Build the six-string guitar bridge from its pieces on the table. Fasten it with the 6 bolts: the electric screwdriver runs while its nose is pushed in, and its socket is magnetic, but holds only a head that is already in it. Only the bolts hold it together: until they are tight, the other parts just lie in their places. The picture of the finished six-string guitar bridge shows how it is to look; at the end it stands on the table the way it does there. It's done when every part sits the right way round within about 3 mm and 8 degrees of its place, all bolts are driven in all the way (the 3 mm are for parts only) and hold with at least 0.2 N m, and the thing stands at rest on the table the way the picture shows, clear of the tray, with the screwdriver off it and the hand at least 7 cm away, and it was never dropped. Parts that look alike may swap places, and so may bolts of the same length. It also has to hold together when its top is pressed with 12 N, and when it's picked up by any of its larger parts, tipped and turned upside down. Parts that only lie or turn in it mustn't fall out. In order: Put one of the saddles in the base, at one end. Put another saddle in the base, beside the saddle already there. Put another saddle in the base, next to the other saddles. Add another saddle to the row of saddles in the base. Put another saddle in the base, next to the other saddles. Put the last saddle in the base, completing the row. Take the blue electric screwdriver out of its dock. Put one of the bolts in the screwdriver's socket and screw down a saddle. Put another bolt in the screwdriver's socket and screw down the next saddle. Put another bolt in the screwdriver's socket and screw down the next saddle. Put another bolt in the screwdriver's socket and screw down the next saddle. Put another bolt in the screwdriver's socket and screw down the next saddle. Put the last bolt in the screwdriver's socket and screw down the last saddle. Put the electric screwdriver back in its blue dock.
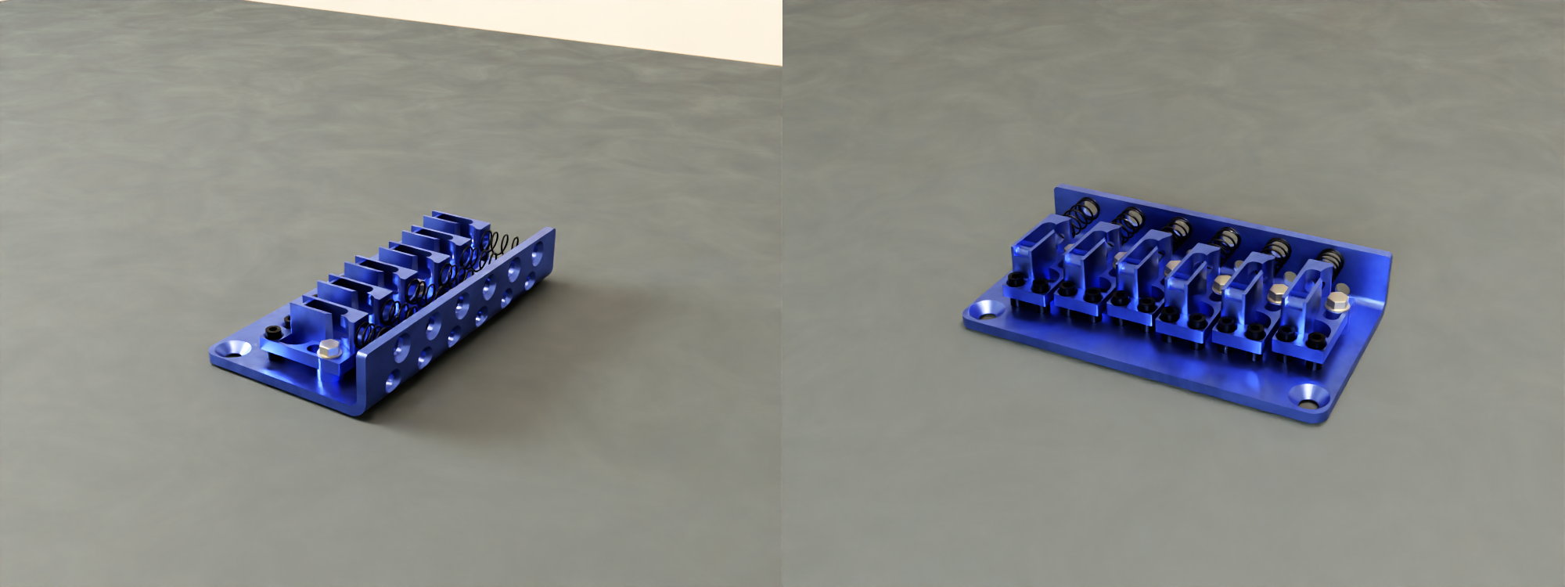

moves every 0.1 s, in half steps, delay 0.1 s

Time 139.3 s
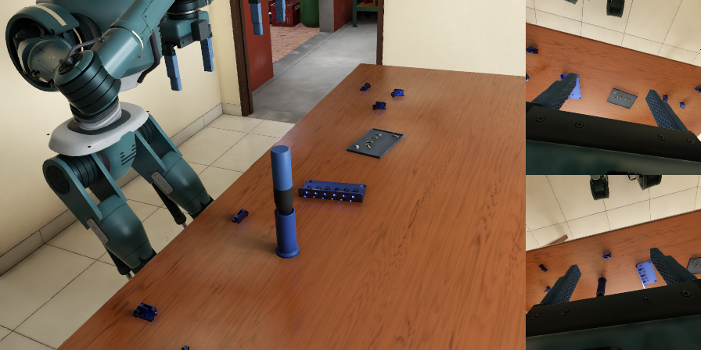C529 R460593522501600500545500589110e426570463 L501583580500600500546500589110e507556650

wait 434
B505504500
B516511500
B529519500
B539525500
B543529499
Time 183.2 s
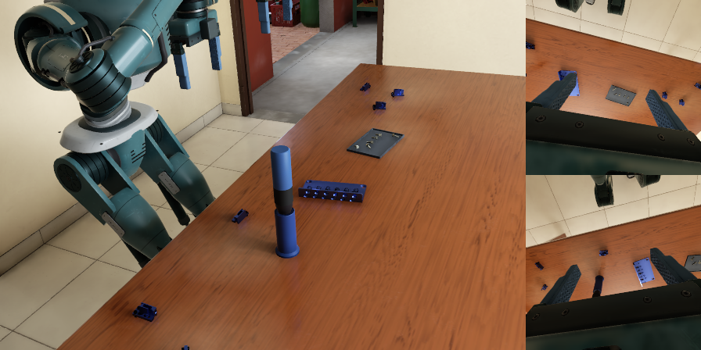C529 R467593523501600500545500589110e433570464 L508583581500600500546500589110e514556651

B543529499
B538526500
B528519500
B515510500
hold
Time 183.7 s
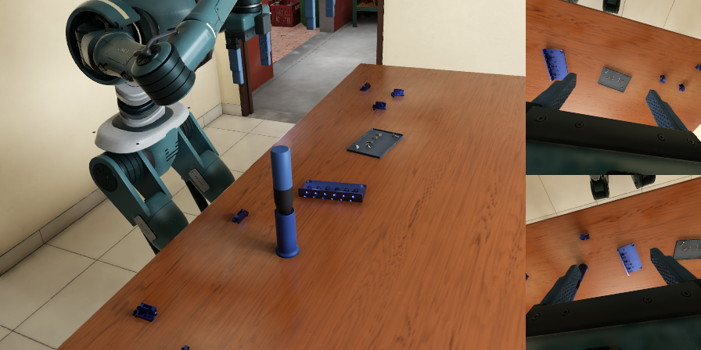C529 R493593526500600500546500589110e458570467 L534583584499600500546500589110e539556654

hold
hold
hold
hold
hold
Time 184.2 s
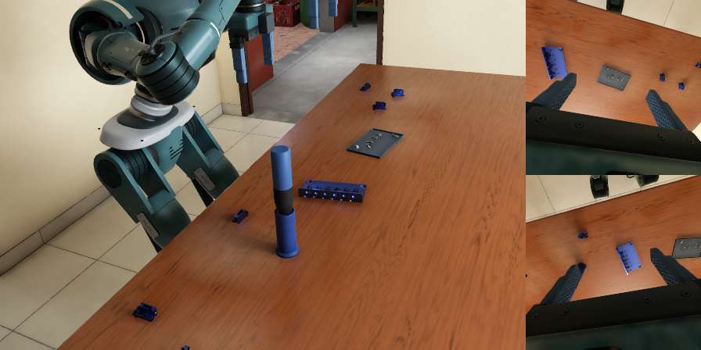C529 R493593526501600500546500589110e459570467 L534583584500600500546500589110e540556654

hold
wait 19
B500498500
B500494500
B500488500
B500482500
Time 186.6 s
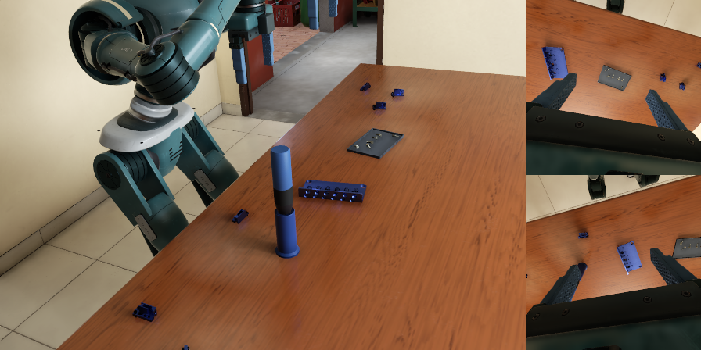C529 R493593525501600500546500589110e459570466 L534583583500600500546500589110e540556653

B500476500
B500472500
B500469500
B500466500
B500464500
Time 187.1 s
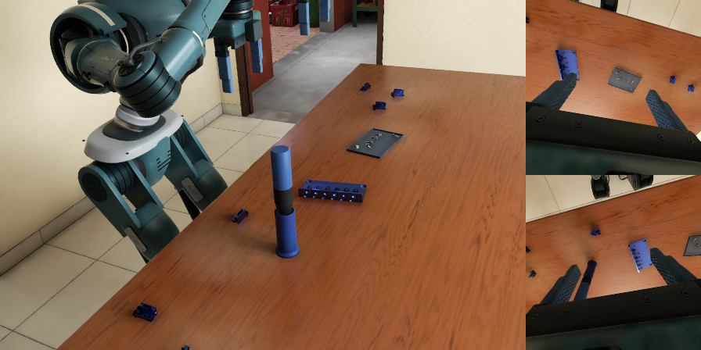C529 R486593512501600500546500589110e453570455 L527583570500600500546500589110e534556642

B500464500
B500464500
B500465500
B500467500
B500471500
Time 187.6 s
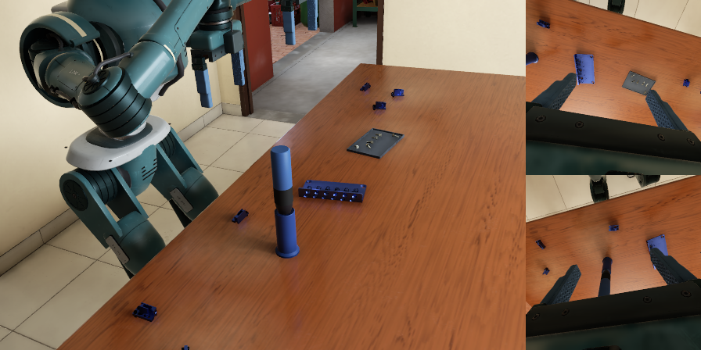C529 R477593495501600500546500589110e444570438 L518583553500600500546500589110e525556625

B500475500
B500480500
B500485500
B500490500
hold
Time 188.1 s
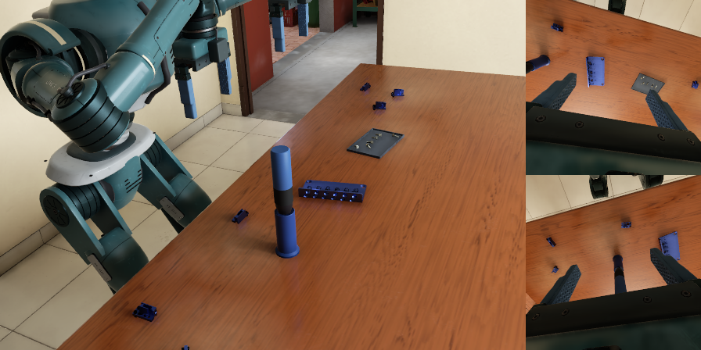C529 R472593485501600500546500589110e438570427 L513583543500600500546500589110e520556613

hold
hold
hold
hold
hold
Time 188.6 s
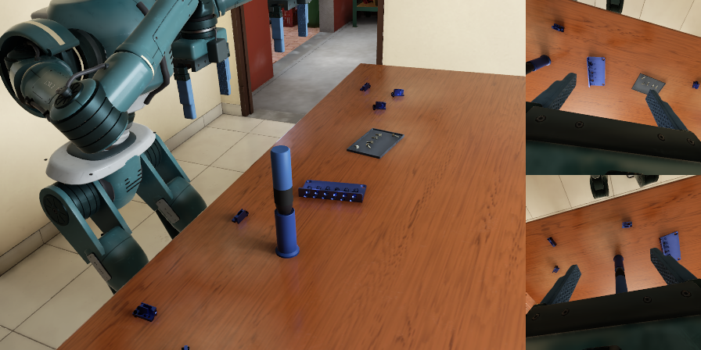C529 R472593485501600500546500589110e438570426 L513583543500600500546500589110e519556613

hold
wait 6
R499504497 L498502499500498500500
R499510491e486500491 L497506497500494500500
R497522480e471496481 L494510492499488497500e497486501
R495538466e452494472 L490516488499478497500e494472504
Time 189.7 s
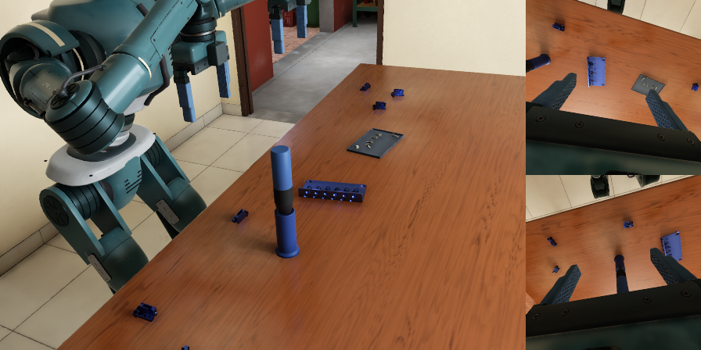C529 R472595483501600500546500589110e437570425 L513584542500600500543500590110e519556612

R491554454e436490466 L485522484498470495500e492468504
R489566443e424490464 L484530479498466495500
R490568439e424494469 L483530477498464495460
R490572439 L481530476495462496460
R488574438 L481530476495462496460
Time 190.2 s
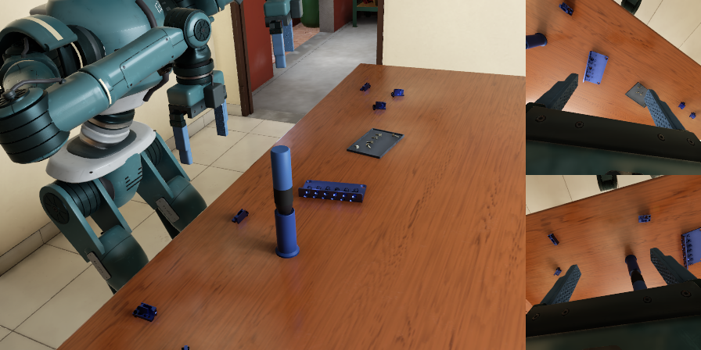C529 R469610470500600500545500589110e420568416 L508591537505600499515500599100e518550611

R485572440 L481528476495462496460
R485574440 L481530476495464496460e499496478
R486574438e444524491 L482530479495462496466
R488568438 L482528479495462496500e502498475
R492558446e458512498 L482528479493464495500
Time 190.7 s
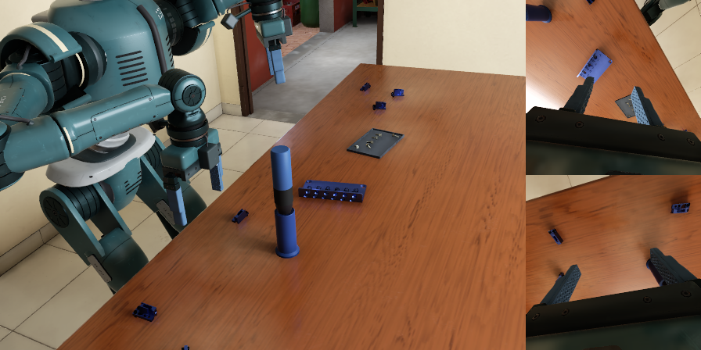C529 R466631453500600500545500589110e404577413 L504599531510599497480505598055e519551606

R492552457 L482530479493464495500
R492540469 L483534477493462495500
R496522482 L483530475492462497500
R498508493 L481528476492464497500
L480528478492464497500
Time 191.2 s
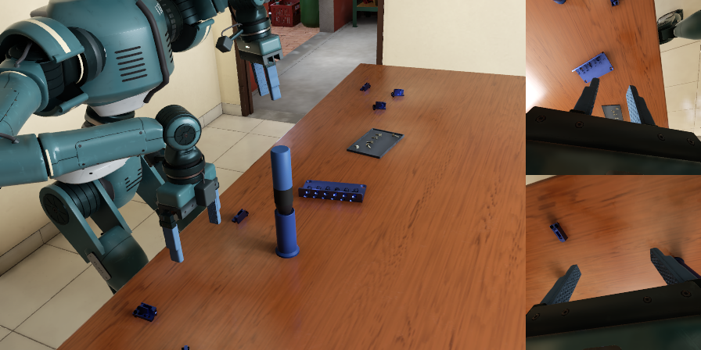C529 R464641444500600500545500589110e396580412 L499607525515599495448512585044e521550597

L480530478491462497500
R500500500 L480530478491462497500
L480528478491464497500
L481528476491464497500
L483530477491462497500e495502460
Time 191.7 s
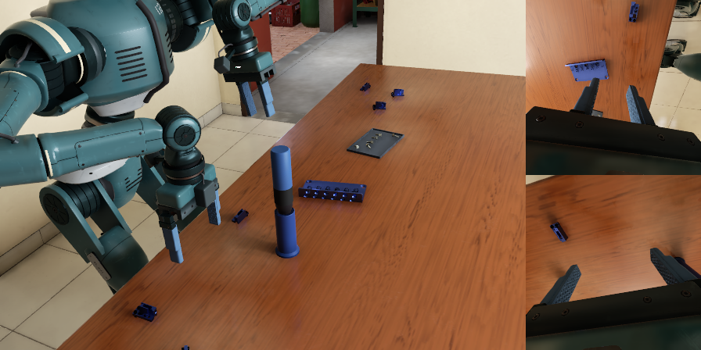C529 R464641444501600499545500589110e396580412 L494614519520598493424520561044e521551588

L483532477490462499500
L484530479490464499500
L484530479488464498500
L482530479488464498500
L482530479488464498500
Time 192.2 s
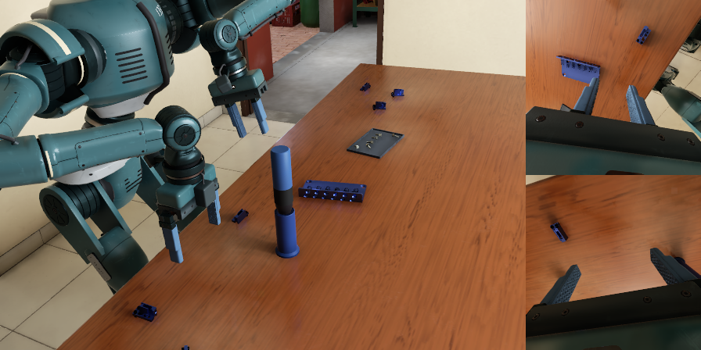C529 R464641444500600499545500589110e396580412 L490623513525596492408526530044e520554577

L484530479488464498500
L483528481488464498500
L481530481488464498500
L481532481486464497500
L482532479485464499500
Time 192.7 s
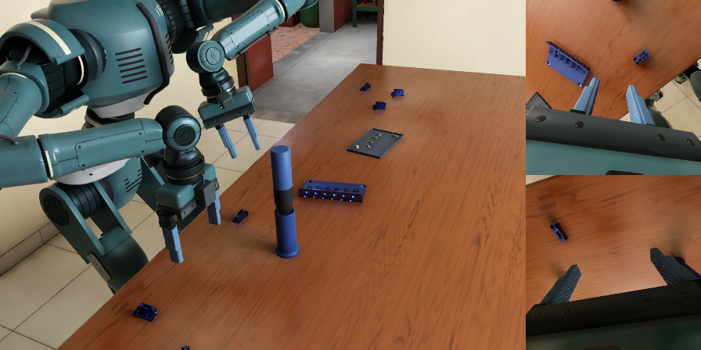C529 R464641444500600499545500589110e396580412 L485631508530595491405530495044e519559566

L482532479485464499500
L484532479485466499500
L486532480485466499500
L485534482485464499500e484524467
Re500494500 L485534482485464499500
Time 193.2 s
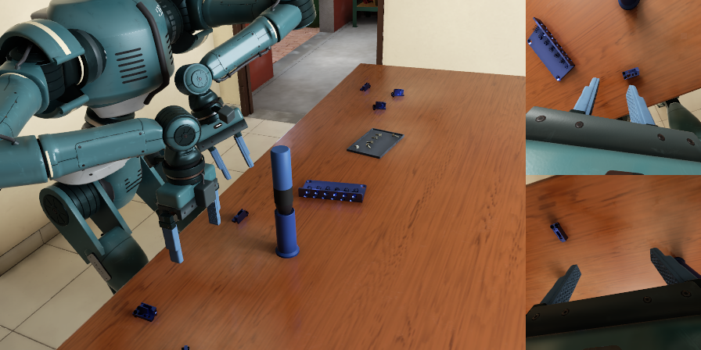C529 R464641444500600499545500589110e396580412 L481640503535593489412528460044e516566557

L486532480484466498500e485532471
Re500494500 L487534483484466498500
L486538485485466499500
L487532483483468500500
L490536488485470501500
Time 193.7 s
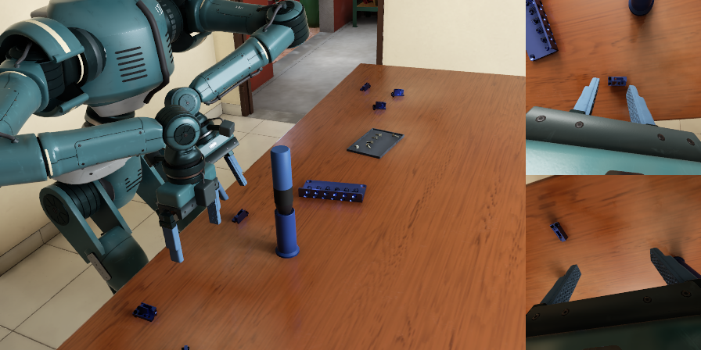C529 R464640444501600500545500589110e396579412 L477649498540591488430521431044e511574549

L493528489487474500500
L494520492490482499500
L497512497494490500500
hold
L500500500500498500500
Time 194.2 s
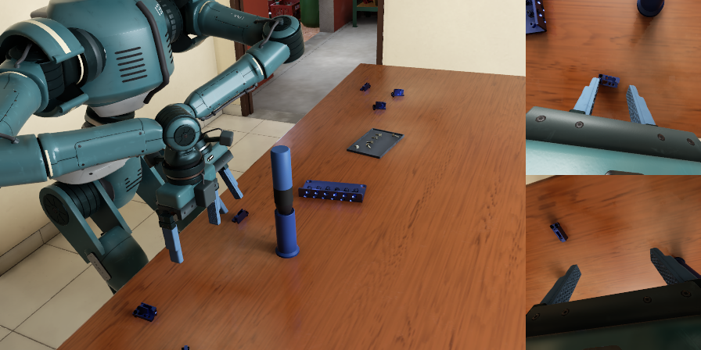C529 R464641444501600500545500589110e396580412 L475655496542590487444514418044e509581546

hold
hold
hold
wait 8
L502504501
L506508500500502500500
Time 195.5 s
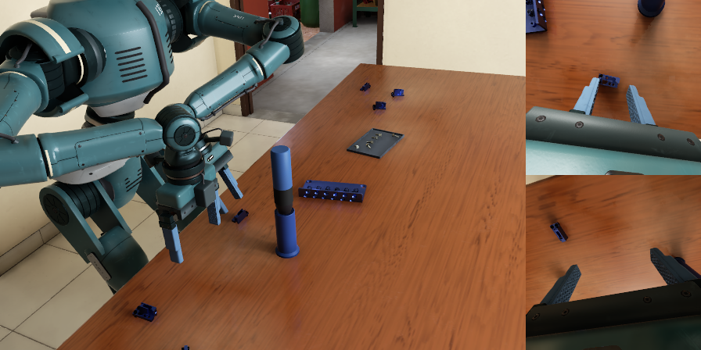C529 R464641444501600500545500589110e396580412 L475655496542590487444514418044e509581546

L513514500
L515518499497502501500
L513520498
L509518499
L503514499
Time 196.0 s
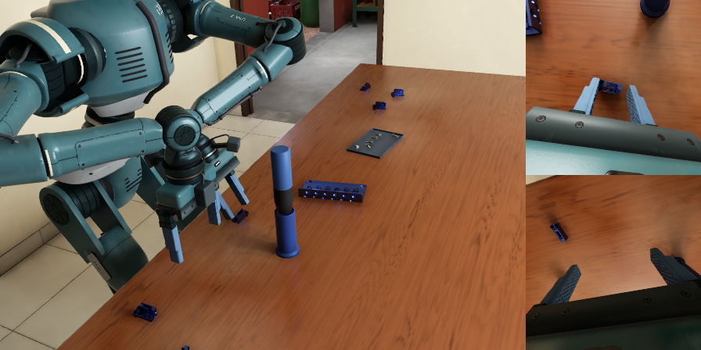C529 R464641444501600500545500589110e396580412 L478659496542590485443513419044e510583548

L501508498
L501504498
hold
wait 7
L499498502
hold
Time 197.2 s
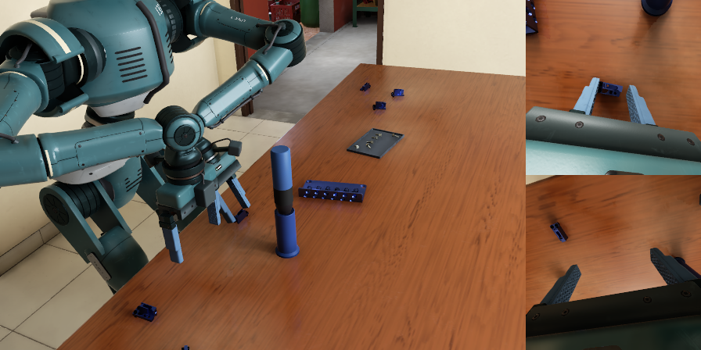C529 R464641444501600500545500589110e396580412 L479661495542590485443513419044e510584548

hold
L502498501
hold
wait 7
L500500500500500500460
L500500500500500500460
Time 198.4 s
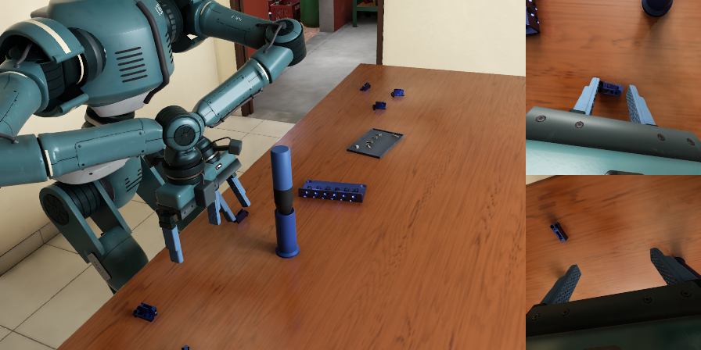C529 R464641444501600500545500589110e396580412 L479660496542590485443513419044e510584548

L500500500500500500461
hold
hold
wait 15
R498500499500502500500 L500498500
R497502497502506501500 L500492500
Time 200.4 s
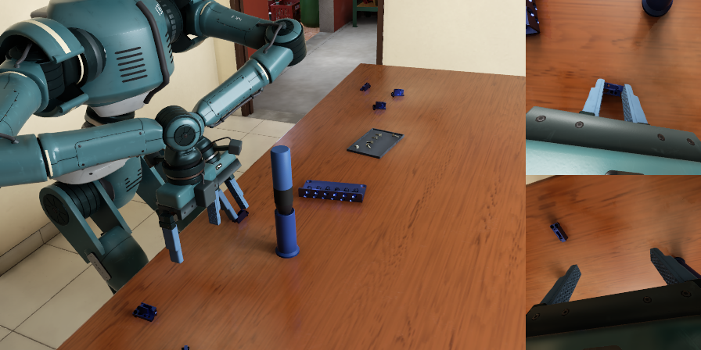C529 R464641444501600500545500589110e396580412 L479660496542590485443513419029e510584548

R494502494504512499500 L504482501
R490504488506522500500 L509470503500498500500
R485504484508528501500 L520460509499494502500
R481504481510532501500 L535452521497490501500
R480504480510534501460 L550454533495488502500
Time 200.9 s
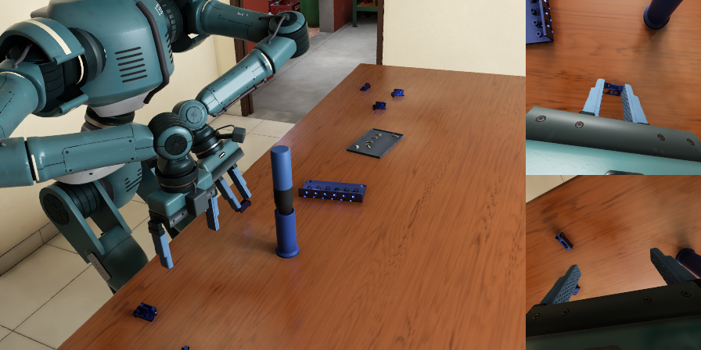C529 R462641441500600505560496580110e392579412 L482653497541590486445512417029e512580550

R478504479510536501460 L566464542495484502500
R478506477512536502460 L576476548495482502500
R478506477511536504460 L579486552493482502500
R478506477511534504460 L583496553493482502500
R478506477511534506466 L586506552495482502500e519490590
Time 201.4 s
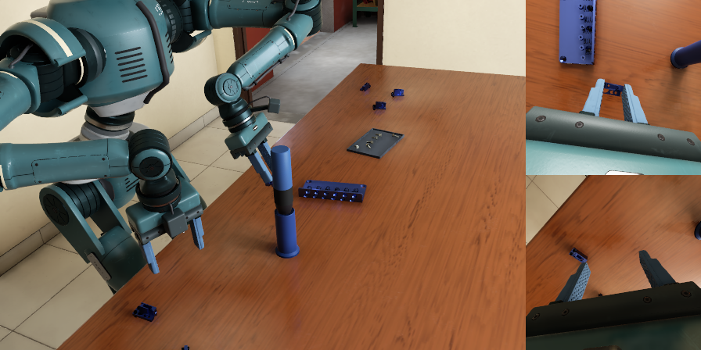C529 R456643435501599515583491555073e383579413 L500646510541590487458506409029e521574570

R478506477511534506500 L581514548495484502500
R480506478511534506500 L570520542495486502500
R478510479513534507500 L554522534496488501500
R480510480512534508500 L534518523498490499500
R480512480512534508500 L518514515498494499500
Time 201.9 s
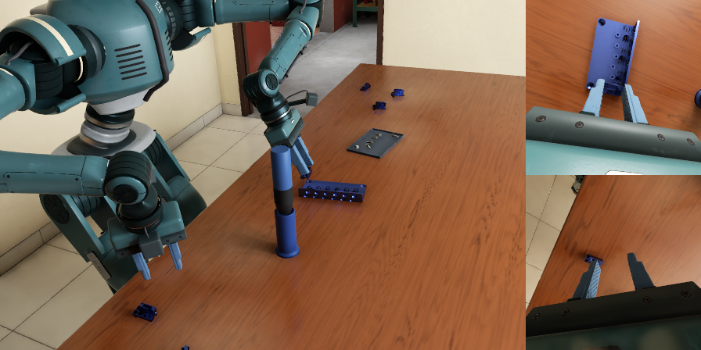C529 R450645429502597525597492525044e376576414 L518650521541590488470501404029e524574591

R480514480511534510500
R480516480511534510500
R483518483511534510500
R484520486511534510500
R485522488510532512500
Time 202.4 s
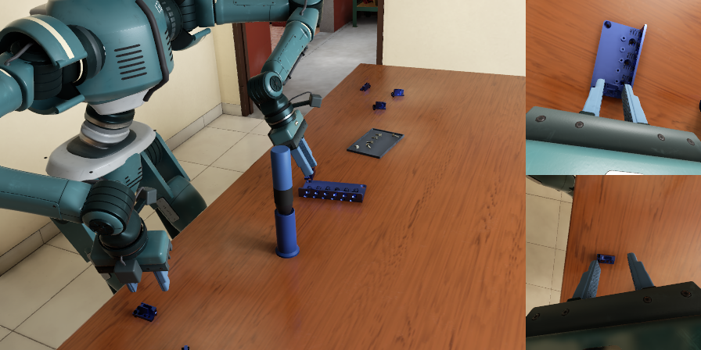C529 R445649424502594534600500493044e372576415 L520651522542590488472501404029e524575593

R487524489510530512500
R491524490510528512500
R492520493509524510500
R495514496506516506500
R498510499503510503500
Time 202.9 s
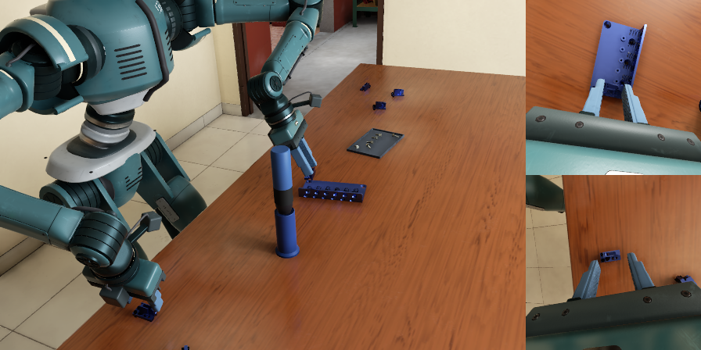C529 R442655422503591542594512468044e372578415 L520651522542590488472501404029e524575593

hold
hold
hold
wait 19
L501502498
L499506497501502503500
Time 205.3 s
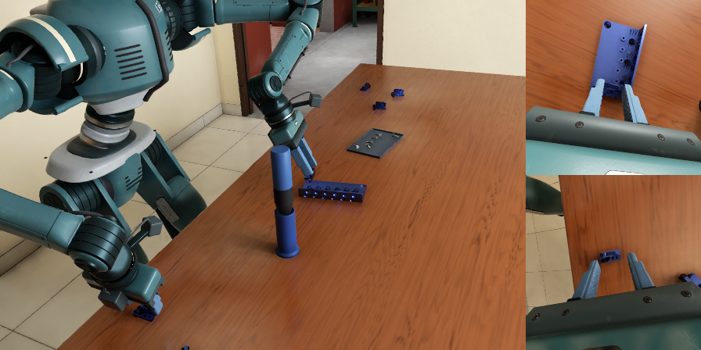C529 R442656422503590543593513466044e373578415 L520651522542590488472501404029e524575593

L497510497
L499514497
L498518499
L500520500
L500518500
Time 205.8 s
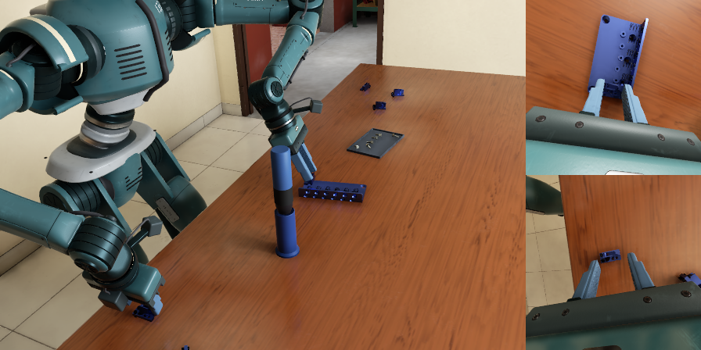C529 R442656422503590543593513466044e373578415 L519655521540591488471501404029e524577592

L500514500
L498512499
L499508497
L499504497
L499502497
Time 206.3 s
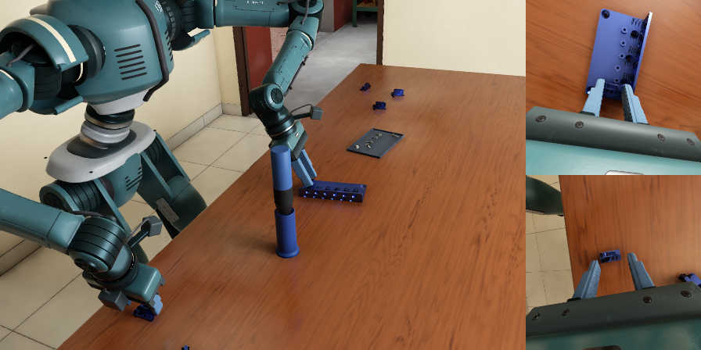C529 R442656422503590543593513466044e373578415 L519658521541591489471501404029e523580591

hold
hold
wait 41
L500500500500500500515
L500500500500500500506
hold
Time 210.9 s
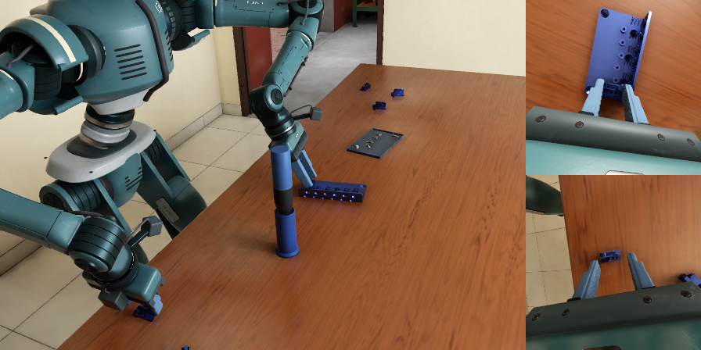C529 R442656422503590543593513466044e373578415 L519658521541591488471501404034e523580591

hold
R500502500
R501504504 L500496500
R499508508500502500500 L501492498
R500514513 L501486498
R500518513503502499500 L500482500
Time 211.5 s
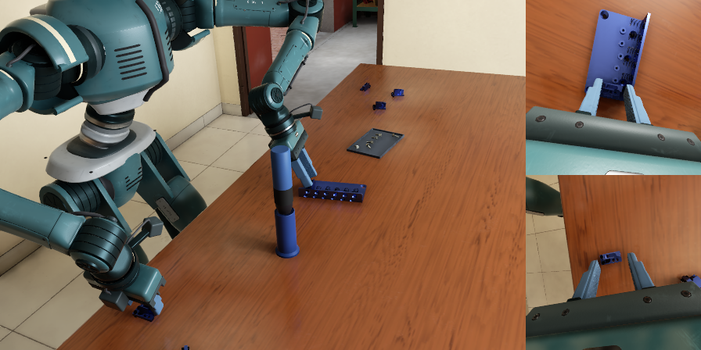C529 R442657423503590543593513465044e373578415 L519657521541591488471501404035e523579591

R502518513 L499478502
R501514509 L500478500
R500508506 L502480501
R501506503 L500488500
hold
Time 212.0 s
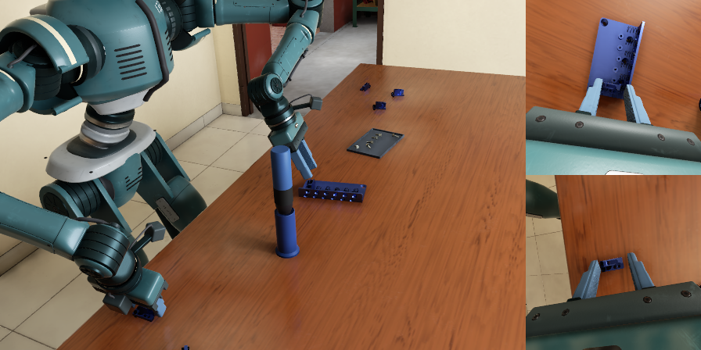C529 R442661425504590544593513465044e373579415 L519652521541591488471501404035e524577592

R500500500 L500500500
hold
hold
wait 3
R500500500500500500460
R500500500500500500460
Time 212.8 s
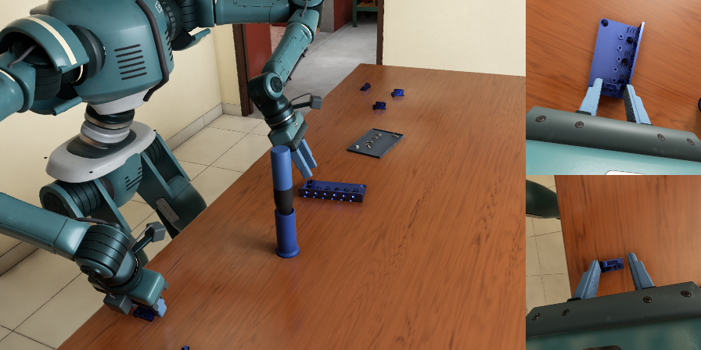C529 R442661426504590544593513465044e373579415 L519651521541591488471501404035e524576592

R500500500500500500460
hold
hold
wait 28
R500498500 L499496502
R500492500 L499488508501502504500e501484509
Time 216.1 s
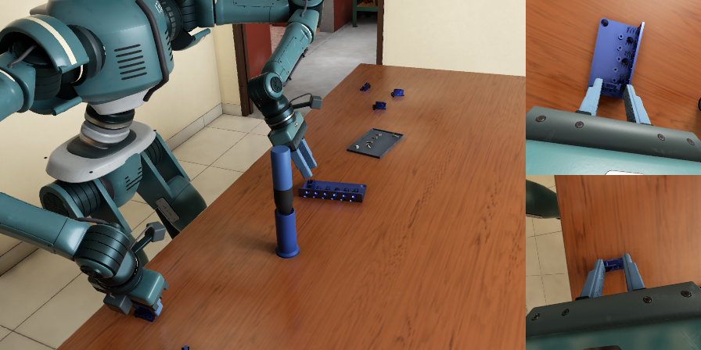C529 R442661426504590544593513465029e373579415 L519651521541591488471501404035e524576592

R502482501498502499500e496494501 L501476520503502510500
R506464506497506501500 L504462536505500515500
R515444516497510503500 L508454554506498519500
R526434528494518504500 L509464575508500526500
R539428539492524504500 L511470587507500528500
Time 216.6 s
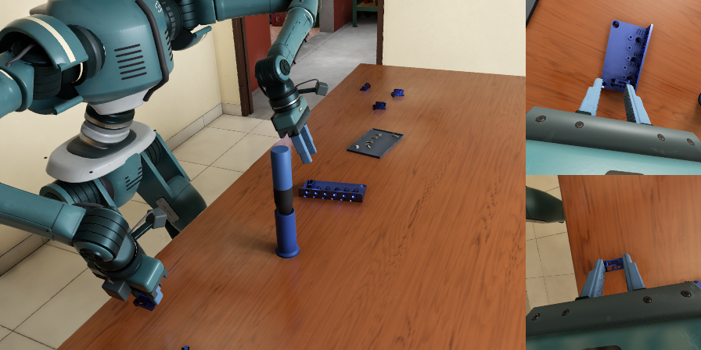C529 R444653427505590542591513461029e371577415 L520644528531595491471501404035e523569601

R549432554492530504500 L513486594510500527500
R558440563492532504500 L515496595510500527500
R562452569492532504500 L515502588508500524500
R565460574491532501500 L514500575506500519500
R567468575491532501500 L509500552505500515500
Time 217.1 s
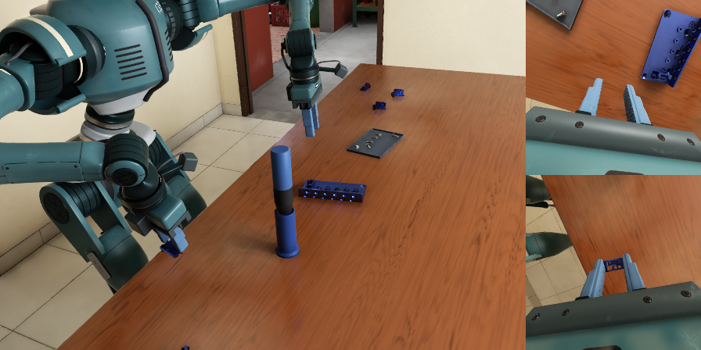C529 R457637442512594533577512437029e376576414 L523640552507600498471500404035e516568626

R569474575494534500500 L504500531
R569478575496534501500e591504494 L502500513503500503500
R569482580496534499500
R571488581494534498500
R570494582494534498500
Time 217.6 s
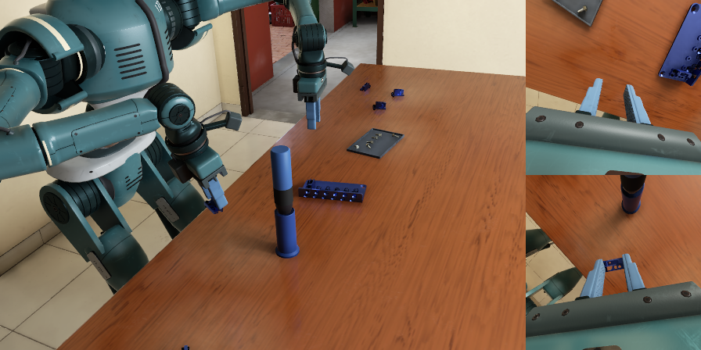C529 R475630462520595522555507417029e399578412 L524640560500600500470500404035e513568632

R570496582495532496500
R570500582495532496500
R571508581498534495500e612506549
R572514579498534495500 Le499500502
R569518580498534495500
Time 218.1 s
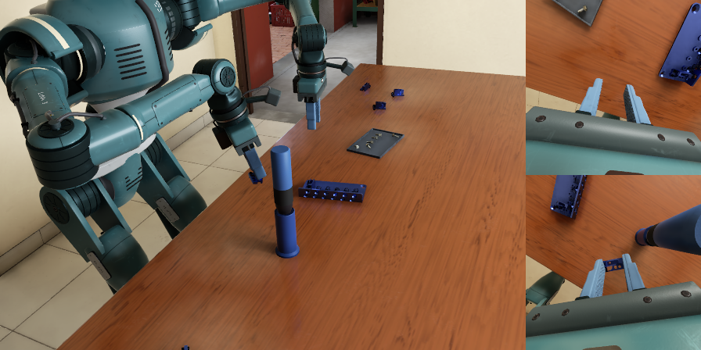C529 R494630484528595510527502404029e430581422 L524640560500600501470501404035e513568631

R567520581496534492500
R566530577497532490500
R567536575499532491500
R562544569499532491500
R558552563499532491500
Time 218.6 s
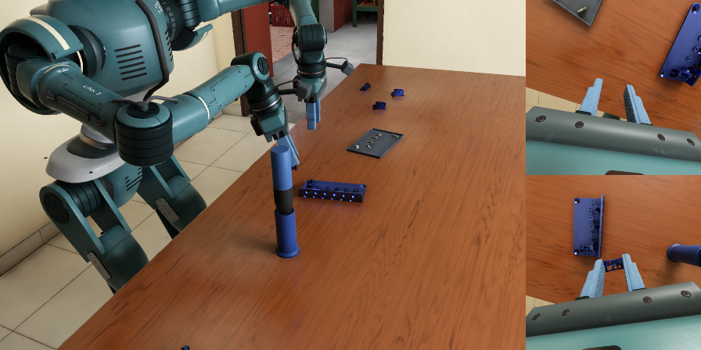C529 R512636506535594498497499400029e454586443 L524640560500600501470501404035e513568631

R553560555499530491500
R542558543501524492500
R527544526501516492500
R514528514499510496500
R507514505
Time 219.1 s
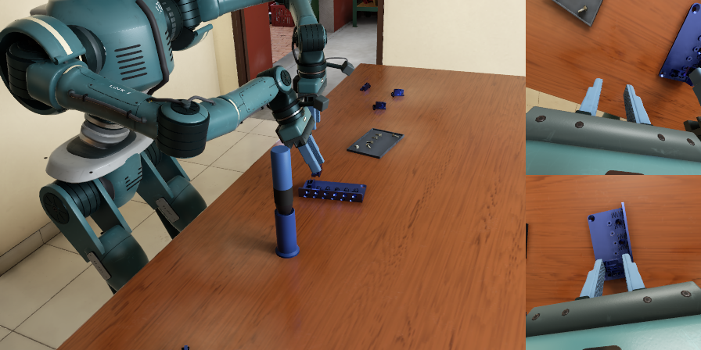C529 R524650519540591489473500404029e463594462 L524640560500600501470501404035e513568631

hold
hold
hold
hold
hold
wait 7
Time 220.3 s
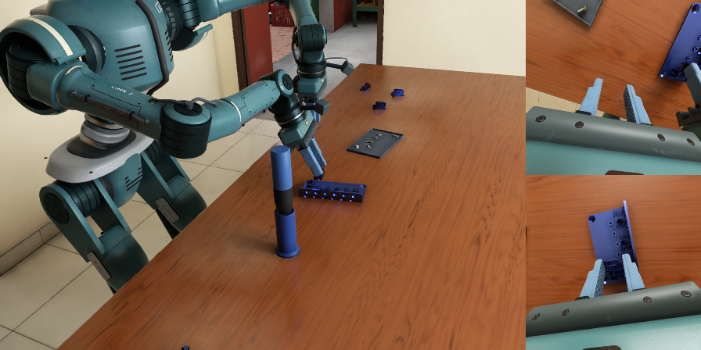C529 R525651520541591488472500404029e463595463 L524640560500600501470501404035e513568631

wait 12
R500502500
R500504500
R498508499
R498512499
R499518497
R499520497
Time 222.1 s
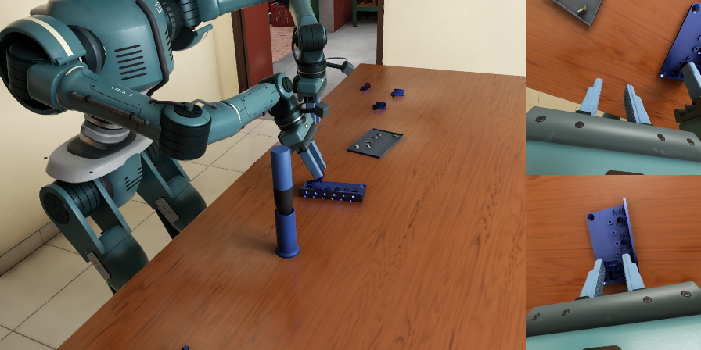C529 R525653520541591488472500404029e463595464 L524640560500600501470501404035e513568631

R499520497
R498518499
R498514499
R500508500
R500504500
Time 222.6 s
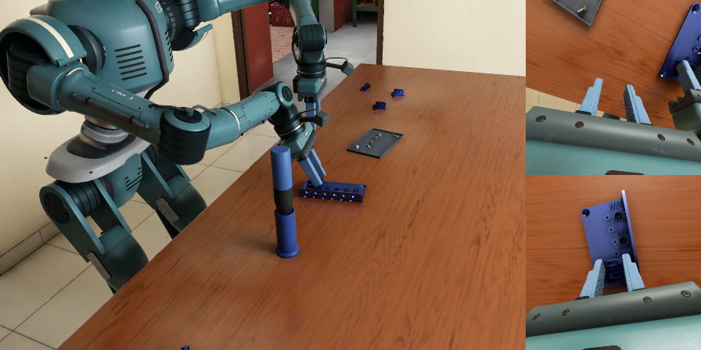C529 R525658519541591488472500404029e462598464 L524640560500600501470501404035e513568631

R498502499
R499502497
hold
hold
hold
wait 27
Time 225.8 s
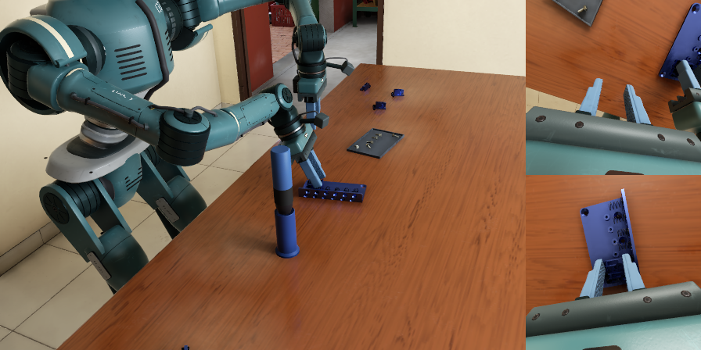C529 R525659519541591488472500404029e462598464 L524640560500600501470501404035e513568631

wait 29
R501500498497502501514
R501500498497502501506
R499500502500500500500
hold
L501500503500498500500
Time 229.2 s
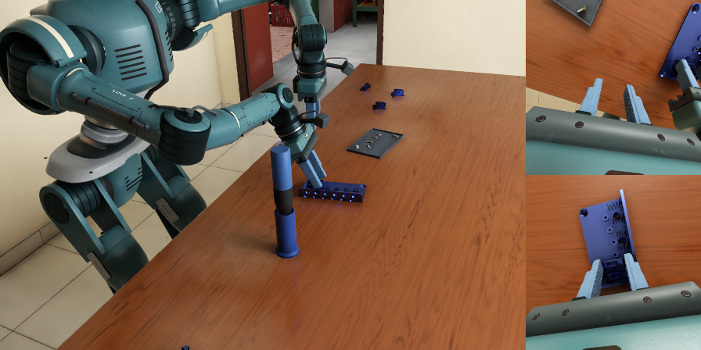C529 R525659519540591487471499404035e462598464 L524640560500600501470501404035e513568631

R500498500 L506500508500494500500
R500494500 L513502517502488501500
R502486501 L523502530506480502500
R500478500 L533504539508472501500
R497464497501500503500 L538504548508466501500
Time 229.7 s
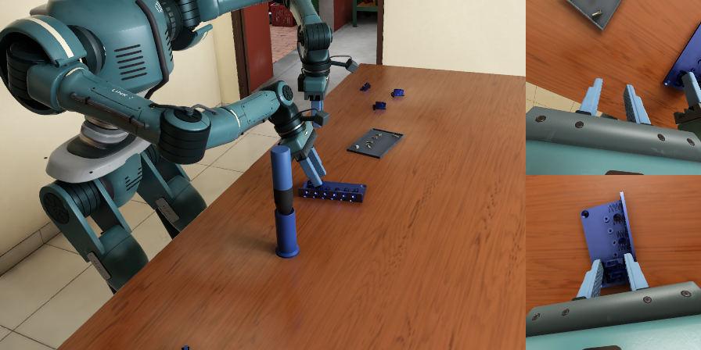C529 R525657519540591487471499404035e462597464 L528640565499600503482503402035e511568633

R493450491501500504500 L541502553508464501509
R485432482502500507500 L540500555511464500500
R477424470504500508500 L540502555511464500500
R466424458503500510500 L540504555511462498500e492496510
R457430448502500511500 L541506553510462497500
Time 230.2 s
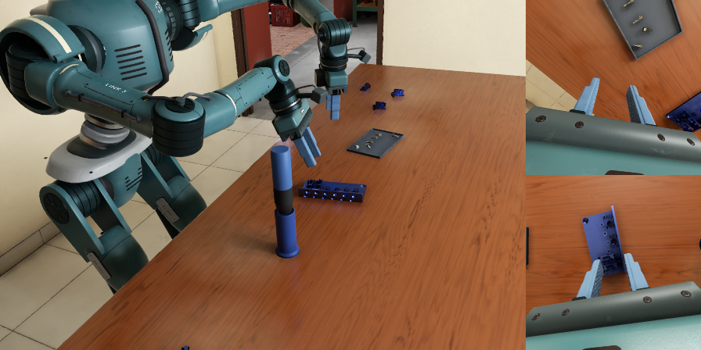C529 R521641514536593489471500404035e462591458 L538641579496599511515511402044e508569638

R449438439504500512500 L541506553510464497500
R444450431504500512500 L539506552511464498500
R440460425502500511500 L541504551512464496500
R438468425502500511500 L543504553510464495500
R436476424504500512500 L544504556511464493500
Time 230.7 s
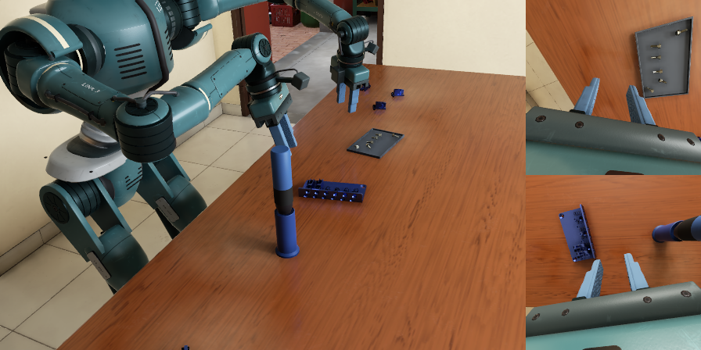C529 R506626497527596492472500404035e453583441 L549643593494598519547520414044e507569639

R435482420504500514500 L544504556513464494500
R435490415504500514500 L542504555513464494500
R437498414504502512500 L540506555511466493500e508496490
R435506415504502512500 L541508553512466491500
R433514419502500511500 L541510551512466491500
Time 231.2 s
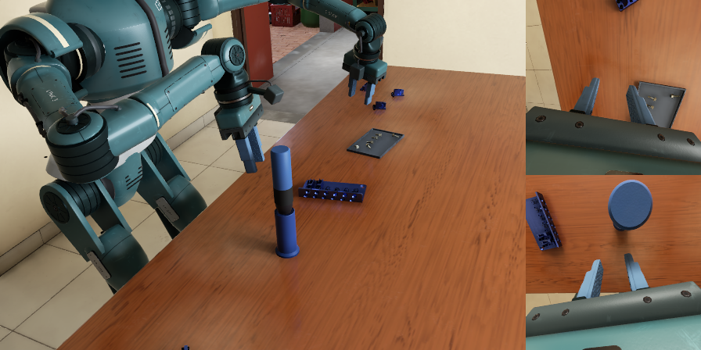C529 R490623475517599495471500404035e433581424 L560644608491596527574524437044e508569638

R435524421502500511500 L541512551513466492500
R436530424504500512500 L541512551512466490500
R438538423504500512500 L539516552513464488500
R443544429502500511500 L539518552513466488500
R451548440502500511500 L539520552512466490500
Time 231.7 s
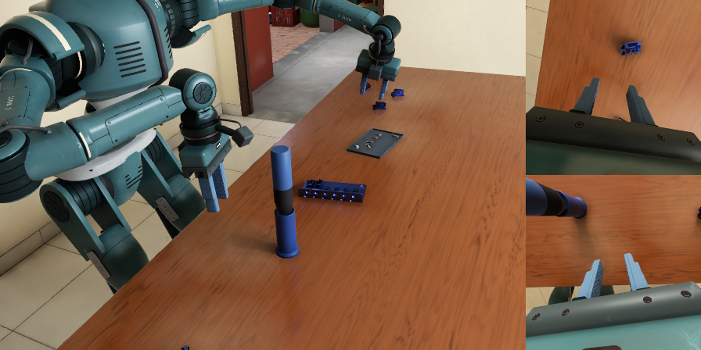C529 R473630454506600498471500404035e409582414 L571648622490593535592522467044e512571633

R462548452503500510500 L538522549512466490500
R473538469502500507500 L534526542512470490500
R483524481 L527526533510476489500
R493510491 L517520523507482492500
L512512515506488494500
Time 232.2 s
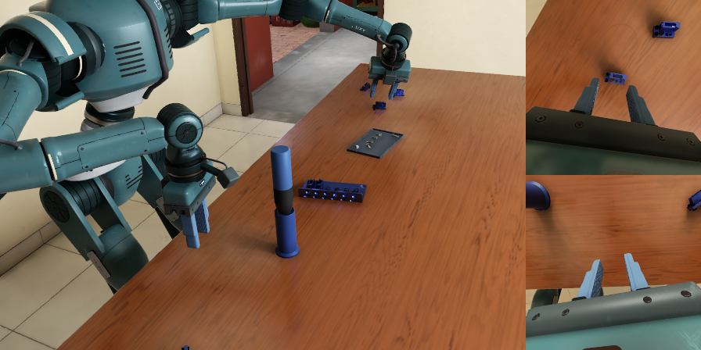C529 R465640444500600500471500404035e397583413 L579654633487590541599516495044e517577623

hold
L502502501
hold
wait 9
L499502502
L501506504
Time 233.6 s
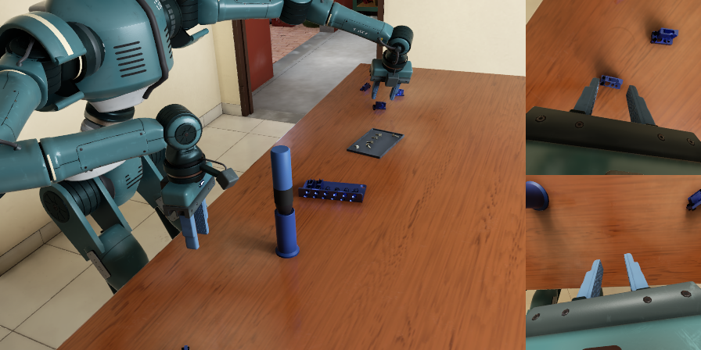C529 R465640444500600500471500404035e396583413 L580655634488590542599514499044e518579620

L500510506
L500514506
L499518508500502500500
L499520508
L497516508500502500500
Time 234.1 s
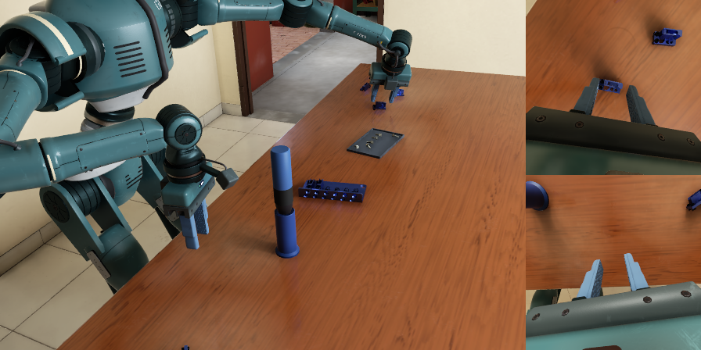C529 R465640444500600500471500404035e396583413 L580659636488590543599514498044e518581620

L499510504
L499506504
hold
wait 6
L500498500
hold
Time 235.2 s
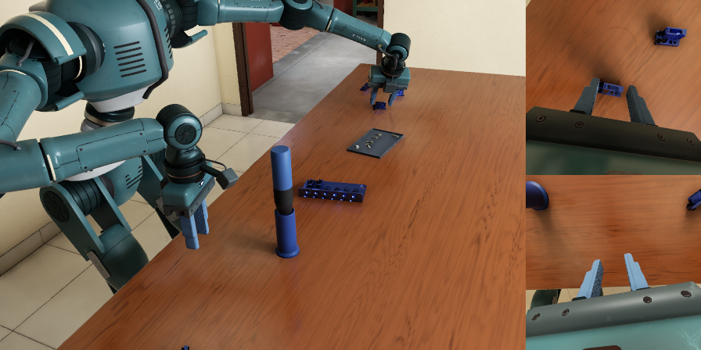C529 R465640444500600500471500404035e396583413 L580661637488590543599514498044e517582619

L501498498
hold
hold
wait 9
L502500501
hold
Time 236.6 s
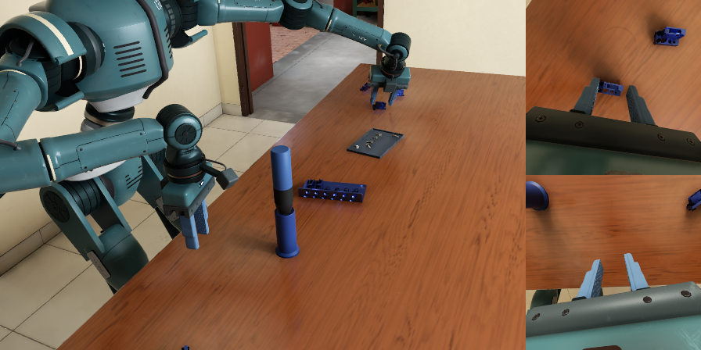C529 R465640444500600500471500404035e396583413 L580660636488590543599514498044e517582619

L500500500
hold
L499500502
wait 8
L500500500500500500460
L500500500500500500460
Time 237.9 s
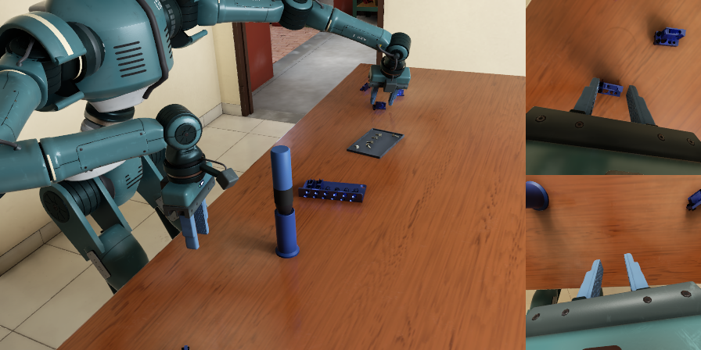C529 R465640444500600500471500404035e396583413 L580660637488590543599514498043e517582619

L500500500500500500460
hold
hold
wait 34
R500502494500498500500 L500496500
R500504483500496500500 L501490498
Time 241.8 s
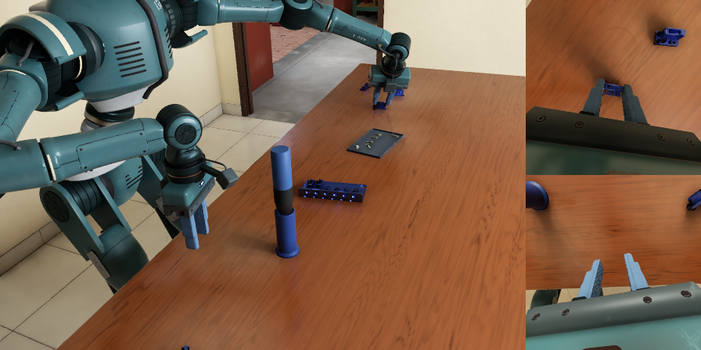C529 R465640444500600500472500404035e396583413 L580660637488590543599514498029e517582619

R498506465500492500500 L498478493500502500500
R494506445500486500500 L495468485497506501500
R493508425500482500500 L489464471493514502500
R491510412500478500519 L479466452490524503500
R491514406500476500500 L470470434489530502500
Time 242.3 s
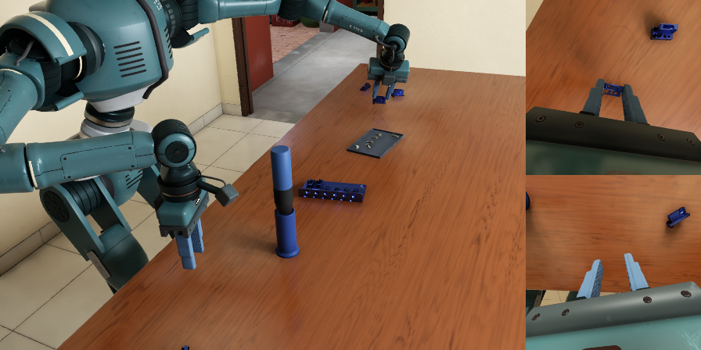C529 R464642430500600500483500401036e392582413 L578653632491591540598514490029e516577625

R493518406500476500500 L464476423488532504500
R494526411498476499500 L461482418488534504500
R494532415498476499500 L462486416489536502500
R493540423498476499500 L462488416487538502500
R496544435500478500500 L461490418489538502500
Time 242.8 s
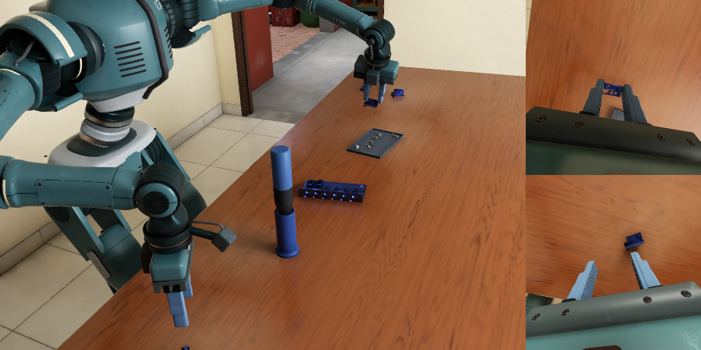C529 R462649406500600500505500400054e388581413 L569648611501595532590513458029e511571634

R497540454500484500500 L462492416489536500500e499490504
R499528472498490499500 L464496415490536499500
R498514487498494499500 L464498417492536497500
R499506496 L465500420492538497500
R500502500 L466500418492538497500
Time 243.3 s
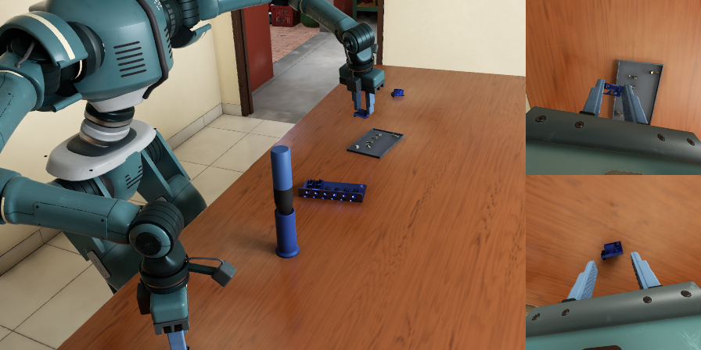C529 R461656397500600499517500401054e390584413 L559646589512597522570508429029e510570635

L466500416492538497500
L466498416493538495500e516496474
L464498417496536494500
L462500416496536492500
L463502414496538492500
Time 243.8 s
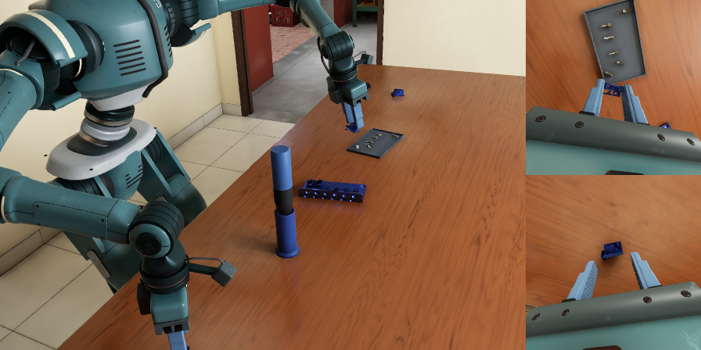C529 R461656397500600499517499401054e390583413 L550646567522597511542501409029e514570629

L463502414496538492500e521500454
L462502416496536492500
L461504418499536491500
L462508416500538489500
L464510417500536489500e518504436
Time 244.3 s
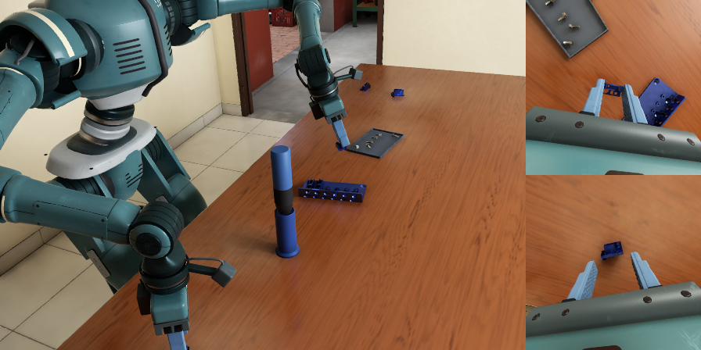C529 R461656397500600499517499401054e390583413 L540647544531595500508498400029e520571617

L464510417500536487500
L466510422500534487500
L467514427500532487500
L476516443501526490500
L484512462500518494500
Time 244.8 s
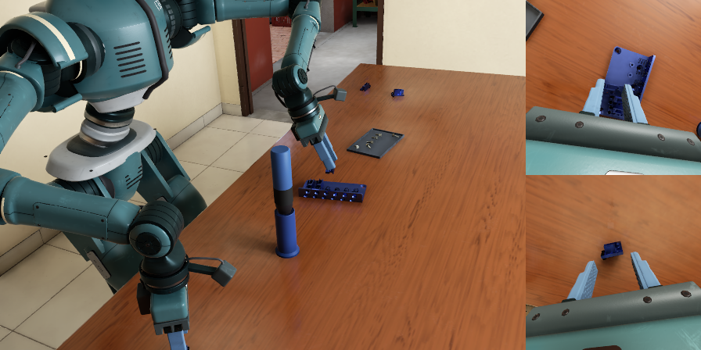C529 R461656397500600499517499401054e390584413 L531650523540591490476499403029e523573599

L492504480
L496502494501502498500
hold
hold
hold
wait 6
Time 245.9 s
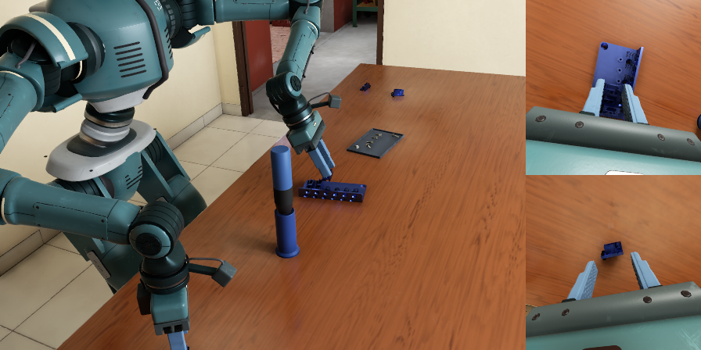C529 R461656397500600499517499401054e390584413 L530652520542590488471501404029e524575594

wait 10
L501502498499500502500
L503506499e501496498
Re500494500 L502512501501500503500
L500516500
L498518499
L500520500499500502500
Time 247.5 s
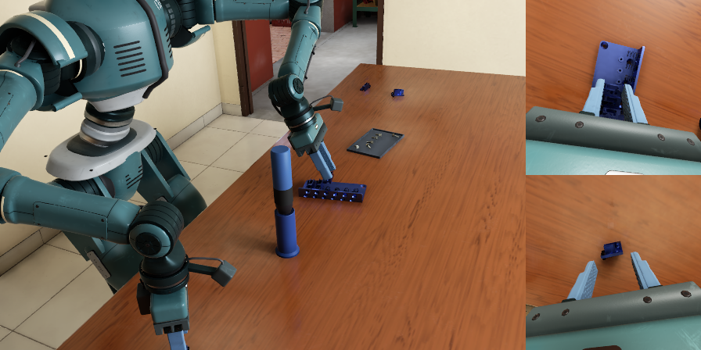C529 R462656397500600499517499401054e390583413 L530654520540591488471500404029e524574593

L500516500
L500512500
L499508497
L499504497
L501502498
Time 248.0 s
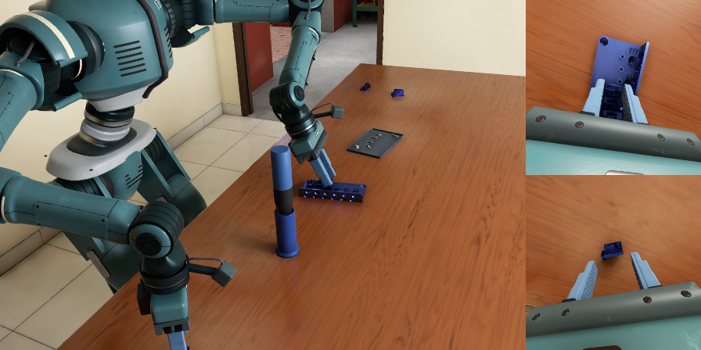C529 R461656397500600499517499401054e390583413 L530658519540591488471500404029e524577593

L500502500
L498502499
hold
hold
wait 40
L501500498500500500514
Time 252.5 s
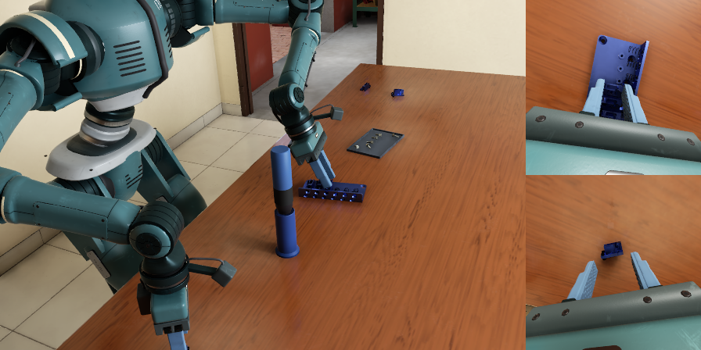C529 R461656397500600499517499401054e390583413 L530658519540591488471500404029e523577592

L501500498500500500506
L500500500
hold
hold
R500504500 L500498500
R500508500 L500494500
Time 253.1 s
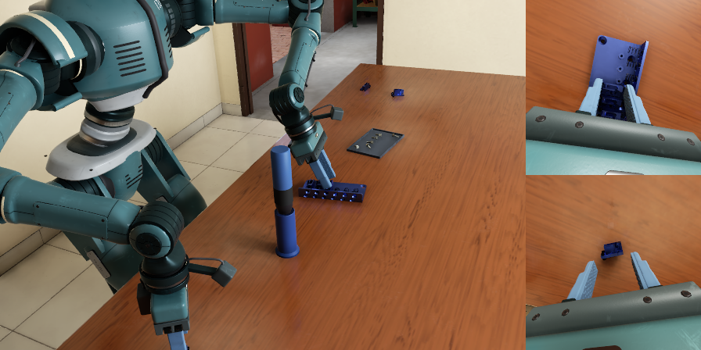C529 R461656397500600499517499401054e390583413 L530658519540591488471500404035e523577592

R500512500 L500488500
R500516500500502500500 L502484501
R500522500 L502478501
R499524502 L501476498
R499522502 L501480498
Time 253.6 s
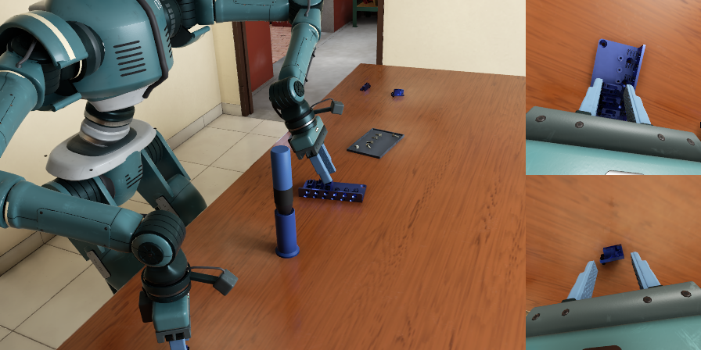C529 R461661397500600499516500401054e391585413 L530654519540591488471500404035e524576593

R500518500502500501500 L500486500
R500514500
R500508500499500502500 L500498500
R500504500
hold
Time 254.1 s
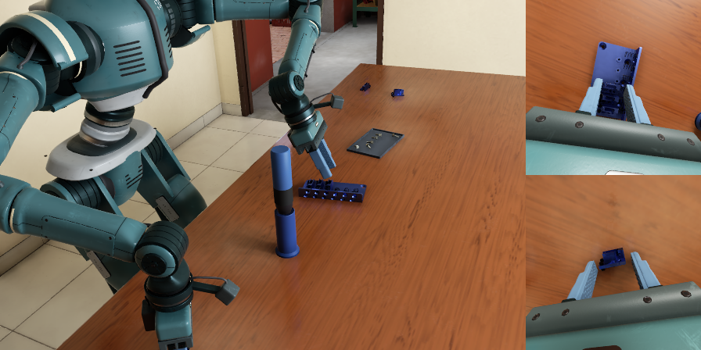C529 R461664397499600500516500401054e392586414 L530651519540591488471500404035e524574594

hold
R500500500500500500460
R500500500500500500460
R500500500500500500460
R500500500500500500460
hold
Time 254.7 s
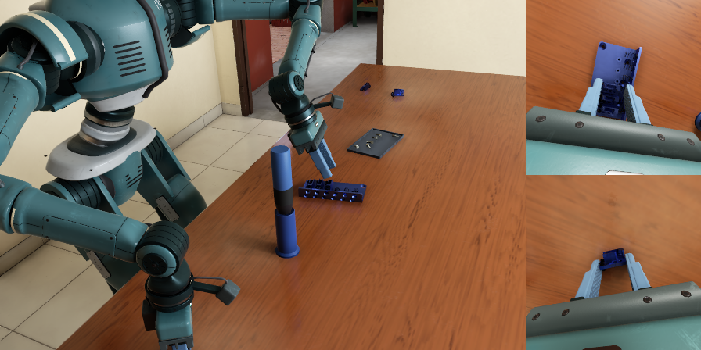C529 R461665397499600500516500401038e392586414 L530651519540591488471500404035e524574594

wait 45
R500498500 L500498500
R500494500 L497492497501500504500
R501484503501502498500 L493484495502500511500
R502466505 L490472492505498521500
R505448510499502496500 L483462490508498526500
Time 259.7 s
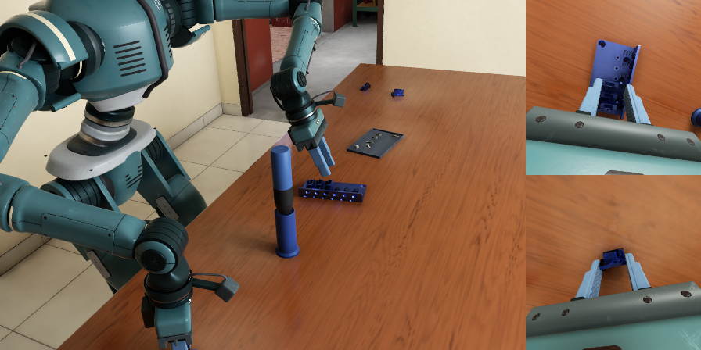C529 R462662398499600500515500401037e392586414 L529649518534593489471499404035e524573593

R510432520498504493500 L476458485508498532500
R513424534499506491500 L471458481509498535507
R517420547498508489500 L470458477510498538500
R522422557498508487500 L469460474510498538500
R525430566498508487500 L468462471511496536500
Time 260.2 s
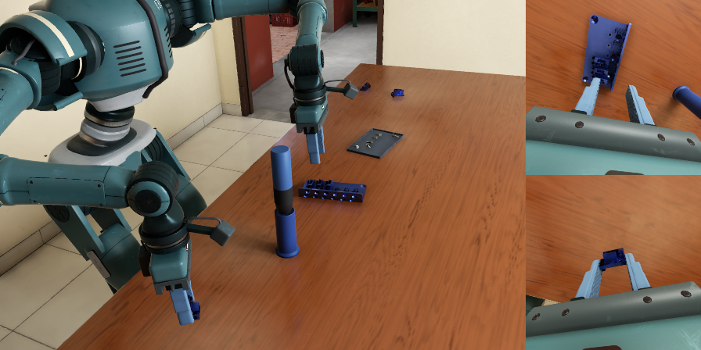C529 R465643406508600498510497401037e386580413 L522638513504600497473498404042e524569589

R528440576498510487500 L466464469511496536500
R532450584498510487500 L465466468509498535500
R534458589500508487500 L463466468509498535500
R535466591500508487500e533498497 L463468466511498536500
R537474592501508485500 L463468466511498536500
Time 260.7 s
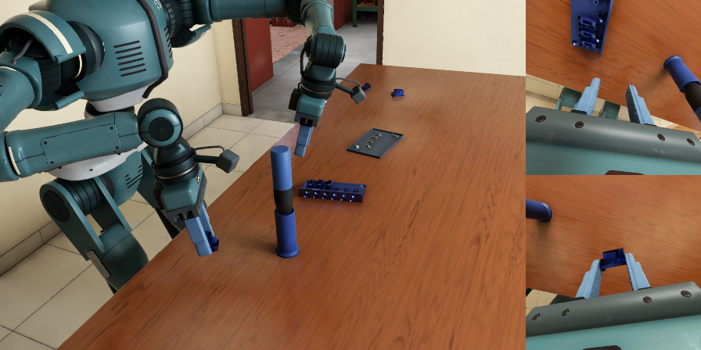C529 R473629428520598495501495400037e388578413 L513628505471596505477499403042e523569578

R536482596501508485500 L466468469509498533500
R533488597499508485500 L473472474510498527500
R535490598499508485500 L481482481506498519500
R536494596500508487500 L487490489504498512500
R539498594500508487500e581516516
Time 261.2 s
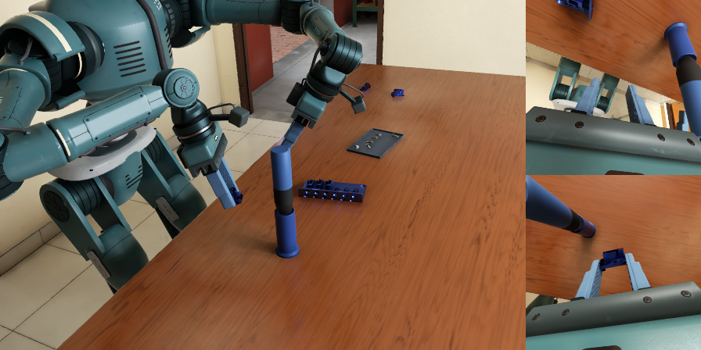C529 R482625453533594493493495400037e402581413 L506621498449585512478500402042e519572565

R539502594501508485500 L498498499
R538504596501508485500
R536508596501508485500
R539512594501508485500
R538512590501508485500
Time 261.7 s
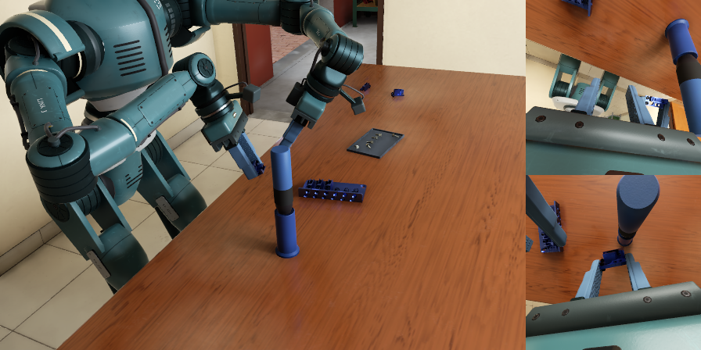C529 R492626479544589491485497401037e425587421 L506621497448584512479501402042e519572564

R536512585501506485500e574520554
R529512574502504488500
R518510551501504492500
R508506531502502494500
R504502514
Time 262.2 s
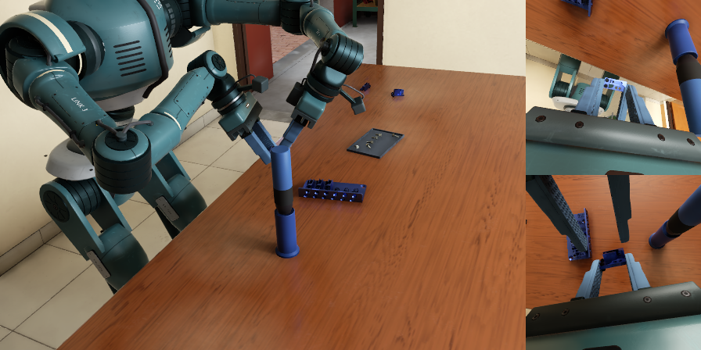C529 R499629498552585489479500402037e443593434 L506621498448584512479501402042e519572564

R501500503500500500500
R500500500
R500500500
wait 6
L498502499
L496506501
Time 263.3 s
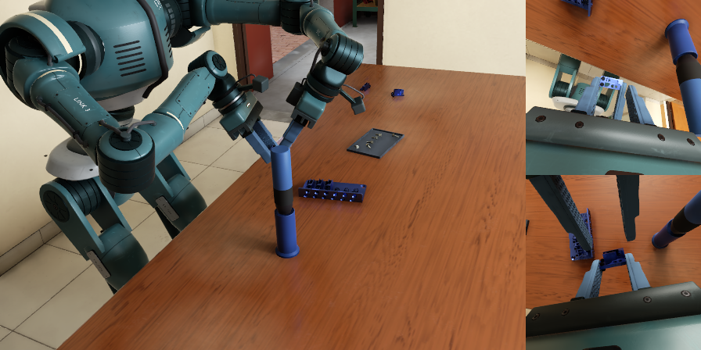C529 R500629499552584489479500402037e444594436 L506621497448584512479501402042e519572564

L493510502
L492514504
L490516503
L491516501
L493512502
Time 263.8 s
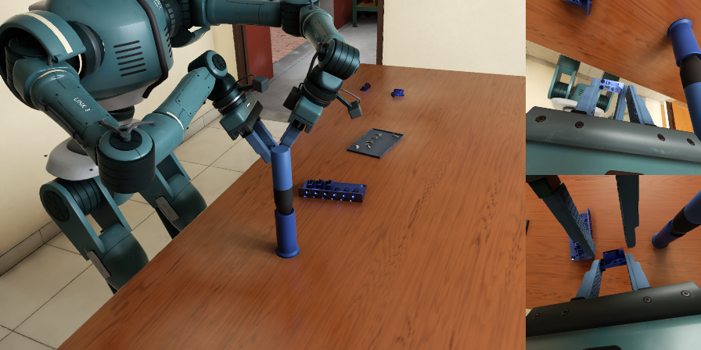C529 R500629499552584489479500402037e444594436 L504624498448584512479501402042e519573565

L496508501
hold
hold
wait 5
L500500500501500498460
L500500500501500498460
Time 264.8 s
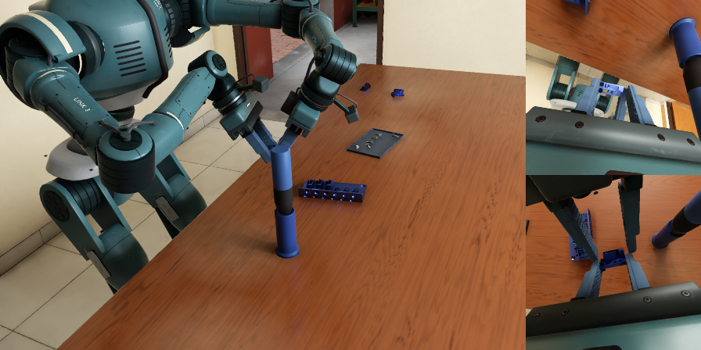C529 R500629499552584489479500402037e444594436 L503626498448584512479501402042e519574565

L500500500500500500461
hold
hold
hold
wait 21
R500500500500500500514
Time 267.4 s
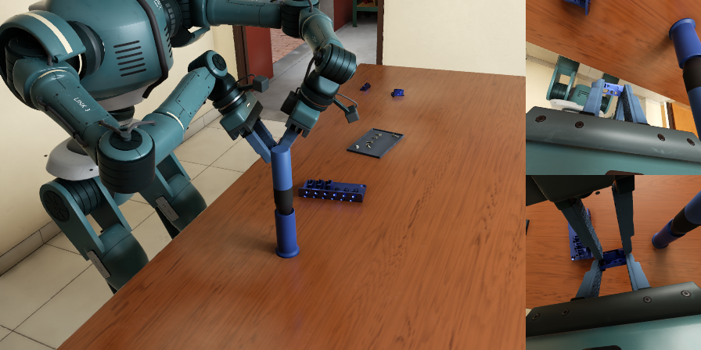C529 R500629499552584489479500402037e444594436 L503626498448585512479501402029e519574565

hold
hold
hold
hold
R497494501
R493488502
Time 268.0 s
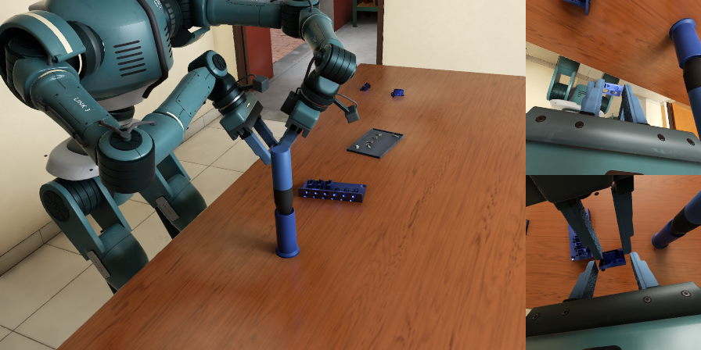C529 R500629499552584489479500402051e444594436 L503626498448585512479501402029e519574565

R486478504
R480470503 L501502503499500497500
R472468496501500503500 L507506505498502495500
R467474484500500506500 L514510509496502488500
R464492464502500511500 L524518515494502481500
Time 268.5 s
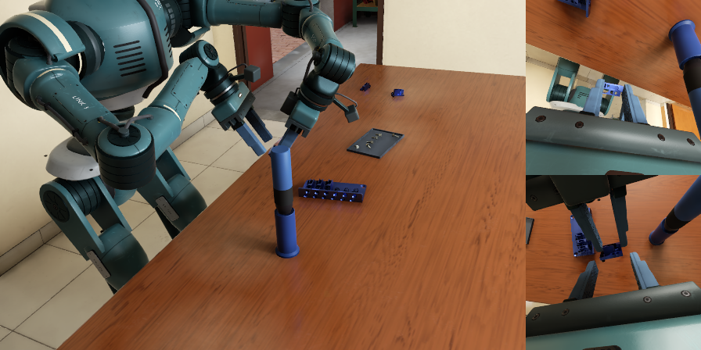C529 R495623499552585490479501402051e444591435 L503626499450586512478500402029e520574566

R461508444505500517500 L532524522492502474500
R458522428505502521500 L540528525490502469500
R457530419505500523500 L542528526489502464500
R456536416504500525500 L544528526489502464500e511480542
R456536416504500525500e413488458 L544528526491502465500
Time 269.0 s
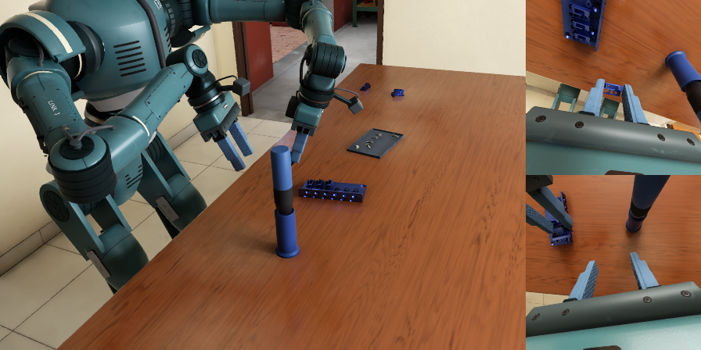C529 R485625484538592492479500402051e428590423 L512633504473596505476499403029e522571575

R456534416506500525500 L546528527491502467500
R456532416506500524500 L546528525491502467500
R456532416506500524500 L544530524491502465500
R457532417504500525500 L543530524491502465500
R460530422505500523500 L541534523491504465500
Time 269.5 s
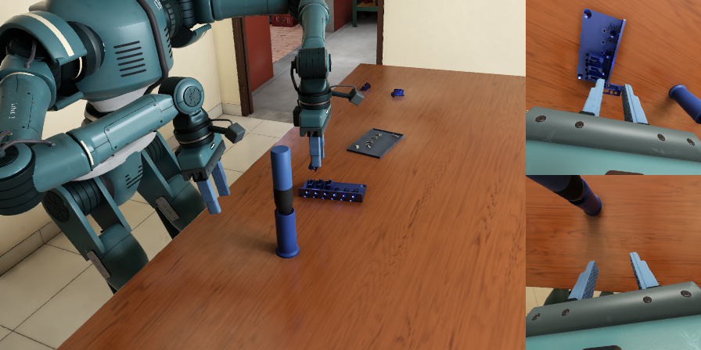C529 R473635461517599497479501402051e406587415 L524641511505600497474499403029e524568585

R464526430503500520500 L537536522491504465500
R473518446504500514500 L529534519492502468500
R482510466501500509500 L526530518493502472500
R493502485 L517524510495502479500
R498500495499502502500 L511516506496500486500
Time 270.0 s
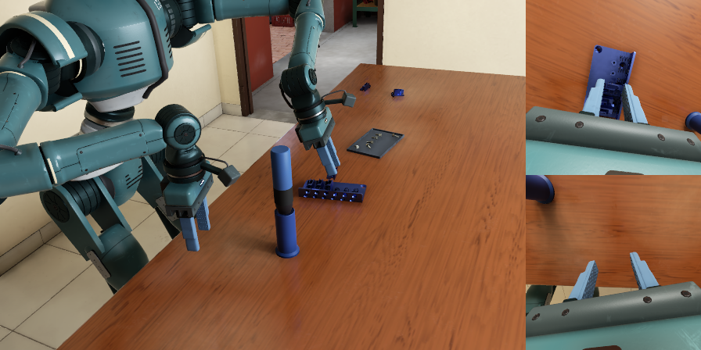C529 R465640445501600500480501402051e396585413 L533649517534594490471500404029e524571591

L506506502498500493500
hold
hold
hold
hold
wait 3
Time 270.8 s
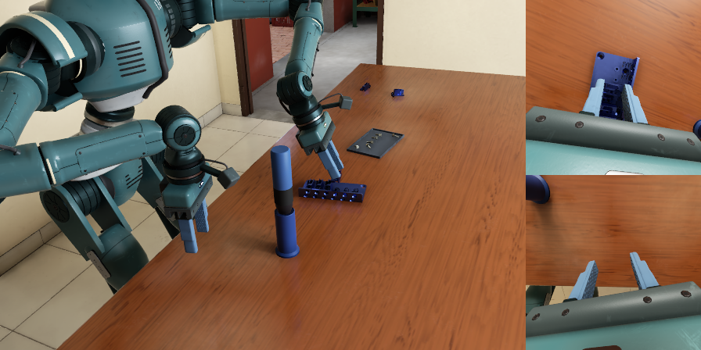C529 R464641444500600500479500402051e396585413 L535652517540591488471500404029e524572592

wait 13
L500502500
L500504500
L500510500501500498500
L500514500
L501518498
L501518498
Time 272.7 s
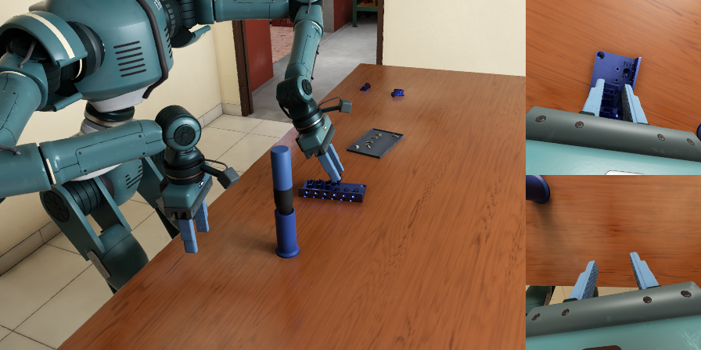C529 R464641444500600500479500402051e396585413 L535654518541591488471501404029e524573591

L500518500
L498514499
L498510499
L499506497
L501504498
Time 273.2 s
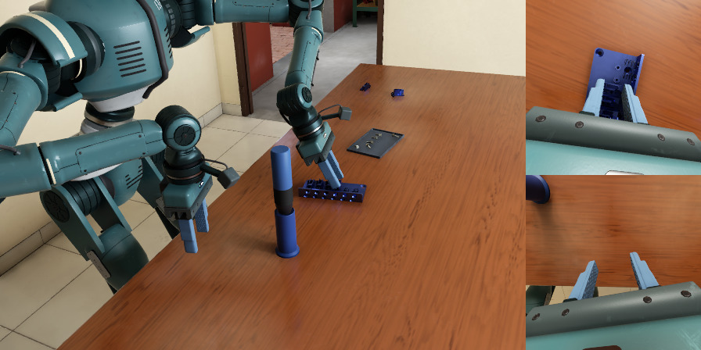C529 R464641444500600500479500402051e396585413 L534658517541591488471501404029e524576590

L501502498
hold
L498502499
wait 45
L498502499500500500514
L498502499500500500507
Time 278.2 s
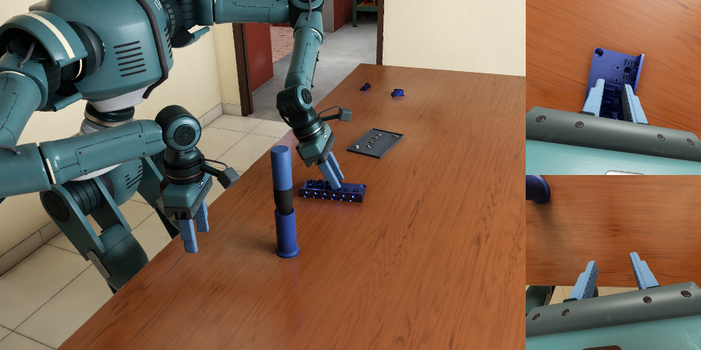C529 R464640444500600500479500402051e396585413 L534658517541590488471501404029e524576590

hold
hold
R497500501 L503500499
R487500506 L503496499
R472500513 L503492499
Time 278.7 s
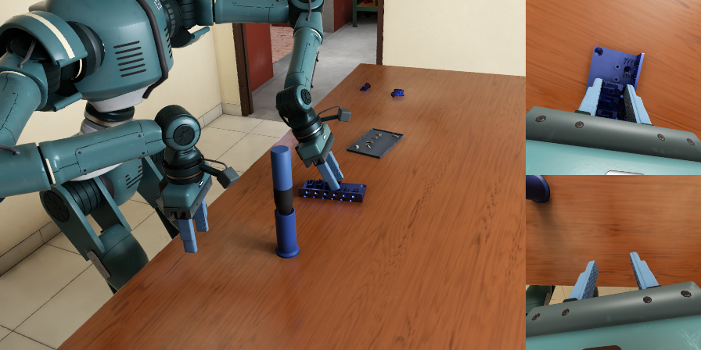C529 R464640444500600500479500402051e395585413 L534658517541591488471501404036e524577590

R457500521 L502486501
R451500525 L500478500e502480501
R458500521 L500470500
R472500513 L500468500
R487500506 L500472500
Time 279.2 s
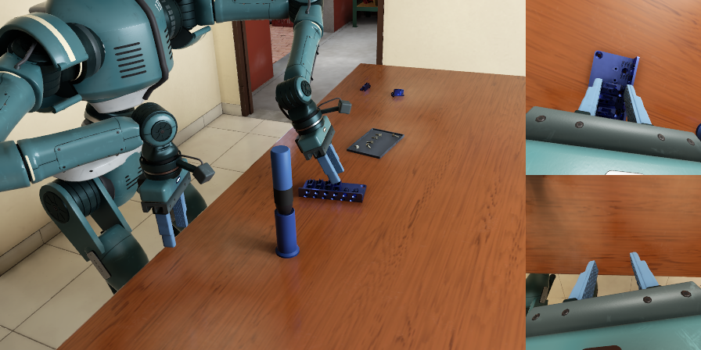C529 R453640449501600500479500402051e388584413 L534653517541590488471501404036e524573590

L501482498
L500492500
L500498500
R500500500
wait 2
B500502500
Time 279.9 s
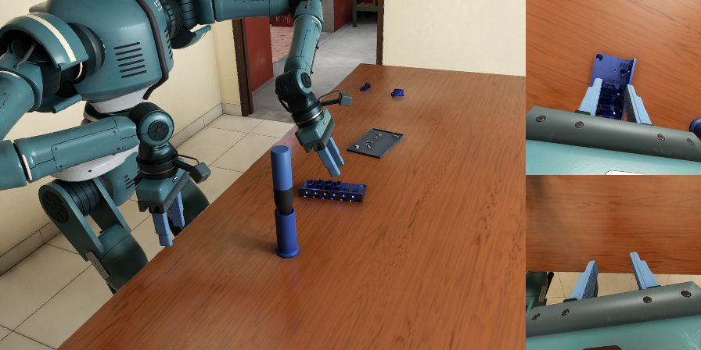C529 R452641450500600500479500402051e387583413 L535649517541590488471501404036e524571591

B500505500
B500511500
B500517500
B500522500
B500526500
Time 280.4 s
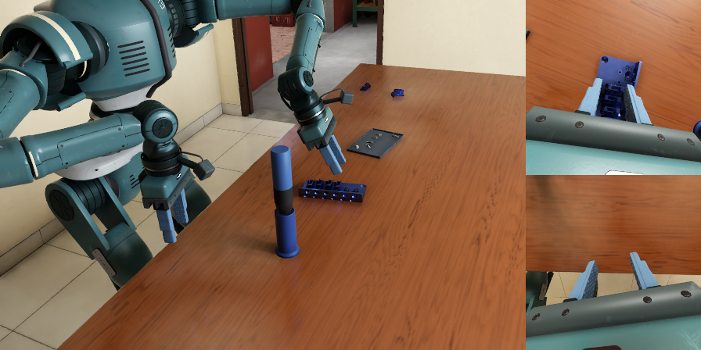C529 R454641453500600500479500402051e389583417 L536649520541590489471501404036e526571595

B500529500
B500533500
B500535500
B500537499
B500537499
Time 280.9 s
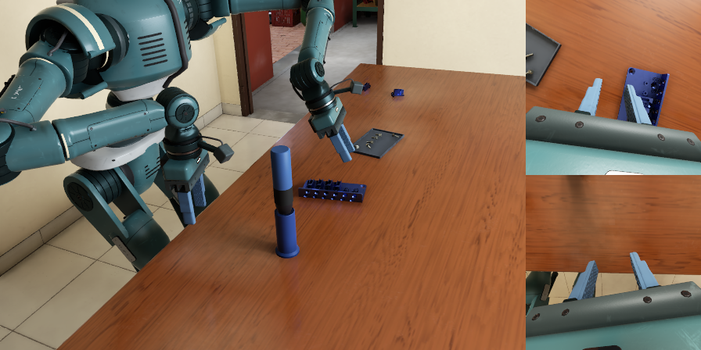C529 R462641468500600500479500402051e396583431 L544649535541590488471501404036e533571609

B500536500
B500535500
B500534500
B500531500
B500527500
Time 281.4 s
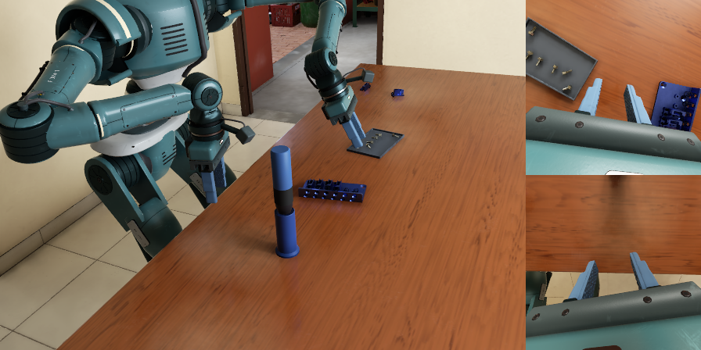C529 R471641485500600500479500402051e405583449 L553649552541591488471501404036e542571626

B500523500
B500519500
B500514500
B500508500
hold
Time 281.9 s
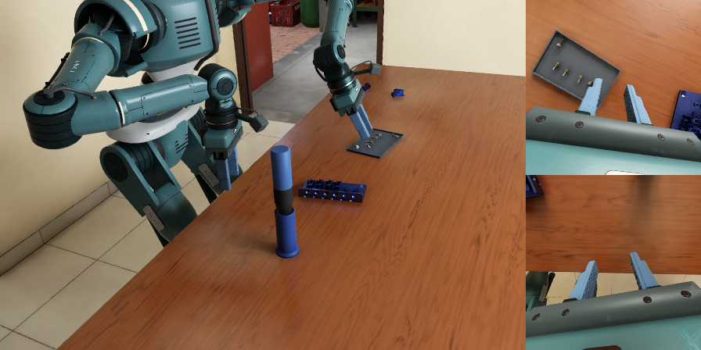C529 R476640495500600500479500402051e410583459 L558649562541591488471501404036e548571636

hold
hold
hold
hold
hold
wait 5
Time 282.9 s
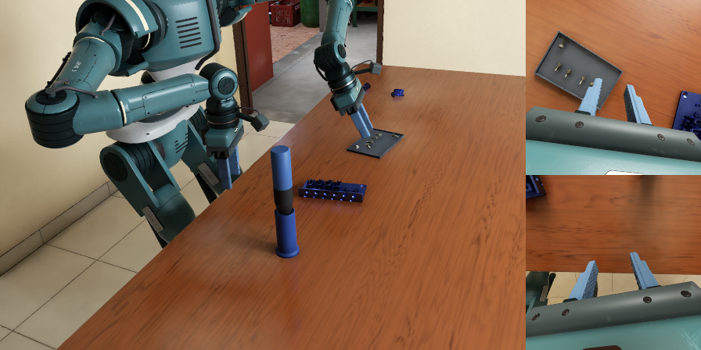C529 R476641496500600500479500402051e410583459 L558649563541590488471501404036e548571637

hold
L501500503500498500500
L505498510499494502500
L511496523498488506500
L517494536497480509500
L521492548498472512500
L524490557498466512500
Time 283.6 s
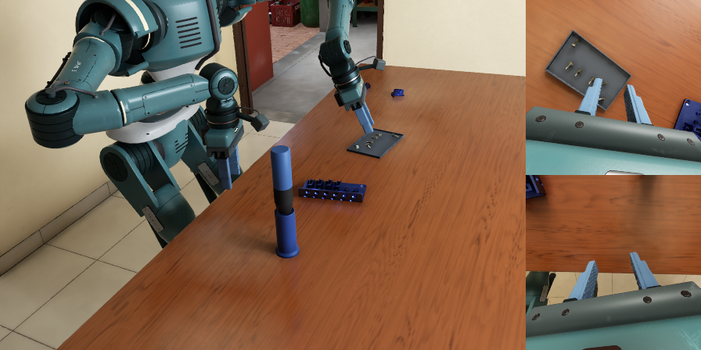C529 R476641496500600500479500402051e410583459 L561648568538592491482498402036e548571641

L528492563498464512508
L528494565500464513500e494492547
L528496565500464511500
L530498564500464511500
L530498566500462511500
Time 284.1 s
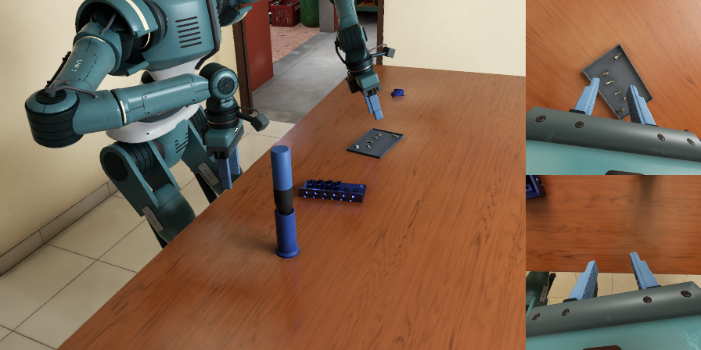C529 R476641496500600500479500402051e410583459 L568647585529596501515497401044e546570654

L530498566501462509500
L528498565504462508500
L526498564504462508500
L527498563504462508500e491494524
L528500565504462508500
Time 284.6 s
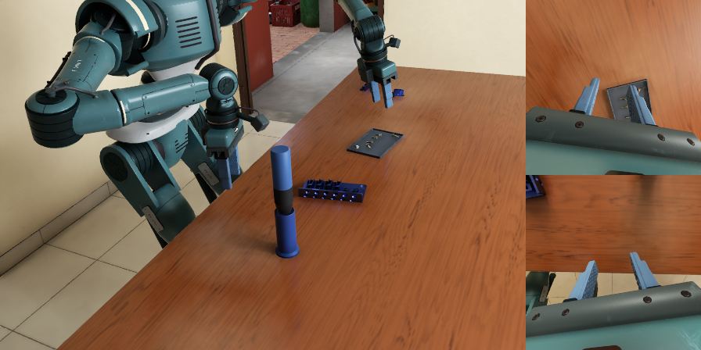C529 R476641496500600500479500402051e410583459 L575646603518598511549501413044e543570664

L530502566506464506500
L530504564507464505500
L529502561507462505500
L528504563507462505500
L528506563508462503500
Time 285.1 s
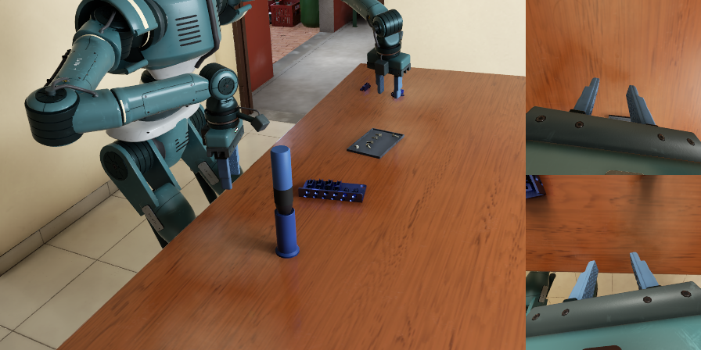C529 R476641496500600500479500402051e410582460 L583647619507598521576508435044e541570669

L528506565509462503500
L528504563510464501500
L528504563511464500500
L527506563511464500500
L525510562513464500500
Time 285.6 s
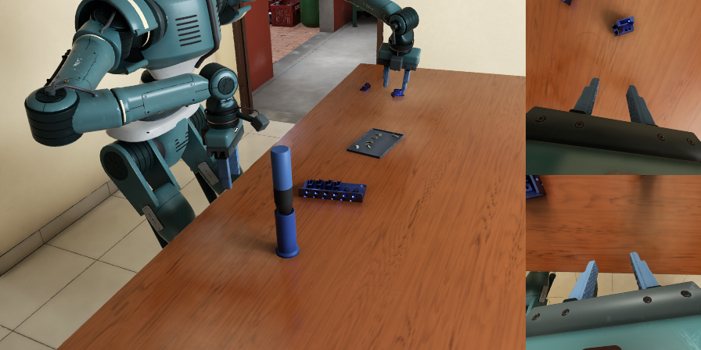C529 R476640496500600500479500402051e410582460 L590648637497595529593514466044e541571670

L527512561513464500500
L527516561513464498500
L526518558513466498500
L524520553513468498500
L519520543511472498500
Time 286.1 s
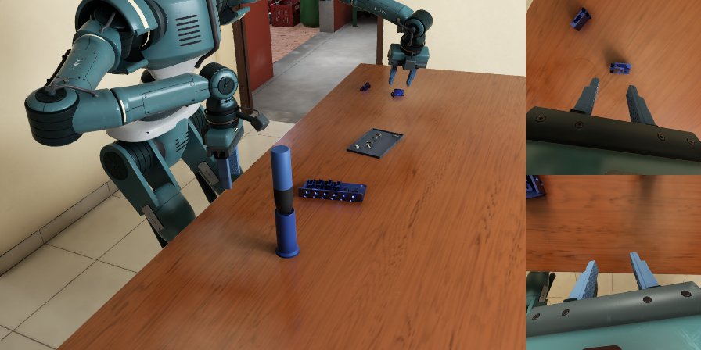C529 R476640496500600500479500402051e410582460 L597652653485592537599516500044e542575666

L511516527510482497500
L507510515505490498500
L502504507503496499500
hold
L500500500
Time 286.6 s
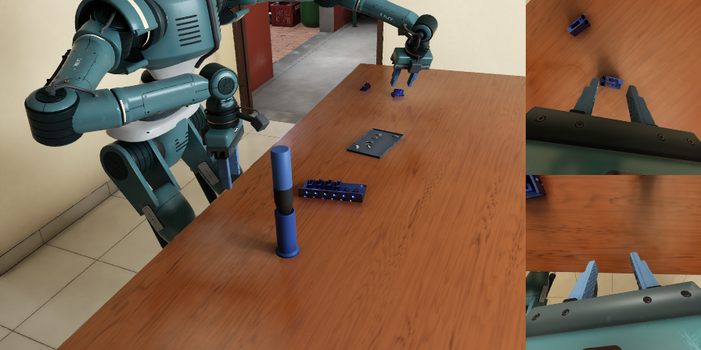C529 R476641496500600500479500402051e410582460 L599655658482590540598514513044e544579660

hold
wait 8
L499502502
L499504504
L498510506
L498516506
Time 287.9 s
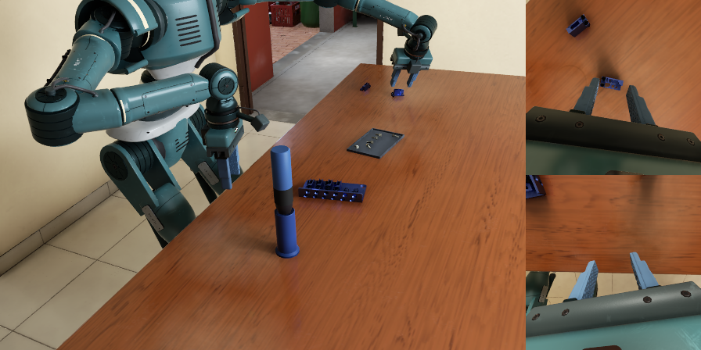C529 R476641496500600500479500402051e410582460 L599656658482590541598514513044e544579661

L497518508
L497518508500502500500
L497514508
L499510504
L501504503
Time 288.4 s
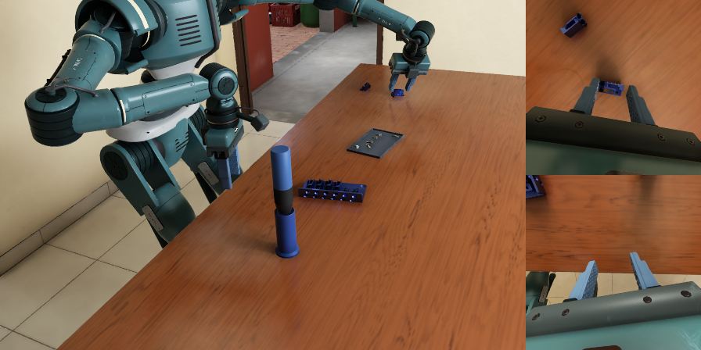C529 R476641496500600500479500402051e410582460 L598660660482590541598514512044e543581661

hold
hold
hold
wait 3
L500500500500500500460
L500500500500500500460
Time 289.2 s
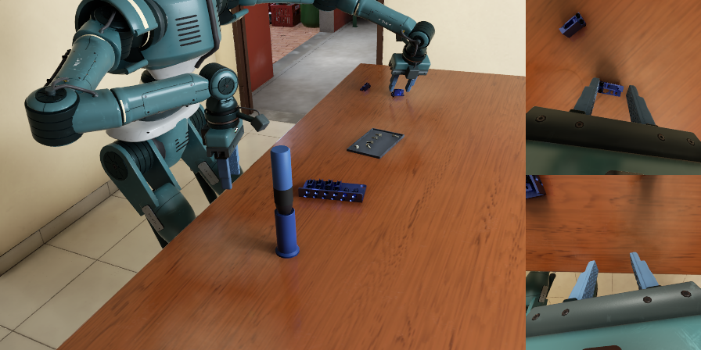C529 R476641496500600500479500402051e410582460 L598660660482590541598514512042e543581661

L500500500500500500462
hold
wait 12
L500498500
L500494500
L499484496500502500500
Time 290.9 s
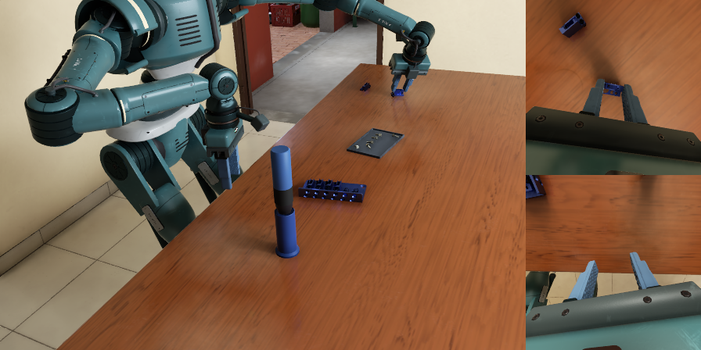C529 R476641496500600500479500402051e410582460 L598660660482590541598514512029e543581661

L494472487498506499500
L487464472496512501500
L478462450490518503500
L472466429489526502500
L466474416487532502500
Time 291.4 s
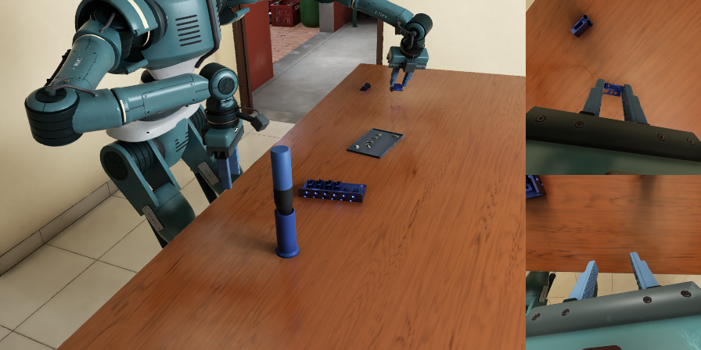C529 R476640496500600500479500402051e410582460 L596653654485591539599515503029e542576666

L460480409487536502500
L460486405486536504500
L461490406489536502500
L464492404489536500500
L462492404487536500500e511492476
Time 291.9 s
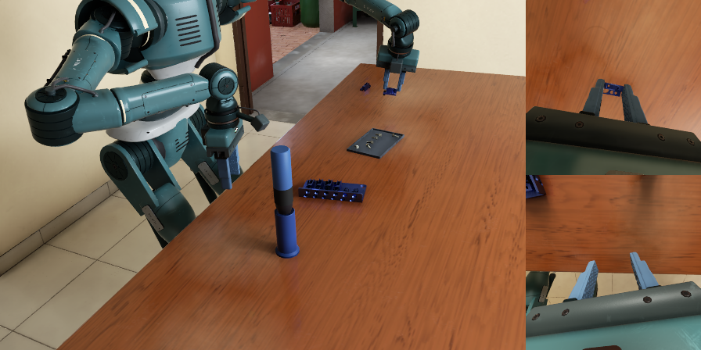C529 R476641496500600500479500402051e410582460 L586648630496595531594514470029e542573667

L462494404490536499500
L461496401490538499500
L461496401490538499500
L458498404492536497500
L457498406493536495500
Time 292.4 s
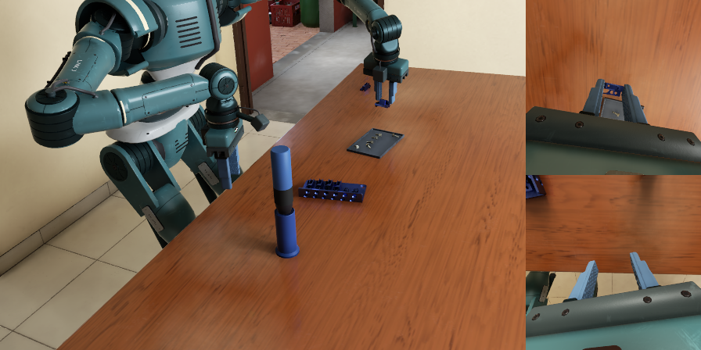C529 R476640496500600500479500402051e410583459 L576646604506597522578509438029e545572659

L459500407493538495500
L461500407493538495500e510498442
Re500494500 L461500406494538494500
L460498405496538492500e505500434
L458500404496538492500
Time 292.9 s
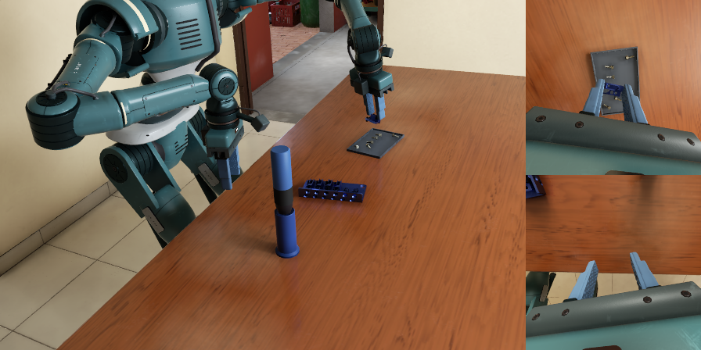C529 R476641496500600500479500402051e410583459 L565646579517598512553502415029e548572644

L460508405496536492500
L461504401497536490500
L458504402500536489500
L460502403500536489500
L461504406500538489500e480500420
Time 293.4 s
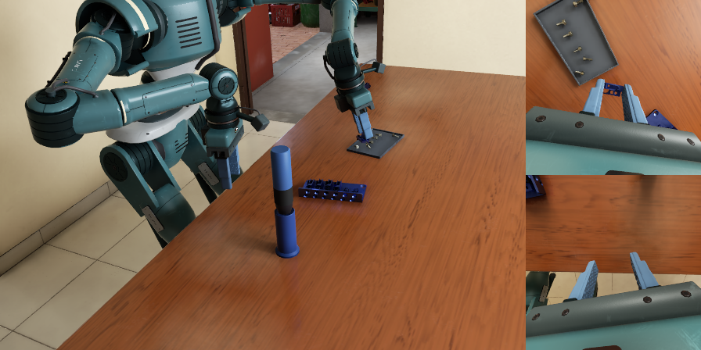C529 R476640496500600500479500402051e410583459 L555647553528596503521497402029e547574623

Re499496502 L461508406500538489500
L461510406500536487500
L463512408501534485500
L464518417501532485500
L470512430500528489500
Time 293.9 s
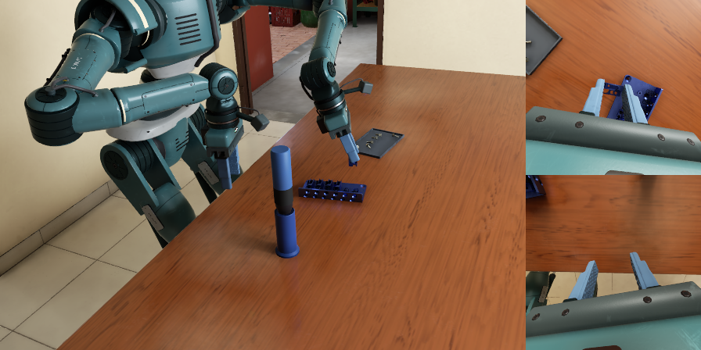C529 R476641496500600500479500402051e410582460 L545650528537593493487498401029e539575601

L479508452501520492500
L489506473501512496500
L493504489
hold
hold
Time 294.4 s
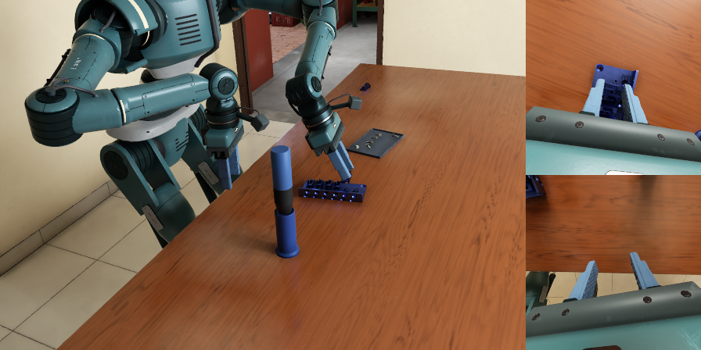C529 R476641496500600500479500402051e410582460 L540652517541590488471500404029e533577592

hold
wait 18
L501502498
L501506498
L500512500
L500514500
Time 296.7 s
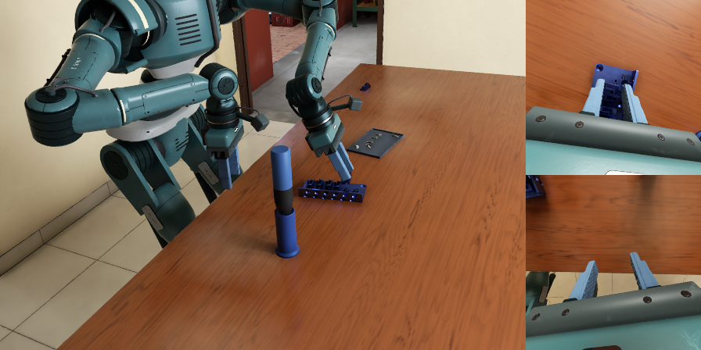C529 R476641496500600500479500402051e410582460 L540653516541590488471500404029e533577592

L498518499
L498518499
L498516499
L501512498
L501508498
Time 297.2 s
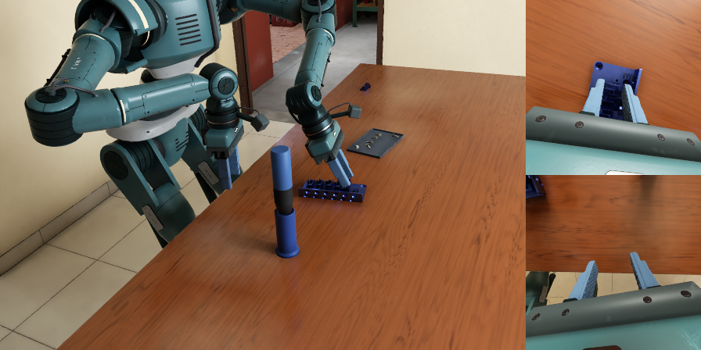C529 R476641496500600500479500402051e410582460 L540657516541590488471500404029e532580591

L501506498
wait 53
L500502500
hold
hold
hold
hold
hold
hold
hold
hold
hold
hold
hold
hold
hold
hold
hold
hold
hold
hold
hold
hold
hold
hold
hold
hold
hold
hold
hold
hold
hold
hold
hold
hold
hold
hold
hold
hold
hold
hold
hold
L500500500
hold
hold
L498500499
hold
L498502499
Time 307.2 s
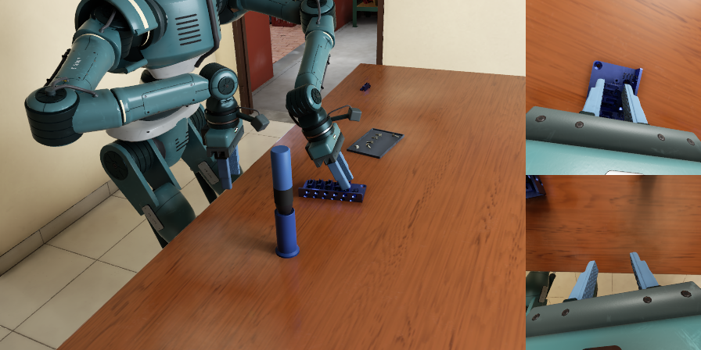C529 R476641496500600500479500402051e410582460 L540658516541590488471500404029e531581591

hold
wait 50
L501502498499500502514
L501502498499500502506
hold
hold
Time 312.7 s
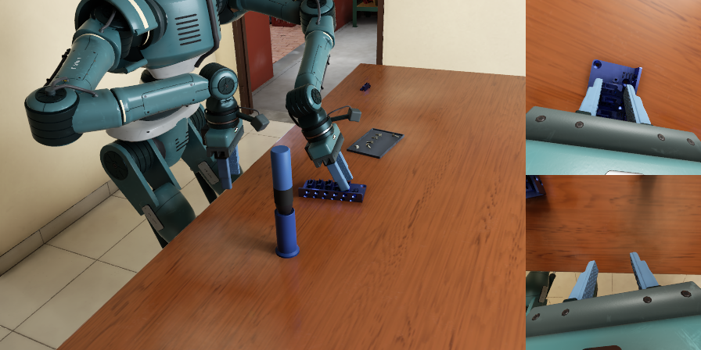C529 R476640496500600500479500402051e410582460 L539658516541590488471500404035e531581591

L502500501
L502498501
L502492501
L499484502
L499474502
L500468500
L501468498
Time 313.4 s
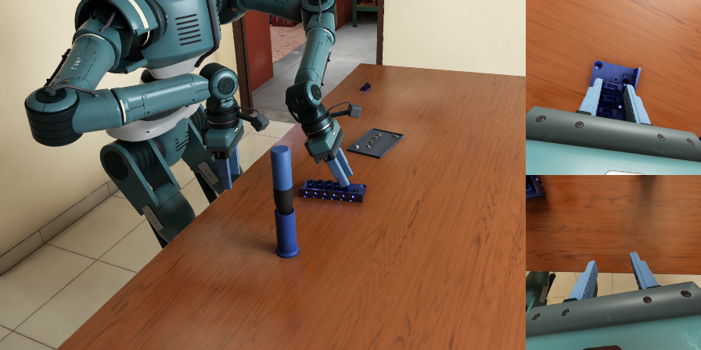C529 R476641496500600500479500402051e410582460 L539655516541591488471500404035e532579591

L499474497
L498482499
L500492500
hold
hold
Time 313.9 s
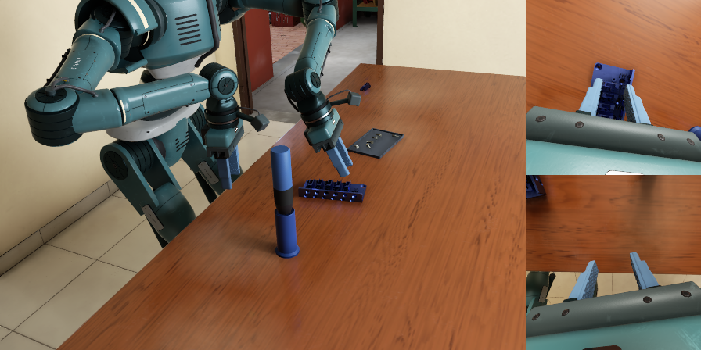C529 R476640496500600500479500402051e410582460 L539649516541590488471500404035e533576592

L500500500
hold
B500501500
B500503500
B500506500
B500509500
B500512500
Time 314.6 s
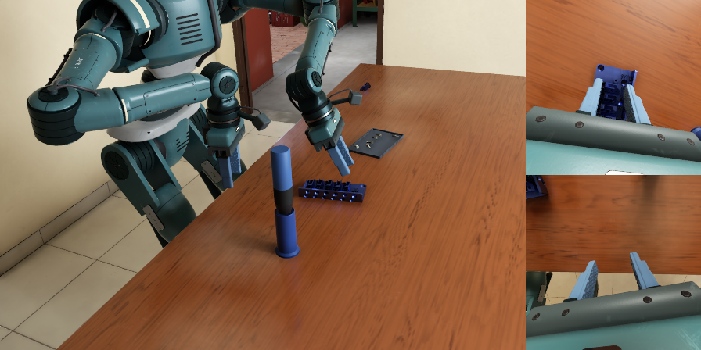C529 R477641497500600500479500402051e411582461 L540649517541590488471500404035e533576593

B500514500
B500517500
B500519500
B500522500
B500524500
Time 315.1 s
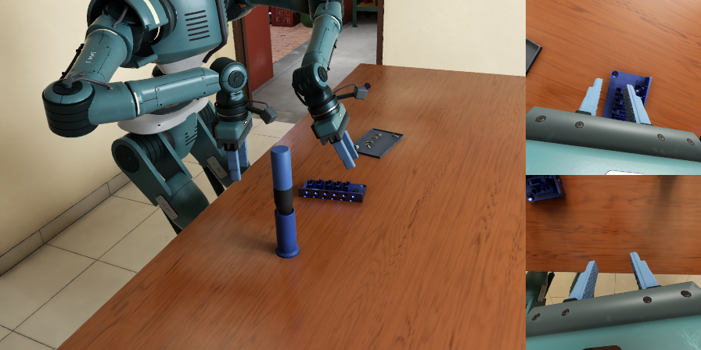C529 R481641505500600500479500402051e415582468 L544649525541590488471500404035e537576600

B500526500
B500528500
B500530500
B500532500
B500534500
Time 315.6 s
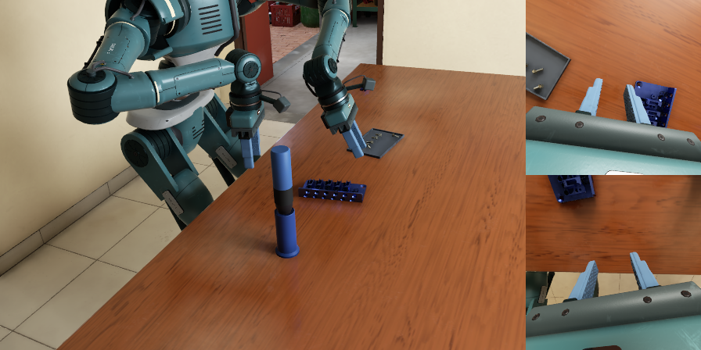C529 R488641518500600500479500402051e421582481 L551649538541590488471500404035e544576613

B499536500
B499537499
B500537499
B500538500
B500539500
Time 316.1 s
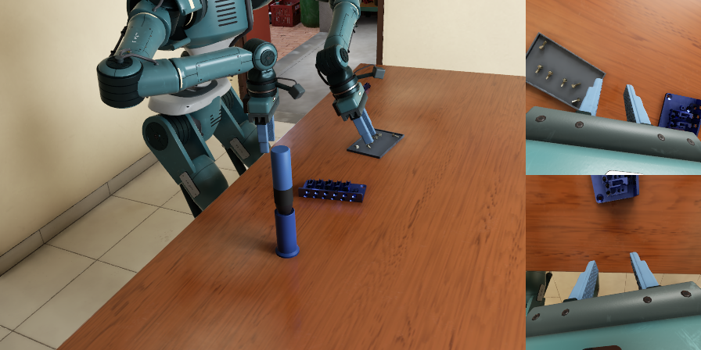C529 R497640536500600500478500402051e430582498 L560649555541590488471500404035e552576630

B500540500
B500540500
B500541500
B500541500
B500540500
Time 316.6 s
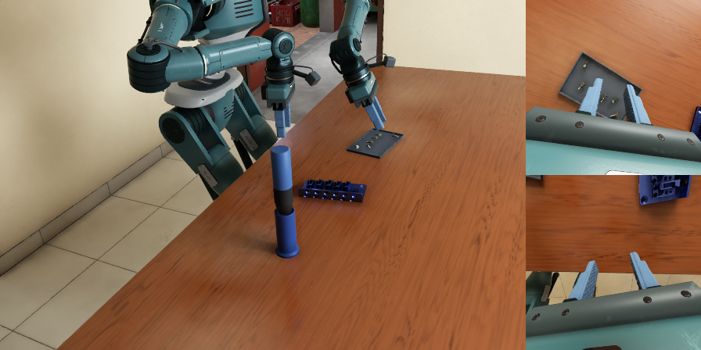C529 R507641555500600500478500402051e440582517 L570649575541590488471500404035e562576649

B500540500
B500539500
B500539500
B499538500
B499537500
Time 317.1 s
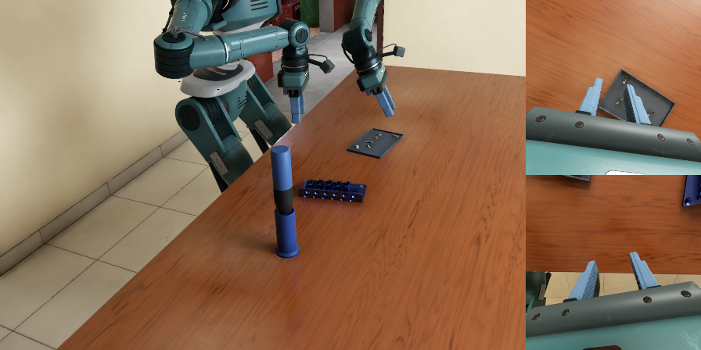C529 R516641574500600500478500402051e449582536 L580649594541590488471500404035e572576668

B500535500
B500534499
B500532499
B500531500
B500529500
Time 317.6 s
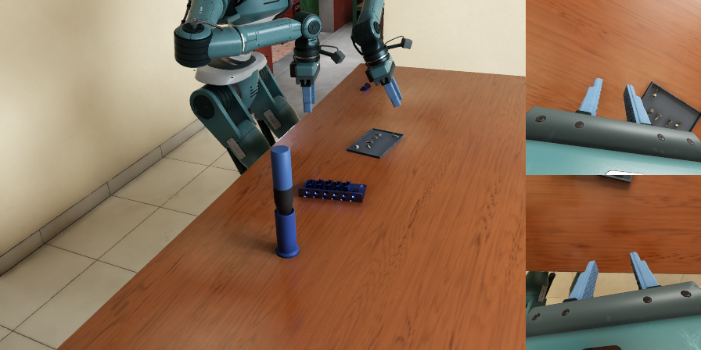C529 R524640590500600500478500402051e458582552 L588649610541590488471500404035e581576684

B500527500
B500524500
B500522500
B500520500
B500518500
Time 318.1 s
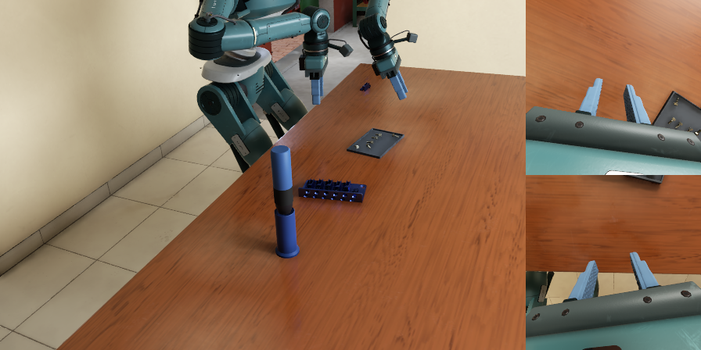C529 R531641602500600500478500402051e464582565 L594649622541590488471500404035e587576697

B500515500
B500512500
B500509500
B500507500
hold
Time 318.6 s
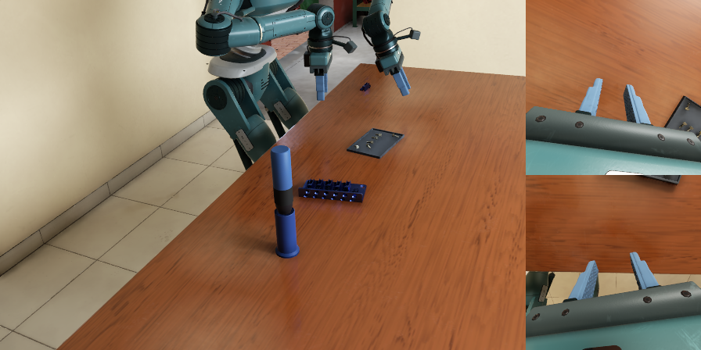C529 R534640608500600500478500402051e468582571 L597649628541590488471500404035e591576703

hold
hold
hold
hold
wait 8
L498498506500502500500
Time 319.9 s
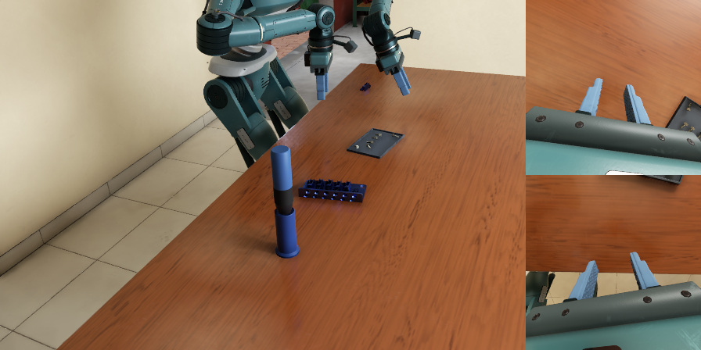C529 R534641608500600500478500402051e468582572 L597649628541590488471500404035e591576704

L493494519500504500500
L484488539503508499500
L472484560505512498500
L464484576505516498500
L458490587505518498500
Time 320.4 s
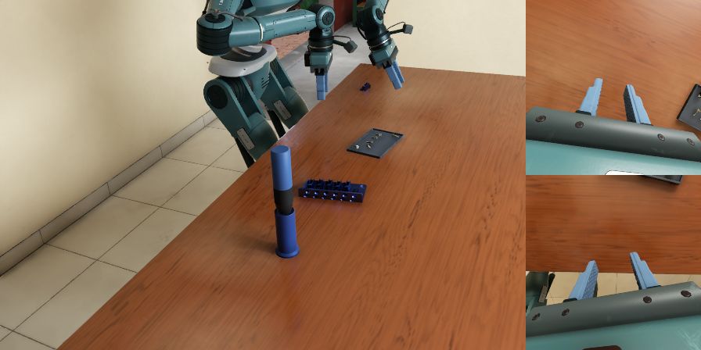C529 R534641608500600500478500402051e468582572 L593647638541590486464502407035e595573710

L456496593508518496509
L453502596508518496500
L453510596508518496500e517488542
Re500500500 L455520596508520496500
L458528589508520496500e510504531
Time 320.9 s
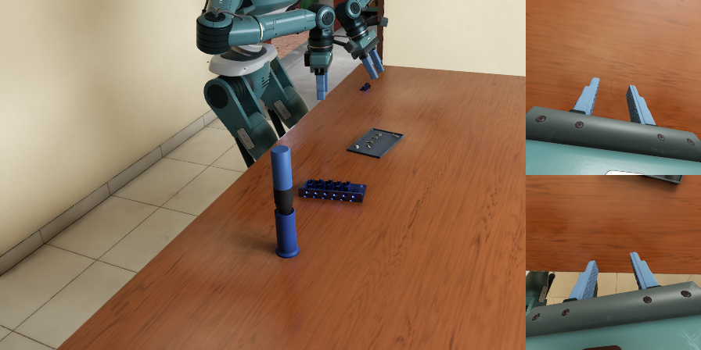C529 R534640608500600500478500402051e468582572 L581647662541590484449509415044e602569723

Re500508500 L463534580507518498500
L470532559505514498500e504514512
Re500508500 L481532540505508498500
L492514516503504499500
L495508507502502501500
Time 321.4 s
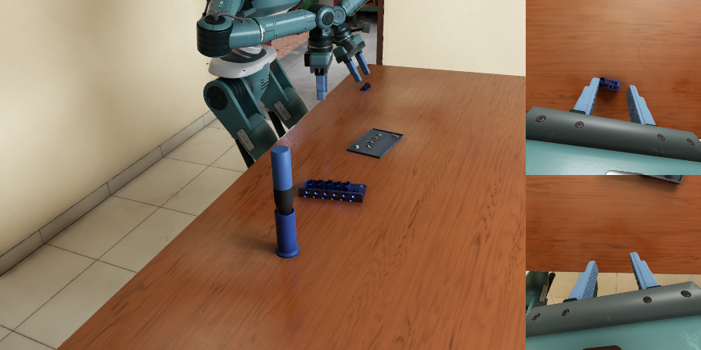C529 R534640608500600500478500402051e468583572 L573654679542589483438514422044e603572729

hold
hold
hold
hold
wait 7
L503504499
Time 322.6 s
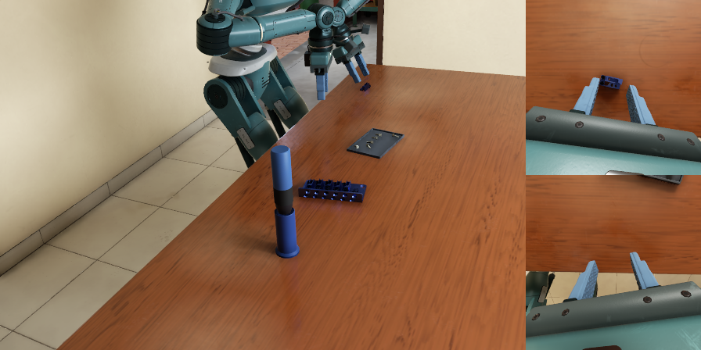C529 R534640608500600500478500402051e468582572 L573655679541590483438514423044e603572729

L505508498
L508512496
L508516496500502500500
L508516496
L508514496
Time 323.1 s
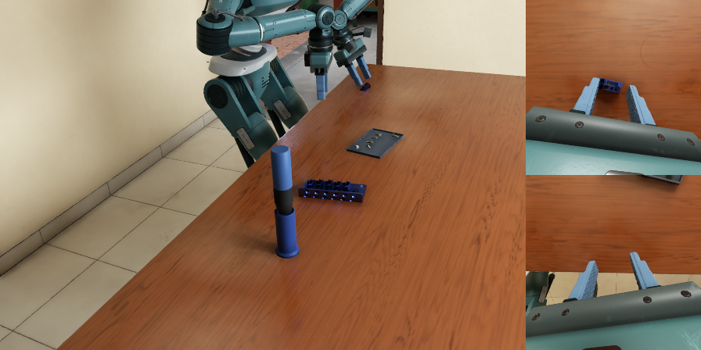C529 R534641608500600500478500402051e468582572 L574658678541590483437514423044e603573729

L505510498
L501506498
hold
L500502500
hold
hold
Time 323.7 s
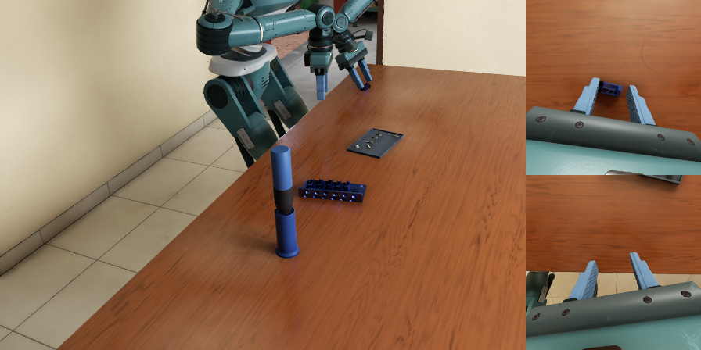C529 R534641608500600500478500402051e468582572 L575660678541590483437514423044e603575729

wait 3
L500500500500500500460
L500500500500500500460
L500500500500500500460
L500500500500500500466
hold
hold
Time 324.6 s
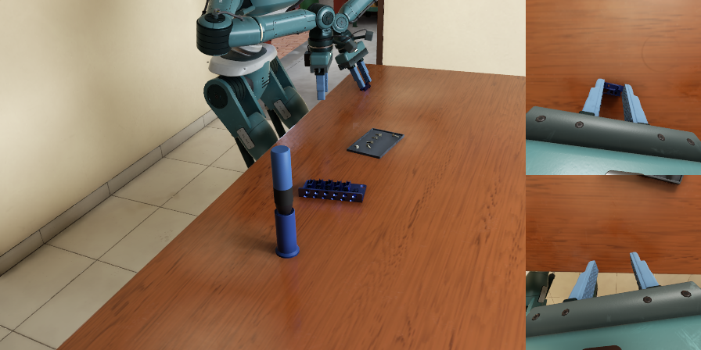C529 R534641608500600500478500402051e468582572 L575660678541590483437514423029e603575729

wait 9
L500496500
L500492500
L501482498
L501472498
L503464499
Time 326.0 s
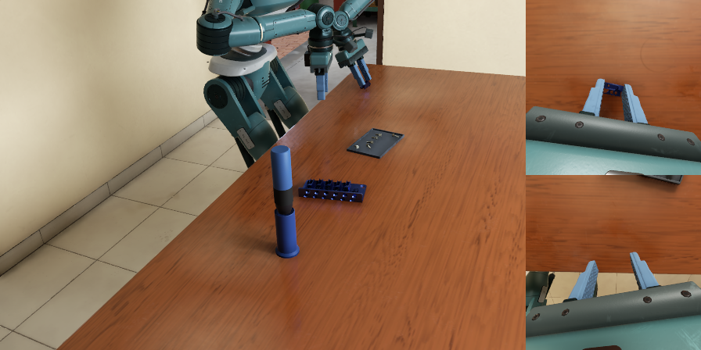C529 R534641608500600500478500402051e468582572 L575658678541590483437514423029e603574729

L502462501
L502466501
L503474499
L501486498
hold
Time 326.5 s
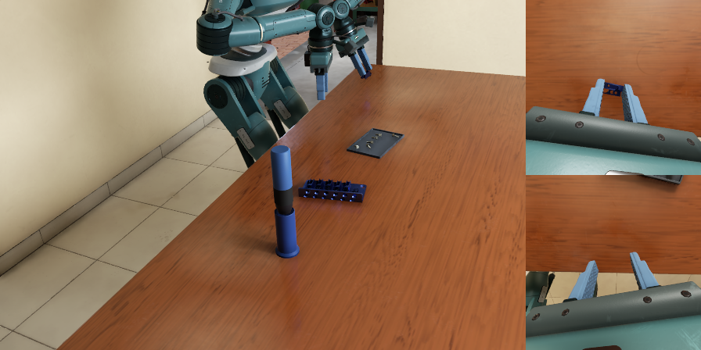C529 R534641608500600500478500402051e468582572 L576649677541590483437514423029e604568731

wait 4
B500499500
B500496500
B500493500
B500490500
B500488500
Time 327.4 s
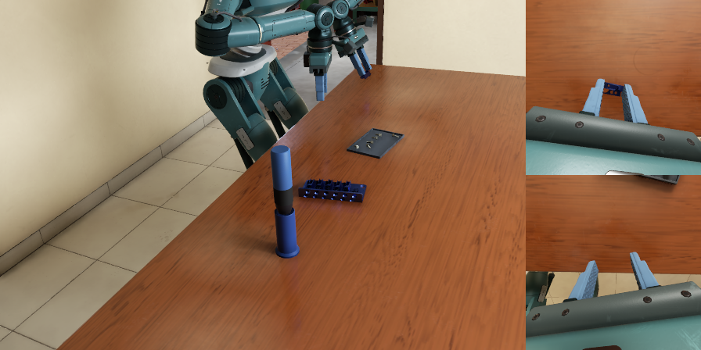C529 R533641606500600500478500402051e467582571 L575649676541590483437514423029e603568730

B500486500
B500483500
B500481501
B500478501
B500476500
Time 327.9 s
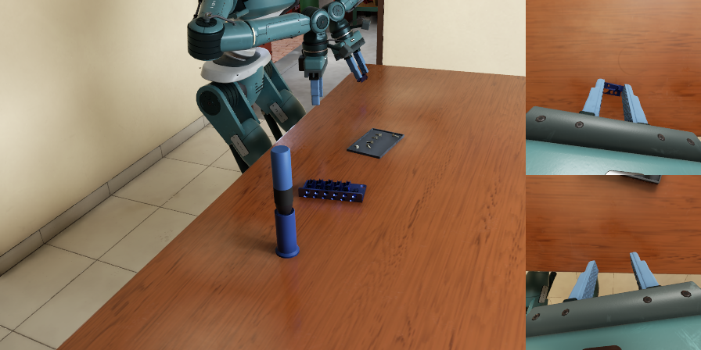C529 R529641599500600500478500402051e464582564 L571649668541590483437514423029e600568723

B500474500
B500472500
B500470501
B501468501
B501467501
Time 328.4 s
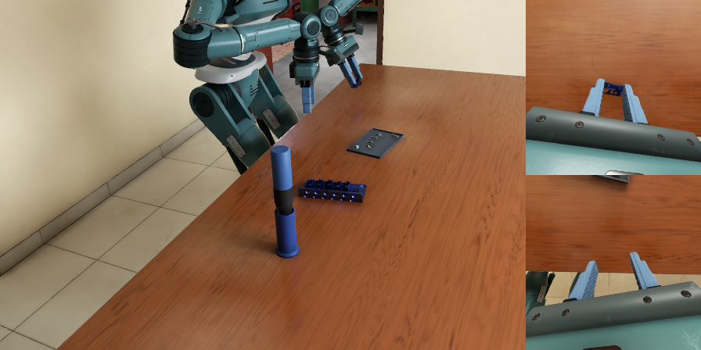C529 R523640586500600500479500402051e457582551 L564649655541590483438514423029e593568710

B500466500
B500464500
B500462500
B500461501
B500461501
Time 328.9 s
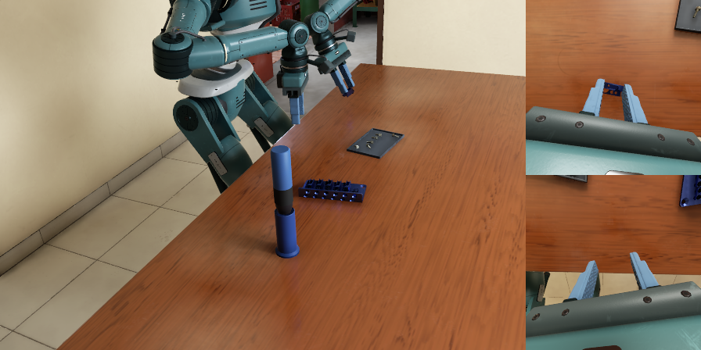C529 R514641568500600500479500402051e449582534 L555649638541590483438514423029e584568694

B500461501
B500460500
B500459500
B500459500
B501459501
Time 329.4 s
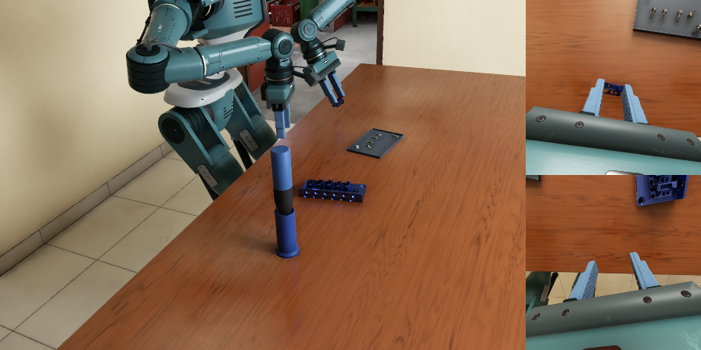C529 R504641549500600500479500402051e439582515 L545649619541590483438514423029e575568675

B501460501
B500460501
B500461500
B500461500
B500462501
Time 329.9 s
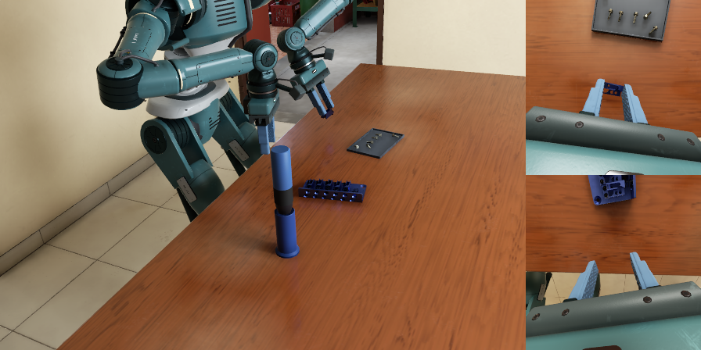C529 R495640530500600500479500402051e430582496 L536649600541590483438514423029e565568656

B500463501
B500465501
B500466500
B500467500
B500469500
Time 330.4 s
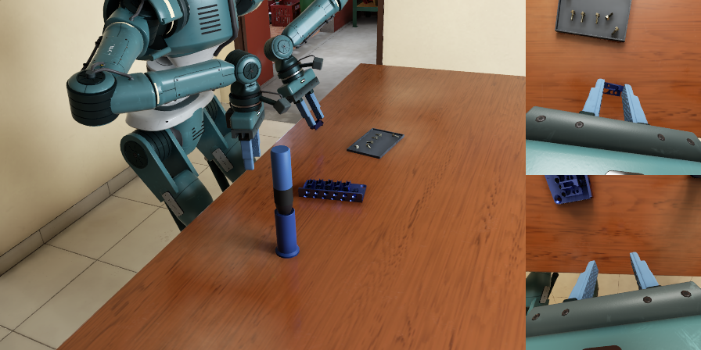C529 R486641513500600500479500402051e421582478 L527649583541590483438514423029e556568639

B500471501
B501473501
B501474500
B500477500
B500479500
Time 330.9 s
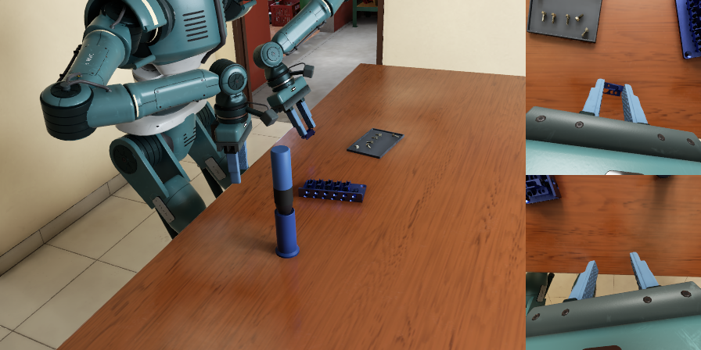C529 R480641500500600500479500402051e415582464 L521649570541590483438514423029e549568625

B500482501
B500484500
B500487500
B500489500
B500491500
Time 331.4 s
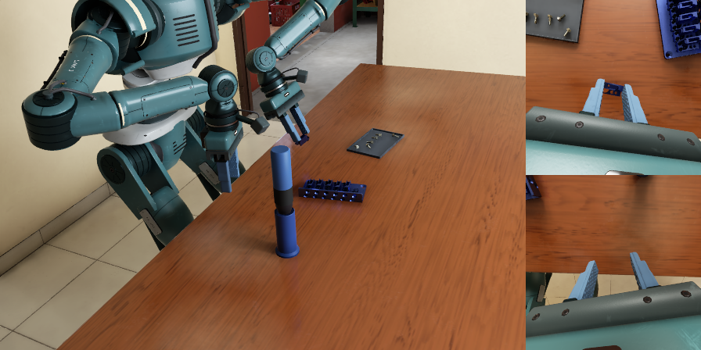C529 R476641492500600500479500402051e411582456 L517649562541590483438514423029e545568617

B500494500
hold
hold
hold
hold
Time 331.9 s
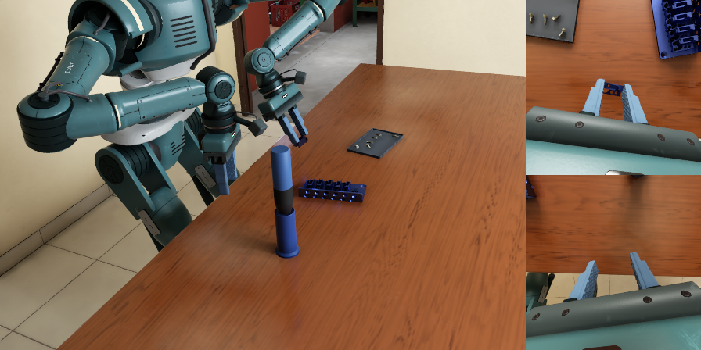C529 R475640491500600500480500402051e409582454 L516649560541590483438514423029e543568615

hold
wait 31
R500496500500502500500 L504498495
R500490500500506500500 L509494486500496500500
R500478500500514500500 L516490472497492501500
R503464499500524500500 L529486453495488502500
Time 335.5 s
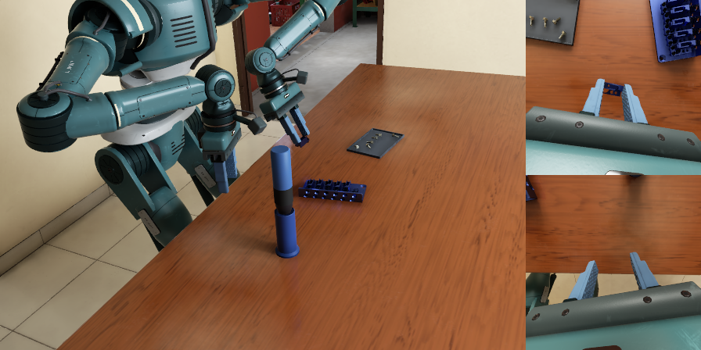C529 R475639491500600500476500403051e409582454 L517648558541590484440514421029e543567614

R506450496500532500500 L542484436495486502500
R506444494500536500500 L549486422495482502500e492496469
R508440490500538500511 L551492416492480504500
R508440490500538500500 L554500415492480504500
R510442489500538500500 L557506418493482502500
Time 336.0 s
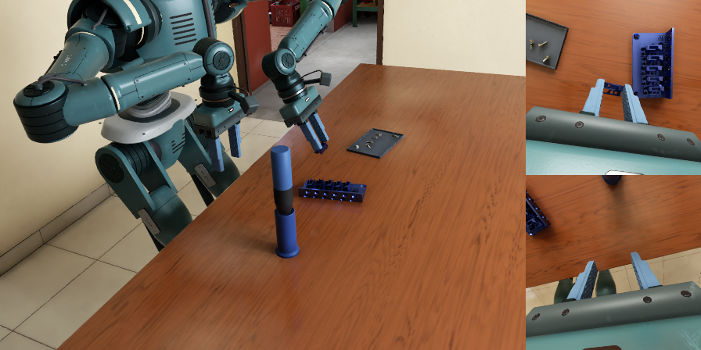C529 R477625489501600500448500415058e411578453 L529645540541590486453508412029e542567608

R515444488500538500500 L557508418493482502500
R517446487502538501500 L554512421493482502500
R519446483501538503500 L545520429493482502500
R523448478499540502500 L535522443493486502500
R528454476500538500500 L524518462496490501500
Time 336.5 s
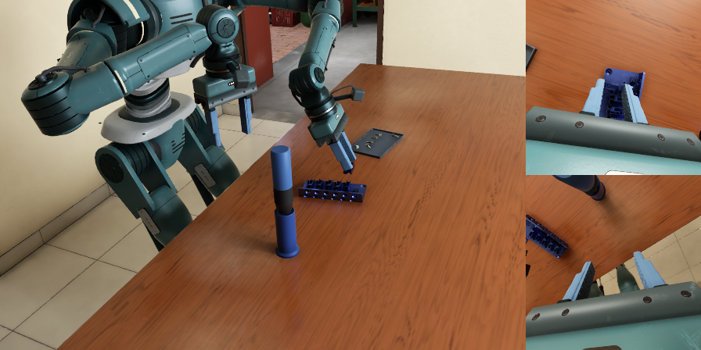C529 R481610485500600500421500439062e415575453 L543649519541590488468502405029e536574596

R533460473500538500500e526480499 L514512479
R535468468500538500500e524468498 L505506493498498499500
R538476465498538499500 Le501496498
R541486462498538499500
R542496460500538500500 L501496498
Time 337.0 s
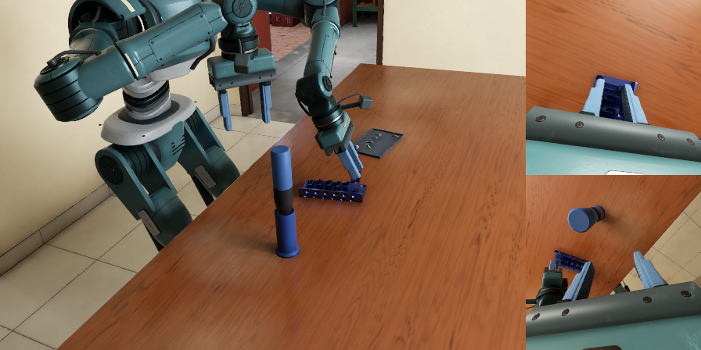C529 R490601477500600500404500471062e422569452 L546651516541590488472500404029e534577592

R542510460500538500500
R541514462500538500500
R537516467498536499500
R533514473498530499500
R522510480500520500500
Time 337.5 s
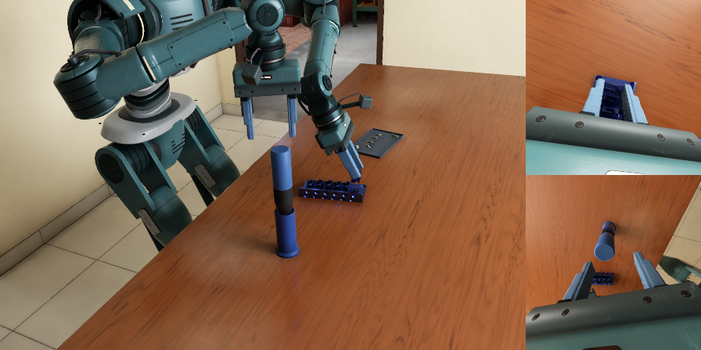C529 R501603467500600500400500505062e430569453 L545651516541590488471500404029e533576592

R513506488501510498500
R504502495499504497500
hold
R500500500
hold
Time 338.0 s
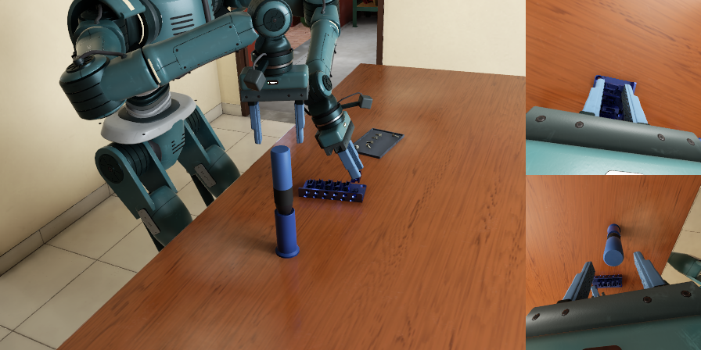C529 R503605465501600500401501512062e432569454 L545651516541590488471500404029e533576592

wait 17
L500502500
L500504500
L500510500
L500514500
L500518500
L498520499
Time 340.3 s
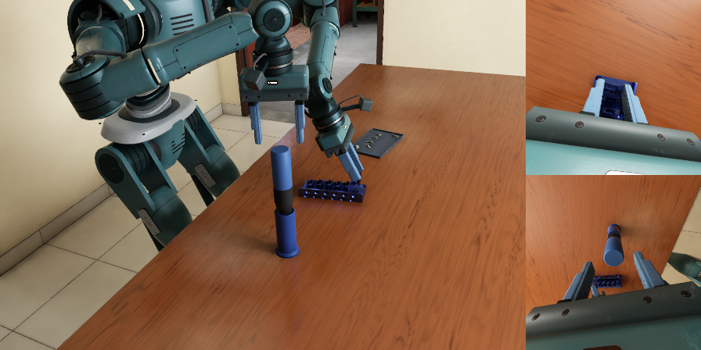C529 R503605465501600500401501512062e432569454 L546653516541590488472500404029e533577591

L498518499
L498514499
L499510497
L499508497
L501506498
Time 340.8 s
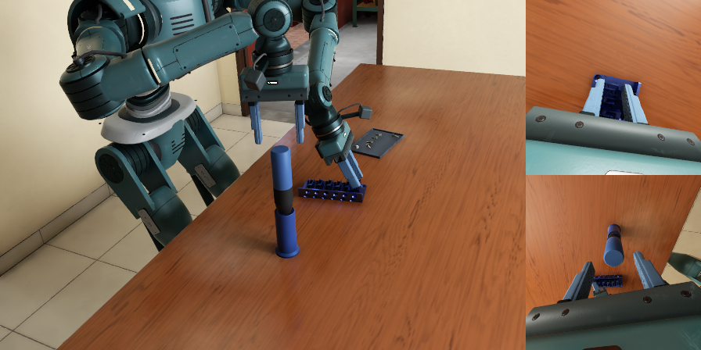C529 R503605465501600500401501512062e432569454 L545657515541590488472500404029e532580590

L501504498
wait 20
L498500499
hold
hold
hold
L498500499
L498502499
hold
hold
L498502499501500503500
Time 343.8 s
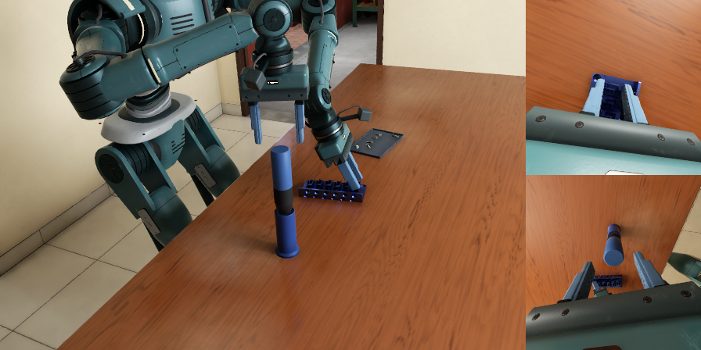C529 R503605465501600500401501512062e432569454 L545658515542590488472500404029e532580590

hold
hold
hold
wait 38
L501502498500500500515
L501502498500500500506
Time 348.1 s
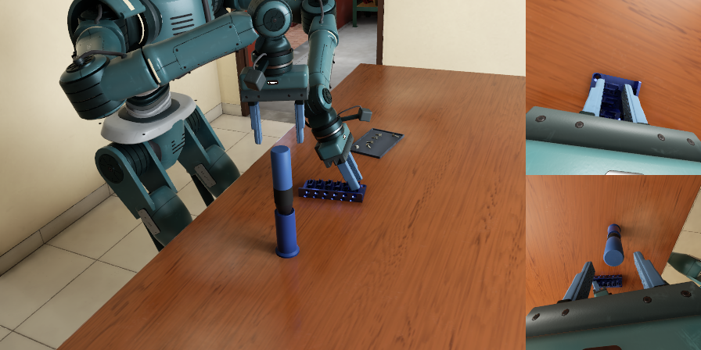C529 R503605465501600500401501512062e432569454 L545658515541591489472501404029e532580590

hold
hold
L502500501
R500506500 L502498501
R500514500499500502500 L502494501
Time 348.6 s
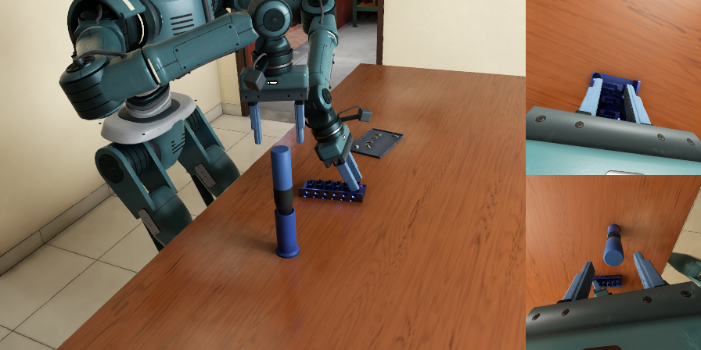C529 R503605465501600500401501512062e432569454 L545658515541591489471501404035e532580590

R499524502 L500490500
R501534503 L499484502
R500542500 L501478503
R499544497 L502476501
R501544498 L501482498
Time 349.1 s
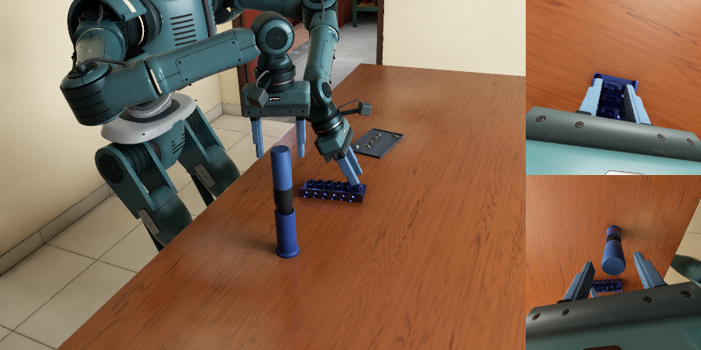C529 R503613465500600499401500512062e431572454 L545654515541591489472501404035e532578590

R500544500 L499488497
R498540499
R498532499 L500498500
R499522502
R499512502
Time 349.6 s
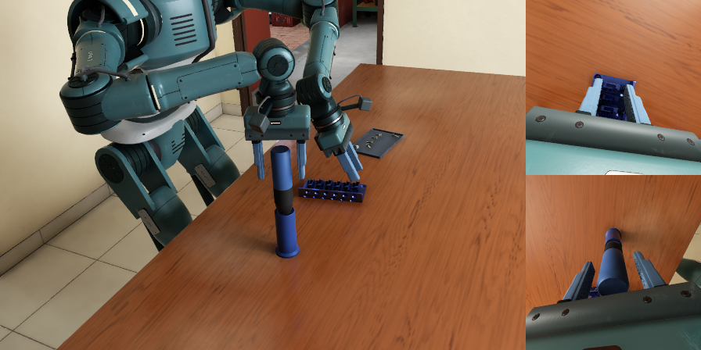C529 R503623465500600499401500512062e430576454 L545652515541591489472501404035e533577591

R499506502
R500502500
hold
R500500500500500500460
R500500500500500500460
R500500500500500500460
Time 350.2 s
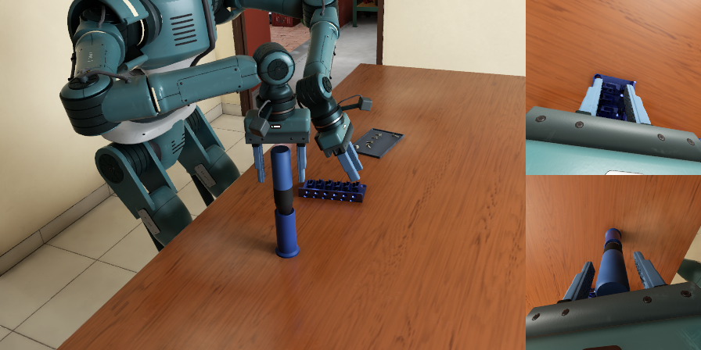C529 R503624465500600499401500512062e429576454 L545652515541591489472501404035e533577591

R500500500500500500460
R500500500500500500460
R500500500501500503490
R499500502501500503490
R499500502500500500490
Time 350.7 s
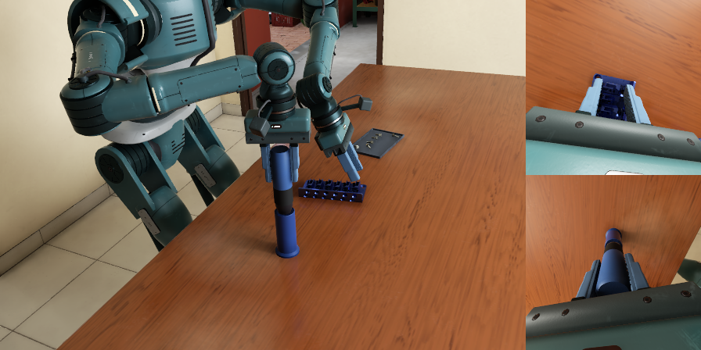C529 R503624465500600499401500512036e430576454 L545652515541591489472501404035e533577591

R497500501500500500500
hold
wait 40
R499498502 L499500502
R499490502 L502498511501504503500
R499476502 L508494526503508503500
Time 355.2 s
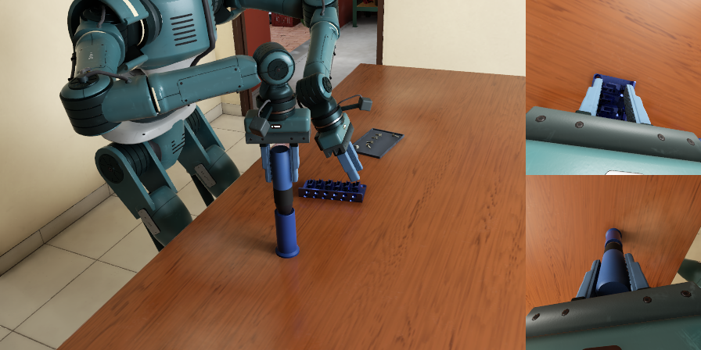C529 R503624465500600499401500512036e429576454 L545652515541591489472501404035e533577591

R500452500 L512490549508514507500
R503434499 L517488572511520510500
R503424499 L524490587514524514500
R503420499 L526494599515528516477
R501420496e511460500 L526498599514530515500
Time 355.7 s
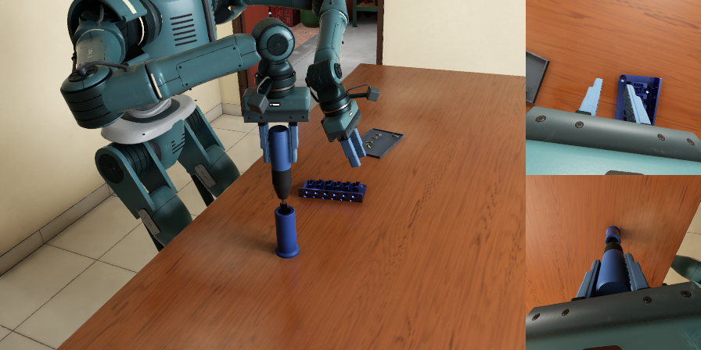C529 R503612465500600500401500512036e431572454 L549650530532594491458505410035e540573605

R501422503500498500500e508450501 L526502599514530515500
R506434519500492500500e511446504 L525504598514530515500
R512450538500484500500e514448507 L523508597511530517500e510494584
R515474559500474500500e520462509 L521518597511530517500
R518488574500466500500 L522524593510530519500e501514575
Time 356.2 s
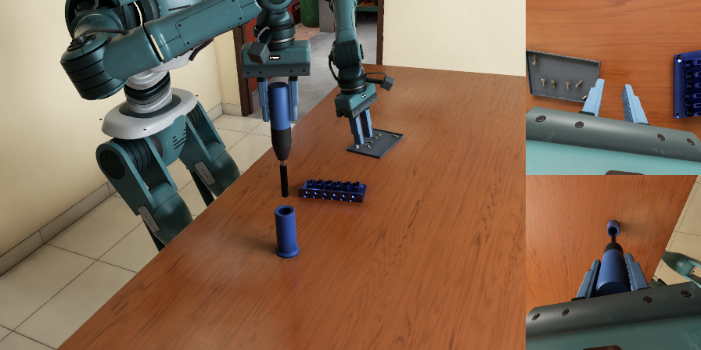C529 R505594469500600500400500506036e435560454 L555650556516599495433507426025e545568628

R518492585500462500500 L522524582509528516500
R518498587501462498500 L519528571506524513500
R517502589503462499500 L513530553505518510500
R519500590502462501500 L511522536504512508500
R521498590500460500500e550478526
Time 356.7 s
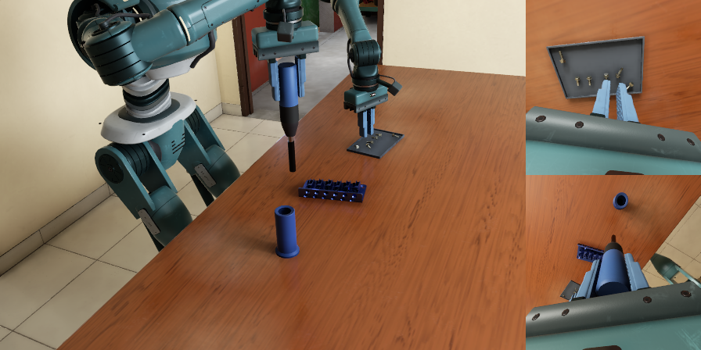C529 R509593491500600500404500472036e445558458 L560657576502600499417501444012e544572643

R522498588500460500500e549468530
R522498586501462498500 L500498500
R524500587501462498500
R523502589500462500500
R522500588500462500500
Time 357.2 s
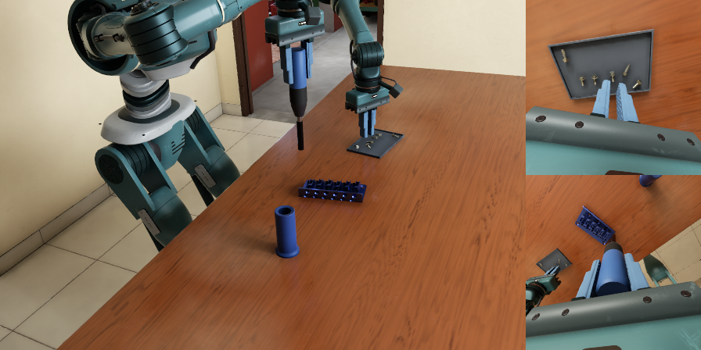C529 R515594515500600500420500440036e459553467 L561659578500600500416500446012e544573644

R520500588502460501500
R520500588503460499500
R522498588501462498500
R523498589501462498500
R521498584501464498500
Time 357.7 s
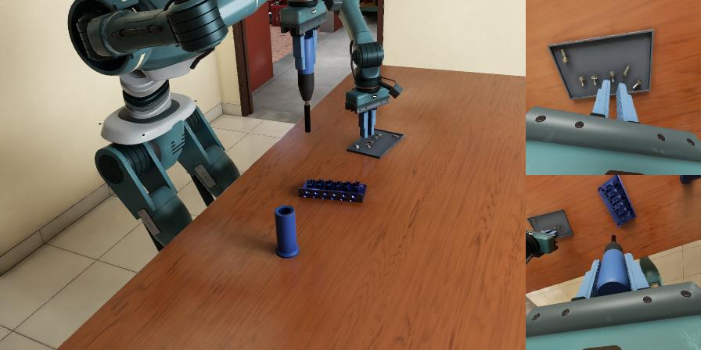C529 R520594538500600500447500415036e474552481 L561659578500600500416500446012e544573644

R516500574500468500500
R513498553500476500500
R507498534501484498500
R504498514
R501498504500498500500
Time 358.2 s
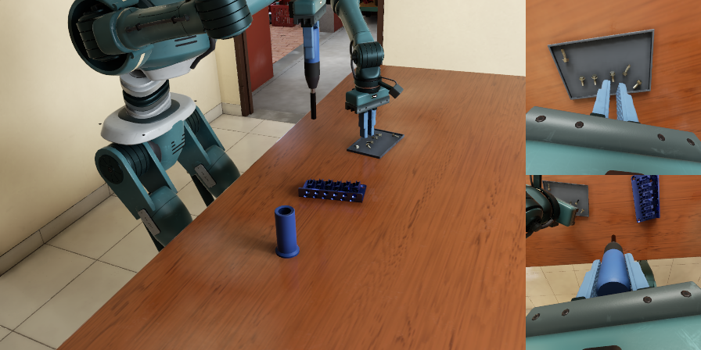C529 R525595555501600500470500405036e483552494 L561659578500600500416500446012e544573644

hold
hold
hold
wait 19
L502500501
L502502501500502500500
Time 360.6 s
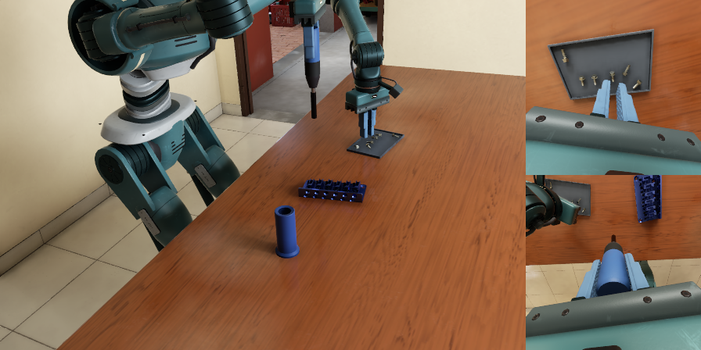C529 R525595556501600500471500404036e483552494 L561659578500600500416500446012e544573644

L502504501
L500508500500502500500
L500510500500504500500
L500510500
L500508500
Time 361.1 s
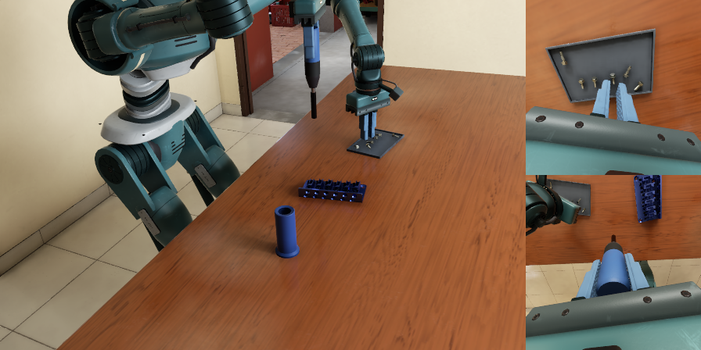C529 R525595556501600500471500404036e483552494 L561660578500600500415500448012e544574644

L499508502
L499508502
L502510501
L502508501500502500500
L500506500
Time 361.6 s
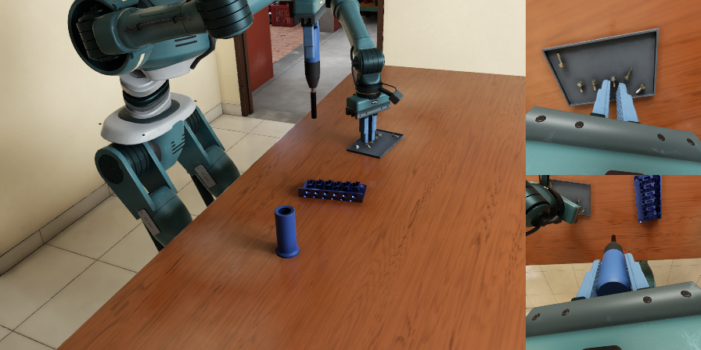C529 R525595556501600500471500404036e483552494 L561663579500600500415500448012e544575643

L500504500
hold
hold
L501500498500500500488
hold
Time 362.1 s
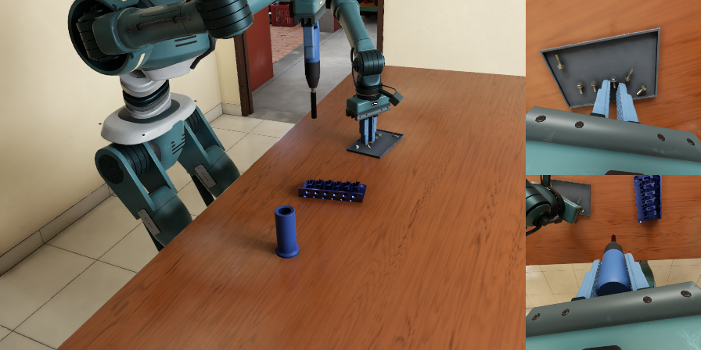C529 R525595556501600500471500404036e483552494 L561664579500600500414500448012e544575643

L500498500
hold
hold
L500500500
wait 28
R498500499 L500496500
R498506499 L500492500
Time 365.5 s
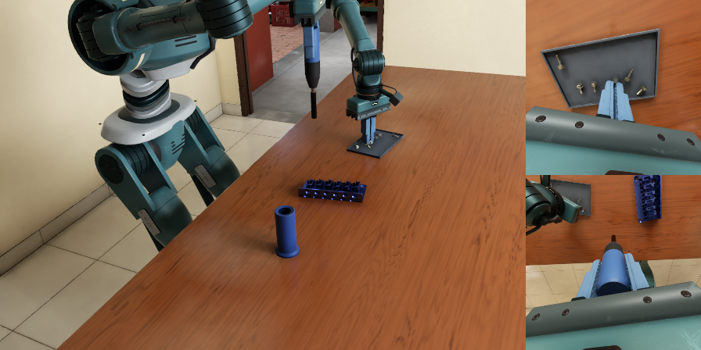C529 R525595556501600500471500404036e483552494 L561664578500600500414500448002e544575643

R498514499 L498484499497500501500
R498520499 L496474499495504502500
R500520500 L493470495489510507500
R501516498 L488470492484514509500
R501510498 L487474489477518511500
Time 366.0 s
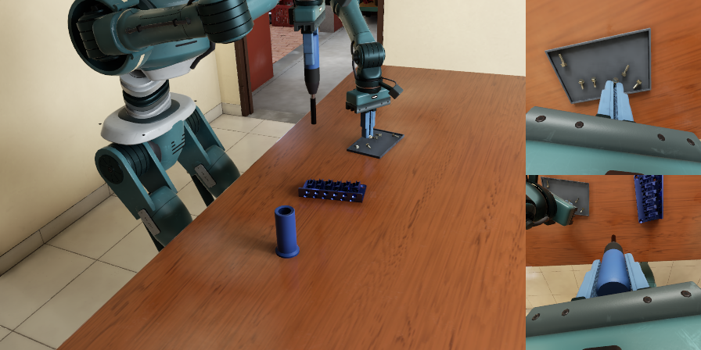C529 R524599556501600500471501404036e483554493 L561659578498600496413496452002e544574646

L482476485474520512500
L478480484472522513500
L476482483473522511500
L476484485471522511500
L474486484471520511500
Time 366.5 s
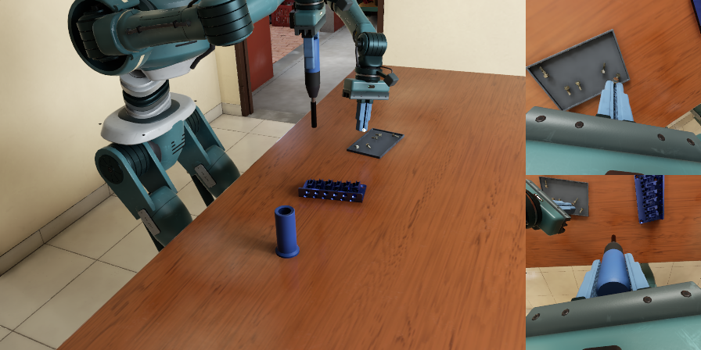C529 R525601555501600500471501404036e483555493 L556653574485596475407478472002e542575655

L474490482469520510500
L473492482469520508500
L473490482470520506500
L473490482468518506500
L473490482466518505500
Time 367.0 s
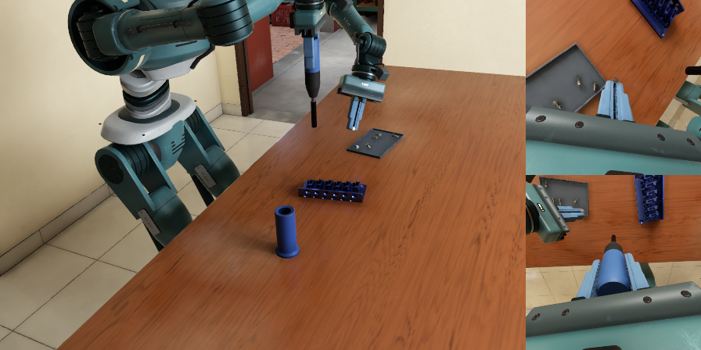C529 R525600555501600500471500404036e483555493 L549650569471584454406466498002e539580661

L473492482466516505500
L473492482467516503500e490522511
L473494482465516502500
L473494482465514502500
L474496482465512502500
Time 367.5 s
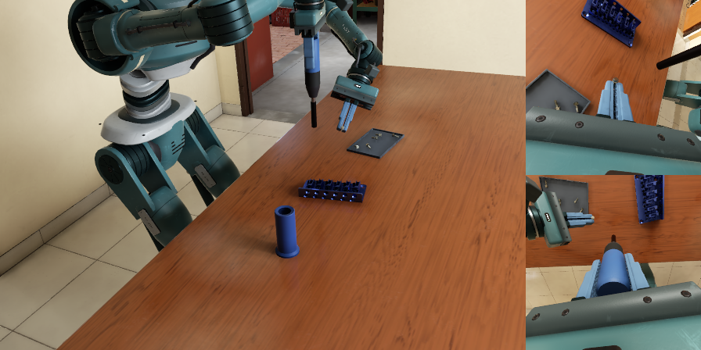C529 R525600555501600500471500404036e483555493 L542648564460565436409466523002e535587664

L474494484464512500500
L472494484464512500500
L474496484465510498500
L474496484465510498500
L476498485464508500500
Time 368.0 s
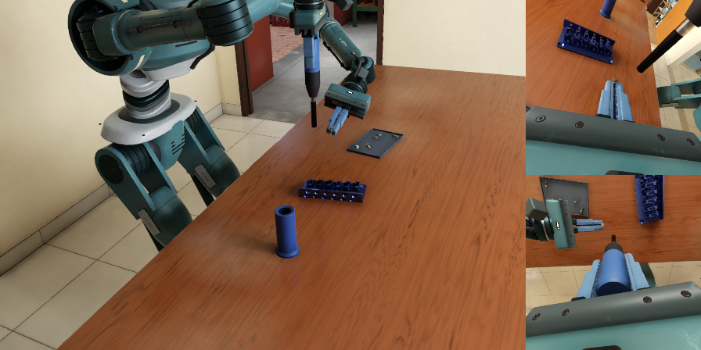C529 R525600555501600500471500404036e483555493 L535646559452542423412477542002e531597666

L476498485462508499500
L478500486465506498500
L479502486467504497500
L483502490473502499500
L487502493481502500500
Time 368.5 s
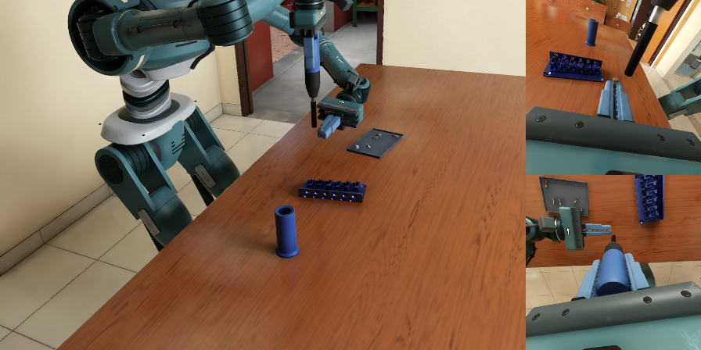C529 R525600555501600500471500404036e483555493 L529646555447516417415494552002e525609663

L491500497490502499500
hold
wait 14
L500500500
R500498500
R503498499
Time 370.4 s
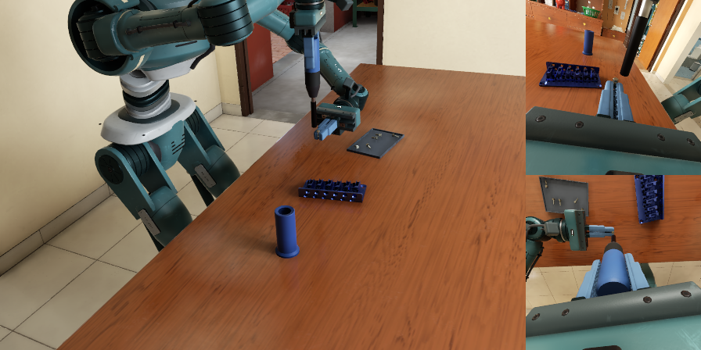C529 R525600555501600500471500404036e483555493 L527646554447509416416500554002e523612662

R503500497
R506500496
R508502494499500497500
R508502496
R505502498500500500500
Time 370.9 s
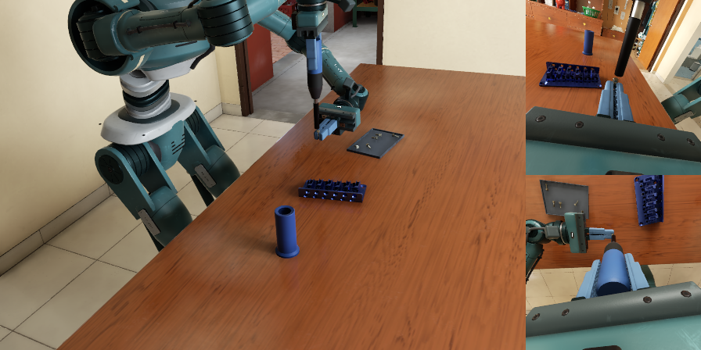C529 R526601554502600500471500404036e483555493 L527646554447509416416500554002e523612662

R504502499
R502502501
R500502500
R498502499
R498504499
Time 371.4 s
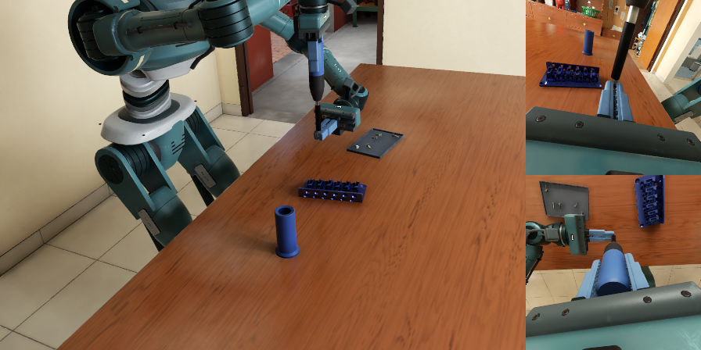C529 R527602554501600500471500404036e484556493 L527646554447509416416500554002e523612662

R500504500
R499504502
R500496500 L500498500
hold
hold
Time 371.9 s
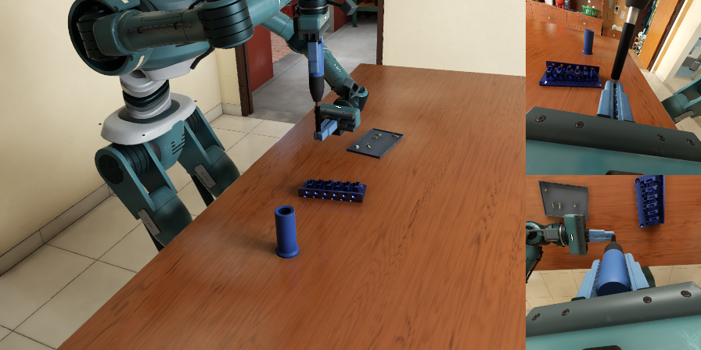C529 R527603554501600500471500404036e484556493 L527646554447509416416500554002e523612662

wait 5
R499496502
hold
hold
hold
R500498500
R500500500
R500502500
R499502502
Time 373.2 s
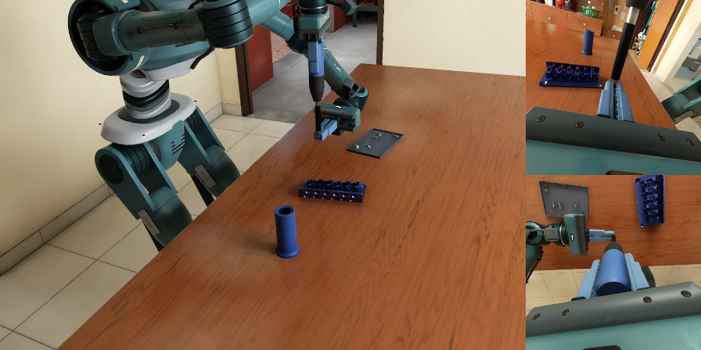C529 R527603554501600500471500404036e484556493 L527646554447509416416500554002e523612662

R497504501
R500498500 L500498500
hold
hold
hold
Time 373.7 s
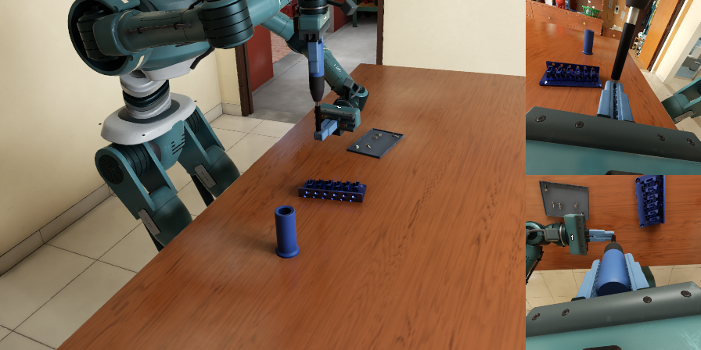C529 R527603554501600500471500404036e484556493 L527646555447509416416500554002e523612662

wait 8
R499502502
R499504502
R500506500
R500506500
R499508497
R498508499
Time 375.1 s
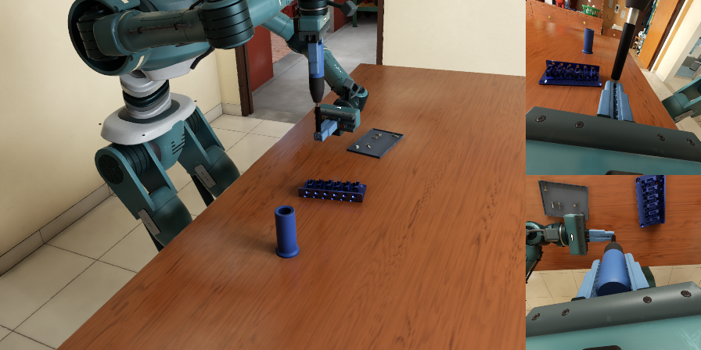C529 R527604554501600500471500404036e484557493 L527647555447510416416500554002e523612662

R500508500
R500508500
hold
hold
hold
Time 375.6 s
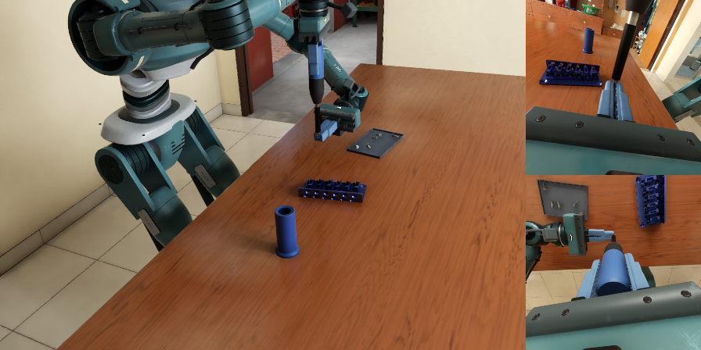C529 R527604555501600500471501404036e484557493 L527647555447510416416500553002e523612662

hold
R500502500
R500498500
R500496500
hold
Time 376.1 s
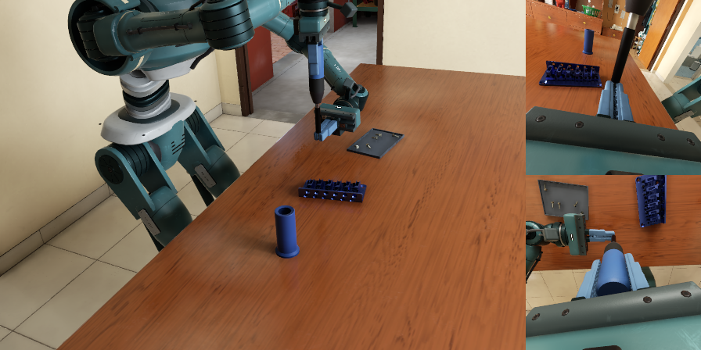C529 R527604555501600500471500404036e484557493 L527647554447510416416500554002e523612662

hold
R500500500
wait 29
L500500500500500500515
L500500500500500500512
R500498500
hold
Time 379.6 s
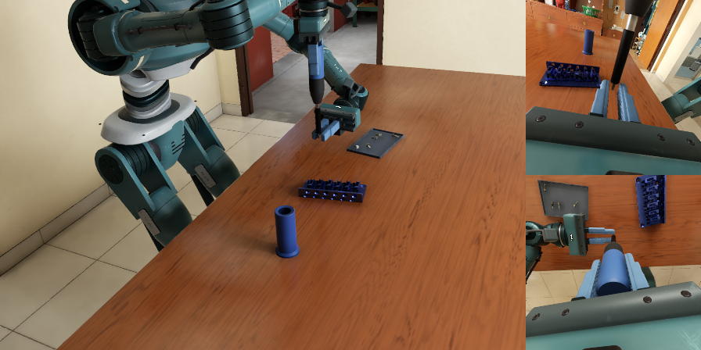C529 R527604554501600500471500404036e484557493 L527646554447510416416500554014e523612662

hold
R500496500 L502500505
R500494500 L507500511
R499490497 L512500519502500501500
R498486495 L517500525506500500500
R496488482 L523498525516498503500
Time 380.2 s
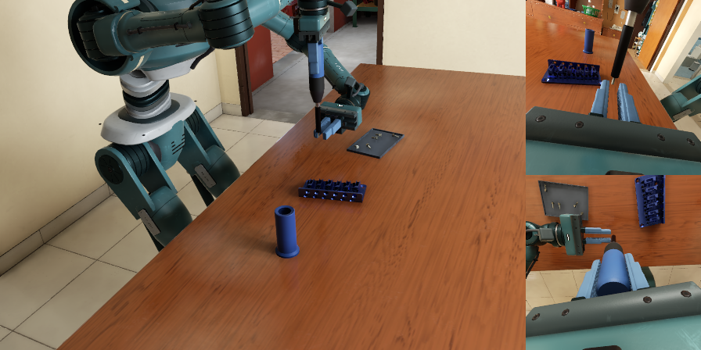C529 R527603554501600500471500404036e484556493 L529646557447510416416499553014e523612663

R491492465 L522498521524496504500
R484500439 L524498517532496505500
R476510419 L522500516536494506497
R473518410 L524500515536492506507
R472524407 L524502515537492505500
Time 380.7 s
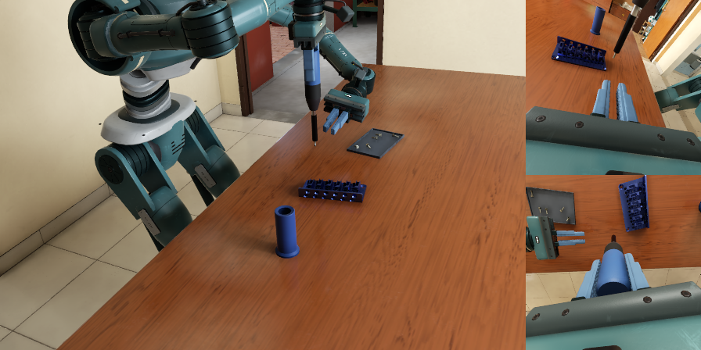C529 R523604539501600500471501404036e477557483 L535646563449529419414481547011e527603667

R473526414 L524502515538490505500
R476528424 L524502515538488505500
R482526445 L524502515537488505500
R489522464 L526504516535486504500
R495516483 L526506518535484504500
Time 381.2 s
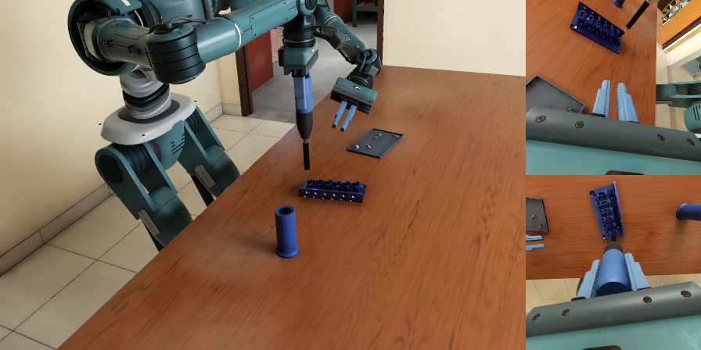C529 R517611520501600500471500404036e463562468 L541647567455553428411464529011e531593668

R498510495 L524506517535484504500
L524504515535484502500
L526504516535482502500
L526506518533480501500
L526510518534480499500e513470488
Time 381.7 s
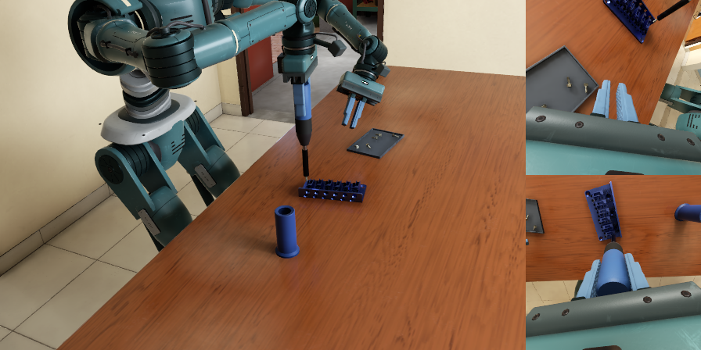C529 R517614519501600500471500404036e462564467 L548648572463573442410456501011e535586667

L526510518533480497500
L528510516533478497500
L526512518531476496500
L526512518531476496500
R499498502 L524514517529476496500
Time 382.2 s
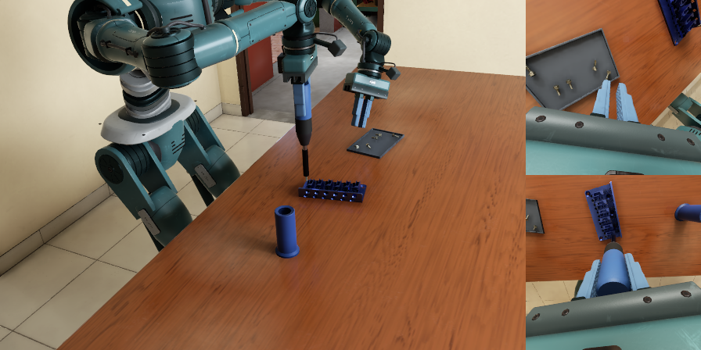C529 R517614519501600500471500404036e462564467 L555651576475588460412462470011e538579663

L524514515530476494500
L522516516529474491500
L522516516529474491500
L520518516527474490500
L520520516526474488500
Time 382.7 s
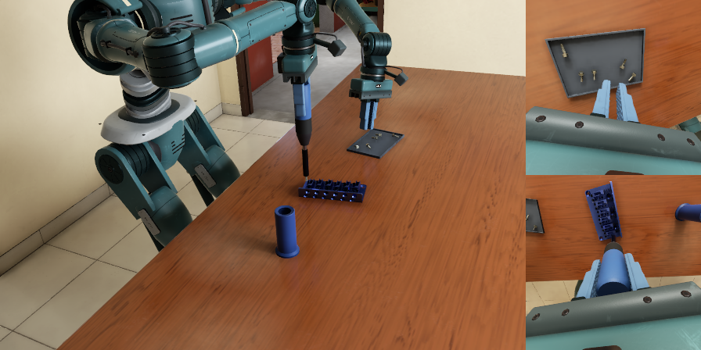C529 R517614519501600500471500404036e462564467 L561655581488597481421479443011e541576657

L518520515524476487500
L516518510521478488500e510492467
L508514507516482491500
L505508504510488495500
L501504503505494498500
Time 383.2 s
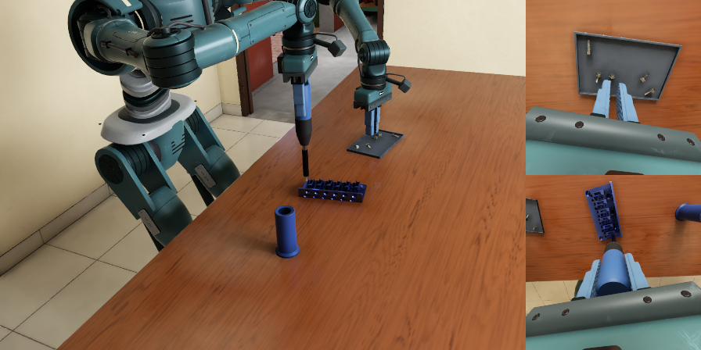C529 R517614519501600500471500404036e462564467 L565660584499600499433498426011e543574649

hold
hold
hold
hold
hold
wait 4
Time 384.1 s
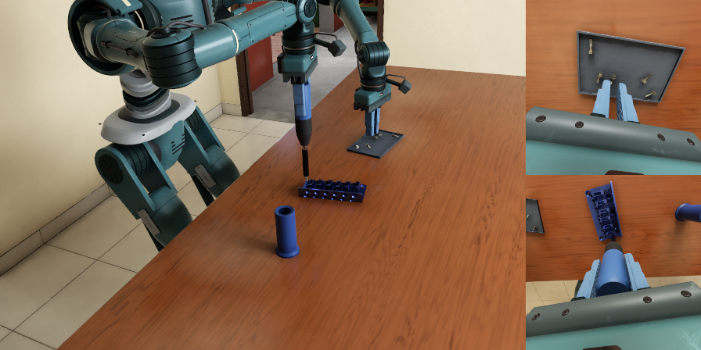C529 R517614519501600500471500404036e462564467 L565660584500600500434500425011e543574648

hold
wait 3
L500502500500504500500
L500504500500506500500
L500506500500506500500
L500508500500506500500
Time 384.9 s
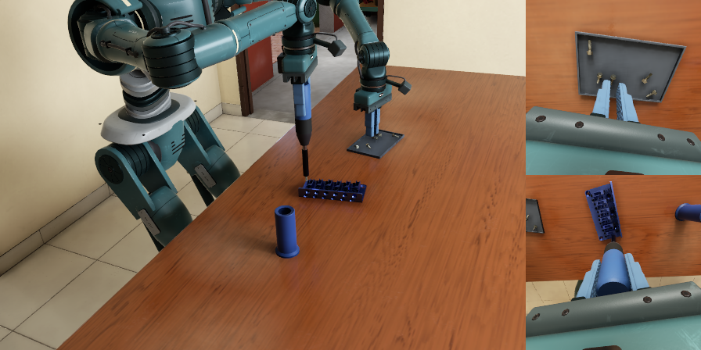C529 R517614519501600500471500404036e462564467 L565661584500600500432500427011e543575648

L500510500
L500510500500502500500
L500510500
L499510502
hold
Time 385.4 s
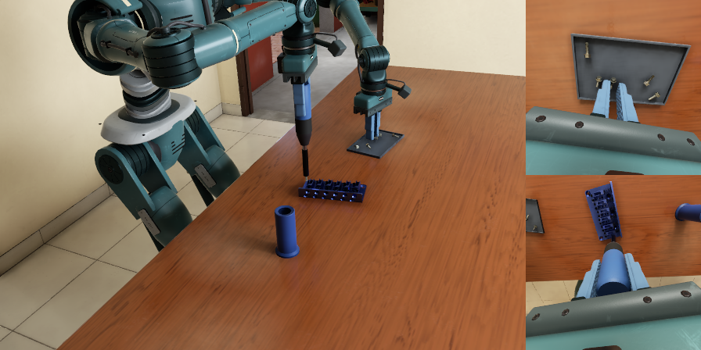C529 R517614519501600500471500404036e462564467 L565663584500600500430500428011e543576648

L500502500
hold
L500500500500500500488
hold
hold
hold
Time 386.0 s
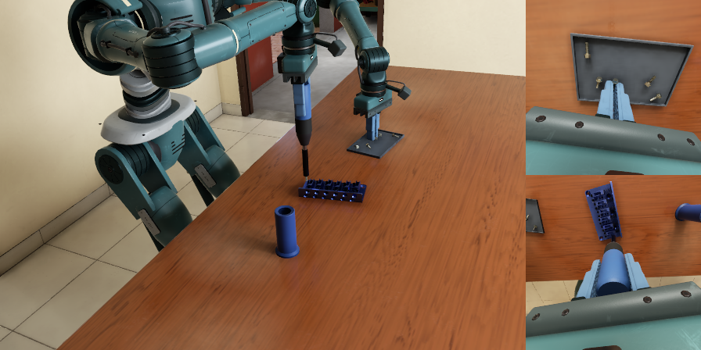C529 R517614519501600500471500404036e462564467 L565664584500600500430500428003e543576648

hold
hold
hold
hold
hold
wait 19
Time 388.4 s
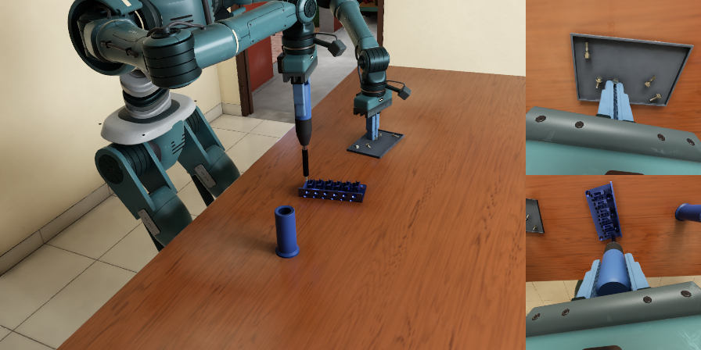C529 R517614519501600500471500404036e462564467 L565664584500600500430500428002e543576648

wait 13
R500498500
R500500500
R498502499
R498506499
R500508500
R500510500
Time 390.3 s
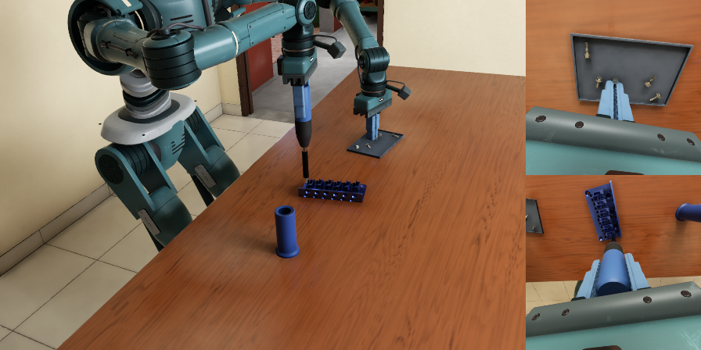C529 R517615519501600500471500404036e462564467 L565664584500600500430500428002e543576648

R500508500
R498506499
R500502500
hold
hold
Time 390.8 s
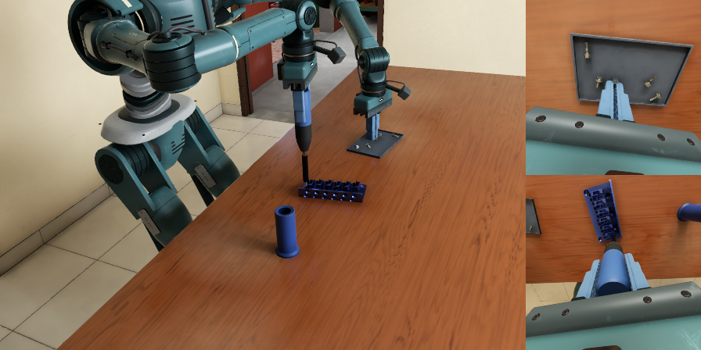C529 R517617519501600500471500404036e462566467 L565664584500600500430500428002e543576648

hold
hold
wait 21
R500498500
R498500499
R498502499
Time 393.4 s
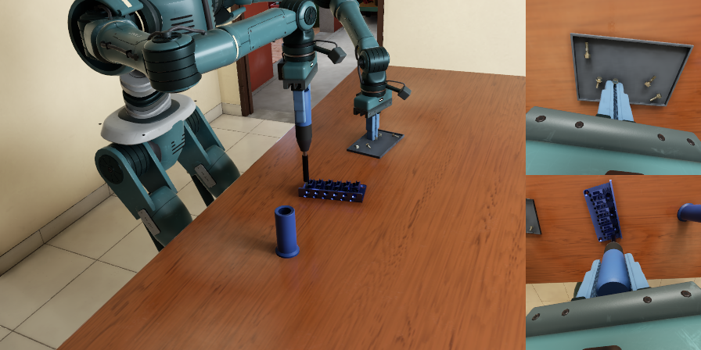C529 R517617519501600500471500404036e462566467 L565664584500600500430500428002e543576648

R500502500
hold
R499500502
hold
hold
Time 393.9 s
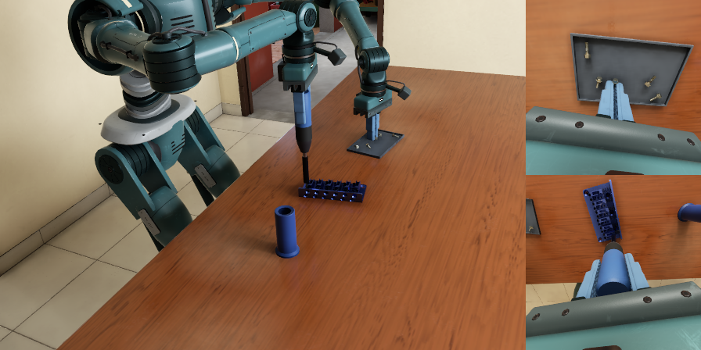C529 R517618519501600500471500404036e462566467 L565664584500600500430500428002e543576648

R500500500
hold
R500502500
hold
R498502499
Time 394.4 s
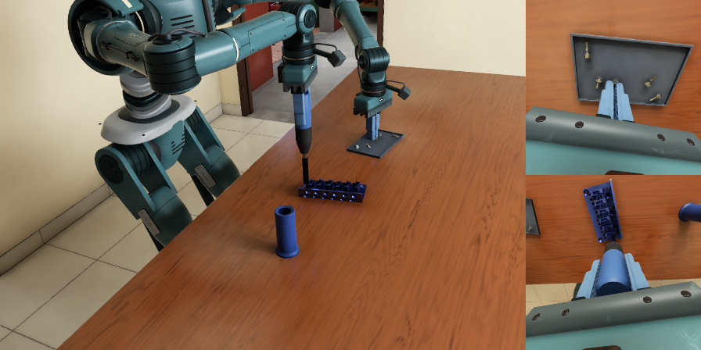C529 R516619519501600500471500404036e462566467 L565664584500600500430500428002e543576648

hold
R498502499
hold
R500500500
R500500500
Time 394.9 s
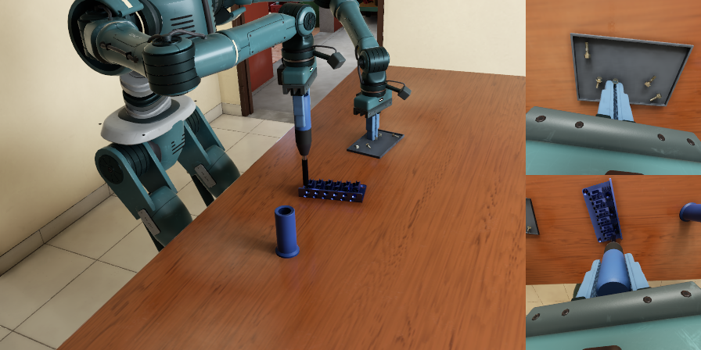C529 R516620519501600500471501404036e461567467 L565664584500600500430500428002e543576648

R500500500
R500500500
R500500500
R500502500
R500504500
R500498500
hold
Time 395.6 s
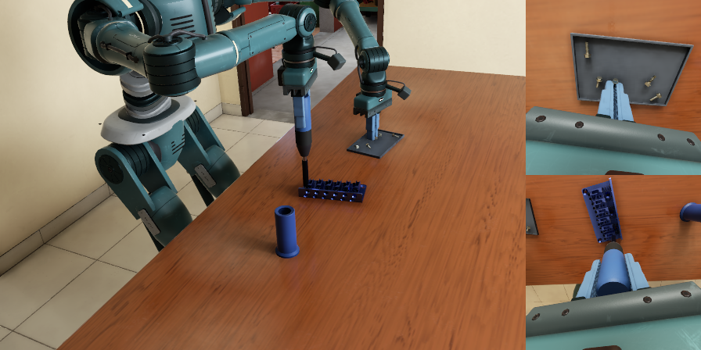C529 R516620519501600500471500404036e461567467 L565664584500600500430500428002e543576648

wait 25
R500496500
R500494500
hold
R502496501
hold
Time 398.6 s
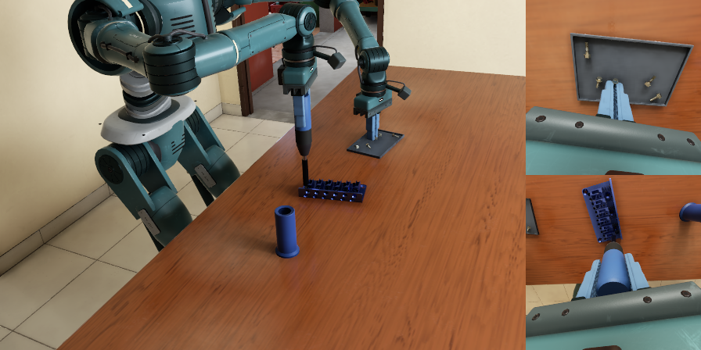C529 R516620519501600500471500404036e461567467 L565664584500600500430500428002e543576648

hold
R499498502
R497500501
hold
R500500500
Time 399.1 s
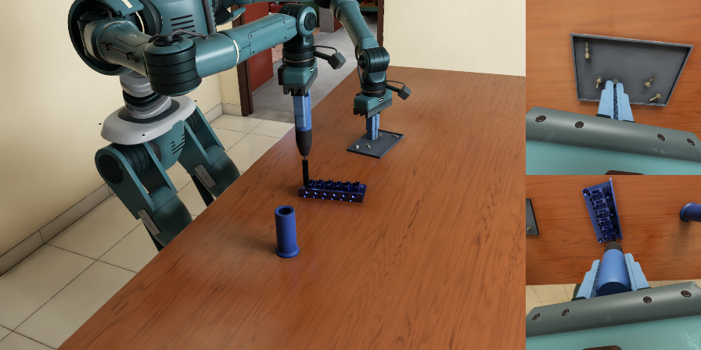C529 R516620519501600500471500404036e462567467 L565664584500600500430500428002e543576648

R500500500
R500502500
hold
R500498500
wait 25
R500504500
R500508500
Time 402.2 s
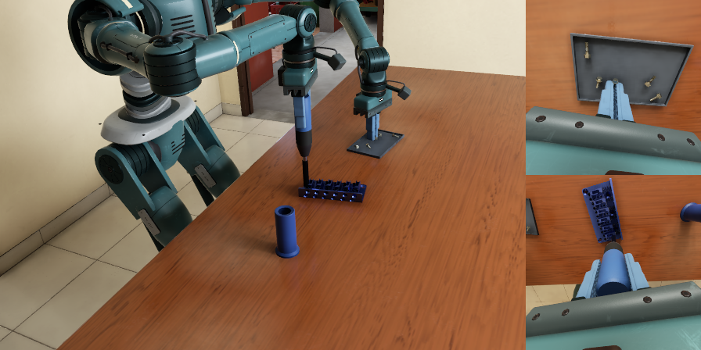C529 R517621519501600500471500404036e462567467 L565664584500600500430500428002e543576648

R500510500
R501510498
hold
R498510499
hold
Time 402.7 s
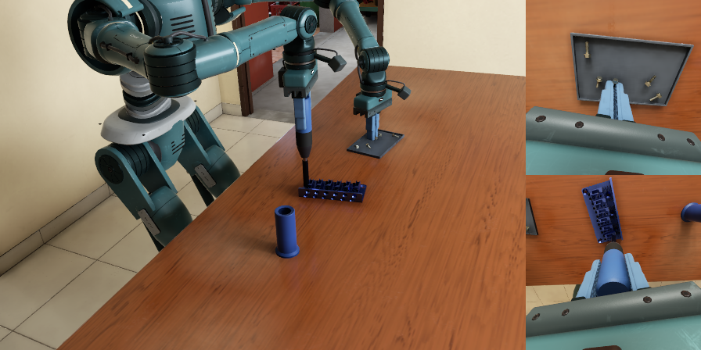C529 R517621519501600500471501404036e462568467 L565664584500600500430500428002e543576648

R500510500
R501510498
hold
R500510500
R500512500
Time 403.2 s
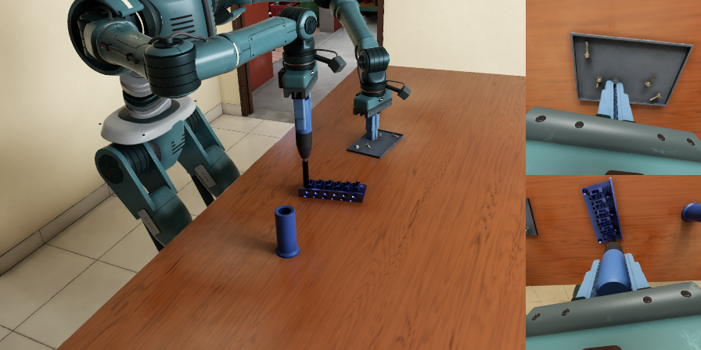C529 R517622519501600500471501404036e462568467 L565664584500600500430500428002e543576648

hold
hold
hold
hold
R498512499
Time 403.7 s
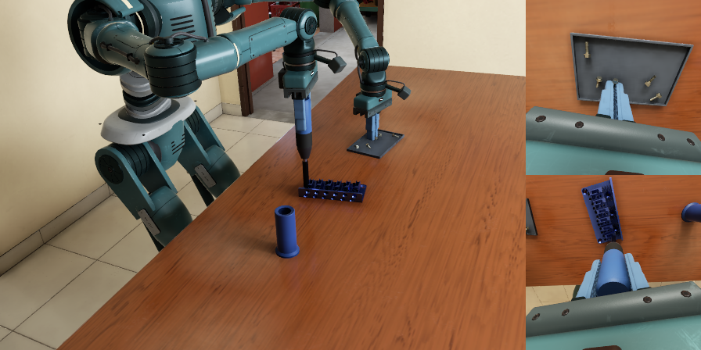C529 R517622519501600500471500404036e462568467 L565664584500600500430500428002e543576648

hold
hold
R501512498
hold
hold
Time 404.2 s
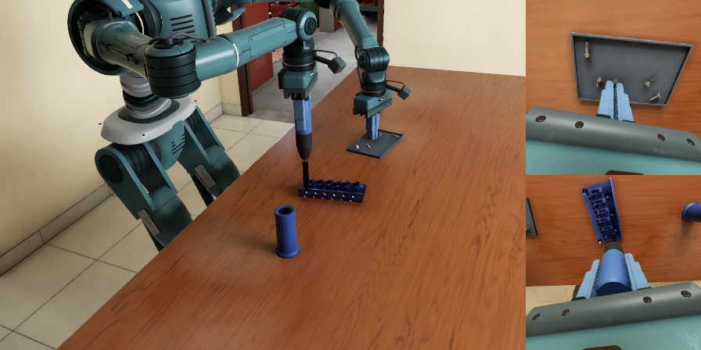C529 R517622519501600500471500404036e462568467 L565664584500600500430500428002e543576648

hold
R500512500
hold
hold
hold
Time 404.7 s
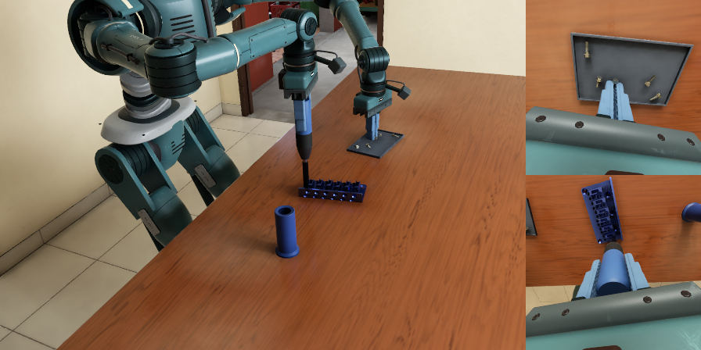C529 R517622519501600500471500404036e462568467 L565664584500600500430500428002e543576648

R498512499
hold
hold
R501512498
hold
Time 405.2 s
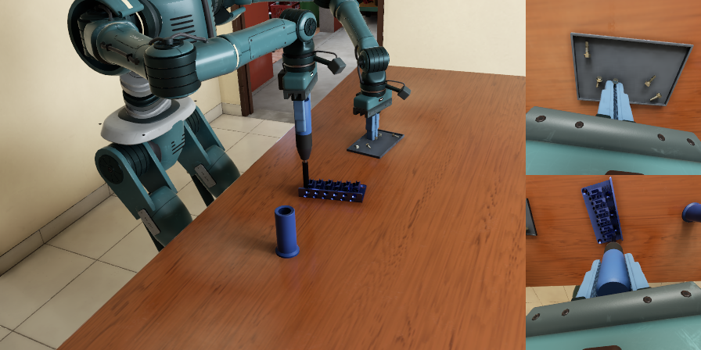C529 R516623519501600500471500404036e462569467 L565664584500600500430500428002e543576648

hold
R500512500
hold
hold
R498512499
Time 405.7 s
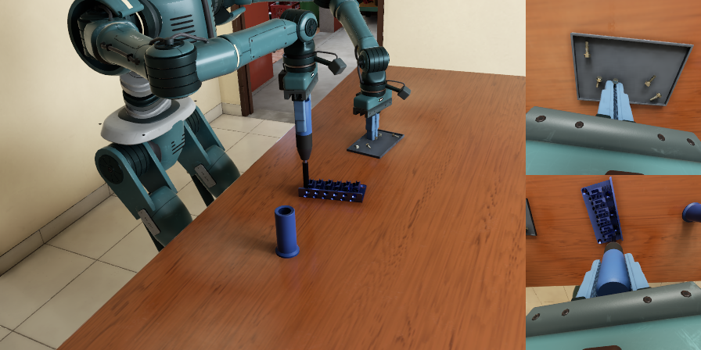C529 R517623519501600500471500404036e462569467 L565664584500600500430500428002e543576648

hold
hold
hold
R501514498
hold
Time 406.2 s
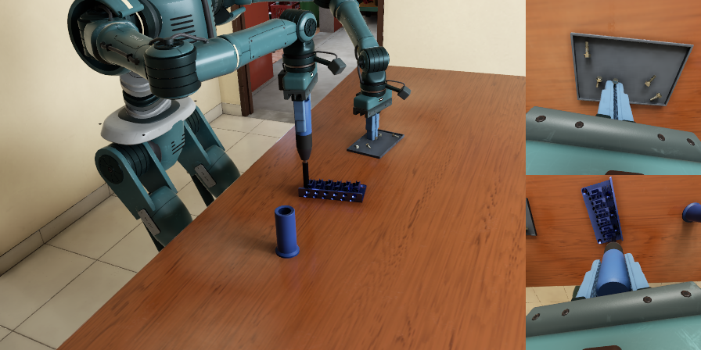C529 R517623519501600500471500404036e462569467 L565664584500600500430500428002e543576648

hold
hold
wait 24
R498512499 L500498500
R498508499 L500492500
R498502499 L501484498497502501500
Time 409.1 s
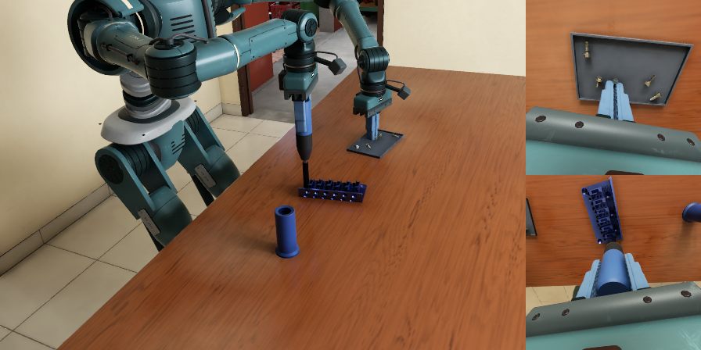C529 R517623519501600500471500404036e462569467 L565664584500600500430500428002e543576648

R500494500 L497474497495506502500
R501486498 L493470495492510506500
R501476498 L488470492484516509500
R502454501 L484472486479520512500
R502440507498500499500 L478476484477524511500
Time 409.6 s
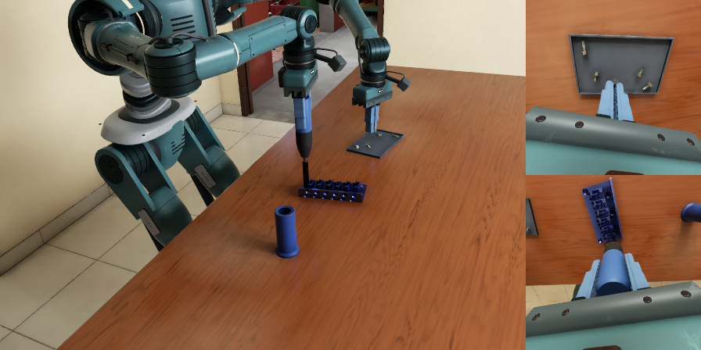C529 R517620518501600500471501404036e461567467 L564657583496600493425492434002e542574652

R503432520 L477482481475526510500
R506428536 L473484480473526511500
R511432553 L473486480473524510500
R515446571 L475488481471522509500
R519466583 L475490481470522506500
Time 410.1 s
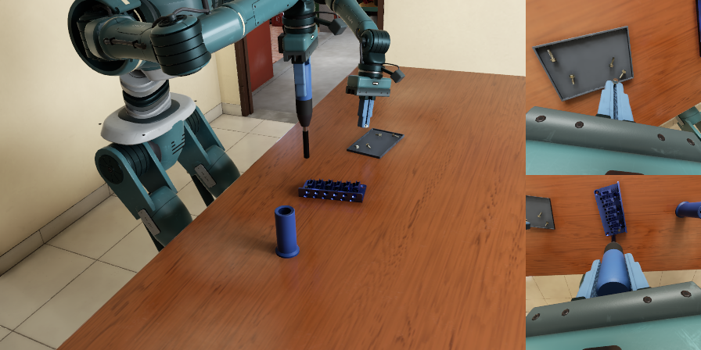C529 R518603526501600500471500404036e467559472 L558652578483595473414472457002e540576658

R522482593 L473490480470524506500
R521494590 L473490480471524504500
R517504583 L473492480469522504500
R513508566501500498500 L471494479469520504500
R509508546 L471494481469520504500
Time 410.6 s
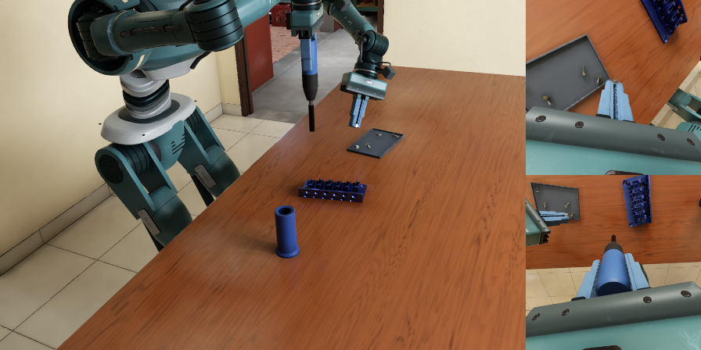C529 R523599549501600499471500404036e480555488 L551649572470583453410460486002e538581663

R506506525 L471494479468520501500
L473494480466518501500
L473494480467516499500
L473494480467516499500
L471496481467516499500
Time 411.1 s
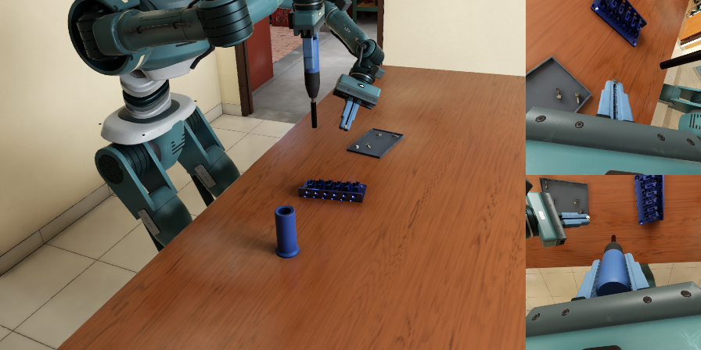C529 R524601555502600500471500404036e483555493 L543648567460566436410459514002e534588666

L473496482465516498500
L473496480463514495500
L473496480463512495500
L473496480465510496500
L473496482465510496500
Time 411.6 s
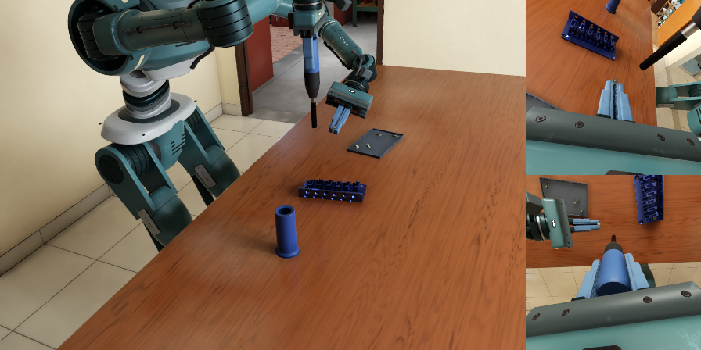C529 R524601555502600500471500404036e483555493 L536647561452545424412470538002e530597666

L473496482463510495500
L474498482462508495500e483538490
L478500484464506494500
L479500486468504495500
L483500490473504497500
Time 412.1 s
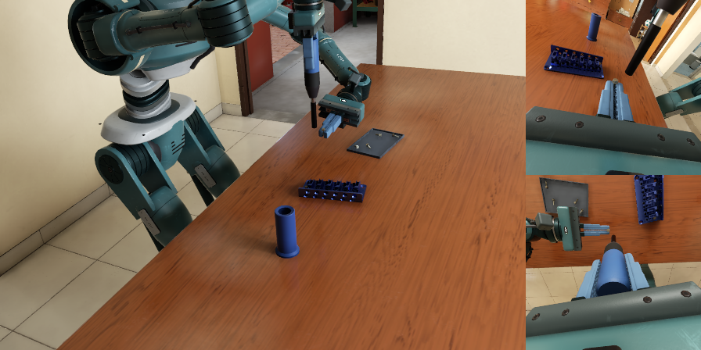C529 R524601555502600500471500404036e483555493 L530646556448520417415490551002e526607664

L487502493482502498500
L493502495490500499500
L496502499496500499500
hold
hold
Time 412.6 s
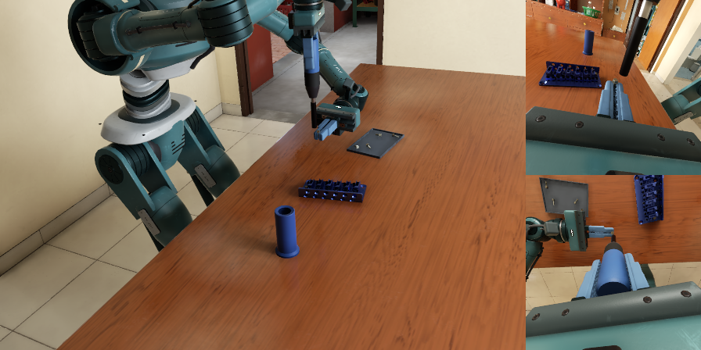C529 R524601555502600500471500404036e483555493 L527646554447509416415499553002e523613662

hold
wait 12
R503498499
R506500500
R509502499
R507504498
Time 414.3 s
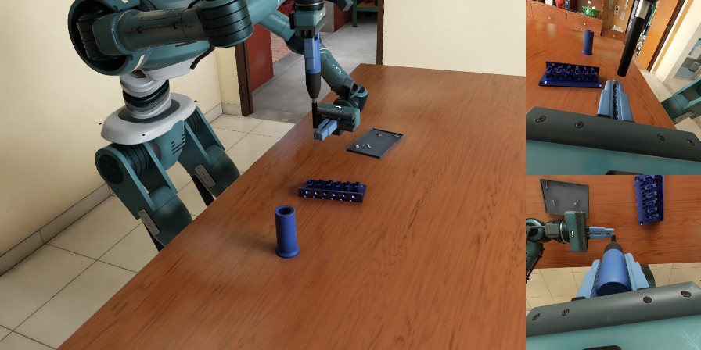C529 R525601555502600500471500404036e483556493 L527646554447509416416499553002e523613662

R505504498
R504502499 L500498500
R503502499
R500504500
R500504500
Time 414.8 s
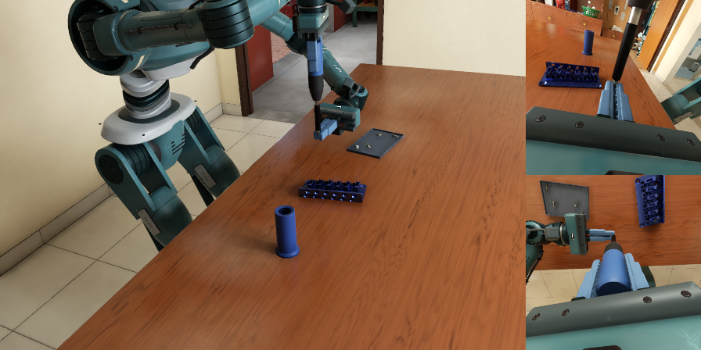C529 R526603555502600500471500404036e484556493 L527646554447509416416499553002e523613662

R502502501
R500498500
hold
hold
hold
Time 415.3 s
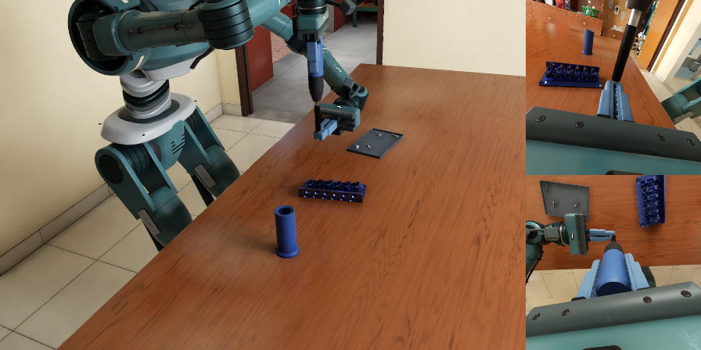C529 R526603555502600500471500404036e484557493 L527646554447509416416499553002e523613662

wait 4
R500498500
R501496503
hold
hold
R498500499
hold
R500502500
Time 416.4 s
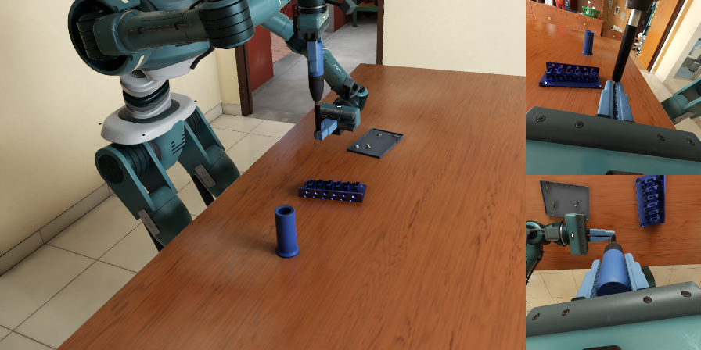C529 R527603555502600500471500404036e484556493 L527646554447509416416499554002e523613662

R500504500
R500504500
R500496500
hold
hold
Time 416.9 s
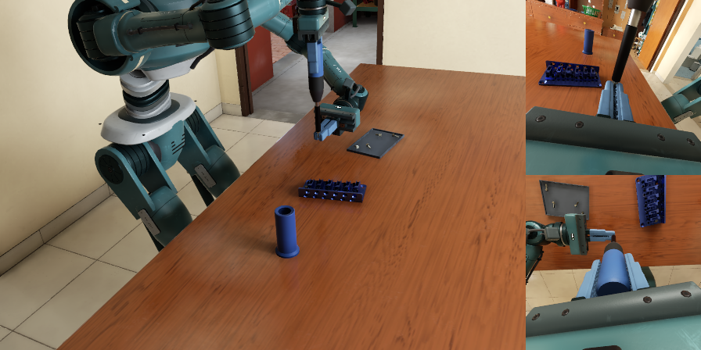C529 R527603555502600500471500404036e484557493 L527646554447510416415499553002e523613662

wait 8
R498502499
R498504499
R500506500
R500508500
R500508500
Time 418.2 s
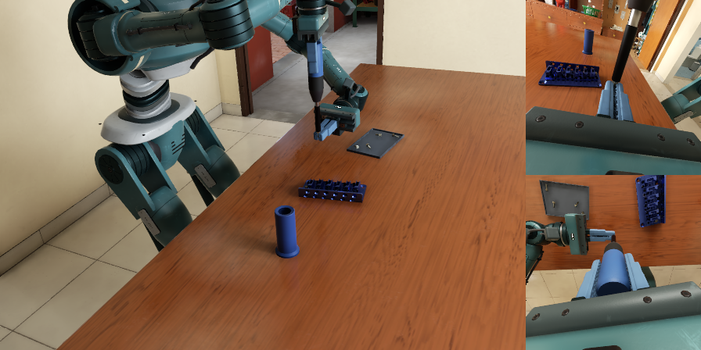C529 R526603555502600500471500404036e484557493 L527647554447510416415499553002e523613662

R500508500
hold
R500506500
R500504500
hold
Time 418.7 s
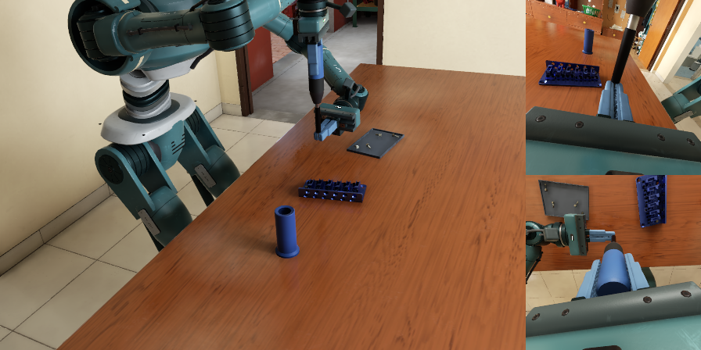C529 R527604555502600500471500404036e484557493 L527647554447510416416499554002e523613662

hold
hold
R500502500
R500500500
R498498499
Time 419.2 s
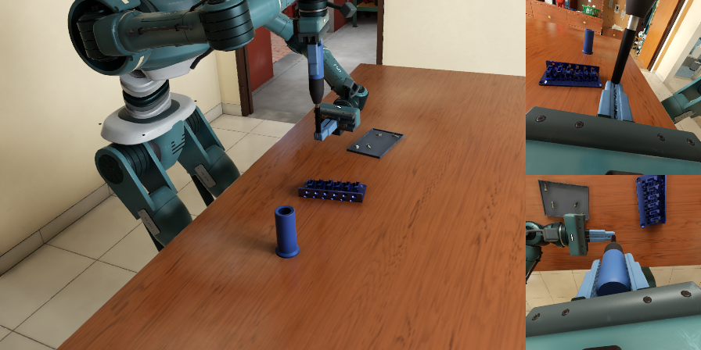C529 R527604555502600500471500404036e484557493 L527646554447510416416499553002e523613662

R498496499
hold
R500500500
hold
hold
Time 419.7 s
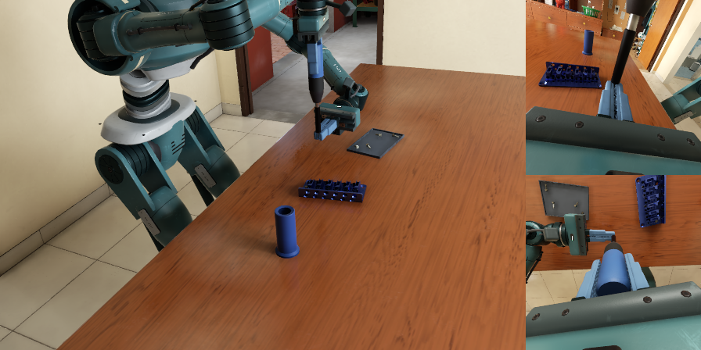C529 R527604555502600500471500404036e484557493 L527646554447509416416500554002e523613662

hold
hold
hold
hold
hold
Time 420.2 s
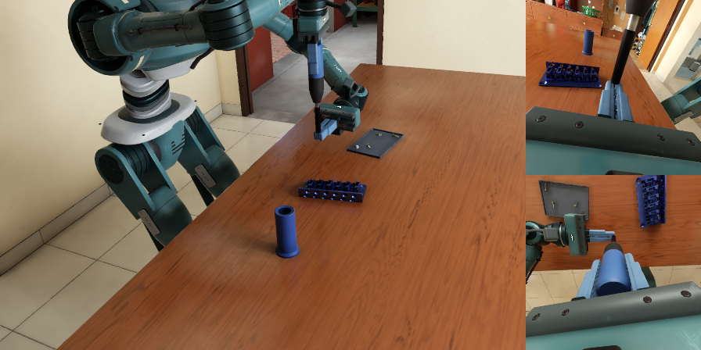C529 R527604555502600500471500404036e484557493 L527646554447509416416499554002e523613662

hold
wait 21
L500500500500500500514
L500500500500500500513
hold
hold
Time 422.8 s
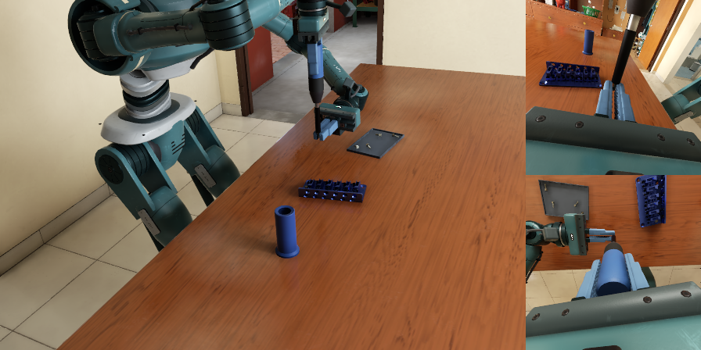C529 R526604555501600500471500404036e484557493 L527646554447510416415499553010e523613662

hold
L501500504
R500494500 L506500508
R498492499 L511498517502500501500
R499488497 L517498523504500499500
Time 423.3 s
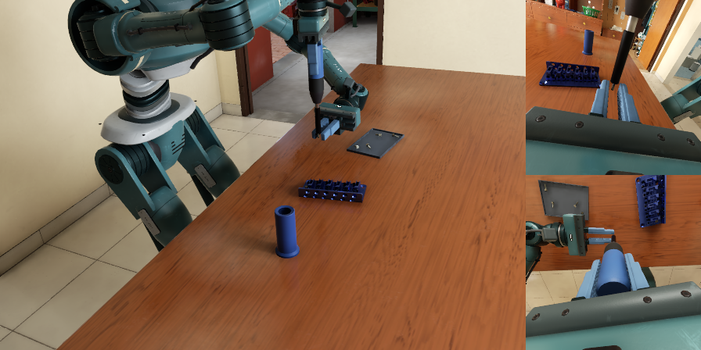C529 R527604555502600500471500404036e484557493 L527646555447509416416499554015e523612662

R497488484 L523498525510498501500
R495492466 L525498526518498502500
R490504443 L525498524528496504500
R490516422 L527500520535496504497
R488524409 L527502518537494505507
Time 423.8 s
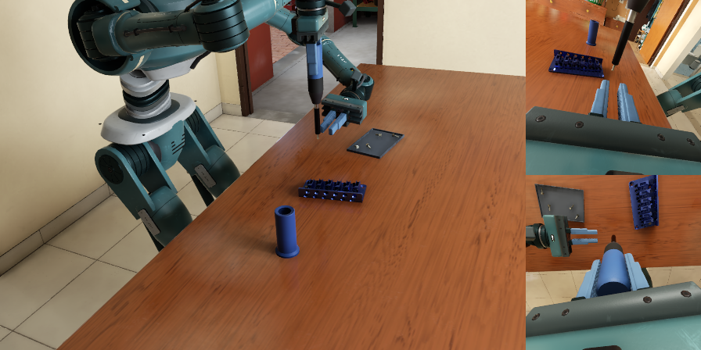C529 R526603548502600500471500404036e481557488 L533646562448520417415491551015e525606667

R487526404 L526502518535492502500
R485526410 L526502518535490502500
R487526417 L527504520535490502500
R491526435 L527506520535490502500
R494524457 L527504518535488502500
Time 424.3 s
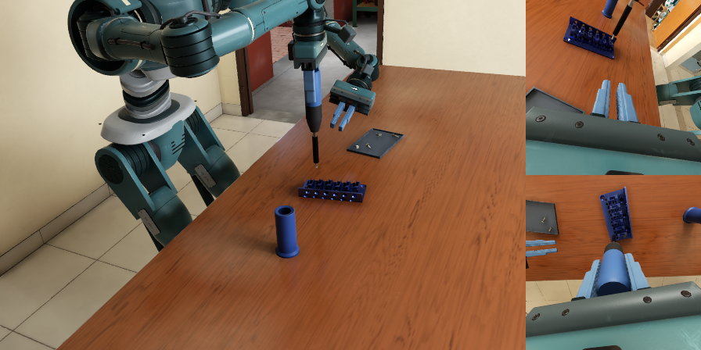C529 R523610524502600500471500404036e468562472 L540646567453545424412473539012e529596669

R497522480 L527504518535486502500
R498520495 L529506519533486501500
R498516499 L529506521533486501500
R500508500 L529506521534484499500
R500502500 L529506521534484499500
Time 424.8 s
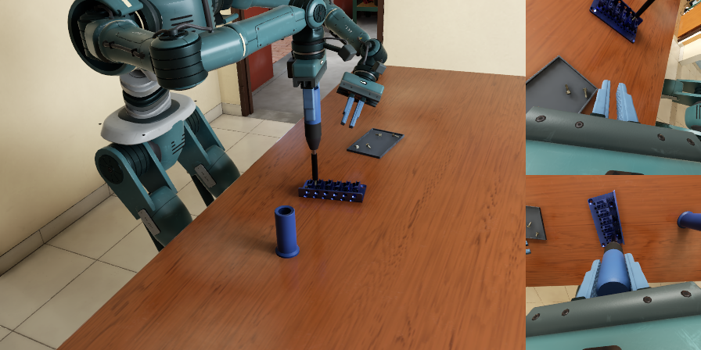C529 R522617518502600500471500404036e464566469 L548648572460566437409462517012e533588668

L529508521532482499500e515470488
L529510521531482496500
L529508521532480494500
L526508522532480494500
L526510522532480494500
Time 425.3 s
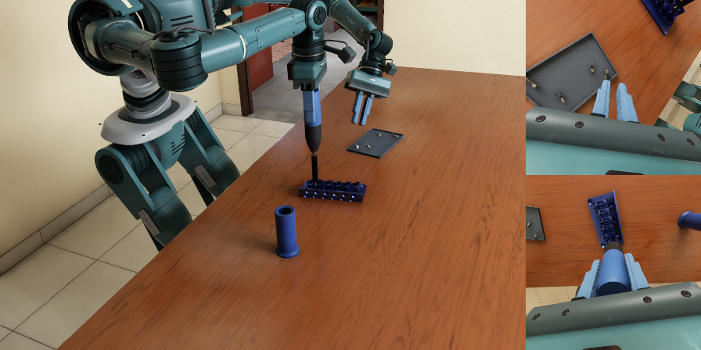C529 R522617518502600500471500404036e464566469 L555650578471584454408462490012e536581666

L527514520530478494500
L529514521528478493500
L527516520528478493500
L525516519529478491500
L524518517527476489500
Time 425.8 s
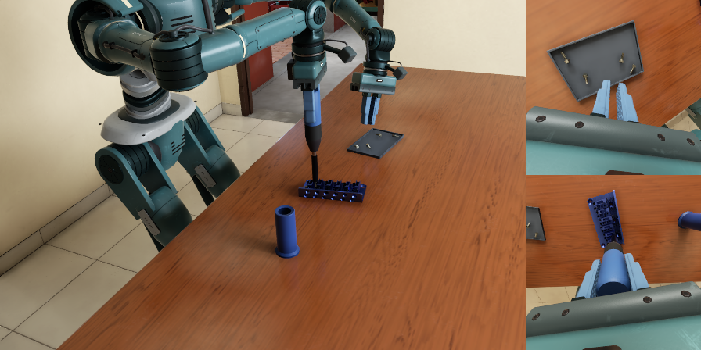C529 R522617518502600500471500404036e464566469 L562653584483595474411474463012e539578661

L523520519526476488500
L521522518526478488500
L519520513521480488500
L512516508516484491500
L506512506511490493500
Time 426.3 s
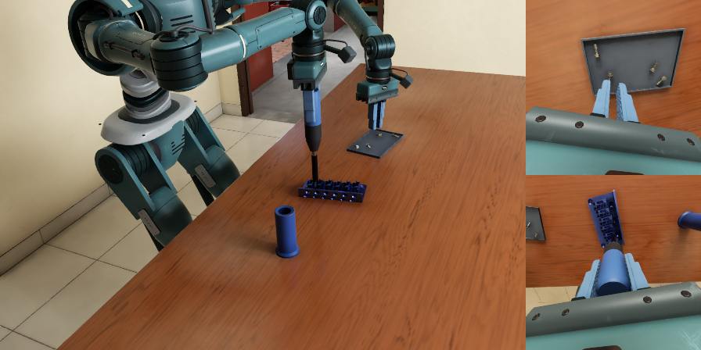C529 R522617518502600500471500404036e464566469 L568659588497600495420494441012e541577655

L503508503506496496500
L501502503503498499500
hold
hold
hold
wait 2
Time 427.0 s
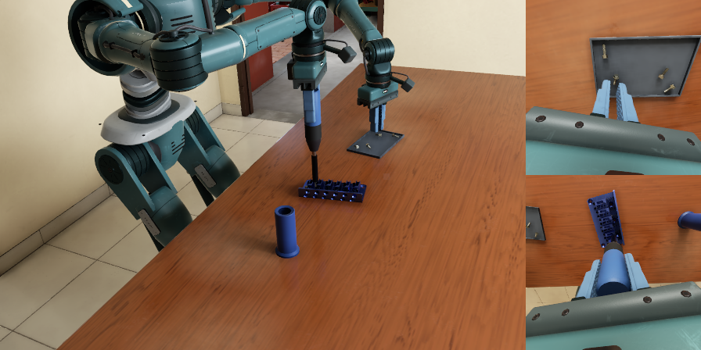C529 R522617518502600500471500404036e464566469 L569660589500600500423500437012e542577653

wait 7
L500502500
L499504497500498500500
L499506497500496500500
L501508498500494500500
L500508500
L500510500500498500500
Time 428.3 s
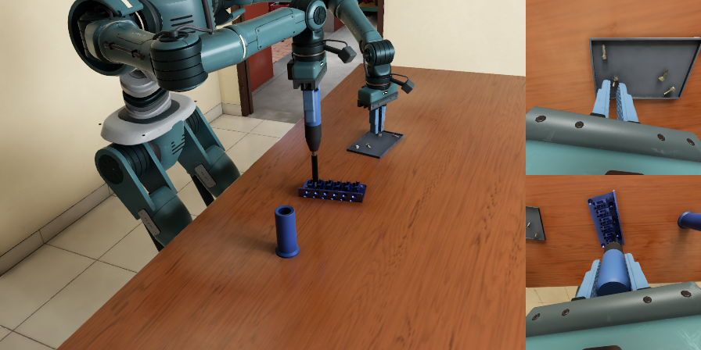C529 R522617518502600500471500404036e464566469 L569661589500600500424500435012e542578652

L500510500
L500508500
L500506500
hold
hold
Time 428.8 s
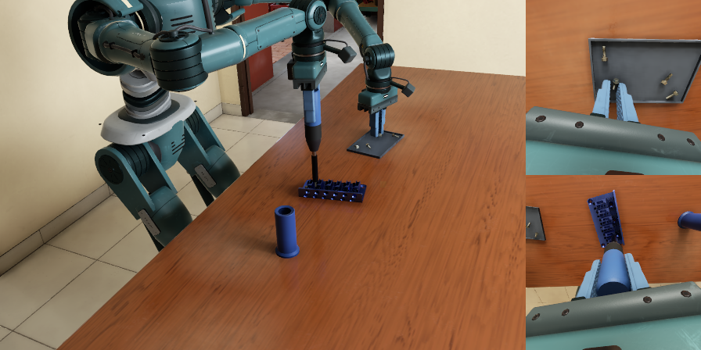C529 R522617518502600500471500404036e464566469 L569664589500600500425500434012e542579652

L500500500500500500488
hold
hold
hold
hold
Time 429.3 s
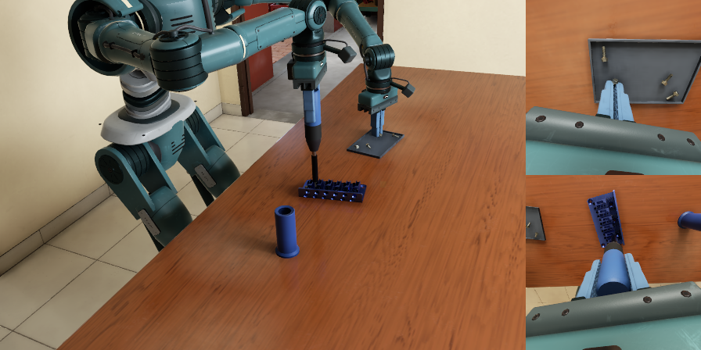C529 R522617518502600500471500404036e464566469 L569664589500600500425500434003e542579652

hold
hold
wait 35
R499500502
hold
R499500502
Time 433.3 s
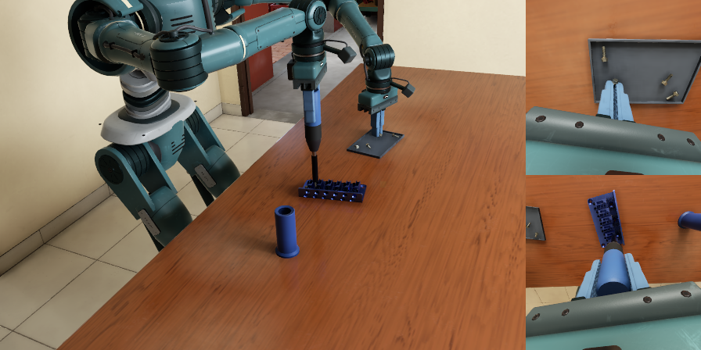C529 R522618518502600500471500404036e464566469 L569664589500600500425500434002e542579652

R500500500
R500502500
R500502500
hold
R500500500
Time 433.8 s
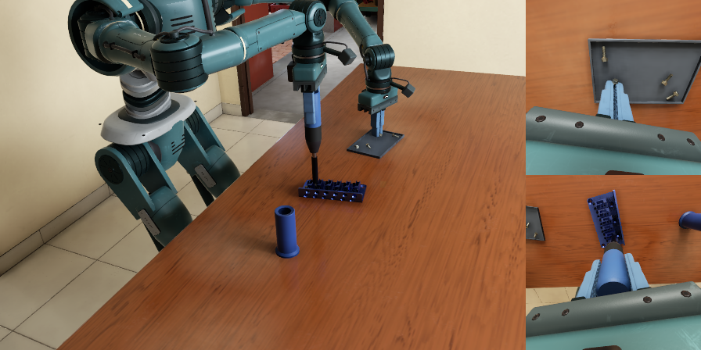C529 R522618518502600500471500404036e464567469 L569664589500600500425500434002e542579652

hold
R500500500
R500500500
R500502500
R500502500
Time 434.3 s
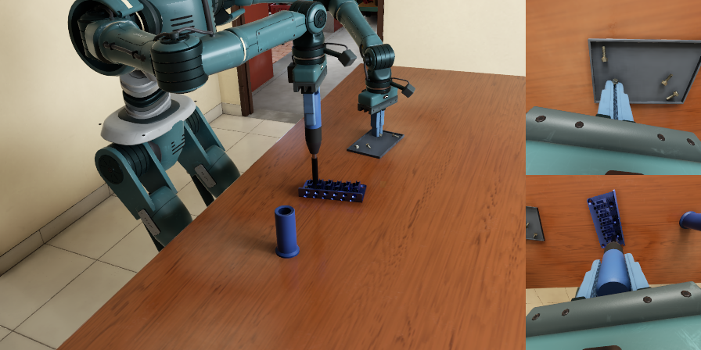C529 R522619518502600500471500404036e464567469 L569664589500600500425500434002e542579652

R500502500
R500502500
hold
R500500500
R498500499
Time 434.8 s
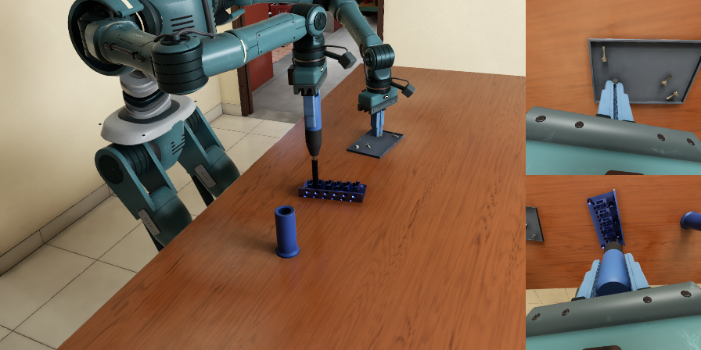C529 R522620518502600500471500404036e464567469 L569664589500600500425500434002e542579652

hold
R498500499
hold
R500500500
R500498500
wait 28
R500502500
R500506500
R500510500
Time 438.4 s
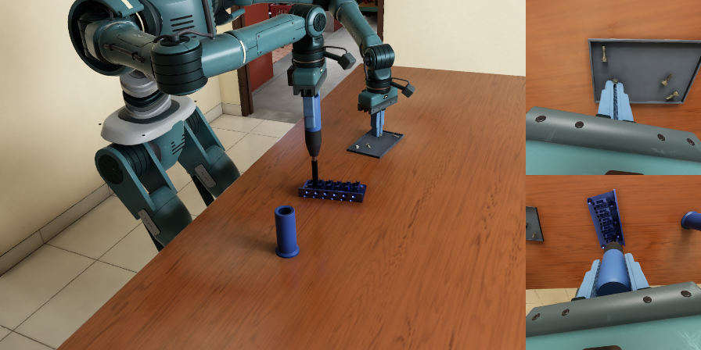C529 R522621518502600500471500404036e464568469 L569664589500600500425500434002e542579652

R498510499
R498510499
hold
R500510500
R500510500
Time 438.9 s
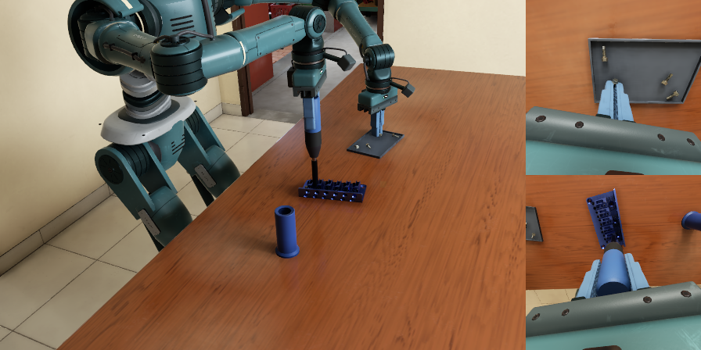C529 R522621518502600500471500404036e464568469 L569664589500600500425500434002e542579652

R500510500
R498512499
hold
hold
hold
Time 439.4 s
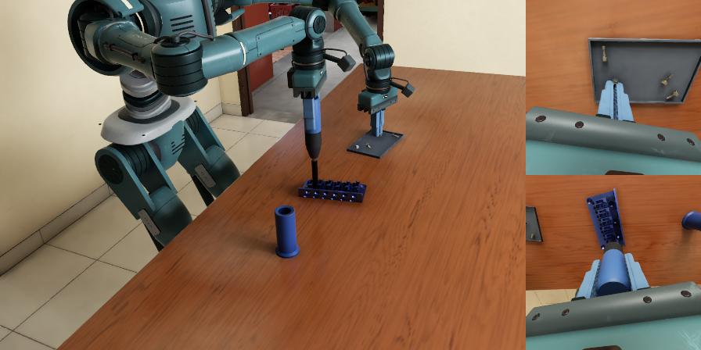C529 R522622518502600500471500404036e464568469 L569664589500600500425500434002e542579652

R500512500
hold
hold
hold
R498512499
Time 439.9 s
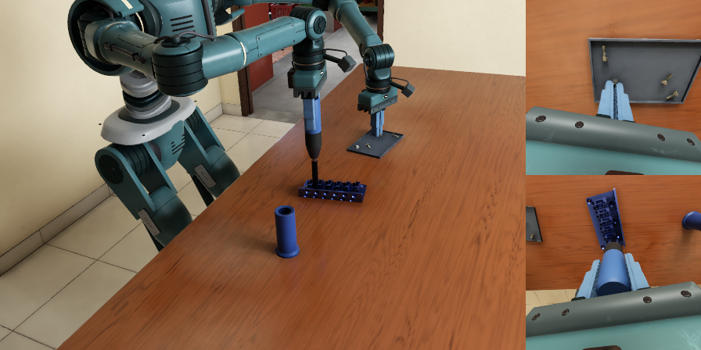C529 R522622518502600500471500404036e464568469 L569664589500600500425500434002e542579652

hold
hold
R500512500
hold
hold
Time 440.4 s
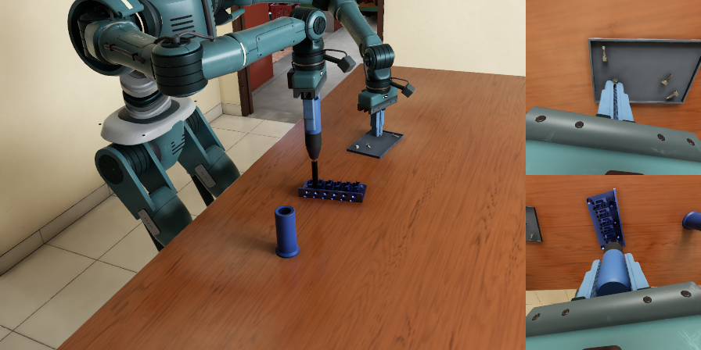C529 R522622518502600500471500404036e464569469 L569664589500600500425500434002e542579652

R499512497
hold
R498512499
R500512500
hold
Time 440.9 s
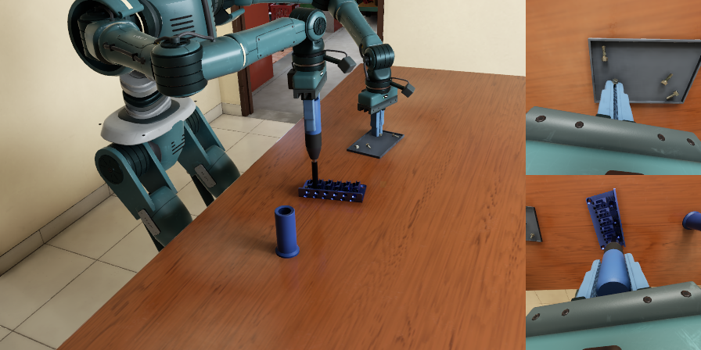C529 R522622518502600500471500404036e464569469 L569664589500600500425500434002e542579652

R500514500
hold
R498512499
hold
hold
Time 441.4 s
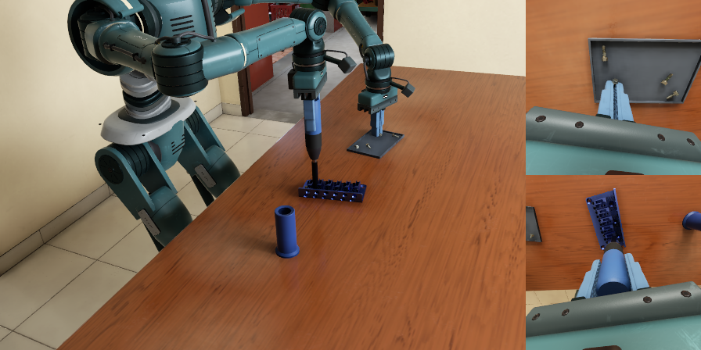C529 R522623518502600499471500404036e464569469 L569664589500600500425500434002e542579652

R500512500
hold
R498514499
hold
hold
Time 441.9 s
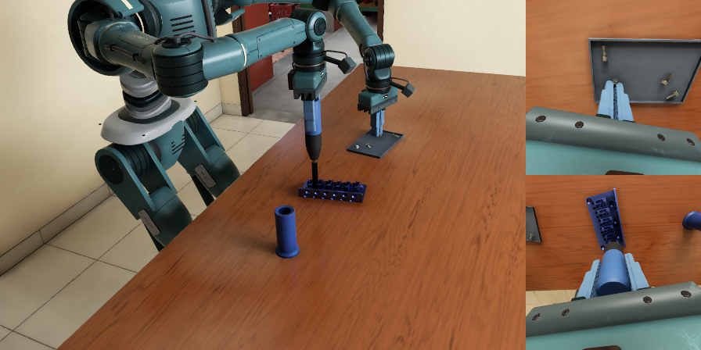C529 R522623518502600499471500404036e464569469 L569664589500600500425500434002e542579652

R500512500
hold
hold
hold
hold
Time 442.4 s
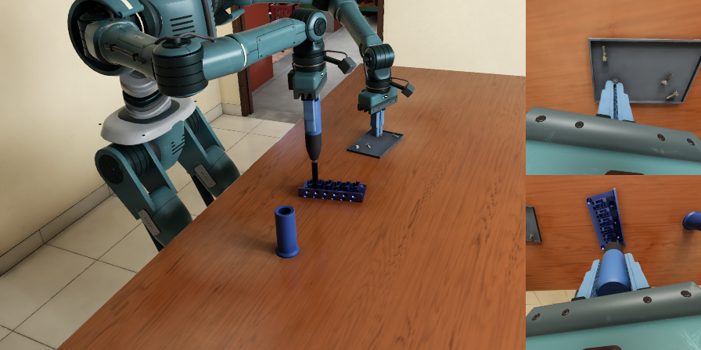C529 R522623518502600499471500404036e464569469 L569664589500600500425500434002e542579652

hold
Re499562504
hold
R499512497
hold
hold
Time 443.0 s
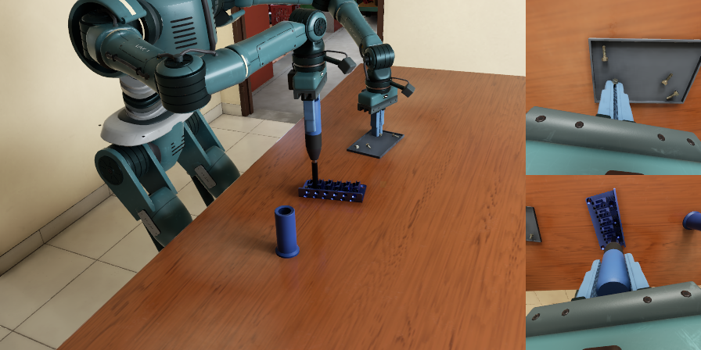C529 R522623518502600500471500404036e464576470 L569664589500600500425500434002e542579652

hold
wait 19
R498510499 L500494500
R499506497 L500486500
R499498497 L499476497497504503500
R499490497 L493470495492508506500
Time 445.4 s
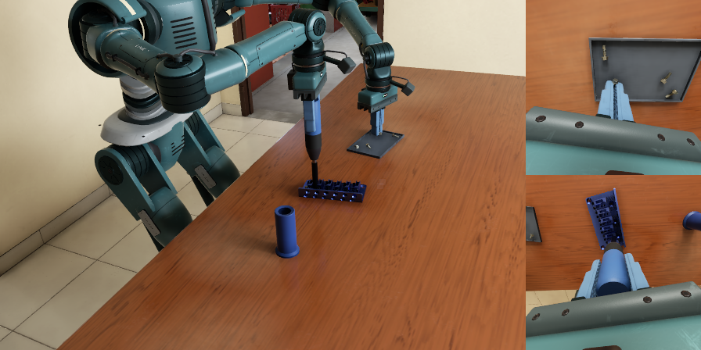C529 R522623518502600500471500404036e464576469 L569662589500600500425500434002e542579652

R499480497 L487468489485514507500
R498466499 L482470485479520512500
R498446506 L477474481476524513500
R499438515 L472480477473526511500
R503432529e518452515 L469484474471524511500
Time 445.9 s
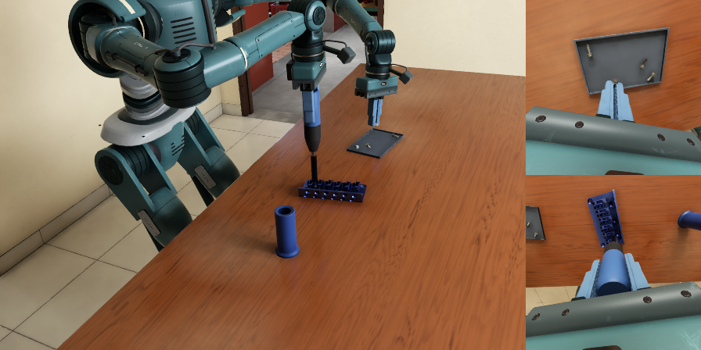C529 R521616518502600500471500404036e465573469 L565655586491599486417485447002e540577658

R503428546e526440522 L468484476471524511500
R505436563e535442534 L468488476471524509500e491512518
R509454577e539446546 L468492476469524508500
R510472591 L466490475468524508500
R508484596e547472559 L466486475468522506500
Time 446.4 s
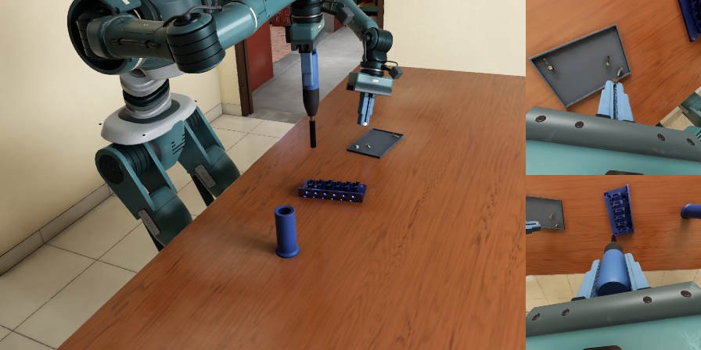C529 R522600532501600500471500404036e472559477 L557651579477590464410466474002e538580663

R506500591 L467490473468520506500
R507508577 L470492472467520503500
R506512555 L469494474467520503500
R502508535 L468492476465520502500
R501502515 L468494478464518500500
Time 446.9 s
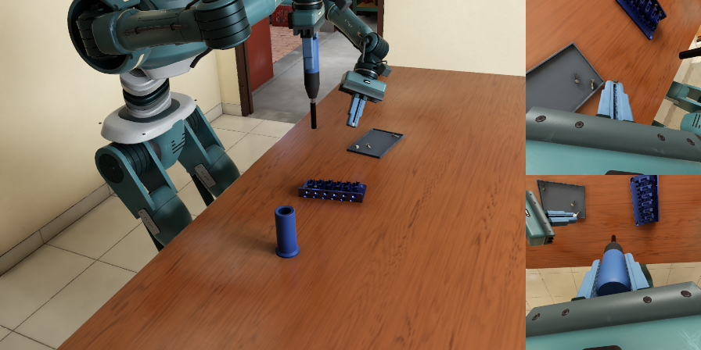C529 R524600553502600499471500404036e483556491 L549648571464575445409459503002e535585666

L468494476464516500500
R500498500 L468494476464516500500
L468494476465516498500
L470496477463514497500
L470496477463512497500
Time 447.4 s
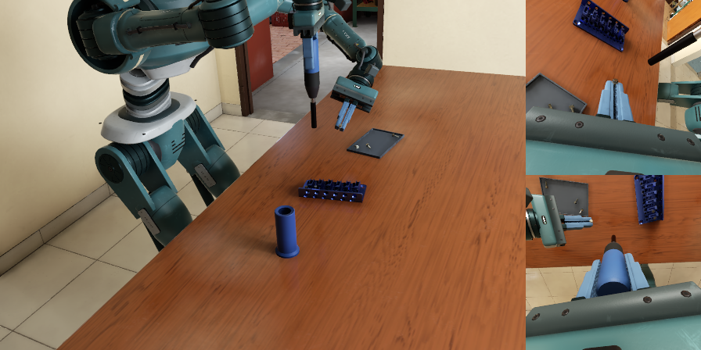C529 R524601555502600500471500404036e483556493 L540647565455555429411466530002e532593667

L470498477463510497500
L469496478463510495500
L469498478462508495500
L471498479462508495500
L473500482463506495500
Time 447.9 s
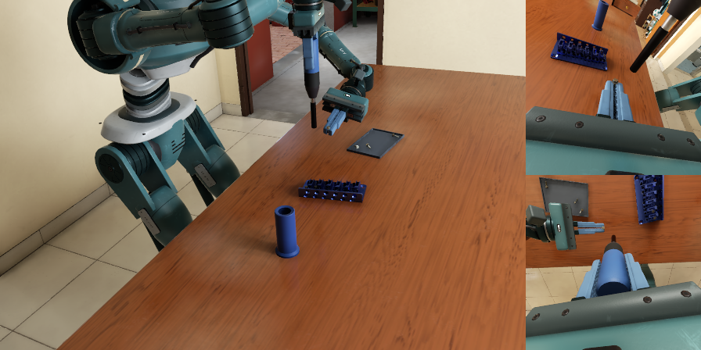C529 R524601555502600500471500404036e483556493 L533646559449530419414483548002e527604666

L476500483467504497500
L481502487475502498500
L488502492484502497500
L493500495
hold
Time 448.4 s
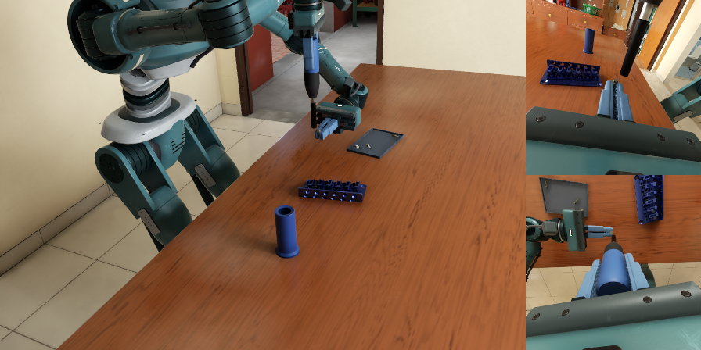C529 R524601555502600500471500404036e483556493 L527646555447510416415499553002e522613662

hold
hold
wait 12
R503498499
R506500500
R507502498
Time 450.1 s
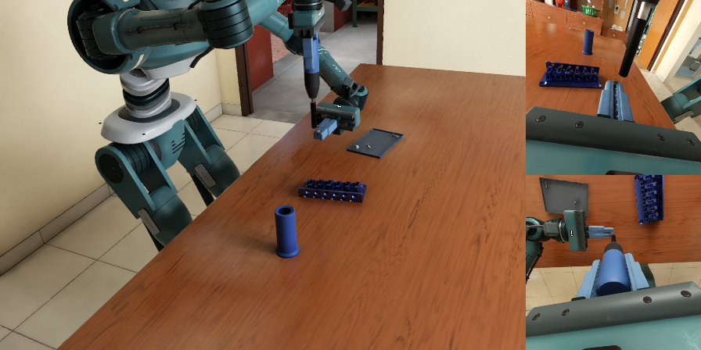C529 R524601555502600500471500404036e483556493 L527646555447510416416500554002e522613662

R508502496
R508502496
R507502498
R504502501
R500502500
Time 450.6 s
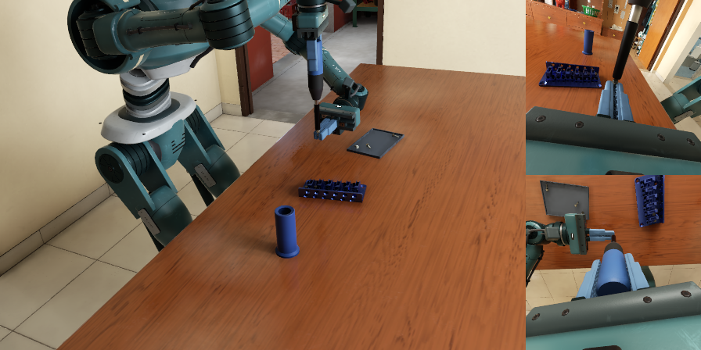C529 R526602555502600500471500404036e484557493 L527646554447510416416500554002e522613662

R500504500
hold
R499502502 L500498500
R499502502
R500496500 L500498500
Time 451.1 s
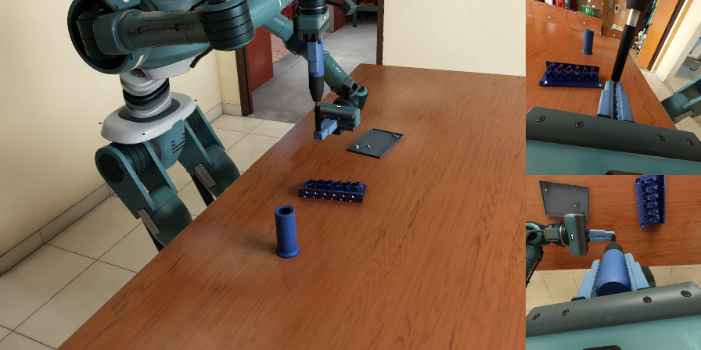C529 R527603555502600500471500404036e484557493 L527646555447510416416500554002e522613662

R500496500
hold
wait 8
R498500499
R498504499
R500506500
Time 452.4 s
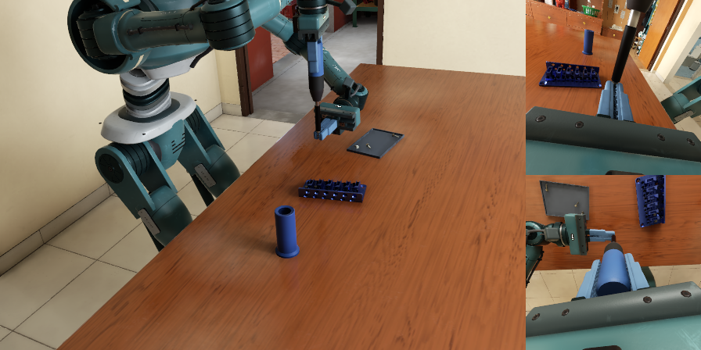C529 R527603555502600500471500404036e484557493 L527646555447510416416500554002e522613662

R501508498 L500498500
R501508498
R499508497
hold
R498508499
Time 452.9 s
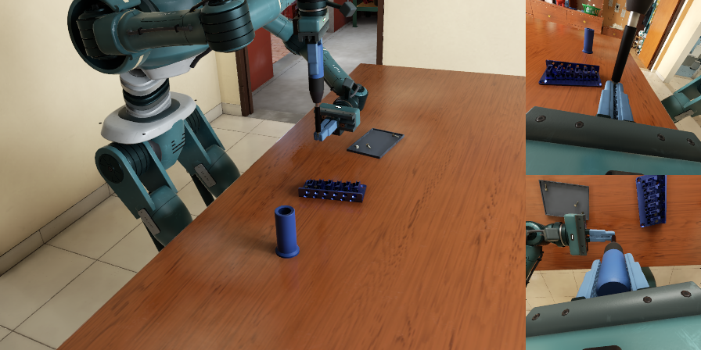C529 R527604555502600500471501404036e484558493 L527647555447511416416500554002e522613662

hold
hold
hold
hold
hold
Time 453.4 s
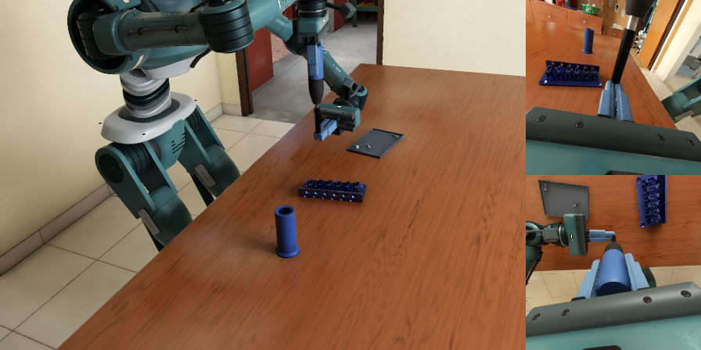C529 R526605555502600500471501404036e484558493 L527647554447511416416500554002e522613662

R500500500
R500498500
R500498500
R500498500
hold
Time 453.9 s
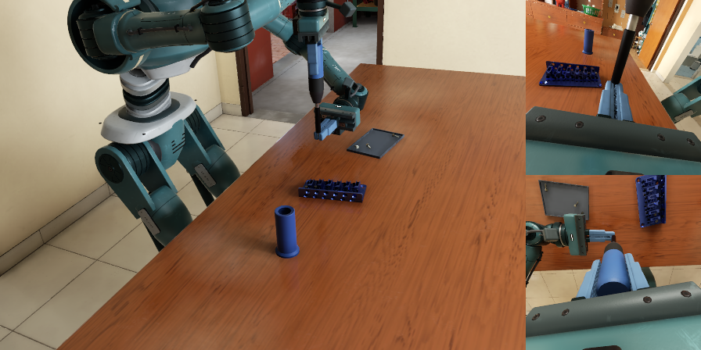C529 R527604555502600500471501404036e484558493 L527646554447510416416500554002e522613662

hold
hold
hold
hold
hold
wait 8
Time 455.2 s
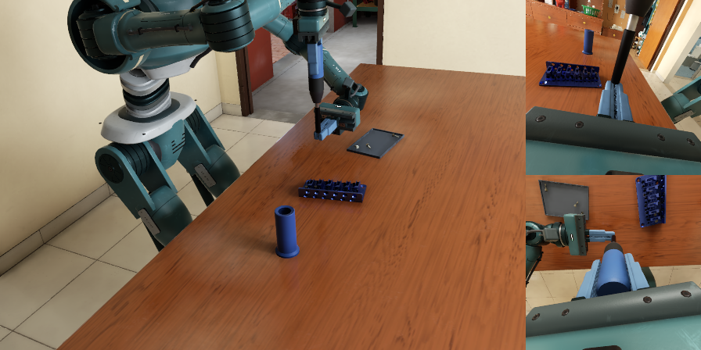C529 R527604555502600500471501404036e484558493 L527646554447510416416500554002e522613662

hold
hold
hold
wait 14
L500500500500500500515
L500500500500500500512
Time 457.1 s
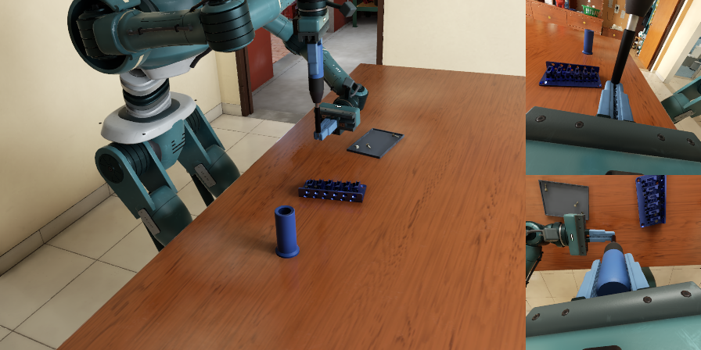C529 R527604555502600500471501404036e484558493 L527646555447510416416500554002e522613662

hold
hold
L501500503
R500496500 L506500508
R500492500 L509498516501500498500
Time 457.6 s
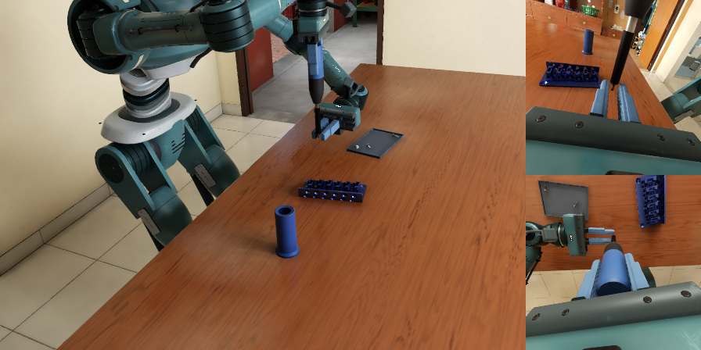C529 R527604555502600500471500404036e484558493 L527646555447510416416500554014e522613662

R499488497 L515498522499500496500
R498486487 L518498521500502489500
R500490470 L519498517503502480500
R502500448 L520498509504504472500
R501512426 L520500505503506467500
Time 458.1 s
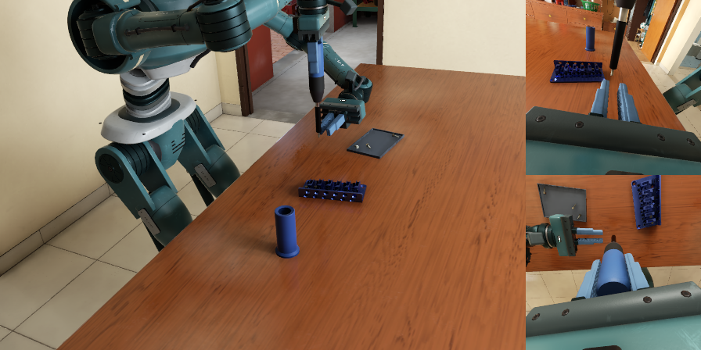C529 R527602550502600500471500404036e483557491 L531645560447517417417509555014e522611665

R500522411 L520502505503508463497
R501526403 L518502504503508463507
R502526405 L518502502503510463500
R500526411 L520504503505510463500
R500528428 L520504503505512463500
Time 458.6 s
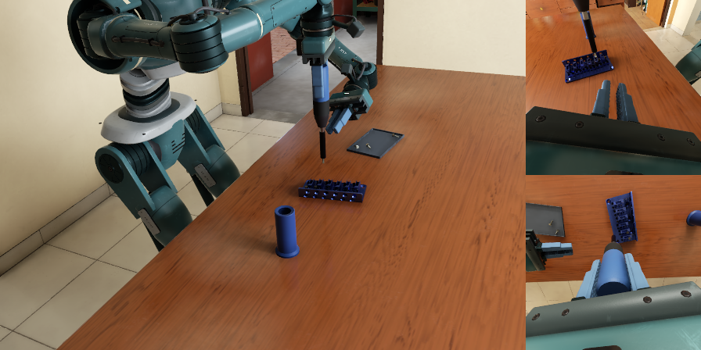C529 R527609526502600500471500404036e473561477 L537646561450537422428533561011e526606666

R500526451 L520502505505514463500
R500524477 L520502505505514463500
R499520491 L520504505504516465500
R498516499 L518504504506518466500
R500510500 L518504504506518466500
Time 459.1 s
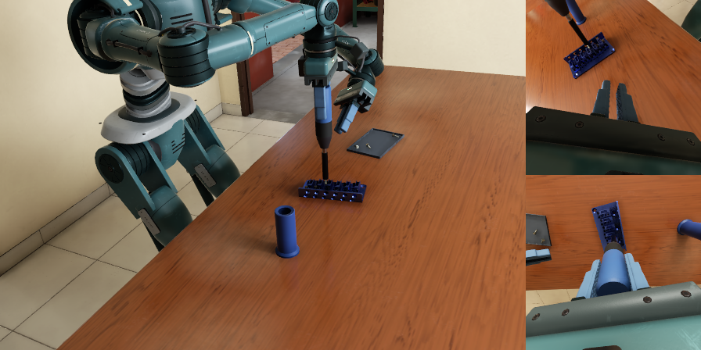C529 R527616517502600500471500404036e467565471 L542647562455556430452551571011e529601665

R500504500 L518504504505518468500
L520506505507520469500
L520506505509520469500
R500498500 L520508505509522469500
L520508505509522469500
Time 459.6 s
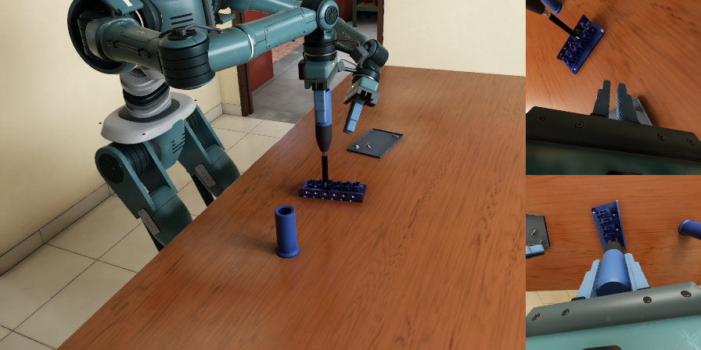C529 R527617517502600500471500404036e467566471 L547648563463572442482556581011e532597662

L522506504508524471500
L521506506510524472500e515482482
L521508507510524472500
L519508507509526474500
L517510506511528476500
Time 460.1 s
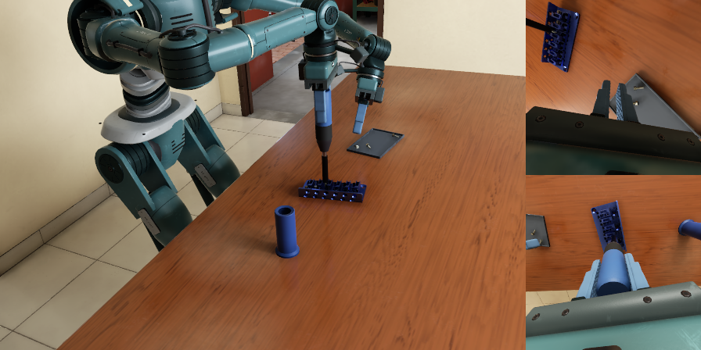C529 R527617517502600500471500404036e467566471 L552650564472585456515549586011e536593657

L519510507513528477500
L519512507513528475500
L517514506513528477500
L515514505514528479500
L515514505514528479500
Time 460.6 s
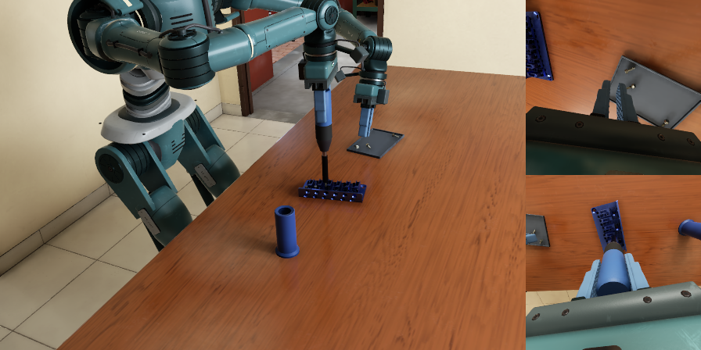C529 R527617517502600500471500404036e467566471 L557654566482594472546533582011e539591651

L515514505516530480500
L513514505517530483500
L513514505517530483500
L509516505516528485500
L509516505515528486500
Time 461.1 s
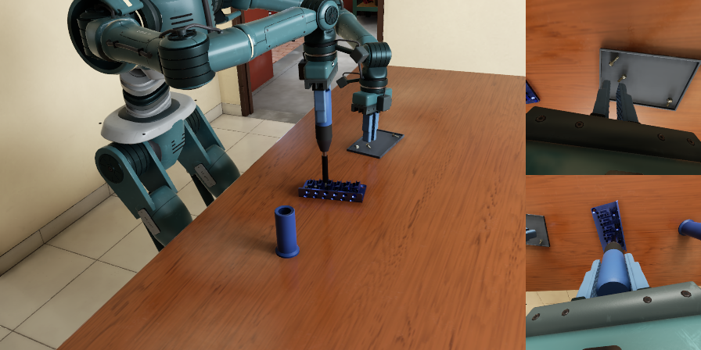C529 R527617517502600500471500404036e467566471 L560658567494599490571512569011e541590644

L507512505512522490500
L503508503509516493500
L501504503506508496500
hold
hold
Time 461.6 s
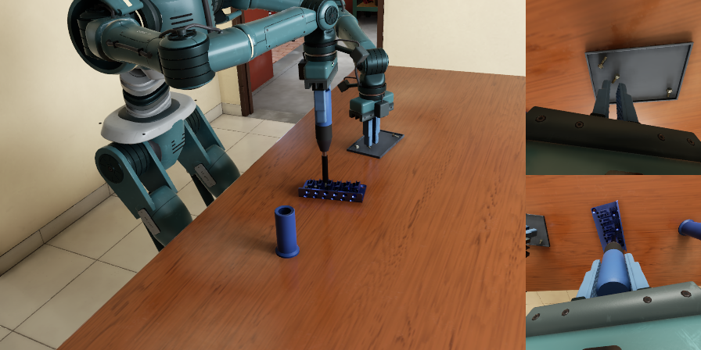C529 R527617517502600500471500404036e467566471 L561660568500600500582500558011e542589640

L499500502500500500500
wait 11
L500502500
L501502498500498500500
L501506498500496500500
L498508499500494500500
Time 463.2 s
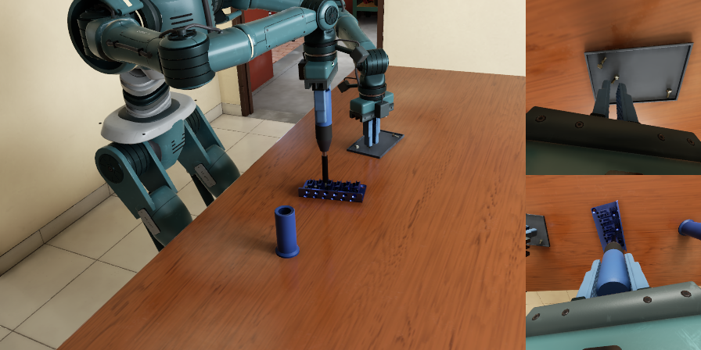C529 R527617517502600500471500404036e467566471 L562661568500600500581500559011e541589640

L498510499
L498510499
L500510500
L500508500
L502506501
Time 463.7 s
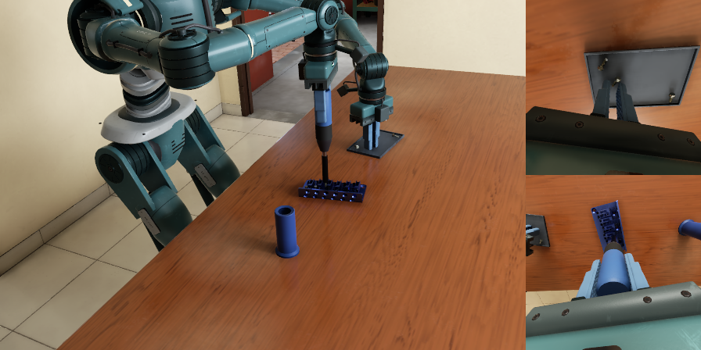C529 R527617517502600500471500404036e467566471 L561663568500600500580500560011e541591639

L502504501
L500502500
hold
L500500500500500500488
hold
hold
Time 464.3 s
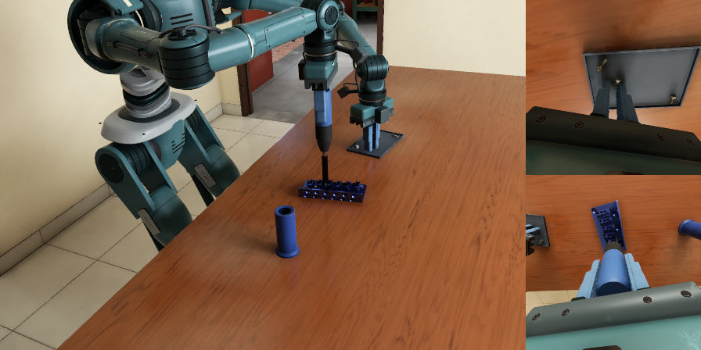C529 R527617517502600500471500404036e467566471 L562664568500600500580500560011e541591639

hold
hold
hold
hold
hold
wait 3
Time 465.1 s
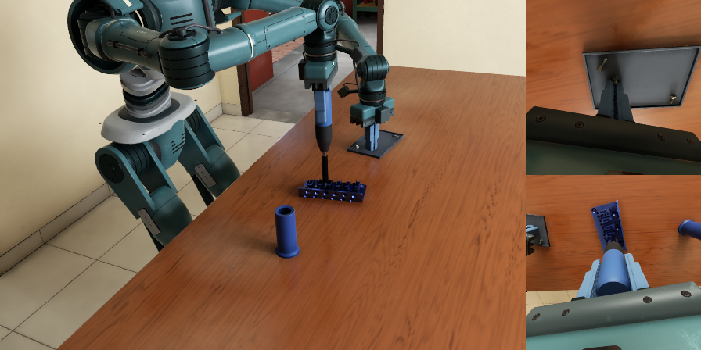C529 R527617517502600500471500404036e467566471 L562664568500600500580500560002e541591639

hold
hold
hold
hold
hold
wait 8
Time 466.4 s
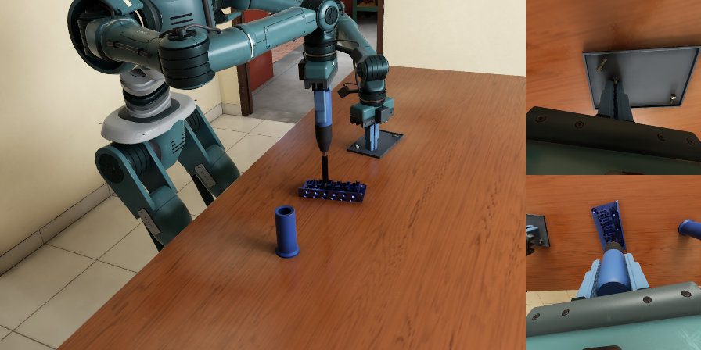C529 R527617517502600500471500404036e467566471 L562664568500600500580500560002e541591639

hold
hold
hold
hold
hold
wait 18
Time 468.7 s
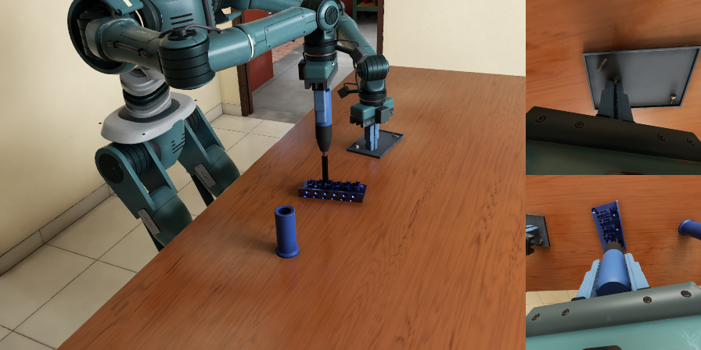C529 R527617517502600500471500404036e467566471 L562664568500600500580500560002e541591639

hold
hold
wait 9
R498500499
hold
R498500499
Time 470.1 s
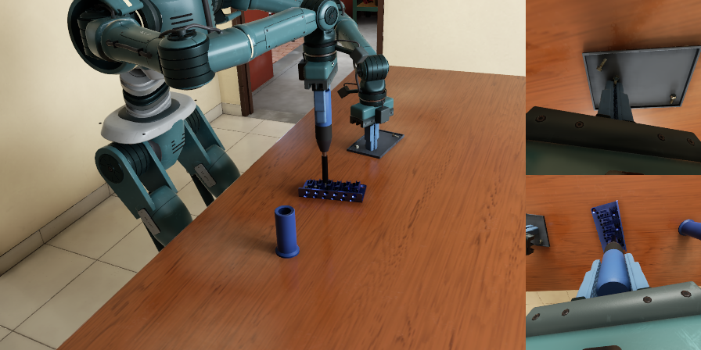C529 R527618517502600500471500404036e467566471 L562664568500600500580500560002e541591639

R499500502
R499502502
hold
hold
R500498500
R500500500
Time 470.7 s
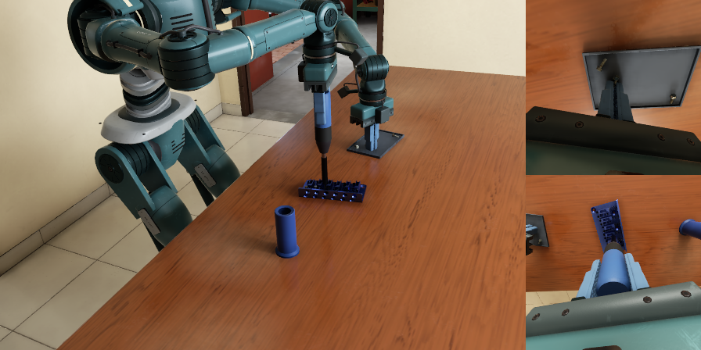C529 R527618517502600500471500404036e467567471 L562664568500600500580500560002e541591639

hold
R500500500
R500502500
hold
R500502500
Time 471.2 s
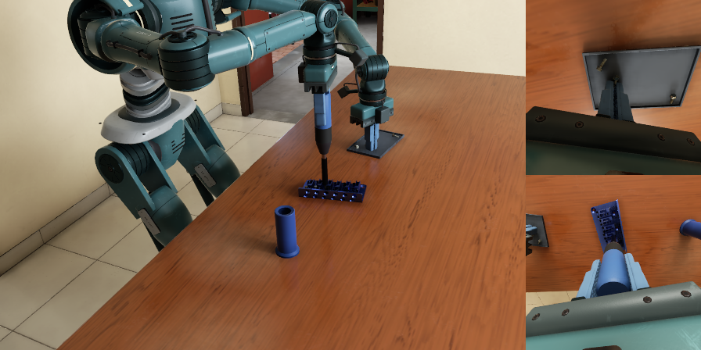C529 R527619517502600500471500404036e467567471 L562664568500600500580500560002e541591639

hold
R497500501
R497500501
R497500501
R498500499
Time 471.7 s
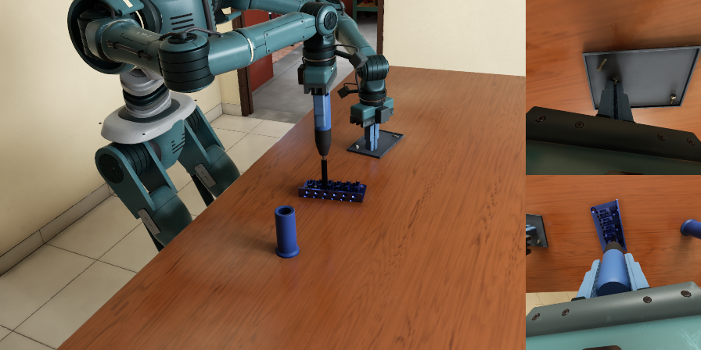C529 R527620517502600500471500404036e467568471 L562664568500600500580500560002e541591639

R498500499
R500502500
R500502500
R500498500
hold
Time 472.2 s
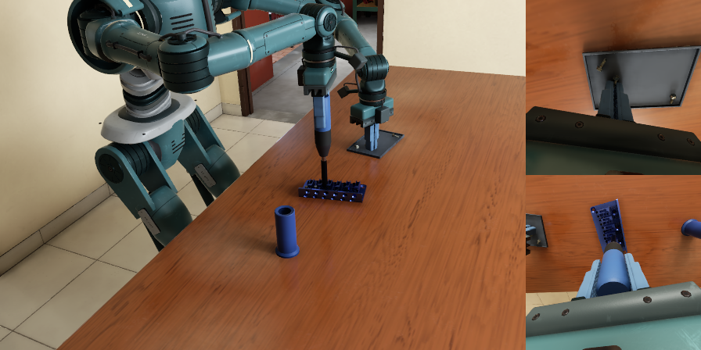C529 R527621517502600500471500404036e467568471 L562664568500600500580500560002e541591639

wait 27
R500502500
R500506500
R500510500
R500510500
R500510500
hold
R498510499
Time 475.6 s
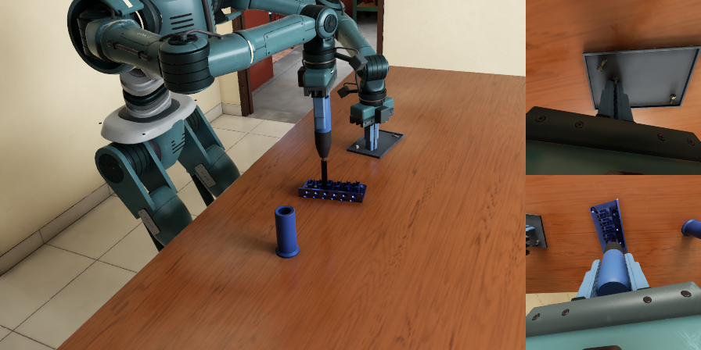C529 R527621517502600500471500404036e467568471 L562664568500600500580500560002e541591639

hold
R500510500
R500510500
R500512500
hold
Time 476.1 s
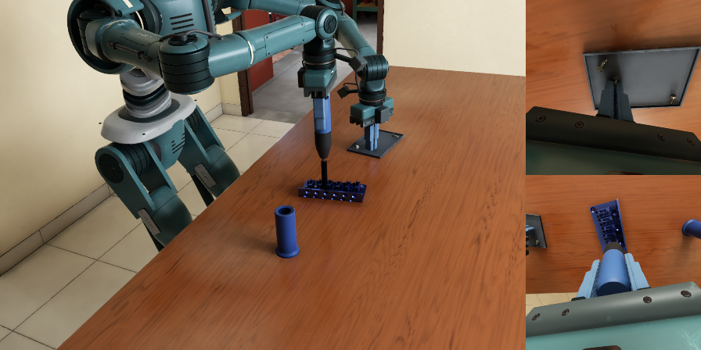C529 R527622517502600500471500404036e467568471 L562664568500600500580500560002e541591639

hold
hold
hold
R500512500
hold
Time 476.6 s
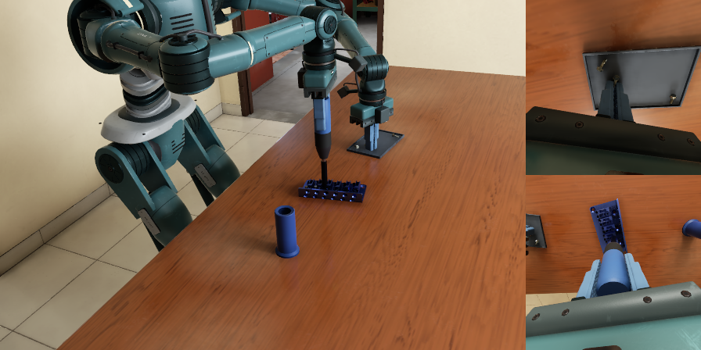C529 R527622517502600500471500404036e467569471 L562664568500600500580500560002e541591639

hold
hold
hold
R499512497
hold
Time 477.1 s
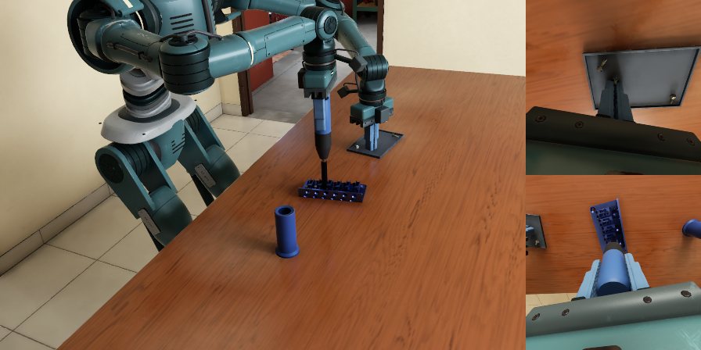C529 R527622517502600499471500404036e467569471 L562664568500600500580500560002e541591639

hold
R500512500
hold
hold
hold
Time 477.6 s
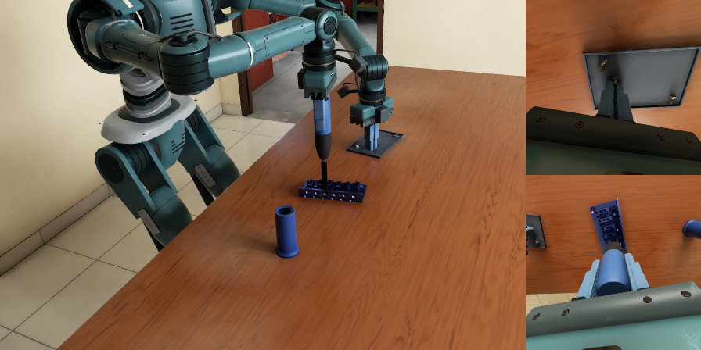C529 R527622517502600500471500404036e467569471 L562664568500600500580500560002e541591639

hold
hold
hold
R500512500
hold
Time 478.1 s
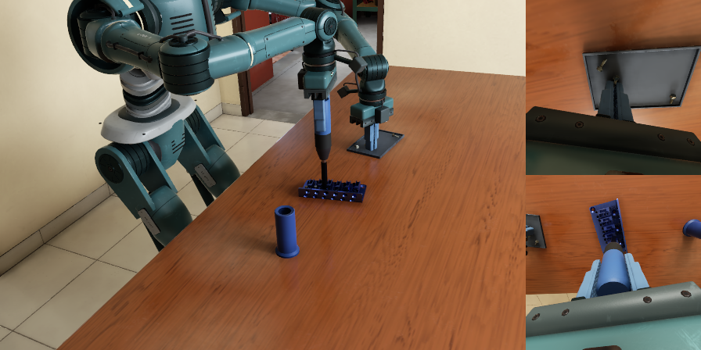C529 R527623517502600500471500404036e467569471 L562664568500600500580500560002e541591639

hold
hold
hold
R499512497
hold
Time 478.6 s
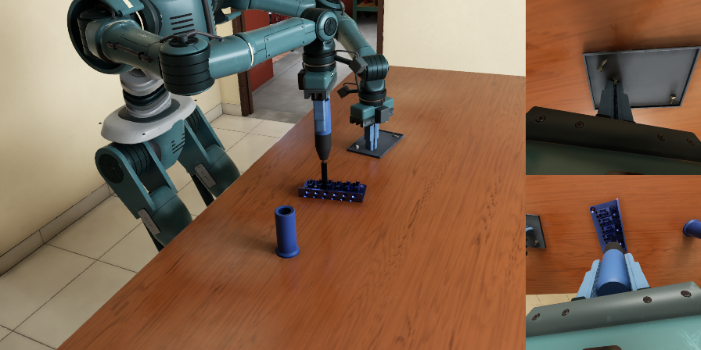C529 R527623517502600500471500404036e467569471 L562664568500600500580500560002e541591639

R500512500
R500512500
hold
hold
hold
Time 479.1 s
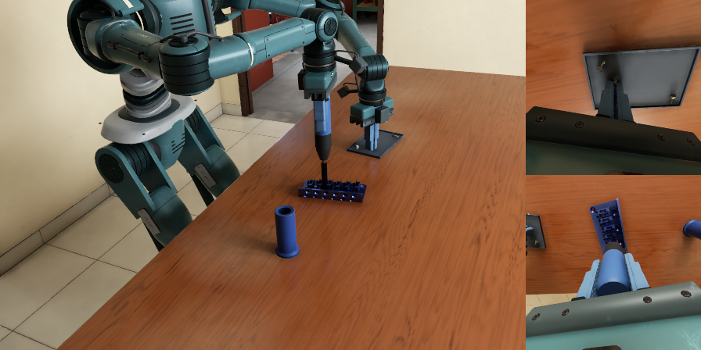C529 R527623517502600500471500404036e467569471 L562664568500600500580500560002e541591639

hold
hold
Re499550504
hold
hold
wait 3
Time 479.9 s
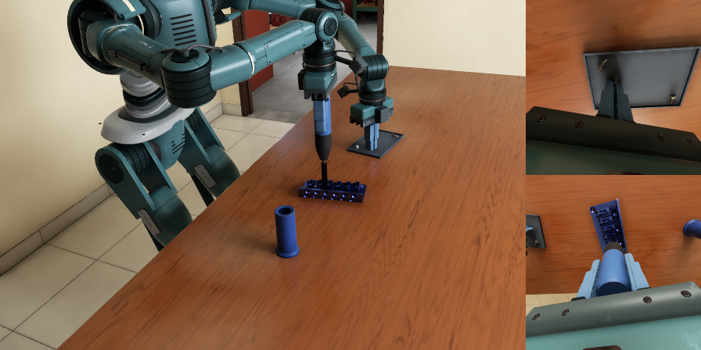C529 R527623517502600500471500404036e467575472 L562664568500600500580500560002e541591639

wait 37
L500500500500500500514
L500500500500500500507
hold
hold
hold
hold
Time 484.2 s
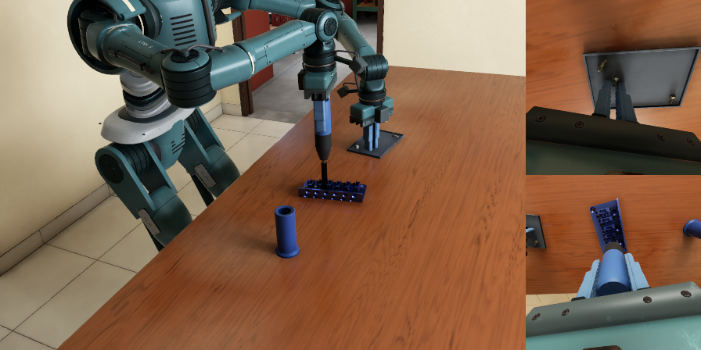C529 R527623517502600500471500404036e467575472 L561664568500600500580500560009e541591639

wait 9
L500502500
L499502502
L497502503
L497502503
L497500503
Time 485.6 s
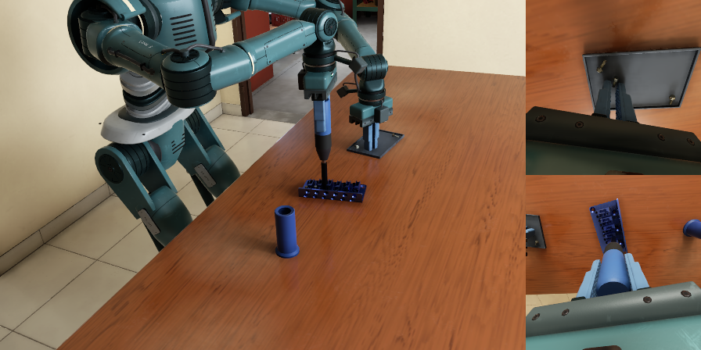C529 R527623517502600500471500404036e467575472 L561664569500600500580500560009e541591639

L499500502
hold
L502502501500500500491
hold
hold
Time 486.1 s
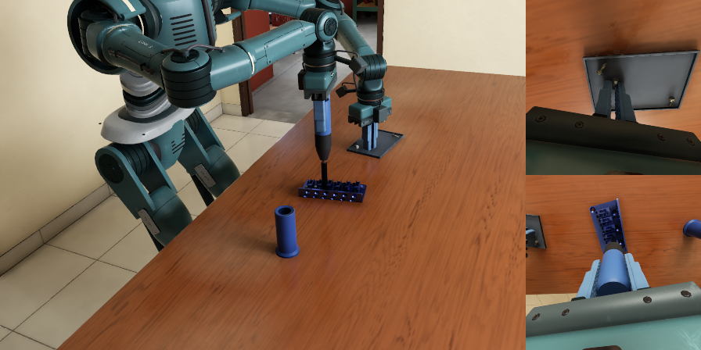C529 R527623517502600500471500404036e467575472 L561664569500600499580500560003e541591640

hold
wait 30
L501500498
R500508500 L501494498
R500504500 L500488500
R498496499 L498478499497496501500
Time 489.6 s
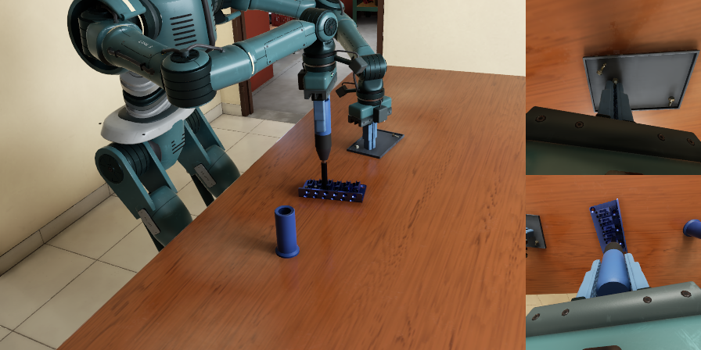C529 R527623517502600500471500404036e467575472 L561664569500600499580500560002e541591640

R498488499 L496474499494490504500
R497478501 L495474496490484509500
R499462502 L491476495487478512500
R499446508 L487480493485474514500
R499438515 L486484493484472515500
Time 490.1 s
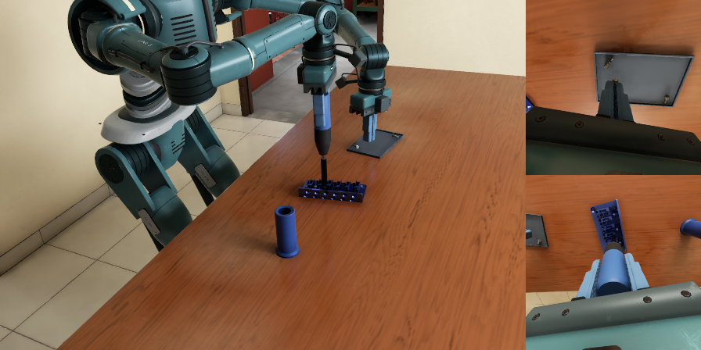C529 R527618517502600500471500404036e467573472 L560657568495600493572509569002e541589644

R499432532 L486486493483470517500
R497430550e522444521 L484486492483470517500
R497438569 L481486493485472518500e491506524
R497452580e535458540 L480488491484472520500
R496476588 L480492491486472522500
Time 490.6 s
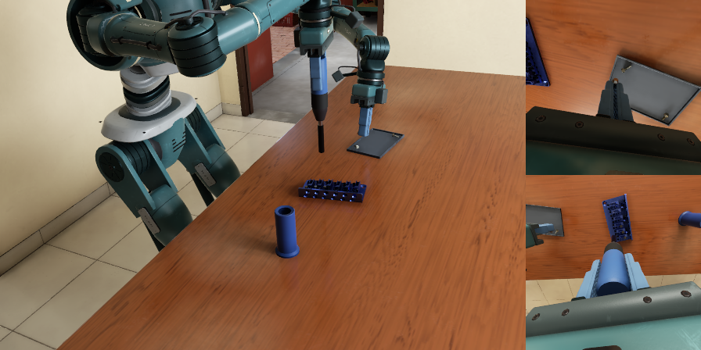C529 R526601528502600500471500404036e473562477 L556652566484596475549529582002e539590650

R497484592 L483486490486472522500
R494502589 L477492492487474523500
R495508579 L480490491487474523500
R496510558 L478492490489474524500
R496506535 L481492489491474526500
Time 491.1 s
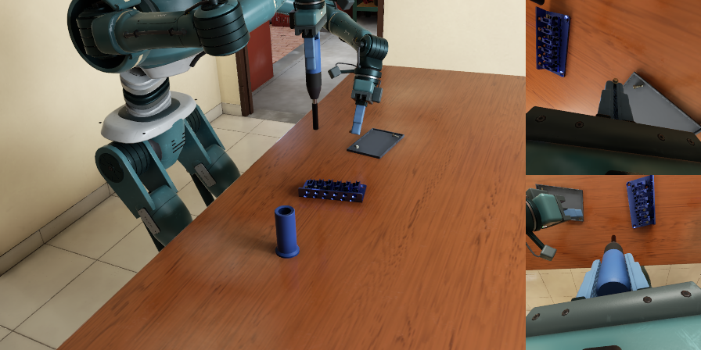C529 R525599551502600499471500404036e482558490 L550650564474587458519547586002e536593656

R499502515 L480492491491476526500
L480492491490476528500
L477494492490478528500
L479496493492478529500
L480496491492480529500
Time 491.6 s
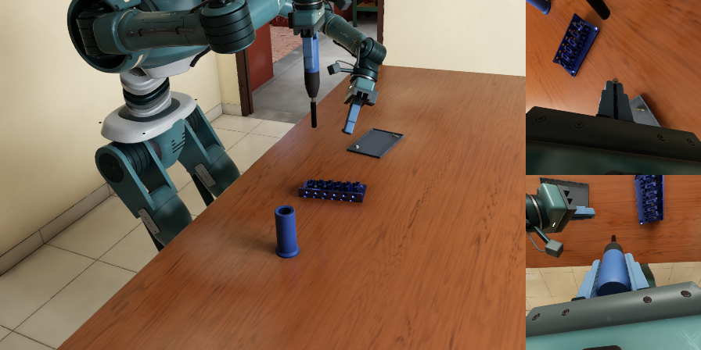C529 R524601556502600500471500404036e484558493 L545648561464575444486555582002e533596660

L480494491491480531500
L479494493493480531500
L477496492495482532500
L477496492495482532500
L479496493494484534500
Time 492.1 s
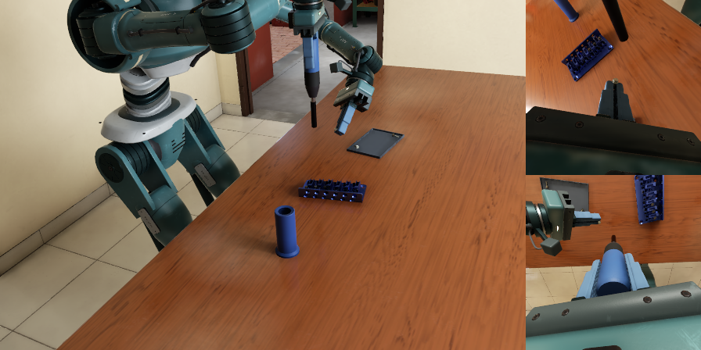C529 R524600555502600500471500404036e484558493 L540647559457559432456552573002e530600663

L479496493494486534500
L480496491494486534500
L480498491494486534500
L479498493496488535500
L479498494496490535500
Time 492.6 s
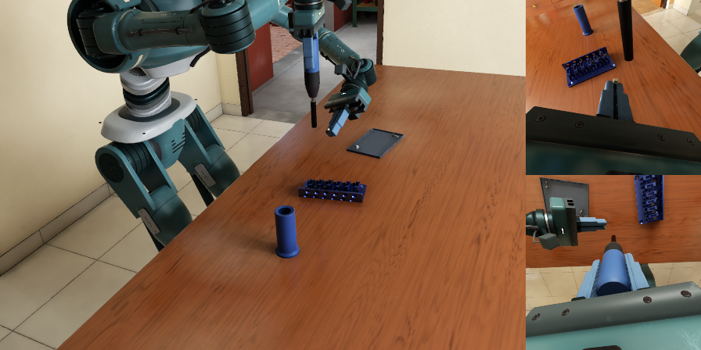C529 R524600555502600500471500404036e484558493 L534646557451541423432538563002e526606664

L480500495495490537500
L483500494495492537500
L483500494495494537500
L482500496497494533500
L484502497497494531500
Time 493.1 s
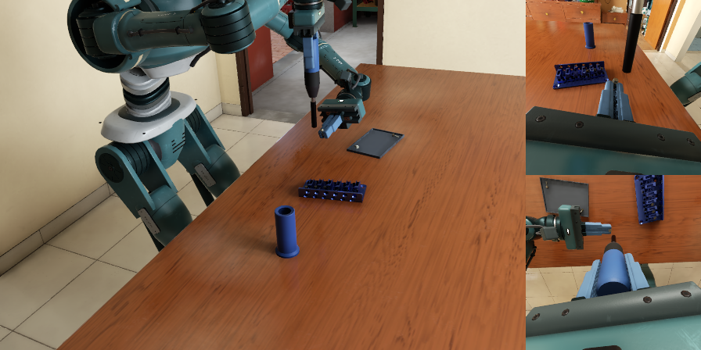C529 R524600555502600500471500404036e484558493 L530646555447520417418514556002e522612663

L491502497498496523500
L492502497499498515500
L496500499500500506500
L498500499e506498500
hold
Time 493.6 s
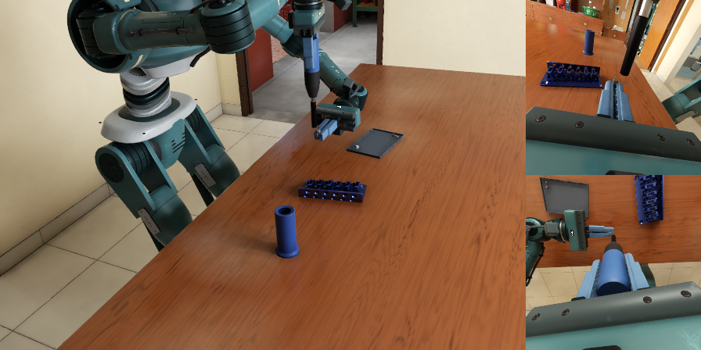C529 R524601555502600500471500404036e484558493 L527646554447509416415500553002e520615662

hold
hold
hold
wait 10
R503500499
R507500498
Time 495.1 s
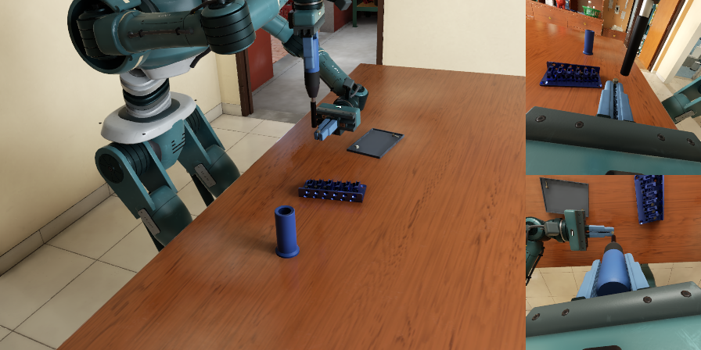C529 R524601555502600500471500404036e484559493 L527646554447510416415500553002e521615662

R510502497
R508502496
R505504498
R505502498
R504502499
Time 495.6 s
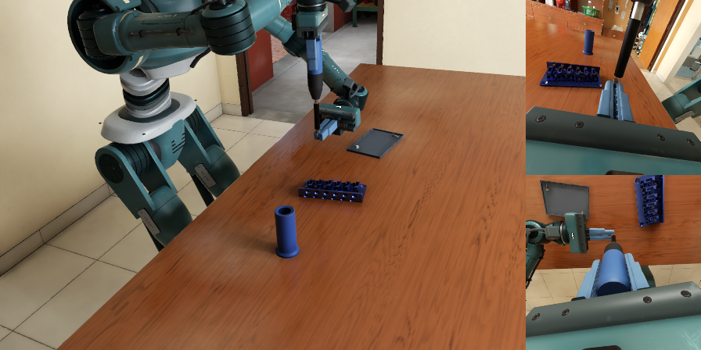C529 R526602555502600500471500404036e484559493 L527646554447510416415500553002e521615662

R502504501
R500504500
R498502499
R500502500
R500504500
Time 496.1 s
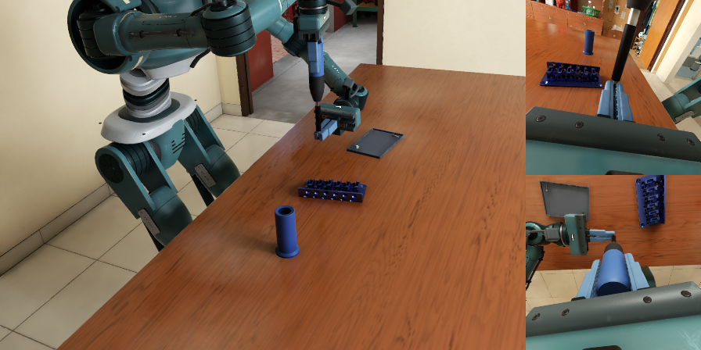C529 R527603555502600500471500404036e484560493 L527646554447510416415500553002e521615662

R500504500
R500496500
hold
hold
hold
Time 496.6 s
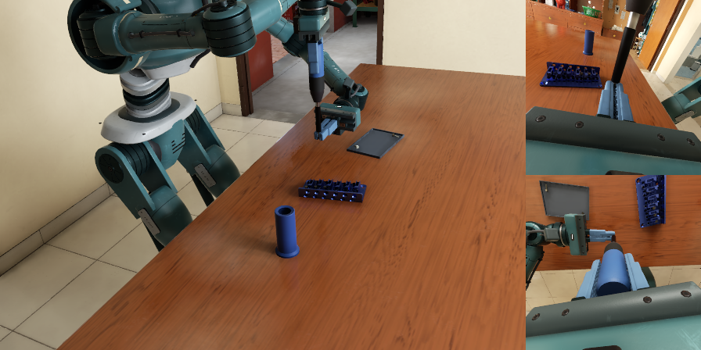C529 R527603555502600500471500404036e484560494 L527646554447510416415500553002e521615662

hold
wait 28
L500500500500500500514
L500502500500500500512
hold
R498498499
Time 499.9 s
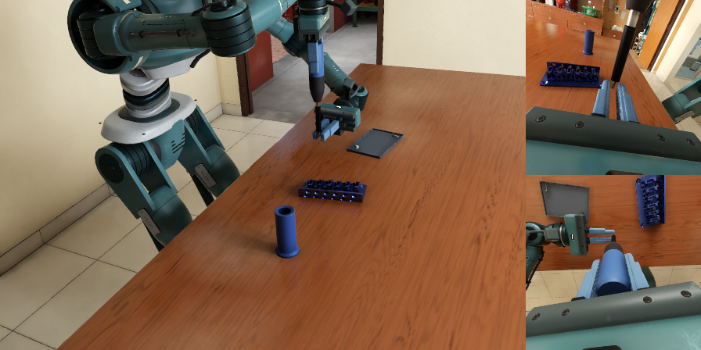C529 R527603555502600500471500404036e484560494 L527646554447509416415500553015e520615662

hold
L501498503
R499496502 L506498508
R500492500 L511498517501500498500
R501488498 L517498525502500494500
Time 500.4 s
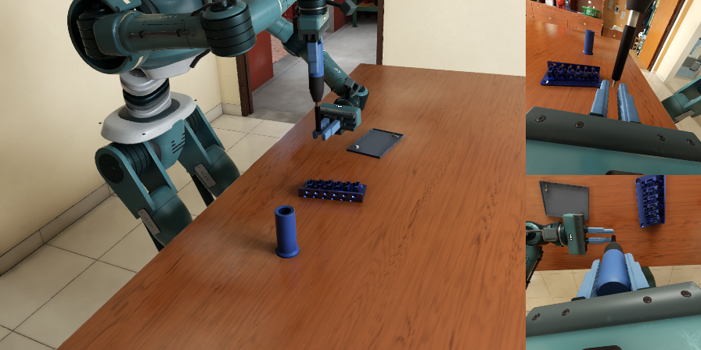C529 R527603555502600500471500404036e484560493 L528646556447510416415500553014e520615662

R502490484 L523498525502502488500
R504494465 L526498522503502480500
R506504441 L529498519506504470500
R509516422 L529498515506506464503
R510524408 L529500513507508462500
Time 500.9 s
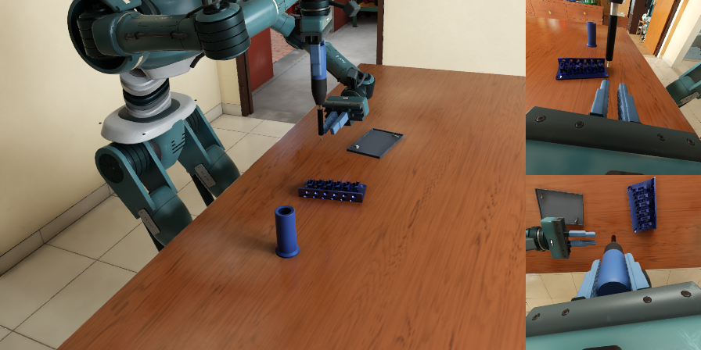C529 R528603545502600500471500404036e482560489 L534646562448522418418513555014e522610666

R510528402 L529502513506508464496
R512528402 L531502513508510465500
R513528409 L531504513508512465500
R511526427 L531504513508512465500
R507526450 L531504515508512465500
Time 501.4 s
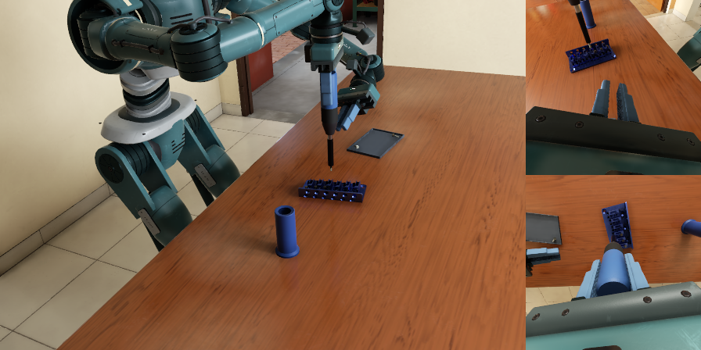C529 R531611520502600500471500404036e472565476 L543646565452545425432535564013e526604666

R504524472 L531502515508514465500
R501520490 L531504515510516465500
R498516499 L533506516510518465500
R497510501 L533506516510518467500
L533506516511520470500
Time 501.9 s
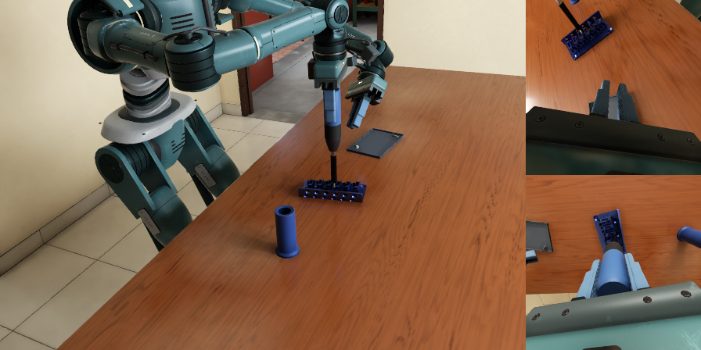C529 R532617515502600500471500404036e469568473 L551647569460565436455547576013e530598665

R499498502 L533506516511520470500
L533506516511520470500
L532508518513522471500
L532508518515524471500
L530508517514524473500
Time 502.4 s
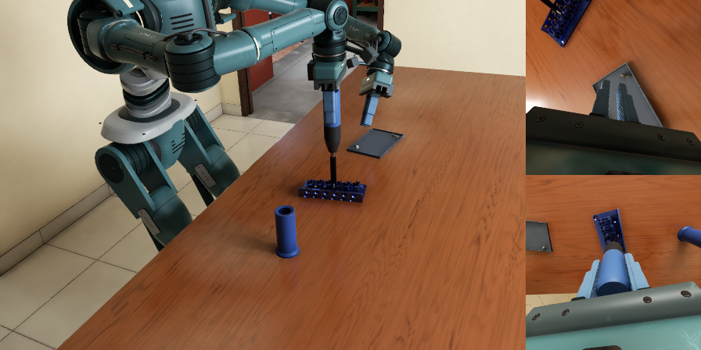C529 R532617515502600500471500404036e469568473 L560649574469581451485547587013e533595662

L530508517514524473500
L533508516516524474500
L533510516515526476500
L530512517517526476500
R500498500 L531514520517526476500
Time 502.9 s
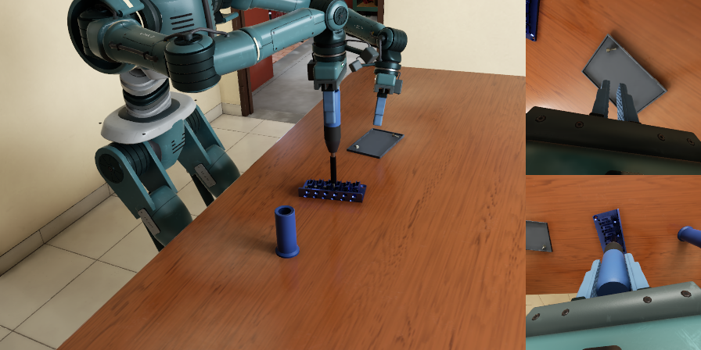C529 R532617515502600500471500404036e469568473 L568652578480593469516534593013e536592658

L530516517518526479500
L528518516519528481500
L527520514519528481500
L523520513519526483500
L519520511518524485500
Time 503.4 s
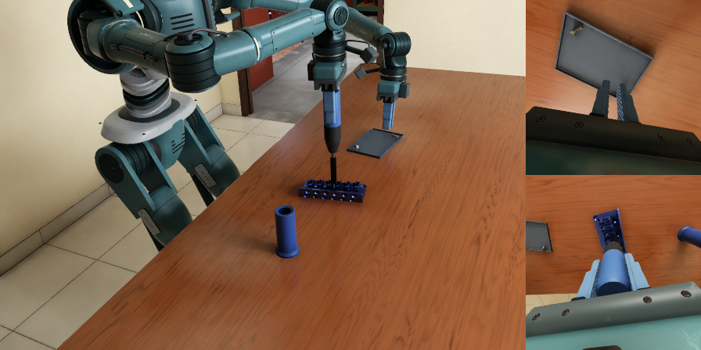C529 R532618515502600500471500404036e469568473 L575657582493599489544513589013e539590652

L514516509515520488500
L509512505510514491500
L504506501506508496500
hold
hold
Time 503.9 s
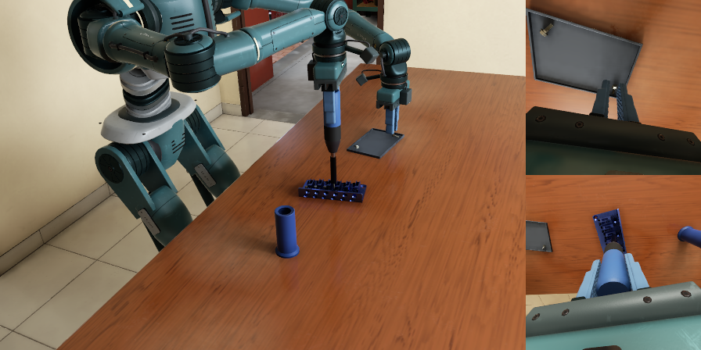C529 R532618515502600500471500404036e469569473 L578660584499600500556501583013e540590647

L499500502
hold
hold
hold
L500500500
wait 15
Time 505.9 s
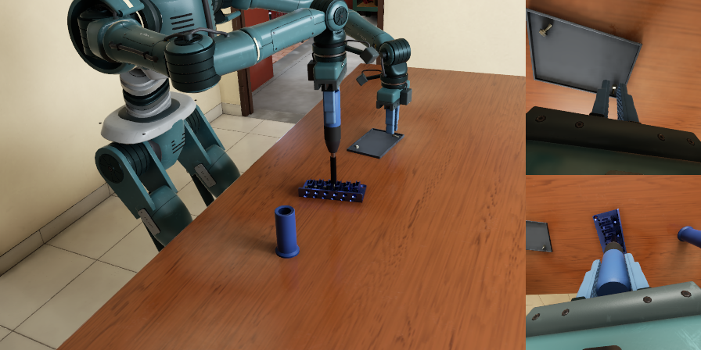C529 R532618515502600500471500404036e469568473 L578660584499600500556501583013e540590647

hold
hold
hold
hold
hold
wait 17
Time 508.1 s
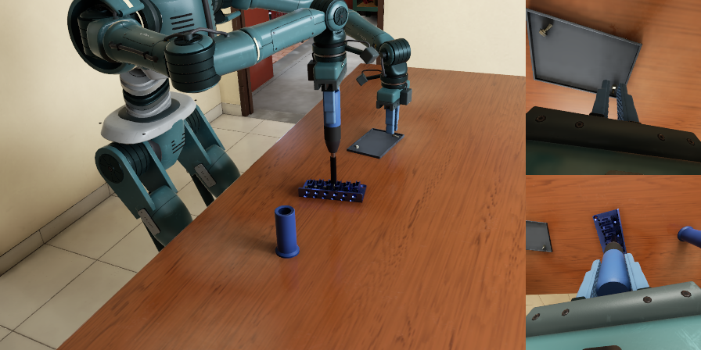C529 R532618515502600500471500404036e469568473 L578660584499600500556501583013e540590647

hold
hold
hold
hold
hold
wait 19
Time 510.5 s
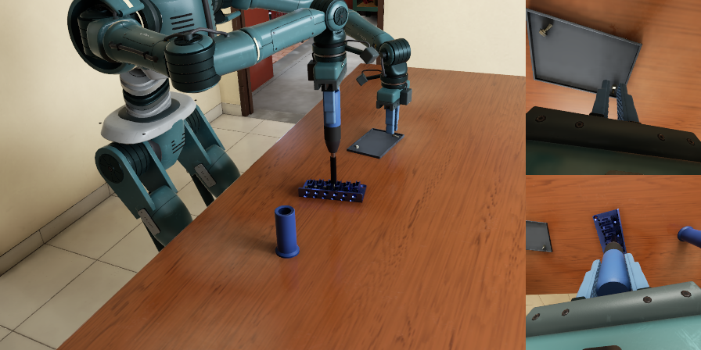C529 R532618515502600500471500404036e469568473 L578660584499600500556501583013e540590647

hold
hold
hold
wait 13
L500502500
L502504501501502498500
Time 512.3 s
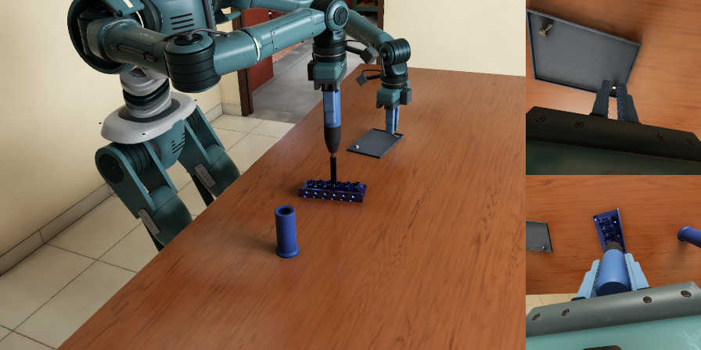C529 R532618515502600500471500404036e469568473 L578660584499600500556501583013e540590647

L502506501500504500500
L502506501500506500500
L502506501
L502506501498504499500
L503504499
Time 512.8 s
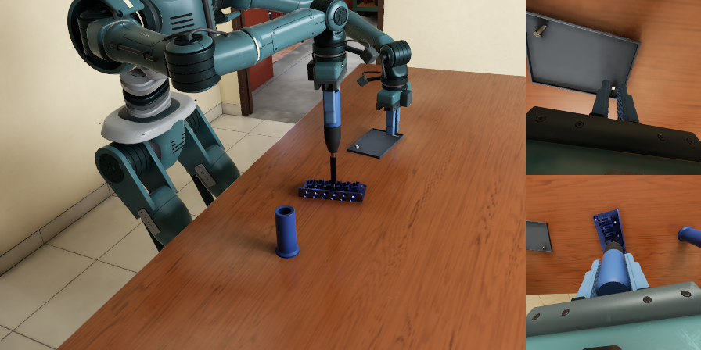C529 R532618515502600500471500404036e469568473 L579662584500600500558500581013e540590647

L503502499500502500500
hold
hold
hold
hold
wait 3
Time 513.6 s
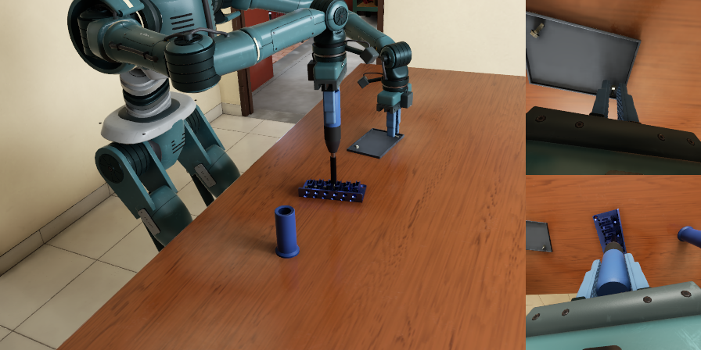C529 R532618515502600500471500404036e469568473 L579662584500600500560501580013e540591647

hold
hold
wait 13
L499502502
L499504502
L499506502
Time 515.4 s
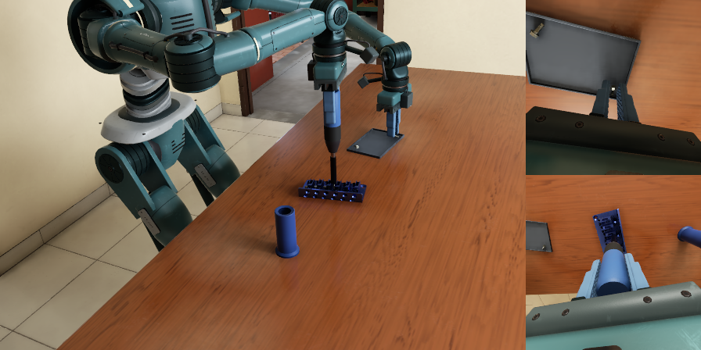C529 R532618515502600500471500404036e469568473 L579663584500600500560501580013e540591647

L500506500
hold
L500506500
hold
L500500500
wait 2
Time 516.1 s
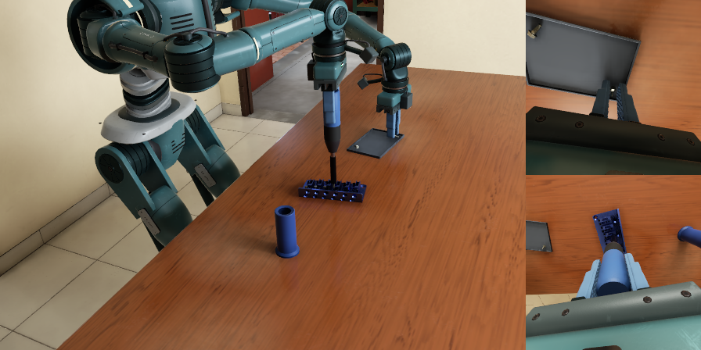C529 R532618515502600500471500404036e469569473 L579663584500600500560500580013e540591647

hold
hold
hold
hold
hold
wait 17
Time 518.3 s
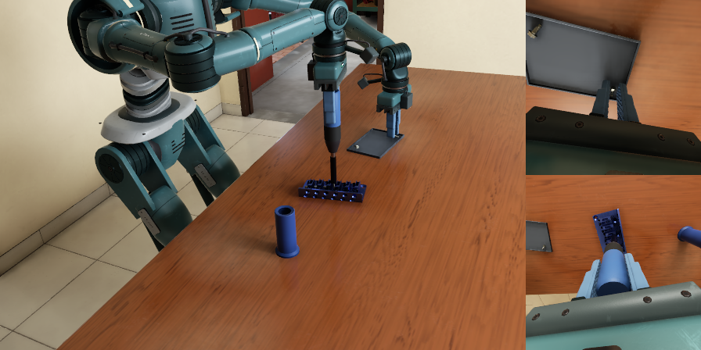C529 R532618515502600500471500404036e469568473 L579663584500600500560500580013e540591647

hold
hold
L500500500500500500496
hold
L500500500500500500497
L500498500
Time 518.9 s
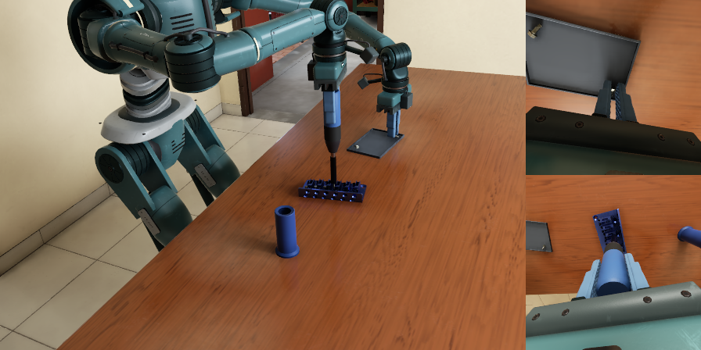C529 R532618515502600500471500404036e469568473 L579663584500600500560500580009e540591647

L498496499
hold
L501498498
L501500498
L498502499
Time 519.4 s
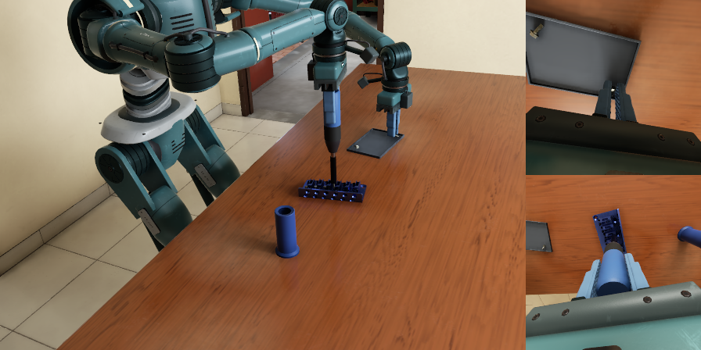C529 R532618515502600500471500404036e469568473 L579662584500600500560500580008e540591647

hold
L500502500500500500505
L500502500
hold
L500500500500500500495
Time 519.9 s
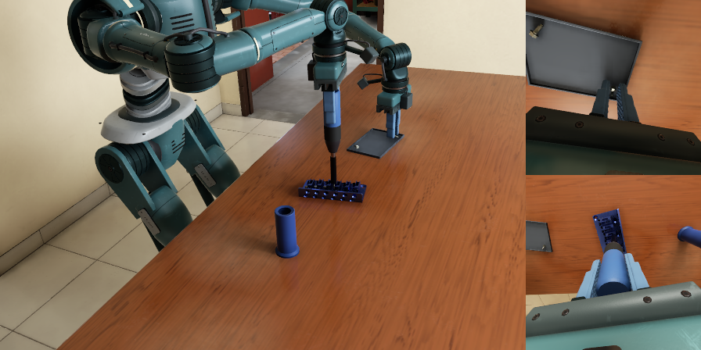C529 R532618515502600500471500404036e469568473 L579663584500600500560500580013e540591646

hold
hold
L500500500500500500504
hold
hold
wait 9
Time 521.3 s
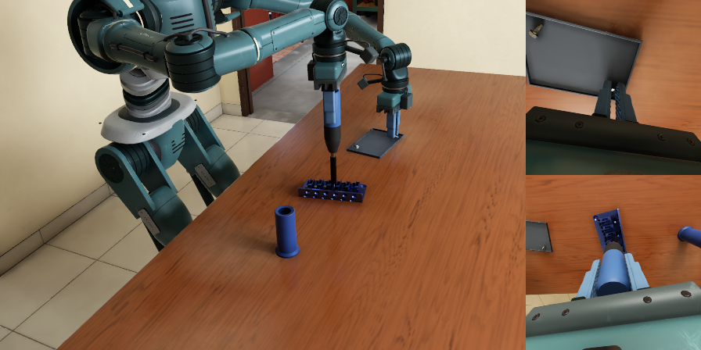C529 R532618515502600500471500404036e469568473 L579663584500600500560500580009e540591646

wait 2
L497500501
hold
L495498502
L491498501
L490500503
L490500503
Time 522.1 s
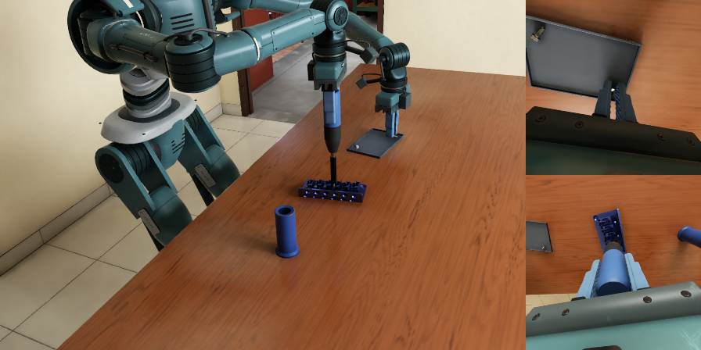C529 R532618515502600500471500404036e469568473 L578663584500600500560500580009e540591647

L491500501
L493500502
hold
L499500502500500500514
L500500500500500500504
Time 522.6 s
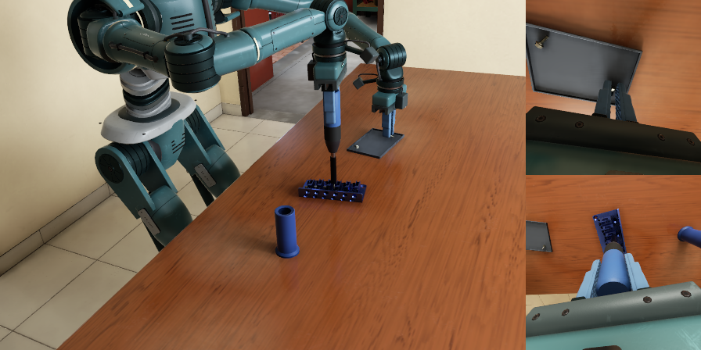C529 R532618515502600500471500404036e469568473 L576663585500600500560500580009e539591649

hold
hold
L500496500
L501490498
L503484499500498500500
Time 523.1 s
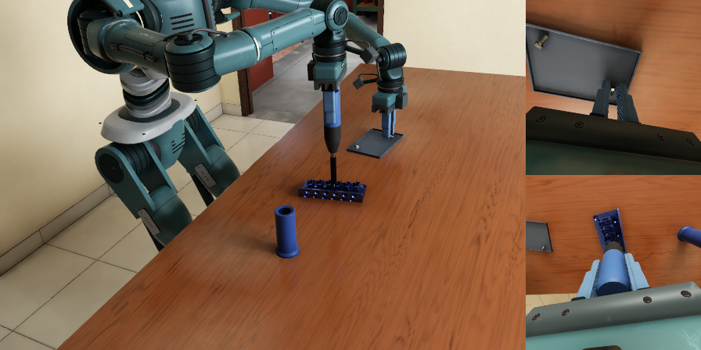C529 R532618515502600500471500404036e469568473 L576663585500600500560500580013e539591649

L508484496500494500500
L512486491500490500500
L512492490500490500500
L511496493500490500500
L508498496
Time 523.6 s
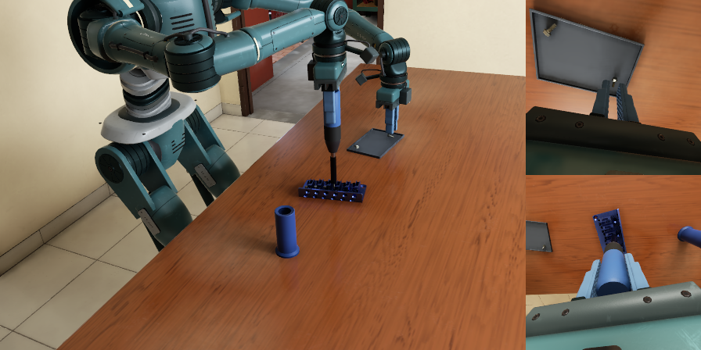C529 R532618515502600500471500404036e469568473 L578659583500600500555500584013e540590647

hold
hold
hold
hold
hold
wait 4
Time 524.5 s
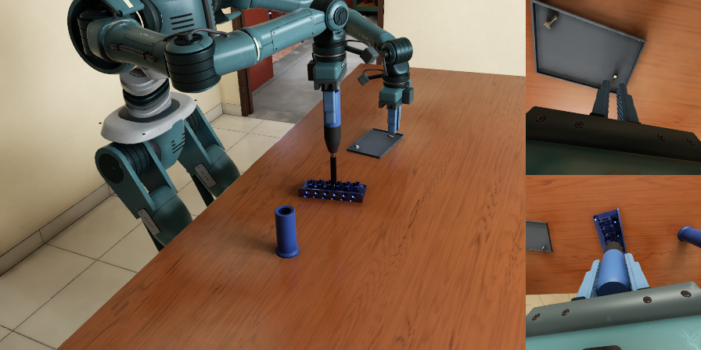C529 R532618515502600500471500404036e469568473 L579659583500600500553500585013e540590646

hold
hold
hold
L500500500
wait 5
L500500500
hold
hold
L500502500
hold
L500506500
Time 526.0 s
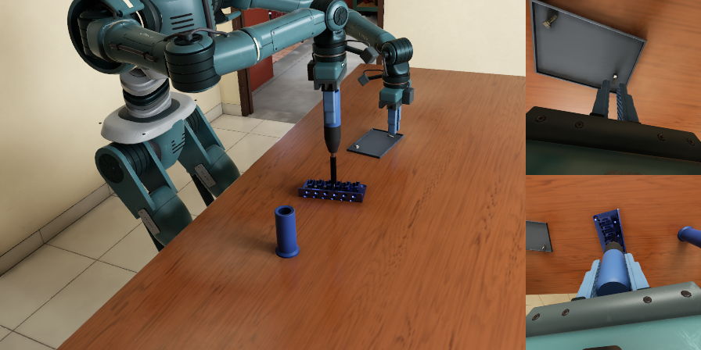C529 R532618515502600500471500404036e469568473 L579660582500600500553500585013e540590646

L499508502
L499510502
L502510501
L500510500
L500510500
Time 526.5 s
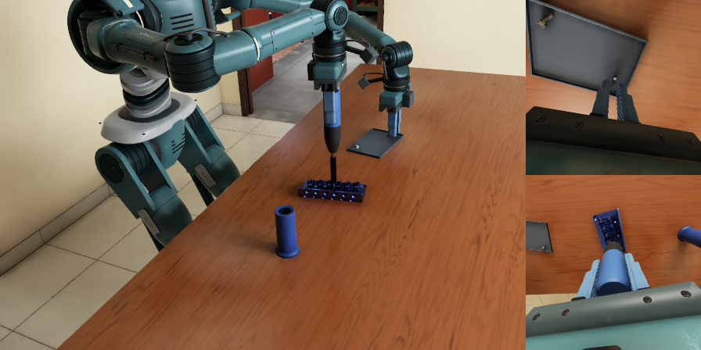C529 R532618515502600500471500404036e469568473 L579662583500600500553500585013e540591645

L500506500
L500504500
hold
hold
L501498498500502500487
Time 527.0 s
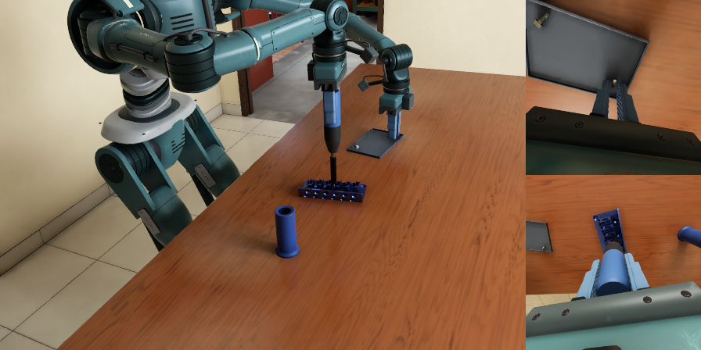C529 R532618515502600500471500404036e469568473 L579663583500600500553500585013e540591645

hold
L500500500
hold
hold
hold
hold
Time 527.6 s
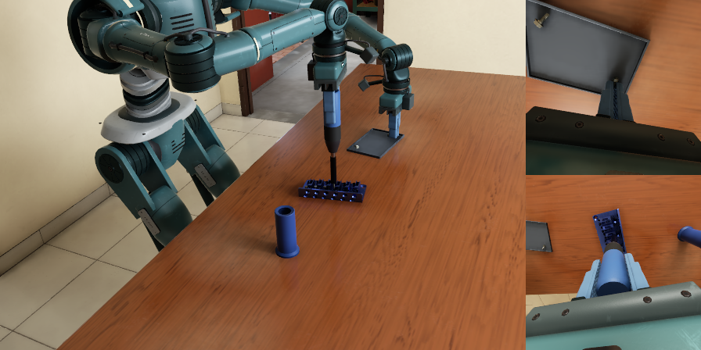C529 R532618515502600500471500404036e469568473 L579663582500600500554500584002e540591645

hold
hold
hold
hold
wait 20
L500500500500500500514
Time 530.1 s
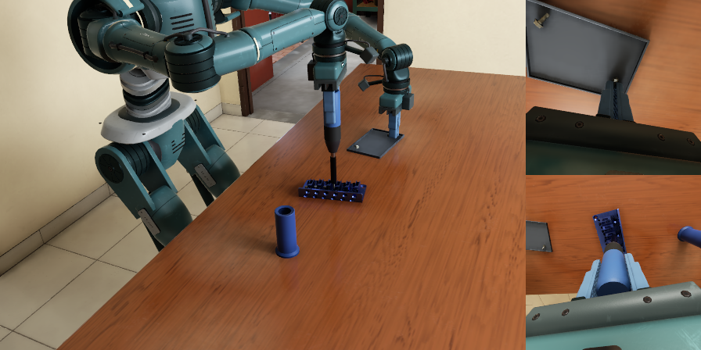C529 R532618515502600500471500404036e469568473 L579663583500600500554500584002e540591645

L500500500500500500507
hold
hold
hold
hold
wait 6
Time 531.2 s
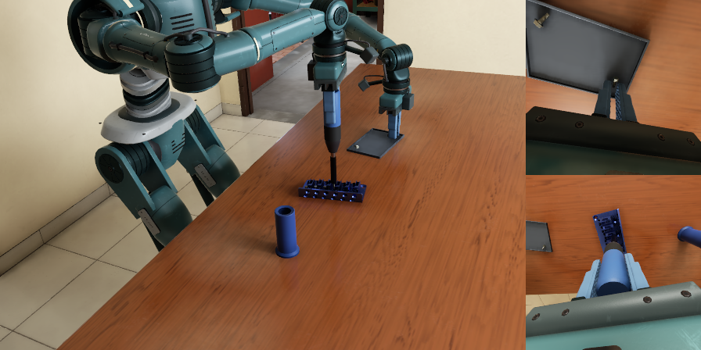C529 R532618515502600500471500404036e469568473 L579663583500600500554500584009e540591645

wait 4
L497500501
L497502501
L497502501
hold
hold
L499502502
L500502500500500500491
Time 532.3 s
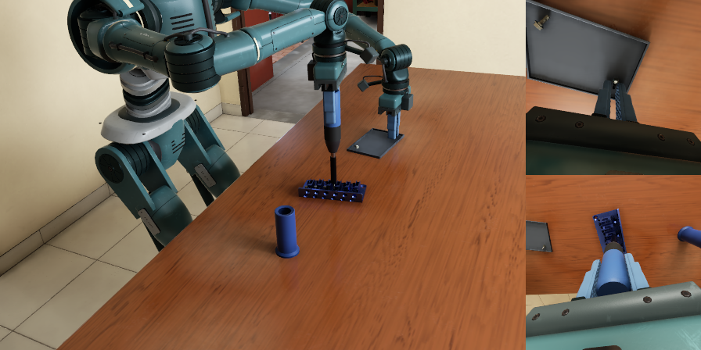C529 R532618515502600500471500404036e469568473 L579663583500600500554500584009e540591645

L500500500
hold
hold
hold
hold
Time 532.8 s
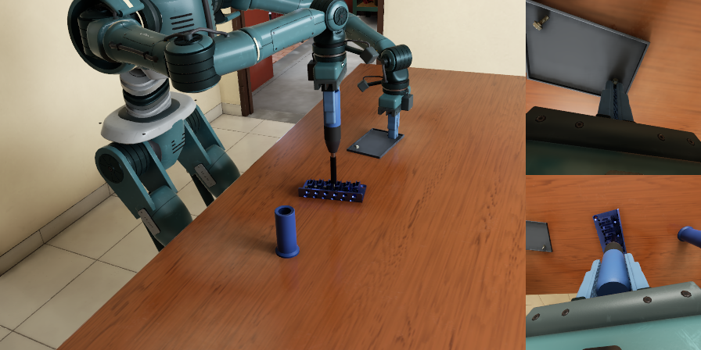C529 R532618515502600500471500404036e469568473 L579664583500600500554500584002e540592645

hold
hold
hold
hold
hold
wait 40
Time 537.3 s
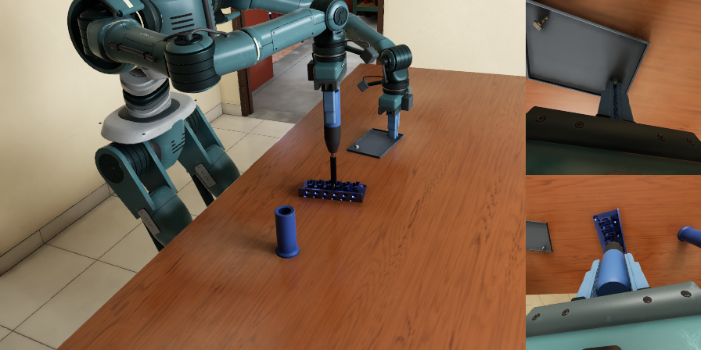C529 R532618515502600500471500404036e469568473 L579664583500600500554500584002e540592645

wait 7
R500498500
hold
R500500500
hold
R500500500
R500500500
R500500500
R500500500
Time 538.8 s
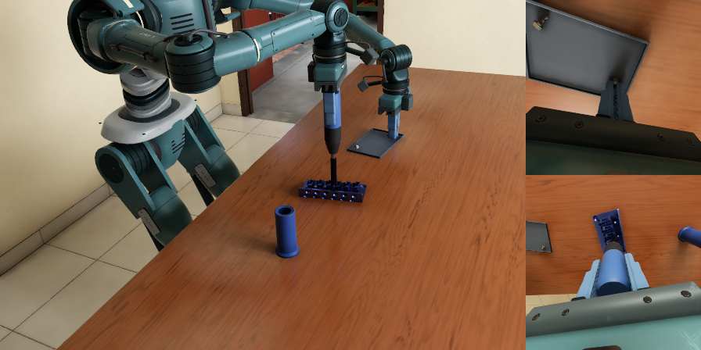C529 R532618515502600500471500404036e469569473 L579664583500600500554500584002e540592645

R500500500
R500500500
R500502500
R500498500
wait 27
R500496500
hold
R500494500
hold
R499496502
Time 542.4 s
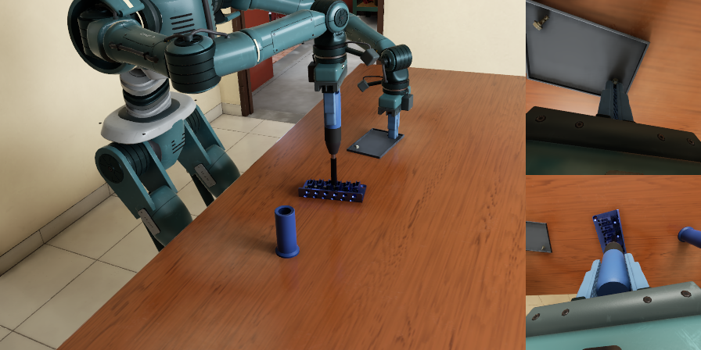C529 R532618515502600500471500404036e469569473 L579664583500600500554500584002e540592645

hold
R497500501
R498500499
R501500498
hold
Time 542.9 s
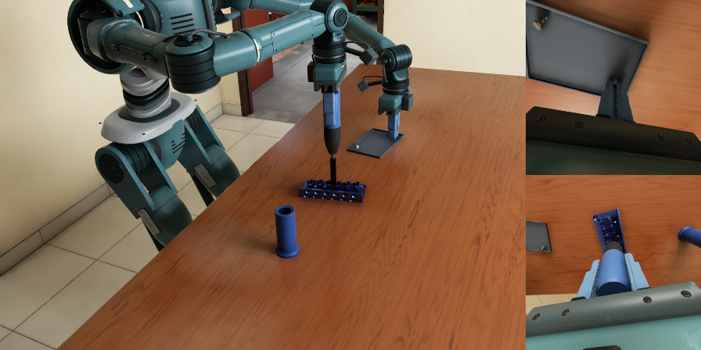C529 R532618515502600500471500404036e469569473 L579664583500600500554500584002e540592645

R500500500
R500502500
R500504500
R500498500
hold
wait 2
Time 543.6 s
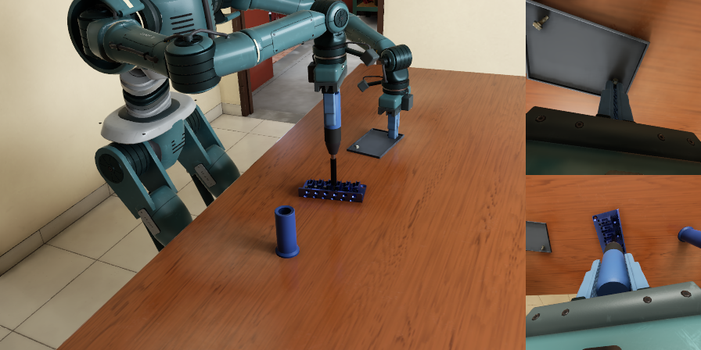C529 R532619515502600500471500404036e469569473 L579664583500600500554500584002e540592645

hold
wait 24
R500494500
hold
R500494500
hold
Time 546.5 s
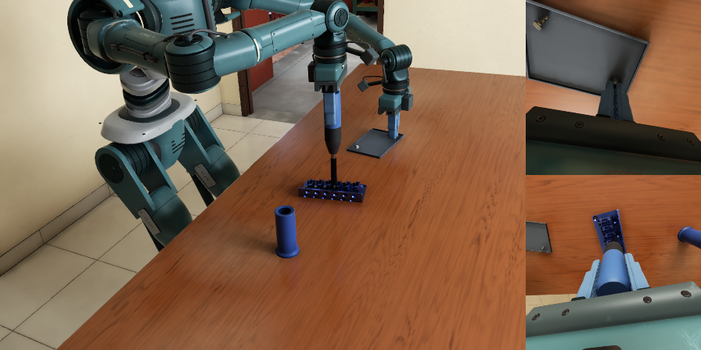C529 R532618515502600500471500404036e469569473 L579664583500600500554500584002e540592645

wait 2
R500498500
R500500500
R500502500
R499502502
R499502502
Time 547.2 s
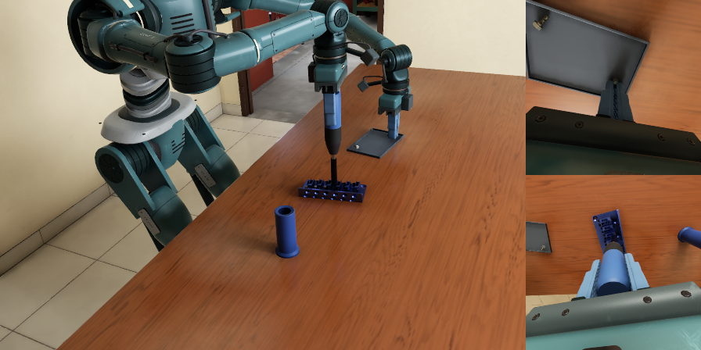C529 R532618515502600500471500404036e469569473 L579664583500600500554500584002e540592645

R500498500
hold
hold
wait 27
R500496500
R500494500
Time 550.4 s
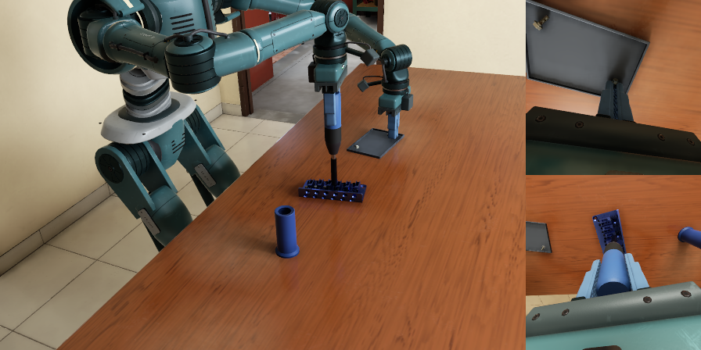C529 R532618515502600500471500404036e469569473 L579664583500600500554500584002e540592645

hold
R497496501
hold
hold
R500498500
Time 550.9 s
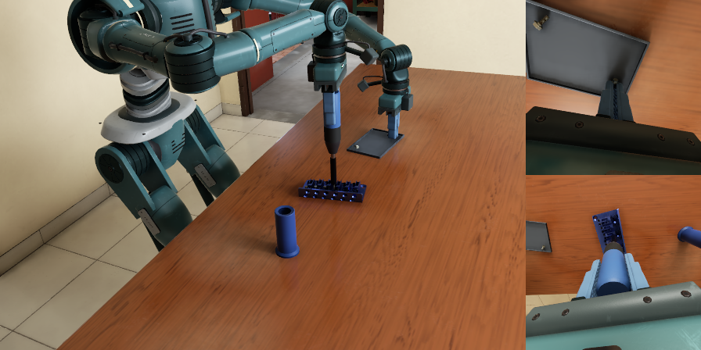C529 R532618515502600500471500404036e469569473 L579664583500600500554500584002e540592645

R500500500
hold
R499500502
hold
R501500503
hold
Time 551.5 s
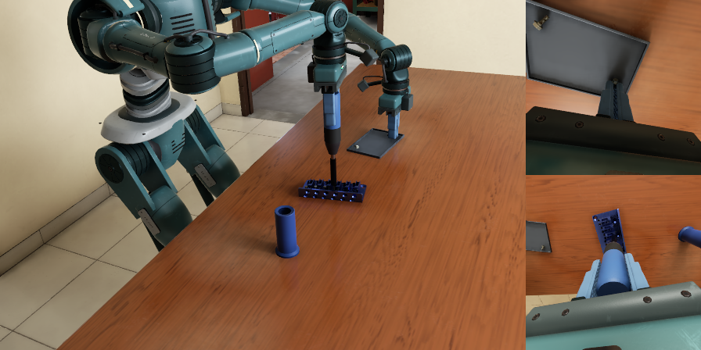C529 R532619515502600500471500404036e469569473 L579664583500600500554500584002e540592645

R500500500
R498502499
hold
R500502500
hold
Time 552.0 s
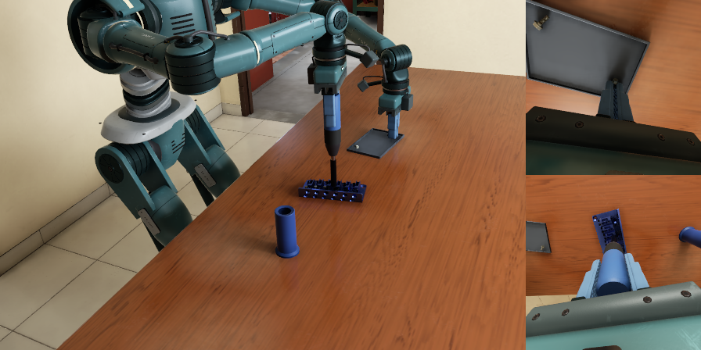C529 R532619515502600500471500404036e469569473 L579664583500600500554500584002e540592645

R499502502
hold
R497500501
R497500501
hold
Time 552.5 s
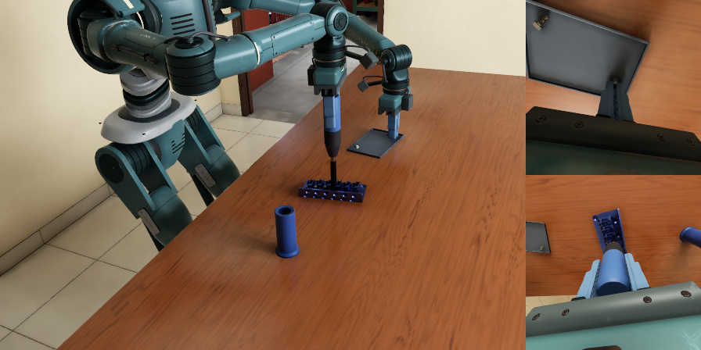C529 R532620515502600499471500404036e469570473 L579664583500600500554500584002e540592645

R500502500
R500504500
R500498500
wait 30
R499494502
hold
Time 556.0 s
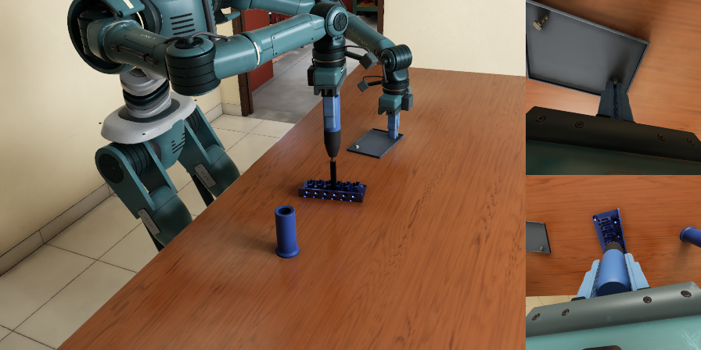C529 R532620515502600500471500404036e469570473 L579664583500600500554500584002e540592645

R500494500
hold
hold
hold
R498498499
R498500499
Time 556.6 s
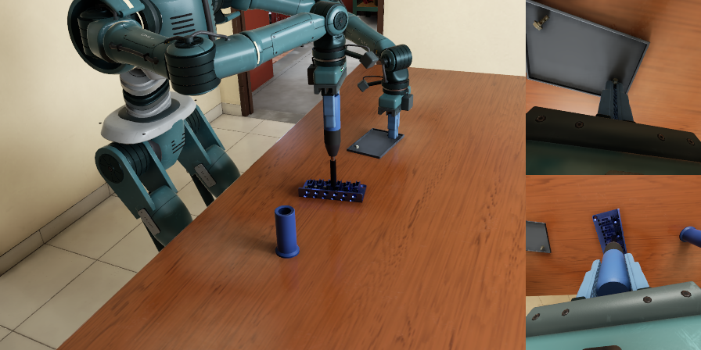C529 R532620515502600500471500404036e469570473 L579664583500600500554500584002e540592645

hold
R500500500
R500500500
R500502500
R498502499
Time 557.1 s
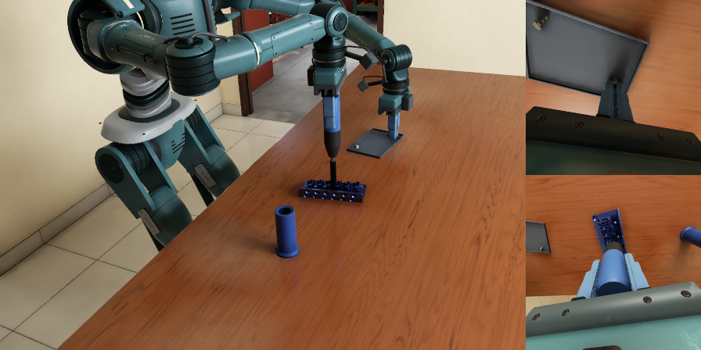C529 R532621515502600500471500404036e469570473 L579664583500600500554500584002e540592645

R500498500
R500498500
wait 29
R500502500
R500506500
R500510500
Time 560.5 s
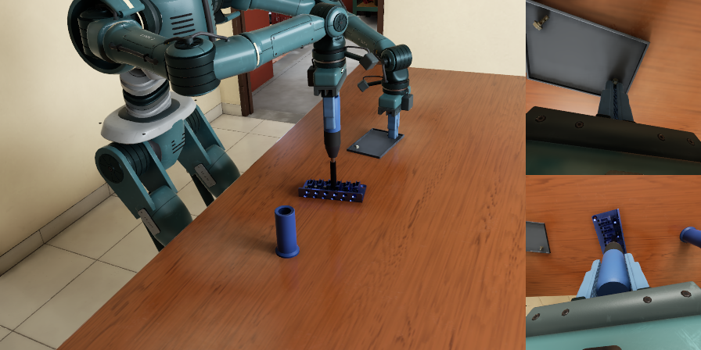C529 R532621515502600500471500404036e469570473 L579664583500600500554500584002e540592645

R498510499
R498510499
R500510500
R500510500
R500510500
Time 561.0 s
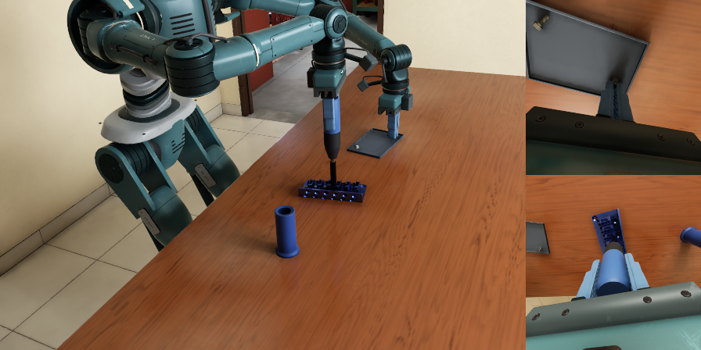C529 R532621515502600499471500404036e469571473 L579664583500600500554500584002e540592645

hold
R500512500
hold
hold
hold
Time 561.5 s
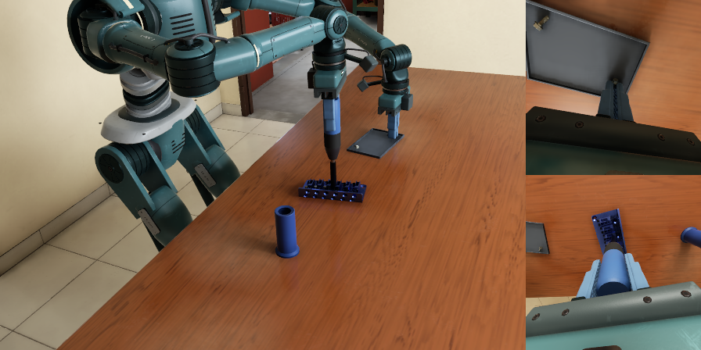C529 R532622515502600499471500404036e469571473 L579664583500600500554500584002e540592645

R498512499
hold
R500512500
R500512500
hold
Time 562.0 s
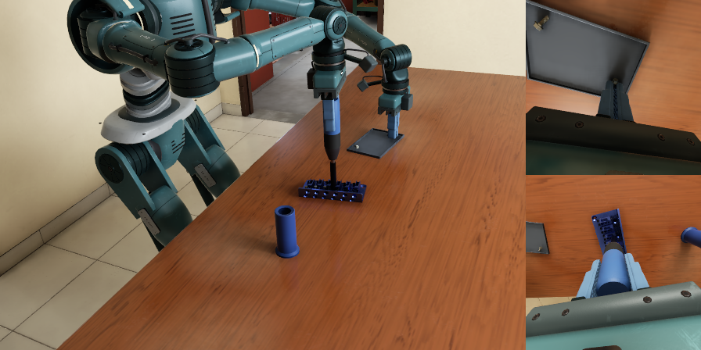C529 R532622515502600499471500404036e469571473 L579664583500600500554500584002e540592645

hold
hold
R500512500
hold
R500512500
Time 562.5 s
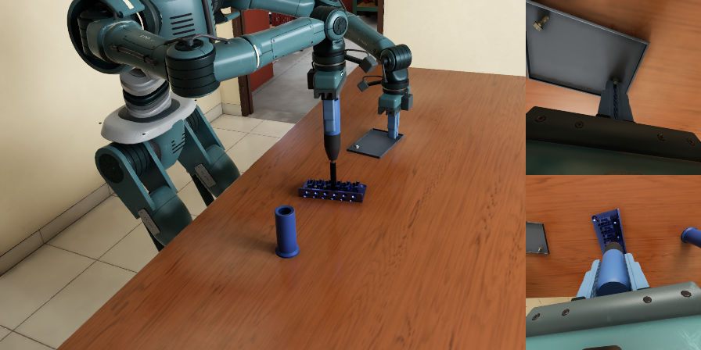C529 R532622515502600499471500404036e469571473 L579664583500600500554500584002e540592645

hold
hold
R498512499
hold
R500512500
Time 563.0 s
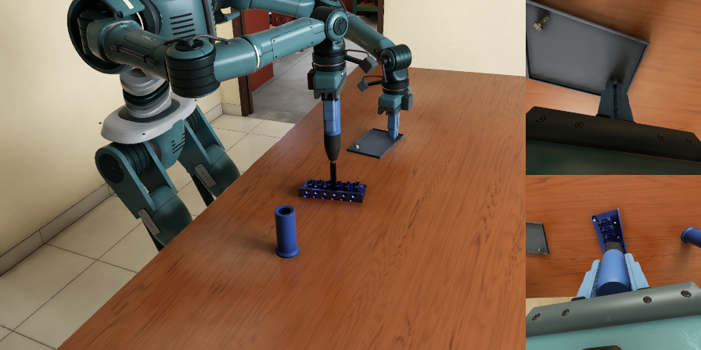C529 R532622515502600499471500404036e469571473 L579664583500600500554500584002e540592645

R500512500
hold
hold
R500512500
hold
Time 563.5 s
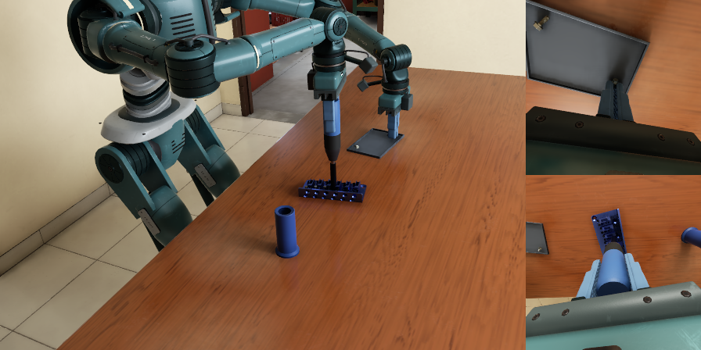C529 R532623515502600499471500404036e469571473 L579664583500600500554500584002e540592645

R500512500
hold
hold
R500512500
hold
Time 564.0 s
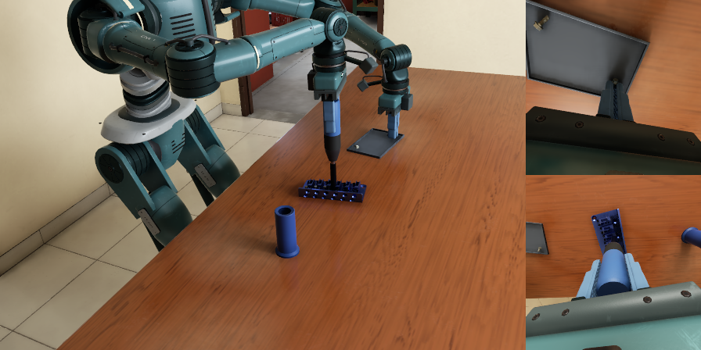C529 R532623515502600499471500404036e469571473 L579664583500600500554500584002e540592645

hold
hold
hold
hold
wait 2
Re497532501
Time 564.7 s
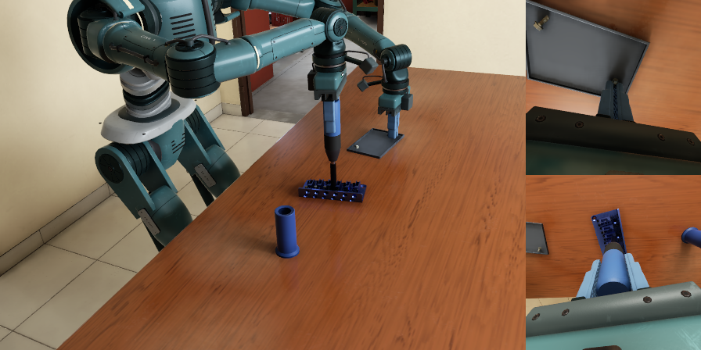C529 R532623515502600499471500404036e469571473 L579664583500600500554500584002e540592645

R498512499
hold
hold
hold
hold
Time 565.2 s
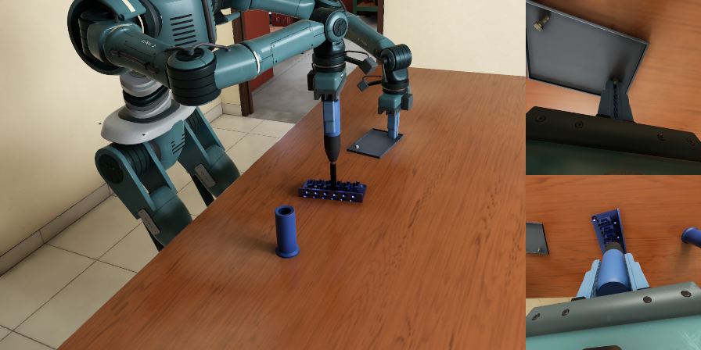C529 R532623515502600499471500404036e469575473 L579663583500600500554500584002e540592645

hold
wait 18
R500510500 L500496500
R500506500 L500488500
R500498500 L499478497497496501500
R500490500 L495472496494492504500
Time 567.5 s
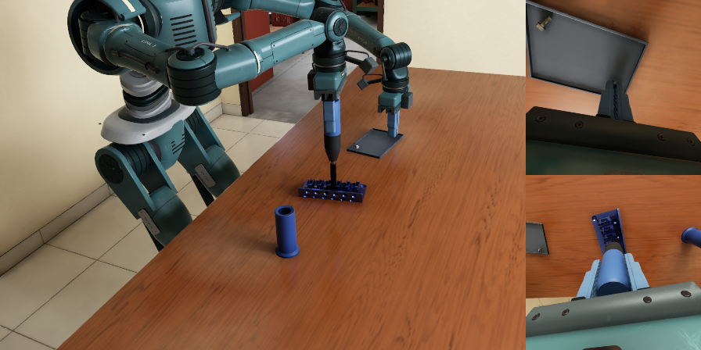C529 R532623515502600499471500404036e469575474 L579662583500600500553501585002e540591646

R500478500 L487470493490486509500
R499464502 L480472491485480512500
R497444508 L475474487482476515500
R496436518 L469480485481474519500
R494430534 L468484482481474519500
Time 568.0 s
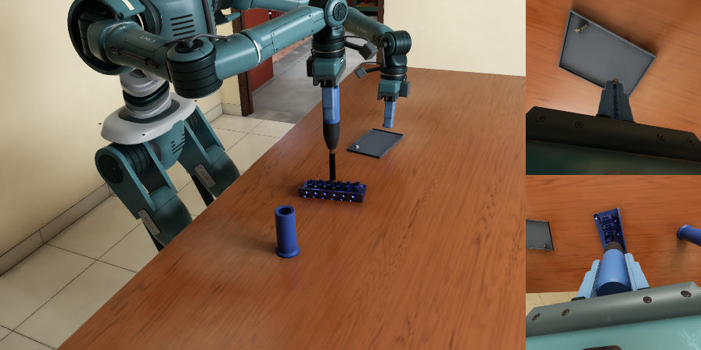C529 R531614516502600500471500404036e470571474 L574654580491599487538516591002e540590650

R488430553e517446517 L469486480481474519500
R485438571 L466488482482474521500e491506520
R485454584e528450535 L464488481484474522500
R485476595e529452542 L464492481485474524500
R487484597 L469486480483474524500
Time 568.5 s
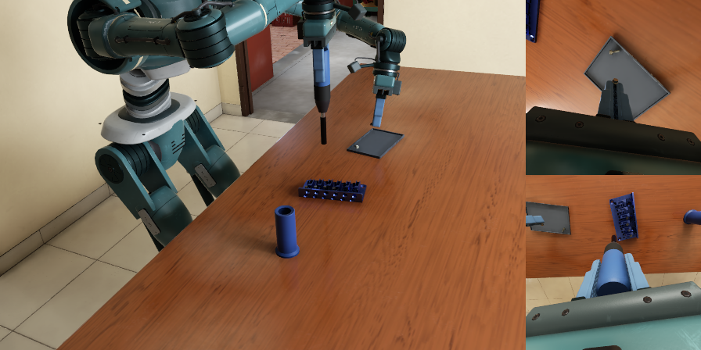C529 R528599533502600499471500404036e475560480 L565651575479592467510535593002e537592656

R483500594 L466492482485476524500
R486508582 L466492482487476525500
R489510562 L466492482486478527500
R492508540 L466492482485478529500
R497504520 L466494482487478529500
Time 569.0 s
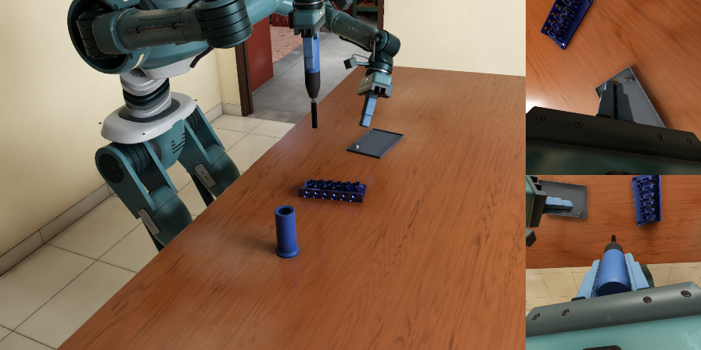C529 R524600555502600499471500404036e483556492 L557648570467580449480546586002e534595660

L466496482487480529500
L466496482487482529500
L466494482489482530500
L466494483491482531500
L467496484490482533500
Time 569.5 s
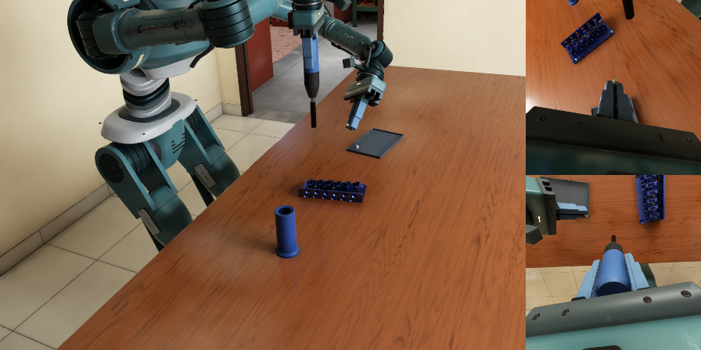C529 R524601556502600500471500404036e484556493 L548647565458563435452545575002e531599663

L466496483490484533500
L466496482490486533500
L466496482490488533500
L466498483492488535500
L466498483492490535500
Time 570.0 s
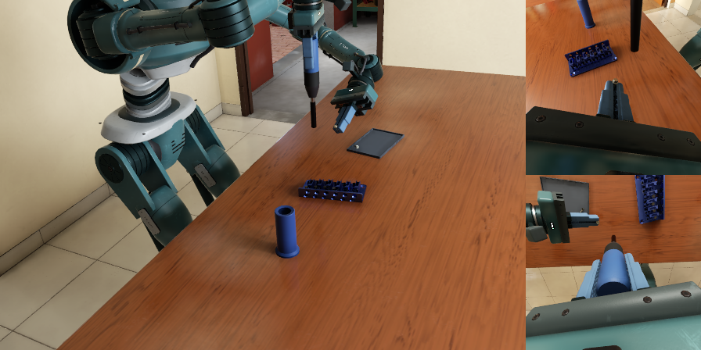C529 R524601556502600500471500404036e484556493 L539646560452543424430533563002e527605664

L466496483492490535500
L467496486492490535500
L469498487492492535500
L471500485492494533500
L475500487495496532500
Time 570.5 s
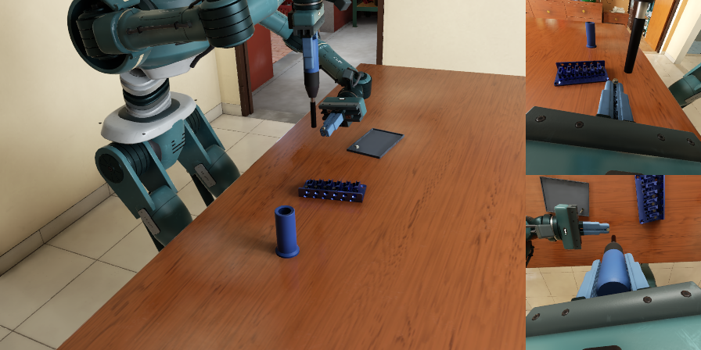C529 R524601556502600500471500404036e484556493 L530645556448520417417512555002e522612664

L480500491496498524500
L487502493497498514500
L494502498498500506500
L498500499499500502500
hold
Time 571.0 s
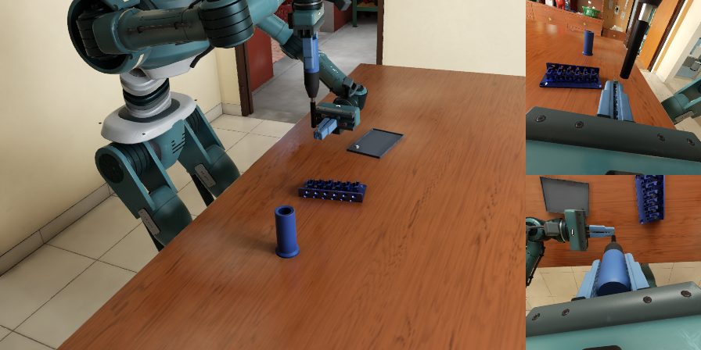C529 R524601556502600500471500404036e484556493 L527646555447509416415500553002e519616662

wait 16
R501498498
R503498499
R505498498
R506500496
R508500496
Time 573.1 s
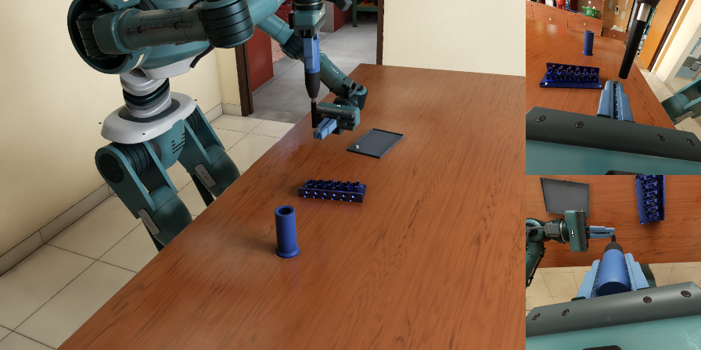C529 R525601556502600500471500404036e484556493 L527646554447510416415500553002e519616662

R507500498
R504502499 L500498500
R503504497
hold
R500502500
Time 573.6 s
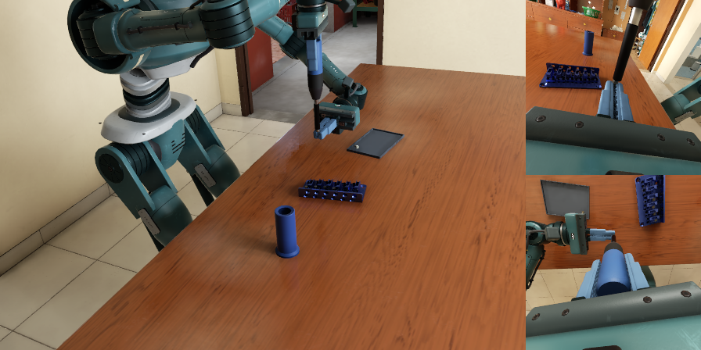C529 R526602555502600500471500404036e484557493 L527645554447509416415500553002e519616662

R499502502
R499502502
R500504500
R500498500 L500498500
R500496500
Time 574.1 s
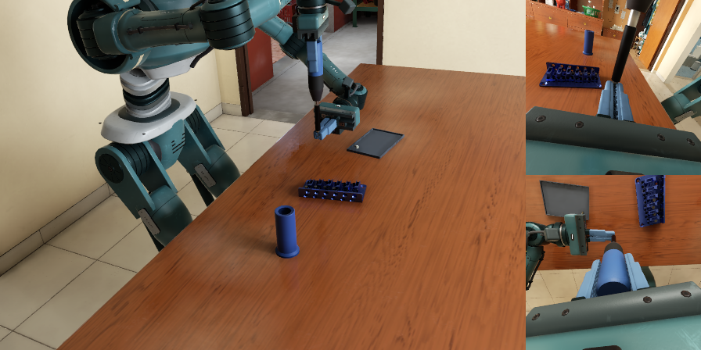C529 R526603555502600500471500404036e484557493 L527646555447510416415500553002e519616662

hold
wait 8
R500500500
R500504500
R500506500
R498506499
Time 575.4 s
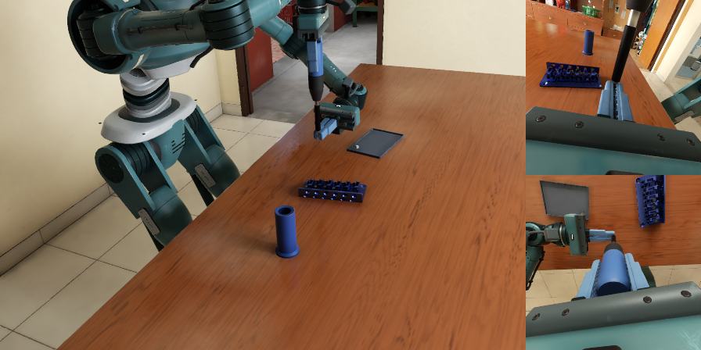C529 R527603555502600500471500404036e484557493 L527646555447510416415500553002e519616662

R499506497
R501508498
R500508500
R500508500
hold
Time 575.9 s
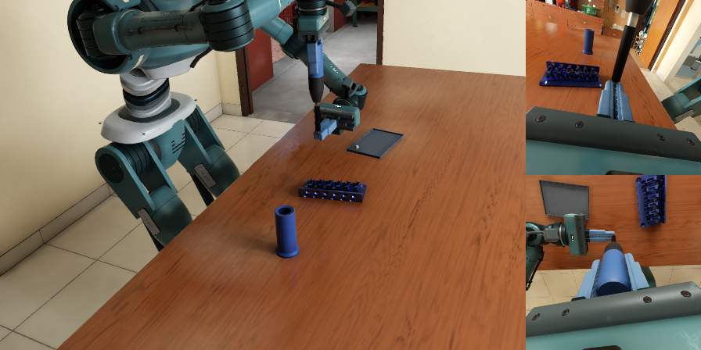C529 R527604555502600500471501404036e484558493 L527646555447510416415500553002e519616662

R500506500
hold
hold
hold
R500500500
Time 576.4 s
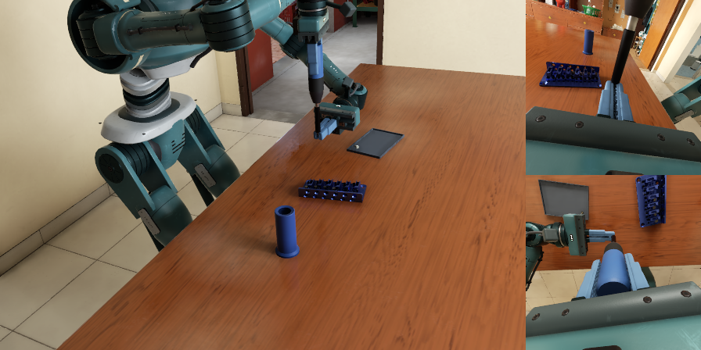C529 R527604555502600500471500404036e484558493 L527646555447510416415500553002e519616662

R500498500
R500496500
hold
hold
hold
hold
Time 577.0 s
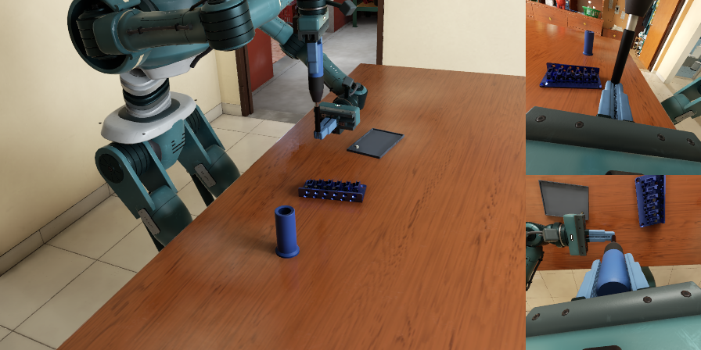C529 R527603555502600500471500404036e484557493 L527646554447510416415500553002e519616662

hold
hold
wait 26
L500500500500500500514
L500500500500500500513
hold
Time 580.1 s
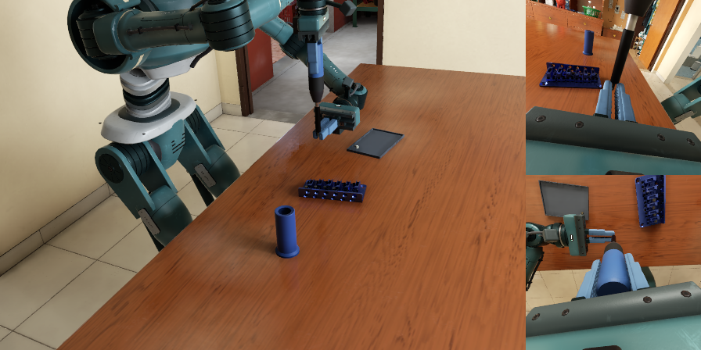C529 R527604555502600499471500404036e484557493 L527646555447510416415500553011e519616662

hold
L499500502
R500496500 L504500508
R499492497 L508500513
R499488496 L514498520504500499500
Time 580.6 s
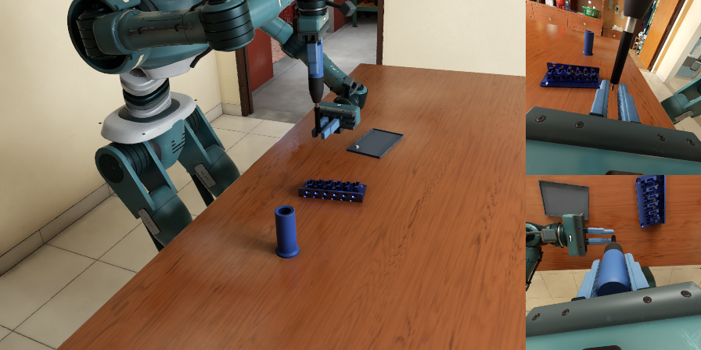C529 R527604555502600500471500404036e484557493 L527645555447510416415500553015e519616662

R501486490 L518498521508500501500
R506492472 L519496519516498502500
R512500449 L518498515525496502500
R519514424 L520500509532496501500
R522522408 L519504507535496502503
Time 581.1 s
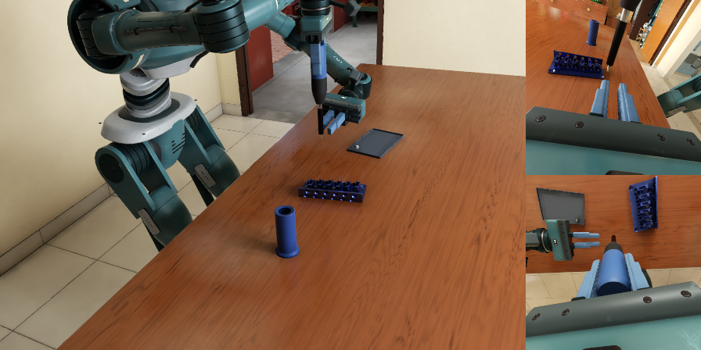C529 R528603547502600500471500404036e482557490 L532645560448521417414492551015e521611666

R523526400 L519504507538494501500
R523524400 L519502507538492501497
R521524406 L519502507536490500500
R519526416 L519504507536488500500
R515526440 L519506507536488500500
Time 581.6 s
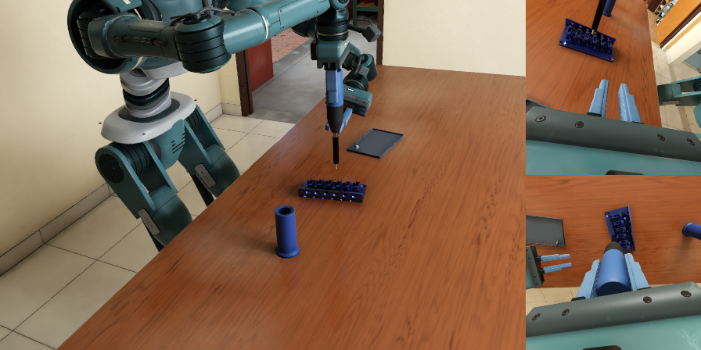C529 R535610521502600500471500404036e474562478 L537646562454548426411475539018e527601667

R511524464 L521506507536488500505
R505522485 L522506510536486500500
R501518498 L523508508535486498500
R499512502 L521510507535484498500
R502506501 L518510509535484498500
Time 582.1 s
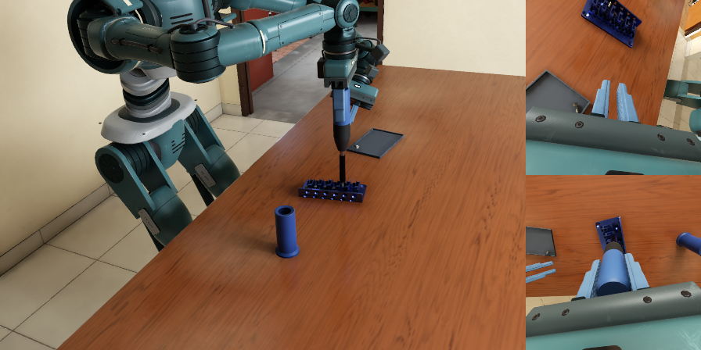C529 R537617514502600500471500404036e472565475 L543648564462570440408466518013e533594665

L520512509534482495500
L520512509532482494500
R499498502 L518514509532482494500
L516516508532480492500
L516516508533480491500
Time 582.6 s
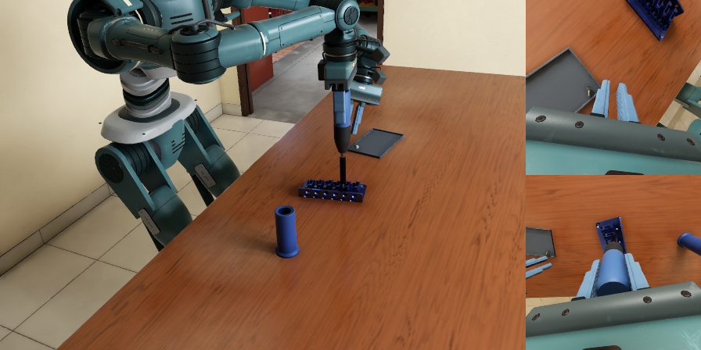C529 R537617514502600500471500404036e472566476 L548651567474587459406468492013e537588659

L514516509531480490500
L514518509529478489500e513484469
L512518508529478489500
L510518508527478489500
L510518508527478489500
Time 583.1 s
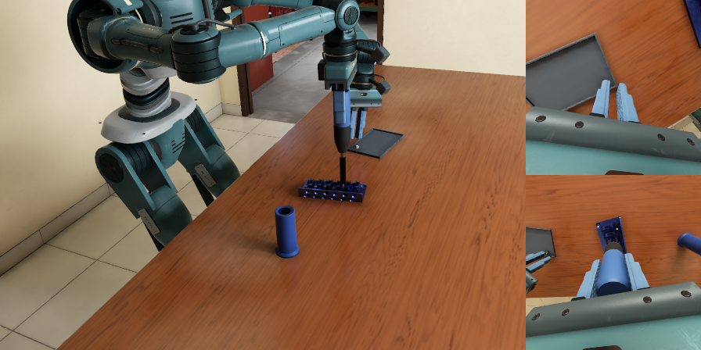C529 R537617514502600499471500404036e472566476 L551656569489598482408483466013e541585651

L510516508526480488500
L506514506521482488500
L502510505516488491500
L503504503508492494500
L502502501503496497500
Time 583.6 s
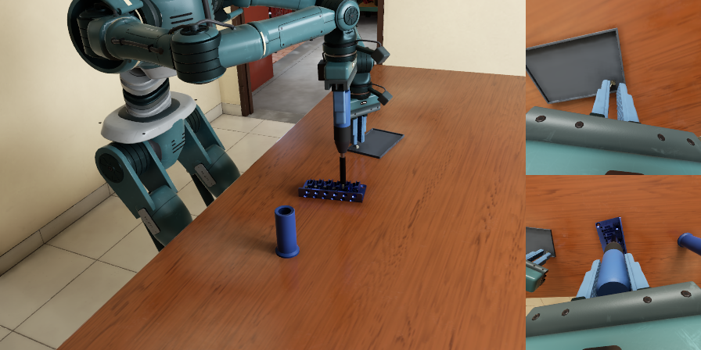C529 R537617514502600500471500404036e472566476 L553660571499600500413499450013e542585643

hold
hold
hold
hold
hold
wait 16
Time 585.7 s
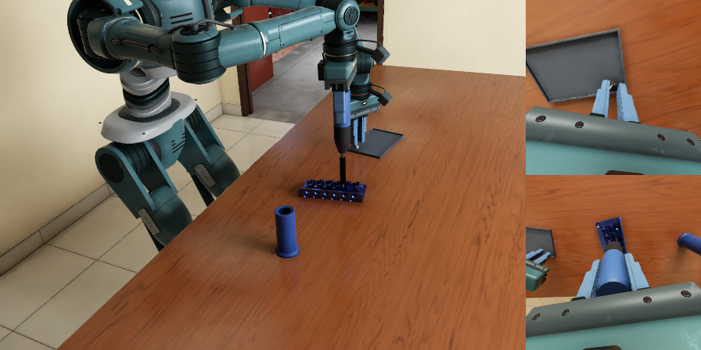C529 R537617514502600500471500404036e472566476 L553660571500600501414500449013e542585642

hold
hold
hold
hold
hold
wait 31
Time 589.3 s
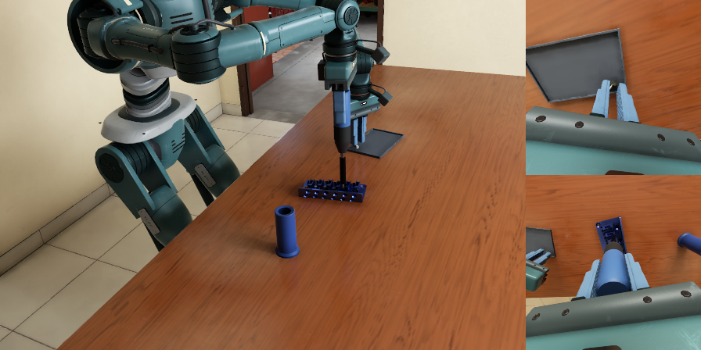C529 R537617514502600500471500404036e472566476 L553660571500600501414500449013e542585642

hold
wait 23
L500500500500498500500
L500502500500494500500
L501502498500486500500
L503502497500480500500
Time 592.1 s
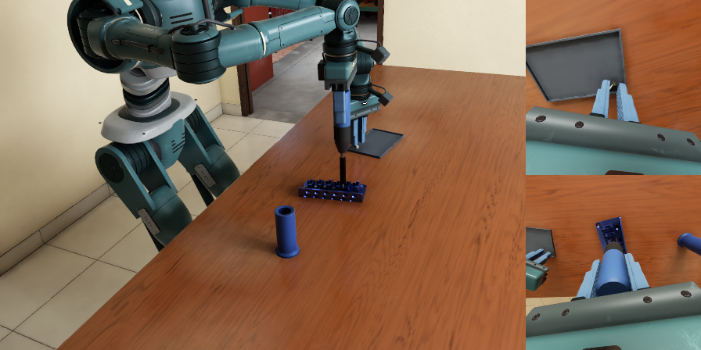C529 R537617514502600500471500404036e472566476 L553660571500600501416500446013e542585642

L503502497500474500500
L503504497500468500500
L503504497500468500500
L501504496500470500500
L501504496500476500500
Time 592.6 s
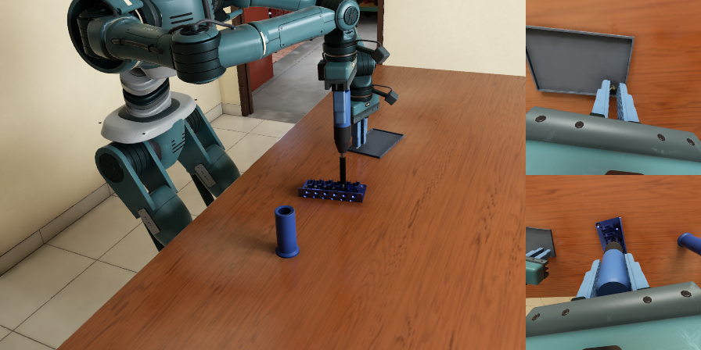C529 R537617514502600500471500404036e472566476 L554661570500600501432500426013e542586641

L501502498500484500500
hold
L500500500500498500500
hold
hold
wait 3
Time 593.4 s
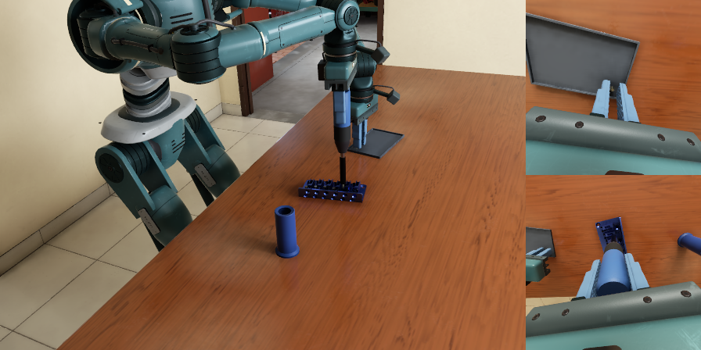C529 R537617514502600500471500404036e472566476 L554661570499600501440500420013e542587640

hold
hold
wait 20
L500502500
L500504500
L500504500
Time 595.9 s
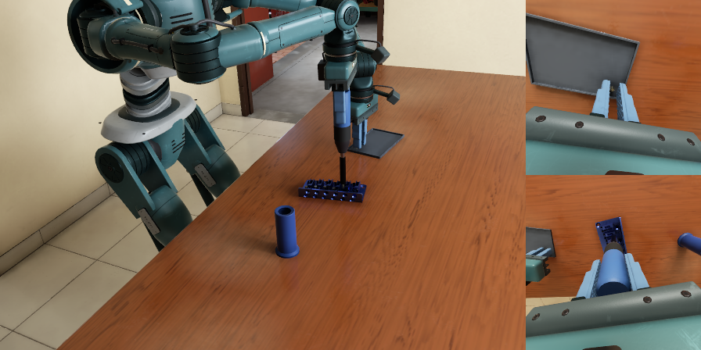C529 R537617514502600500471500404036e472566476 L554661570500600501440500420013e542587640

L500504500
L500506500
L499506502
L499506502
hold
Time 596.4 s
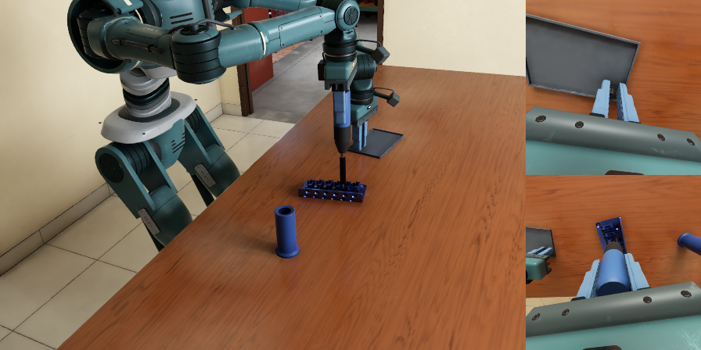C529 R537617514502600500471500404036e472566476 L554663570500600501440500420013e542588640

L500504500
hold
L500502500
L500500500500500500496
hold
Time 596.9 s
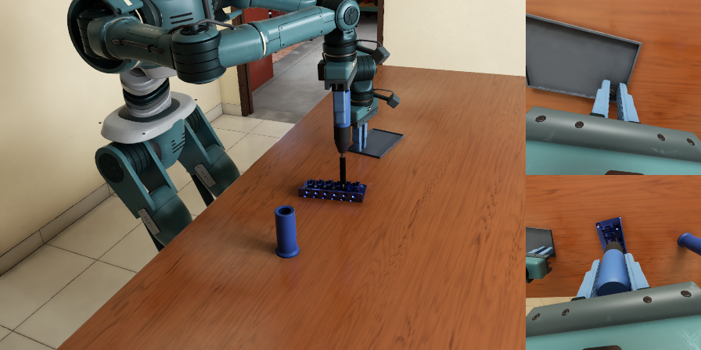C529 R537617514502600500471500404036e472566476 L554664570500600501440500420013e542588640

hold
hold
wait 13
L502500501
L506500500
L510500497
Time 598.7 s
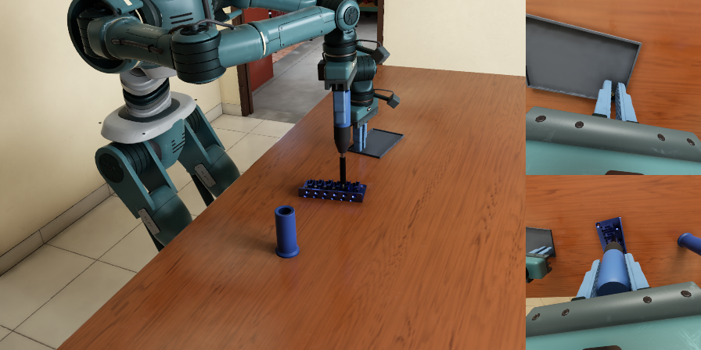C529 R537617514502600500471500404036e472566476 L555664570500600501440500420009e542588640

L512500496
L514500496
L513498498
L509498499
L504500499
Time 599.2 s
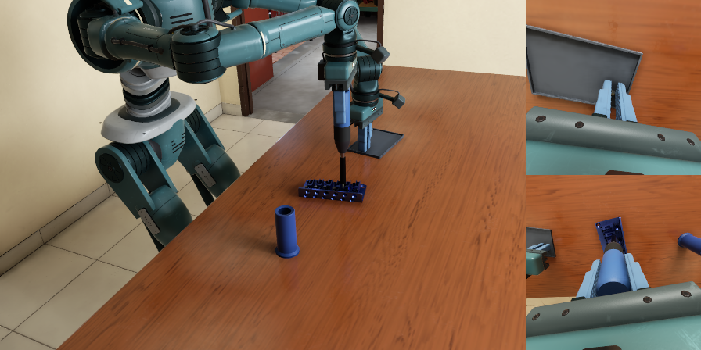C529 R537617514502600500471500404036e472566476 L558664569499600501440500420009e542588639

hold
L500500500500500500504
hold
hold
hold
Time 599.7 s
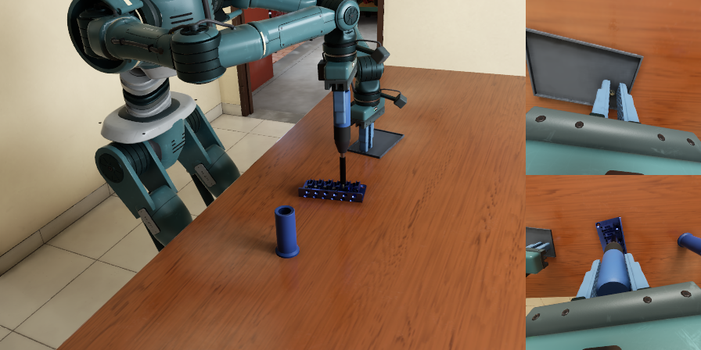C529 R537617514502600500471500404036e472566476 L558664569499600501440500420013e542588638

L500498500
L500496500
L498490499500502500500
L497486501500504500500
L497486503500510500500
L495488507500518500500
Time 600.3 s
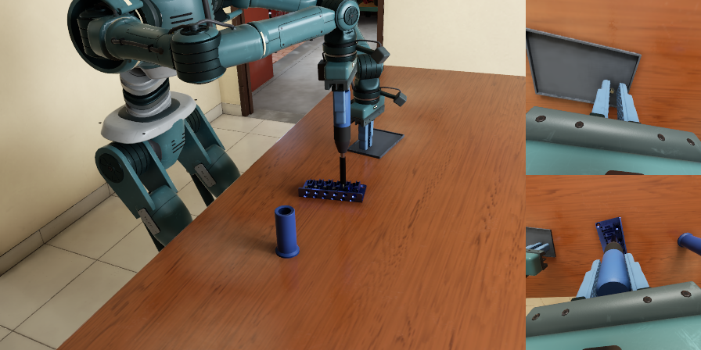C529 R537617514502600500471500404036e472566476 L558662569499600501439500421013e542587639

L494492511500526500500
L492496512500534500500
L490498511500536500500
L490500511500534500500
L492500510500530500500
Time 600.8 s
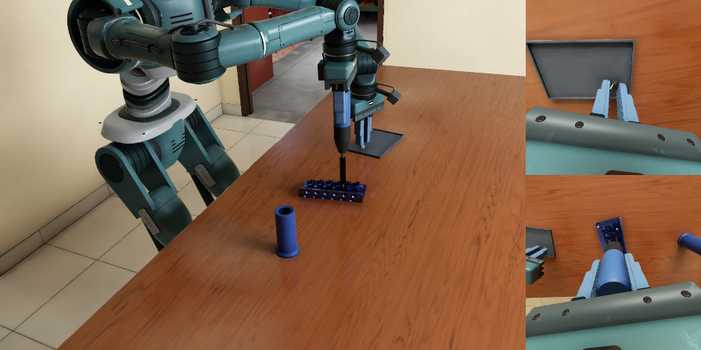C529 R537617514502600500471500404036e472566476 L556660571500600501421500438013e542586642

L495500507500520500500
L497500501500512500500
hold
hold
hold
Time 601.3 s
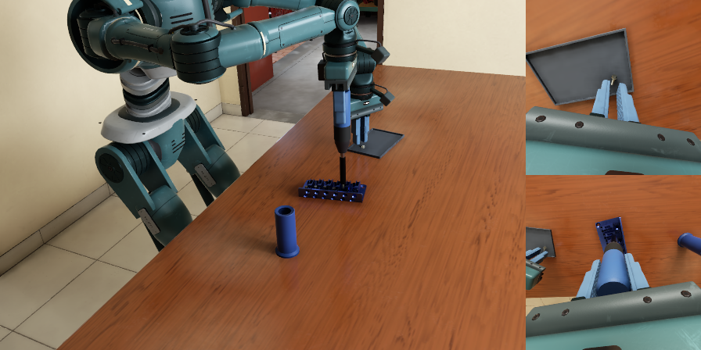C529 R537617514502600500471500404036e472566476 L555660573500600501412500453013e542585643

hold
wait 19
L501500503
L501502503
L502504501500502500500
L502506501
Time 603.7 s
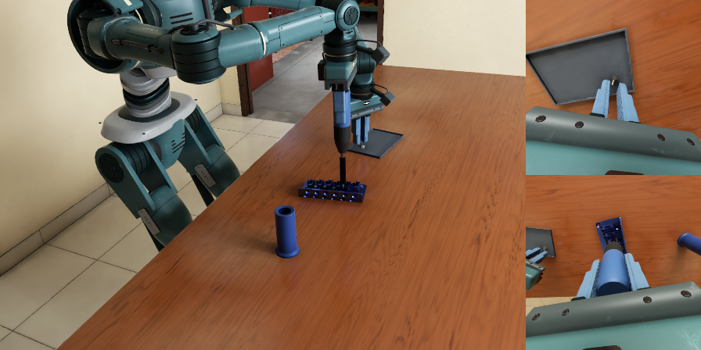C529 R537617514502600500471500404036e472566476 L555660573500600501412500452013e542585643

L500508500500502500500
L500510500
L500510500
L499508502
L499506502
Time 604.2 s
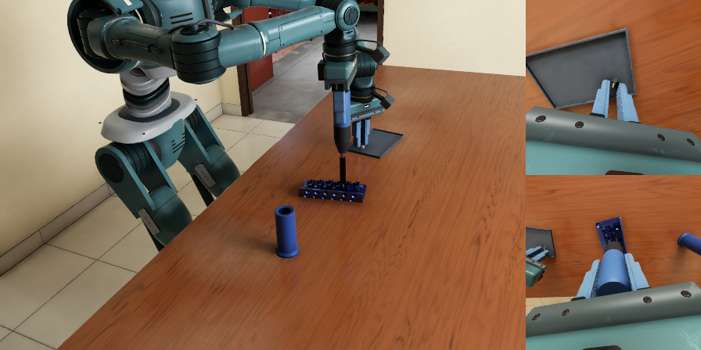C529 R537617514502600500471500404036e472566476 L556663573500600501411500454013e542586643

L500504500
hold
hold
L500500500498500499487
hold
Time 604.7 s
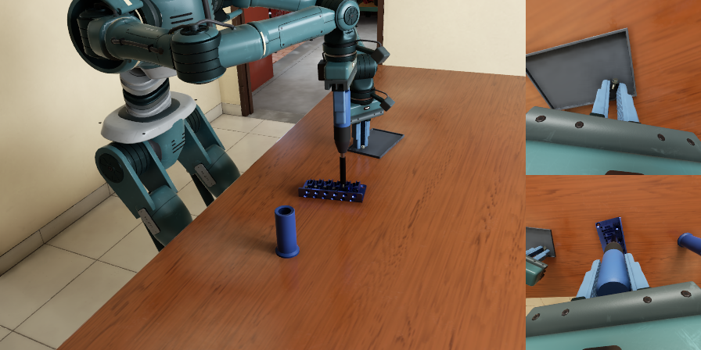C529 R537617514502600500471500404036e472566476 L556664573500600501411500454013e542587643

L499500502500500500500
hold
hold
hold
hold
hold
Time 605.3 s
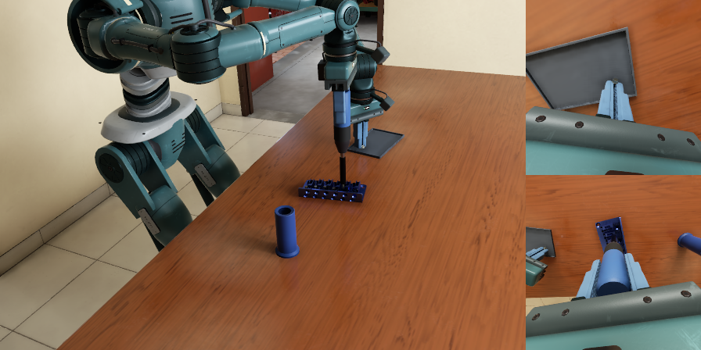C529 R537617514502600500471500404036e472566476 L556664573500600500411500454002e542587643

hold
hold
hold
hold
hold
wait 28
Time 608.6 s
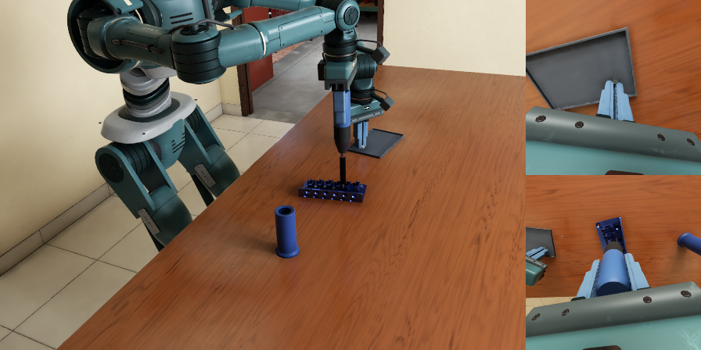C529 R537617514502600500471500404036e472566476 L556664573500600500411500454002e542587643

hold
hold
hold
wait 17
R498498499
R498500499
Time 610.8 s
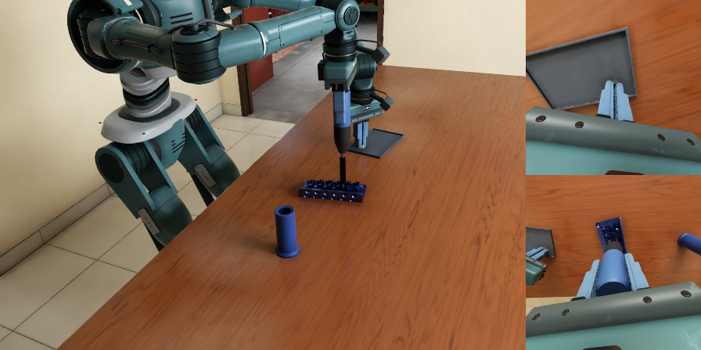C529 R537617514502600500471500404036e472566476 L556664573500600500411500454002e542587643

R500502500
R499502502
R499502502
R500500500
hold
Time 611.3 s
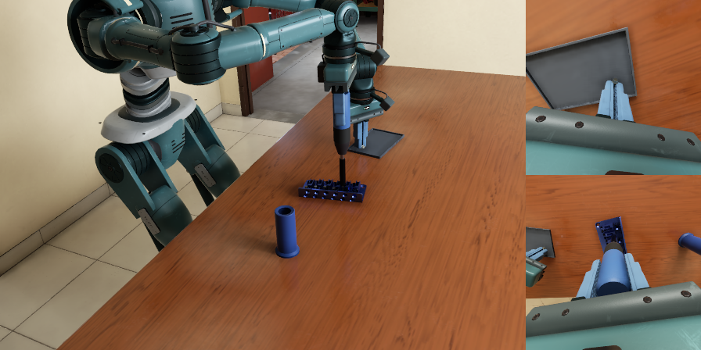C529 R537619514502600500471500404036e472566476 L556664573500600500411500454002e542587643

R502498501
hold
R500500500
R501500498
R500502500
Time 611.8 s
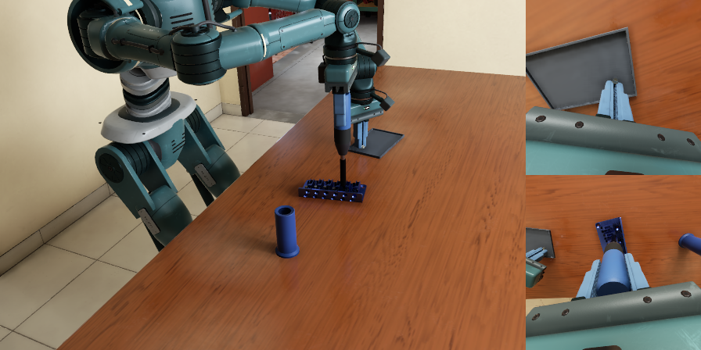C529 R537619514502600500471500404036e472566476 L556664573500600500411500454002e542587643

hold
R499500502
R499500502
hold
R499500502
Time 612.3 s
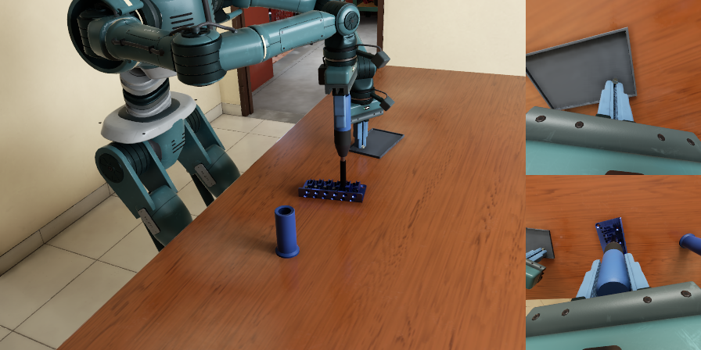C529 R537620514502600499471500404036e472567476 L556664573500600500411500454002e542587643

hold
R497500501
R498500499
R500502500
R500504500
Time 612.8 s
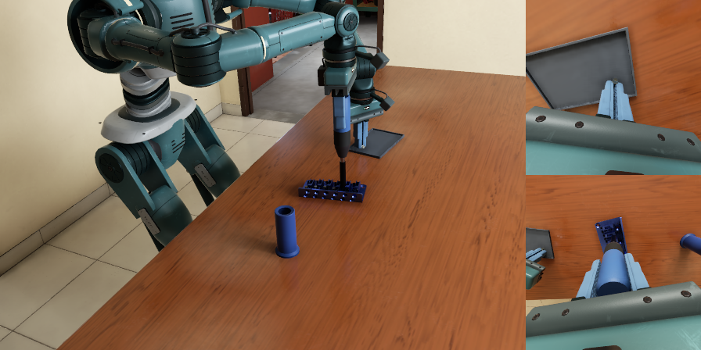C529 R537621514502600499471500404036e472567476 L556664573500600500411500454002e542587643

R500498500
hold
hold
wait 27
R499502502
R499506502
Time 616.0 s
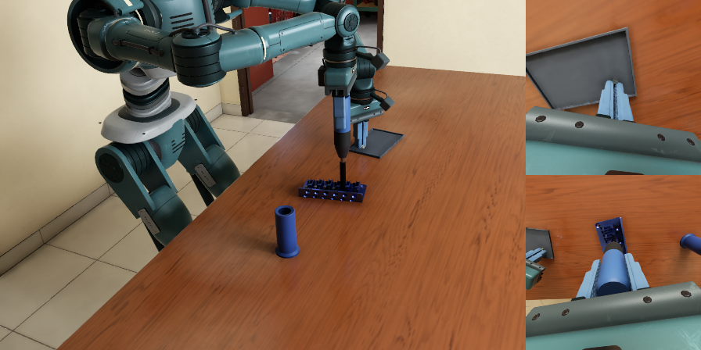C529 R537621514502600500471500404036e472567476 L556664573500600500411500454002e542587643

R499510502
R500512500
hold
R500510500
R500510500
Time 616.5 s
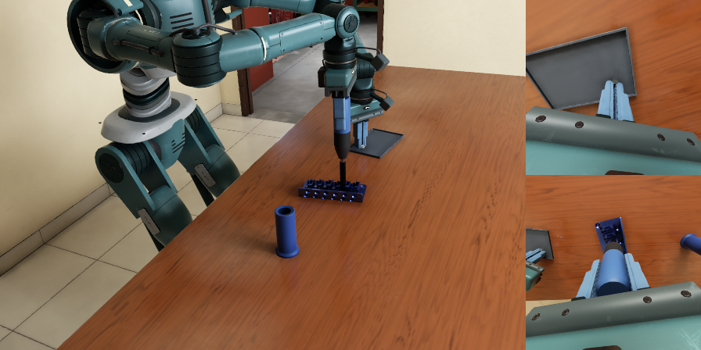C529 R537621514502600499471500404036e472567476 L556664573500600500411500454002e542587643

R500512500
hold
R500512500
hold
hold
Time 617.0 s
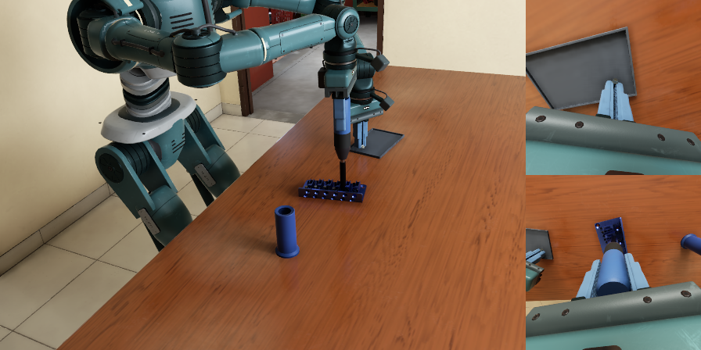C529 R537622514502600499471500404036e472568476 L555664573500600500411500454002e542587643

R500512500
hold
R500512500
hold
R500514500
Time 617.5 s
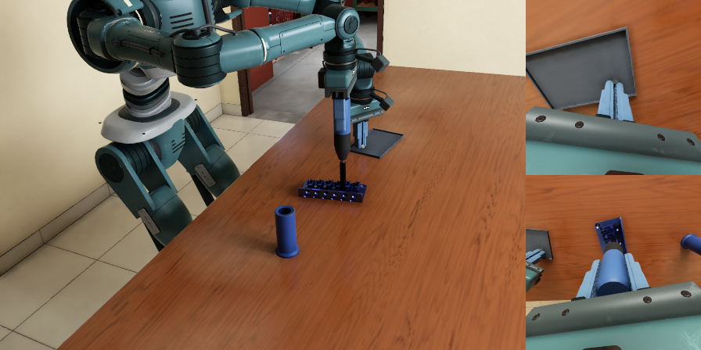C529 R537622514502600499471500404036e472568476 L555664573500600500411500454002e542587643

hold
hold
hold
hold
hold
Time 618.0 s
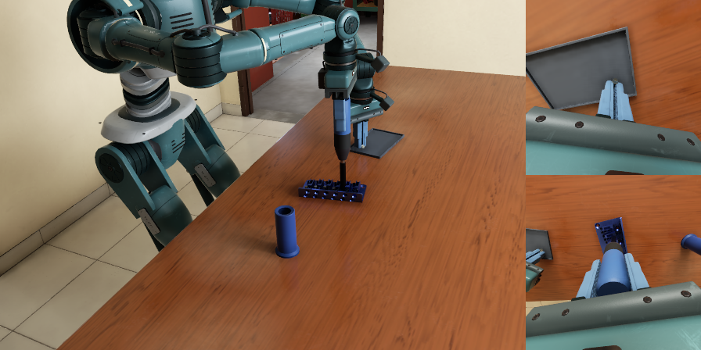C529 R537622515502600499471500404036e472568476 L555664573500600500411500454002e542587643

hold
hold
hold
R500512500
R500514500
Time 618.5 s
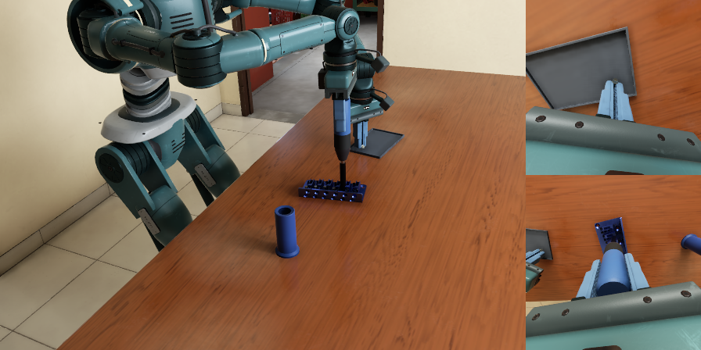C529 R537622515502600499471499404036e472568476 L555664573500600500411500454002e542587643

hold
hold
hold
hold
hold
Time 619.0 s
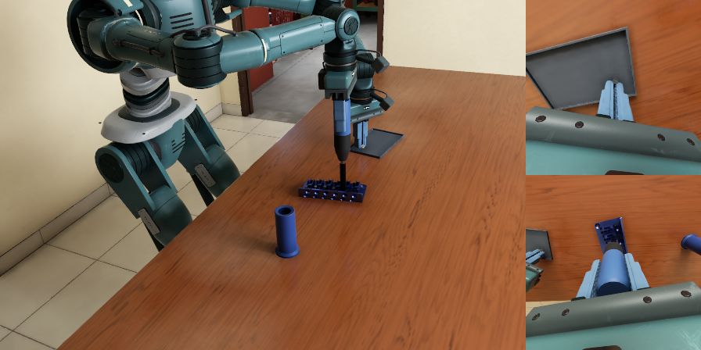C529 R537623515502600499471499404036e472568476 L556664573500600500411500454002e542587643

hold
hold
R500512500
R500514500
hold
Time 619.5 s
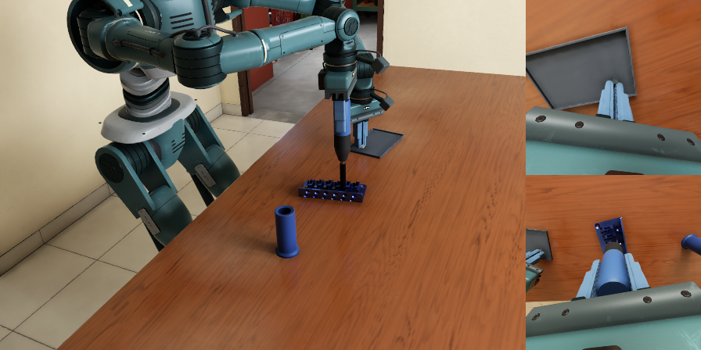C529 R537623515502600499471499404036e472568476 L555664573500600500411500454002e542587643

hold
hold
hold
hold
hold
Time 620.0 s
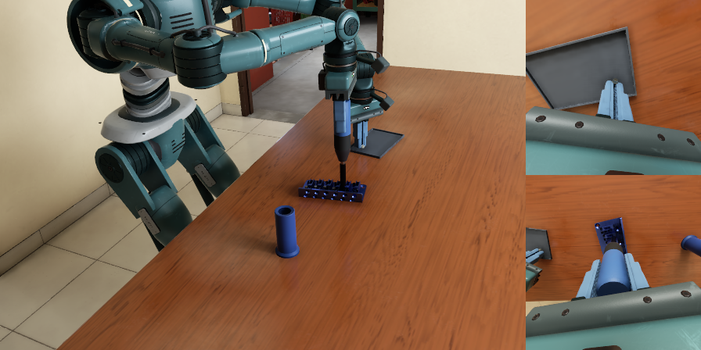C529 R537623515502600499472499404036e472568476 L555664573500600500411500454002e542587643

hold
hold
Re498534499
hold
hold
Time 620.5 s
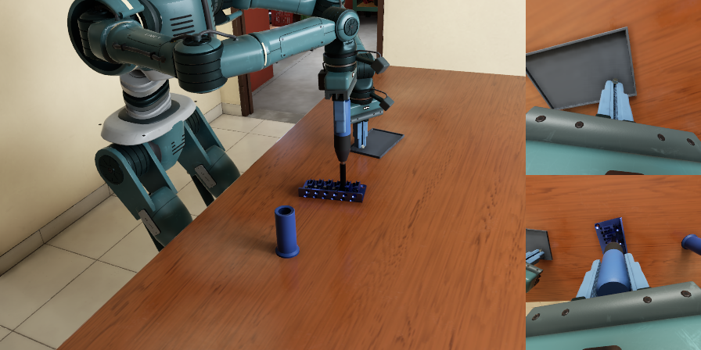C529 R537623515502600499471499404036e472570476 L555664573500600500411500454002e542587643

hold
hold
hold
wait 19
R500510500 L500498500
R500506500 L502490501
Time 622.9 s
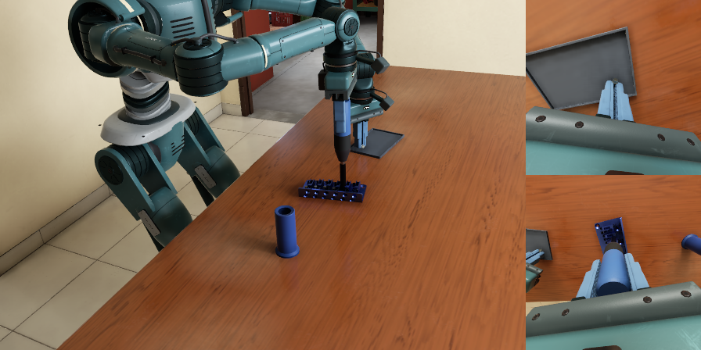C529 R537623515502600499471499404036e472572476 L555664573500600500411500454002e542588643

R498500499 L501480498497502501500
R498492499 L499474497494506504500
R498480499 L495472496487510508500
R500466500 L492472493479516512500
R498444506 L484474490474520512500
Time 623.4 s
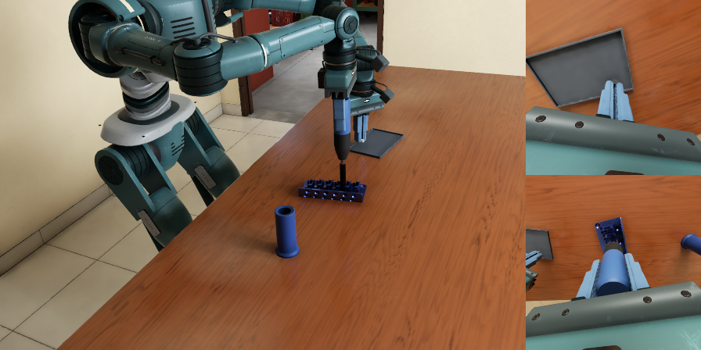C529 R537621514502600499471500404036e472571476 L555659572497600495410495457002e542586646

R495434513 L483478488472522513500
R492428529 L481480487472522513500
R487426548 L479482486470522513500
R481434570 L478484486468520512500
R475450582 L478486486469520510500
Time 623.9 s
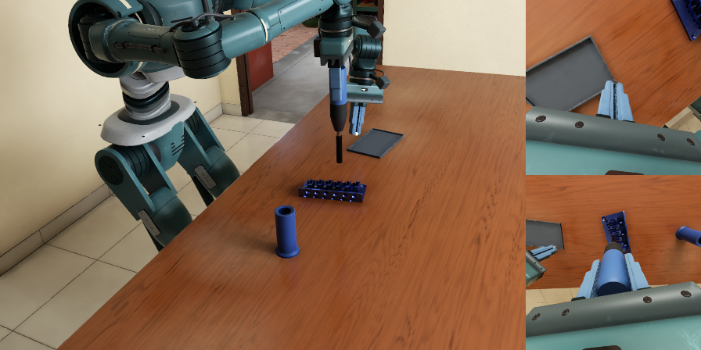C529 R535605520502600500471500404036e474563478 L551652569483595472405477480002e540587655

R473472592e520462533 L476486485467520509500
R474488597 L473488486465520509500
R475500595 L475490487466518507500
R474508591 L476490485466518505500
R479510571 L474490484466518505500
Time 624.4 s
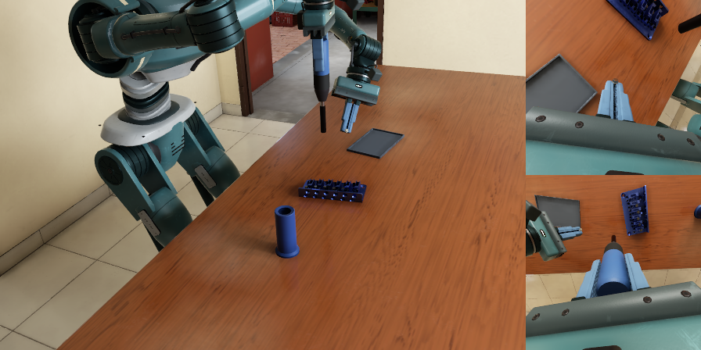C529 R528598544502600499471500404036e480556488 L544649565469580450406467506002e536591662

R485508548 L474492484464516504500
R493504525 L474494484463514504500
L476494485463514504500
R499498502 L478496486463514502500
L476496485463512502500
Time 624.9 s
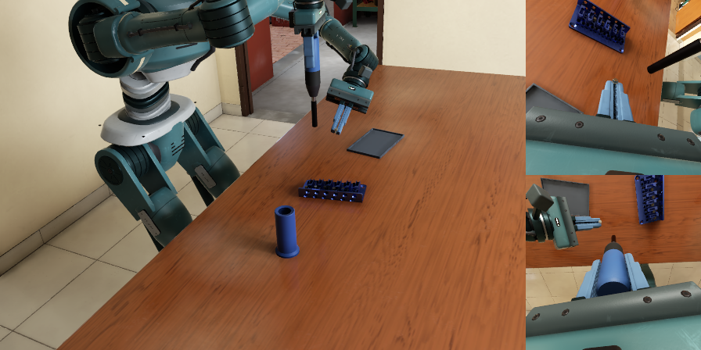C529 R525600556502600500471500404036e484556494 L538647561457559432410470530002e531599665

L475496487464512500500
L477496487462510499500
L477496487462508499500
L475498487460508499500
L476498489462506499500
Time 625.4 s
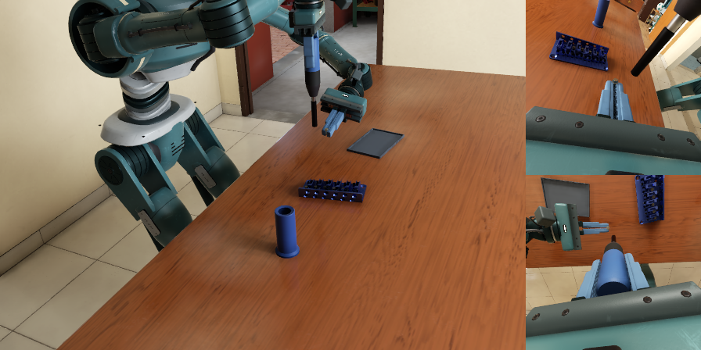C529 R525600556502600500471500404036e484556494 L531646557450534420413484547002e525609665

L480500491464504500500
L485500495473502499500
L489502496481502500500
L493502495489502500500
L498502499
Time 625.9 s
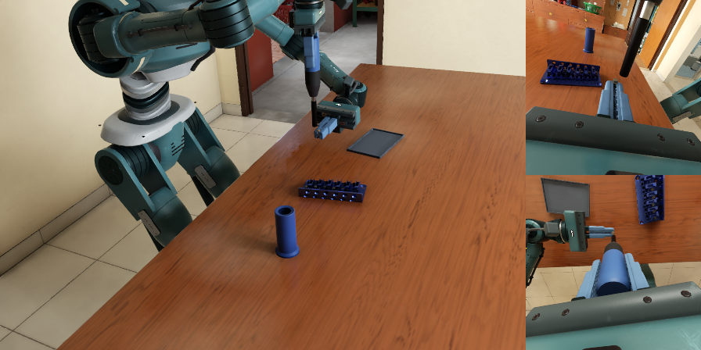C529 R525600556502600500471500404036e484556494 L527646555447511416415499553002e519618663

hold
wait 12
R500498500
R502500501
R504502499
R505504498
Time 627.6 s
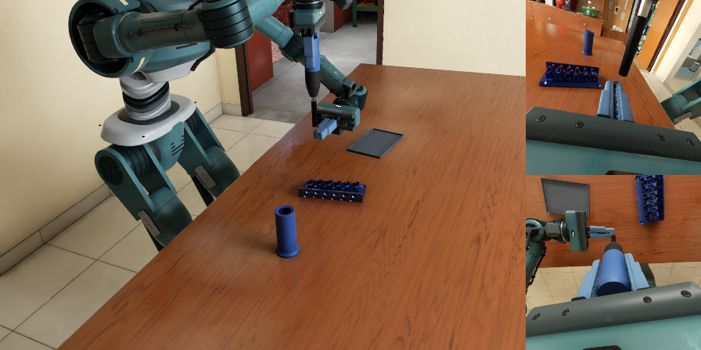C529 R525600556502600500471500404036e484556494 L527646555447509416415500553002e518619662

R508504496
R508504496
R503504499 L500498500
R501504498
R501504498
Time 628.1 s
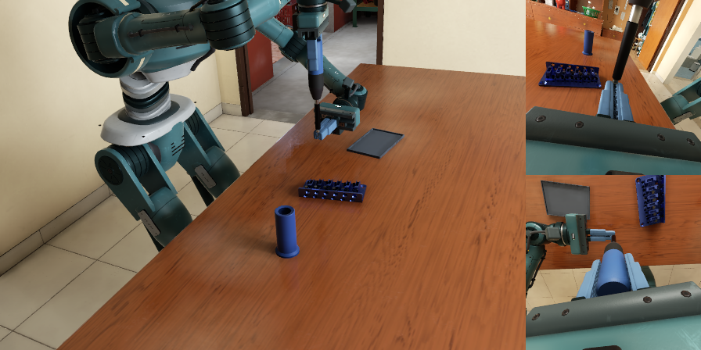C529 R527602555502600500471500404036e484557494 L527646555447509416415499553002e518619662

R500504500
R499504502
R500504500
R500496500 L500498500
R500494500
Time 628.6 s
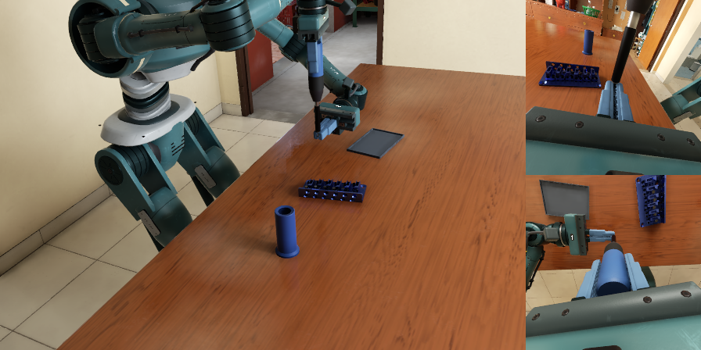C529 R527603555502600500471500404036e484558494 L527646555447509416415499553002e518619663

hold
hold
hold
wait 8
L500502500500500500514
L500502500500500500512
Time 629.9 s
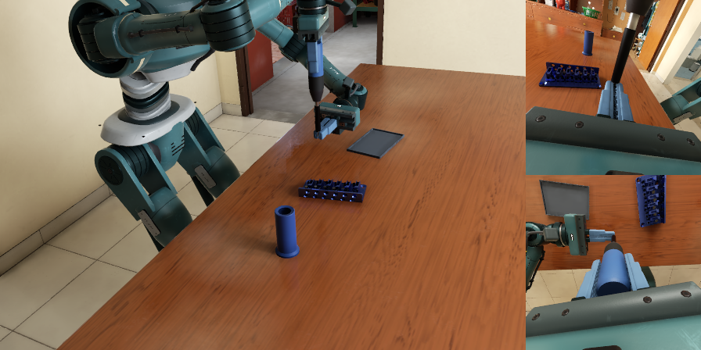C529 R527603555502600500471500404036e484558494 L527646555447509416415500553002e518619663

hold
hold
hold
L502498505
R498494499 L508496513503500499500
R498490499 L513494522505500498500
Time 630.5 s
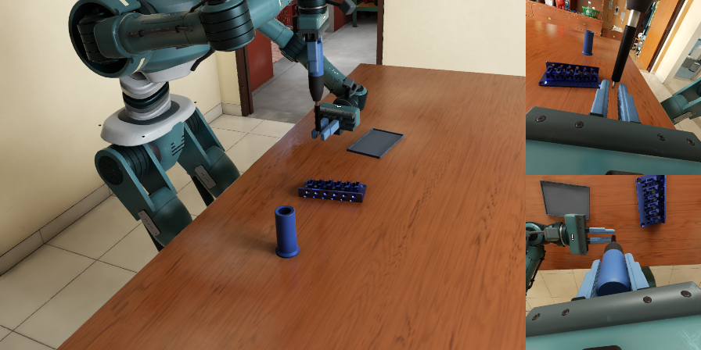C529 R527603555502600500471500404036e484558494 L527646555447509416415499553014e518619663

R502486494 L515492524508500494535
R507490479 L514488526514500490500
R513496462 L512482526522500485500
R521506442 L511478523528500480500
R527514425 L510480525533500480500
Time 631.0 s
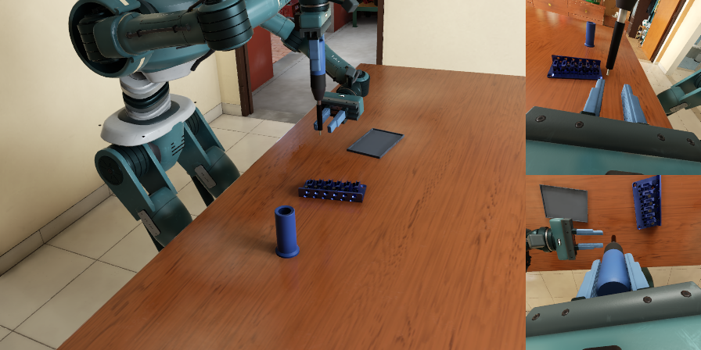C529 R528601551502600500471500404036e483557492 L530643561448522417415500553032e521611669

R531520413 L513484528533500480500
R532522411 L514488533533500480500
R532522411 L515490535533500480500
R532522416 L516492538533500478500
R530524422 L516496538533500478500
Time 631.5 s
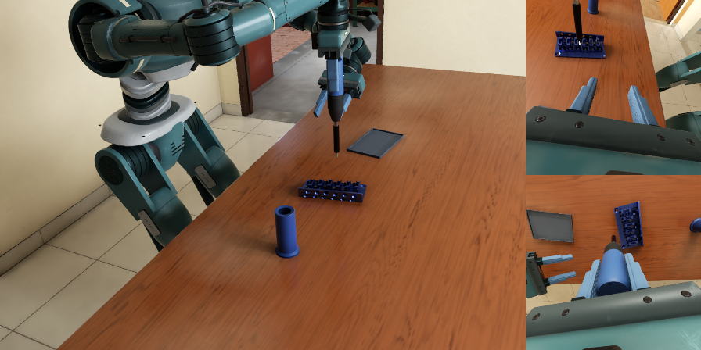C529 R536607529502600500471500404036e477561482 L534639569456555429415499553049e525597675

R524526434 L518500540533502480500
R514526454 L518500540533502480500
R509522474 L517502542533500478500
R504518489 L517502542533500478500
R501516498 L518504545533500480500
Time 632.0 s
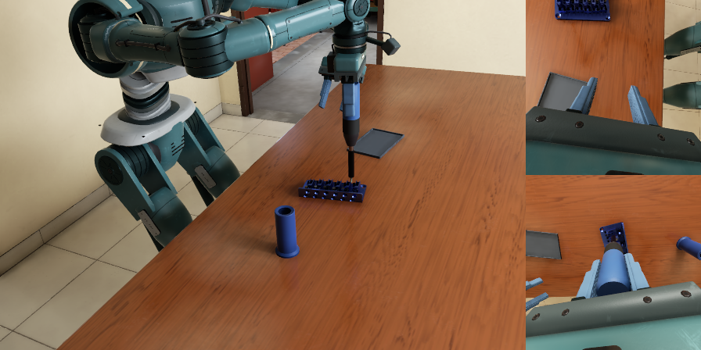C529 R542614514502600500471500404036e475565479 L538639580469581451415500553049e527589677

R499510502 L519504543533500480500
R499504504 L519506543533500478500
L519504543533500478500
L518504545533500480500
L516502540530500481500
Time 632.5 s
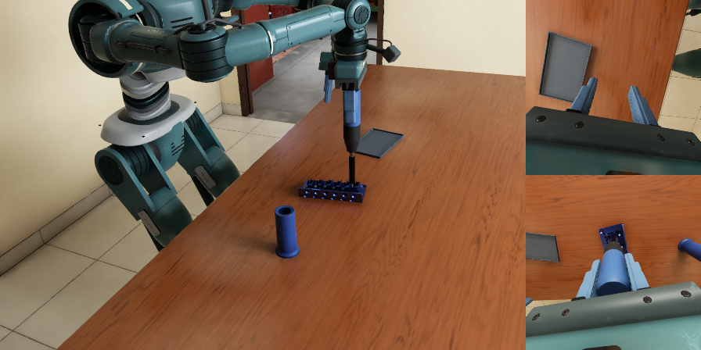C529 R542617514502600499471500404036e475566479 L543640592487597478415500553049e529585676

L514500533528500482500
L510498525521500488500
L507498517513500494500
hold
hold
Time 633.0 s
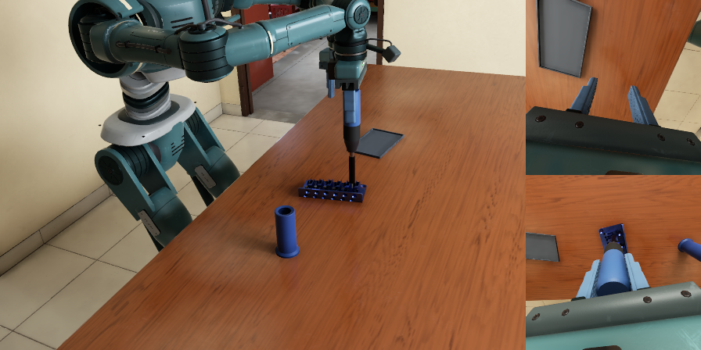C529 R542617514502600500471500404036e475566479 L547640600499600499415500553049e531584674

hold
R500498500
hold
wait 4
L500500500501500498500
hold
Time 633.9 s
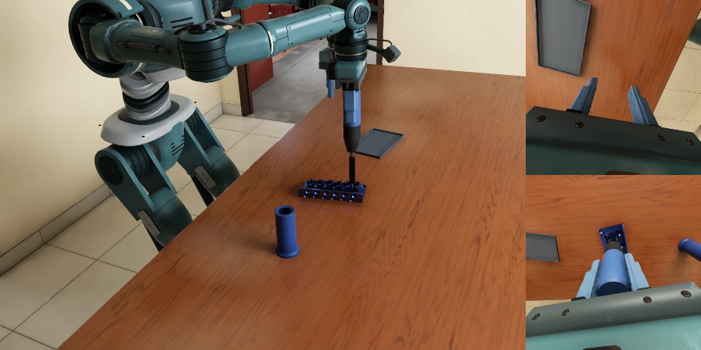C529 R542617514502600499471500404036e475566479 L547640600500600500415500553049e531584674

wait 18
R500500500
R500502500
R500502500
R500502500
hold
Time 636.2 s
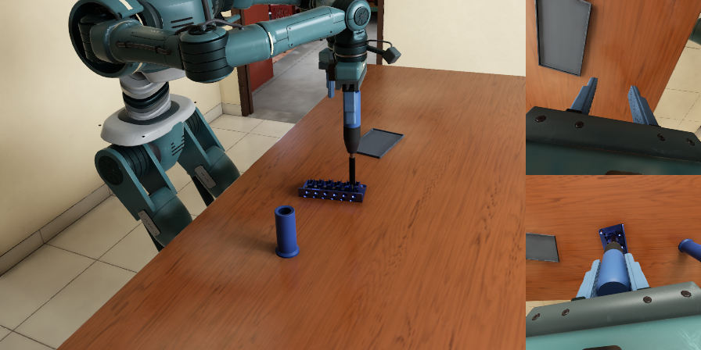C529 R542618514502600500471500404036e475567479 L547640600500600500415500553049e531584673

hold
R500498500
R500500500
hold
R500500500
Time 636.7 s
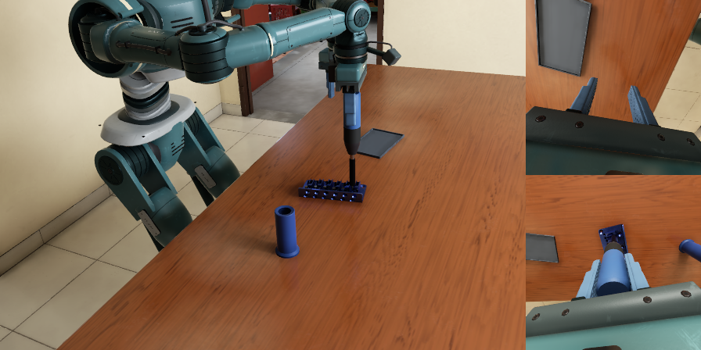C529 R542619513502600499471500404036e475567479 L547640600500600500415500553049e531584673

hold
R500500500
R500502500
hold
R500500500
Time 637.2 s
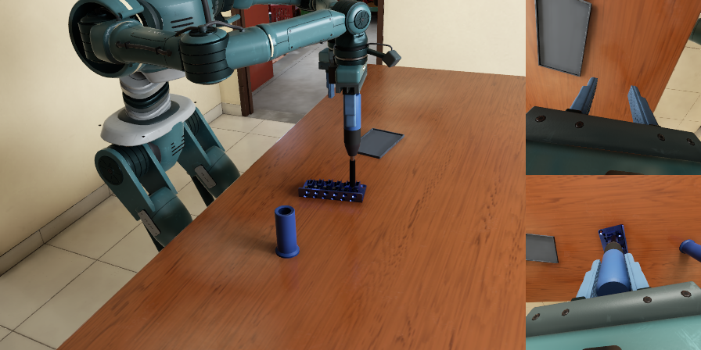C529 R542620513502600500471500404036e475567479 L547640600500600500415500553049e531584673

R499500502
R497502501
hold
R498500499
R500500500
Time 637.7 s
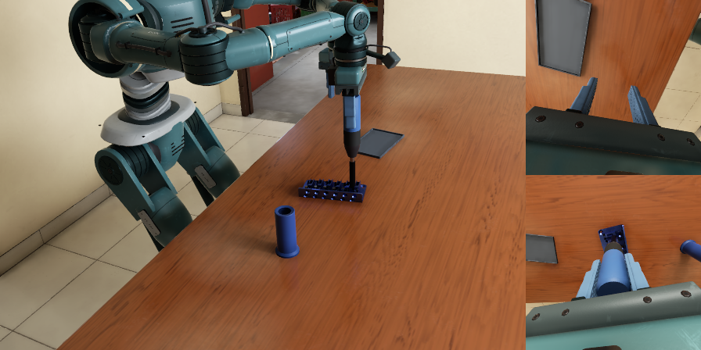C529 R542620513502600499471500404036e475568479 L547640600500600500415500553049e531584673

R500500500
R500500500
R500502500
hold
R500498500
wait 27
R499500502
R499504502
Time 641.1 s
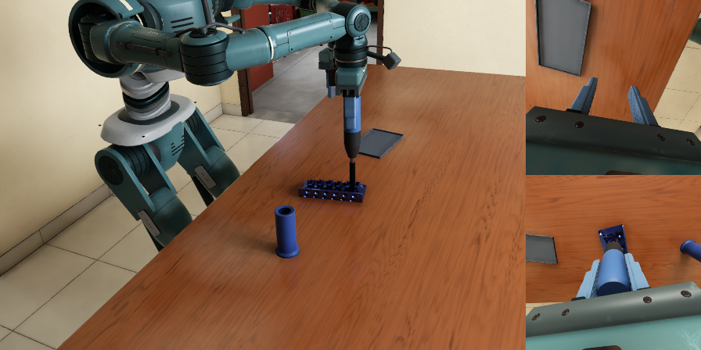C529 R542621513502600499471500404036e475568479 L547640600500600500415500553049e531584673

R499508502
R500512500
hold
R500510500
hold
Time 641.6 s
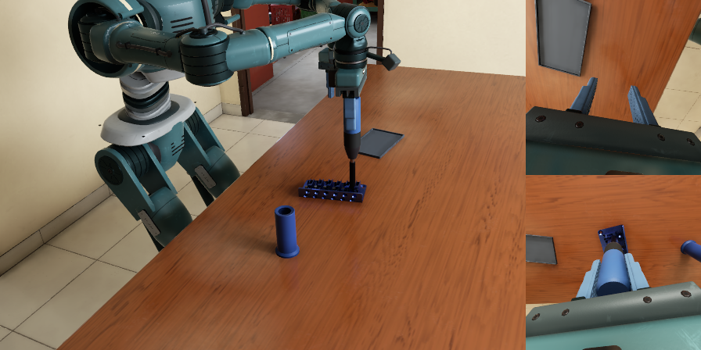C529 R542621513502600499471500404036e475568479 L547640600500600500415500553049e531584673

R500510500
R500512500
hold
hold
R500512500
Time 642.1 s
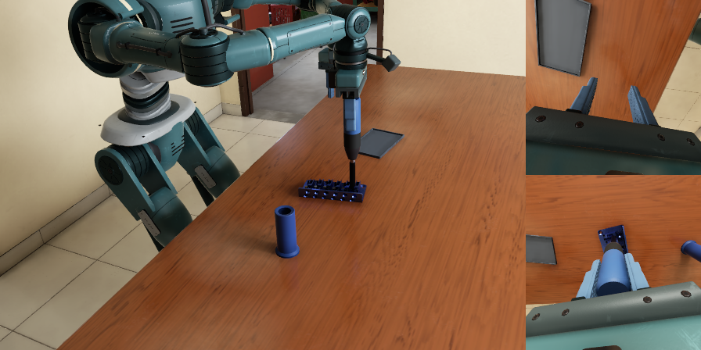C529 R542622514502600499471500404036e475569479 L547640600500600500415500553049e531584673

hold
hold
hold
R500512500
hold
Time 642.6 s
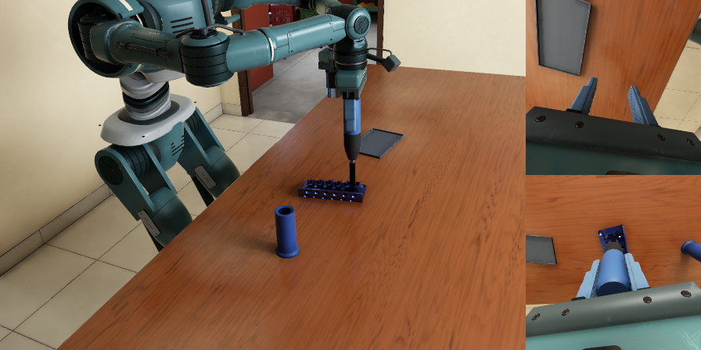C529 R542622514502600499471500404036e475569479 L547640600500600500415500553049e531584673

R500512500
hold
R500512500
hold
R500514500
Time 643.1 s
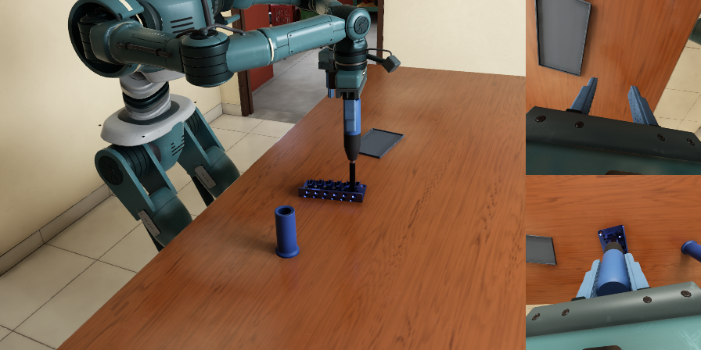C529 R542622514502600499471500404036e475569479 L547640600500600500415500553049e531584673

hold
hold
hold
hold
hold
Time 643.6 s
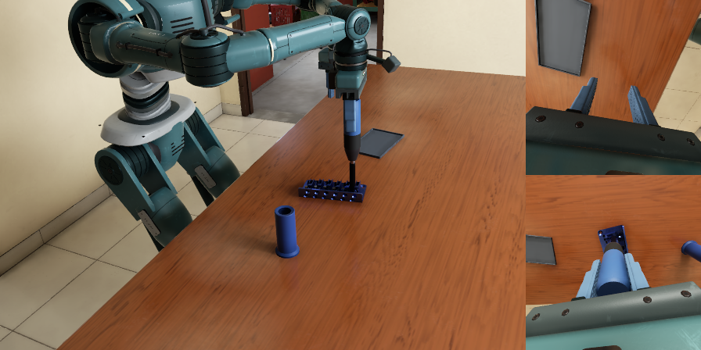C529 R542622514502600499471499404036e475569479 L547640600500600500415500553049e531584673

hold
hold
hold
R498512499
hold
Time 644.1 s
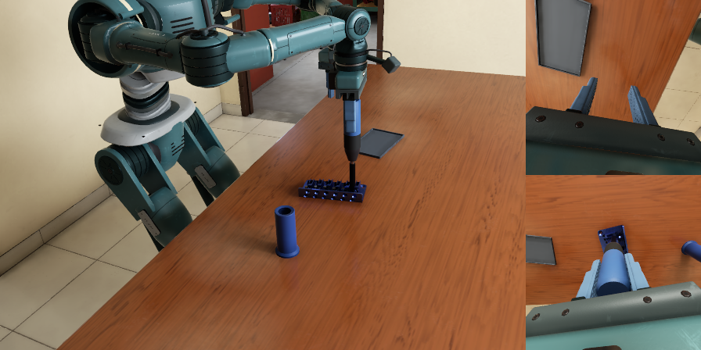C529 R542623514502600499471499404036e475569479 L547640600500600500415500553049e531584673

R500512500
hold
R500512500
hold
R500514500
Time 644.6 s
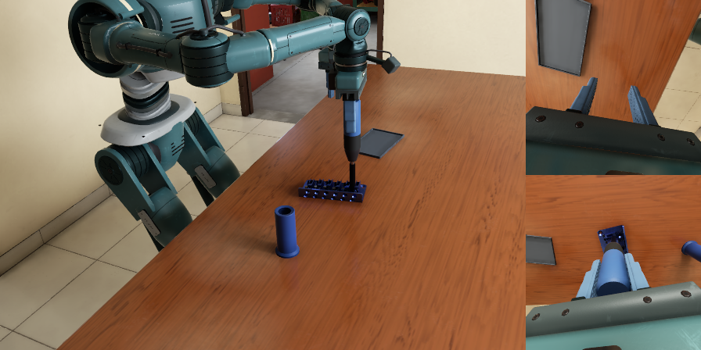C529 R542623514502600499471500404036e475569479 L547640600500600500415500553049e531584673

hold
hold
hold
hold
hold
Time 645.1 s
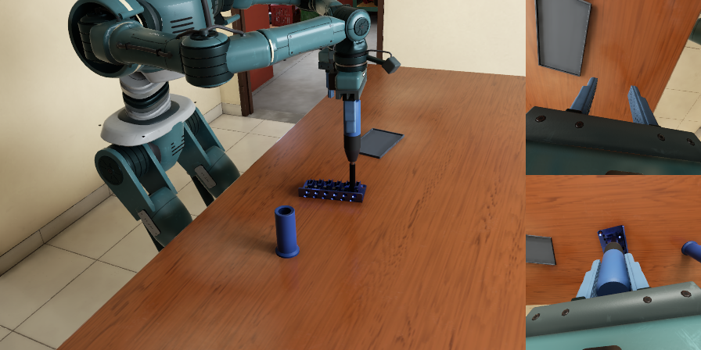C529 R542623514502600499472499404036e475569479 L547640600500600500415500553049e531584673

hold
hold
hold
Re498526499
hold
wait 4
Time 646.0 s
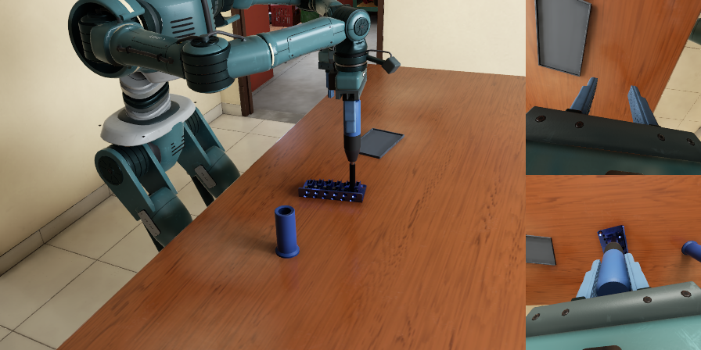C529 R542623514502600499471499404036e475572479 L547640600500600500415500553049e531584673

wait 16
R500512500
R498508499
R498502499
R498494499
R500486500
R500476500
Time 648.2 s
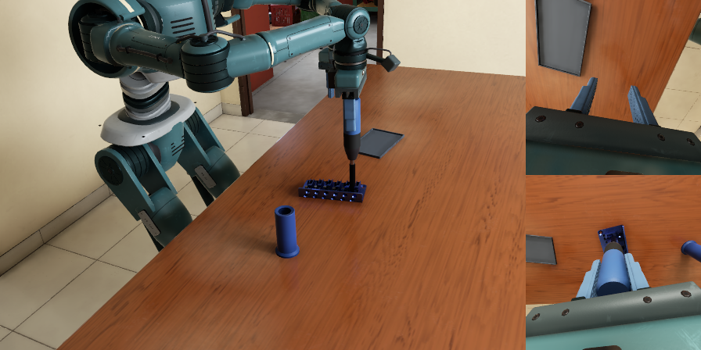C529 R542622513502600499471500404036e475571479 L547640600500600500415500553049e531584673

R498456499501502503500
R494440494500508500500
R486430485500514500500
R473422474500520500500
R460424462500524500500
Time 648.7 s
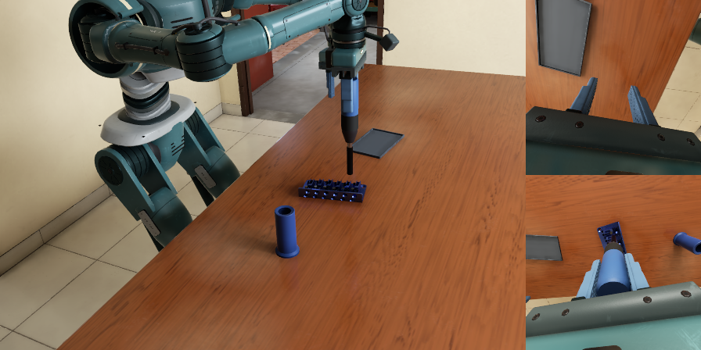C529 R540608511501600500464500407036e474566478 L547640600500600500415500553049e531584673

R449434448500528500500
R443446435500528500500e440462453
R440460430500528500500
R438474429500530500500
R433488425499530502500e424496456
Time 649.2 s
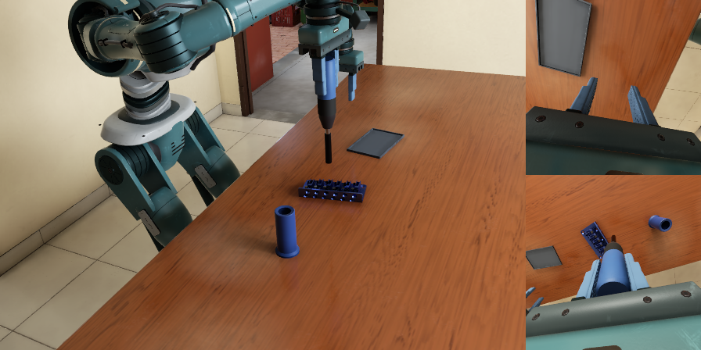C529 R526594496502600499442500419036e460557467 L547640600500600500415500553049e531584673

R430494422499528502500
R428502423500528500500
R431508426500528500500
R437512433499526502500
R449512446499522502500
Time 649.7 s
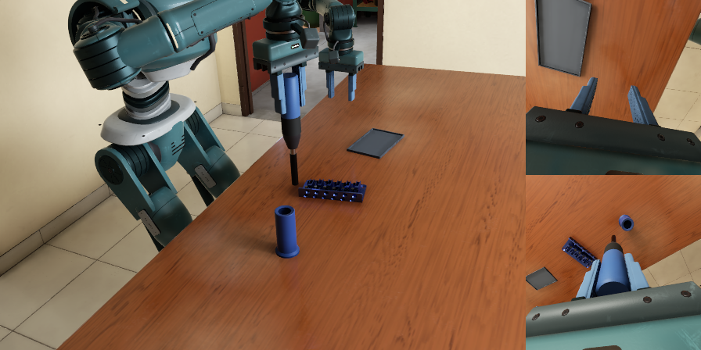C529 R508595475501600499422500437036e439558456 L547640600500600500415500553049e531584673

R467508463500516500500
R480504478500508500500
R493500491500504500500
hold
hold
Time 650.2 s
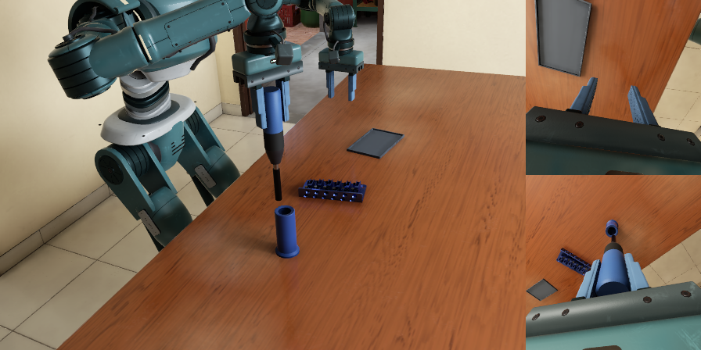C529 R501597468501600499416500445036e429561454 L547640600500600500415500553049e531584673

R500498500
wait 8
R503498499
R506500496
R507508492
R510518491
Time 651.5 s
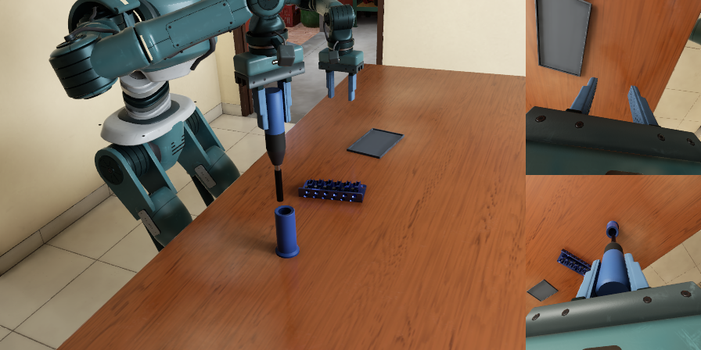C529 R502597467501600499416500445036e430561454 L547640600500600500415500553049e531584673

R509530493
R506540496
R503548497
R501552498
R498554499
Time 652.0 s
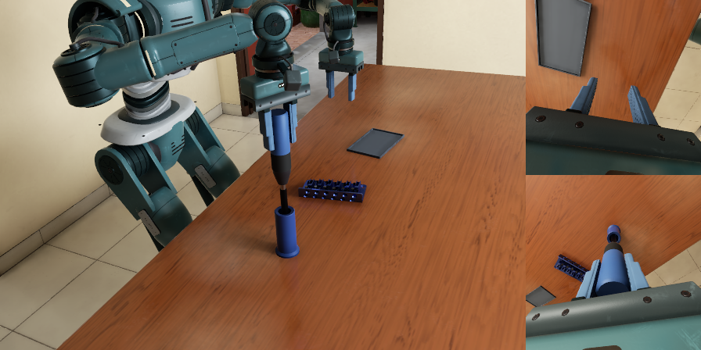C529 R504608465501600499416500445036e430564453 L547640600500600500415500553049e531584673

R497552501
R497546501e494510498
R499538502
R500526500
R500518500
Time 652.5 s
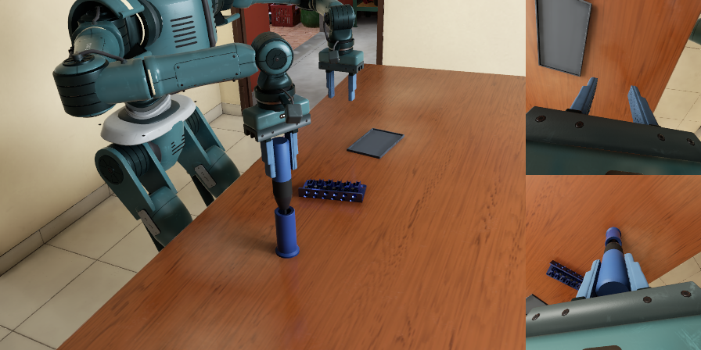C529 R503621465501600499416500445036e429568453 L547640600500600500415500553049e531584673

R498510499
R500504500
hold
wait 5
R499498502
R497500501
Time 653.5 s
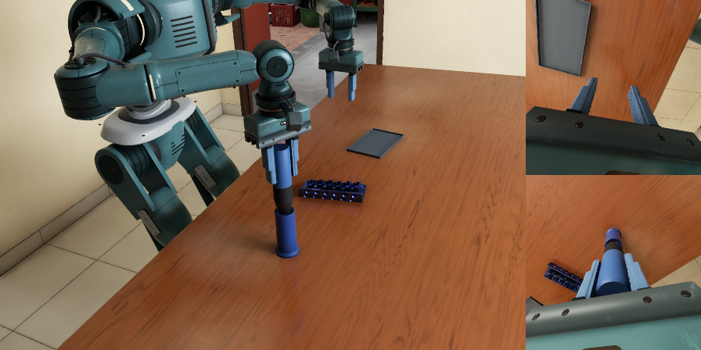C529 R503623465501600499416500445036e429569453 L547640600500600500415500553049e531584673

R498502499
R500502500
R500504500
R500496500
hold
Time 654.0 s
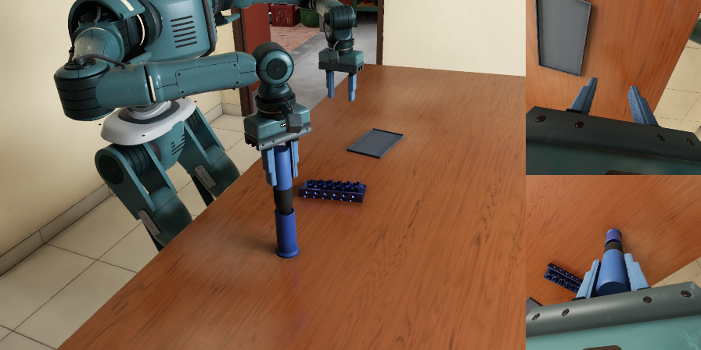C529 R503624465501600499416500445036e429570453 L547640600500600500415500553049e531584673

hold
hold
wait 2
R499498502500500500526
R499500502
hold
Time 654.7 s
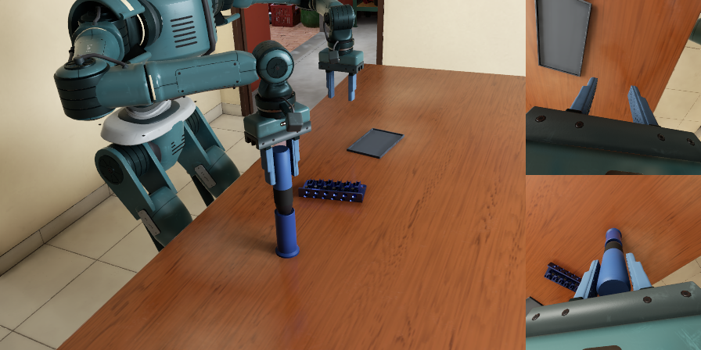C529 R503624466501600499416500445045e429570453 L547640600500600500415500553049e531584673

hold
hold
R500496500
R500488500
R500476500
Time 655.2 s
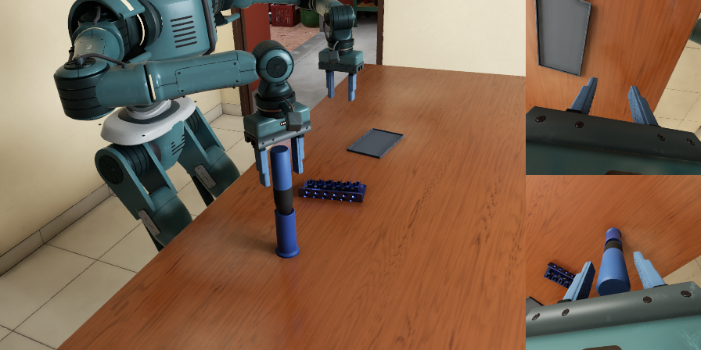C529 R503623465501600499416500445062e429569453 L547640600500600500415500553049e531584673

R499462502
R499448502
R500440500
R501440498
R500446500
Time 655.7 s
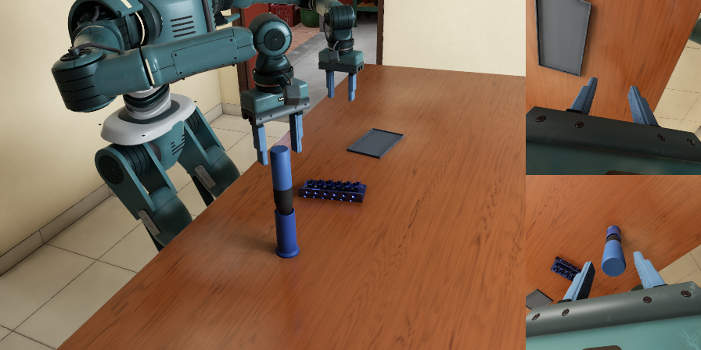C529 R503611466501600499416500445062e429566453 L547640600500600500415500553049e531584673

R499460502
R500474500
R500486500
hold
hold
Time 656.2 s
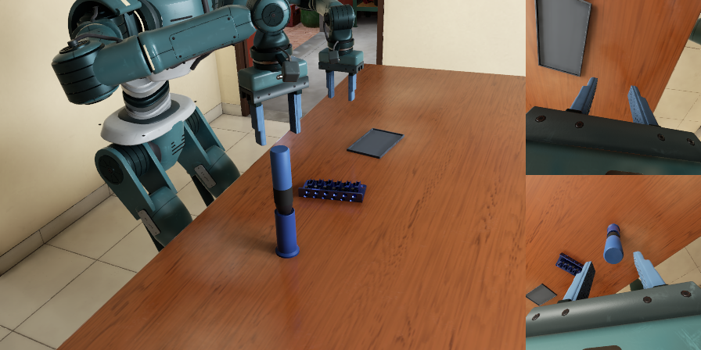C529 R503603466501600499416500445062e430563454 L547640600500600500415500553049e531584673

hold
hold
hold
hold
hold
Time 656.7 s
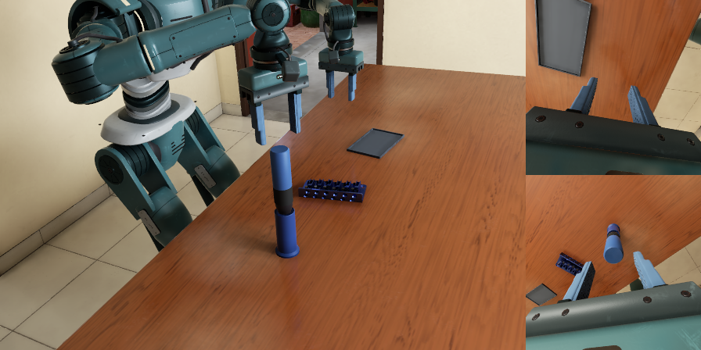C529 R503603466501600499416500445062e430563454 L547640600500600500415500553049e531584673

hold
hold
hold
hold
hold
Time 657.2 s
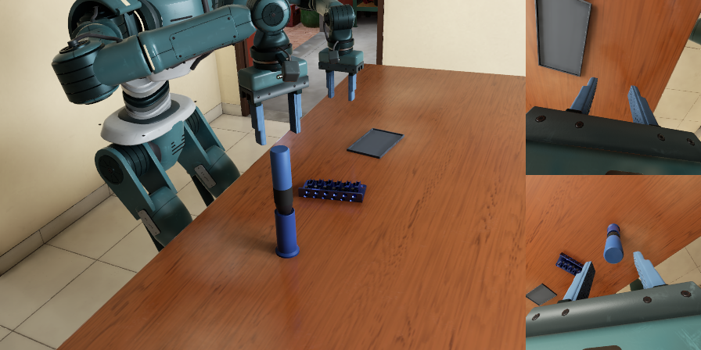C529 R503603466501600499416500445062e430563454 L547640600500600500415500553049e531584673

done
